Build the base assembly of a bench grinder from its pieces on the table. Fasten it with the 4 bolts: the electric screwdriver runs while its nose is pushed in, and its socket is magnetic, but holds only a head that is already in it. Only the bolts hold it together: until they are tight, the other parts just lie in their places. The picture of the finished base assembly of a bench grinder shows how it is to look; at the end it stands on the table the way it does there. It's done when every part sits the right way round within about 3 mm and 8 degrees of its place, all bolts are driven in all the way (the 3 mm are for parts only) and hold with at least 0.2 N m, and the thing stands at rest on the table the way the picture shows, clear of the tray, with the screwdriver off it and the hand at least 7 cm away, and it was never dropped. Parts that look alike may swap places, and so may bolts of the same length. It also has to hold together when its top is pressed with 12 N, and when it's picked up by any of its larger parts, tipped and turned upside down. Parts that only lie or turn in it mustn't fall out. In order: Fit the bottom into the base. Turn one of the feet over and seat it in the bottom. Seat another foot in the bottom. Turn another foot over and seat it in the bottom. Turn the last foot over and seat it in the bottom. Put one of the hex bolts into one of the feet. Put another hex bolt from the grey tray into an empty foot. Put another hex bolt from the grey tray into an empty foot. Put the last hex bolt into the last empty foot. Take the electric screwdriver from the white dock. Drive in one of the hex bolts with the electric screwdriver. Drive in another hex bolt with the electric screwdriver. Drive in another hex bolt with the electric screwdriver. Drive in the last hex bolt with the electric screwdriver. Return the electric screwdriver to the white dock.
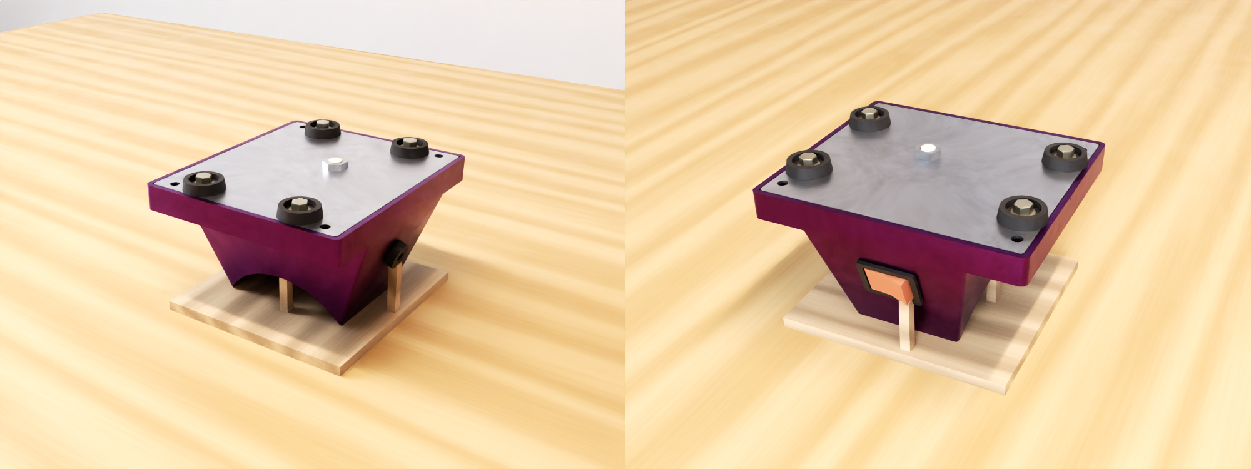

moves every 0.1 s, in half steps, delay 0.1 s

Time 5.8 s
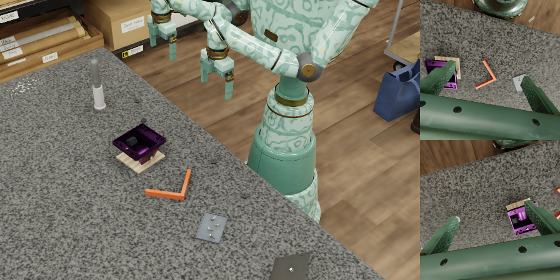C541 R467759670500600500562500422110e531730691 L513756610500600500562500422110e580720592

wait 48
Re496502510
Re489502527
Re485502536 L500498500500500500460
R493488498497500503500e465498567 L504498496500500500460
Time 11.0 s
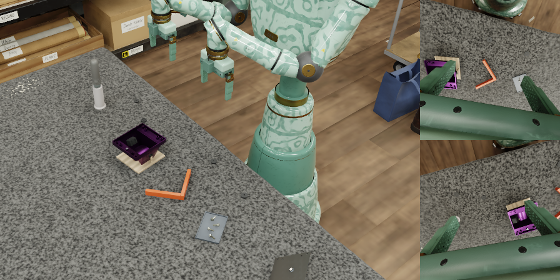C541 R467759670500600500562500422110e530730693 L513756610500600500562500422110e580720592

R496478498e435486612 L510496485499502499460
R507474502500500497500e427474614 L519492468499504496470e509496469
R510468504 L529490450499504493500e511484434
R504464499 L540486429497506491500e515468403
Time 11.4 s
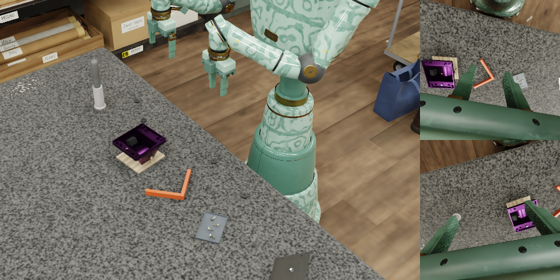C541 R466755670499600500562501422110e518727713 L515755607502600500561499421040e582720589

R500466494 L547482413497508489500e520452384
R500478497 L550480408499508487500e522438385
L549480409497508486500e528436399
L549480412497508486500
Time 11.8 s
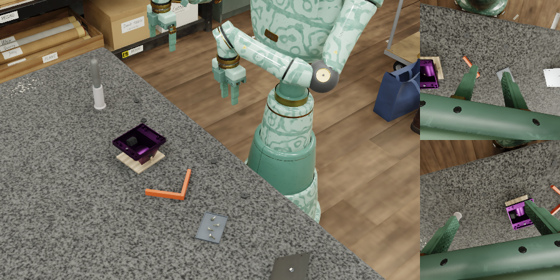C541 R467748669500600500562500422110e510723720 L525752589509600497556493418040e586710565

L550480411499508487500e535450433
L550480408499508487500
L550482405497508486500
L549482406497508486500
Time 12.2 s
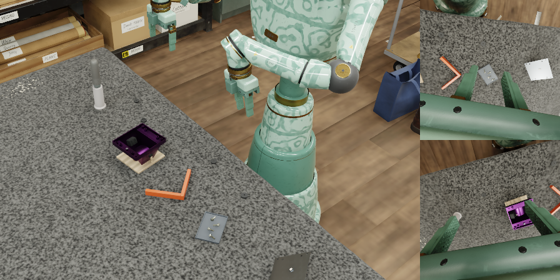C541 R467748670500600500562500422110e510722720 L536747569518598494550486415040e594699550

L547478411499508487500
L547478411499508487500e536456465
Re494496506 L549480412497508489500
L552480412497508489500
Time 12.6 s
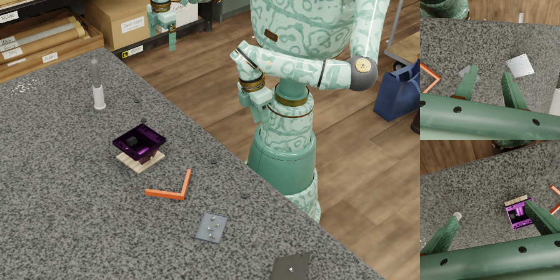C541 R467748670500600500562500422110e510722720 L547743549527596492543481412040e603691542

L552478412497508486500e532460475
L550476411497508486500
L547478411499506487500
L547478411499506487500
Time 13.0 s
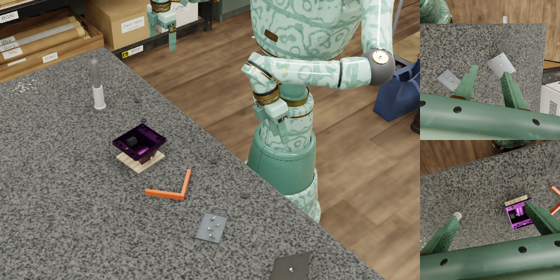C541 R466748670500600500562500422110e509722721 L559738527536592489534476409040e612682536

L547480411499508487500e516476490
L549482412499508487500
L550482411499508487500
L550480411499508487500
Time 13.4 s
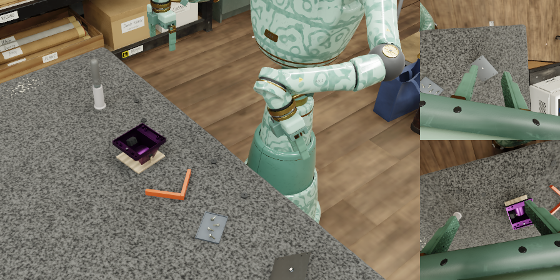C541 R467748670500600500562500422110e509722721 L569734509544589487528473408040e614678535

L550478411499508487500
L550478411499508487500
L549482412499508487500
L544484419497508489500
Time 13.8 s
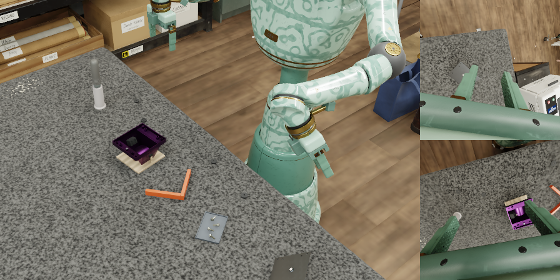C541 R467748670500600500562500422110e509722721 L581729486552584485519472406040e612677534

L540484429497506489500
L528488445497506491500
L516492465
L507496482497502497500
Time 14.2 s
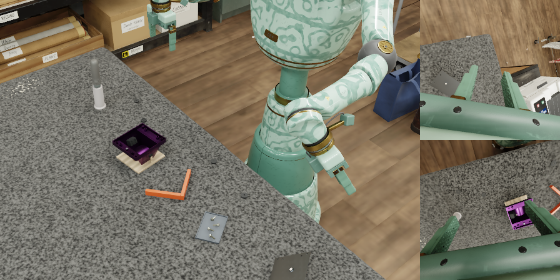C541 R467748670500600500562500422110e509722721 L589726473557580484514471405040e607675534

L502498493
hold
hold
L500500500
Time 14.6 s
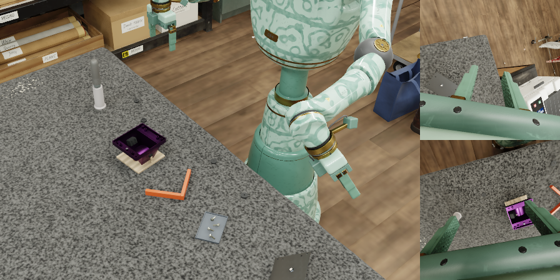C541 R467748670500600500562500422110e509722721 L590726471558579482512470405040e605675534

hold
hold
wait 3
R500500503501498501500
R494500506504496504500
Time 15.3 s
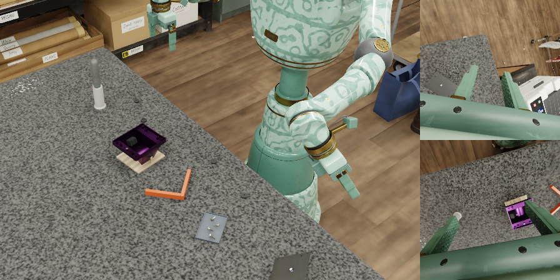C541 R466748670500600500562500422110e509722721 L590726471558579482512470405040e605675534

R488502511508492509500
R481504518512488510500e500498500
R475504523517484515500
R470500526521482519500e497498503 L501500501
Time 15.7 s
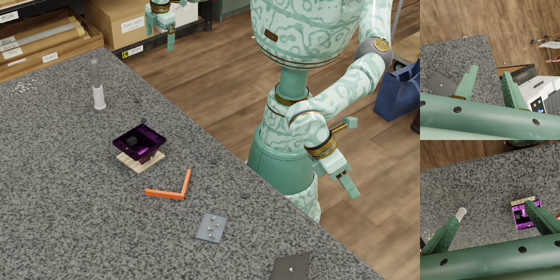C541 R463749673493599507567510427110e509722722 L590726471558579482512470405040e605675534

R464498532526478522500e496498504
R458494537532472522500e494496506
R454486541539468524500e496496507
R451478544545466526500e496494507
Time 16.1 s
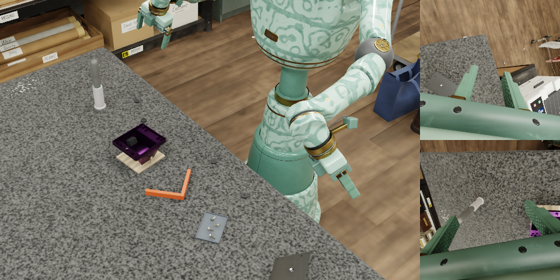C541 R455749680474593525576536446110e508721723 L590726471558579482512470405040e606675535

R448468547553464527500e494494508
R447456545560462525500e493494507
R447442543570460524500e493494507
R448428536580460523500
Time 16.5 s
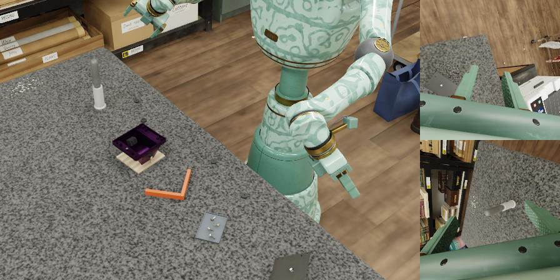C541 R443741690447569549576565491110e506720724 L590726471558579482512470405040e606675535

R454414524591462523500
R463400510604466522500
R475388491617472521500e493496498
R492380463627480523500e489494500
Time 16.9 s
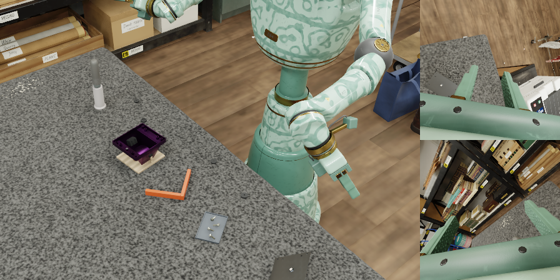C541 R434721694423515563559556558110e504718726 L590726471558579482512470405040e606675535

R514380434637490527500e486492500
R539386405643502534500e486490500
R568404377646514546500e486490500
R601432354643522563500e482486504
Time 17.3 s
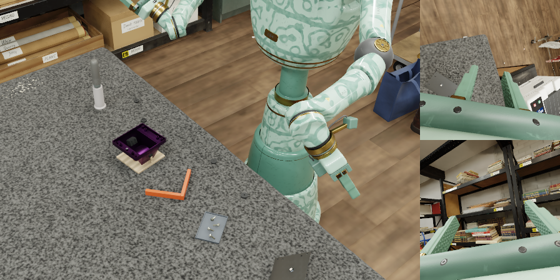C541 R439695677427441535552485584110e502716726 L590726471558579482512470405040e606675534

R631464342635522581500e477480511
R656504345624516600500
R673548368612502614500
R670588406601488620500
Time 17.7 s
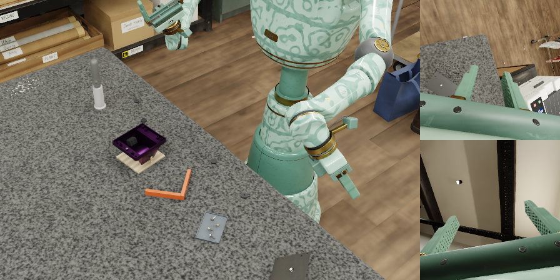C541 R470691644483409462584466542110e498713727 L590726471558579482512470405040e606675534

R651608453584480619500
R622606494561478622500
R597596523535478624500
R575584541507476623500
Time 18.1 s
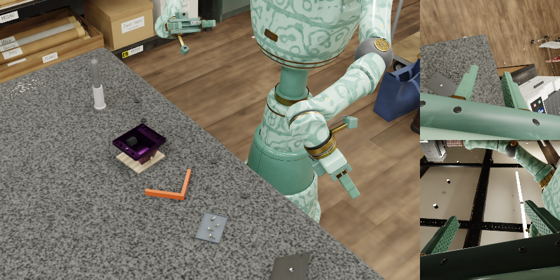C541 R502716637560469426580534550110e487697738 L590726471558579482512470405040e606675535

R557576554482468623500e470446512
R540574559468458619500
R521570563458450612500e476456504
R501568565455442604500
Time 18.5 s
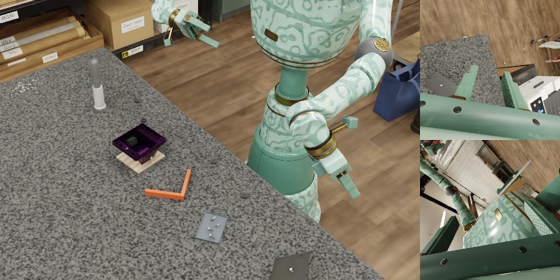C541 R511731648582516444517585549110e483689740 L590726471558579482512470405040e605674535

R483564566455438595500
R467558561458434587500e483464502
R455552560461430581500
R442544555466430574500
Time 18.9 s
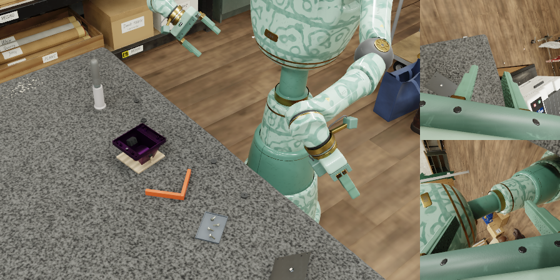C541 R506745661575559470440580507110e480681741 L590726471558579482512470405040e606675534

R437536549473430567500
R431528544479432562500
R430518537483434555500e494472503
R431510532486438549500
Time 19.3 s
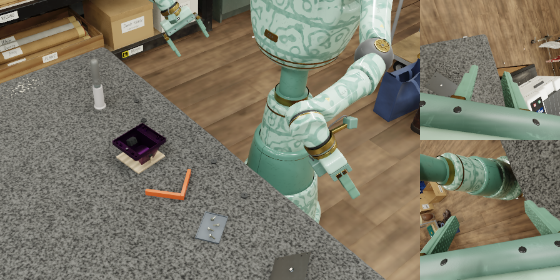C541 R489753672545589490421534449110e478674743 L590726471558579482512470405040e606675535

R434504527490444545500
R439500523495448538500
R443496518496454534500
R450494514499460531500
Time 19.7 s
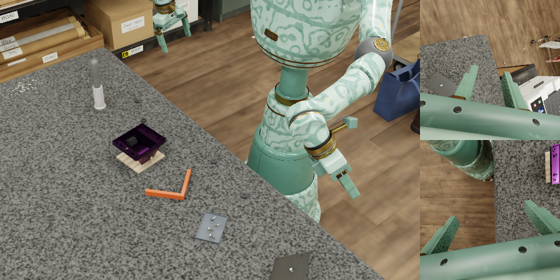C541 R477753677522598496439511422110e478670744 L590726471558579482512470405040e605674535

R459492512501466527500
R464490509501472521500
R474492508501480516500
R483494505501486510500
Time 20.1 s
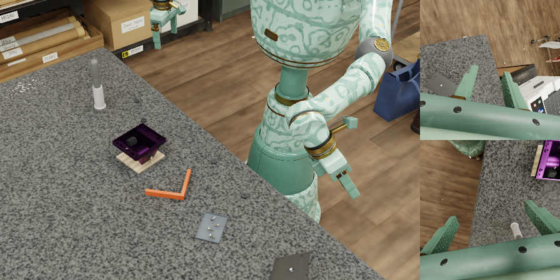C541 R468751679504600499459501409110e478668745 L590726471558579482512470405040e605674535

R490496501500492506500
R496498501500496503500
hold
hold
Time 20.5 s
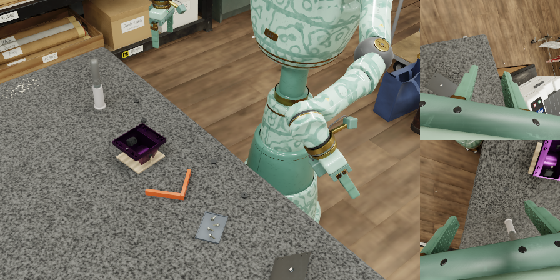C541 R466751680500600500464500407110e478667746 L590726471558579482512470405040e605674535

hold
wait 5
R500500500 B501496500
B505486500
B510472501
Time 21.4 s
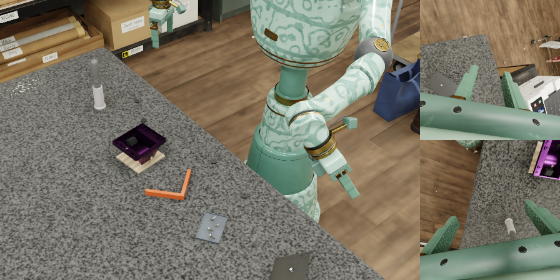C541 R465750680499600500464500407110e478667746 L589726471558580482512470405040e605674535

B514460501
B517453501
B518450501
B517452501
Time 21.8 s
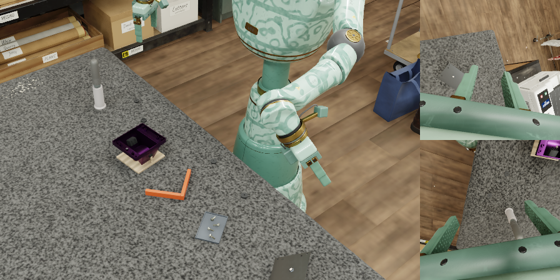C541 R448751691500600500464500407110e463667755 L572726482558579482513470406040e591674544

B514460501
B510472500
B505486500
hold
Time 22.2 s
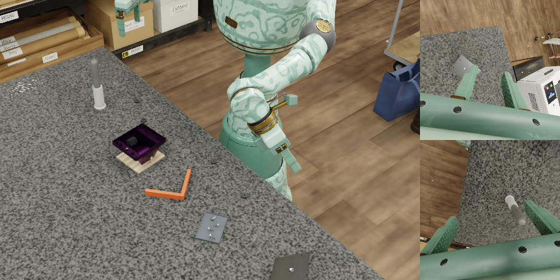C541 R433751699500600500464500407110e446667765 L558725491558579482513469406040e574674554

hold
hold
hold
hold
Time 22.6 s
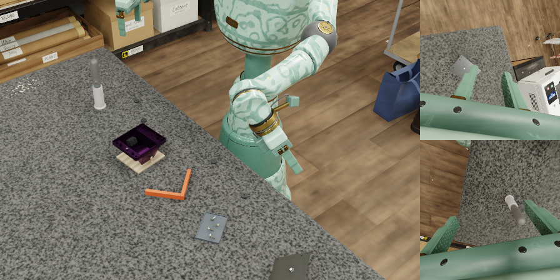C541 R435750698500600500464500407110e446667765 L560726490558580483513470406040e574674554

hold
hold
hold
hold
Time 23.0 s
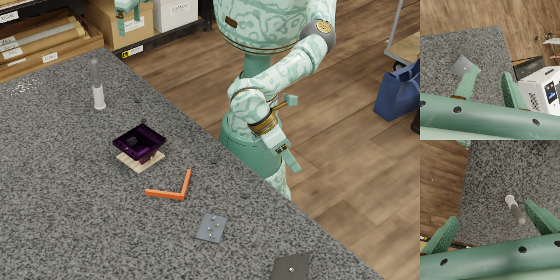C541 R434751699500600500464500407110e446667765 L560726490558580482513470406040e574674554

hold
hold
hold
hold
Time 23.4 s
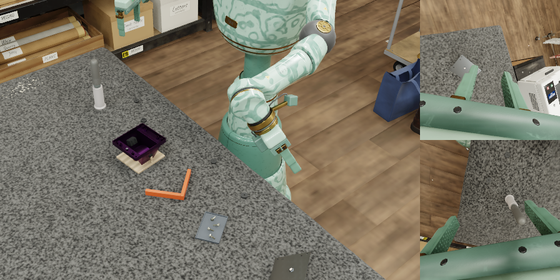C541 R434751699500600500464500407110e446667765 L559726491558579482513470406040e574674554

hold
L500500500
R500506500 L500506500
R500514500e501518501 L501514501e500522500
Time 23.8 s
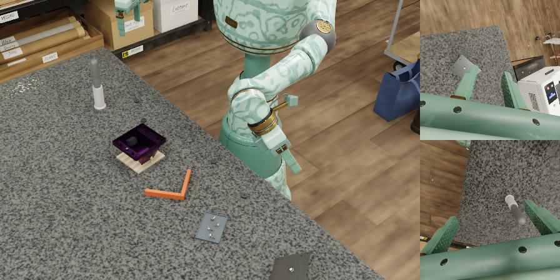C541 R434751699500600500464500407110e446668765 L559727491558580482513470406040e574675555

R501522501e503530503 L501522501e501534501
R501530501e503536503 L500530500e500540500
R500536500e501540501 L500534500e500542500
R500542500e500546500 L501542501e501550499
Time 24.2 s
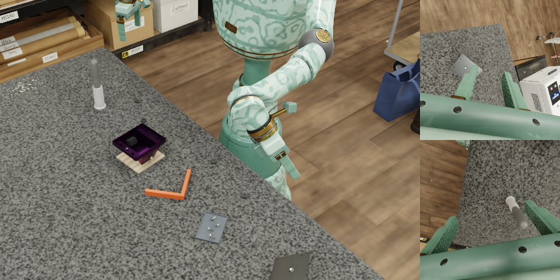C541 R434757699500600500464500407110e446673765 L559732491558580482513470406040e574680555

R500548500e499552501 L500548500e501556499
R500554500e499560501 L500556500e501564499
R501560501e499564501 L500560500e503572497
R501566501e496568501 L500566500e504578493
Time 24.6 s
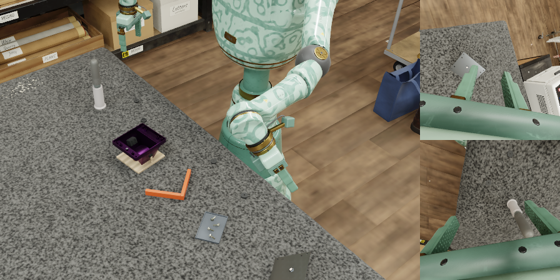C541 R434770699500600500464500407110e447688765 L559746491558580482513470406040e574697556

R500568500e494572503 L500568500e507582490
R500572500e490576504 L500572500e510590485
R501574501500500500500e487580504 L499574499e513596479
R501574501e484582507 L499576499e518604472
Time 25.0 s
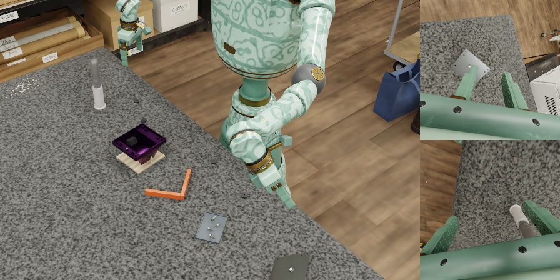C541 R434785699500600500464500407110e448700765 L560760491557580481512469406040e574708557

R500574503e479584509 L497576497503498497500e523610467
R500574500e474584511 L499574496e525616460
R500572500e470586512 L499572496e531622454
R501570501e464586515 L496570496e535628447
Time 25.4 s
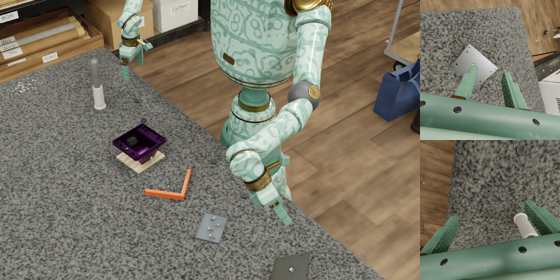C541 R434803699500600500464501407110e449719763 L560779491557580480512469406040e573727559

R501566501e460584516 L496568496e538632441
R501562501e457582519 L494564494e543634434
R500556500e453580520 L494560494e544634430
R500552500e451578522 L496552493e548632426
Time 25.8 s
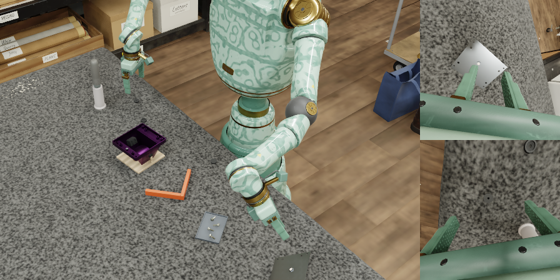C541 R434816699500600500464501407110e449729763 L560792492556580479511468406040e573737559

R501546501e450574523 L496546493e550628422
R501538501e451566524 L496540493e550620422
R499532501e451560524 L496532493e550612422
R499524501e453552523 L494524494e548600423
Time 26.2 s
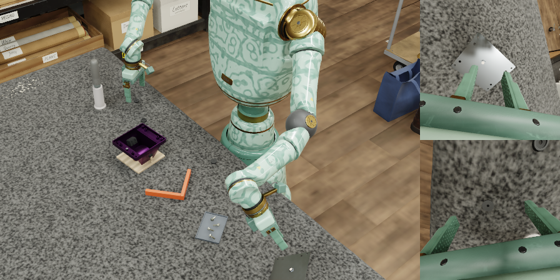C541 R434826699500600500464500407110e449739763 L560801491556580480511468406040e574748558

R501516501e456544523 L496518496e548588426
R501508501e460534522 Le545572432
Re464524518 L499502496503496497500e541556439
Re470518515 Le535544447
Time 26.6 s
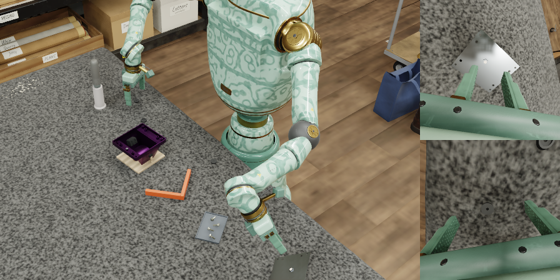C541 R434829699500600500464500407110e446744764 L560804491557580481512469406040e577756555

Re476514512 Le525534457
Re481510509 Le518526466
Re487506507 Le512518475
L500498500
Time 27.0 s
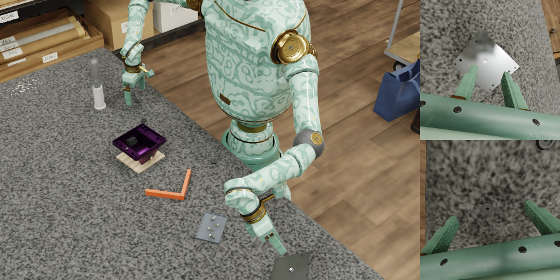C541 R434829699500600500464500407110e443746766 L559805491558580482513469406040e581761549

hold
hold
hold
hold
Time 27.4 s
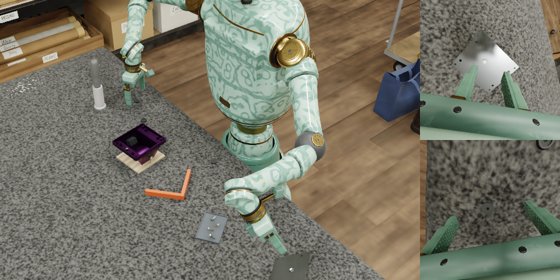C541 R434829699500600500464500407110e443746766 L559804491558580482513469406040e581761549

hold
hold
hold
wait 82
L499504501
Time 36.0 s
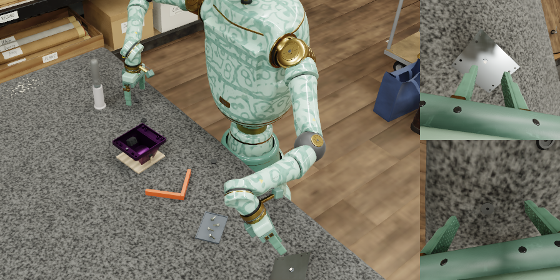C541 R434829699500600500464500407110e443746766 L559804491558580482513470406040e581761549

L496512501
L500524500
L504536499
L510540496
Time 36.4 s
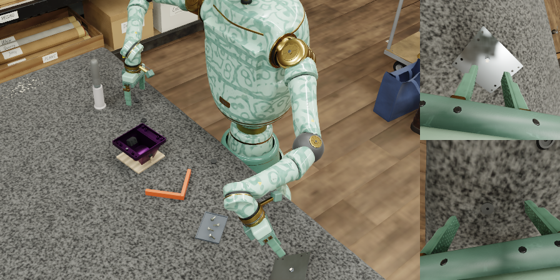C541 R434829699500600500464500407110e443746766 L559809491558579482513470406040e580762549

L514538495
L514530495
L513520496
L507510499
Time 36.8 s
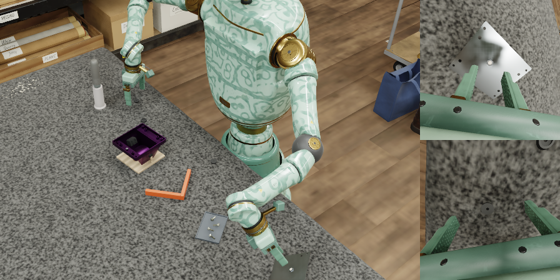C541 R434829699500600500464500407110e443746766 L562816489558580483513470406040e580765550

L503502500501500501500
hold
hold
hold
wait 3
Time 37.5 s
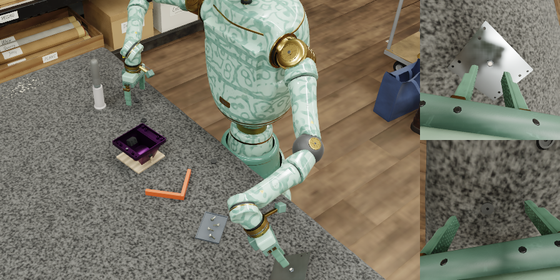C541 R434829699500600500464500407110e443746766 L562817489558580483513470405040e581765550

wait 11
L501500501500500500482
L504504499
L509510497
L513520496499500501500
L520526495
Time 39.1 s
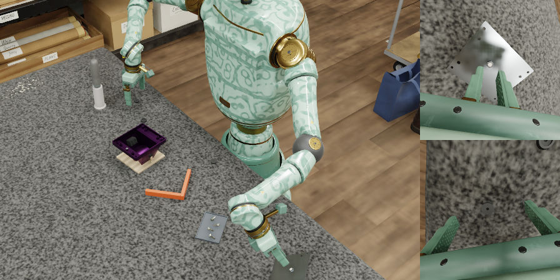C541 R434829699500600500464500407110e443746766 L563818489558580483513471405022e581765550

L523526495
L520522495
L514518497
L510514499
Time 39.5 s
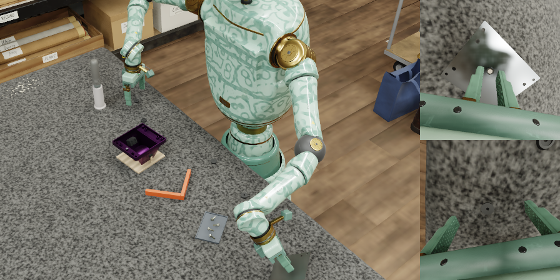C541 R434829699500600500464500407110e443746766 L568824488557580483513470405022e582766551

L507506499
L503502500
hold
L500500500501500501500
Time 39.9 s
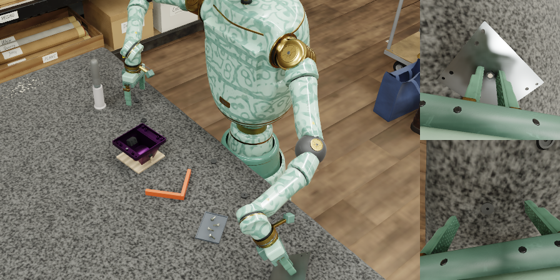C541 R434829699500600500464500407110e443746766 L569826488557580483513470406022e583766551

L500500500501500501478
hold
hold
hold
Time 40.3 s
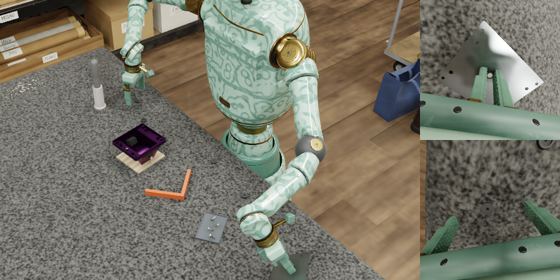C541 R434829699500600500464500407110e443746766 L569826487557581483513471405012e583766551

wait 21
L500498500
L500492500
L501484499
L501470499
L497458503
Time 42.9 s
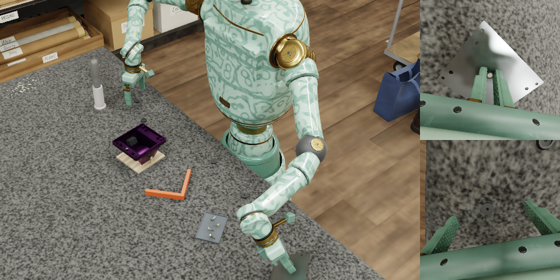C541 R434829699500600500464500407110e443746766 L569825487557581483513471405012e583766551

L491450511
L481448521501502501500
L465448536504504504500
L452450551506504506500e513484490
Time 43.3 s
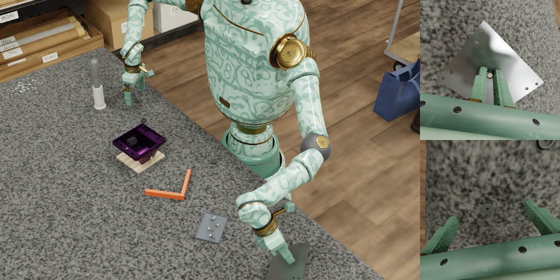C541 R434829699500600500464500407110e443746766 L567815490556581483513471405012e587763550

L439454561506504506500e507466482
L433456566507506507500e499448479
L430458572508506509500e491440481
L432464576508504509500e482444481
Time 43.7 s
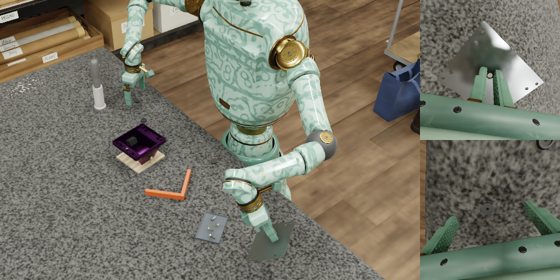C541 R434829699500600500464500407110e443747766 L554805502551585483510475404012e589756547

L429474576508504509500e473452484
L427484578510506510500e466462488
L426492579510506510500
L425498580508506509500
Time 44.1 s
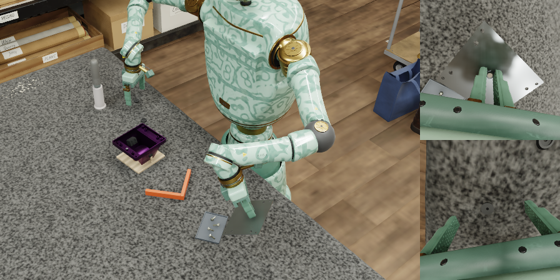C541 R434829699500600500464500407110e443747766 L538799519544589486507481402012e584746544

L425500580508508509500
L425500580507508510500
L426502582507508510500
L425502583507506510500
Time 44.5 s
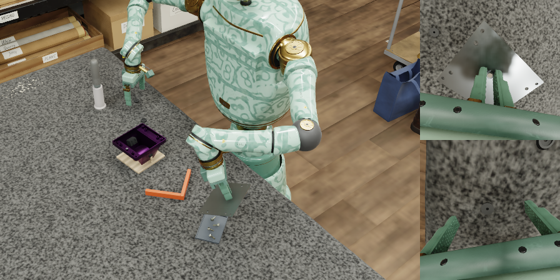C541 R434829699500600500464500407110e443747766 L522799536537592488502487401012e573745543

L425502580507506510500e440514510
L426500579505508511500
L426500579505508511500
L426498579507508510500
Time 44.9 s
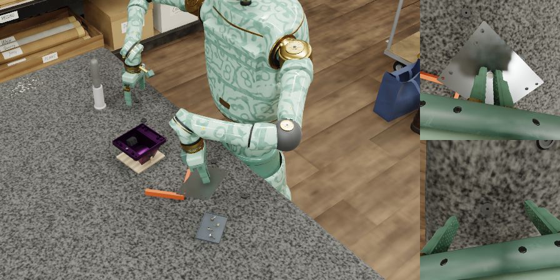C541 R434829699500600500464500407110e443747766 L505800554530595491498491400012e560747546

L426498579507508510500e434516527
L427498578505508511500
L426498579505508511500
L425498580505508511500
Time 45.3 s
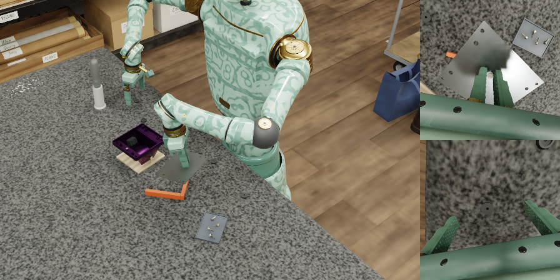C541 R434829699500600500464500407110e443747766 L489800571522597494492495400012e545750551

L422498580504508513500e431520547
L422500580504508513500
L425500580505508511500
L426498579505508511500
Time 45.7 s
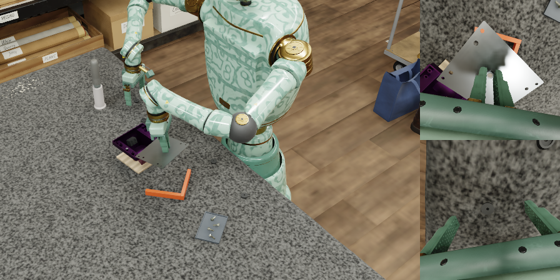C541 R434829699500600500464500407110e443747766 L471800589514599496486498401012e529753561

L426498576504508513500e445516567
L428498572503508511500
L438498565503506511500
L449498557503506511500
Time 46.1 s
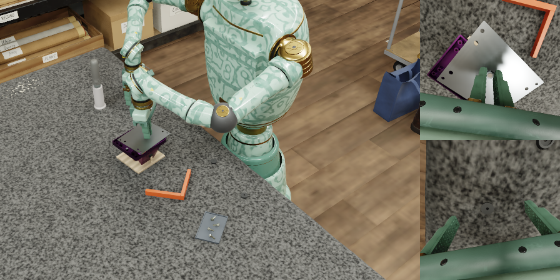C541 R434829699500600500464500407110e443747766 L455800605506600499480500402012e516755576

L464496540
L480496525501502504500
L491498511
hold
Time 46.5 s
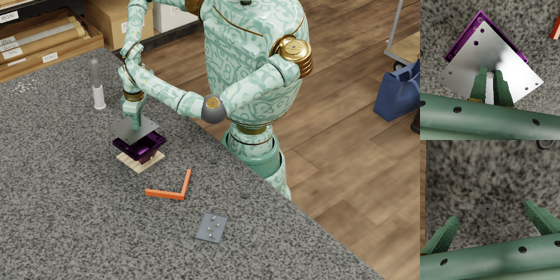C541 R434829699500600500464500407110e443747766 L447800615501600500477500403012e511755585

L500498500
hold
hold
hold
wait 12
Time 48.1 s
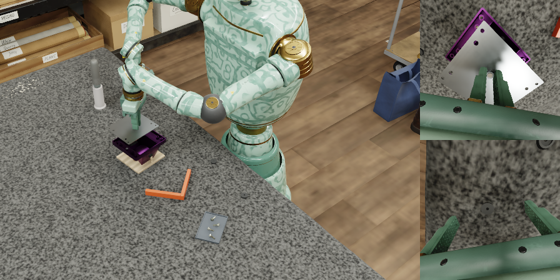C541 R434829699500600500464500407110e443747766 L446800615501600500477500403012e510755585

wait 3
L504498502
L510502502
L515510505
L520522506
L518534507
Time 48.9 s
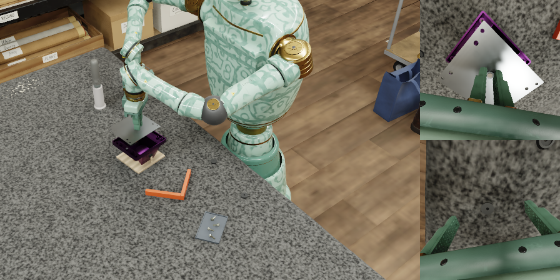C541 R434829699500600500464500407110e443747766 L448802616501600500477500403012e512757584

L511544506500498500500e513536505
L506542503
L503536500
L501526499
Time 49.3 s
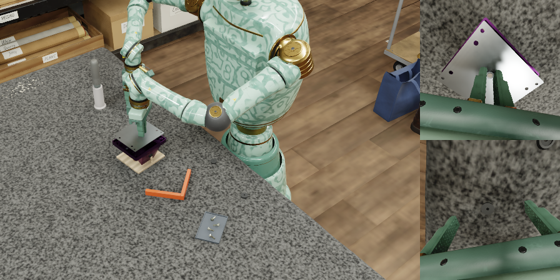C541 R434829699500600500464500407110e443747766 L450811617501600500478500402012e514763584

L500514500
L501506501
hold
hold
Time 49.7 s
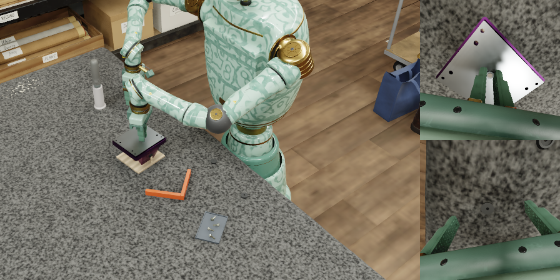C541 R434829699500600500464500407110e443747766 L451815617501600500478500402012e515766585

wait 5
L500498500
hold
L500500500
L501502501
L501502501
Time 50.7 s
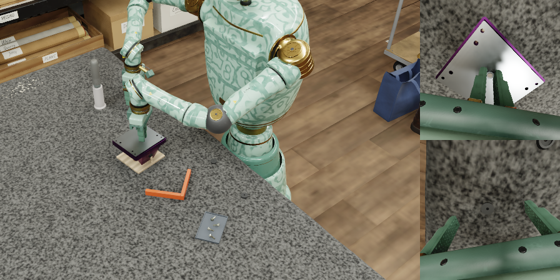C541 R434829699500600500464500407110e443747766 L450815617501600500478500402012e515766585

L501502501
L501504499
L501504499
L500496500
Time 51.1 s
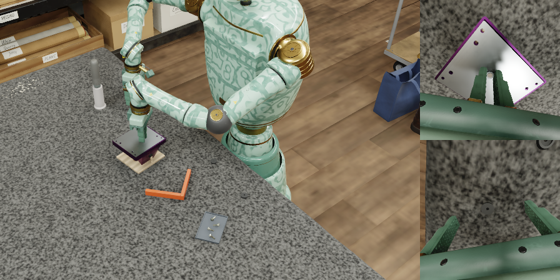C541 R434829699500600500464500407110e443747766 L450816617500600500478500402012e515766585

hold
hold
hold
hold
hold
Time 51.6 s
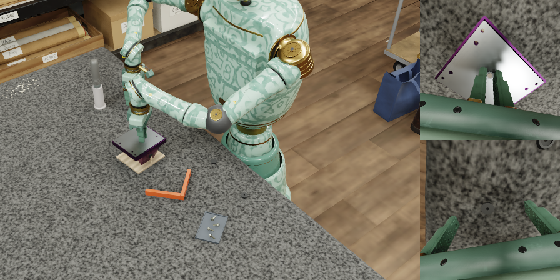C541 R434829699500600500464500407110e443747766 L450816617501600500478500402012e515766586

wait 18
L501498499
L501500499
L503500497
L504502499
L504502499
L504500499500500500500
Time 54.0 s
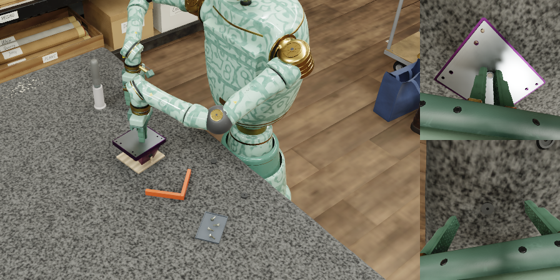C541 R434829699500600500464500407110e443747766 L451816617501600500478500402012e515766585

hold
L500500500
hold
hold
L500498500
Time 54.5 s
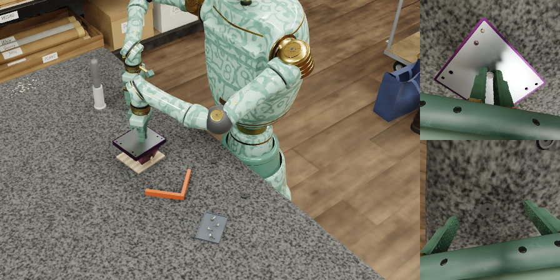C541 R434829699500600500464500407110e443747766 L451816616500600500478500402012e515766585

hold
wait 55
L500500500500500500518
hold
hold
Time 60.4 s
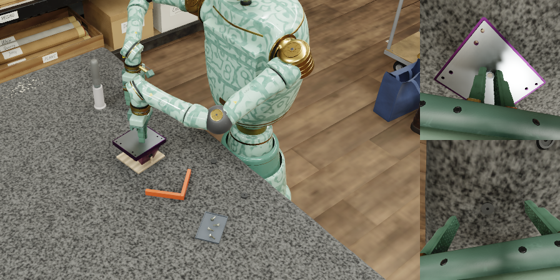C541 R434829699500600500464500407110e443747766 L451816616501600500478500402028e515766585

hold
R501502501500500500460 L500496500
R501506501500500500460 L500490500
R501514501500500500460 L500480500
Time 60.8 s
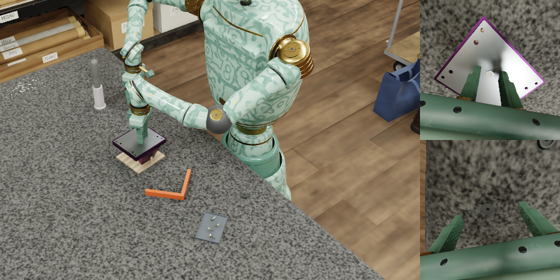C541 R434830699500600500464500407077e443747766 L450816616501600500478500402030e515766585

R503522506500500500464 L501470499
R501524507 L501468499
R501518504 L501476501
R501510501 L500484500
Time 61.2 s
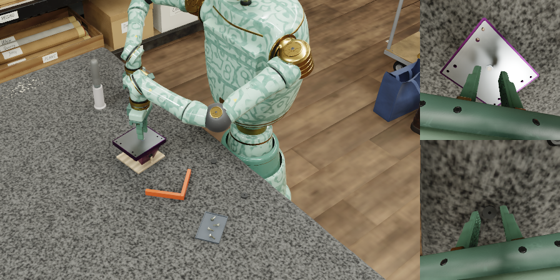C541 R434834700500600500464500407034e443748765 L450810616500600500478500402030e514763584

hold
hold
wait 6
R501500501
R501504501
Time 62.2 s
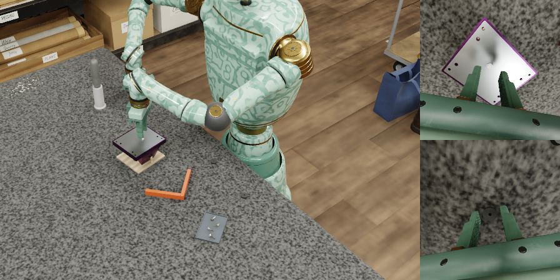C541 R435835700500600500464500407034e443749765 L450809616501600500478500402030e514762583

R501508499
R501510499
R500500500
hold
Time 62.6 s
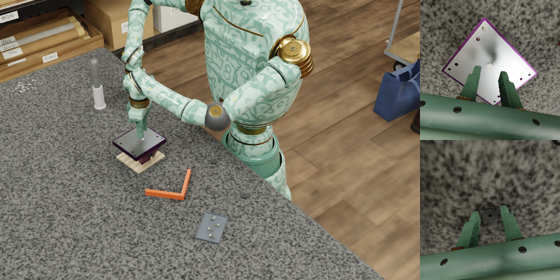C541 R435836700500600500464500407034e443750765 L451809616501600500478500402030e514762583

hold
hold
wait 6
R500500500500500500466
R501498501
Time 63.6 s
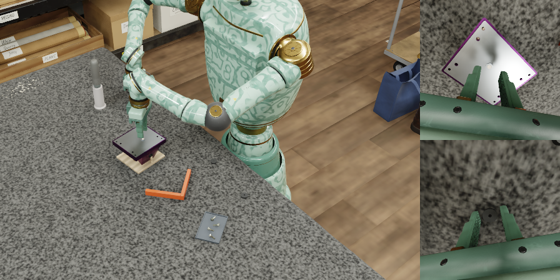C541 R435836700500600500464500407034e443750765 L450809616501600500478500402030e514762583

R501498501
hold
hold
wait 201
R500496500 L501498499501500501515
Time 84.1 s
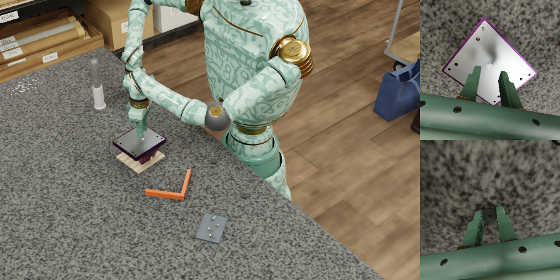C541 R435836700500600500464500407023e443749765 L450809616501600500478500402030e514762583

R501490499 L504496496508500506500
R506480497 L510490490518498513500
R514468495 L517484483529498522500
R524460488 L525478477540496531500
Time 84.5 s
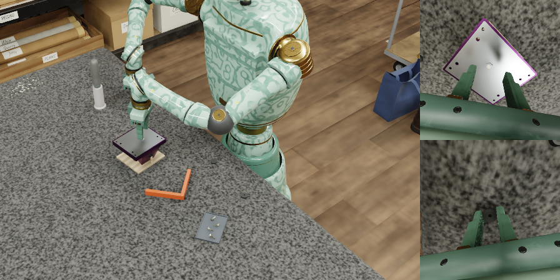C541 R435833700500600500464500407023e443748766 L452807615493599510478508403045e521766576

R532456472 L532472472550496538500
R532454453499500499500 L533466468556496541500
R533454436496498496500 L533462465557496542500e621574482
R534456423490498493500 L533460465560496542500
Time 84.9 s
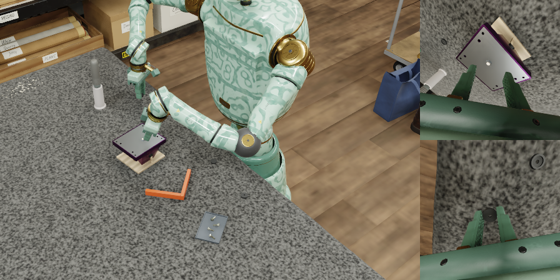C541 R441824693500600499464499407023e441749764 L457802610469586540476534409045e540777568

R536458416483498488500 L536460465560496542500
R539458413478496483500 L538456464560496542500
R540454412475494480500 L538454464560498542500e574550540
R543454412472494480500 L533456465556498538500
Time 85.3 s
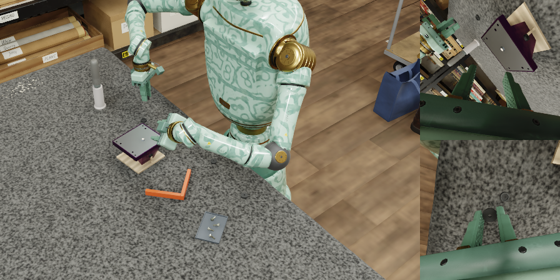C541 R449815675509599488466492406023e437755754 L465792602445547569463560429045e563790569

R550454413472494480500 L522464479547498532500
R554454415469494479500 L509472495536500523500
R553454414469496479500 L496482510522500515500
R547454416467496477500 L487490518513500507500
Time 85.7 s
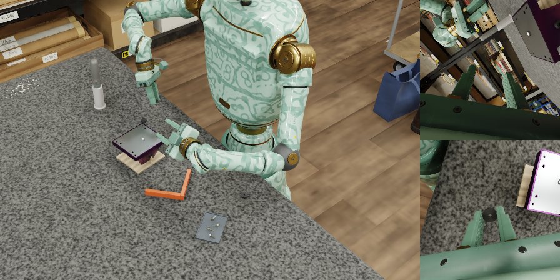C541 R460804656525592469468478408023e434762745 L470784597438507578448570452045e570797578

R537454417461494474500 L488496517506500503500
R525458419454494472500 L493498513501500501500
R508464415447494468500
R489466413441494465500
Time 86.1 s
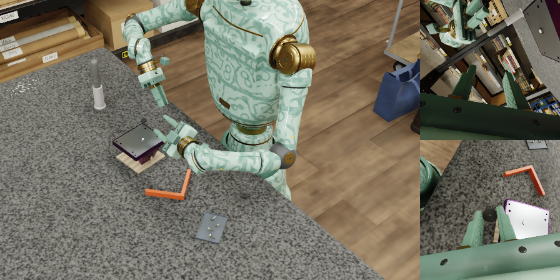C541 R468794638543574447466459415023e436770737 L468783600438500578445571456045e568799581

R475464413439496465500e545572468 L500500500
R471466414439498465500
R475470419443500469500
R485476429454502475500
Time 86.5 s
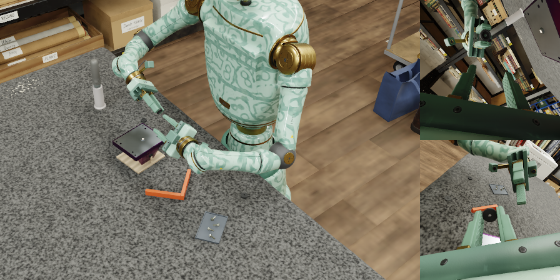C541 R464786619561531427456436437023e444785729 L468783600438500578445571456045e568799581

R494484442466502482500
R502492456479502490500
R508498473
R507500487499502499500
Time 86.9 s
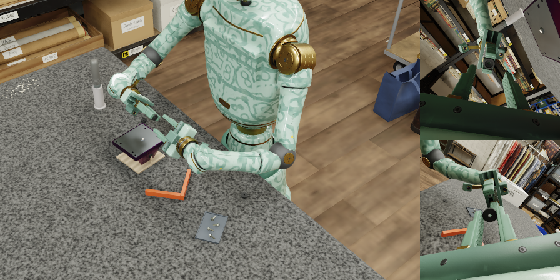C541 R463782606563501422446429455023e452793716 L468783600438500578445571456045e568799581

R504500496
hold
hold
hold
hold
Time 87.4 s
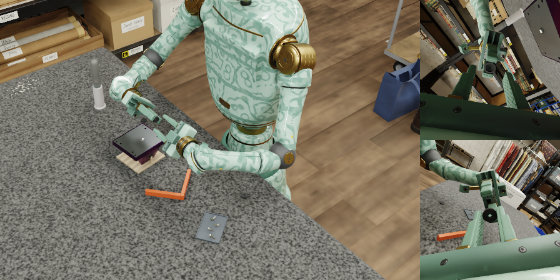C541 R464782604563500422445429456023e453794715 L468783600438500578445571456045e568799581

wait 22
L499498501500500500489
L496498504
L493498510
L490500515
L490500518
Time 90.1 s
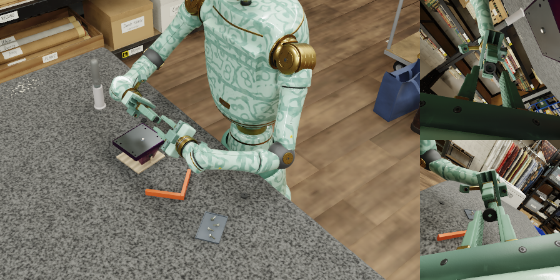C541 R464782604563500422445429456023e453794715 L466783602438500578445571456034e567799582

L490500518
L490500515
L493500510
hold
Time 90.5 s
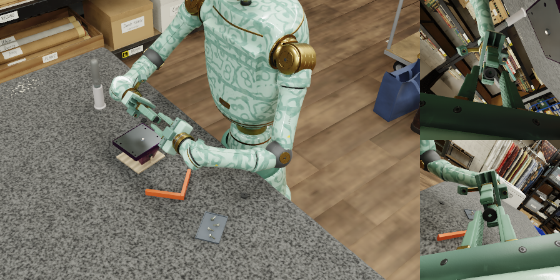C541 R464782604563500422445429456023e453794715 L464783605438500578445571456034e565800583

hold
L501498501500500500466
hold
hold
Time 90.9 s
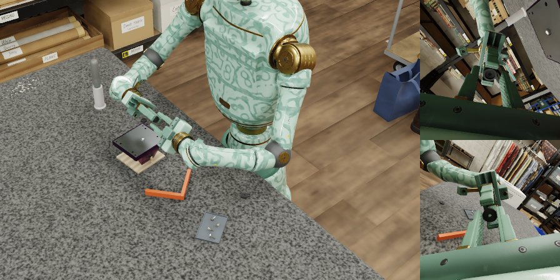C541 R464782604563500422445429456023e453794715 L464783606438500578445571456026e565800583

R500500500
hold
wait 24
R500500500500500500517
hold
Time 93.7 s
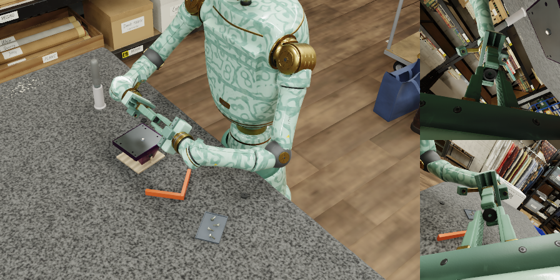C541 R464782604563500422445429456025e453794715 L463783606438501578445571456022e565800583

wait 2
R500498503 L501500499
R496498507 L504498496
R490500515500500503500 L506500492
R484506527504500507500 L509502486497500494500
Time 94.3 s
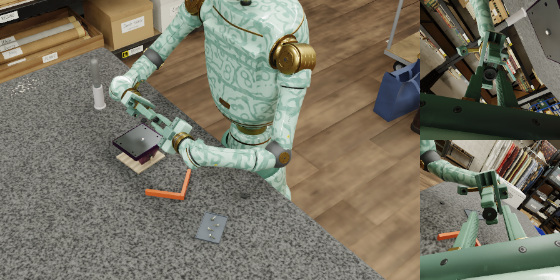C541 R463782605563500422445429456040e452794715 L464783605438500578445571456022e565800583

R481514541508500517510 L506506483493500487500
R480528555513498531500 L497514486488498476500
R481542570520496544500 L489524491482496464500e490472460
R483554580527492557500 L477532499476496451500
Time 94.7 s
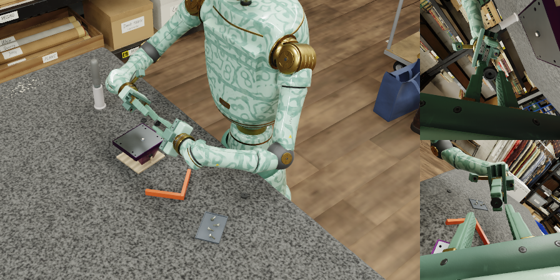C541 R459786613562514423456425451050e448790724 L465785602438511578453574452022e566797578

R482564586534486564500 L470536504472492441500
R481566587535482566500 L466538502469486438500
R481564590537478564500 L466538502467484440500e429440466
R478562593540476562500 L466536499466480441500
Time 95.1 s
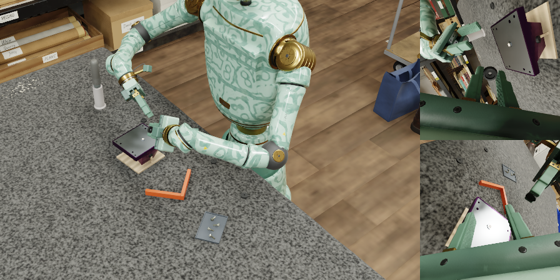C541 R455799631551557436496427432050e439775738 L458793602447550568488575435022e557786567

R478558593541474560500 L466534499463476444500
R478556593544470558500 L468532498462474445500
R480554591545468553500 L469532496460472447500
R480554586544470546500 L469530496459472451500
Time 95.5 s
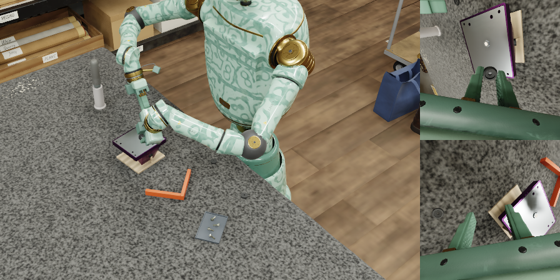C541 R450814654522593471543464417050e433762742 L450802602471588538534546418022e532767566

R483554572539476535500 L473528498460472458500
R489550549529482525500 L479528498464476468500
R494542528518488516500 L483530497471482475500
R497530514510494507500 L489528500482488484500
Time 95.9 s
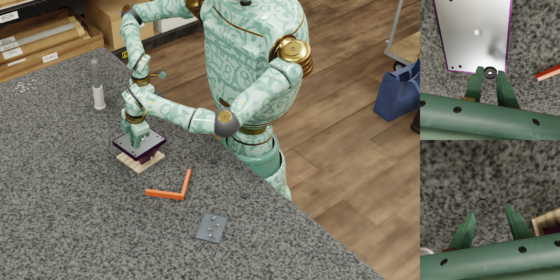C541 R447824667503600496561495421050e432761740 L445808601493599510557512419022e518759575

R501518504 L494526503490494493500
R503508500 L500520503
L501512501
hold
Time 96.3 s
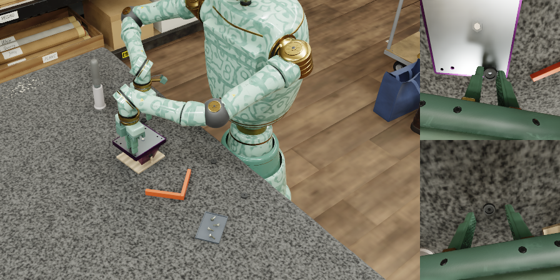C541 R446829669500600500563500422050e432762739 L443814601501600500562500422022e513758582

hold
hold
hold
hold
L501500501
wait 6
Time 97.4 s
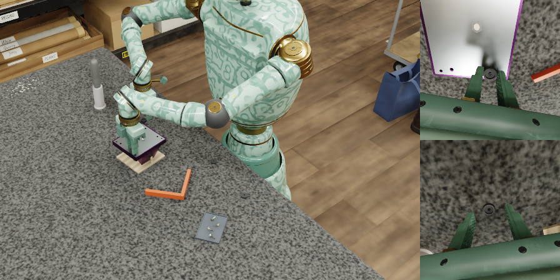C541 R446829669500600500563500422050e432762739 L443815601500600500562500422022e513758582

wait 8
L501500499
L500502497
hold
L500502500
L500502500
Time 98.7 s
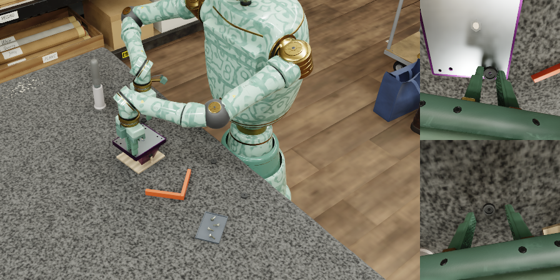C541 R446829669500600500563500422050e432762739 L443815600500600500562500422022e513758582

L500504500
L500504500
L501504501
L500498500
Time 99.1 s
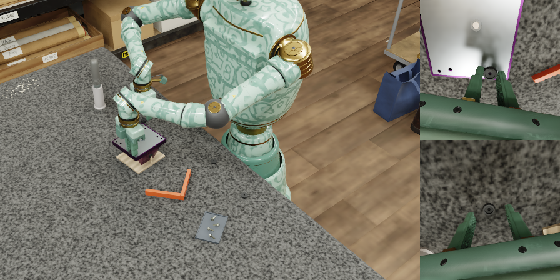C541 R447829669500600500563500422050e432762739 L443816600500600500562500422022e513759583

hold
hold
L503500500
hold
hold
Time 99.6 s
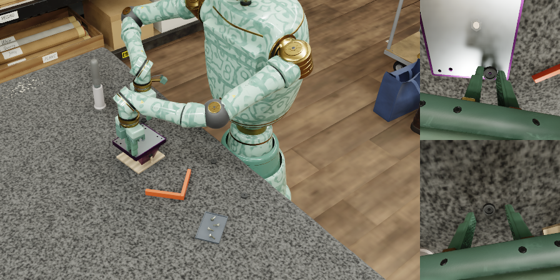C541 R447829669500600500563500422050e432762739 L443816600500600500562500422022e513759583

hold
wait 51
L500498500500500500514
L500498500500500500512
L501500501
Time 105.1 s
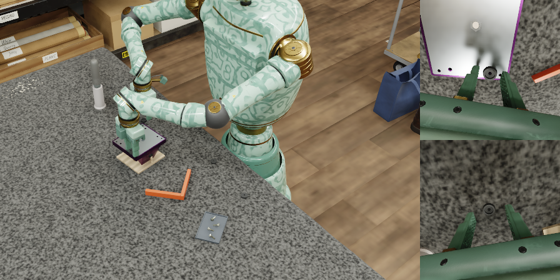C541 R447829669500600500563500422050e432762739 L443816600500600500562500422036e513759583

L501500501
R500502500500500500484 L501496501
R500506500 L500488500
R499512501 L500480500
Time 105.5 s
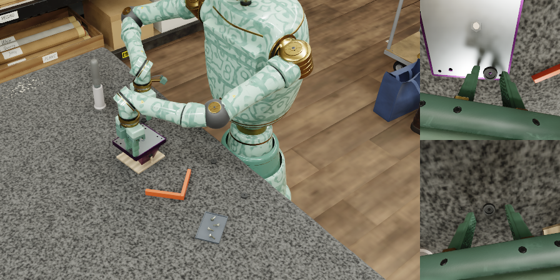C541 R446830668500600500563500422050e432762739 L443815600500600500562500422034e513758583

R496520501 L503472500
R497522500 L503470500
R499520499 L500476500
R500516500 L500486500
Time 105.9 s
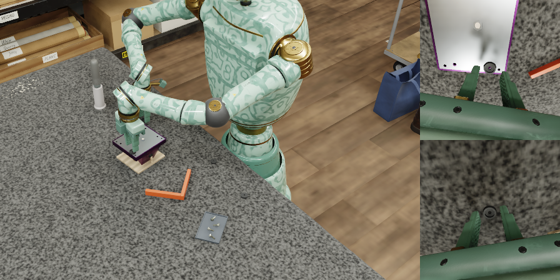C541 R446834668500600500563500422034e433764739 L443810600500600500562500422034e513756581

R499510501
hold
hold
R501500499500500500466
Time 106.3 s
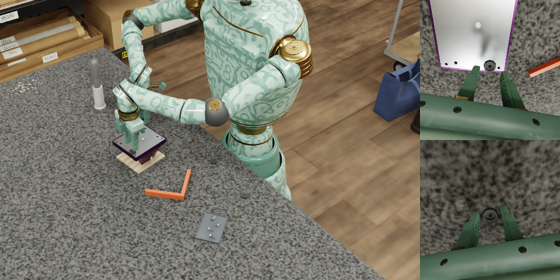C541 R445836669500600500563500422034e433765739 L443809600500600500562500422034e512755581

hold
R500498500
hold
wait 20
R501496501 L504498502500500500516
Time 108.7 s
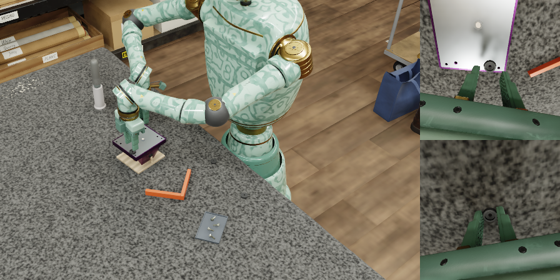C541 R445836668500600500563500422023e433765738 L443809600500600500562500422034e512755581

R503490500 L516498502
R501478499 L531500504
R502462496 L551500507
R503446492 L569500511
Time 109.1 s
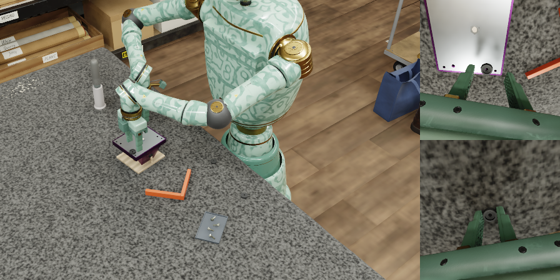C541 R445834668500600500563500422023e433764739 L446809601500600500562500422050e515756578

R503428486 L587500516
R503420477 L599502519
R505422465 L601502522
R507434452 L601502519
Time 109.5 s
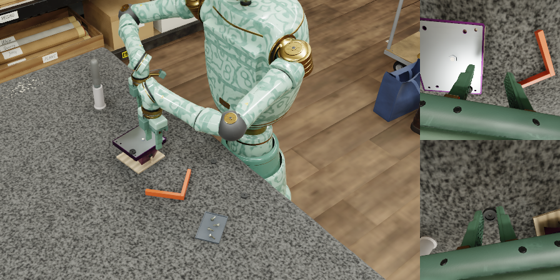C541 R446819665500600500563500422023e430758736 L464809604499600500562500422050e526758566

R509452437 L601500516e555502462
R512472422e485488415 L603502515
R513488413 L600508515
R512500414 L594516515
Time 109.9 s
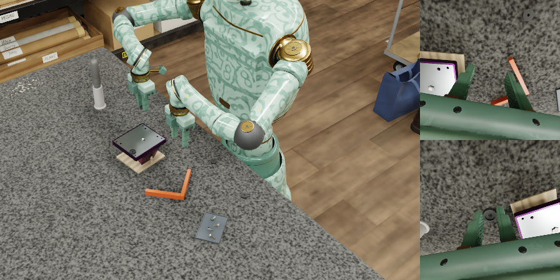C541 R448808651500600500563500422023e426754721 L486809608499600500562500422050e538758557

R512512425e503498425 L590528513
R511520442 L580542512
R508522462 L568556510e551546501
R505522482 L552560511
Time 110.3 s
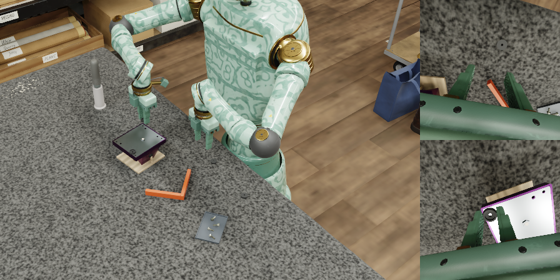C541 R450810635500600501563501422023e426754703 L506815611500600500562500422050e550762553

R502516493 L535554508
R501510499 L520544503
L508530500
L503516500
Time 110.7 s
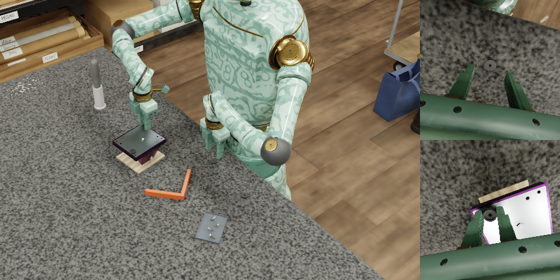C541 R451814632500600500563500422023e427757701 L514828612501600500562500422050e559772555

R499500501 L500506500
hold
hold
hold
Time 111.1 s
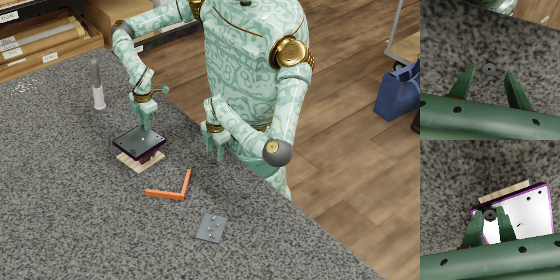C541 R451814632500600500563500422023e427757701 L514830612500600500562500422050e559772555

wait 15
R503500500
hold
R504502502
R503502500
R503502500
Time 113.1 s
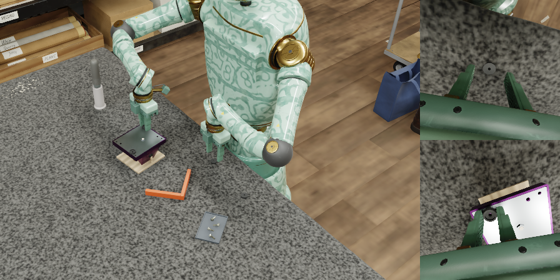C541 R451814632500600500563500422023e427757701 L514830612500600500562500422050e559772555

R501504501
R501504501
R501504501
hold
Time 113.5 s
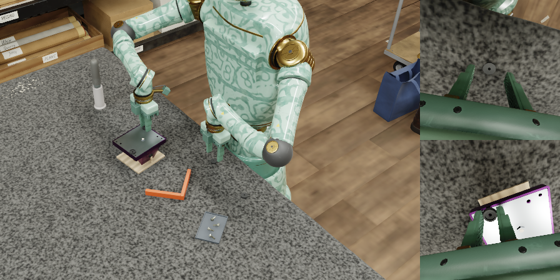C541 R452815632500600500563500422023e428758701 L514830612500600500562500422050e559772555

R500500500
hold
hold
hold
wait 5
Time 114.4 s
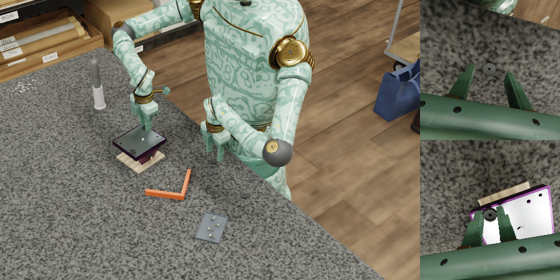C541 R452815632500600500563500422023e428758701 L514830612500600500562500422050e559772555

hold
hold
hold
hold
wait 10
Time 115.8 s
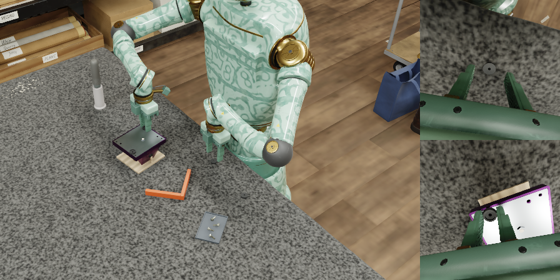C541 R452815632500600500563500422023e428758701 L514830612500600500562500422050e559772555

hold
hold
hold
hold
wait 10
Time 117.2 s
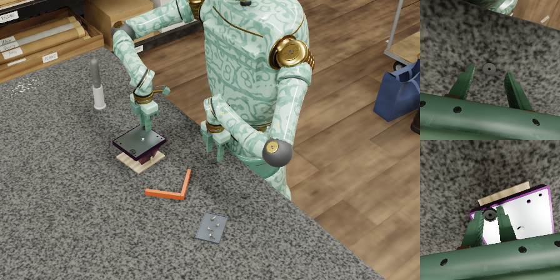C541 R452815632500600500563500422023e428758701 L514830612500600500562500422050e559772555

hold
hold
hold
hold
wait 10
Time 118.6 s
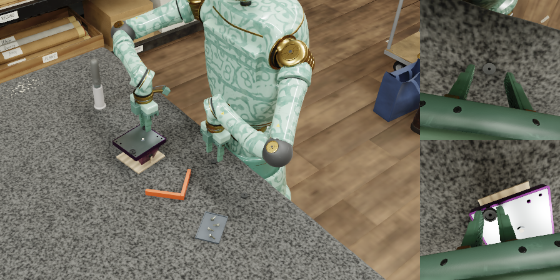C541 R452815632500600500563500422023e428758701 L514830612500600500562500422050e559772555

hold
hold
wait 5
R501500501500500500515
R501500501499500501511
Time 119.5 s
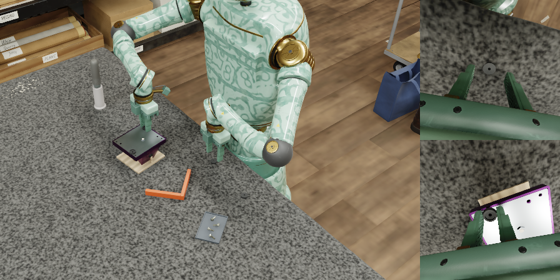C541 R452815632500600500563500422023e428758701 L514830612500600500562500422050e559772555

hold
hold
R501498499 L500500500500500500484
R501494499 L500504500
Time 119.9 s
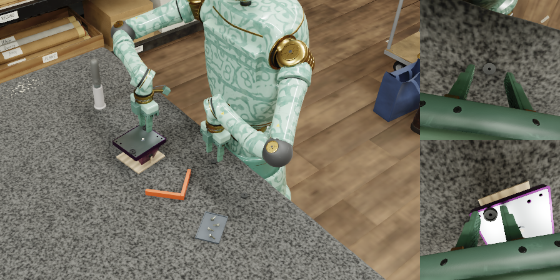C541 R452815632499600500563500422034e428758701 L514830612500600500562500422050e559772555

R500486500 L500510500
R500476500 L499518501
R500470500 L500524503
R500474500 L500520503
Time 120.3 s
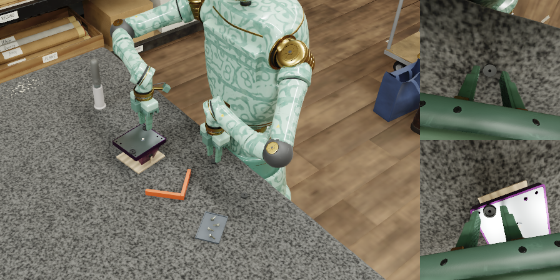C541 R452812632499600499563500422034e427756701 L514833612501600500562500422034e560774556

R501482501 L501514501
R503490500 L501508501
hold
hold
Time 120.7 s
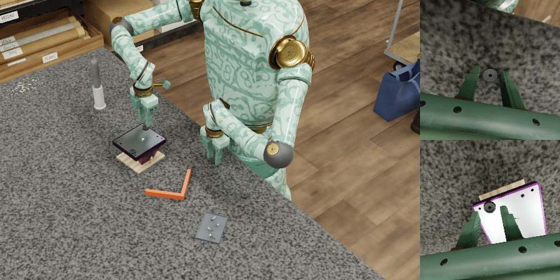C541 R452808632499600499563500422034e426753701 L514836612501600500562500422034e561776557

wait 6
L500502500
L501506499
L503508500
L500508500
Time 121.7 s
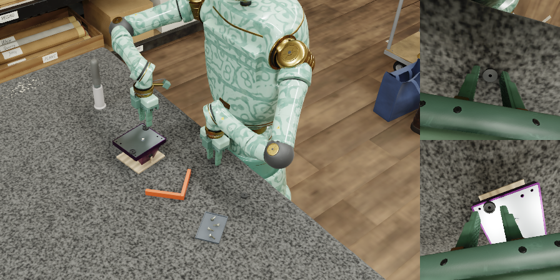C541 R452808632499600500563500422034e426753700 L514837612501600500562500422034e561776557

L500506500
L500500500
hold
hold
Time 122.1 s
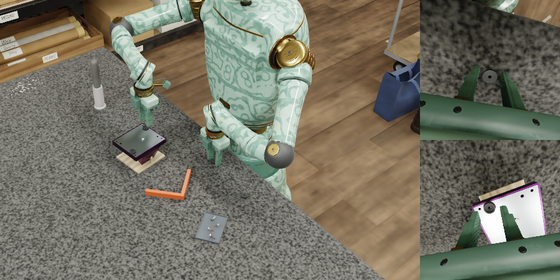C541 R452808632499600499563500422034e426754700 L514837612500600500562500422034e561776557

hold
hold
hold
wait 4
L501500501500500500466
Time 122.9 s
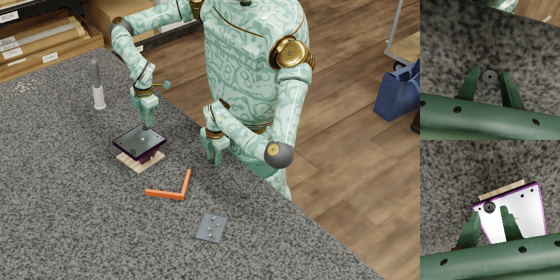C541 R452808632499600500563500422034e426753700 L514837612501600500562500422034e561776557

L501498501
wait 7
L500500500
hold
hold
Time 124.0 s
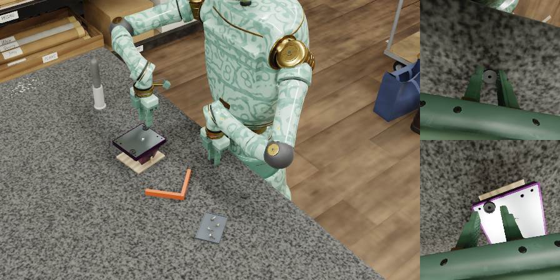C541 R452808632499600500563500422034e426753700 L514837612501600500562500422023e561776557

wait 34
R500500500500500500511
R501498499497502497500 L500494500
R502494496492506494500 L500486500
R503490492483510485500 L494474500504502504500
R506484486475516477500 L487462501511506509500
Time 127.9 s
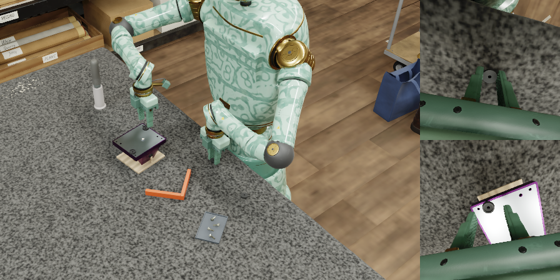C541 R452808631502600497561496421045e426754702 L514836612500600500562500422023e561776557

R506478480467522468500 L473450498519514517500
R508474476461526460500 L458444493529520528500
R508470476460528452500 L445440492537524536500
R506466475460528450500e531560559 L437438491543528545500
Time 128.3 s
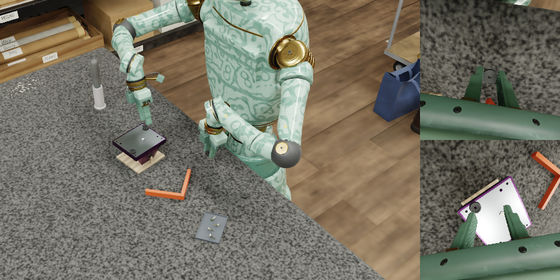C541 R453803627523593472544465417045e428763714 L508825611488598515553519417023e567771553

R506464475463526447500 L432436487543530553500
R508464476463524444500 L431434486541528558500
R508462476465522443500 L430430484541524560500
R506460478466518438500 L428428483538522563500
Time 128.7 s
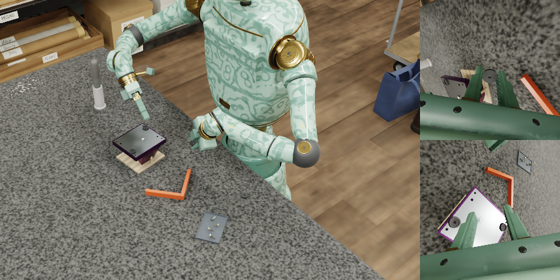C541 R454796622547567442506432427045e435775725 L493811609462578549520559422023e580769551

R506460478467514440500 L428428480535518566500e506544527
R503462477469510441500e554562490 L430428479535514566500
R506466478473508446500 L434434483533508563500
R513474473480504456500 L438442490528504559500
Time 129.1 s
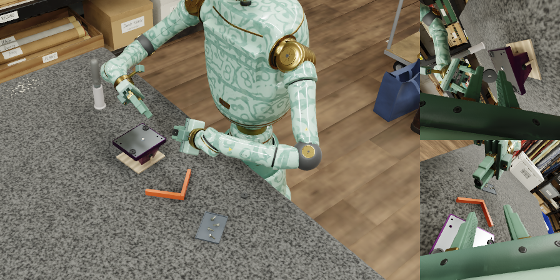C541 R455787617560526425465423446045e446787726 L478795605443538573475577441023e581777556

R519482471485502470500 L449452499523502547500
R522488471491500481500 L459466506516500531500
R520492478 L470480512509500519500
R516496485499500499500 L483490514
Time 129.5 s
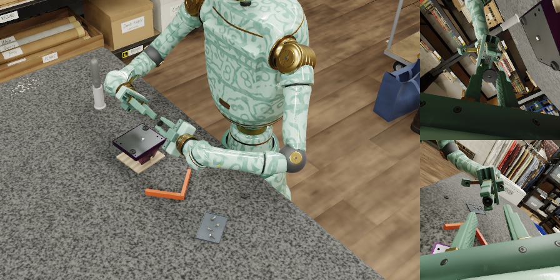C541 R458783611563502422446429455045e453795720 L466785604438504578447572455023e572789566

R509498492 L493498510
hold
hold
hold
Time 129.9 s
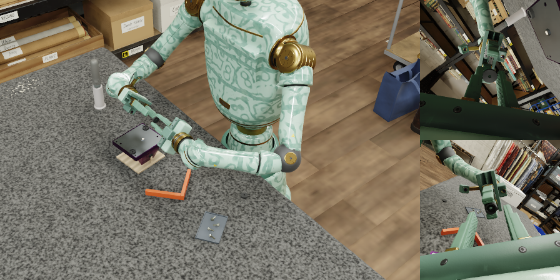C541 R460783609563501422445429456045e453795718 L463784606438500578445571456023e570790568

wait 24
R501500499500500500489
R504500496
R509500492
R512500486
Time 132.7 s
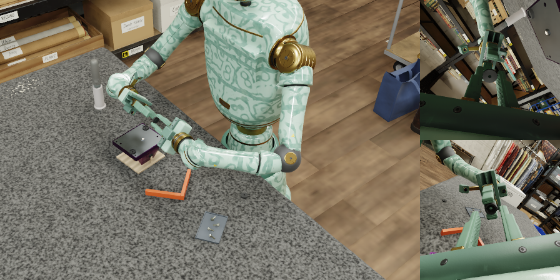C541 R461783608563501422445429456034e454795718 L463784606438500578445571456023e570790568

R513500485
R513498485
R512498489
R507498493
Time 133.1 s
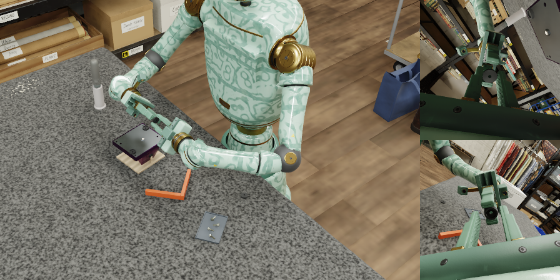C541 R463783605563501422445429456034e454796715 L463784606438500578445571456023e570790568

hold
hold
R501498501500500500466
hold
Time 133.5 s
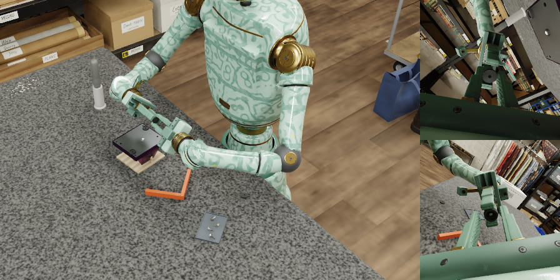C541 R464783604563501422445429456034e454796714 L463784606438500578445571456023e570790568

hold
hold
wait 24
L500498500500500500517
hold
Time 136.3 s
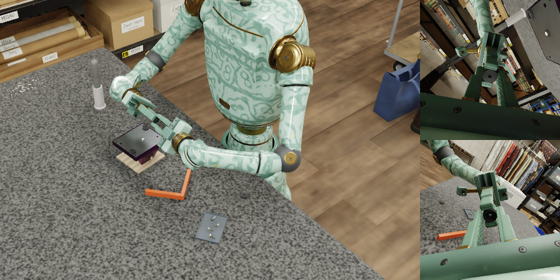C541 R464782604562500422445429456022e455796714 L464784606438500578445571456023e570790568

hold
hold
hold
R498500504 L504498496
R494500508 L512500489
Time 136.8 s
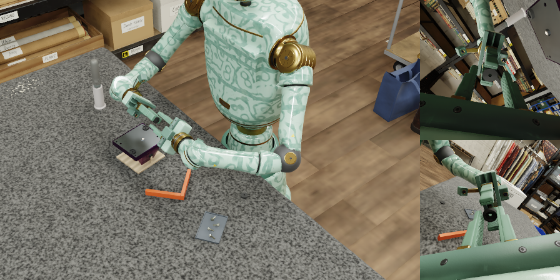C541 R464783605563501422445429456022e454796714 L464783606438500578445571456040e570790567

R487500515501500504500 L522504479499500496500
R481504518504500510500 L535510473495500489510
R474512516509500521500 L549520467489498477500
R470522512516498534500 L564530463484498466500
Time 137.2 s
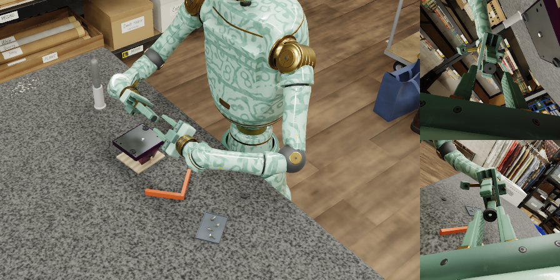C541 R461783607562504422448428455022e453795717 L468785601438504578448572455050e574788565

R467528506523494547500 L579542464478496454500
R465534503527492557500 L587550464473492446500
R463538502531488562500 L593554464470490443500
R462538503534484562500 L596552464469486441500
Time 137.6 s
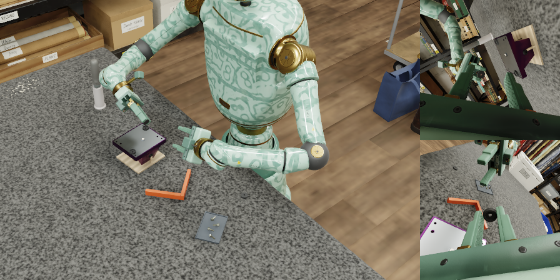C541 R454789609558537427476423442022e441784717 L485794593441537572476577441050e589773555

R459536503535482560500 L596552461469484441500
R456534503535480557500e464432445 L597552457467482443500
R457534505537476556500 L597552457464478445500
R457532508540474553500 L599554458462476448500
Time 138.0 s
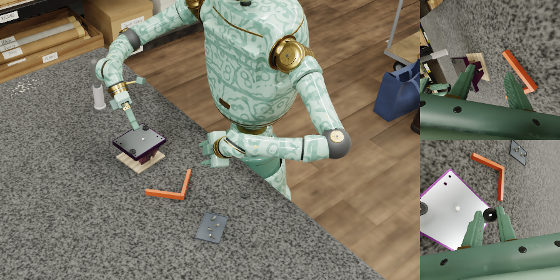C541 R445798609541576449518439423022e431768708 L506805585458574552516563424050e601757550

R456530509540472550500 L597552457462474451500
R457530508540472545500 L594548457461472454500
R464530506536476538500 L586548462461474460500
R473530504530480529500 L571548468465480467500
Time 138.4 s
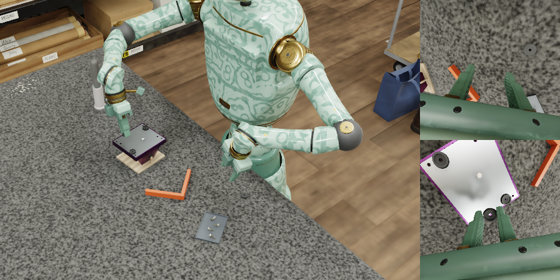C541 R436805610514597482552477418022e428753693 L527817575483596522549528418050e607750551

R484530504521486519500 L551546479475486477500
R493526504511492509500 L531542487483490485500
R499520501504496504500 L516532493
R501514499 L507522499
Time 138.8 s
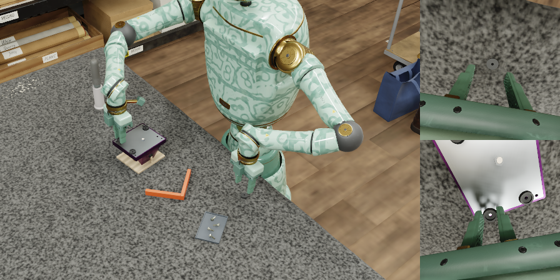C541 R431812611500600499563499422022e430749684 L539827570499600501562501422050e607753551

hold
L501502501
hold
hold
hold
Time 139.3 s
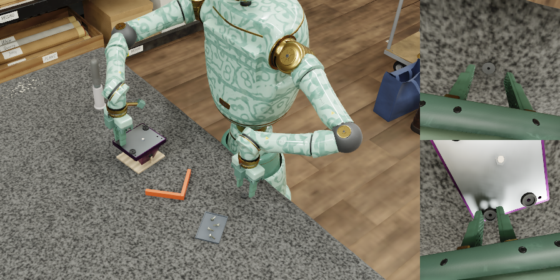C541 R431814611499600500563500422022e431750683 L540830569500600500562500422050e607754552

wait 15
R501500501
R503502503
R503504503
R501504501
R501504501
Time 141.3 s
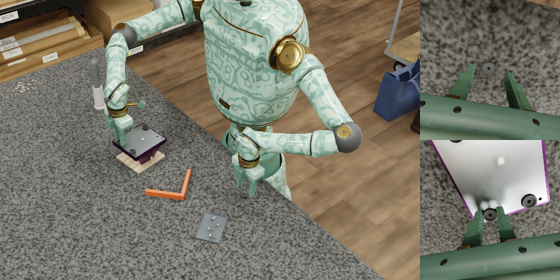C541 R432814611499600500563500422022e431751684 L540830569500600500562500422050e607754552

R501504501
R501504501
R500504500
R500498500
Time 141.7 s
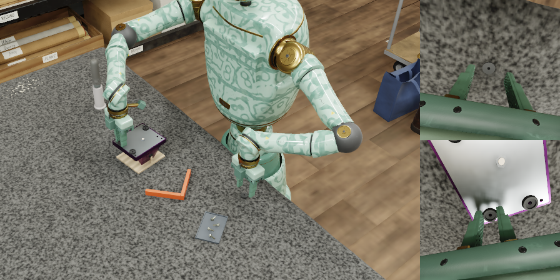C541 R432815611499600500563500422022e431751684 L540830569500600500562500422050e607754552

hold
hold
R501500501
hold
hold
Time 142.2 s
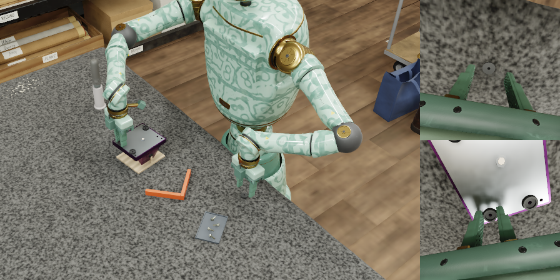C541 R432815611499600500563500422022e431751684 L540830570500600500562500422050e607754552

hold
hold
hold
hold
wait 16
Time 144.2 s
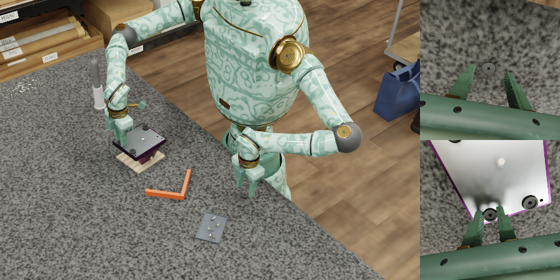C541 R432815611499600500563500422022e431751684 L540830569500600500562500422050e607754552

hold
hold
hold
hold
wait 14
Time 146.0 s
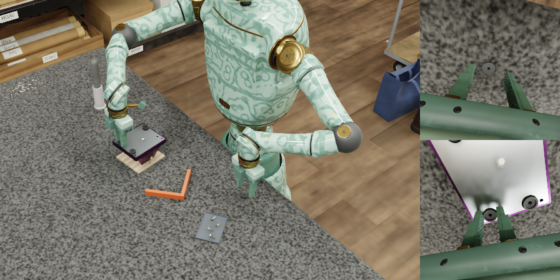C541 R432815611499600500563500422022e431751684 L540830569500600500562500422050e607754552

hold
hold
hold
hold
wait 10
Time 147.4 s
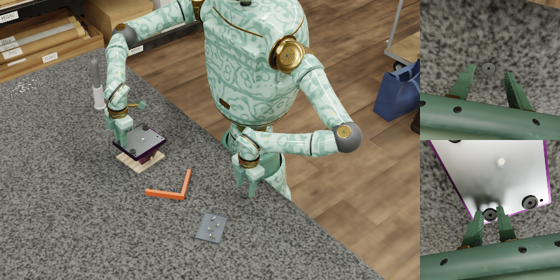C541 R432815611499600500563500422022e431751684 L540830569500600500562500422050e607754552

hold
R501498501500500500515
R501498501500500500512
R500500500
R500500500
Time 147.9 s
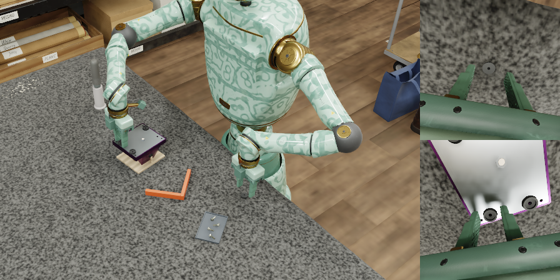C541 R432815611499600500563500422034e431751684 L540830569500600500562500422050e607754552

R500498500 L500500500500500500484
R501490501 L501504501
R501482501 L500508503
R500474500 L500516503
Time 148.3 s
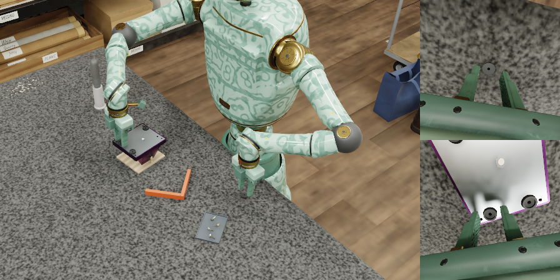C541 R432814611499600500563500422034e431750684 L540831570500600500562500422034e607754552

R499470501 L499522501
R499476501 L499522501
R500484500 L500520500
L500512500
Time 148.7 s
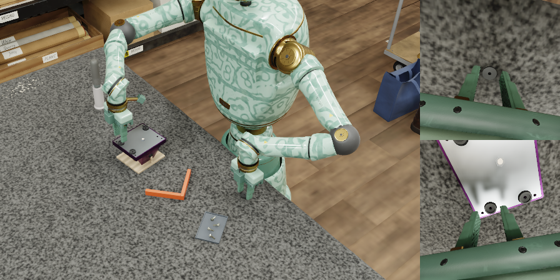C541 R432809611499600500563500422034e430747684 L540835570500600500562500422034e606756552

L500506500
hold
hold
L500498500500500500466
hold
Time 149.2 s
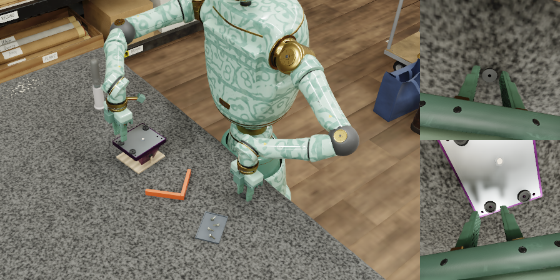C541 R432808611499600500563500422034e430747684 L539837570500600500562500422034e605757552

hold
L501500501
R501498501
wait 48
R503498500499502499511 L500496500
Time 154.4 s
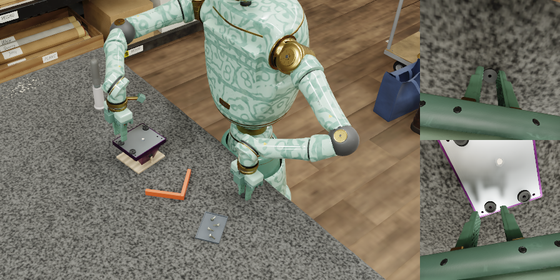C541 R432808611499600500563500422034e430747684 L539837570500600501562500422023e605757552

R509496495494504494500 L501490501
R517494489488508490500 L499480501501502501500
R533488480479514481500 L489466503507506507500
R547482471470520471500 L476454504515510513500
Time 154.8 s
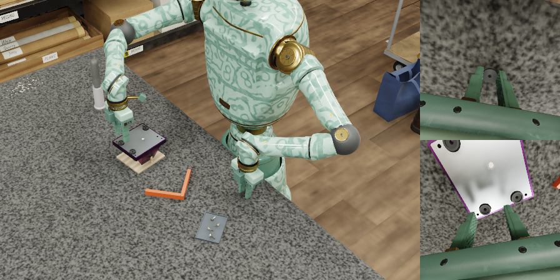C541 R435807609505600493559491420045e429748686 L539834570499600502561502421023e606756552

R560476465463526461500 L462444503526516522500
R565472460460528455500 L449438504536522532500
R567466461459528451500e520580539 L438438504541528543500
R569462462460526447500 L431438503544530552500
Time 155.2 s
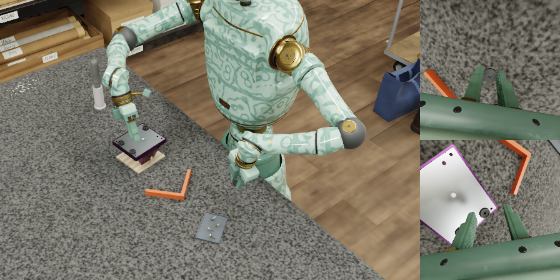C541 R448801601530588463534454418045e430759693 L530821571482595525547530417023e609750552

R569462462463524444500 L426434501541528558500
R570460461465522443500 L428430500538524560500
R570460461465518440500 L429428501537522562500
R569462465466516438500 L429426501537520564500
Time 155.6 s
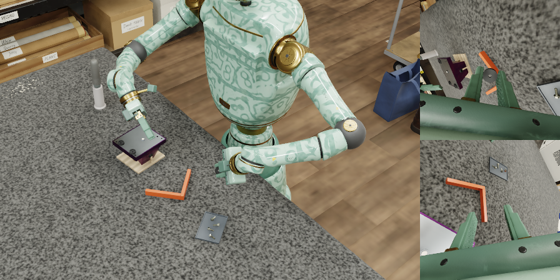C541 R462793593552556436494427432045e438776699 L514807571454568557508567426023e609750552

R567464466469512438500e582584493 L431426500535516566500
R563466465470508443500 L434430500534514564500e454584516
R559470463477506453500 L438436501530510560500e445616538
R552476464482504464500 L445448506526504550500e442620552
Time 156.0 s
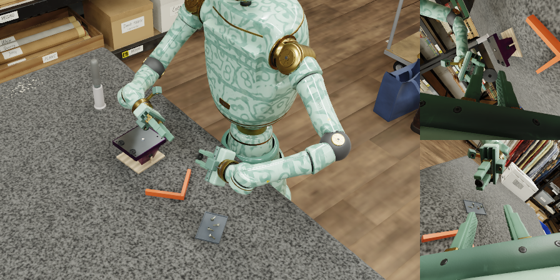C541 R476786585562515423456425450045e454793698 L499791571440525576464576446023e601763553

R540484467488502479500 L457464513519500537500e449590546
R530492474495500489500 L467478518512500524500
R522496482 L478490515e477530519
R514498489499500499500 L488496511
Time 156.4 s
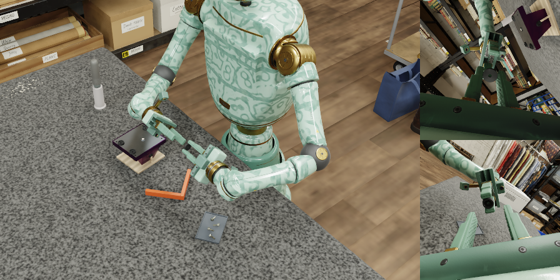C541 R484783579563500422445429456045e465798691 L490783573438500578445571456023e590782561

L496498507500500500500
hold
hold
R500500500
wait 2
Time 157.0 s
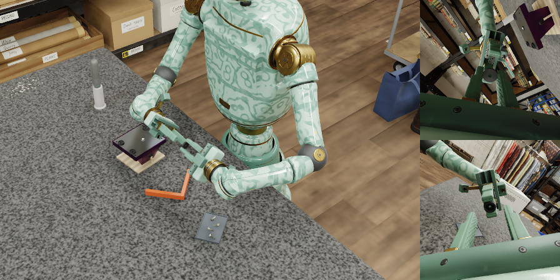C541 R485783578562500422445429456045e466798690 L489783574438500578445571456023e588784563

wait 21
R501498501500500500489
R504498499
R506498494
R512498489
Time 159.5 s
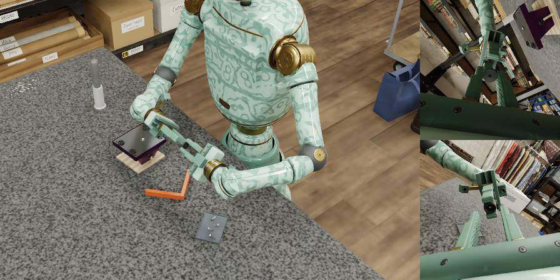C541 R486783577562500422445429456034e466798690 L489783574438500578445571456023e588784563

R514498486
R514498486
R513498488
R509498492
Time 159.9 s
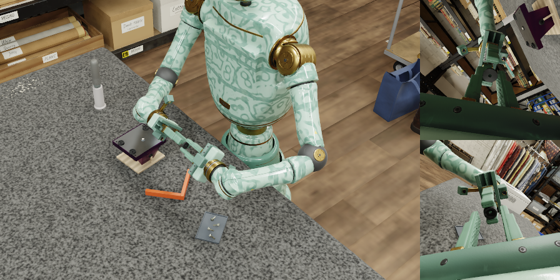C541 R488782574562500422445429456034e467798687 L489783574438500578445571456023e588784563

R504500496
hold
hold
R500498500500500500466
hold
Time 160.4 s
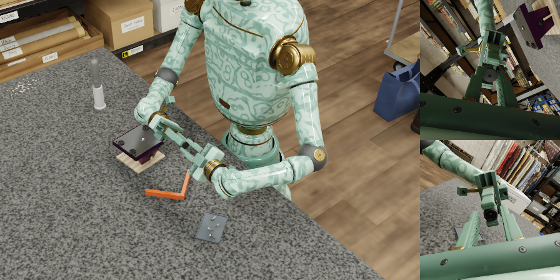C541 R489782573562500422445429456034e468798686 L489783574438500578445571456023e588784563

hold
hold
hold
R501500501
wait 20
L500500500501500501517
hold
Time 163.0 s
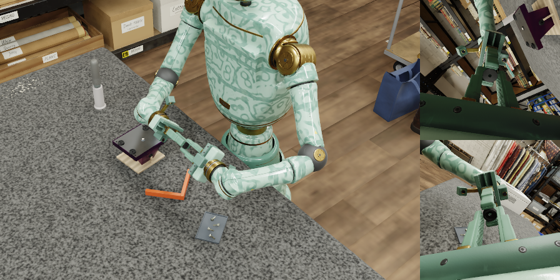C541 R489782573562500422445429456022e468797686 L489783574438500578445571456023e588784563

hold
L500498503
hold
R497498503 L504500499
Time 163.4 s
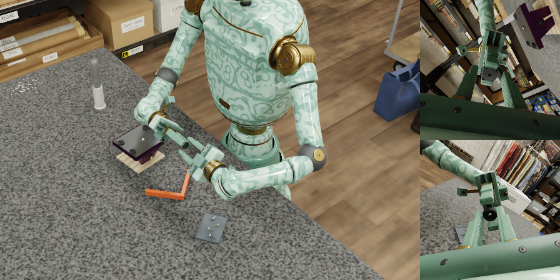C541 R489783573562500422445429456022e468797686 L489783574438499578444571456040e588784563

R496498507 L507500493e503506506
R491500514500500503500 L513502485497500497500e503506506
R485502522503500506500 L519506476495500491540e506500503
R478508532508500517500 L526514469489498480540
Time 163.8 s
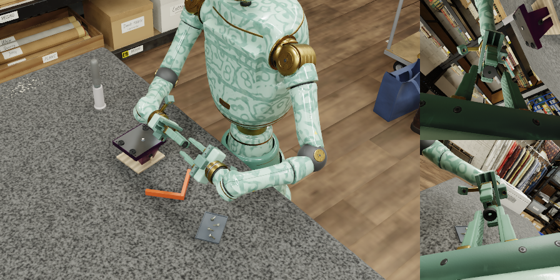C541 R488783575562501422445429456022e467798687 L490784573438501578445571456040e588785563

R475518540513498529500 L531528465485498467533
R473526547519494540500 L529540464480496453500
R472534552526492553500 L528548462472492441500
R472538557530490560500e423444524 L531552460466488436500
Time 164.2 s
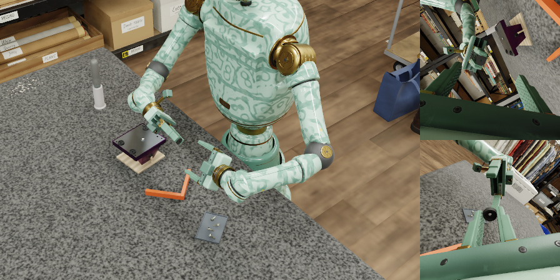C541 R483786583561521424461424448022e456794695 L496790565439524576464577447090e593778559

R472538560531486562500 L532552458466484436500
R469538560534482559500 L532552455465480437500
R467536561537478559500 L534552454462476440500
R466536563538476557500 L536550454459474442500
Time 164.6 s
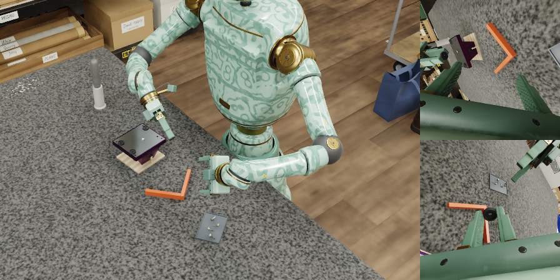C541 R477795595549562439502429429022e440780699 L503802556454568557509567426090e595766552

R466534566538474555500 L538548453457472444500
R467530564541470552500 L536548454457470450500
R467528564544470549500 L535546458459472457500e477504497
R469528557540474542500 L531544465464476465500
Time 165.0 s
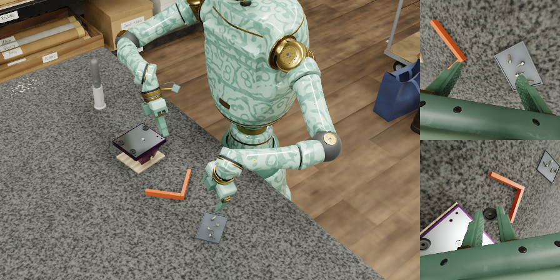C541 R469802609525592468541461418022e431762694 L511813545481595523548530417090e592760549

R473530547535476533500e499456465 L520542475472482474500
R481530535528482523500 L512536486483490485500
R490530521518490513500 L504526496492496494500
R497524511510494507500 L501516501
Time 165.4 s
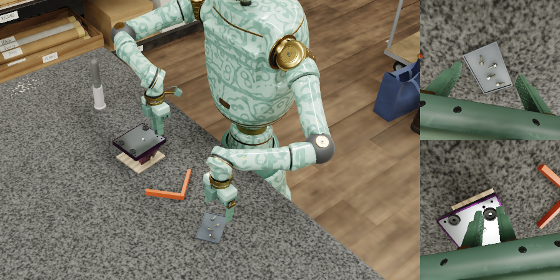C541 R463809620503600496561495421022e430752687 L516822539499600501562501422090e588763549

R501516504
R501508501
hold
R500500500
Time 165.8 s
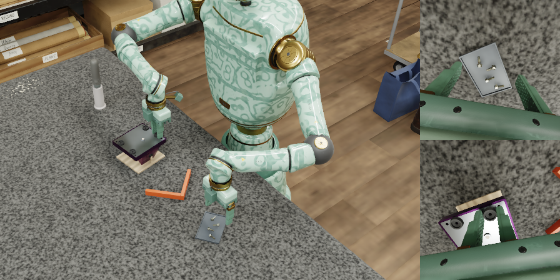C541 R463814621499600500563500422022e430752686 L516824539500600500563500422090e588764550

hold
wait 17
R500502503
R500504503
R501504501
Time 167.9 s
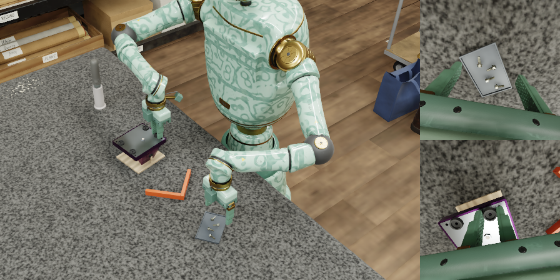C541 R463814621500600500563500422022e430752686 L516824539500600500562500422090e588764550

R500504500
R500504500
R501504501
R501500501
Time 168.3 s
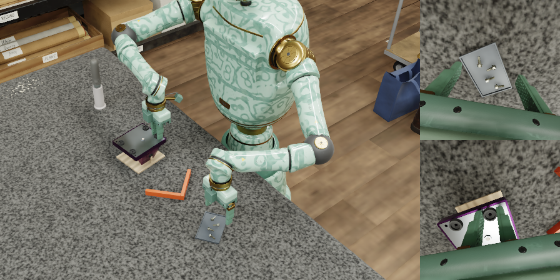C541 R463815621499600500563500422022e431753686 L516824539500600500562500422090e588764550

hold
hold
R500498500
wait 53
R501500501500500500514
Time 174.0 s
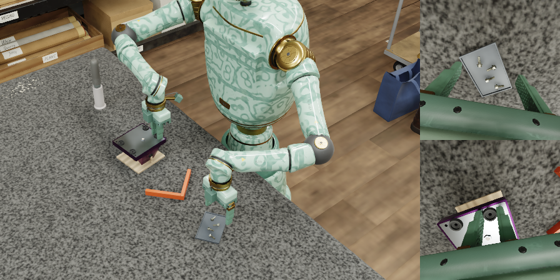C541 R463815621500600500563500422022e430753686 L516824539500600500562500422090e588764550

R501500501500500500512
hold
hold
hold
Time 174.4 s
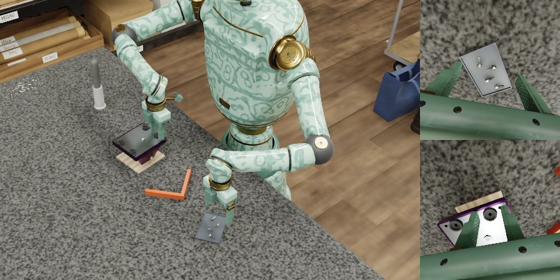C541 R463815621500600500563500422036e431753686 L516824539500600500562500422090e588764550

R500494500
R500486500
R497470503
R494454508500502500536
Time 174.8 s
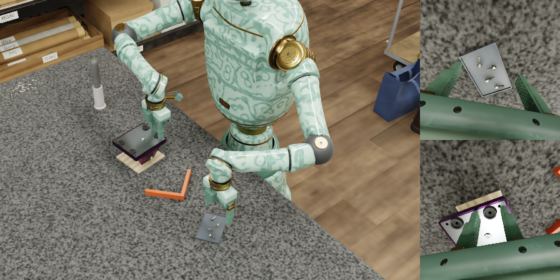C541 R463813621500600500563500422034e430752686 L516824539500600500562500422090e588764550

R488438517500504500500
R481424526500508500500
R475416535500510500500
R469414537500510500500e482454542
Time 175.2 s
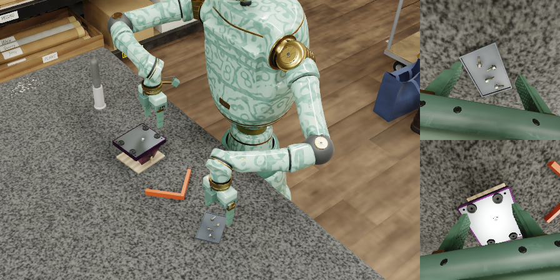C541 R459798625499600499559500420070e427744690 L516824539500600500562500422090e588764550

R465414539501510499500
R462418542501512499500
R455432548503514500500
R448450558503516500500
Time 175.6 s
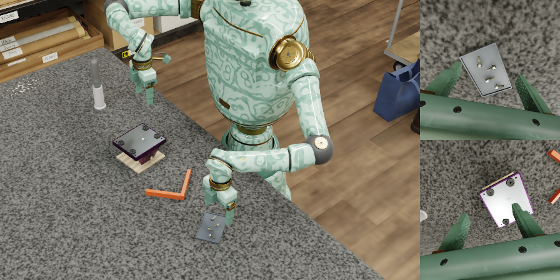C541 R451780634500600499552499415070e423733700 L516824539500600500562500422090e588764550

R441472565500518500500
R436488572500520500500
R435496576501522499500
R435500576503522500500
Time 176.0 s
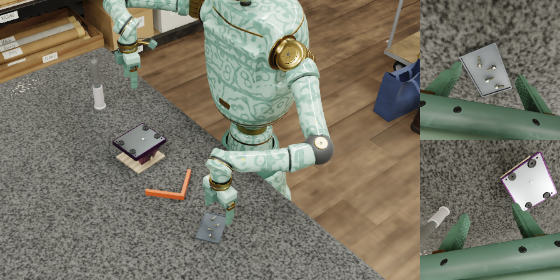C541 R435774651500600499538499407070e423728723 L516824539500600500562500422090e588764550

R433502575501522501500
R432502576501522501500
R433502578501522501500
R433504575500522500500
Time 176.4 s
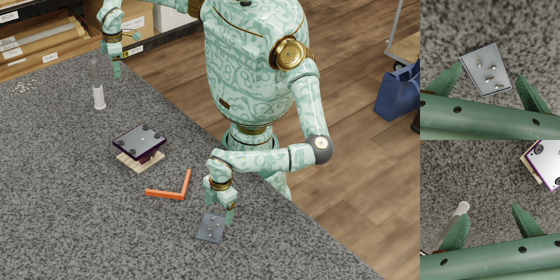C541 R422775666500600500523500403070e425728736 L516824539500600500562500422090e588764550

R433502575500522500500
R433498578501522501500
R439496572501520501500
R446500560501518501500
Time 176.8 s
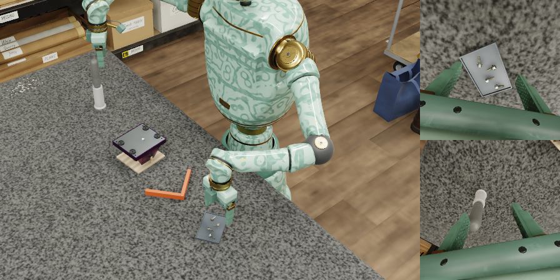C541 R406775684500600499505499400070e432729753 L516824539500600500562500422090e588764550

R461500540501512501500
R477500525501508501500
R488500514
hold
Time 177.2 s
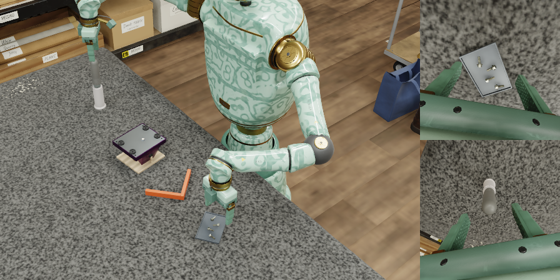C541 R400775691499600500498500400070e433729755 L516824539500600500562500422090e588764550

hold
hold
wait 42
L500498500500504503460
L501498499498510504460
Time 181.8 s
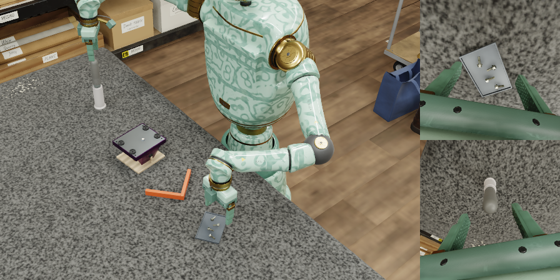C541 R399775691499600500498500400070e433729755 L516824539500600500562500422090e588764550

L501498499500522508460
L503498497500536514487
L504498496498548518500
L503496494494556522500
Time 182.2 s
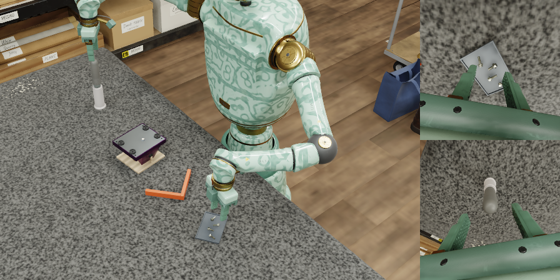C541 R399775691499600500498500400070e433729755 L517824538493600500548503412044e591764550

L503500494491556522500
L503508494491550520500
L502516496493538515500
L502522496494524511500
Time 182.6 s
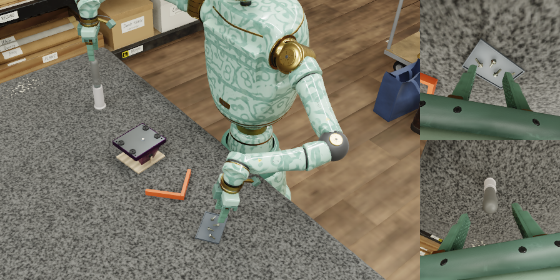C541 R399775691499600500498500400070e433729755 L517825537478597501508503400044e599762552

L502522496496514507500
L501518499
L501512501
hold
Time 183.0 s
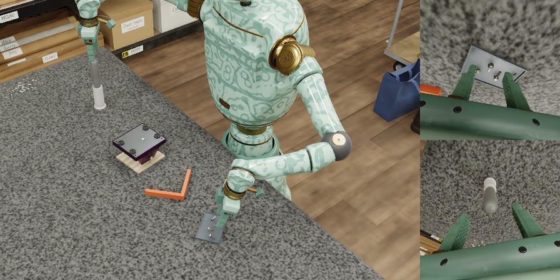C541 R399775691499600500498500400070e433729755 L517829536472596501496500400044e601764553

hold
hold
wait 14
L500500500500500500471
hold
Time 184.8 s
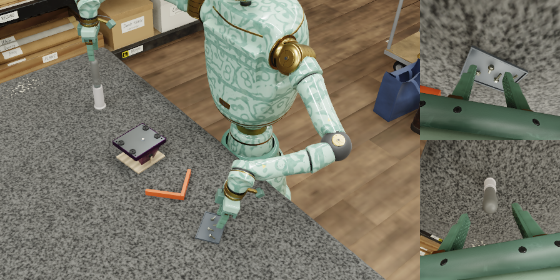C541 R399775691499600500498500400070e433729755 L517830536472596501496500400044e601764553

L501504501
L501508501
L500512500500502500500
L500514500
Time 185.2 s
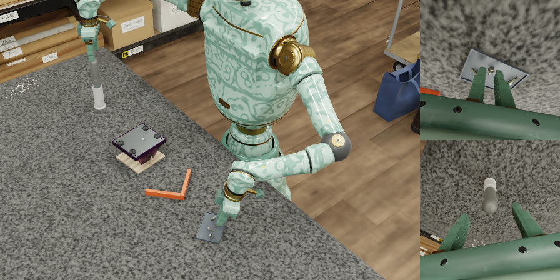C541 R399775691499600500498500400070e433729755 L517832536472596501495500400015e601765554

L500514500
L500510500
L500506500500502500500
hold
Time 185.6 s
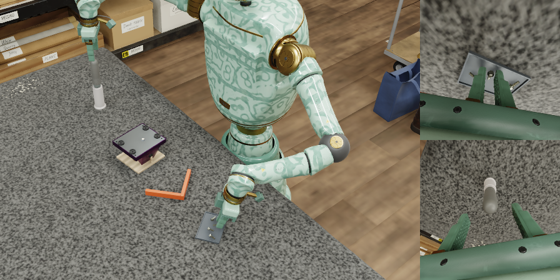C541 R399775691499600500498500400070e433729755 L517834536472596501495500400015e601766554

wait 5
L501500501
hold
hold
L500500500
L500504500
L500506500
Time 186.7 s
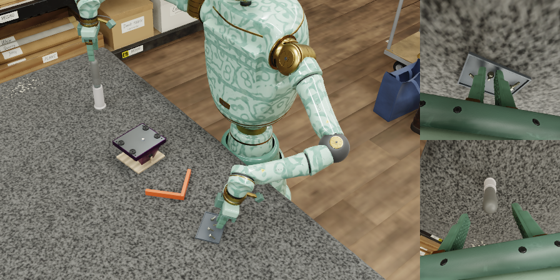C541 R399775691499600500498500400070e433729755 L517835536472596501494500400015e601766554

L500506500
L501504501
L500500500
hold
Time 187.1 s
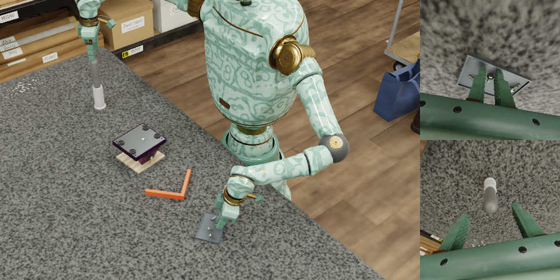C541 R399775691499600500498500400070e433729755 L517836536472596501494500400015e600767554

hold
hold
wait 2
L501500501500500500485
hold
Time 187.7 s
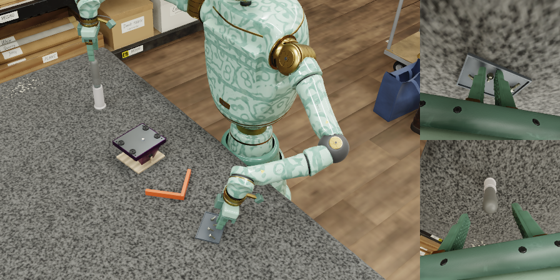C541 R399775691499600500498500400070e433729755 L517836536472596501494500400012e600767554

hold
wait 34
L500494500
L500484500
L496470504501496501500
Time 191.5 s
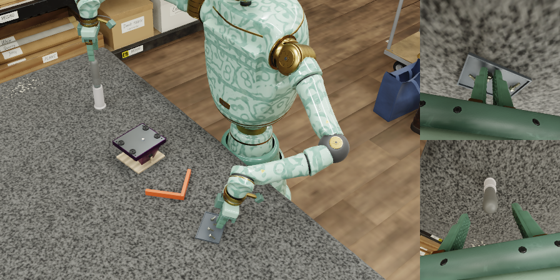C541 R399775691499600500498500400070e433729755 L517835536472596502494500400011e600766554

L491460508506492503500
L480454519514482503500
L467456532521468505500
L449462546531456506500
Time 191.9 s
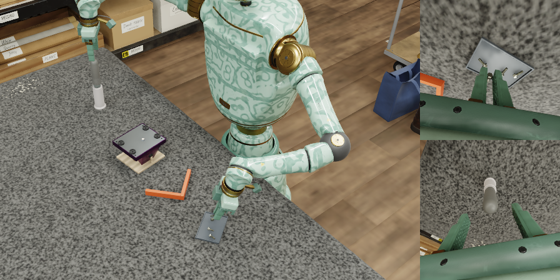C541 R399775691499600500498500400070e433729755 L514826539470595505506507400011e600764553

L439468555539446507500
L432472559544442505500
L429476559547440502500
L429476559550442500500
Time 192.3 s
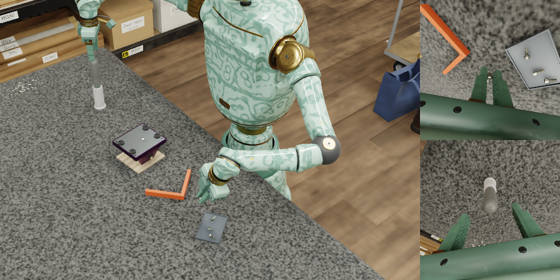C541 R399775691499600500498500400070e433729755 L500819552462590519544536418011e594766552

L429474559551444498500
L431472561551444496500
L431472561554446493500
L431472561555448489500
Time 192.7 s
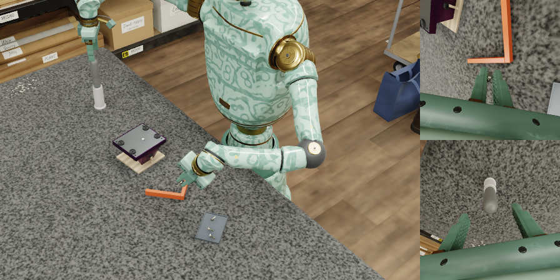C541 R399775691499600500498500400070e433729755 L484813565453581534572558463011e583771553

L431472558557450487500
L431472558557452484500
L432472559558454483500
L432472559558458480500
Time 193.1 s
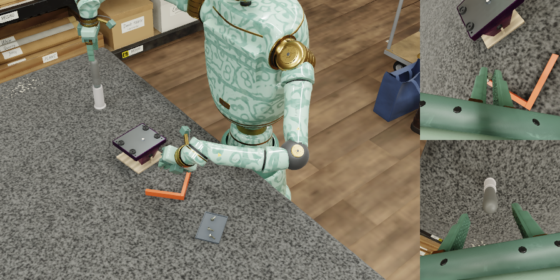C541 R399775691499600500498500400070e433729755 L466806580445567550583550525011e569775555

L432472559561460477500
L434474558559464477500
L436480555553468477500
L444492551543476481500
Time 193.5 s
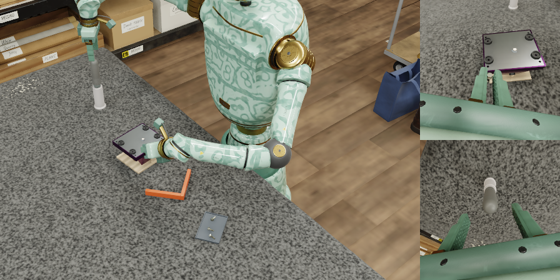C541 R399775691499600500498500400070e433729755 L453801591441554560578520559011e559777558

L451506547531484487500
L459520542517490492500
L468528536506496497500
L477524525
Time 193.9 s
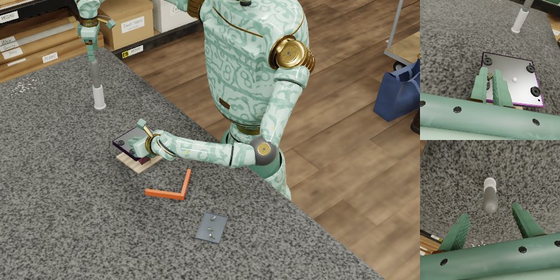C541 R399775691499600500498500400070e433729755 L441804602440547564572499569011e547780566

L484516512
L491508505
hold
hold
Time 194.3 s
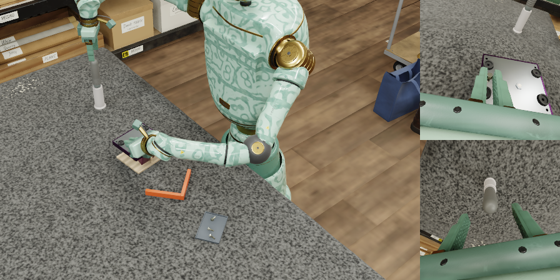C541 R399775691499600500498500400070e433729755 L439807604439547564572499569011e545781568

L503500500
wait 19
L499498501
L496500504
L490502512
L481502521
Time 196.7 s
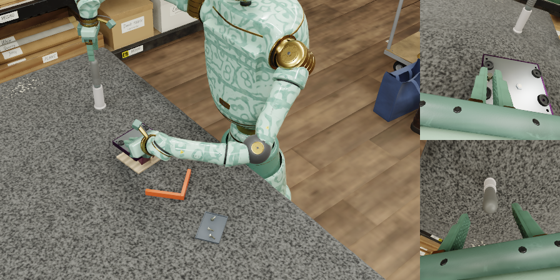C541 R399775691499600500498500400070e433729755 L438807604439547564572499569011e545781568

L474502528
L472504529
L475504526
L484506518
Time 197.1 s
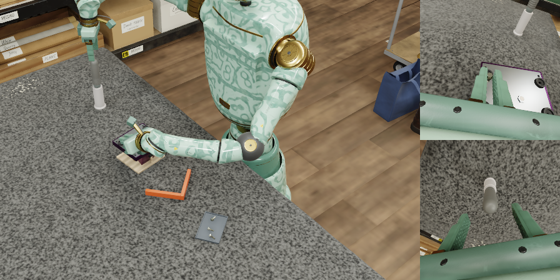C541 R399775691499600500498500400070e433729755 L433808610440547564573499569011e539781572

L491506511
L497506506
L499504501
hold
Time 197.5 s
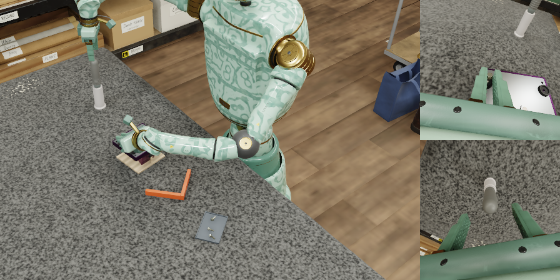C541 R399775691499600500498500400070e433729755 L430809613439547564572500569011e537782574

hold
hold
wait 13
L501502499
hold
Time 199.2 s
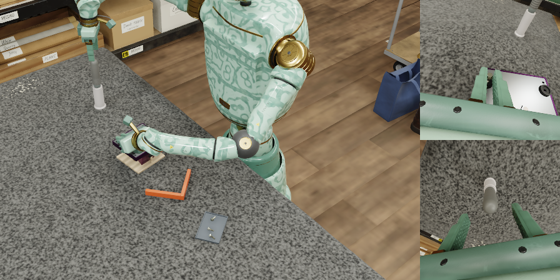C541 R399775691499600500498500400070e433729755 L430810613439547564572500569011e536782574

L501502501
L501500501
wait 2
L501500499
hold
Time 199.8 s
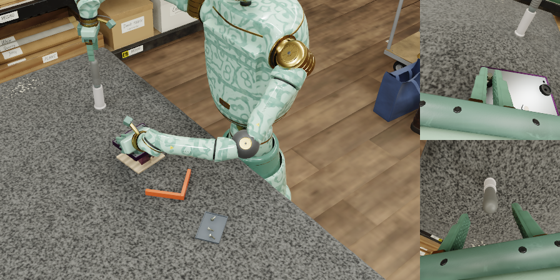C541 R399775691499600500498500400070e433729755 L430810612439547564572500569011e537782574

L501500501
hold
L500498503
L497498500
L500500497
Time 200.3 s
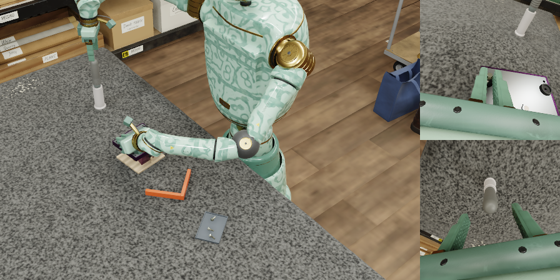C541 R399775691499600500498500400070e433729755 L430810613439547564572500569011e537782574

hold
L504500499
L504500502
L500500503
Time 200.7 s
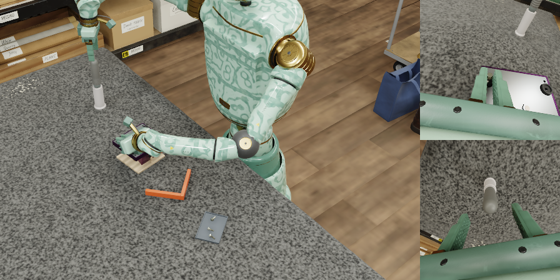C541 R399775691499600500498500400070e433729755 L430810612439547564572500569011e537782574

L496500501
hold
hold
L500500500
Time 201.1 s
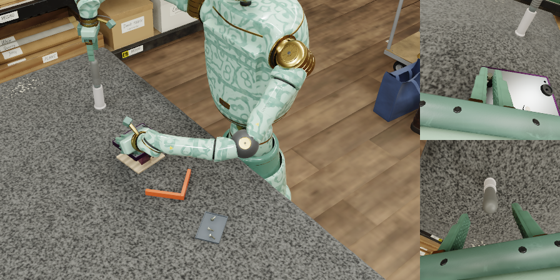C541 R399775691499600500498500400070e433729755 L430811612439547564572500569011e536782575

hold
hold
L501502499
hold
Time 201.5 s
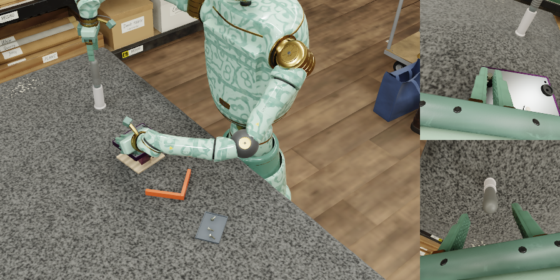C541 R399775691499600500498500400070e433729755 L430811612439547564572500569011e536782575

L501502499
L500502500
L500502500
hold
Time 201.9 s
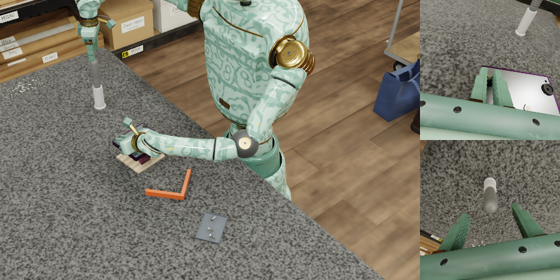C541 R399775691499600500498500400070e433729755 L430811612439547564572499569011e536782575

hold
hold
hold
hold
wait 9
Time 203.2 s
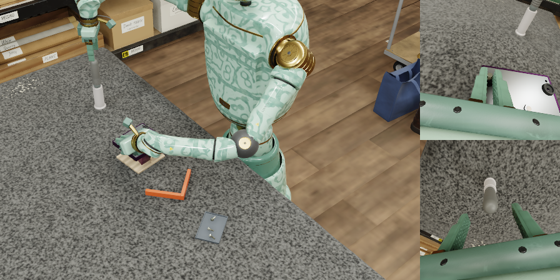C541 R399775691499600500498500400070e433729755 L430811612439547564572499569011e536782575

hold
hold
hold
hold
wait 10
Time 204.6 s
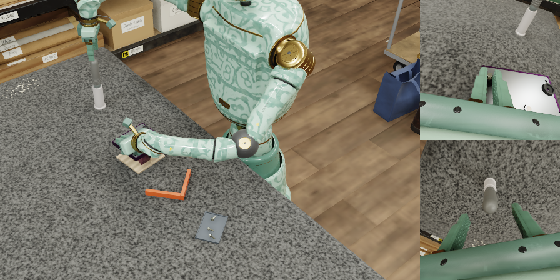C541 R399775691499600500498500400070e433729755 L430811612439547564572499569011e536782575

hold
hold
hold
hold
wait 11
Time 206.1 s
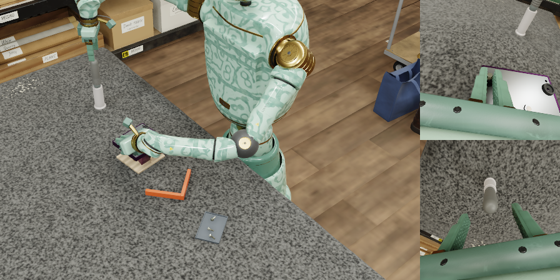C541 R399775691499600500498500400070e433729755 L430811612439547564572499569011e536782575

hold
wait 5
L500500500500500500514
L500500500500500500509
hold
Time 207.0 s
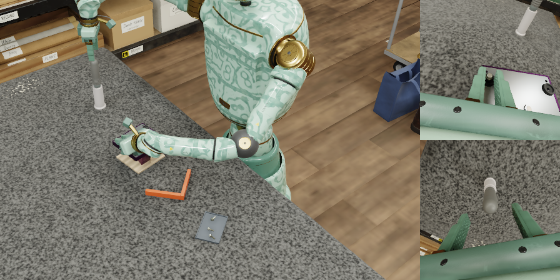C541 R399775691499600500498500400070e433729755 L430812612439547564572499569025e536782575

L503494500
L503488500
L509482495
L514476489
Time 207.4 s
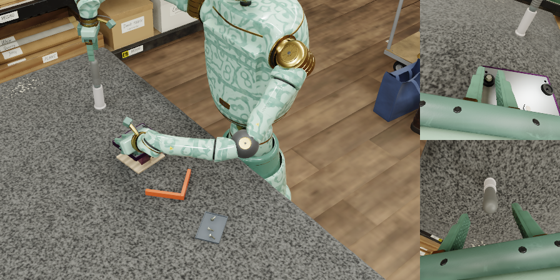C541 R399775691499600500498500400070e433729755 L430810612439547564572499569020e536782575

L526472478496504504500
L533470468490508507524
L540472461481516512500
L543476459471524519500
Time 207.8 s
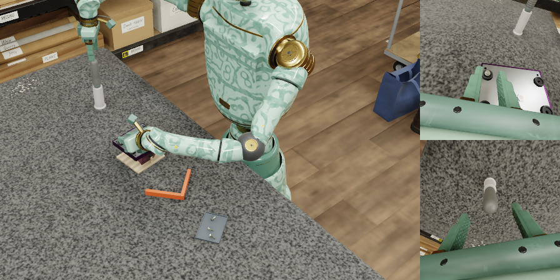C541 R399775691499600500498500400070e433729755 L435805607440548564574504567040e541780569

L543482461460532525500
L543484464453540529500e522488479
L543484464453546531500
L543486464453548531500
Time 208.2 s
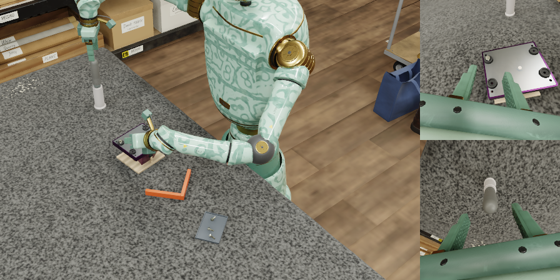C541 R399775691499600500498500400070e433729755 L445800599445556562583535543044e547777563

L542486466454550530500
L543490464455552529500
L545494466455554529500
L543498467458554529500
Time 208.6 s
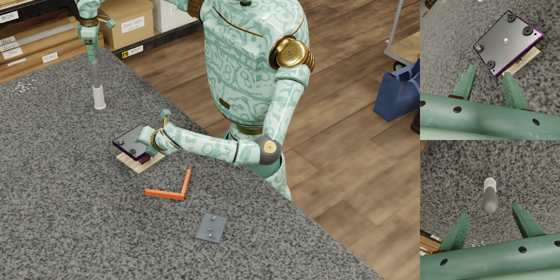C541 R399775691499600500498500400070e433729755 L456798590454567559577563488044e553773558

L543502464460556527500
L545504463461558526500
L542504463464560526500
L540504464465562525500
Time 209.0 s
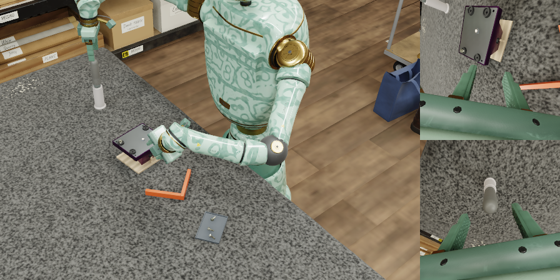C541 R399775691499600500498500400070e433729755 L464798583462574555552566446044e556771555

L540502464467562523500
L542502463470562523500
L542502463471564522500e510496496
L542502463473564521500
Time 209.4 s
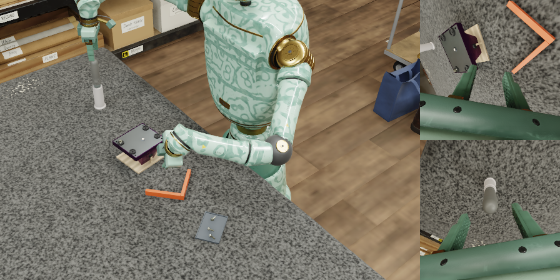C541 R399775691499600500498500400070e433729755 L473799574472582551506554416044e559769553

L543502464474564519500
L543502464476566518500
L542502466478568518500
L542502463480568517500
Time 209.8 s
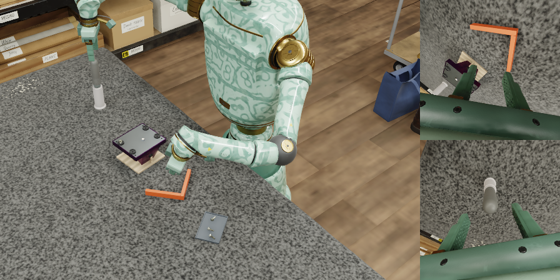C541 R399775691499600500498500400070e433729755 L483800566483588545455534417044e562768552

L542500463481568515500e509500497
L543502464484570515500
L543512464486572514500
L542522463487570512500
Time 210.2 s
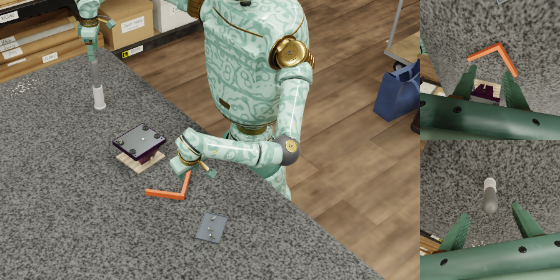C541 R399775691499600500498500400070e433729755 L492800557494592538415515449044e564767551

L543536464488570511500e514508503
L542550466490572510500e515510505
L542556466494572508500
L543560467496572507500e514518506
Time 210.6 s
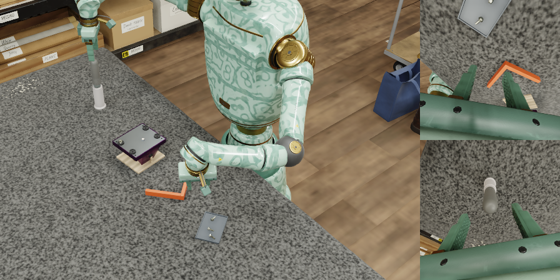C541 R399775691499600500498500400070e433729755 L501808549504595531400504500044e567769552

L537562473497564506500
L533562477498552504500
L522554485498538504500
L513544490497524503500
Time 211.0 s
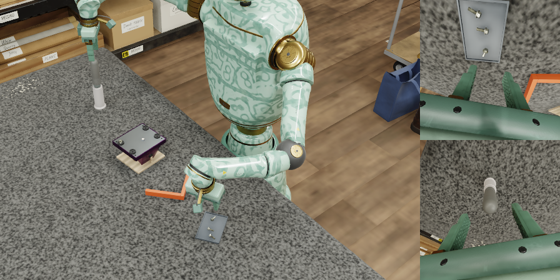C541 R399775691499600500498500400070e433729755 L509822543514596525412500547044e569775555

L506532497499512501500
L503520500
L500510500
hold
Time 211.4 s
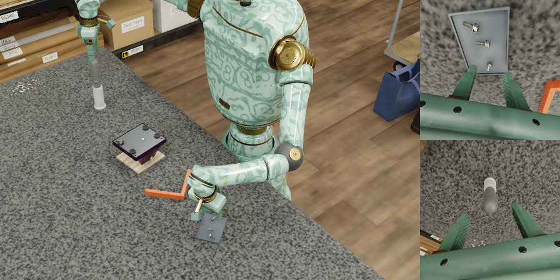C541 R399775691499600500498500400070e433729755 L511830541515596523418499557044e569780558

hold
hold
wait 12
L500498500500500500471
L501500499
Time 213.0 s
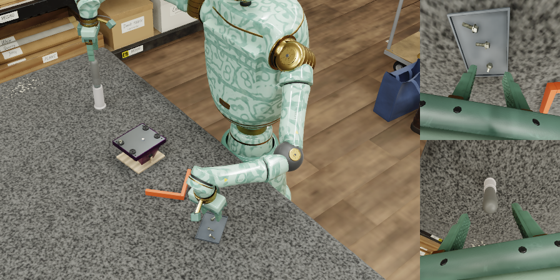C541 R399775691499600500498500400070e433729755 L511830541515596523418500557044e569780559

L501504499
L501508499
L501512499
L503514500
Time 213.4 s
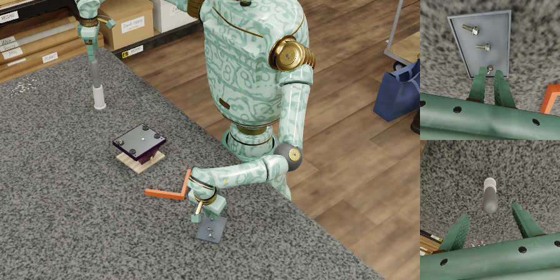C541 R399775691499600500498500400070e433729755 L511831541515596523418500557015e568780559

L501514499
L500512500
L500508500
hold
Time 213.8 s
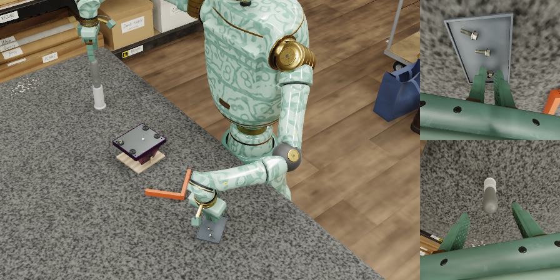C541 R399775691499600500498500400070e433729755 L511834541515596523418500557015e568782560

hold
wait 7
L500500500
L500504500
L501506501
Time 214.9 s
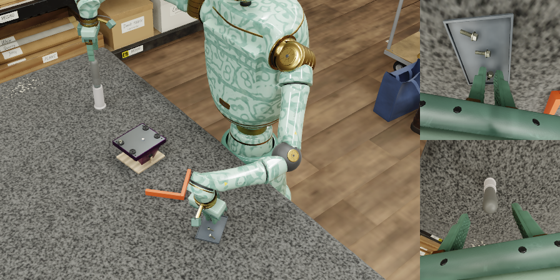C541 R399775691499600500498500400070e433729755 L511835540515596523418500557015e568782560

L501506501
L500504500
L500500500
hold
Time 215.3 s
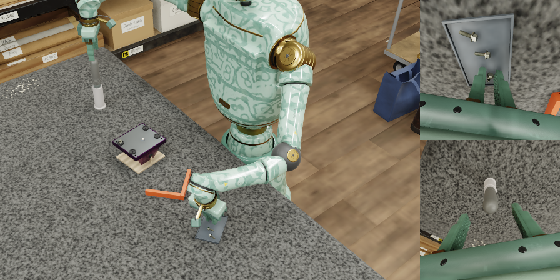C541 R400775691499600500498500400070e433729755 L511836541515596523418500557015e567782561

hold
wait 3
L500500500500500500485
hold
hold
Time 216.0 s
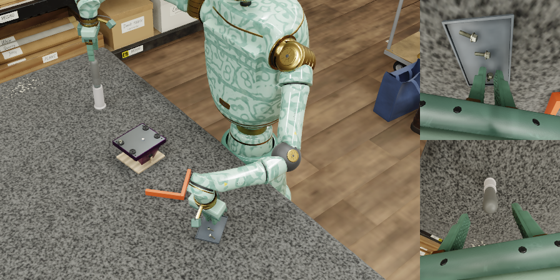C541 R399775691499600500498500400070e433729755 L511836540516596523418500557013e567782561

hold
hold
hold
hold
hold
hold
hold
L501500501
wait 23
L500498500
L500492500
L500482500
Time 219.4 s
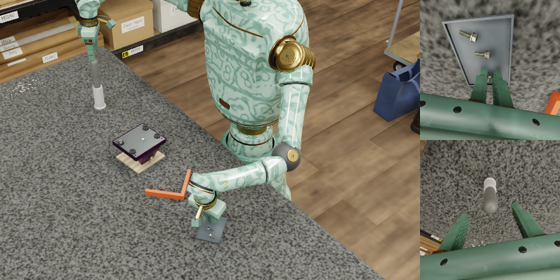C541 R399775691499600500498500400070e433729755 L511836541516596523418500557011e567782561

L500470503500496500500
L498460507500490500500
L491456514500476497500
L484460524503460494500
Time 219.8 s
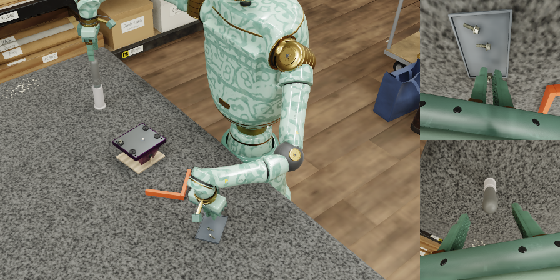C541 R399775691499600500498500400070e433729755 L511828541514596523414500551011e569778557

L479470533504446493500
L475480540506434492500
L474482542507428490500
L474482545509428489500e503496497
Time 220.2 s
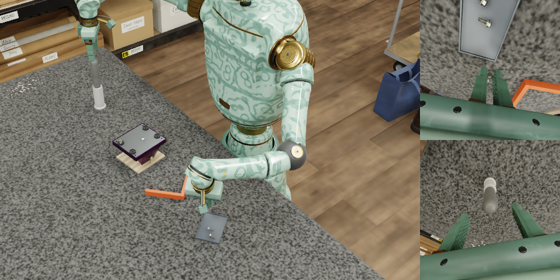C541 R399775691499600500498500400070e433729755 L507823548509595530401504517011e570775555

L472484546509428486500
L471484547512428483500
L471482545515428483500
L472484543516428482500
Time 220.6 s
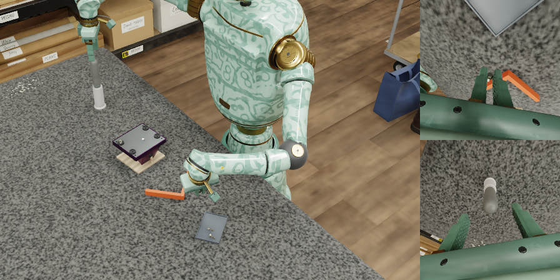C541 R399775691499600500498500400070e433729755 L500819559499592540412518457011e571773554

L471486545517430481500
L469484543519432479500e497504503
L471484545519432476500
L471482545520432475500
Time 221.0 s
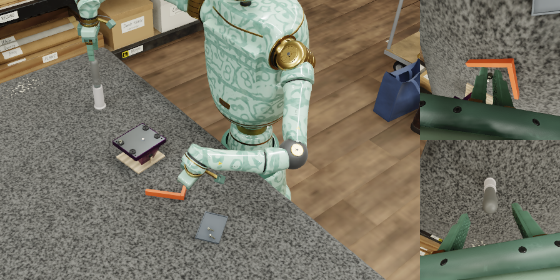C541 R399775691499600500498500400070e433729755 L493816569489587548450537422011e570773554

L471482542523434475500
L471482542526436472500
L471482545528436471500
L471482545528438471500
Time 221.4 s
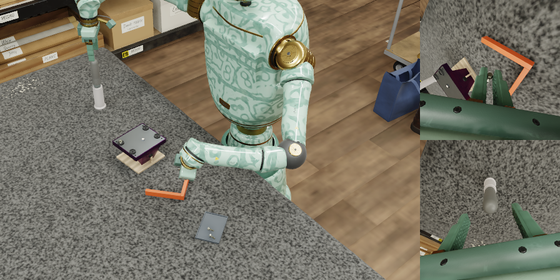C541 R399775691499600500498500400070e433729755 L487812578482582555495555417011e569772553

L472482543530440471500
L474482545533440468500
L474482545533442465500
L472482543533444465500e493510507
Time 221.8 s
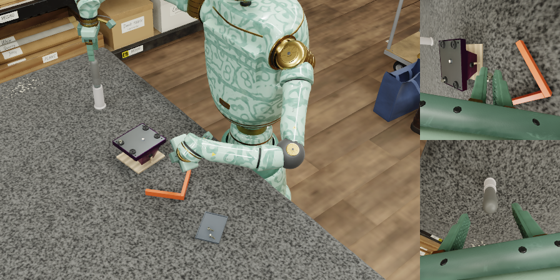C541 R399775691499600500498500400070e433729755 L481808588473574562545567441011e568772554

L472482543536444465500
L472484543538446464500
L474484542539448463500
L474482542539450463500
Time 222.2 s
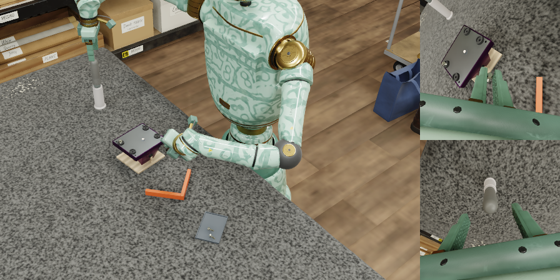C541 R399775691499600500498500400070e433729755 L474805598464565567580559486011e566774555

L474480542542452463500
L472482543543454461500
L472486543540460464500
L474492545538466467500
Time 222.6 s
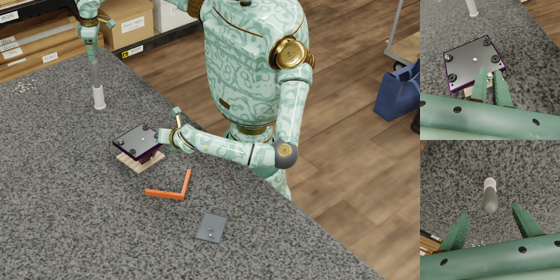C541 R399775691499600500498500400070e433729755 L467801607456554572590529533011e563775556

L472504543529474475500
L472518543519482482500
L475526540510490490500
L478528535
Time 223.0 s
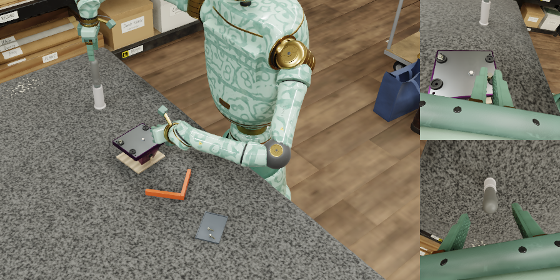C541 R399775691499600500498500400070e433729755 L460802618452547574584500555011e557779560

L484522524
L490514515
L496506510
L500502503
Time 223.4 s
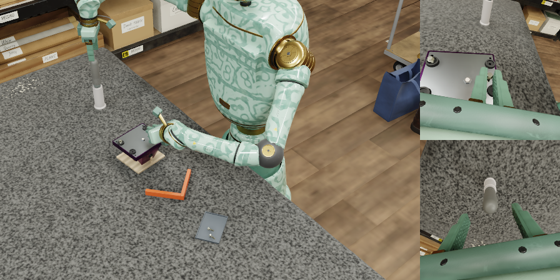C541 R399775691499600500498500400070e433729755 L457806623451547574583500555011e554781563

hold
hold
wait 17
L497500506
L493500513
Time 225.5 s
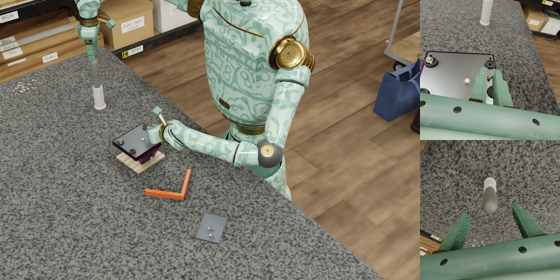C541 R399775691499600500498500400070e433729755 L457807623451547574583500555011e553781563

L485500522
L481502532
L479504536
L479506533
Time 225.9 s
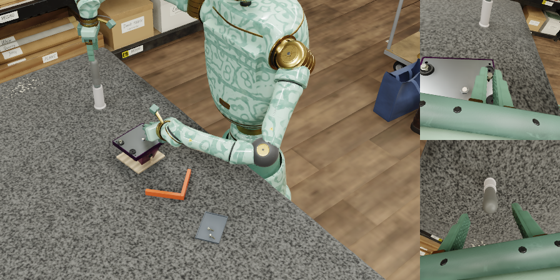C541 R399775691499600500498500400070e433729755 L454807628451547574583500555011e550782565

L485506525
L491508514
L497506506
L501504501
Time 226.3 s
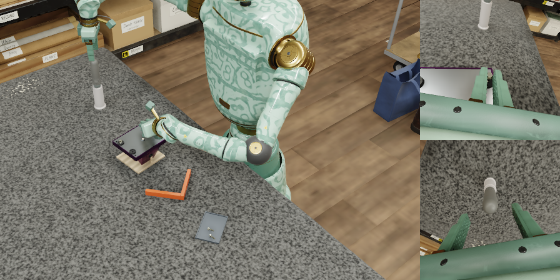C541 R399775691499600500498500400070e433729755 L450809633451547574583500555011e546783569

hold
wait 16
L501500501
L501502501
L501502501
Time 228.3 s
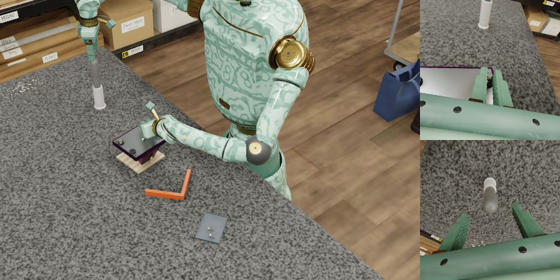C541 R399775691499600500498500400070e433729755 L450810633451547574583500555011e546783569

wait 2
L500500500
L501500499
L503500500
hold
L500500503
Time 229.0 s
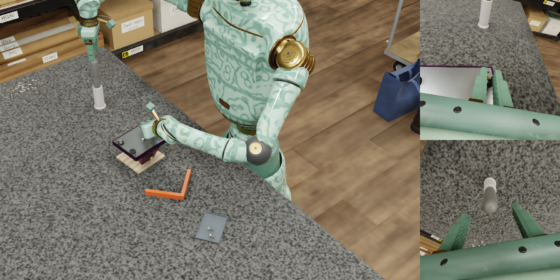C541 R399775691499600500498500400070e433729755 L450810633451547574583500555011e546784569

L499500501
L497500500
L500498497
hold
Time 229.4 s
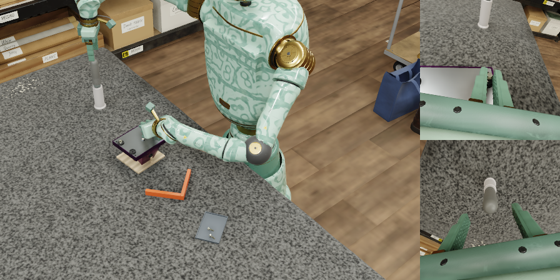C541 R399775691499600500498500400070e433729755 L450810634451547574583500555011e546784569

L503500500
L504500502
L500498503
L496498501
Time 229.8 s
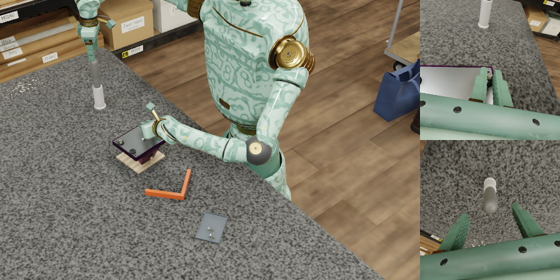C541 R399775691499600500498500400070e433729755 L450810634451547574583500555011e546784569

L497500500
hold
hold
L503502500
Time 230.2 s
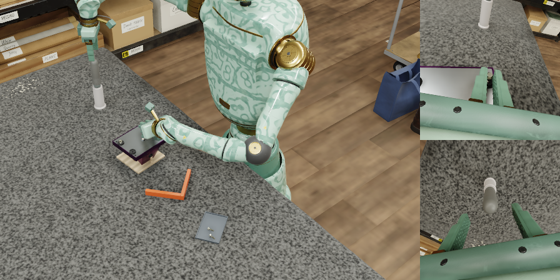C541 R399775691499600500498500400070e433729755 L450810634451547574583500555011e545784570

hold
hold
L503504500
L503506500
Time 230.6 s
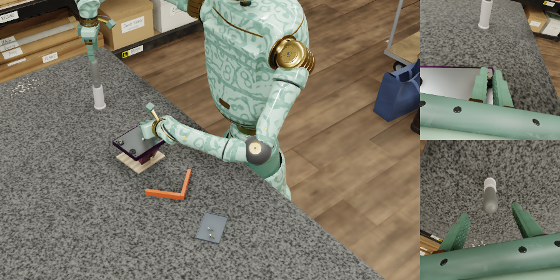C541 R399775691499600500498500400070e433729755 L450810634451546574583500555011e546784570

L503508500
L500500500
L500500500499500499500
hold
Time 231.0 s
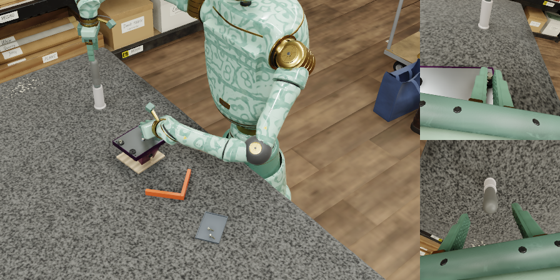C541 R399775691499600500498500400070e433729755 L450810634451547574583500555011e546784570

hold
hold
hold
hold
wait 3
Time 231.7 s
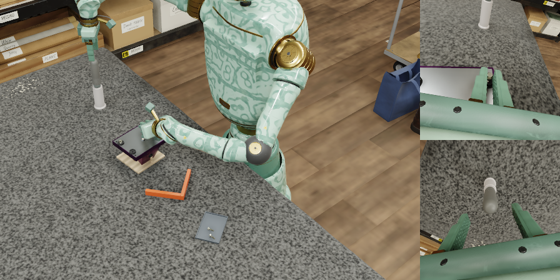C541 R399775691499600500498500400070e433729755 L450810634451547574583500555011e546784570

L503500500
L503498500
L501496501
L500496500
L503498500
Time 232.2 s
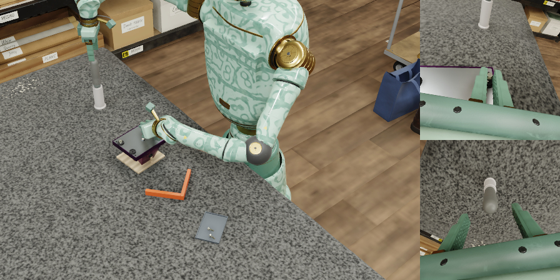C541 R399775691499600500498500400070e433729755 L450810634451547573583500556011e546784569

hold
hold
L501500501
L501502501
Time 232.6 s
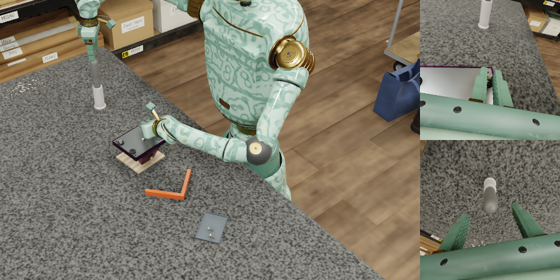C541 R399775691499600500498500400070e433729755 L450810633451547574583500556011e546784569

hold
hold
L501500501
L500500503
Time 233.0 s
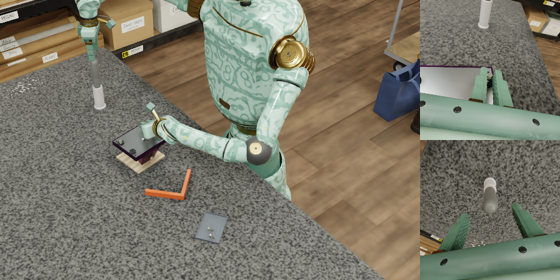C541 R399775691499600500498500400070e433729755 L450810634451547574583500556011e546784569

hold
L499500501
L500500500
L503500497
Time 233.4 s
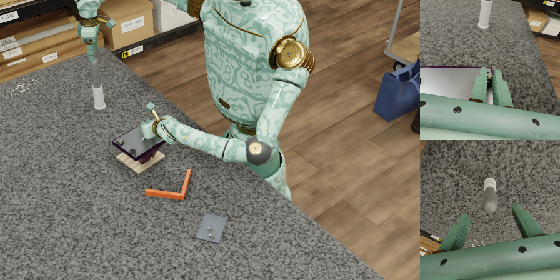C541 R399775691499600500498500400070e433729755 L450810634451547574583500555011e546784570

L504500499
L504500502
hold
L499500501
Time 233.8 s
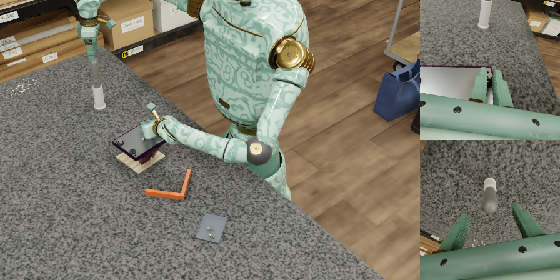C541 R399775691499600500498500400070e433729755 L450810634451547573583500556011e546784569

hold
L497502500
hold
L499502499
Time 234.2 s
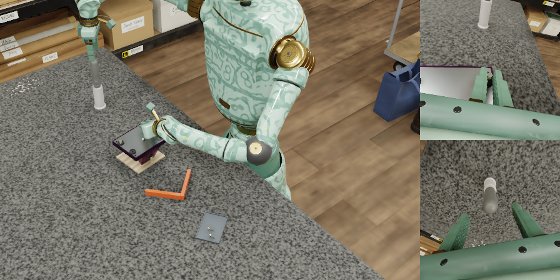C541 R399775691499600500498500400070e433729755 L450810634451546574583500555011e546784569

hold
L499504499
hold
L500500500
hold
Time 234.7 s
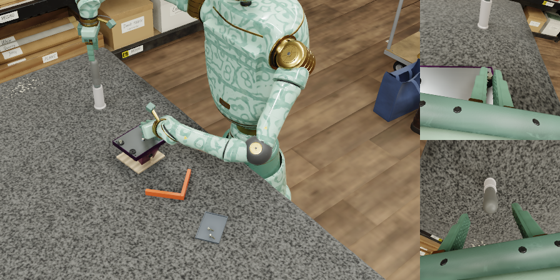C541 R400775691499600500498500400070e433729755 L450810634451546574583500555011e546784570

hold
hold
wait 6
L499500501
L497498500
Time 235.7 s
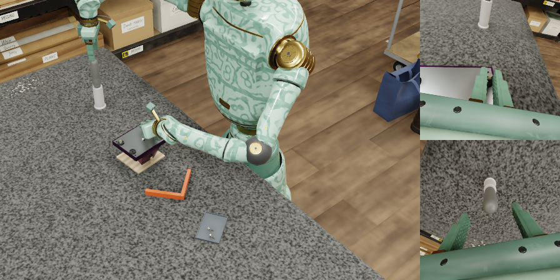C541 R399775691499600500498500400070e433729755 L450810634451547574583500555011e546784569

L499496499
L501496501
hold
hold
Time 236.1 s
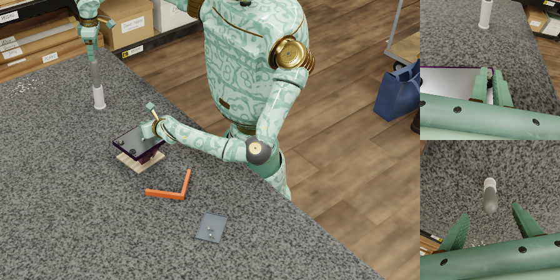C541 R399775691499600500498500400070e433729755 L450810634451547573583500556011e546784569

hold
hold
L503502500
hold
L500500500
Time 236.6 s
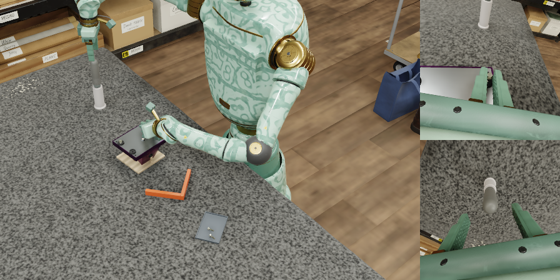C541 R399775691499600500498500400070e433729755 L450810634451547574583500556011e546784569

L499500499
hold
L501502499
L503502500
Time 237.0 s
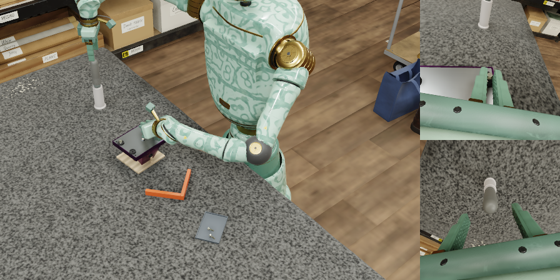C541 R399775691499600500498500400070e433729755 L450810634451547574583500555011e546784569

hold
L503502503
L500502503
L499502501
L500502500
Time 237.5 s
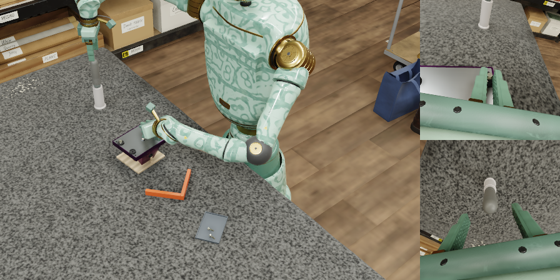C541 R400775691499600500498500400070e433729755 L450810634451546574583500556011e546784569

L500502497
L500502500
L499502501
hold
hold
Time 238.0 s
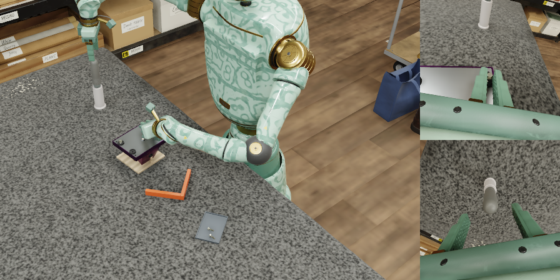C541 R400775691499600500498500400070e433729755 L450810634451546574583500555011e546784570

L499504501
hold
L500500500
hold
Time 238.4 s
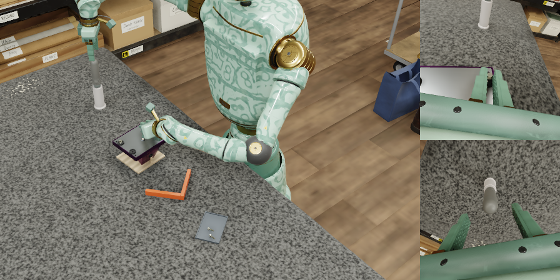C541 R400775691499600500498500400070e433729755 L450810634451546574583500555011e546784570

hold
hold
hold
hold
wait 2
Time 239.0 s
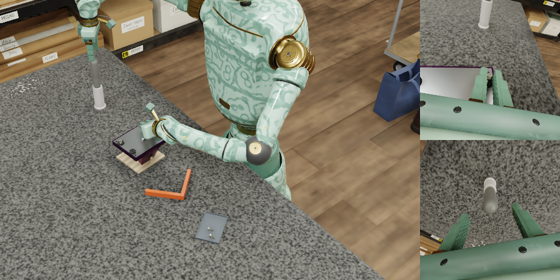C541 R399775691499600500498500400070e433729755 L450810634451547574583500555011e546784569

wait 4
L499498501
L499496501
L501496501
L504498499
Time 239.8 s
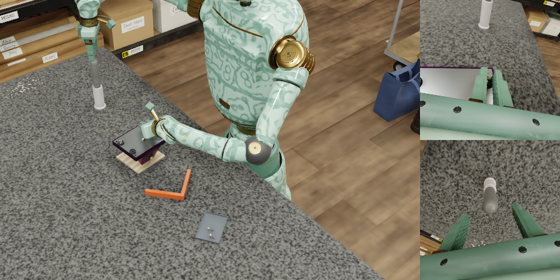C541 R399775691499600500498500400070e433729755 L450810634451547574583500556011e545784569

hold
L503500500
hold
L500500500
hold
L501500499
hold
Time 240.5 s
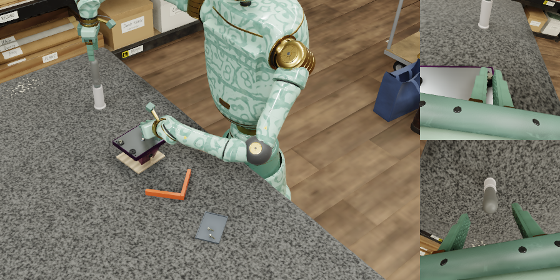C541 R399775691499600500498500400070e433729755 L450810633451547574583500555011e546784569

L503500500
L500500503
hold
L499500501
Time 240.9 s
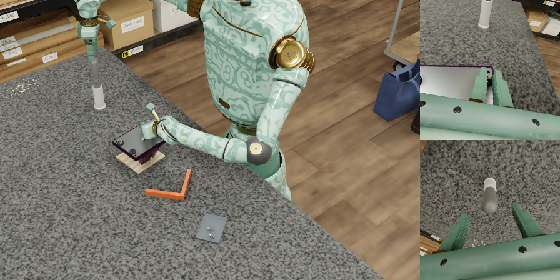C541 R399775691499600500498500400070e433729755 L450810633451547574583500556011e546784569

L499500499
L500500497
L503502497
L504502502
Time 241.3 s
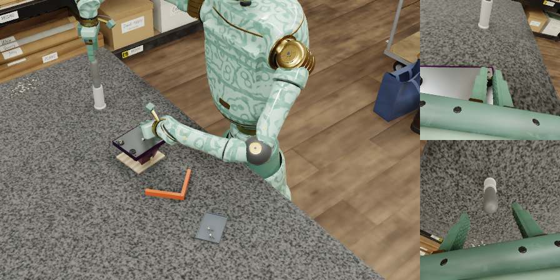C541 R399775691499600500498500400070e433729755 L450810633451547574583500555011e546784569

hold
L500502503
hold
L499502501
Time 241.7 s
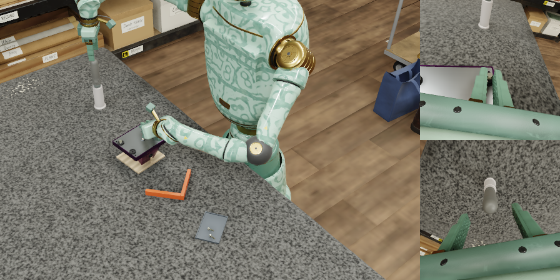C541 R400775691499600500498500400070e433729755 L450810633451547574583500556011e546784569

hold
L499504501
L499500501
hold
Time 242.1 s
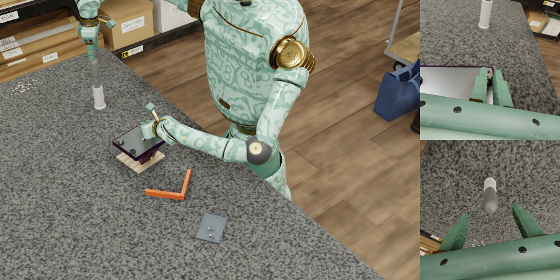C541 R400775691499600500498500400070e433729755 L450810633451546574583500555011e546784569

hold
hold
L501500501
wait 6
L500498500
hold
L500496503
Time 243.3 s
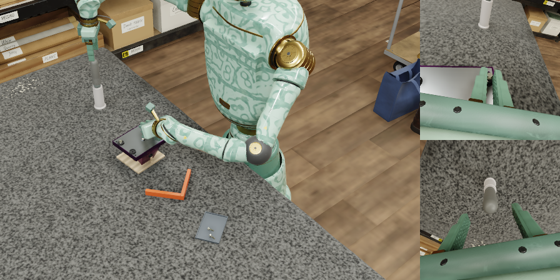C541 R399775691499600500498500400070e433729755 L450810633451547574583500555011e546784569

L501496504
L503498503
L501502501
hold
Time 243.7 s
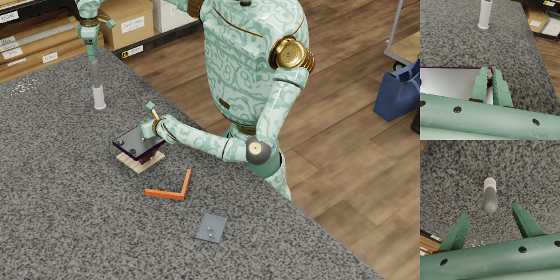C541 R399775691499600500498500400070e433729755 L450810634451547573583500556011e546784569

hold
L503500500
hold
L501500501
hold
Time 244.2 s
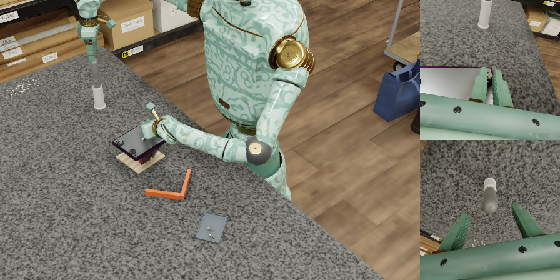C541 R399775691499600500498500400070e433729755 L450810634451547574583500556011e546784569

L499500501
L500500500
L501502499
L504502499
L503502500
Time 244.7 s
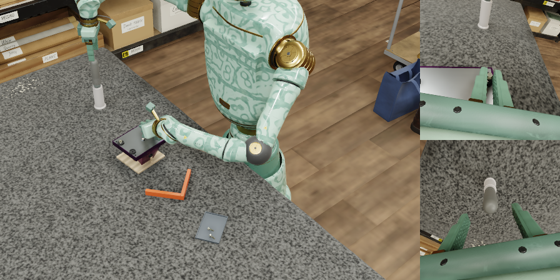C541 R399775691499600500498500400070e433729755 L450810634451546574583500556011e546784569

L503502503
L500504503
L499504501
L500500500
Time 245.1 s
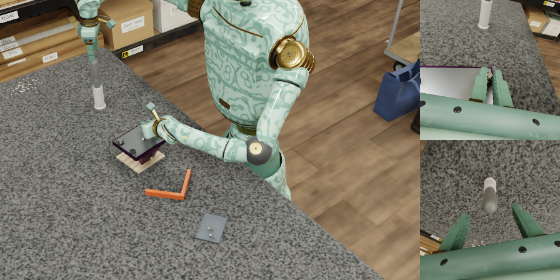C541 R400775691499600500498500400070e433729755 L450810634451546574583500556011e546784570

L500502500
hold
hold
hold
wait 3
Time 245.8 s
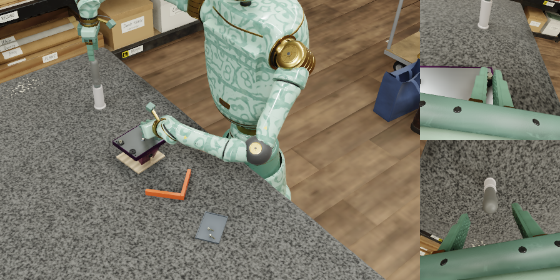C541 R399775691499600500498500400070e433729755 L450810634451546574583500555011e546784570

hold
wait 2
L499500501
L499498501
L501496499
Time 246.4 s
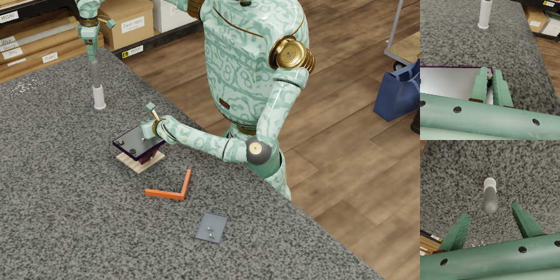C541 R399775691499600500498500400070e433729755 L450810634451547574583500555011e546784570

L506496497
hold
L503500500
hold
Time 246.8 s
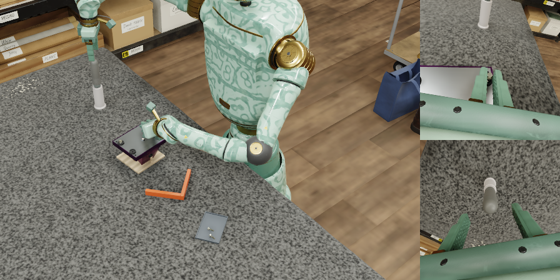C541 R399775691499600500498500400070e433729755 L451810634451547573583500556011e546784569

L501502499
L501502499
hold
hold
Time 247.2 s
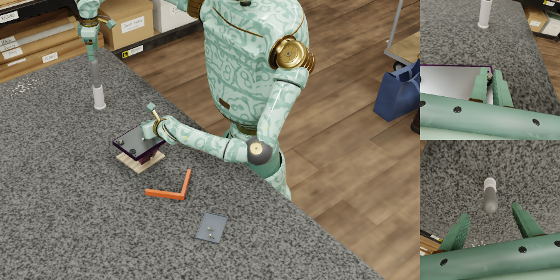C541 R399775691499600500498500400070e433729755 L451810633451547574583500556011e547784569

hold
L501500501
hold
L501502504
L500502506
L497502503
L500500500500500500500
hold
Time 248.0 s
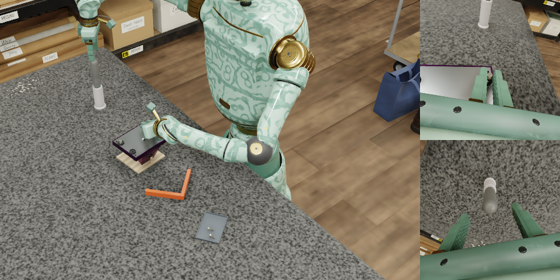C541 R400775691499600500498500400070e433729755 L451810634451547574583500556011e546784569

hold
hold
hold
hold
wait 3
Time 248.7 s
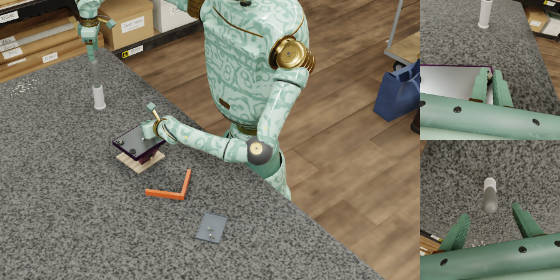C541 R399775691499600500498500400070e433729755 L451810633451547573583500556011e546784569

hold
hold
hold
hold
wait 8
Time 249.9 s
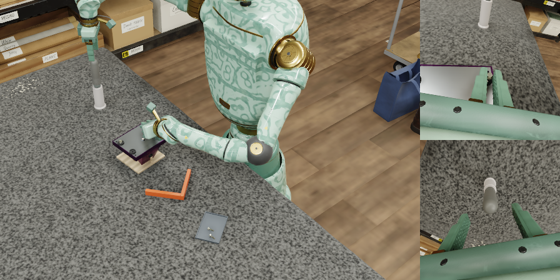C541 R399775691499600500498500400070e433729755 L451810633451547573583500556011e547784569

hold
hold
hold
hold
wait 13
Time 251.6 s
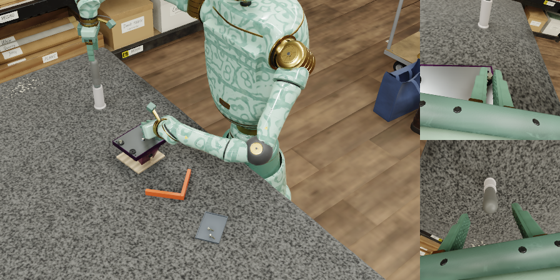C541 R399775691499600500498500400070e433729755 L451810633451547573583500556011e547784569

hold
hold
hold
hold
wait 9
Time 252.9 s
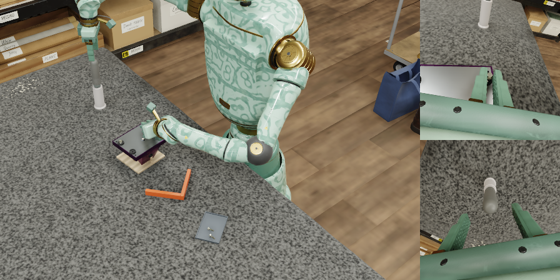C541 R399775691499600500498500400070e433729755 L451810633451547573583500556011e547784569

hold
hold
hold
hold
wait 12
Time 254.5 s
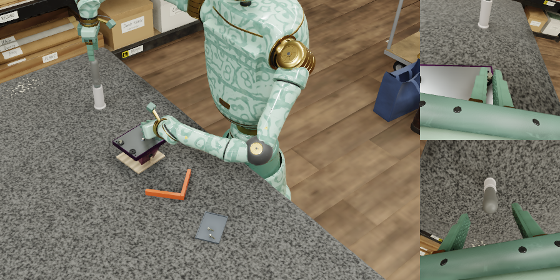C541 R399775691499600500498500400070e433729755 L451810633451547573583500556011e547784569

hold
hold
hold
hold
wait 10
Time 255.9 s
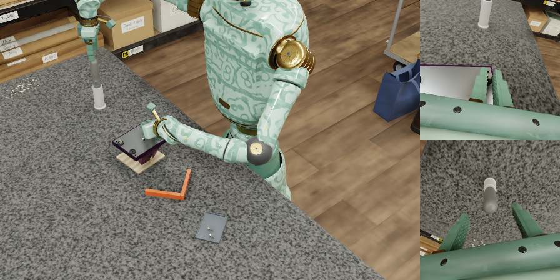C541 R399775691499600500498500400070e433729755 L451810633451547573583500556011e547784569

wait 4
L499500501
L499498501
L500494497
L504490493
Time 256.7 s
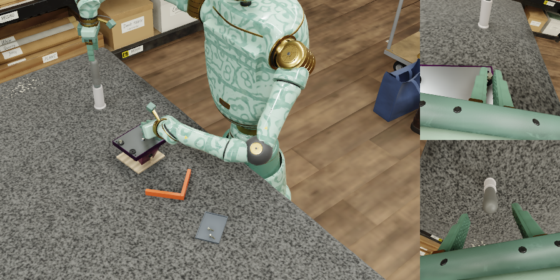C541 R399775691499600500498500400070e433729755 L450810634451547573583500556011e546784569

L512488483501500499500
L518488475
L521488469
L522490468
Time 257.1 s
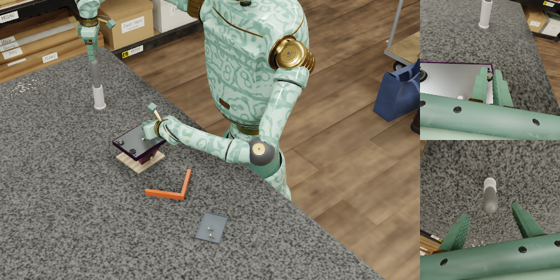C541 R399775691499600500498500400070e433729755 L453808630451547573583499556011e549782566

L519494474
L513496482
L506498489
hold
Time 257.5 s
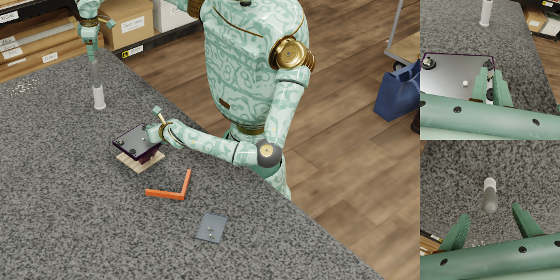C541 R399775691499600500498500400070e433729755 L457807624451547574583499556011e554781563

hold
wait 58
L498500504
L496502510
L488502520
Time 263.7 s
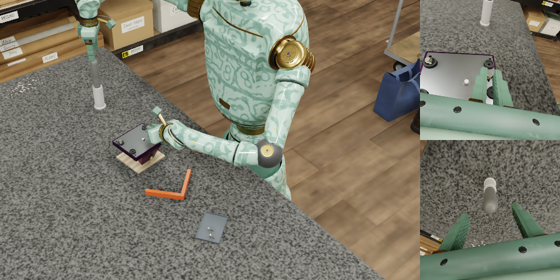C541 R399775691499600500498500400070e433729755 L456807624451547574583499556011e553781563

L484502529
L479504533
L477506533499500501500
L481506526
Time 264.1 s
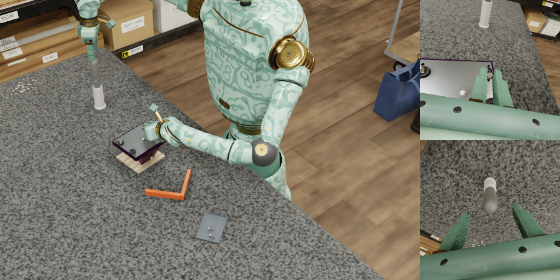C541 R399775691499600500498500400070e433729755 L453808630451547574583499556011e549782566

L488508517
L494508508
L500506503
hold
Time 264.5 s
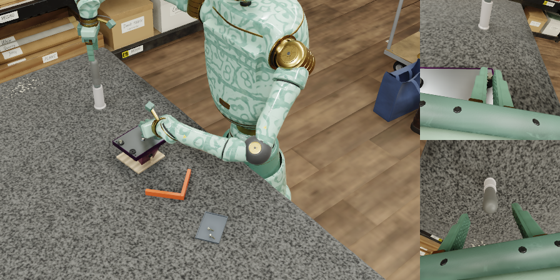C541 R399775691499600500498500400070e433729755 L449810634451547574583500556011e545783569

hold
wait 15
L500500500
L500502500
hold
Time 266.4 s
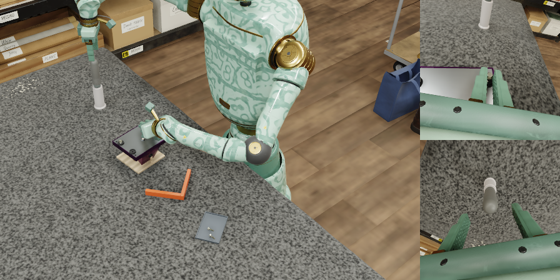C541 R399775691499600500498500400070e433729755 L450810634451547573583500556011e545783569

L501502501
hold
L500500500
hold
L501498499
L503498500
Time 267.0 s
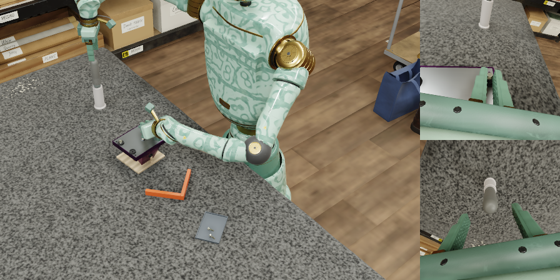C541 R399775691499600500498500400070e433729755 L449811634451547573583500556011e546784569

L503498503
L500500503
L499500501
L499500499
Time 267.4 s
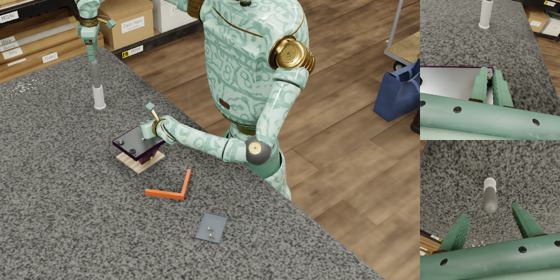C541 R399775691499600500498500400070e433729755 L450811634451547573583500556011e545784569

L500500497
hold
L504500502
L506500503
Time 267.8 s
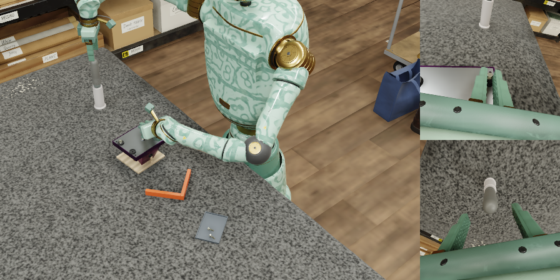C541 R399775691499600500498500400070e433729755 L449811633451547573583500556011e546784569

hold
L501500501
hold
hold
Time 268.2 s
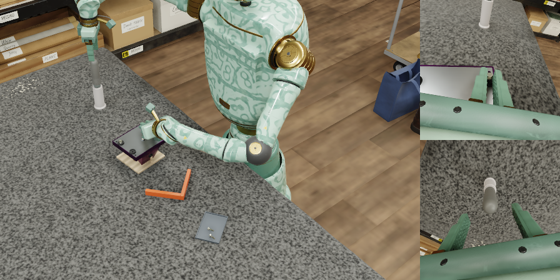C541 R399775691499600500498500400070e433729755 L450811633451547573583500556011e546784569

L501500501
hold
L501502501
hold
L501502501
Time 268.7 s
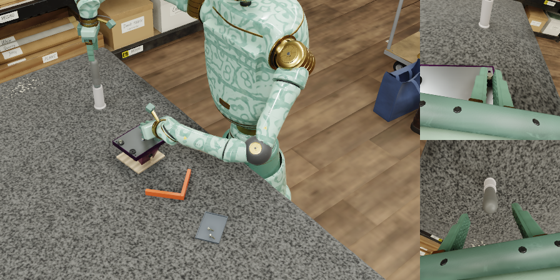C541 R399775691499600500498500400070e433729755 L450811633451547573583500556011e546784569

L501502501
L500502503
L500502503
hold
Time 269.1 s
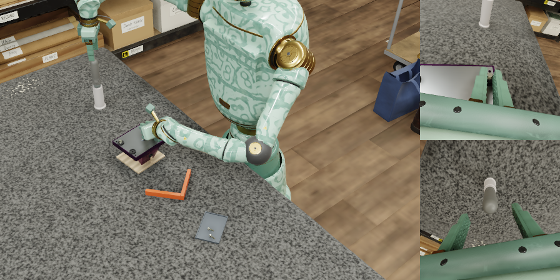C541 R399775691499600500498500400070e433729755 L450812634451547573583500556011e546784570

hold
hold
hold
hold
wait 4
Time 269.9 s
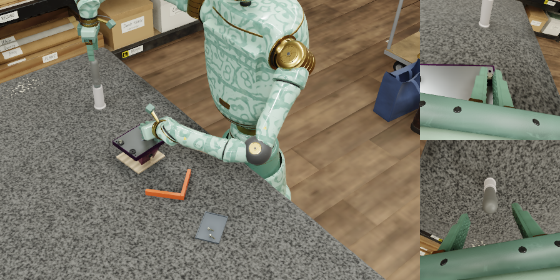C541 R399775691499600500498500400070e433729755 L450812634451547573583500556011e546784570

hold
hold
hold
hold
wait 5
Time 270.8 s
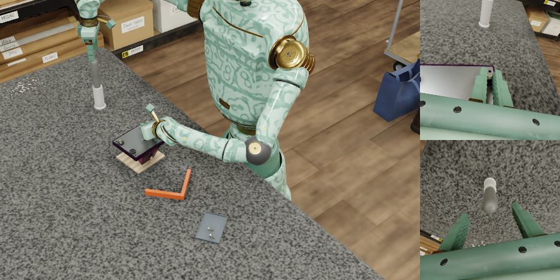C541 R399775691499600500498500400070e433729755 L450812634451547573583500556011e546784570

hold
hold
hold
hold
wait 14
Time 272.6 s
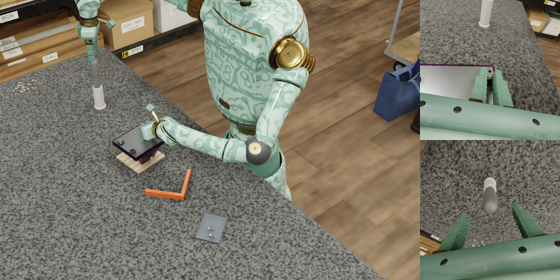C541 R399775691499600500498500400070e433729755 L450812634451547573583500556011e546784570

hold
hold
hold
hold
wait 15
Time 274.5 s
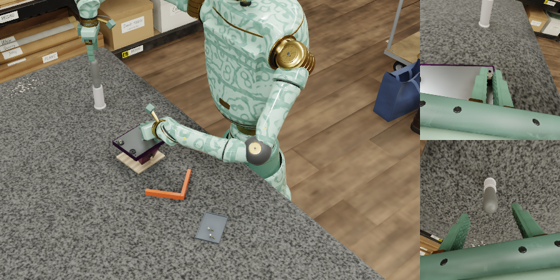C541 R399775691499600500498500400070e433729755 L450812634451547573583500556011e546784570

hold
hold
L501500501500500500514
L501500501500500500509
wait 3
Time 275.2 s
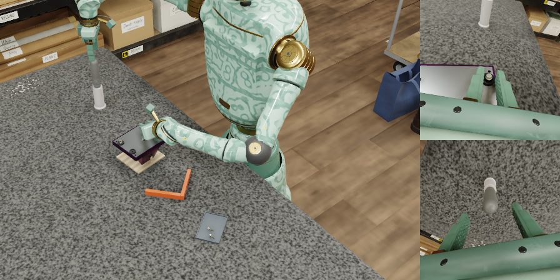C541 R399775691499600500498500400070e433729755 L450812634451547573583500556020e546784570

L501496499
L501490499
L506480492
L512474483
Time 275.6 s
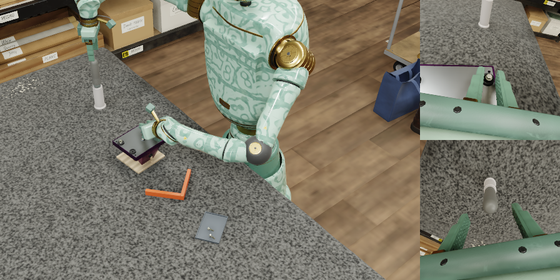C541 R399775691499600500498500400070e433729755 L450811634451547573583500556020e546784569

L519472471497504503500
L525470462491508508524
L526472455481516515500
L528478454473524523500
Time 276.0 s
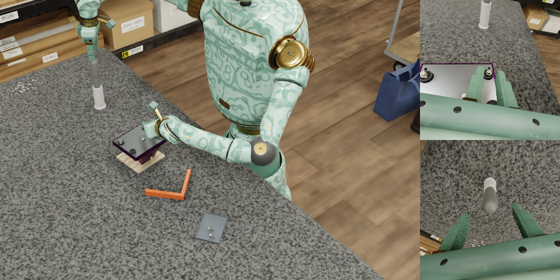C541 R399775691499600500498500400070e433729755 L454805628451548573584504553034e550780564

L526484455464532532500
L524486458458538537500
L522486459455544540500
L524484461457546539500
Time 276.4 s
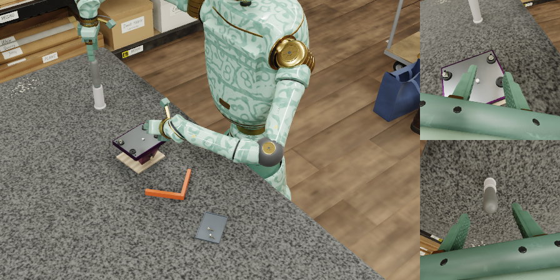C541 R399775691499600500498500400070e433729755 L460801618456556570589536528044e554775559

L525486460458548537500
L525490460458550537500
L525494460458550534500
L522496459460552533500
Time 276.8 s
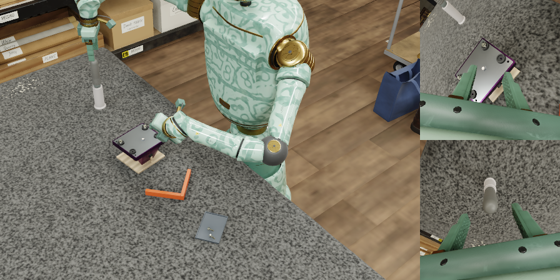C541 R399775691499600500498500400070e433729755 L465799608462566565575563480044e556771555

L524498461462554533500
L524502461464556532500
L525502460465558530500
L525502460465558530500
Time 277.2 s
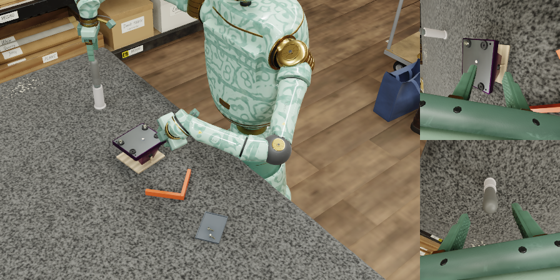C541 R399775691499600500498500400070e433729755 L470799599469576558540565436044e558768553

L525504460465560527500e506498497
L526504458467562526500
L525502460471562525500
L524502458470564523500
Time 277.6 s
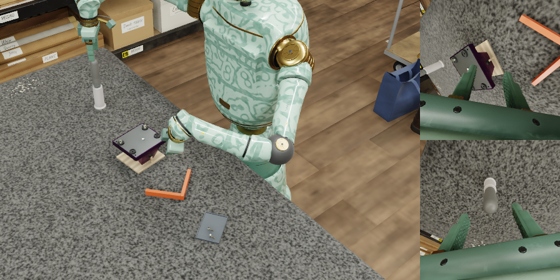C541 R399775691499600500498500400070e433729755 L476800590476583550491549413044e560767552

L525502457471566522500
L526500458474566519500
L525500460476568518500
L524500461476568518500
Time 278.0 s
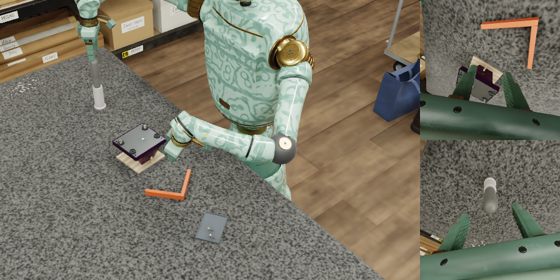C541 R399775691499600500498500400070e433729755 L482800580484590541442525423044e561765551

L524502458477568516500
L524502458480570514500e499502501
L524502458481572512500
L524502461483572511500
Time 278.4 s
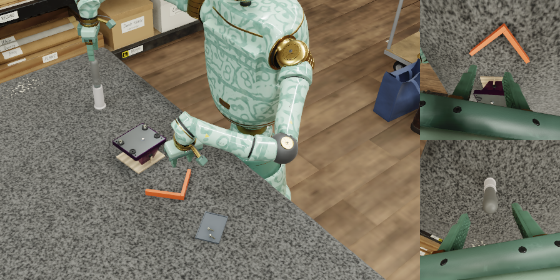C541 R399775691499600500498500400070e433729755 L487801570492594532408505462044e561765551

L525500460483572508500
L525500457484572507500
L525502457489572505500
L525502457489572503500
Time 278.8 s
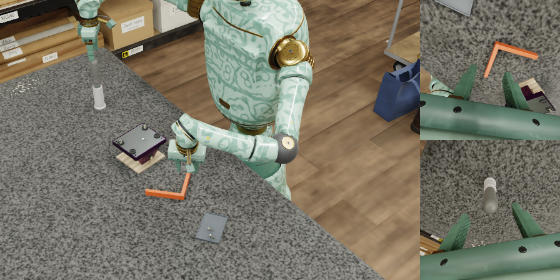C541 R399775691499600500498500400070e433729755 L492801561500597522401496517044e562764550

L526504458490572501500
L525510460492574500500e507492496
L524522458493574498500e509490495
L524532455494574497500
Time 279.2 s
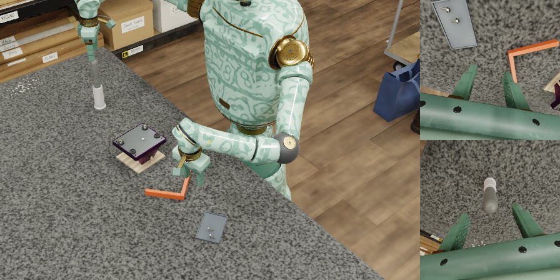C541 R399775691499600500498500400070e433729755 L497802552509599513426498567044e563763550

L524540458496574496500e504514504
L522546459496574493500
L524546458499574490500e503520509
L524548458500572489500e503520509
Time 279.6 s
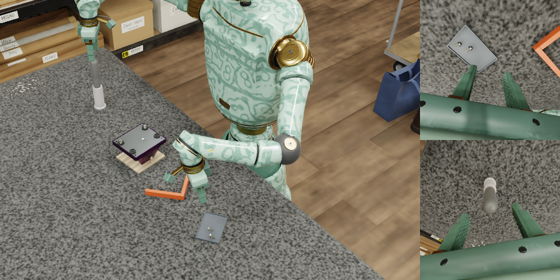C541 R399775691499600500498500400070e433729755 L502811542517599502474502596044e564766551

L522550462502566490500
L521550469502556490500
L516548479500540492500
L510544488500526494500
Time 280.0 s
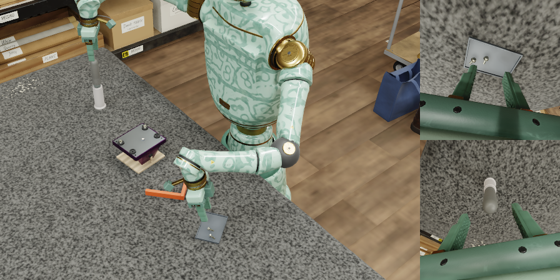C541 R399775691499600500498500400070e433730755 L507822534524597494524501597044e564772554

L504534493500514497500
L501520499500504500500
L501510501
hold
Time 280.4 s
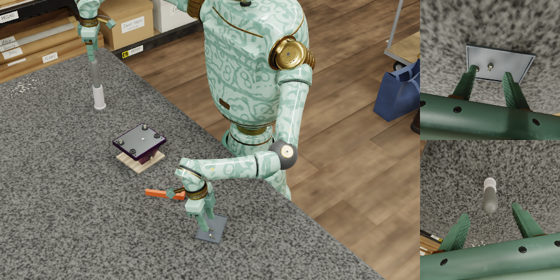C541 R399775691499600500498500400070e433730755 L508830532526596491536499593044e564776556

hold
hold
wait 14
L500500500500500500471
L500502500
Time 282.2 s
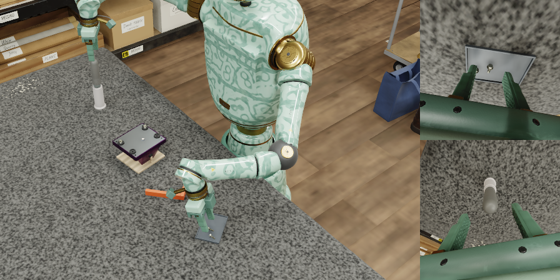C541 R399775691499600500498500400070e433730755 L508830532526596491535499594044e564777557

L500506500
L500512500
L500516500
L500516500
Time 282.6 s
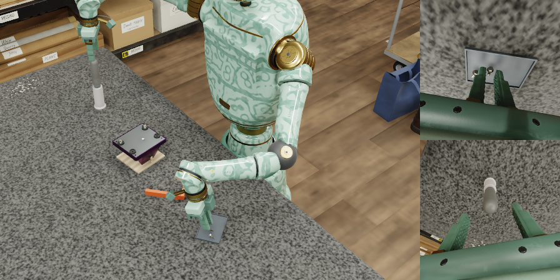C541 R399775691499600500498500400070e433730755 L508832532526596491535499594015e563777557

L503512500
L503508500499498501500
hold
L500500500500500500500
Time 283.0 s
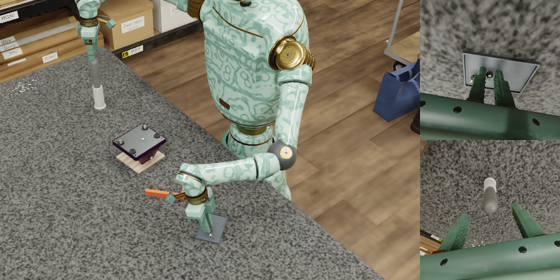C541 R399775691499600500498500400070e433730755 L508835532526596491535500594015e563778558

hold
hold
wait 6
L500502500
L500504500
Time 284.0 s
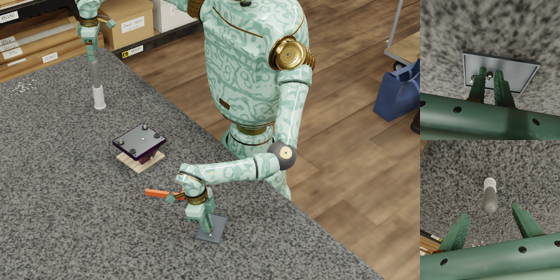C541 R399775691499600500498500400070e433730755 L508835532526596491535500594015e563778558

L500504500
L500500500
hold
hold
L501500501
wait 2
L501500501500500500485
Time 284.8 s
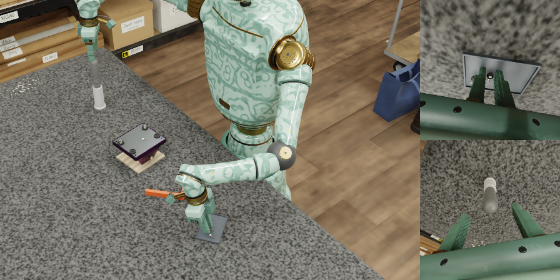C541 R399775691499600500498500400070e433730755 L508836532526596491535500594015e563779558

hold
hold
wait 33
L501492499
L501484499
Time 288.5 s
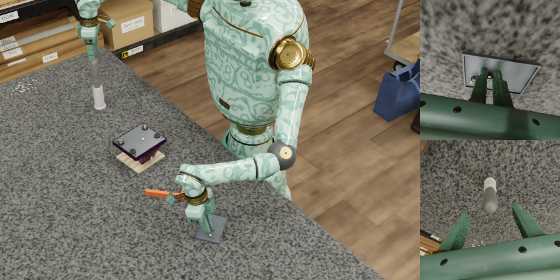C541 R399775691499600500498500400070e433730755 L508836532526596491535500594011e563779558

L500472500499496501500
L498462504500490503500
L493462510500478506500
L487466512497462508500
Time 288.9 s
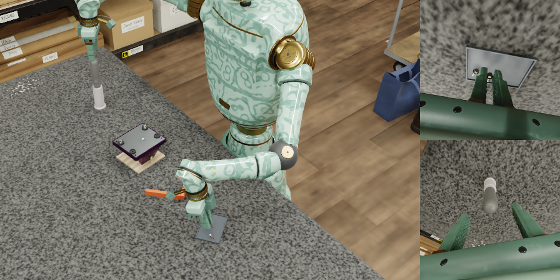C541 R399775691499600500498500400070e433730755 L508830532525596491531501595011e564776556

L483472517497446511500
L480482522497434514500
L480486525497426514500
L480488525501424513500
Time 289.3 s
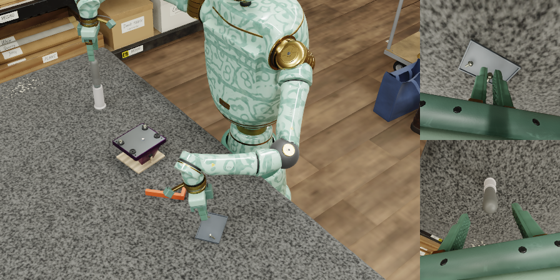C541 R399775691499600500498500400070e433730755 L504824535519598497493504600011e564773554

L480488525503424511500
L478490524503426509500
L478490524504426507500
L478488524507424507500
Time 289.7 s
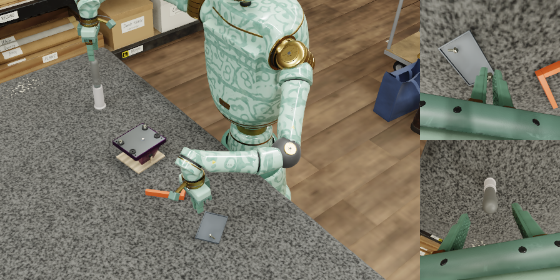C541 R399775691499600500498500400070e433730755 L499822541509599506439501579011e565771553

L480488525510424504500e503500500
L480488525511424503500
L478488526511426500500
L477488525513426499500
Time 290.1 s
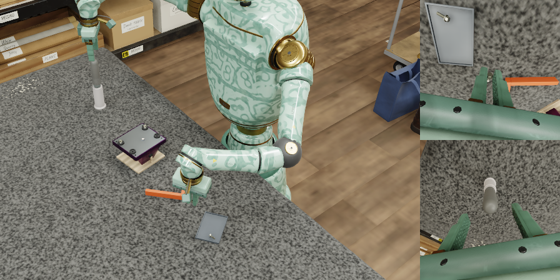C541 R399775691499600500498500400070e433730755 L494819547498599516403494524011e566770552

L478490524517426498500
L478490524518426496500
L477490525520426495500
L475488526521426493500
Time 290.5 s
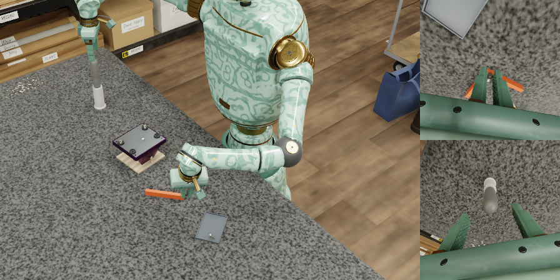C541 R399775691499600500498500400070e433730755 L490817551490597524403496474011e566769552

L477486525523428492500
L478484524524430491500
L480486522527430488500
L480488522529430487500
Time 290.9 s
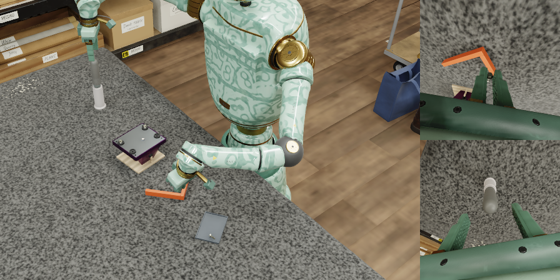C541 R399775691499600500498500400070e433730755 L484814557480593532432511427011e566768551

L478488524530432485500
L478486524533434485500
L478486524534434484500e500506503
L478486524534436481500
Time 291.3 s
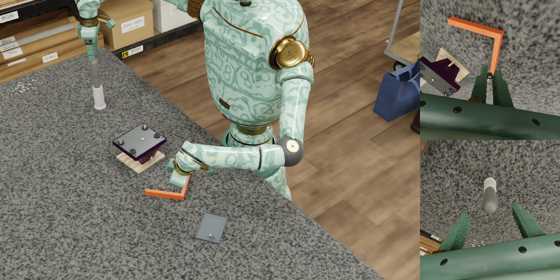C541 R399775691499600500498500400070e433730755 L479812562471587540480536409011e567768551

L478486524536436480500
L478486524539438480500
L481486524540440478500
L481486524542440477500
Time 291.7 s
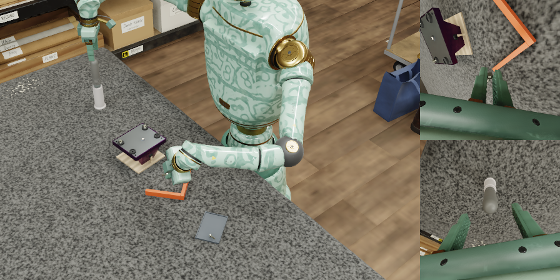C541 R399775691499600500498500400070e433730755 L474809568463580547530559425011e566768551

L478486524543442476500
L477486522544444474500
L478486521546446473500
L480486522547448471500
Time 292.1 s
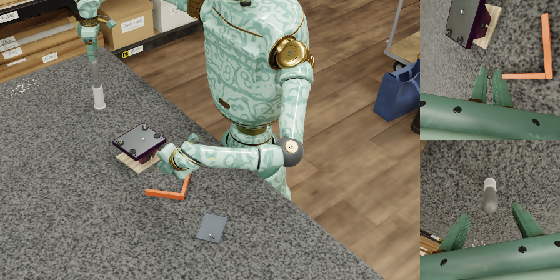C541 R399775691499600500498500400070e433730755 L469805574454570554571566475011e566768552

L480484525547450471500
L478484526550450471500
L478486524552452470500
L480486522553456469500
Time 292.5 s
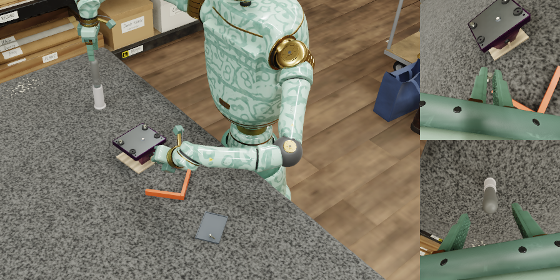C541 R399775691499600500498500400070e433729755 L464802578447561559583551522011e566769552

L478488524550460469500
L475492526547464471500
L472500529537472478500
L472512532526480484500
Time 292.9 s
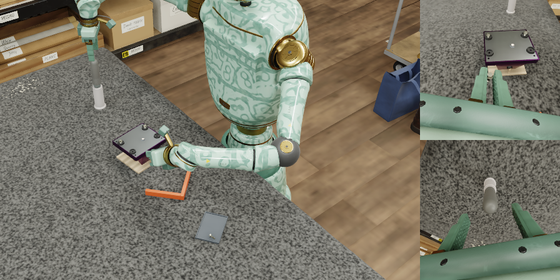C541 R399775691499600500498500400070e433730755 L459800583441550563578514561011e563770552

L470522532516488490500
L471528530
L478526524
L488518514
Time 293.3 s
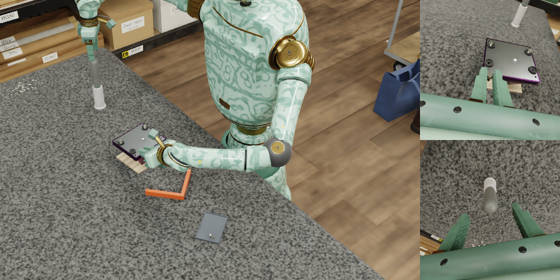C541 R399775691499600500498500400070e433730755 L451805591439547564572499569011e557774557

L496508507
L500502503
hold
hold
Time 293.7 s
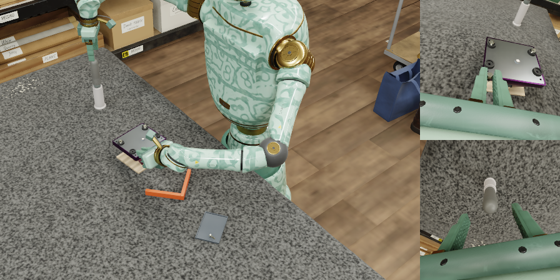C541 R399775691499600500498500400070e433729755 L450807592439547564572500569011e556775557

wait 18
L499500501
L494500506
L488500514
L480500522
L475502526
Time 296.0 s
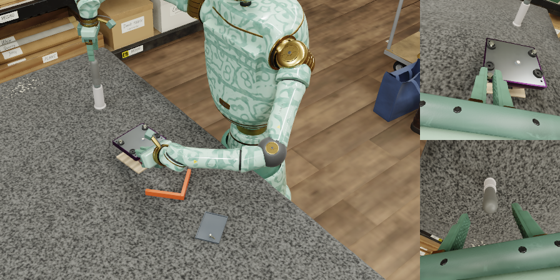C541 R399775691499600500498500400070e433730755 L449807594439547564572500569011e555775558

L475506529
L478506526
L483506519
L490506512
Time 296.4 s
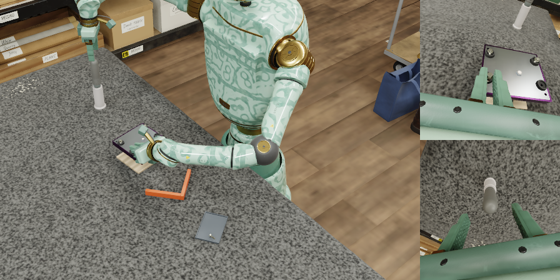C541 R399775691499600500498500400070e433730755 L443808600439547564572500569011e549776561

L497506506
L500504500
L501502499
hold
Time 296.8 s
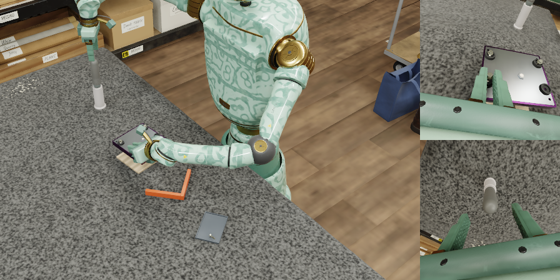C541 R399775691499600500498500400070e433730755 L442810601439547564572500569011e547776562

hold
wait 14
L499500501
hold
L500500500
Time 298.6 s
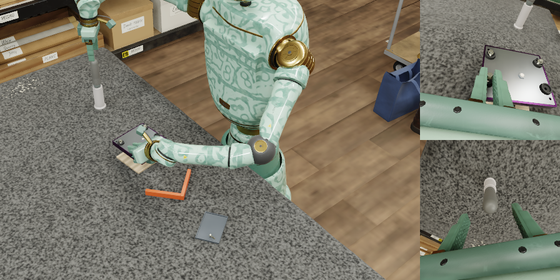C541 R399775691499600500498500400070e433730755 L442810601439547564572500569011e547777562

hold
L500500500
hold
L503500500
L504500502
L503500503
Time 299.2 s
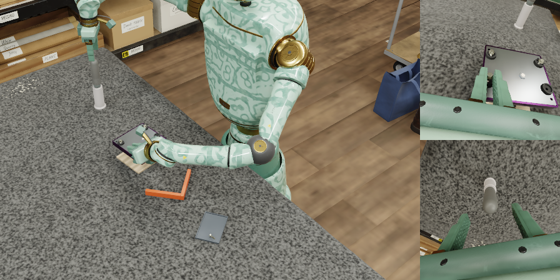C541 R399775691499600500498500400070e433730755 L441810601439547564572500569011e547777562

L499498501
L497498500
L499500499
L503500497
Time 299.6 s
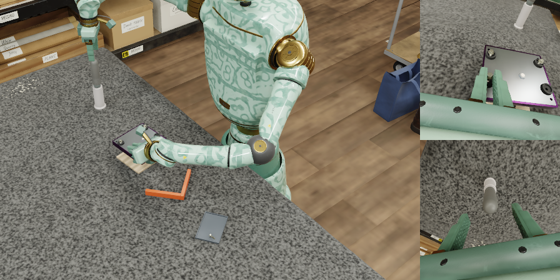C541 R399775691499600500498500400070e433730755 L441810601439547564572500569011e547777562

L504500499
L504500502
hold
L500500503
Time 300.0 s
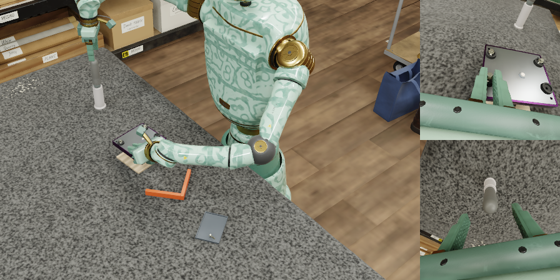C541 R399775691499600500498500400070e433730755 L442811601439547564572500569011e548777562

hold
L499500501
L499500501
hold
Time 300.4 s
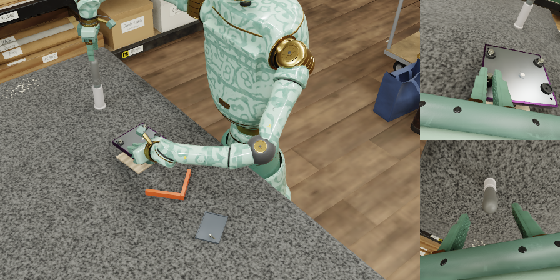C541 R399775691499600500498500400070e433730755 L441811601439547564572500569011e547777563

L501500501
hold
hold
L501500499
L501502499
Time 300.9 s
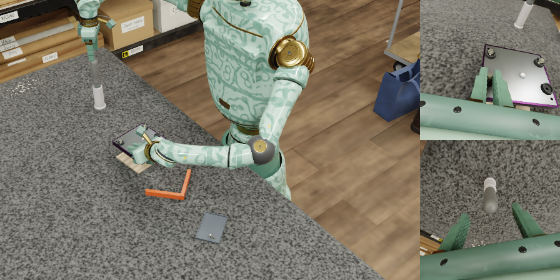C541 R399775691499600500498500400070e433730755 L441811601439547564572500569011e547777563

L500504500
hold
hold
hold
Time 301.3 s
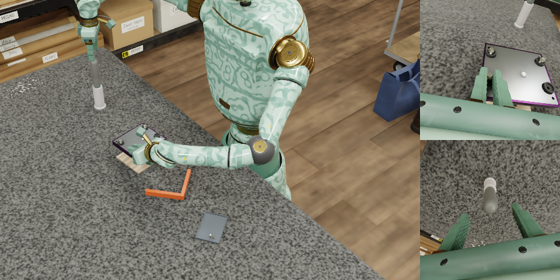C541 R399775691499600500498500400070e433730755 L441812601439547564572500569011e547777563

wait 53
L503498500500500500515
L503498500500500500509
hold
hold
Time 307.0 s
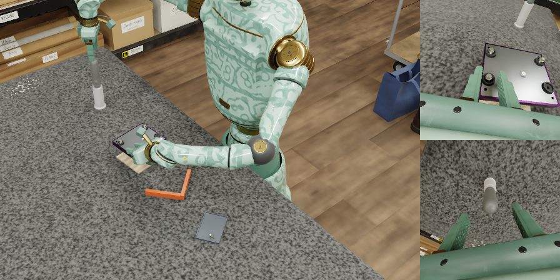C541 R399775691499600500498500400070e433730755 L442812601439547564572500569024e547777563

hold
L500496500
L500490500
L507482496
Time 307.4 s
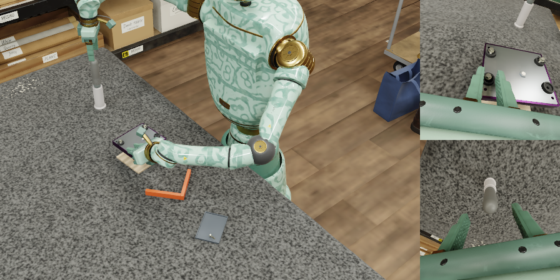C541 R399775691499600500498500400070e433730755 L442811601439547564572500569020e547777563

L516474488500500500524
L526474472497500497500
L541478458493500493500
L555490442489500486500
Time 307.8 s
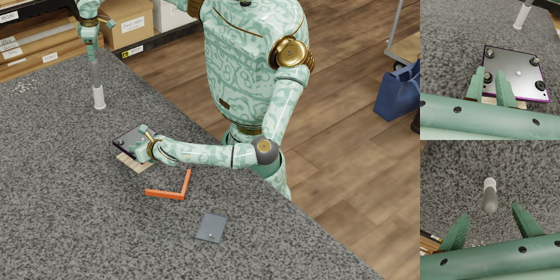C541 R399775691499600500498500400070e433730755 L445807598439548563572500569020e551774559

L565506429482500476500
L571518421475500468500
L574524415471498464500
L577526413468498461500
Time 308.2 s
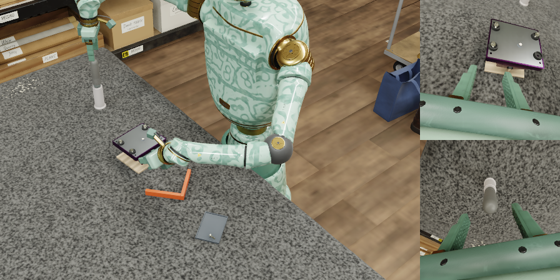C541 R399775691499600500498500400070e433730755 L458807583448565555571497570044e559765551

L583526413466498461500
L581524414466496461500
L578522411464496460500
L578520408464496460500
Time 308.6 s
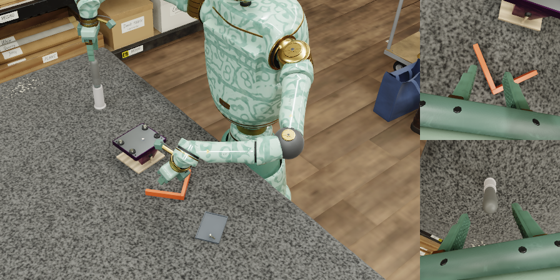C541 R399775691499600500498500400070e433730755 L475813564469588535568495573044e565755546

L580520407464496462500
L581522409464496462500
L583520410463496461500
L580524416465496464500
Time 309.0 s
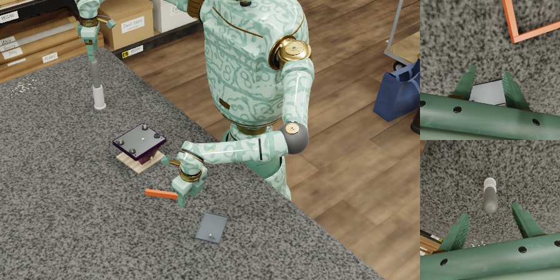C541 R399775691499600500498500400070e433730755 L493818544495599510564496576044e567749544

L571530424468498470500
L554534440475498477500
L533534460483498483500
L517530478490500490500
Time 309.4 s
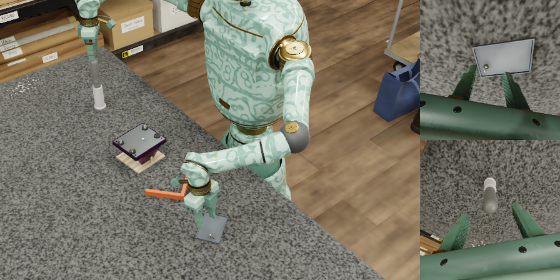C541 R399775691499600500498500400070e433730755 L508825528517598488562499579044e567748544

L506524492
L501514499
hold
hold
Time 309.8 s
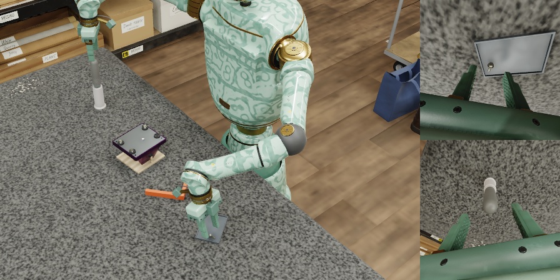C541 R399775691499600500498500400070e433730755 L510830525522596484562499579044e565751545

hold
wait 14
L501500501500500500470
L501502501
L500506500
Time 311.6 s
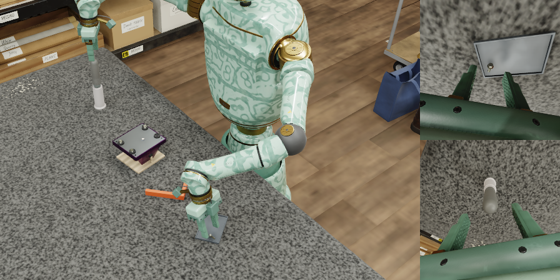C541 R399775691499600500498500400070e433730755 L510830525522596484562499579029e565751545

L499510501500498500500
L497514503
L499514501
L500512500
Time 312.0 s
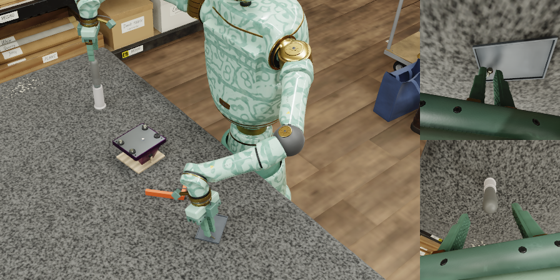C541 R399775691499600500498500400070e433730755 L509833525522596484561499579014e564752546

L500510500
L501506501
hold
hold
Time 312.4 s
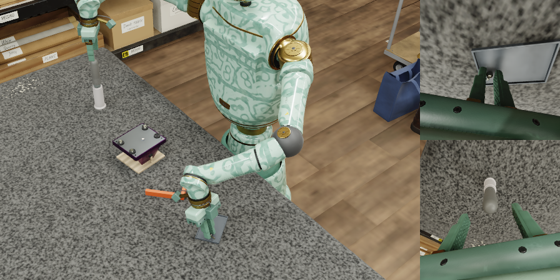C541 R399775691499600500498500400070e433730755 L510835525522596484561499579014e563754546

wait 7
L500500500
L500504500
L500506500
L500504500
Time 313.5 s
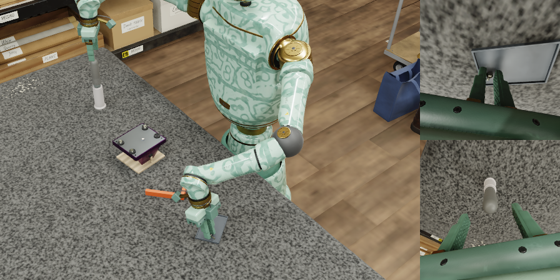C541 R399775691499600500498500400070e433730755 L509835525522596484561499579014e563754546

L501498501
hold
hold
hold
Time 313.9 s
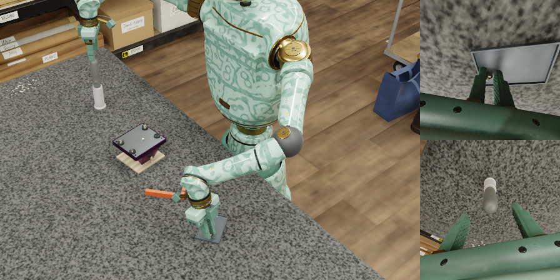C541 R399775691499600500498500400070e433730755 L510835525522596484561499579014e563754546

hold
L500500500
L500500500500500500486
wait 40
L500494500
L501486499
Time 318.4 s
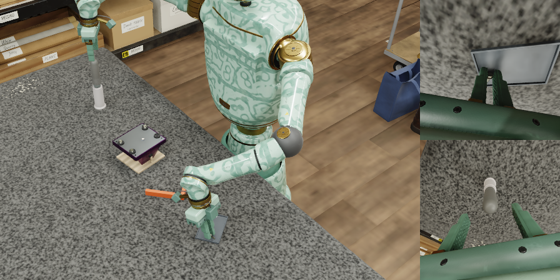C541 R399775691499600500498500400070e433730755 L509836525522596484561499579011e563754546

L496470498501500501500
L489456500504500504500
L476446501512502513500
L458440499522502520500
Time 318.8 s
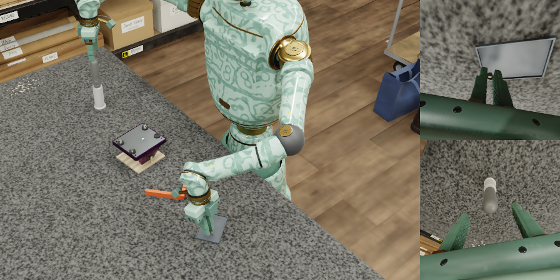C541 R399775691499600500498500400070e433730755 L508829525520597485561499579011e564751545

L438438499532504530500
L419438500540506539500
L411438499541506543500
L409438501541504546500
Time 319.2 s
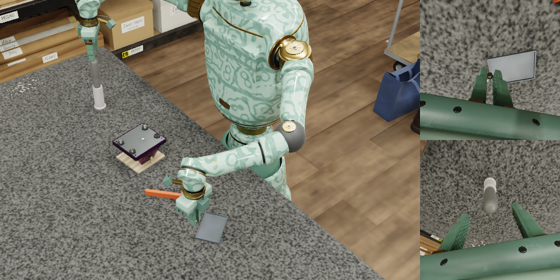C541 R399775691499600500498500400070e433729755 L495816525498600508564495576011e563748545

L416442514540504545500
L426452532536504540500
L438466557532504536500
L450480581528502532500
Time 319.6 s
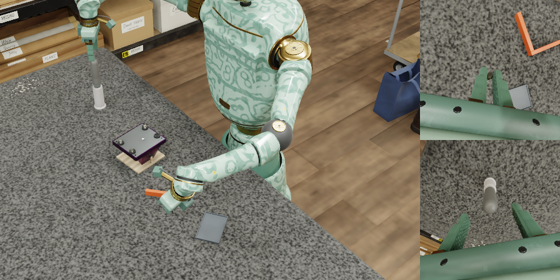C541 R399775691499600500498500400070e433730755 L476803528468587537569494572011e555749547

L458490592526502530500
L461494598525502529500
L462494602523502527500
L466494604522502526500
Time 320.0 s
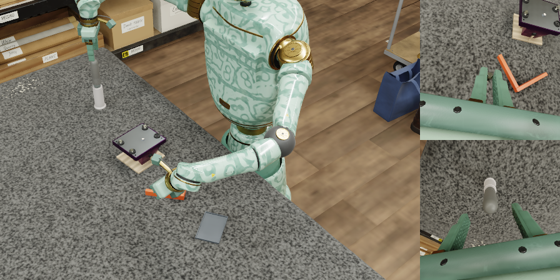C541 R399775691499600500498500400070e433730755 L466800547451569553571497570011e559757548

L478494604519500523500
L495496602517500520500
L515498599511502514500e542522504
L533500596507502507500
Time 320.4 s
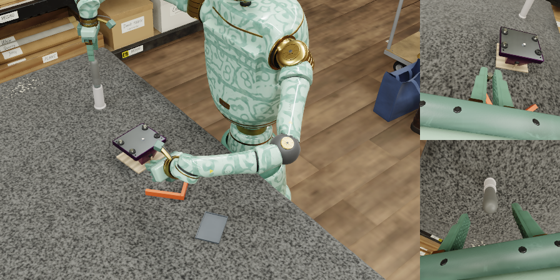C541 R399775691499600500498500400070e433730755 L460798570440551562572499570011e564766550

L545500593
L550500596
L549498592
L543500586
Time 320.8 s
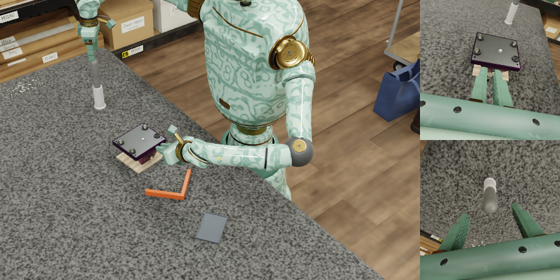C541 R399775691499600500498500400070e433729755 L469798590439547564572500569011e575767550

L527510574
L508522564
L492528549
L479530536
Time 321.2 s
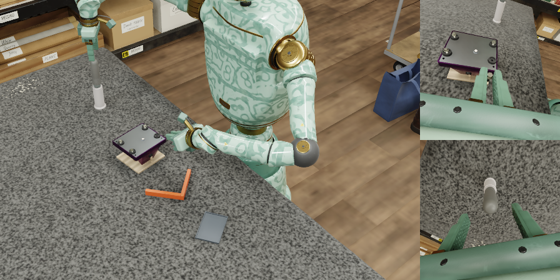C541 R399775691499600500498500400070e433729755 L474801607439547564572500569011e577768551

L480526525
L487518515
L494508508
hold
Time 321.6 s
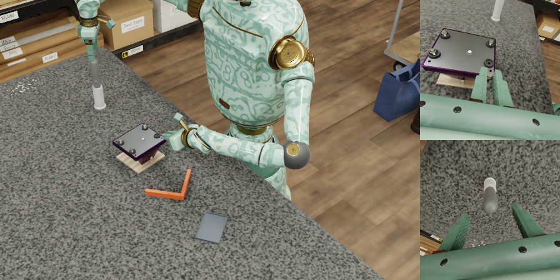C541 R399775691499600500498500400070e433730755 L470806613439547564573499569011e572773553

hold
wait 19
L499500501
L494502506
L488502514
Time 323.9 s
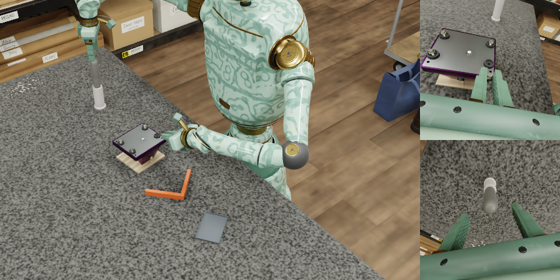C541 R399775691499600500498500400070e433729755 L470807614439547564572499569011e571773554

L478502524
L472504529
L472504532
L477506528
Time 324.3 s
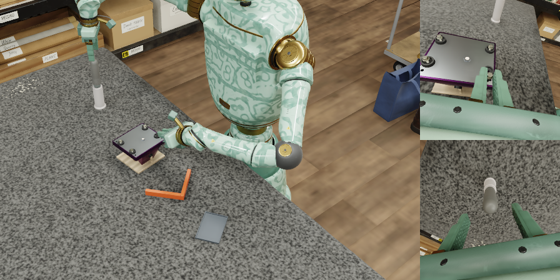C541 R399775691499600500498500400070e433729755 L465808618439547564573499569011e566775555

L484508518
L491508508
L497506503
L500504503
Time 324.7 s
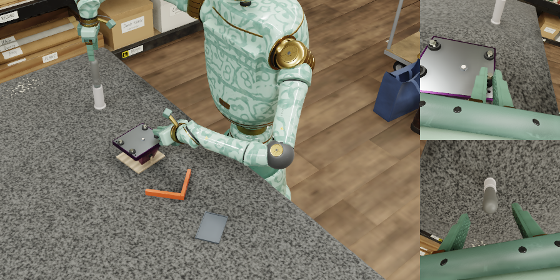C541 R399775691499600500498500400070e433729755 L461809622439547564572499569011e561777557

L501502501
hold
hold
hold
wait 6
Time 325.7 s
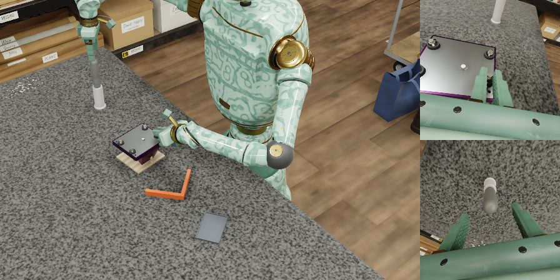C541 R399775691499600500498500400070e433730755 L461810623439547564572499569011e561777558

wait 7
L500500500
L500502500
hold
L500500500
L500500500
hold
L501500499
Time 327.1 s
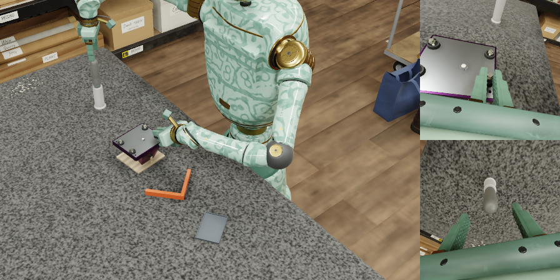C541 R399775691499600500498500400070e433729755 L461810622439547564572499569011e561777558

L503500500
L501500501
L500500503
L499500501
hold
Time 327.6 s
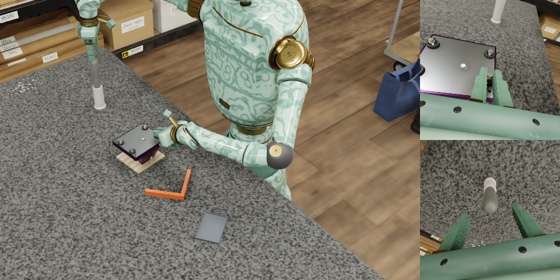C541 R399775691499600500498500400070e433730755 L461811623439547564572499569011e561777558

L500498497
hold
L506500500
L506500503
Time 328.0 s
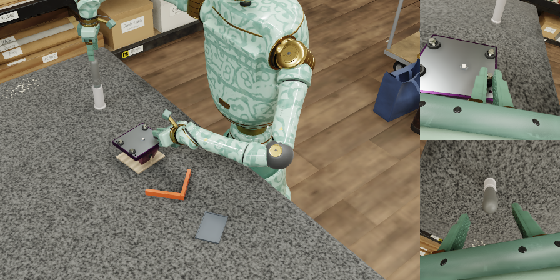C541 R399775691499600500498500400070e433729755 L461810622439547564572499569011e561777558

hold
hold
L501500501
hold
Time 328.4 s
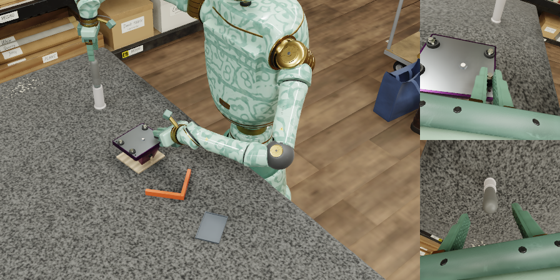C541 R399775691499600500498500400070e433729755 L461811623439547564572499569011e561777558

hold
hold
L501502501
hold
L500502500
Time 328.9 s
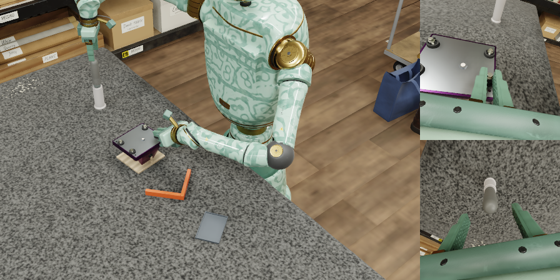C541 R399775691499600500498500400070e433729755 L461811623439547564572500569011e561778558

L500502500
L500502500
L501502501
hold
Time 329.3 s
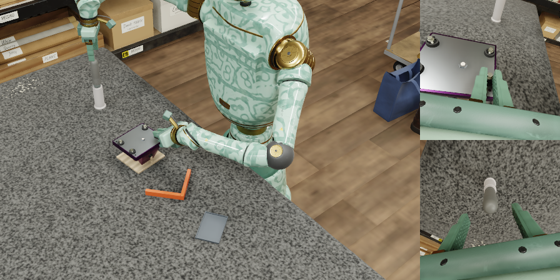C541 R399775691499600500498500400070e433730755 L461812623439547564572499569011e561778558

hold
hold
hold
hold
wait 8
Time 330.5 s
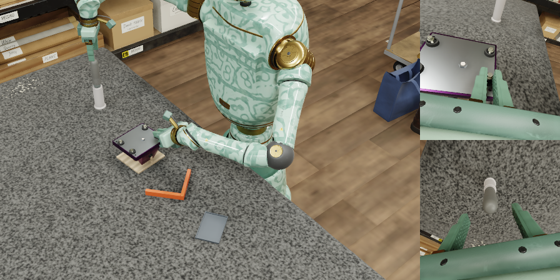C541 R399775691499600500498500400070e433730755 L461812623439547564572500569011e561778558

hold
hold
hold
hold
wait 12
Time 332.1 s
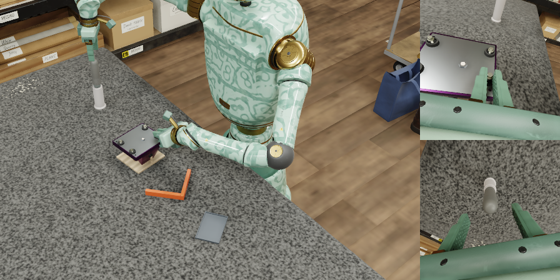C541 R399775691499600500498500400070e433729755 L461812623439547564572500569011e561778558

hold
hold
hold
hold
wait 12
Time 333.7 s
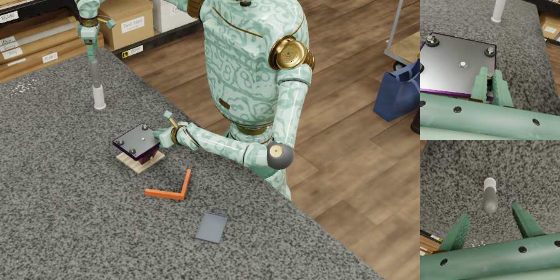C541 R399775691499600500498500400070e433729755 L461812623439547564572500569011e561778558

hold
hold
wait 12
L500500500500500500515
L500500500500500500509
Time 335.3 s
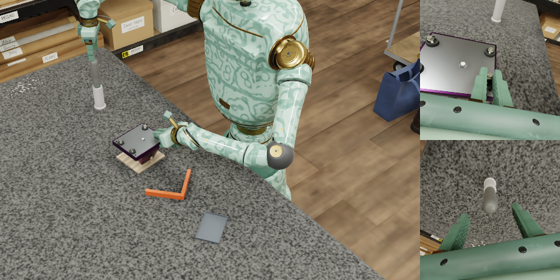C541 R399775691499600500498500400070e433729755 L461812623439547564572500569011e561778558

hold
hold
R500500500500500500476
R500504500 L503494500
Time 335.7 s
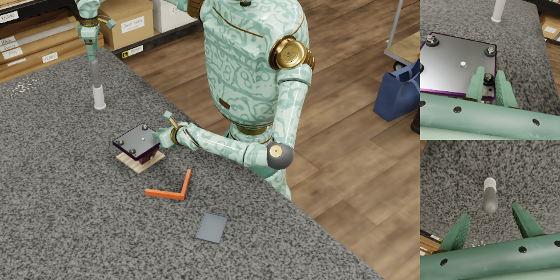C541 R399775691499600500498500400070e433730755 L461812623439547564572499569020e561778558

R500510500 L503490500
R501522501 L504484496
R501538501 L510474490
R500548500 L519472482
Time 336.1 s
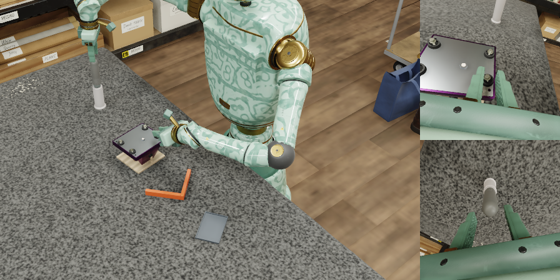C541 R399779691499600500498500400046e433730755 L462809622439547564572500569020e562777557

R500552500 L529476472
R500552500 L529482472
R500552500 L522488479
R500544500 L512494489
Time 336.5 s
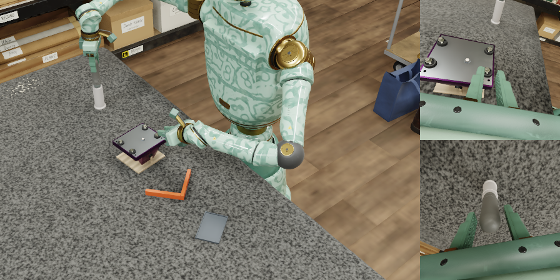C541 R399793691499600500498500400046e433734755 L468804616439547564572500569020e569772553

R500530500
R500516500 L501498501
hold
hold
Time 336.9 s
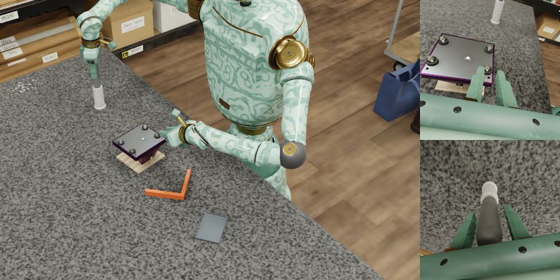C541 R399797691499600500498500400046e433736755 L469804615439547564572500569020e569772553

R501498501500500500460
R501498501500500500460
R501498499500500500469
hold
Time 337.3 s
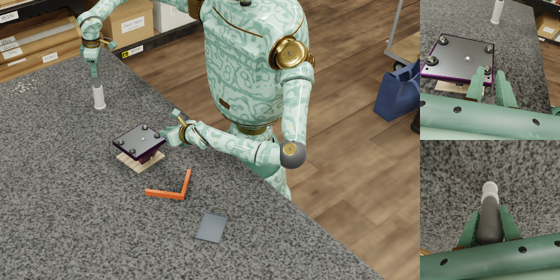C541 R399797691499600500498500400031e433736755 L469804615439547564572500569020e569772553

hold
hold
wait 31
L501500499500498500480
R501492499 L504500499499492499500
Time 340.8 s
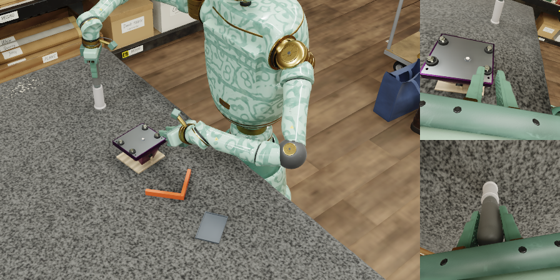C541 R399797691499600501498501400031e433735755 L469804615439547564572500569017e570772553

R501484499 L507500499497486497500
R503480500 L508500500499486499500
R501480501 L508502500499488499500e517516509
R500480500 L503498511499490499500e514544526
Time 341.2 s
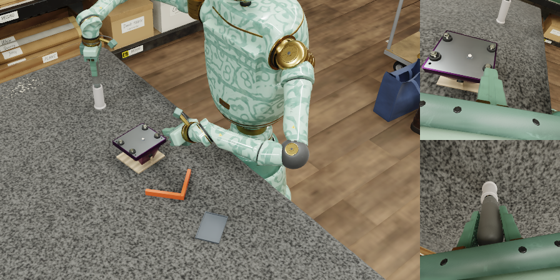C541 R399795691499600500498500400031e433735755 L470804615435548558566499575000e572772553

R500482500 L495488530500496503500e512600574
R500484500 L500494511499492501500e528640628
R501484501 L510508485497484497500e535630652
R503482500 L512512483497482497500e519596648
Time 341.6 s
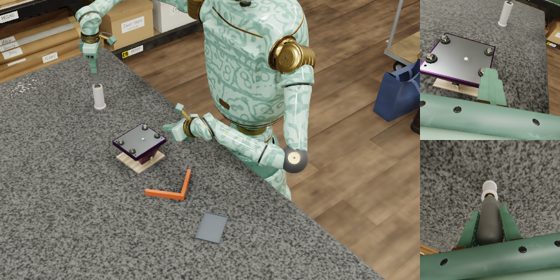C541 R399792691499600500498500400031e433734755 L469803618431549554562500578000e576791568

R501480499 L510512490499484496500e505570639
R500460500 L514528492499474496500e518548623
R501434501 L517548495497464497500e540532614
R503422500 L513564499497468497500e537520614
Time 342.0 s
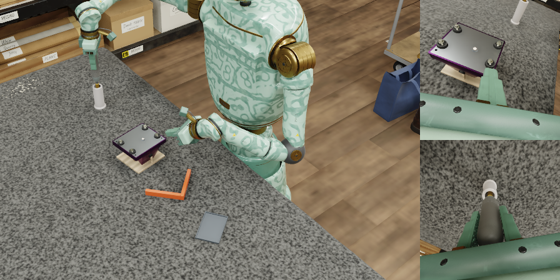C541 R399786691499600500498500400031e433733755 L472807615425551543549499587000e580808598

R504424496 L506574500499478499500e520512614
R512436483 L493570504497486500500e501506599
R525448468 L481556509497492500500
R541464450 L473540512500496500500
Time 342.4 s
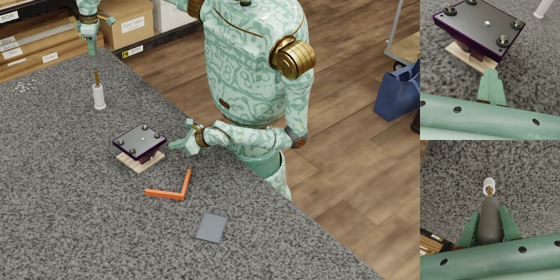C541 R400771689499600500498500400031e433728754 L473822614420553528532499595000e585811621

R555478436 L470528512
R564488428 L470520512
R568492424 L474514511
R568494424 L481510507
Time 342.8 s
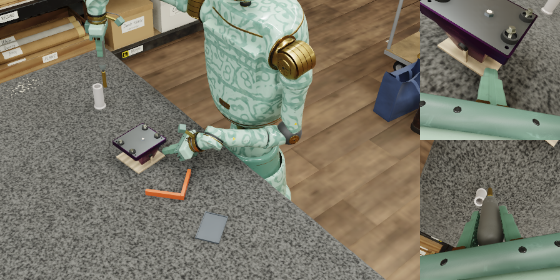C541 R411765676499600501498501400031e429726745 L467830617419553526531499595000e580811625

R567496422 L490508504
R567496419
R564498417 L499500501
R564498417
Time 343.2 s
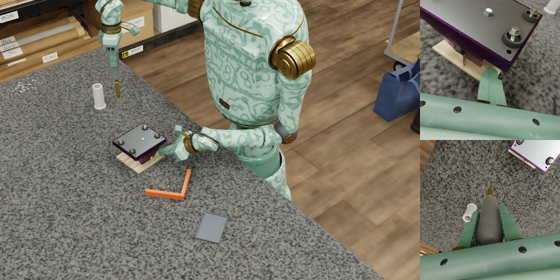C541 R426765659499600501498501400031e424725730 L464832618419553526531499595000e577811625

R567498419
R570498420
R571498418
R570496417
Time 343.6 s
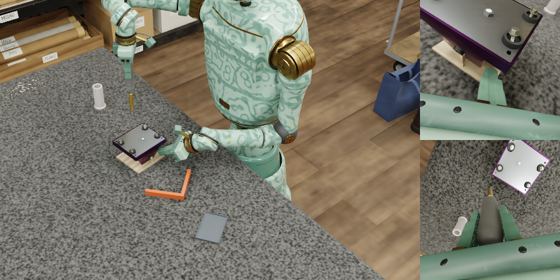C541 R441765641499600501498501400031e423725709 L463832618419553526531499595000e577811626

R571494418
R565500424e525508410
R557506432
R542514449
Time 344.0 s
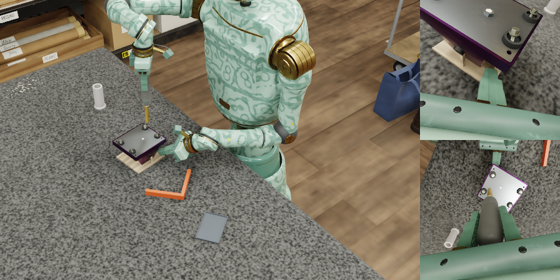C541 R456765623499600501498501400031e427725688 L464832618419553526531499595000e577811626

R529520467
R515520483 L501498501
R503516494
R500508500
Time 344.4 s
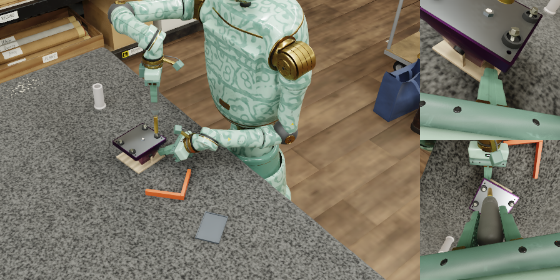C541 R463769615499600500498500400031e431727679 L464832618419553526531499595000e577811626

hold
hold
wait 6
L500500500
L500506500
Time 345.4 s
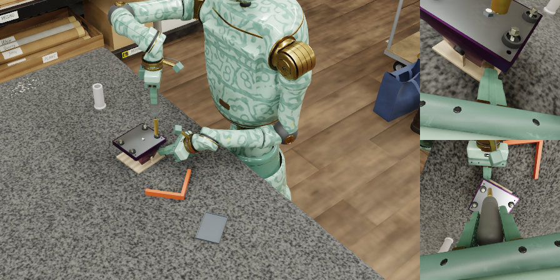C541 R463770615499600500498500400031e431728679 L464832618419553526531499595000e577811626

L501512501
L501514501
L501514501
L503516500
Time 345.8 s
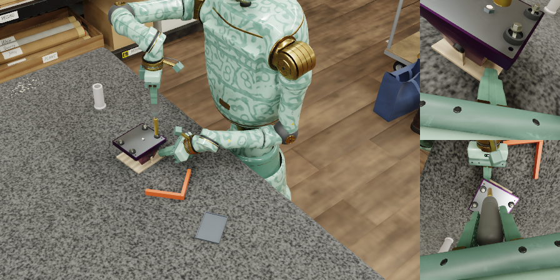C541 R463770615499600500498500400031e431728679 L463833618418551526530500595000e577811625

hold
hold
hold
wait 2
Le495496513
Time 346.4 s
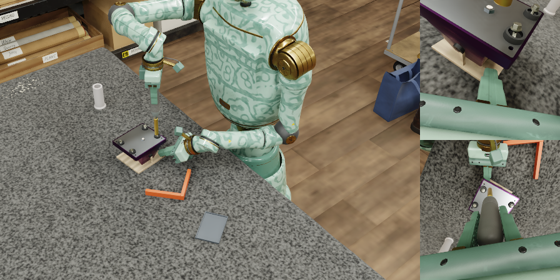C541 R463770615499600500498500400031e431728679 L463833618418551526530500595000e578811625

L503518500
hold
hold
L503516500
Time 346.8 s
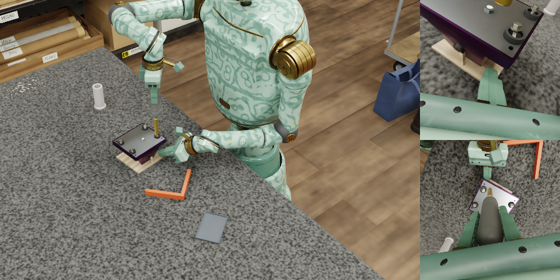C541 R463770615499600500498500400031e431728679 L463833618418551526530500595000e577811627

hold
hold
hold
hold
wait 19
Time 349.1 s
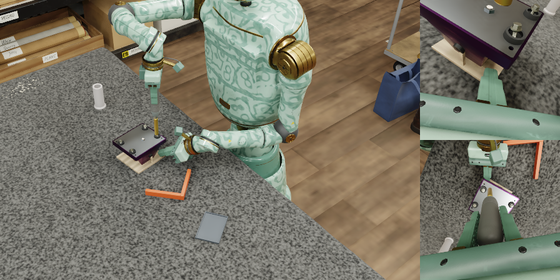C541 R463770615499600500498500400031e431728679 L463833618418551526530500595000e577811627

hold
hold
hold
hold
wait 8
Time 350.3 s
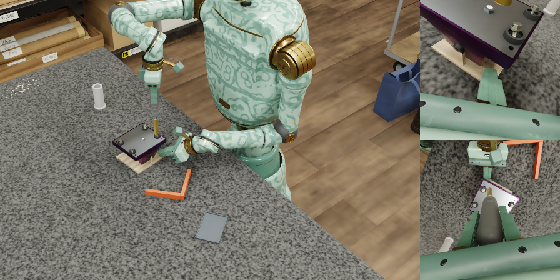C541 R463770615499600500498500400031e431728679 L463833618418551526530500595000e577811627

hold
hold
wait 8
R496500501501500499500
R491502505504500496500
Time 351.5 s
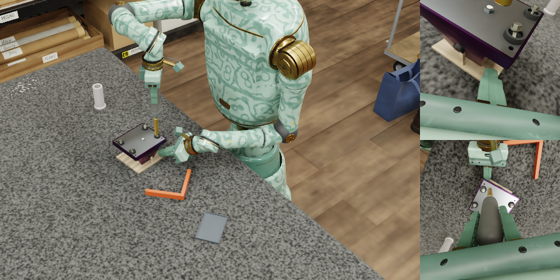C541 R463770615499600500498500400031e431728679 L463833618418551526530500595000e577811627

R488508508507500493500
R487512510509500492500
R488512508509500492500
R493512507506500494500
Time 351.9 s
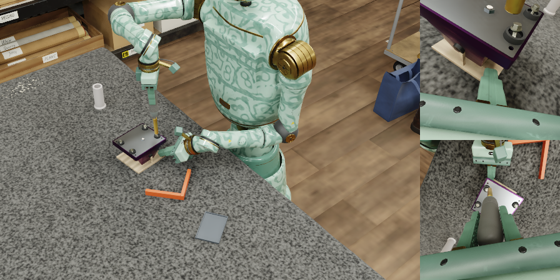C541 R460772617504600505498505400031e430729680 L463833618418551526530500595000e577811627

R497510503503500497500
R499506501
hold
hold
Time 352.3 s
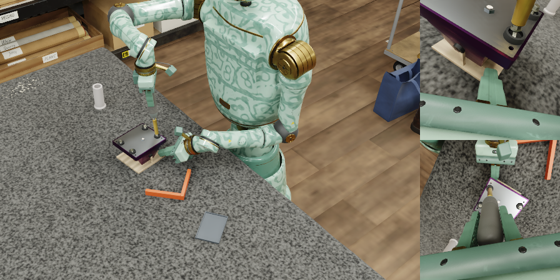C541 R459774618507599508498508400031e430730681 L463833618418551526530500595000e577811627

hold
hold
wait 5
R499500499
R499506499
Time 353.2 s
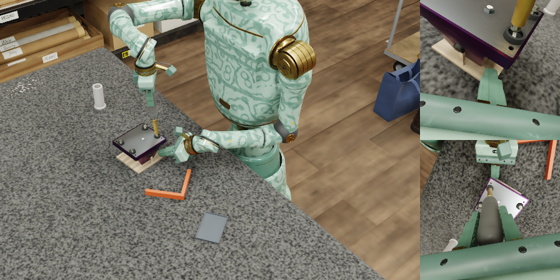C541 R459774618507599508498508400031e430730681 L463833618418551526530500595000e577811627

R499508499
R499508499
R499508499
R499510499
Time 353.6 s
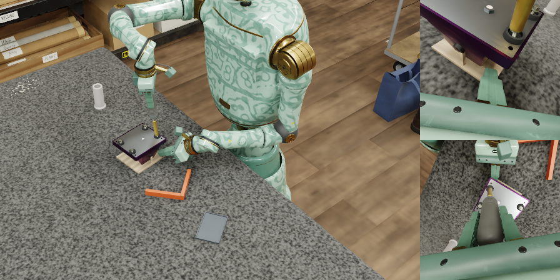C541 R459776618507599508499508400031e430731681 L463833618418551526530500595000e577811627

R499510499
R499508499 L501518501
R499508499
L503518500
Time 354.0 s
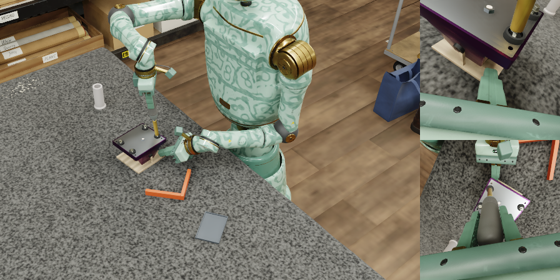C541 R459776618507599509499509400031e430731681 L463833618418551526530500595000e577811627

R500508500497500503500
R503508503496500504500
R506508506494500506500
R505508509491500505500
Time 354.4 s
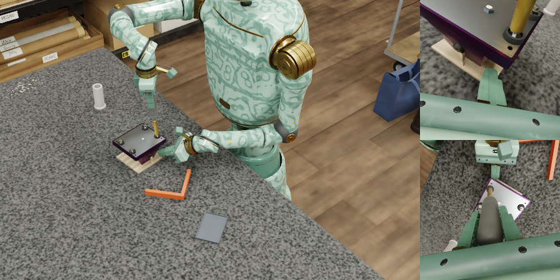C541 R460777618505600507498507400031e430732681 L463833618418551526530500595000e577811627

R505508509491500505500
R506508506494500506500
R506508506494500506500
R506508506494500506500
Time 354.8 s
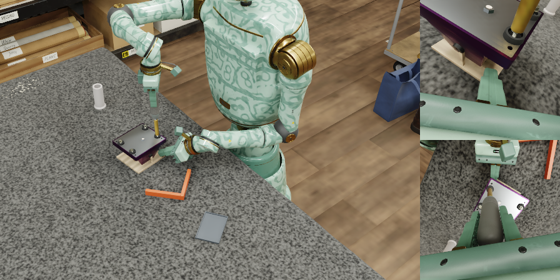C541 R462777620502600503498503400031e429732683 L464833618418551526530500595000e577811627

R503508506494500503500
R500508503
hold
hold
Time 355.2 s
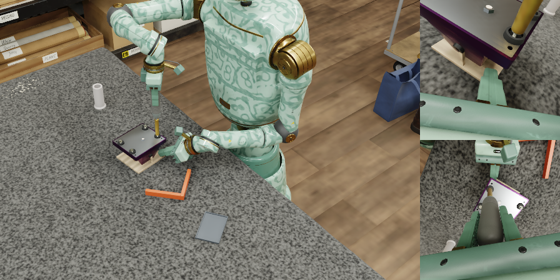C541 R463777621499600499499499400031e428733685 L464833618418551526530500595000e577811627

hold
R499508499
hold
Re501422507
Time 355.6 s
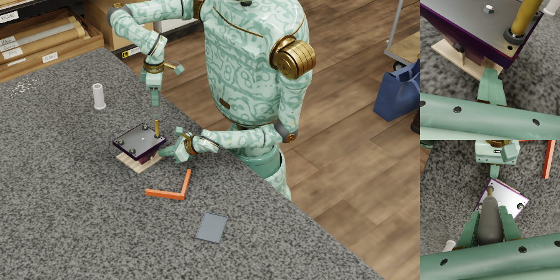C541 R463777621499600500499500400031e428733685 L464833618418551526530500595000e577811627

R499508499
hold
R499508499
hold
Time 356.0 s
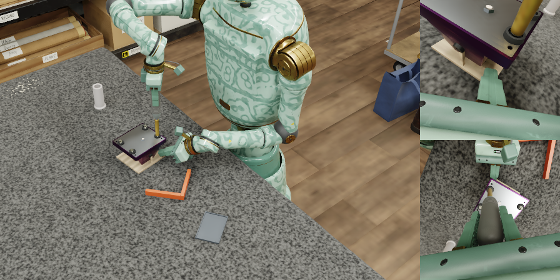C541 R463777621499600500499500400031e428722685 L464833618418551526530500595000e577812627

hold
R499508499
R499510499
hold
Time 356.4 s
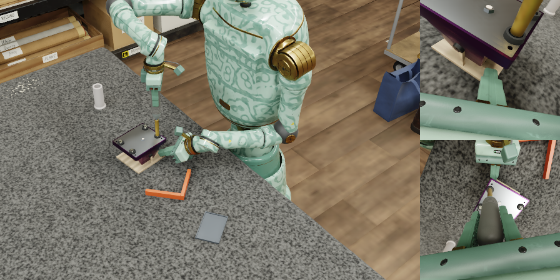C541 R463777621499600500499500400031e428722685 L464833618418551526530500595000e577812627

hold
hold
hold
R499510499
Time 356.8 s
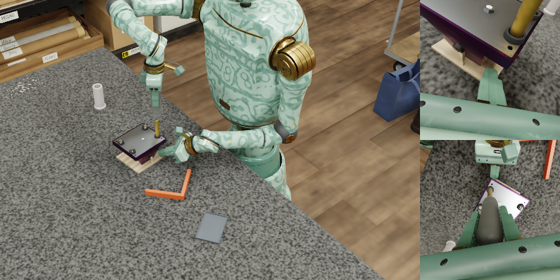C541 R463778621499600500499500400031e428723685 L464833618418551526530500595000e577812627

hold
hold
hold
hold
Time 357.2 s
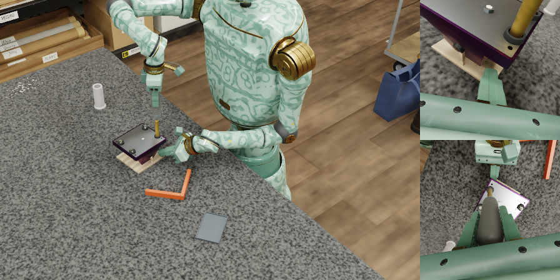C541 R463778621499600500499500400031e428723685 L464833618418551526530500595000e577812627

hold
R499510499
hold
hold
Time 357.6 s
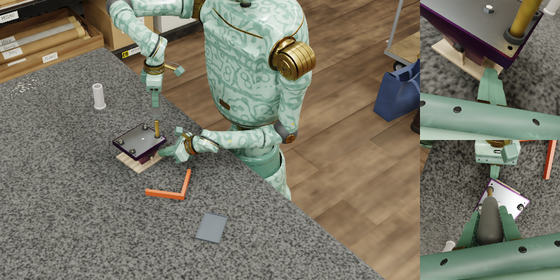C541 R463778621499600500499500400031e428723685 L464833618418551526530500595000e577812627

hold
hold
hold
R497510500
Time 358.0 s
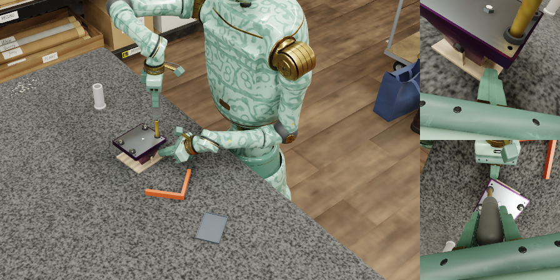C541 R463778621499600500499500400031e428723685 L464833618418551526530500595000e577812627

hold
hold
hold
hold
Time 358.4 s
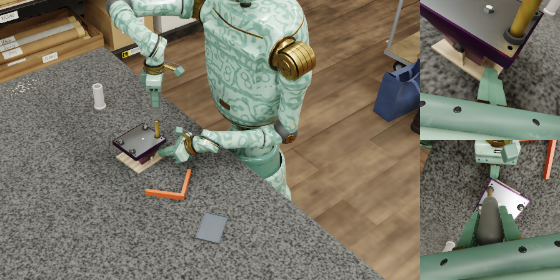C541 R463778621499600500499500400031e428723685 L464833618418551526530500595000e577812627

hold
hold
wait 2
Re510450502
hold
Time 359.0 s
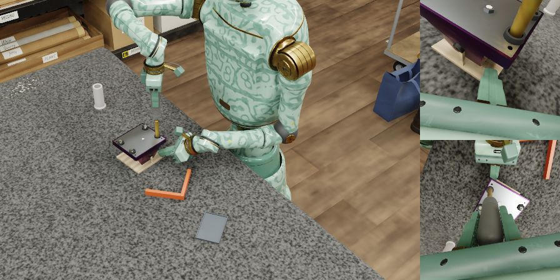C541 R463778621500600500499500400032e428723685 L463833618418551526530500595000e577812627

hold
R499510499
hold
R497506500
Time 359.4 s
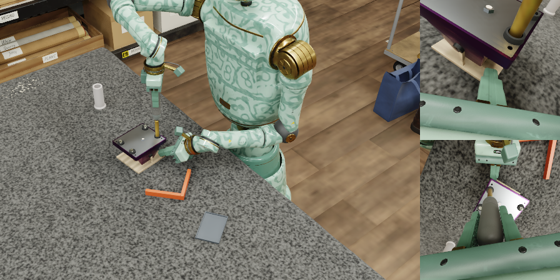C541 R463778621500600500499500400031e430716686 L464833618418551526530500595000e577811627

R497502500
R497500500
R499500501
R500500500
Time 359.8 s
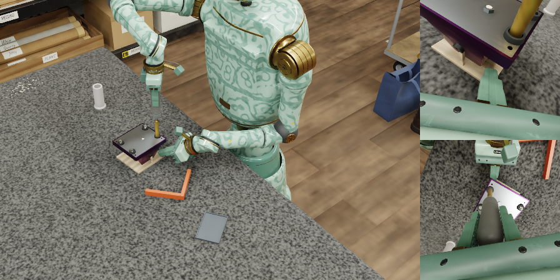C541 R463777621500600499499499400031e430716686 L464833618418551526530500595000e577811627

R499502499
hold
hold
hold
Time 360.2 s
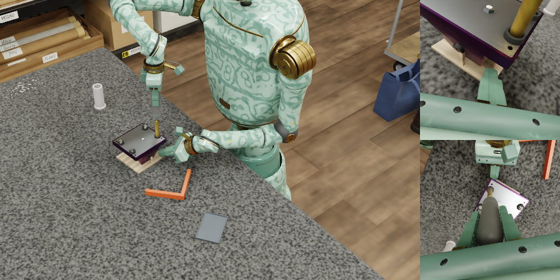C541 R463777621500600499499499400031e430716686 L464833618418551526530500595000e577811627

hold
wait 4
R497506500
R497508500
hold
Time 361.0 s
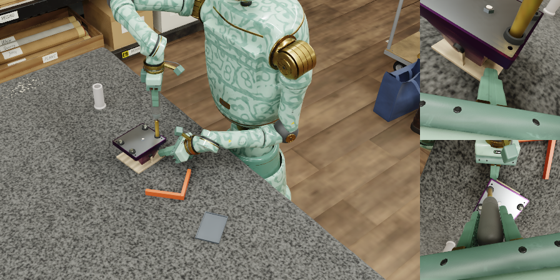C541 R463777621500600499499499400031e430716686 L464833618418551526530500595000e577811627

R499508499
hold
hold
hold
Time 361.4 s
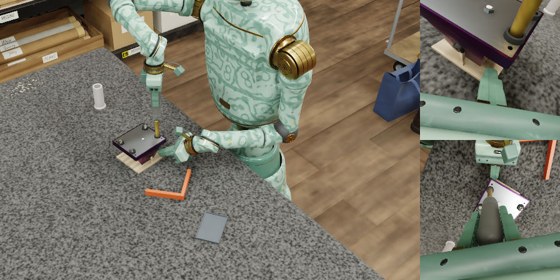C541 R463778621500600500499500400031e430716686 L464833618418551526530500595000e577811627

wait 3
R497508500
hold
hold
R500508500
hold
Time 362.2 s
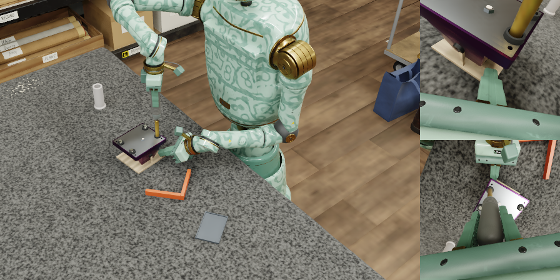C541 R463778621500600499499499400031e430716686 L464833618418551526530500595000e577811627

R497508500
R497508500
hold
hold
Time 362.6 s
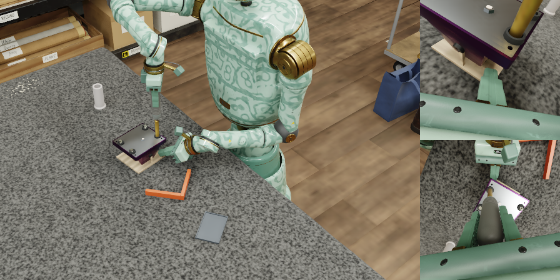C541 R463778621500600499499499400031e429716686 L464833618418551526530500595000e577811627

hold
hold
R497510500
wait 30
R499508499
R499506499
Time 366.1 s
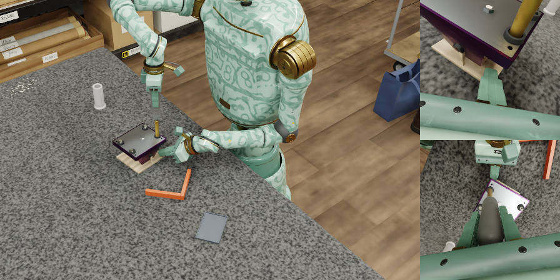C541 R463778621500600499499499400031e429716686 L464833618418551526530500595000e577811627

R497502500
R497498500
R497492500
R496484501
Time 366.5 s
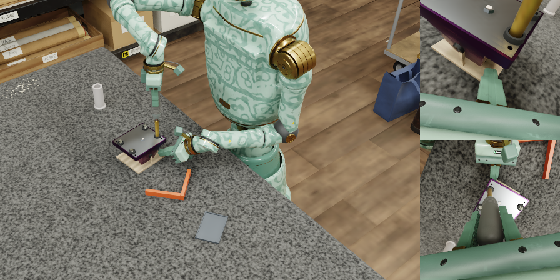C541 R463777621500600499499499400031e430716686 L463833618418551526530500595000e577811627

R490474504
R477470511
R466476516501500501500
R459484517
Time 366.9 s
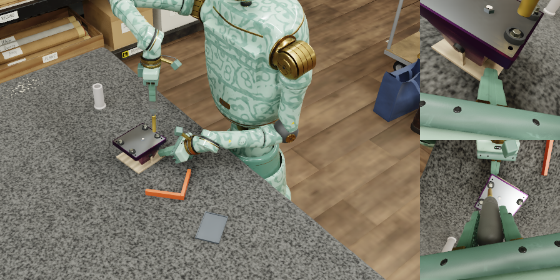C541 R459772623499600499499499400031e429713689 L463833618418551526530500595000e577811627

R459492517
R466496513
R477498508
R490500504
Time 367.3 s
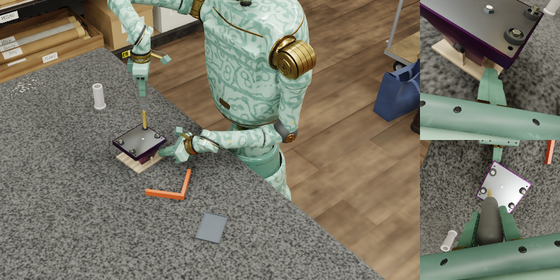C541 R451771626499600500499500400031e428712695 L463833618418551526530500595000e577811627

hold
hold
hold
hold
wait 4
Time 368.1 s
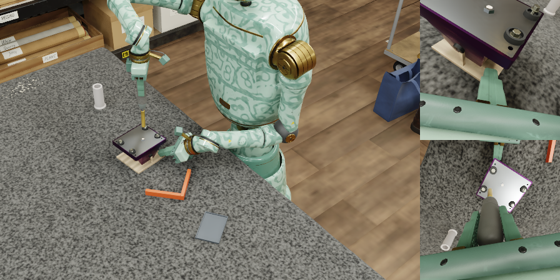C541 R451771627499600500499500400031e427712696 L463833618418551526530500595000e577811627

hold
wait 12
R498500504
R500502511
R500504517
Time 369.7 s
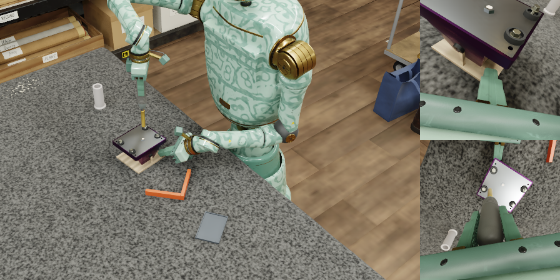C541 R451771628499600500499500400031e427712696 L463833618418551526530500595000e577811627

R502506520
R502508517500500497500
R501508513
R500506506
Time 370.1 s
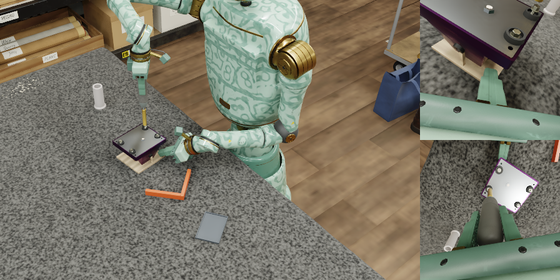C541 R451773632500600500499500400031e426713700 L463833618418551526530500595000e577811627

hold
R499500499
hold
hold
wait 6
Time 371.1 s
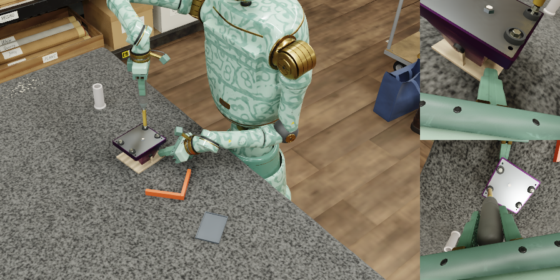C541 R451774632500600500499500400031e426714700 L463833618418551526530500595000e577811627

R500502500
R500508500
R500510500
R500510500
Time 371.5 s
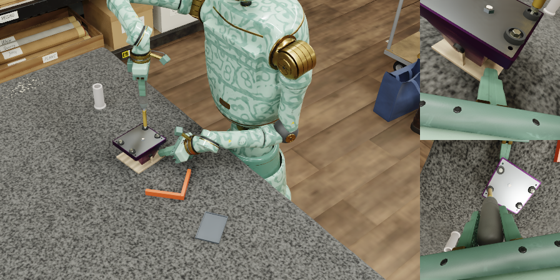C541 R451775632500600500499500400031e426714700 L463833618418551526530500595000e577811627

R500504500
R499506499
R499508499
hold
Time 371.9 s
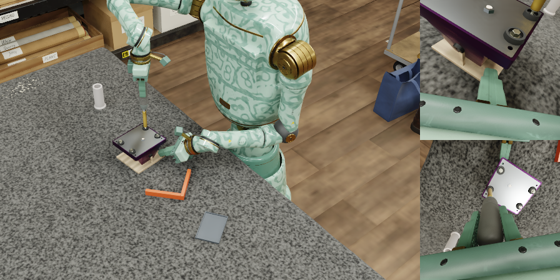C541 R451776632500600500498500400031e426715700 L463833618418551526530500595000e577811627

hold
R499506499
R499508499
hold
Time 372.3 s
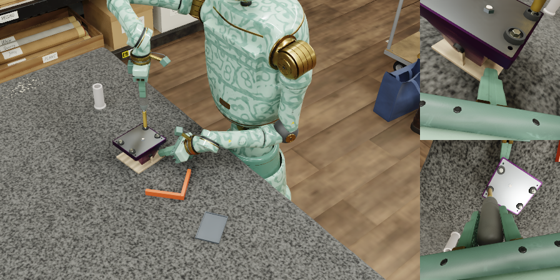C541 R451776632500600500499500400031e426715700 L463833618418551526530500595000e577811627

R499508499
hold
hold
R499508499
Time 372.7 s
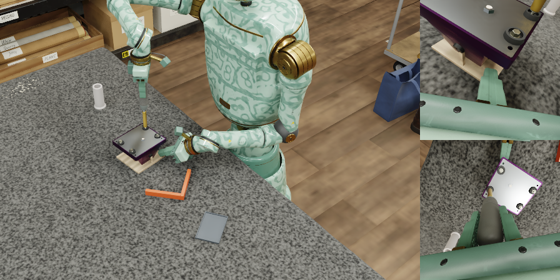C541 R451776632500600500498500400031e426715700 L463833618418551526530500595000e577811627

hold
hold
R499508499
hold
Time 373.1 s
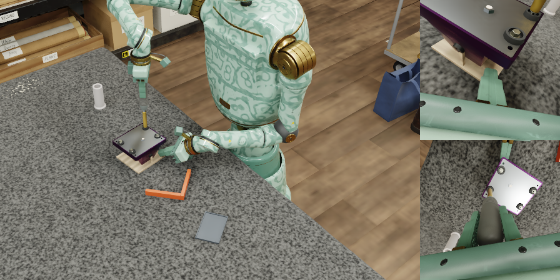C541 R451777632500600500499500400031e426715700 L463833618418551526530500595000e577811627

hold
hold
hold
hold
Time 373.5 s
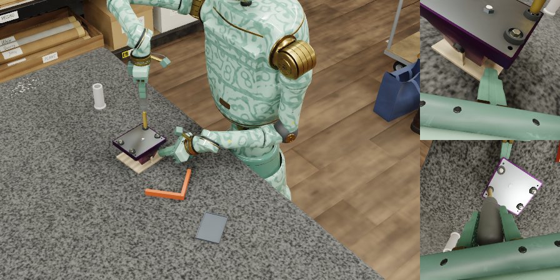C541 R451777632500600500499500400031e426715700 L463833618418551526530500595000e577811627

Re501494501
R499508499
hold
hold
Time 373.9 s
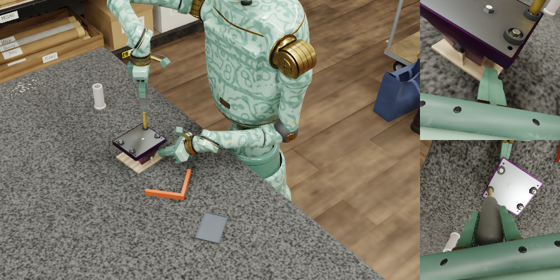C541 R451777632500600500499500400031e426714700 L463833618418551526530500595000e577810627

R499508499
hold
hold
R499508499
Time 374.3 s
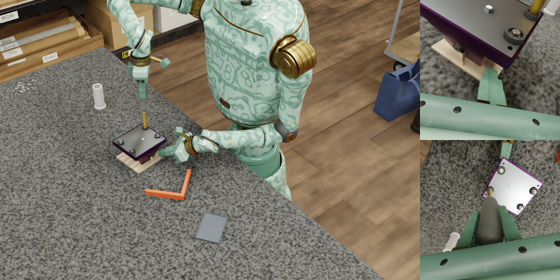C541 R451777632500600500499500400031e426714700 L463833618418551526530500595000e577810627

hold
hold
R499508499
hold
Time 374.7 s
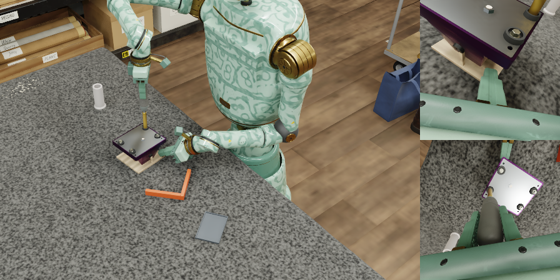C541 R451778632500600500499500400031e426714700 L463833618418551526530500595000e577810627

R500508500
hold
R499508499
hold
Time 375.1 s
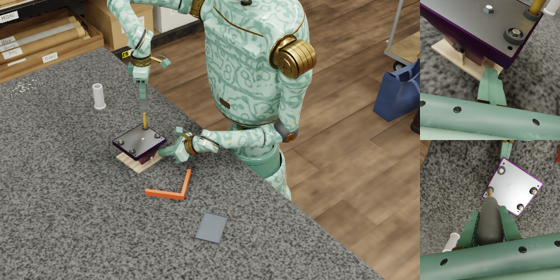C541 R451778632499600500499500400031e426714700 L463833618418551526530500595000e577810627

R499508499
hold
R500508500
hold
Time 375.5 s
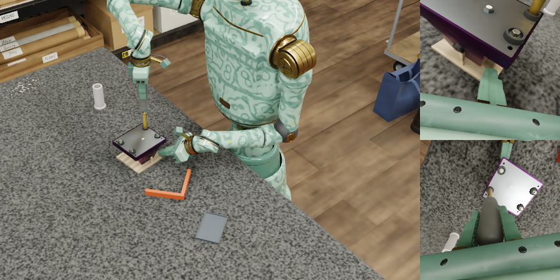C541 R451778632499600500499500400031e426714700 L463833618418551526530500595000e577810627

R499508499
R499510499
hold
hold
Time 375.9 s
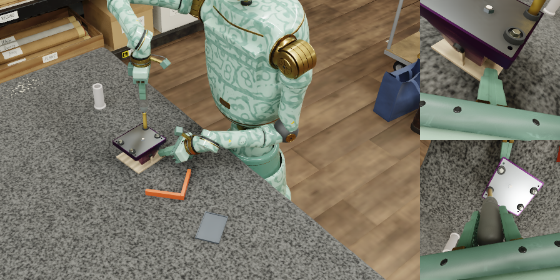C541 R451778632500600500499500400031e426714700 L464833618418551526530500595000e577810627

hold
R499508499
hold
hold
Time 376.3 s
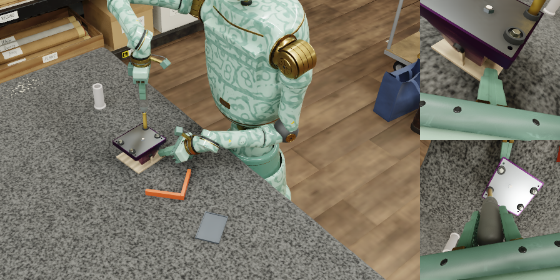C541 R451778632500600500499500400031e426714699 L464833618418551526530500595000e577810627

hold
hold
hold
hold
hold
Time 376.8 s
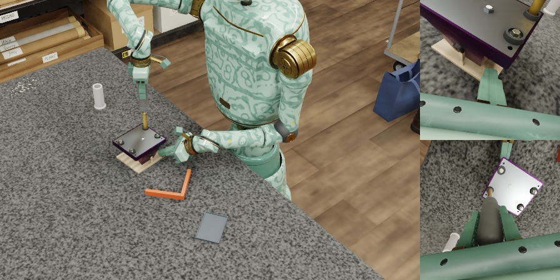C541 R451778632500600500499500400031e426714699 L464833618418551526530500595000e577810627

hold
hold
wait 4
R500504500
R500500500
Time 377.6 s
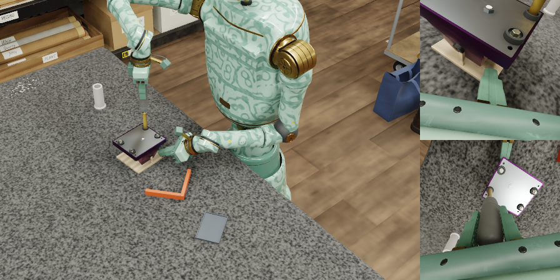C541 R451778632500600500499500400031e426714699 L464833618418551526530500595000e577810627

R499498501
R499500501
R500502500
hold
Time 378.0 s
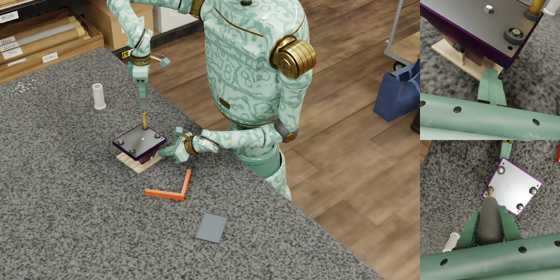C541 R451777632500600499499499400031e426714700 L463833618418551526530500595000e577810627

hold
hold
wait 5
R500504500
R500506500
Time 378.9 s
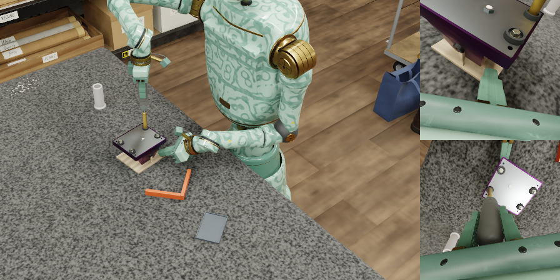C541 R451777632500600500499500400031e426714700 L463833618418551526530500595000e577810627

R500508500
hold
R500508500
hold
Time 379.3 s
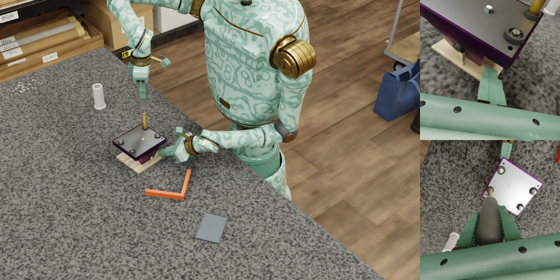C541 R451778632499600500499500400031e426714700 L463833618418551526530500595000e577810627

hold
hold
hold
hold
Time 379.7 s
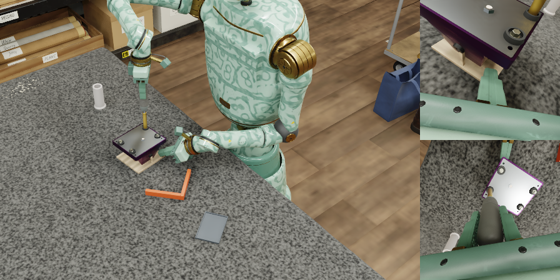C541 R451778632499600500499500400031e426714700 L463833618418551526530500595000e577810627

hold
R499508499
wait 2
R500508500
hold
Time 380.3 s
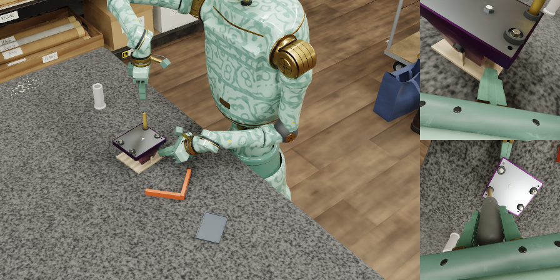C541 R451778632500600500499500400031e426714700 L463833618418551526530500595000e577810627

hold
hold
hold
hold
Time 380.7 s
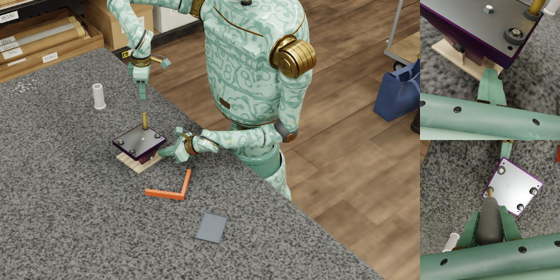C541 R451778632499600500499500400031e426714700 L463833618418551526530500595000e577810627

hold
hold
hold
hold
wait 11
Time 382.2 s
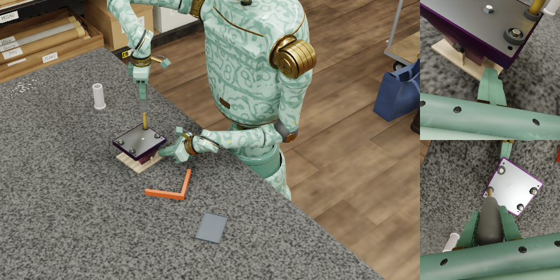C541 R451778632499600500499500400031e426714700 L463833618418551526530500595000e577810627

hold
hold
hold
hold
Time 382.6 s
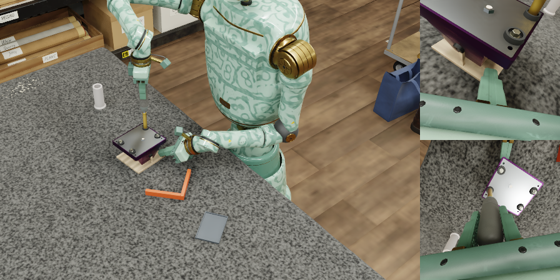C541 R451778632499600500499500400031e426714700 L463833618418551526530500595000e577810627

hold
hold
hold
hold
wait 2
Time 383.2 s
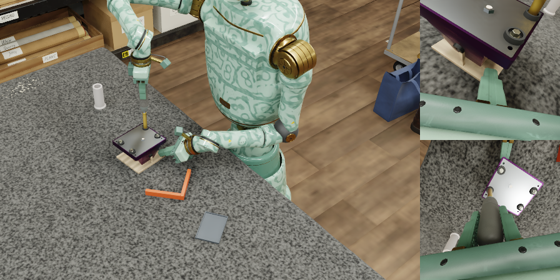C541 R451778632499600500499500400031e426714700 L463833618418551526530500595000e577810627

hold
hold
hold
hold
hold
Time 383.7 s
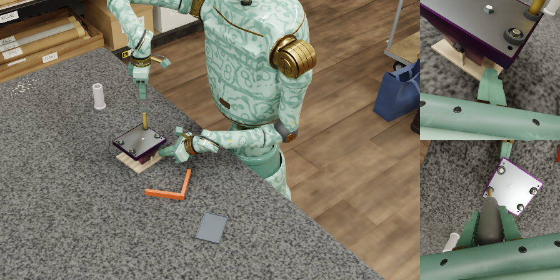C541 R451778632499600500499500400031e426714700 L463833618418551526530500595000e577810627

hold
hold
hold
hold
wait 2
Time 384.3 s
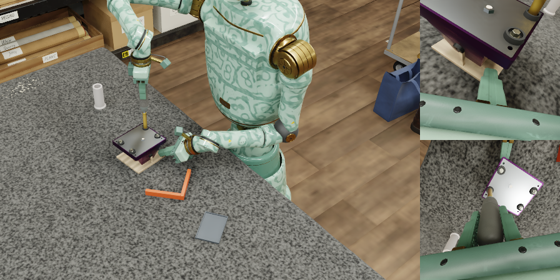C541 R451778632499600500499500400031e426714700 L463833618418551526530500595000e577810627

hold
hold
hold
R500506500
R499498501
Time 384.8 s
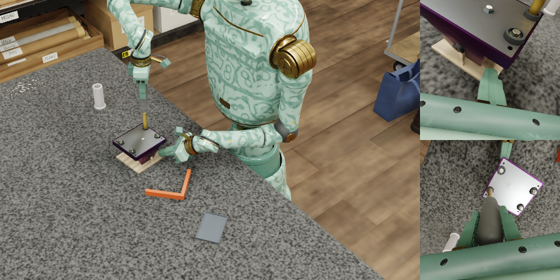C541 R451778632499600500499500400031e426714700 L463833618418551526530500595000e577810627

R497490500
R494484497
R490472490
R481468477
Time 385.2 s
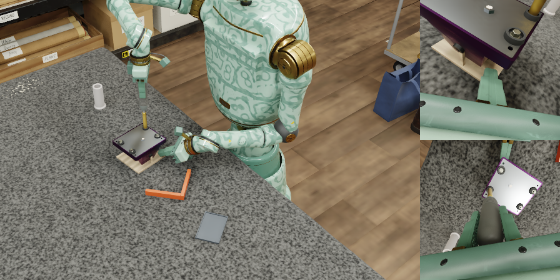C541 R451775632501600500499500400031e426713700 L463833618418551526530500595000e577810627

R467474460
R457482450
R453490445
R457496452500500500500
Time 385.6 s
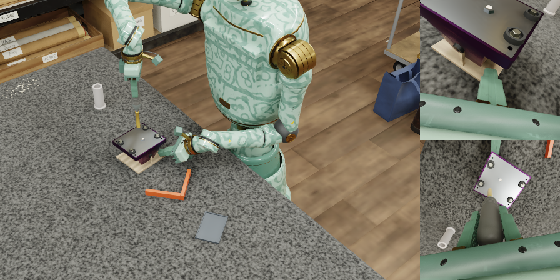C541 R444771624500600500499500400031e428711695 L463833618418551526530500595000e577810627

R468500467
R482500481
hold
R499498499
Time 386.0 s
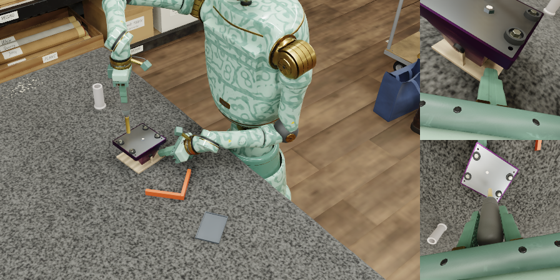C541 R438770617501600500499500400031e430711689 L463833618418551526530500595000e577810627

hold
hold
hold
hold
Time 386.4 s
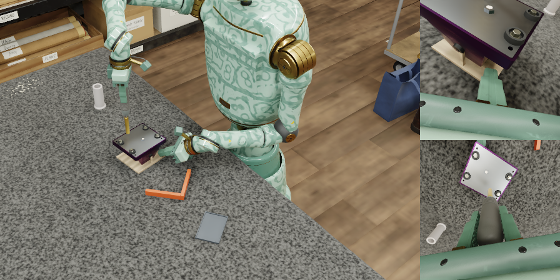C541 R437770617500600500499500400031e430711689 L463833618418551526530500595000e577810627

hold
hold
hold
hold
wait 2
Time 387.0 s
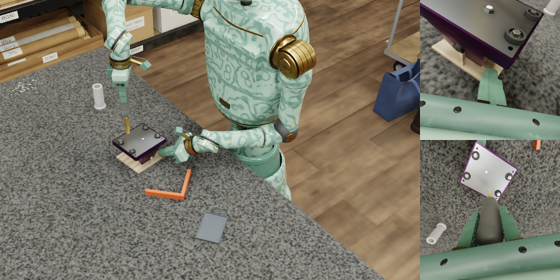C541 R437770617500600500499500400031e430711689 L463833618418551526530500595000e577810627

hold
hold
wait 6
R496500496
R489504491
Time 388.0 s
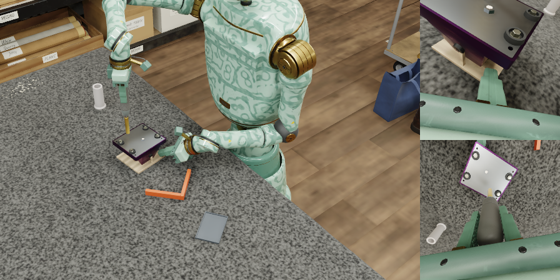C541 R437771616500600500499500400031e430711688 L463833618418551526530500595000e577810627

R481506483
R475506477
R479510478
R483512485
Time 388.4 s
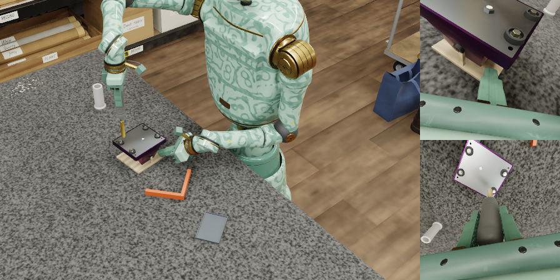C541 R433772612501600500499500400031e431712686 L463833618418551526530500595000e577810627

R490510493
R496506496
R499502499
R500500500
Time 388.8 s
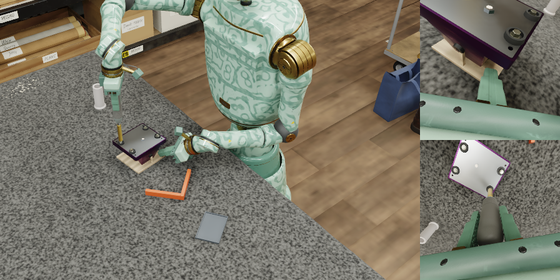C541 R431774611500600500499500400031e431714683 L463833618418551526530500595000e577810627

hold
hold
hold
hold
hold
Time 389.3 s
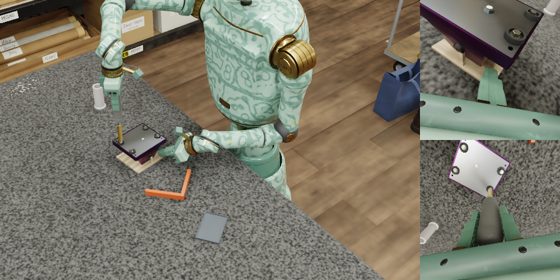C541 R432774611500600500499500400031e431714684 L463833618418551526530500595000e577810627

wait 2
R500502500
R500508500
R500512500
R499512501
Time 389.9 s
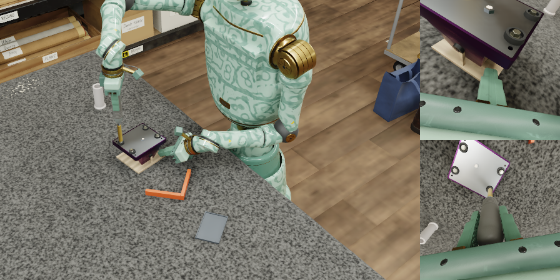C541 R432775611500600500499500400031e431714684 L463833618418551526530500595000e577810627

hold
hold
hold
R499510499
hold
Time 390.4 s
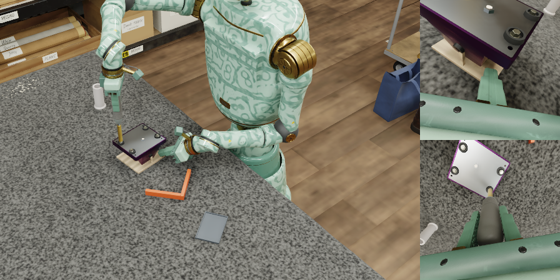C541 R432775611500600499499499400031e431714684 L463833618418551526530500595000e577810627

R499510501
R499510501
hold
hold
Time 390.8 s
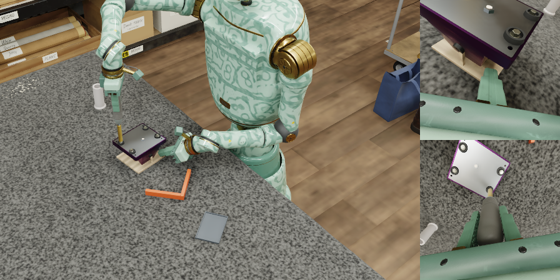C541 R432775611500600499499499400031e431715684 L464833618418551526530500595000e577810627

R499512501
hold
hold
R497510500
hold
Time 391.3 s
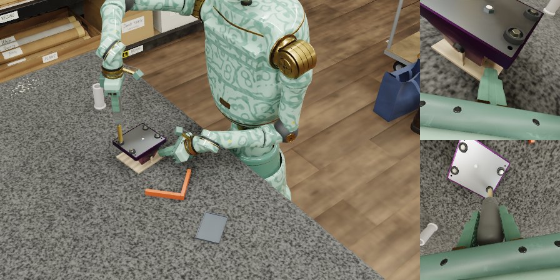C541 R432776611500600499499499400031e431715684 L464833618418551526530500595000e577810627

hold
R499512501
hold
hold
hold
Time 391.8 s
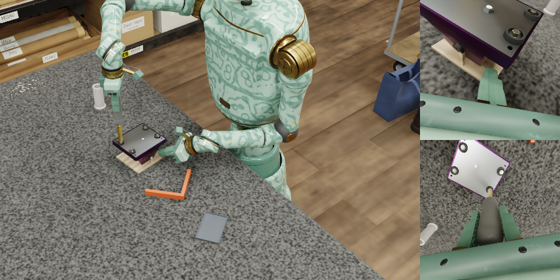C541 R431776611501600499499499400031e431715684 L464833618418551526530500595000e577810627

hold
Re503492497
hold
hold
hold
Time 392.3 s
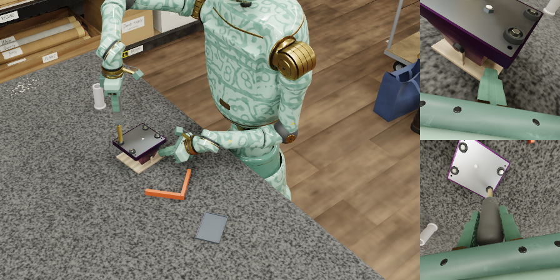C541 R431776611501600499499499400031e431713684 L464833618418551526530500595000e577812627

hold
hold
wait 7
R502510496504500502500
R506510492508500506500
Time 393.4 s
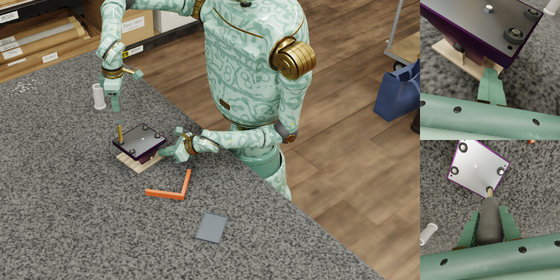C541 R432776611500600500498500400031e431713684 L464833618418551526530500595000e577811627

R507512490510500507500
R507512490510500507500
R507512490507500507500
R510508490508500506500
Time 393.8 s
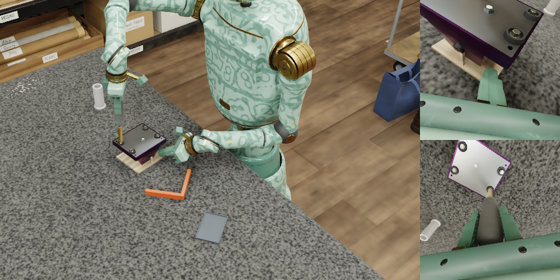C541 R434776609495600506498506400031e434712678 L463833618418551526530500595000e577811627

R506508494
R501510499
hold
hold
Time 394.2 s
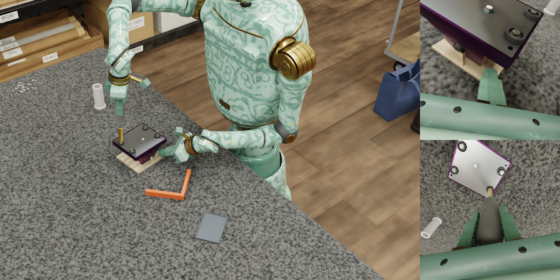C541 R435777608492599508499508400031e436711675 L463833618418551526530500595000e577811627

R497510503499502499500
R493510507494502494500
R488508511493500493500
R488510511493500493500
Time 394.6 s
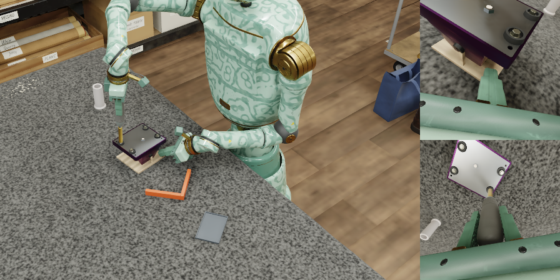C541 R434777609495600506498506400031e435712677 L464833618418551526530500595000e577811627

R488510511493500493500
R488510511493500493500
R491512508
R496512504500500497500
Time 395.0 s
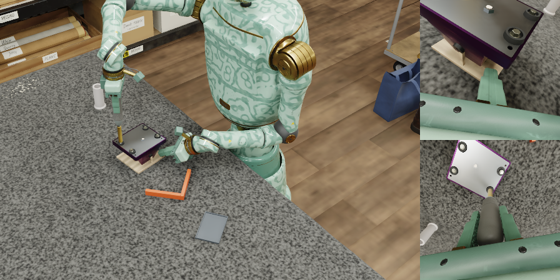C541 R432777611500600500498500400031e432713683 L464833618418551526530500595000e577811627

hold
R499510501
hold
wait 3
Re501494499
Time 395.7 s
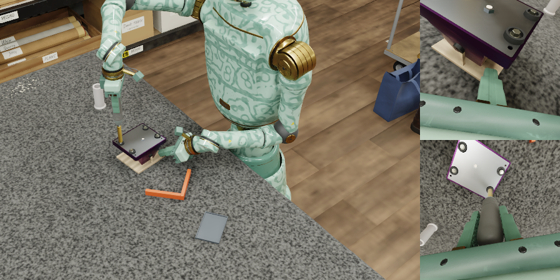C541 R432777611500600500498500400031e431714683 L464833618418551526530500595000e577811627

Le499494501
R499512501e500502500
R499510501 L500516500e500490500
hold
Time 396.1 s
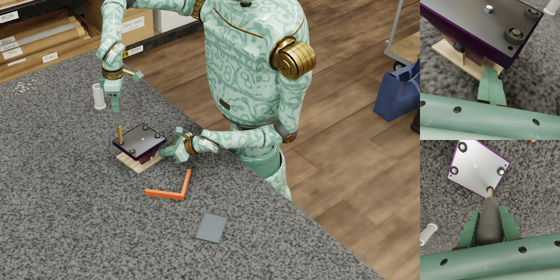C541 R432777611500600500498500400031e432712683 L464833618418551526530500595000e577811627

R499512501 L501518499
L503518500
hold
hold
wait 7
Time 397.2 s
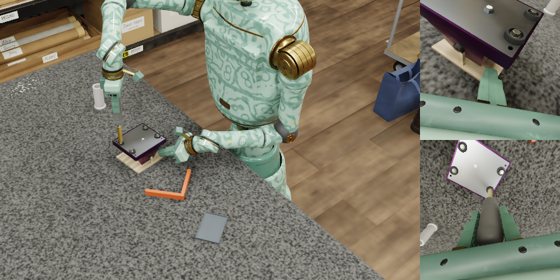C541 R432777611500600500498500400031e432712683 L463833618418551526530500595000e577811627

hold
hold
hold
hold
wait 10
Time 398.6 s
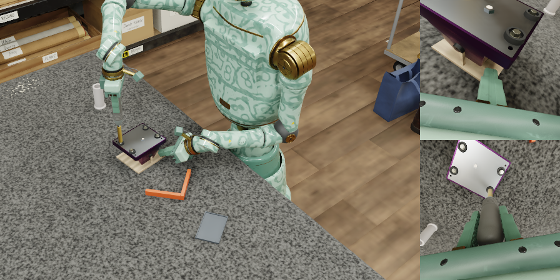C541 R432777611500600500498500400031e432712683 L463833618418551526530500595000e577811627

hold
hold
hold
hold
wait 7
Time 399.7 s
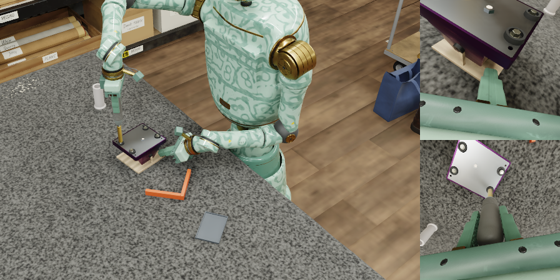C541 R432777611500600500498500400031e432712683 L463833618418551526530500595000e577811627

hold
hold
hold
hold
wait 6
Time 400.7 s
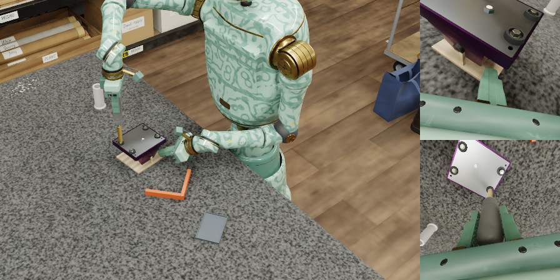C541 R431777611500600500498500400031e432712683 L463833618418551526530500595000e577811627

hold
hold
hold
hold
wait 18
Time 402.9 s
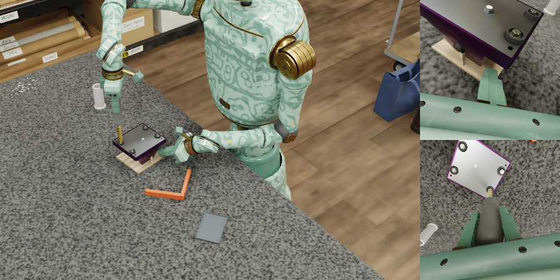C541 R431777611500600500498500400031e432712683 L463833618418551526530500595000e577811627

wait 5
R497508500
R497504500
R499502501
R499502501
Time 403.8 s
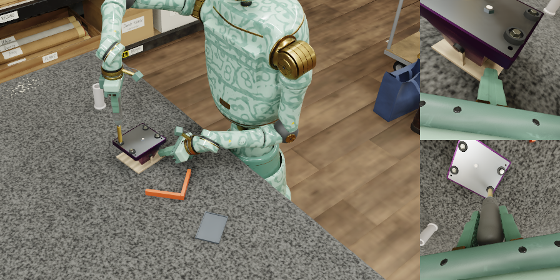C541 R431776611501600500498500400031e432712683 L463833618418551526530500595000e577811627

hold
R499504501
hold
hold
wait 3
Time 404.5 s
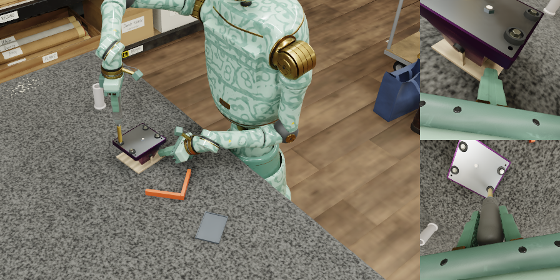C541 R431776611501600500498500400031e432711684 L463833618418551526530500595000e577811627

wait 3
R499506501
R499508501
R499510501
R499510501
R499510501
hold
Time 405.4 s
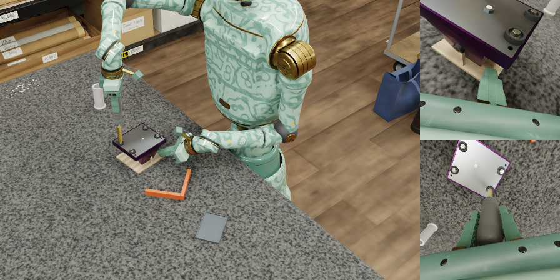C541 R431776611501600499498499400031e432712684 L463833618418551526530500595000e577811627

R499510501
hold
R500510500
R500512500
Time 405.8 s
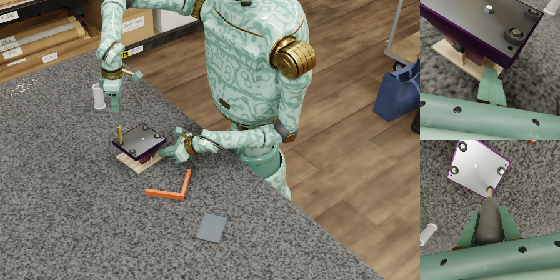C541 R431777611501600499498499400031e432712684 L463833618418551526530500595000e577811627

hold
hold
hold
R499510501
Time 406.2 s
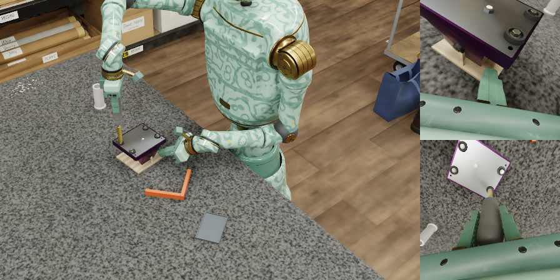C541 R431777611500600500498500400031e432712683 L463833618418551526530500595000e577811627

hold
R499510501
hold
R499510501
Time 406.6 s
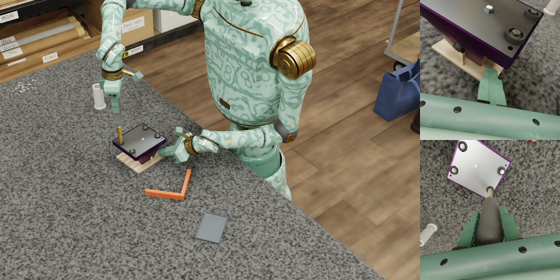C541 R431777611500600500498500400031e432712683 L463833618418551526530500595000e577811627

R499512501
hold
hold
hold
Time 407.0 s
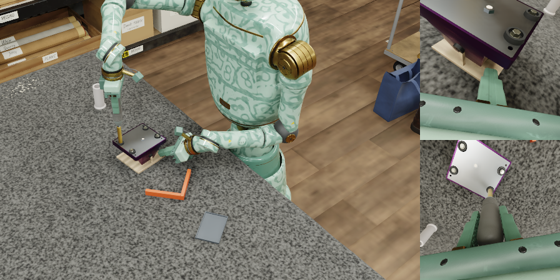C541 R431778611500600500498500400031e432712683 L463833618418551526530500595000e577811627

hold
hold
R497510500
hold
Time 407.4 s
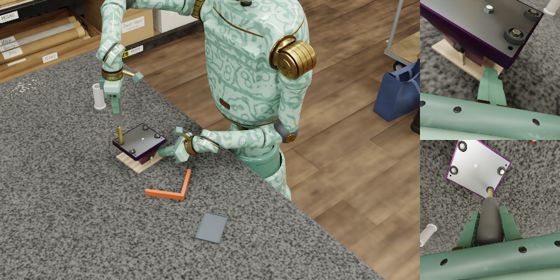C541 R431778611500600500498500400031e432712683 L463833618418551526530500595000e577811627

hold
hold
hold
R499510501
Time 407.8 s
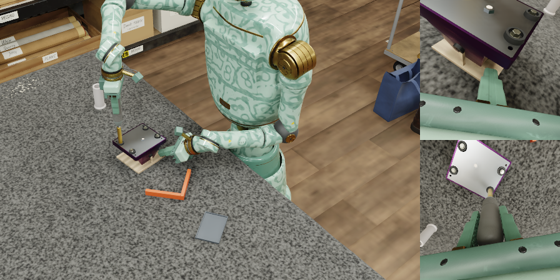C541 R431778611501600500498500400031e432713683 L463833618418551526530500595000e577811627

hold
hold
R497510500
hold
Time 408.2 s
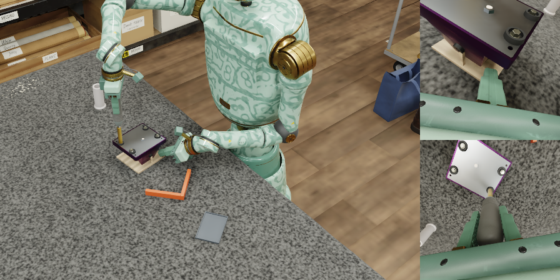C541 R431778611500600500499500400031e431713683 L463833618418551526530500595000e577811627

hold
R499510501
hold
R499512501
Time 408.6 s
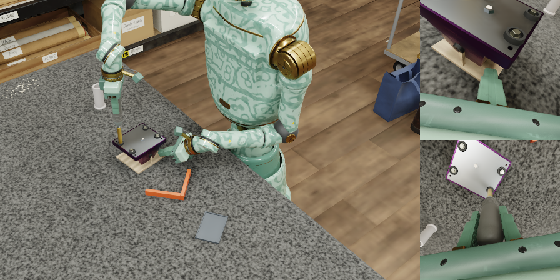C541 R431778611501600500498500400031e431713683 L463833618418551526530500595000e577811627

hold
R497510500
hold
hold
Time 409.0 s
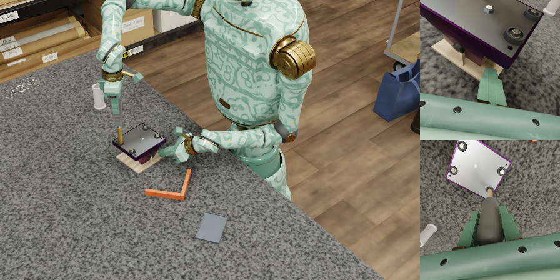C541 R431778611501600500498500400031e432713683 L463833618418551526530500595000e577811627

R499512501
hold
hold
hold
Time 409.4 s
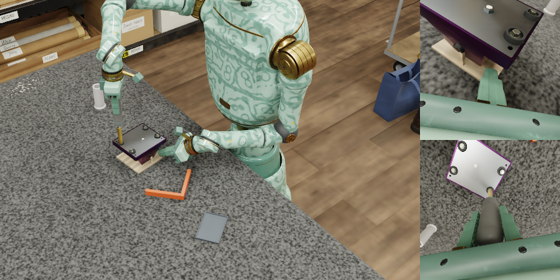C541 R431778611500600500498500400031e431713683 L464833618418551526530500595000e577811627

hold
hold
hold
hold
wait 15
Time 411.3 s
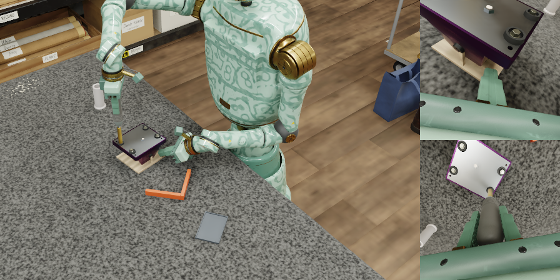C541 R431778611501600500498500400031e431713683 L464833618418551526530500595000e577811627

hold
hold
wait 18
R497508500
R497504500
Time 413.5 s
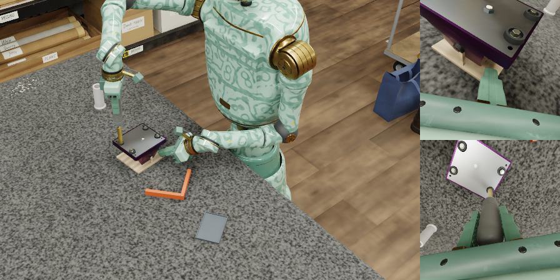C541 R431778611501600500498500400031e431713683 L464833618418551526530500595000e577811627

R499502501
R499502501
R499502501
hold
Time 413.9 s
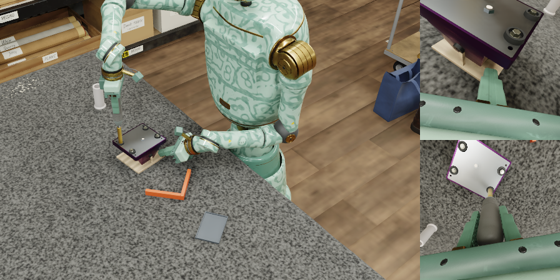C541 R431777611501600500498500400031e432712684 L463833618418551526530500595000e577811627

hold
hold
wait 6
R499506501
R499510501
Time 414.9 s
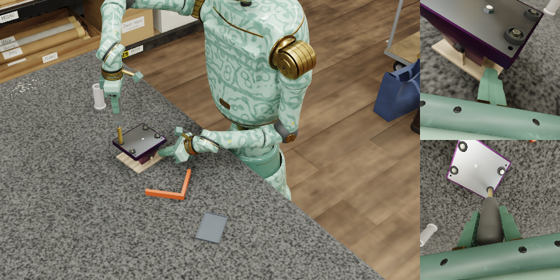C541 R431777611501600500498500400031e432712684 L463833618418551526530500595000e577811627

hold
hold
R497510500
hold
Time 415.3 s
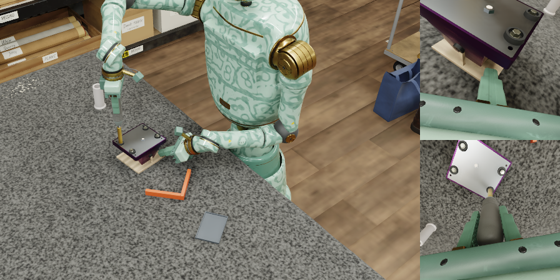C541 R431778611500600499499499400031e432712684 L463833618418551526530500595000e577811627

hold
hold
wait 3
R499510501
hold
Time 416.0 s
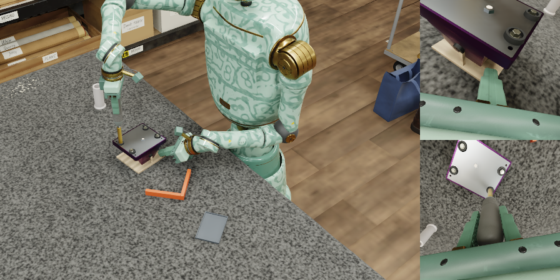C541 R431778611501600500498500400031e432713683 L463833618418551526530500595000e577811627

hold
hold
hold
hold
R500504500
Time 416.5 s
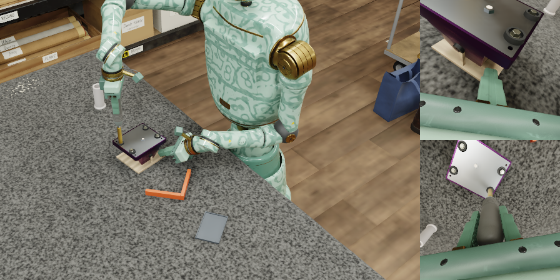C541 R431778611501600500498500400031e431713683 L463833618418551526530500595000e577811627

R500498500
R500492500
R503482497
R509472495
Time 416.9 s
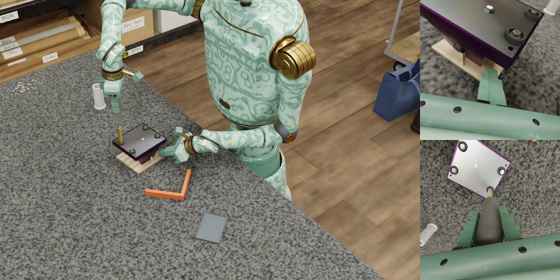C541 R431777611501600500498500400031e432712683 L463833618418551526530500595000e577811627

R524468491
R536476485
R540484481
R539490480
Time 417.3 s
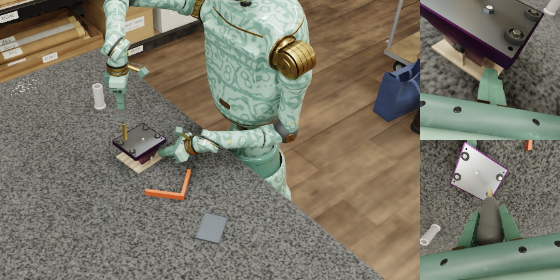C541 R437771609500600500498500400031e434709681 L463833618418551526530500595000e577811627

R530496485
R519498491
R509500495
hold
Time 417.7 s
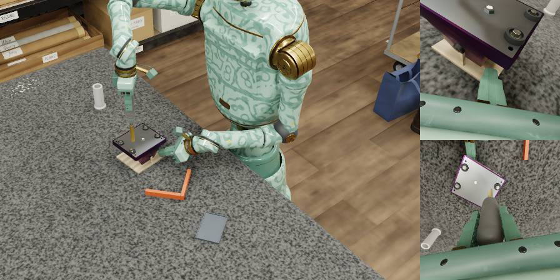C541 R443771606500600500498500400031e436708678 L463833618418551526530500595000e577811627

hold
hold
hold
hold
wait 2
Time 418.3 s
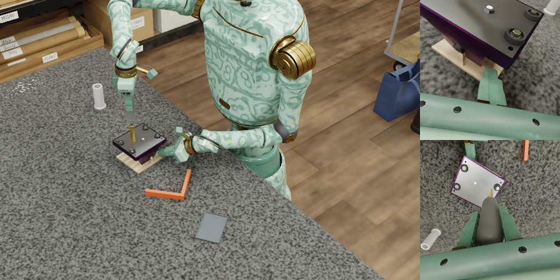C541 R443771606501600500498500400031e436708678 L463833618418551526530500595000e577811627

hold
hold
hold
hold
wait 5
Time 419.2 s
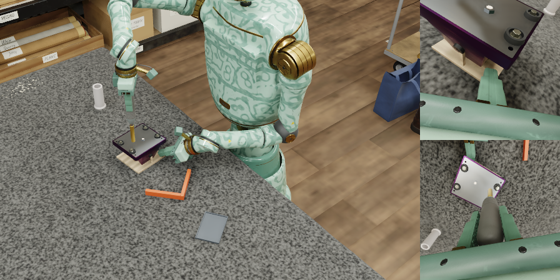C541 R443771606501600500498500400031e436708678 L463833618418551526530500595000e577811627

hold
hold
hold
R499498499
R496500496
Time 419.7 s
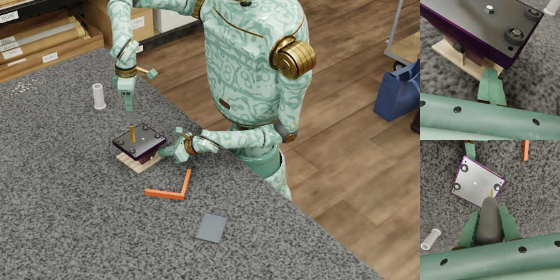C541 R443771606501600500498500400031e436708678 L463833618418551526530500595000e577811627

R492502491500500497500
R486504483502500493500
R482506478502500490500
R481506477502500490500
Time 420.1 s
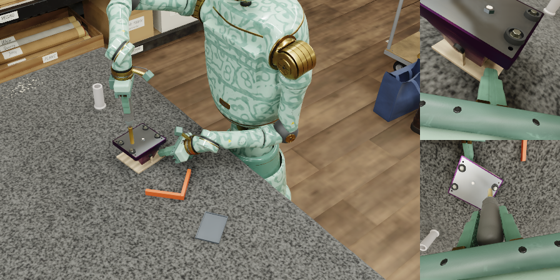C541 R441772603504600501499501400031e437710676 L463833618418551526530500595000e577811627

R483506480500500492500
R488508487500500494500
R493508493499500496500
R496506496
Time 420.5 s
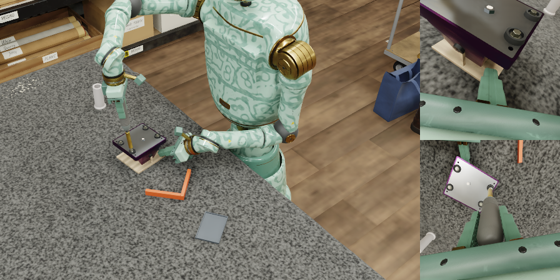C541 R438774599511599501499502400031e438714671 L463833618418551526530500595000e577811627

R499502499
hold
hold
hold
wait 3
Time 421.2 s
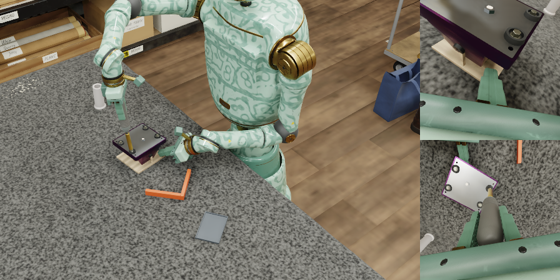C541 R438774599511599501499501400031e438714671 L463833618418551526530500595000e577811627

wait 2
R500500500
R500504500
R500508500
R500510500
R500512500
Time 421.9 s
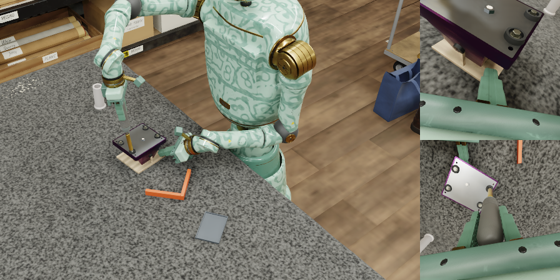C541 R438775599511599501498501400031e438714671 L463833618418551526530500595000e577811627

R499510499
hold
R500510497500500500500
hold
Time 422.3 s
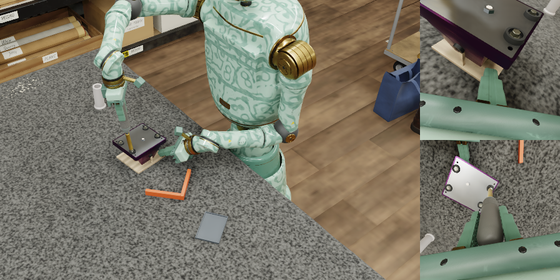C541 R438776599511599502499502400031e438715670 L463833618418551526530500595000e577811627

hold
hold
R501510501498500504500
R507506502498500507500
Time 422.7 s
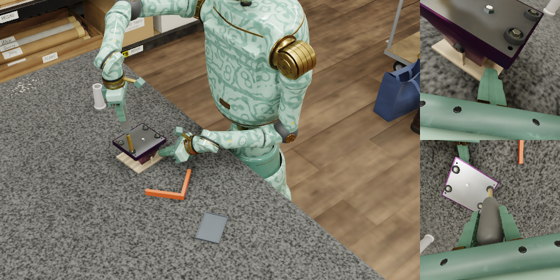C541 R438776599512599502499502400031e438715670 L463833618418551526530500595000e577811627

R508506500498500510500
R508508500498500510500
R507510499498500510500
R507508499500500508500
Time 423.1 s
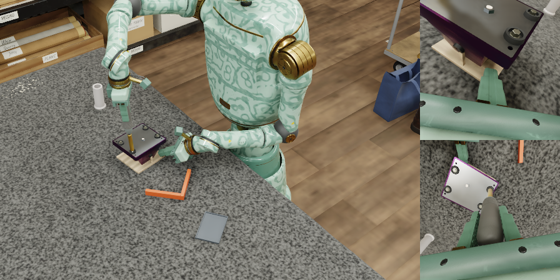C541 R441776600506600501498501400031e438714672 L463833618418551526530500595000e577811627

R507508499500500508500
R507510502498500507500
R503510500498500504500
hold
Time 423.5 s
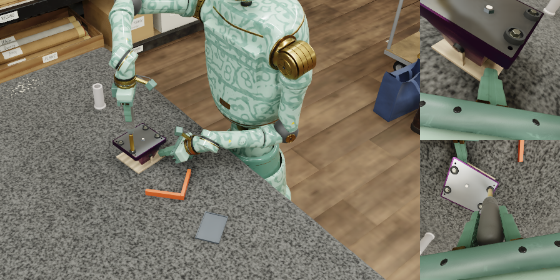C541 R443777600500600500498500400031e438713672 L463833618418551526530500595000e577811627

hold
hold
R497508500
hold
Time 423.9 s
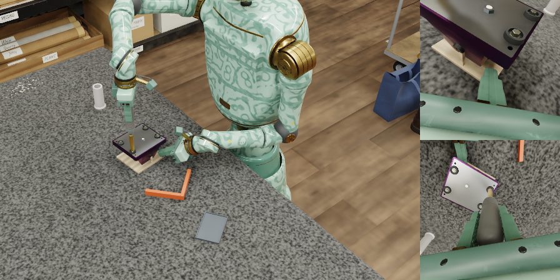C541 R443777600501600500498500400031e438712672 L463833618418551526530500595000e577811627

hold
R499510499
hold
hold
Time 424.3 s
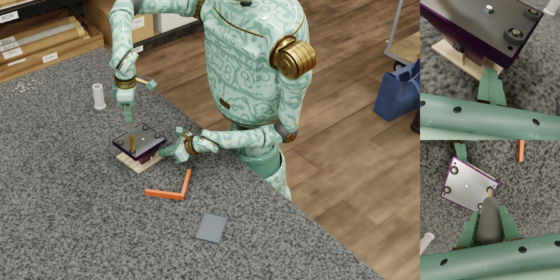C541 R443777600500600500498500400031e438713672 L463833618418551526530500595000e577811627

hold
R499510499
hold
R497510500
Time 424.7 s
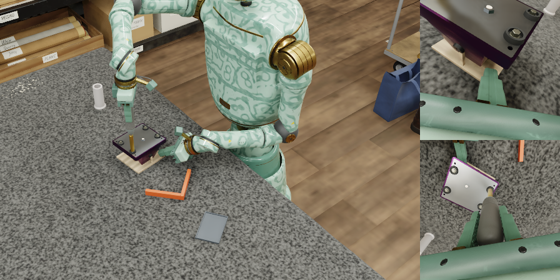C541 R443777600500600500498500400031e438713672 L463833618418551526530500595000e577811627

hold
R499510499
R499510499
hold
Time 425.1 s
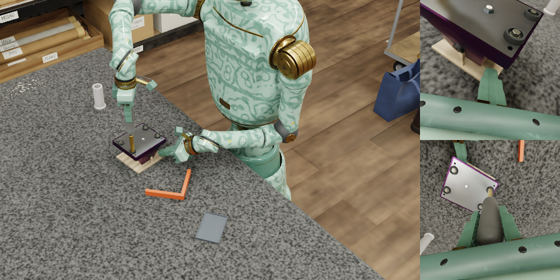C541 R443778600500600500498500400031e438713672 L463833618418551526530500595000e577811627

R497510500
hold
R499510499
R499510499
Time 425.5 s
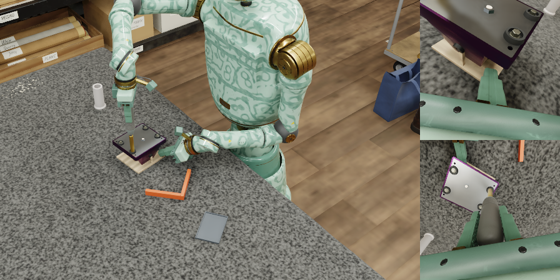C541 R443778600501600500498500400031e438713672 L463833618418551526530500595000e577811627

hold
R497510500
hold
R499510499
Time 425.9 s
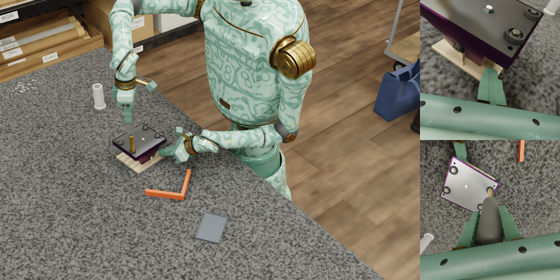C541 R443778600500600500498500400031e438713672 L463833618418551526530500595000e577811627

hold
R496510498
hold
hold
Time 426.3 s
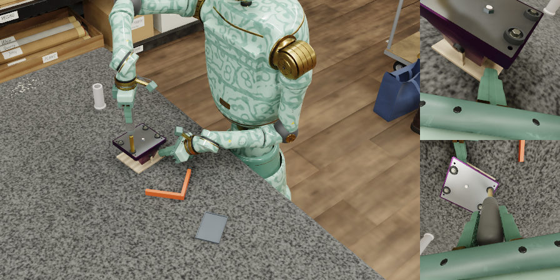C541 R443778600501600500498500400031e438713672 L463833618418551526530500595000e577811627

R499512499
hold
hold
R496510498
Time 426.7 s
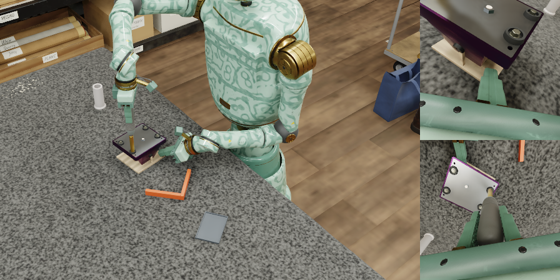C541 R443778600500600500498500400031e438713672 L463833618418551526530500595000e577811627

hold
hold
hold
hold
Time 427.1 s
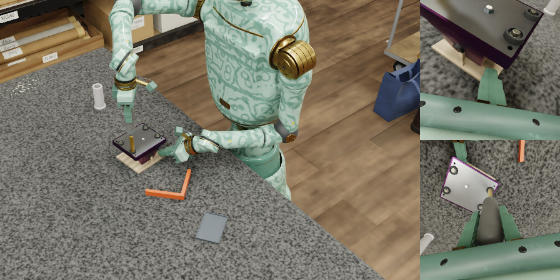C541 R443778600501600500498500400031e438713672 L463833618418551526530500595000e577811627

hold
Re500496500
Le499500501
Re500502500
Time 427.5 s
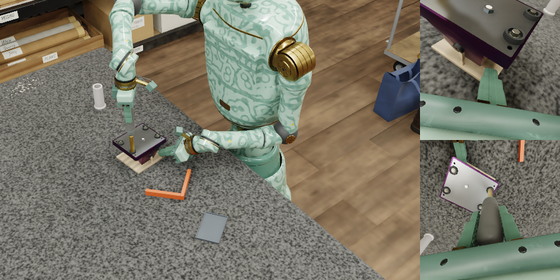C541 R443778600501600500498500400031e438713672 L464833618418550526530500595000e577812627

R499510499
hold
R496506498
R497502497
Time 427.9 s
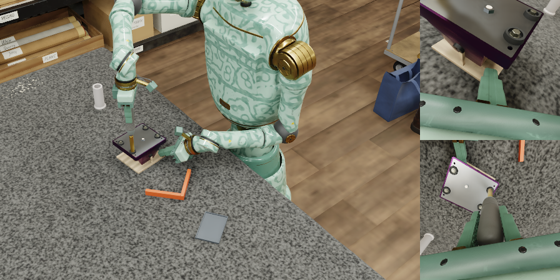C541 R443778600500600500498500400031e438712672 L463833618418551526530500595000e577811627

R499502499
R497502500
R497502500
hold
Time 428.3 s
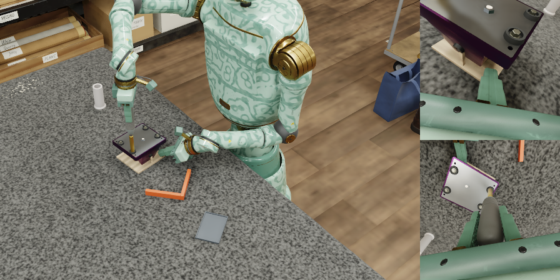C541 R443777600501600500498500400031e438712672 L463833618418551526530500595000e577811627

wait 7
R499506499
R499508499
R499510499
hold
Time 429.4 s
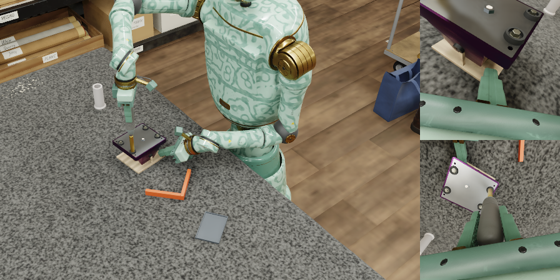C541 R443778600500600500498500400031e438712672 L463833618418551526530500595000e577811627

R497510500
hold
hold
hold
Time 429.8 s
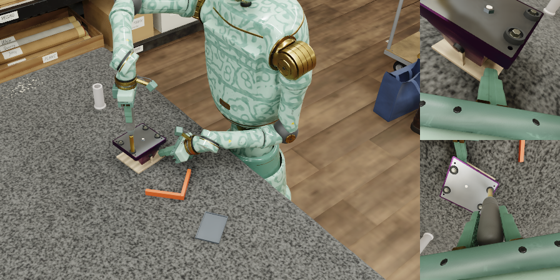C541 R443778600500600500498500400031e438712672 L463833618418551526530500595000e577811627

hold
hold
hold
R499510499
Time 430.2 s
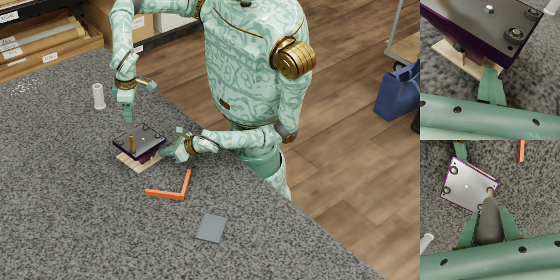C541 R443778600501600500498500400031e438712672 L463833618418551526530500595000e577811627

hold
hold
hold
R497510500
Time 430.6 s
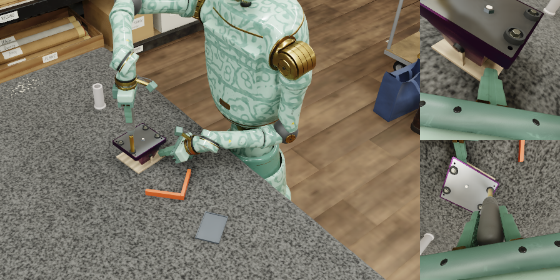C541 R443778600500600500498500400031e438712672 L463833618418551526530500595000e577811627

hold
hold
hold
R497510497
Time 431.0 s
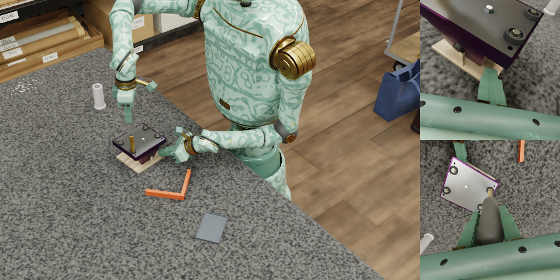C541 R443778600500600500498500400031e438712672 L463833618418551526530500595000e577811627

hold
hold
R497510500
hold
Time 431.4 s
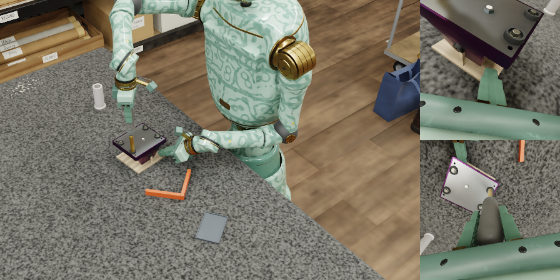C541 R443778600500600500498500400031e438712672 L463833618418551526530500595000e577811627

hold
hold
hold
hold
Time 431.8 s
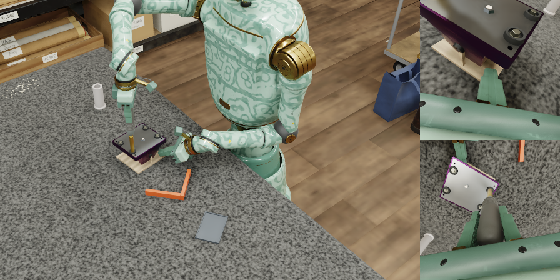C541 R443778600500600500498500400031e438712672 L463833618418551526530500595000e577811627

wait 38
R499508499
R499502499
R499496499 L503516500
R497488500
R493478507 L503514500
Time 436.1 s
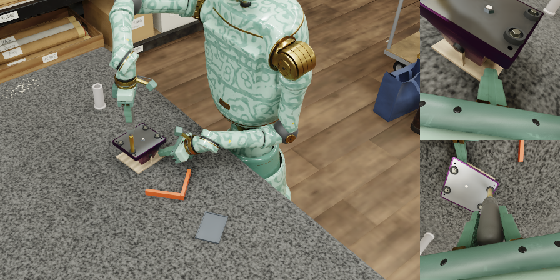C541 R443777600501600500498500400031e438712672 L463833618418551526530500595000e577811627

R488466520
R482470539 L503512500
R473478556 L503510500
R463488574500500500500 L508504500
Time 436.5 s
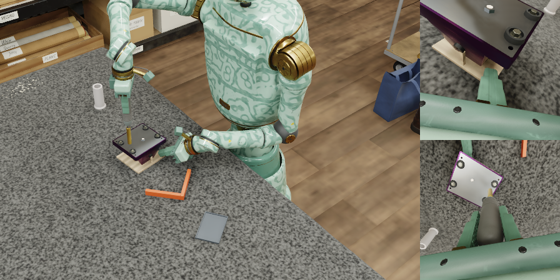C541 R440772606500600500498500400031e436708677 L464833618418551526531500595000e577811627

R458492587 L517498498
R458494592 L524488493
R458494595 L534478489
R457494594 L543476487497502500500
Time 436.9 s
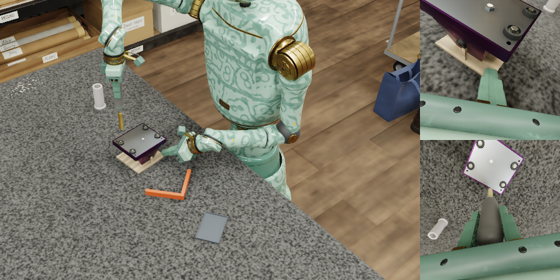C541 R430770625500600499498499400031e430706695 L468831617419553526530499595000e580811627

R457494594 L546476484494504500540
R455494595 L543474481484508498540
R455494595 L539470477473516495540
R457494594 L528468471461528493517
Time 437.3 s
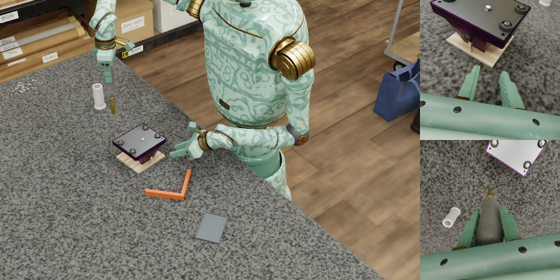C541 R420769646500600499498499400031e427706716 L478825613421556525535508593042e588811623

R457494594 L519468468448536492500
R455494595 L516466465444542490500
R454494597 L515466466444546487500
R457492594 L514466465445550486500
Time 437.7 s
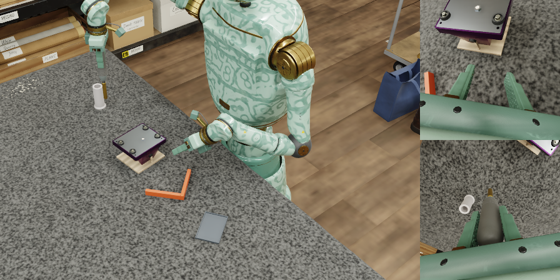C541 R409768669500600499498499400031e430709740 L482817605434572520564540566050e584809601

R458492590 L513464468448554486500
R463494580 L513464468451556486500
R467498567 L515462466454558486500
R476498548 L515462466457560483500e454444420
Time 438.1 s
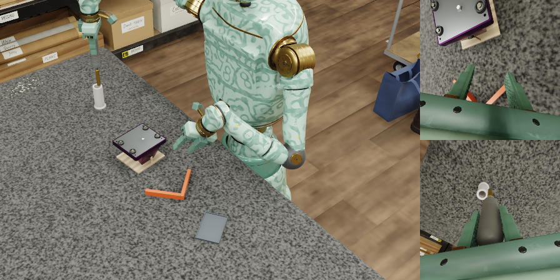C541 R402767685500600499498499400031e433713750 L485810599447584515584549523050e577803585

R487496529 L513464468461562482500
R494496514 L512462469465564481500
R498498504 L513462468467564479500
L514462465469566479500e459430442
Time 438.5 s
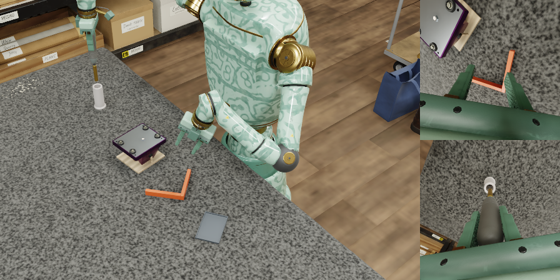C541 R399767691500600500498500400031e435714754 L489802592465593510587536467050e568790567

L516462465474568478500
L518462466478568477500
L518464469481566477500e476410451
L516468473485558478500e483410459
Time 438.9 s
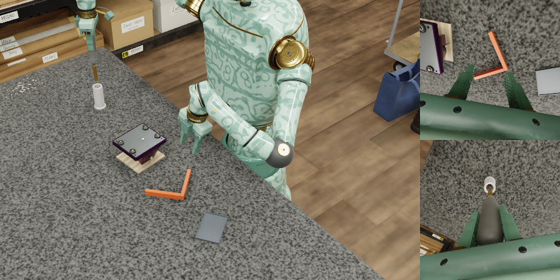C541 R399767691500600500498500400031e435714754 L492794584484599504562513422050e560774556

Re499508501 L513472476491548481500e487426471
L509480483495534486500
L506488492497520491500
L503494497499508496500e497482494
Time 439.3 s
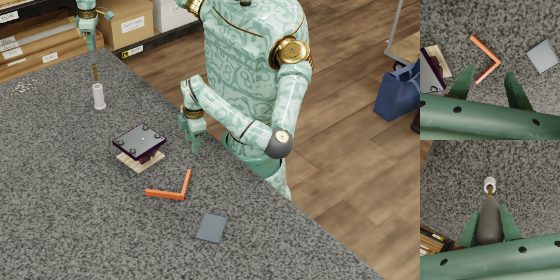C541 R399767691500600500498500400031e435715754 L495789579498600499533500406050e557757549

hold
L500498500500500500500
hold
hold
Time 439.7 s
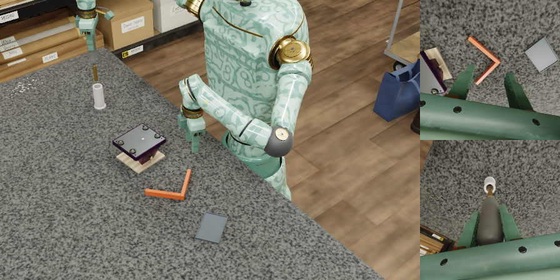C541 R399767691500600500498500400031e435715754 L495789579499600499532500405050e557756548

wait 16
R501502501
R500508500
R500522500
R501534501
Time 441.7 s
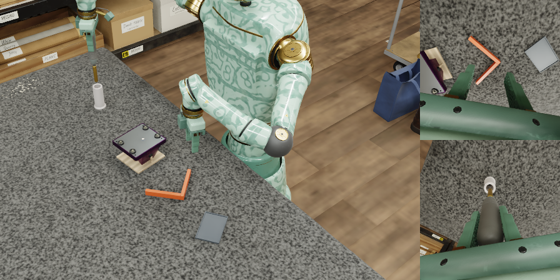C541 R399768691500600500498500400031e435716754 L495789579499600499532500405050e557756548

R501546501
R501554501
R503560500
R503562500
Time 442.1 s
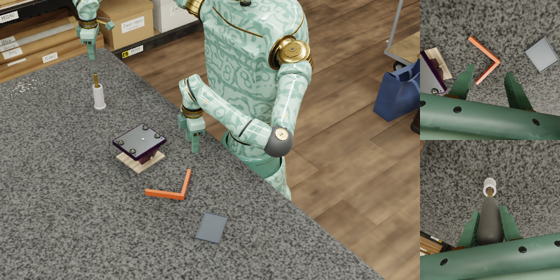C541 R399779691500600500498500400031e434719754 L495789579499600499532500405050e557756548

R503560500
R500556500
R500538500
R501520501
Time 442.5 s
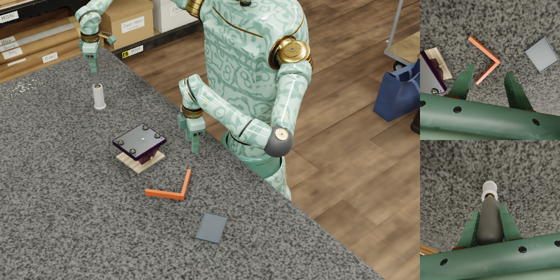C541 R399793691500600500498500400031e433724754 L495789579499600499532500405050e557756548

R503508500
hold
hold
hold
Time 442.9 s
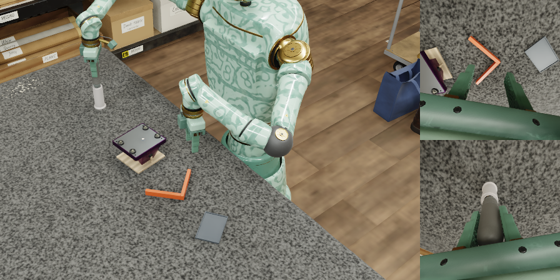C541 R399796691500600500498500400031e433724753 L495789579499600499532500405050e557756548

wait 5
R500500500
R501504501
R501506501
R501506499
R500498500
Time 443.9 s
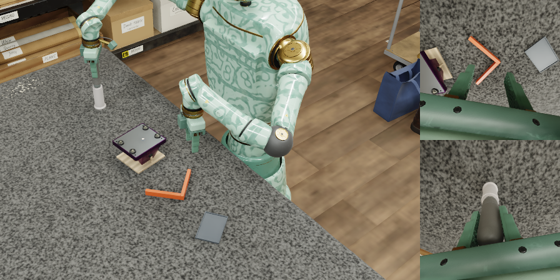C541 R399797691500600500498500400031e433725753 L495789579499600499532500405050e557756548

hold
R501498499
hold
hold
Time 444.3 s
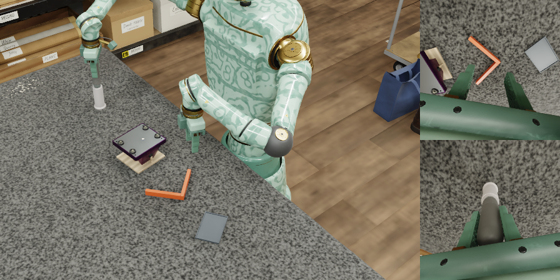C541 R399797691500600501498501400031e432725753 L495789579499600499532500405050e557756548

hold
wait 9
R501498499497500500529
hold
hold
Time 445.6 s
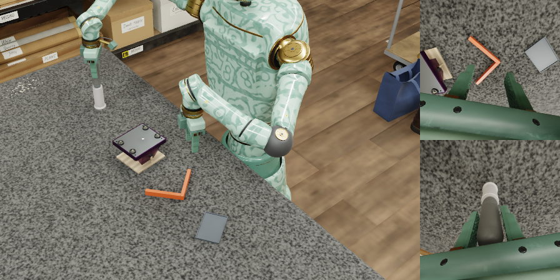C541 R399797691500600500498500400060e433725753 L495789579499600499532500405050e557756548

R500500500500500500500
hold
R501492501
R501480501
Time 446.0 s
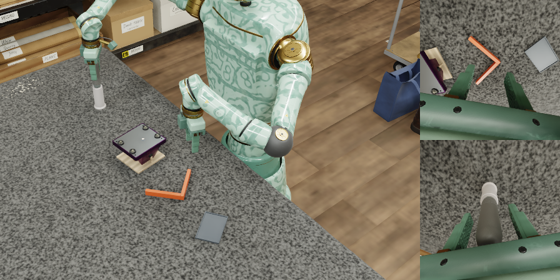C541 R399797691500600500498500400060e432725753 L495789579499600499532500405050e557756548

R500464500
R500448500
R500432500
R501424501
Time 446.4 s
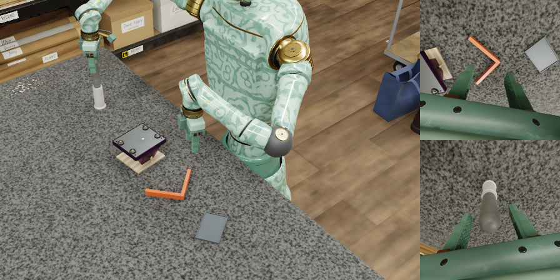C541 R399788691500600500498500400060e433723754 L495789579499600499532500405050e557756548

R501428501
R499438501
R499456501
R501472501
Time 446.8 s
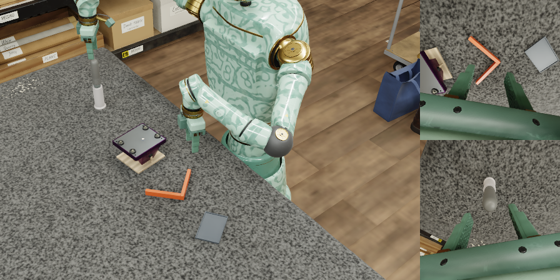C541 R399773691500600499498499400060e435719755 L495789579499600499532500405050e557756548

R501486501
hold
hold
hold
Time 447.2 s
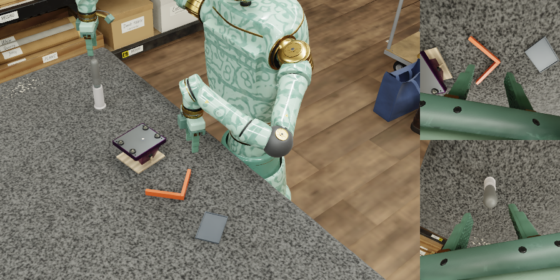C541 R399771691500600500498500400060e435718755 L495789579499600499532500405050e557756548

hold
hold
hold
hold
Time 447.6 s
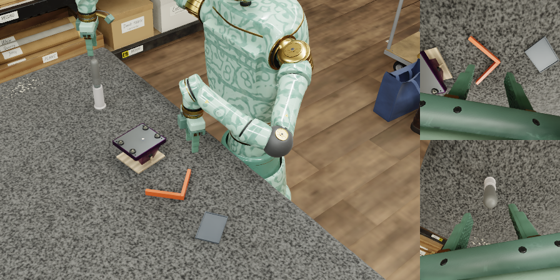C541 R399771691500600500498500400060e435718755 L495789579499600499532500405050e557756548

hold
hold
hold
hold
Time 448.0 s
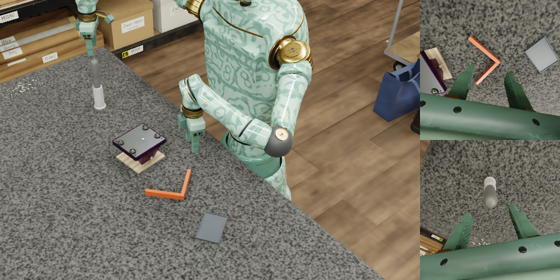C541 R399771691500600500498500400060e435718755 L495789579499600499532500405050e557756548

done
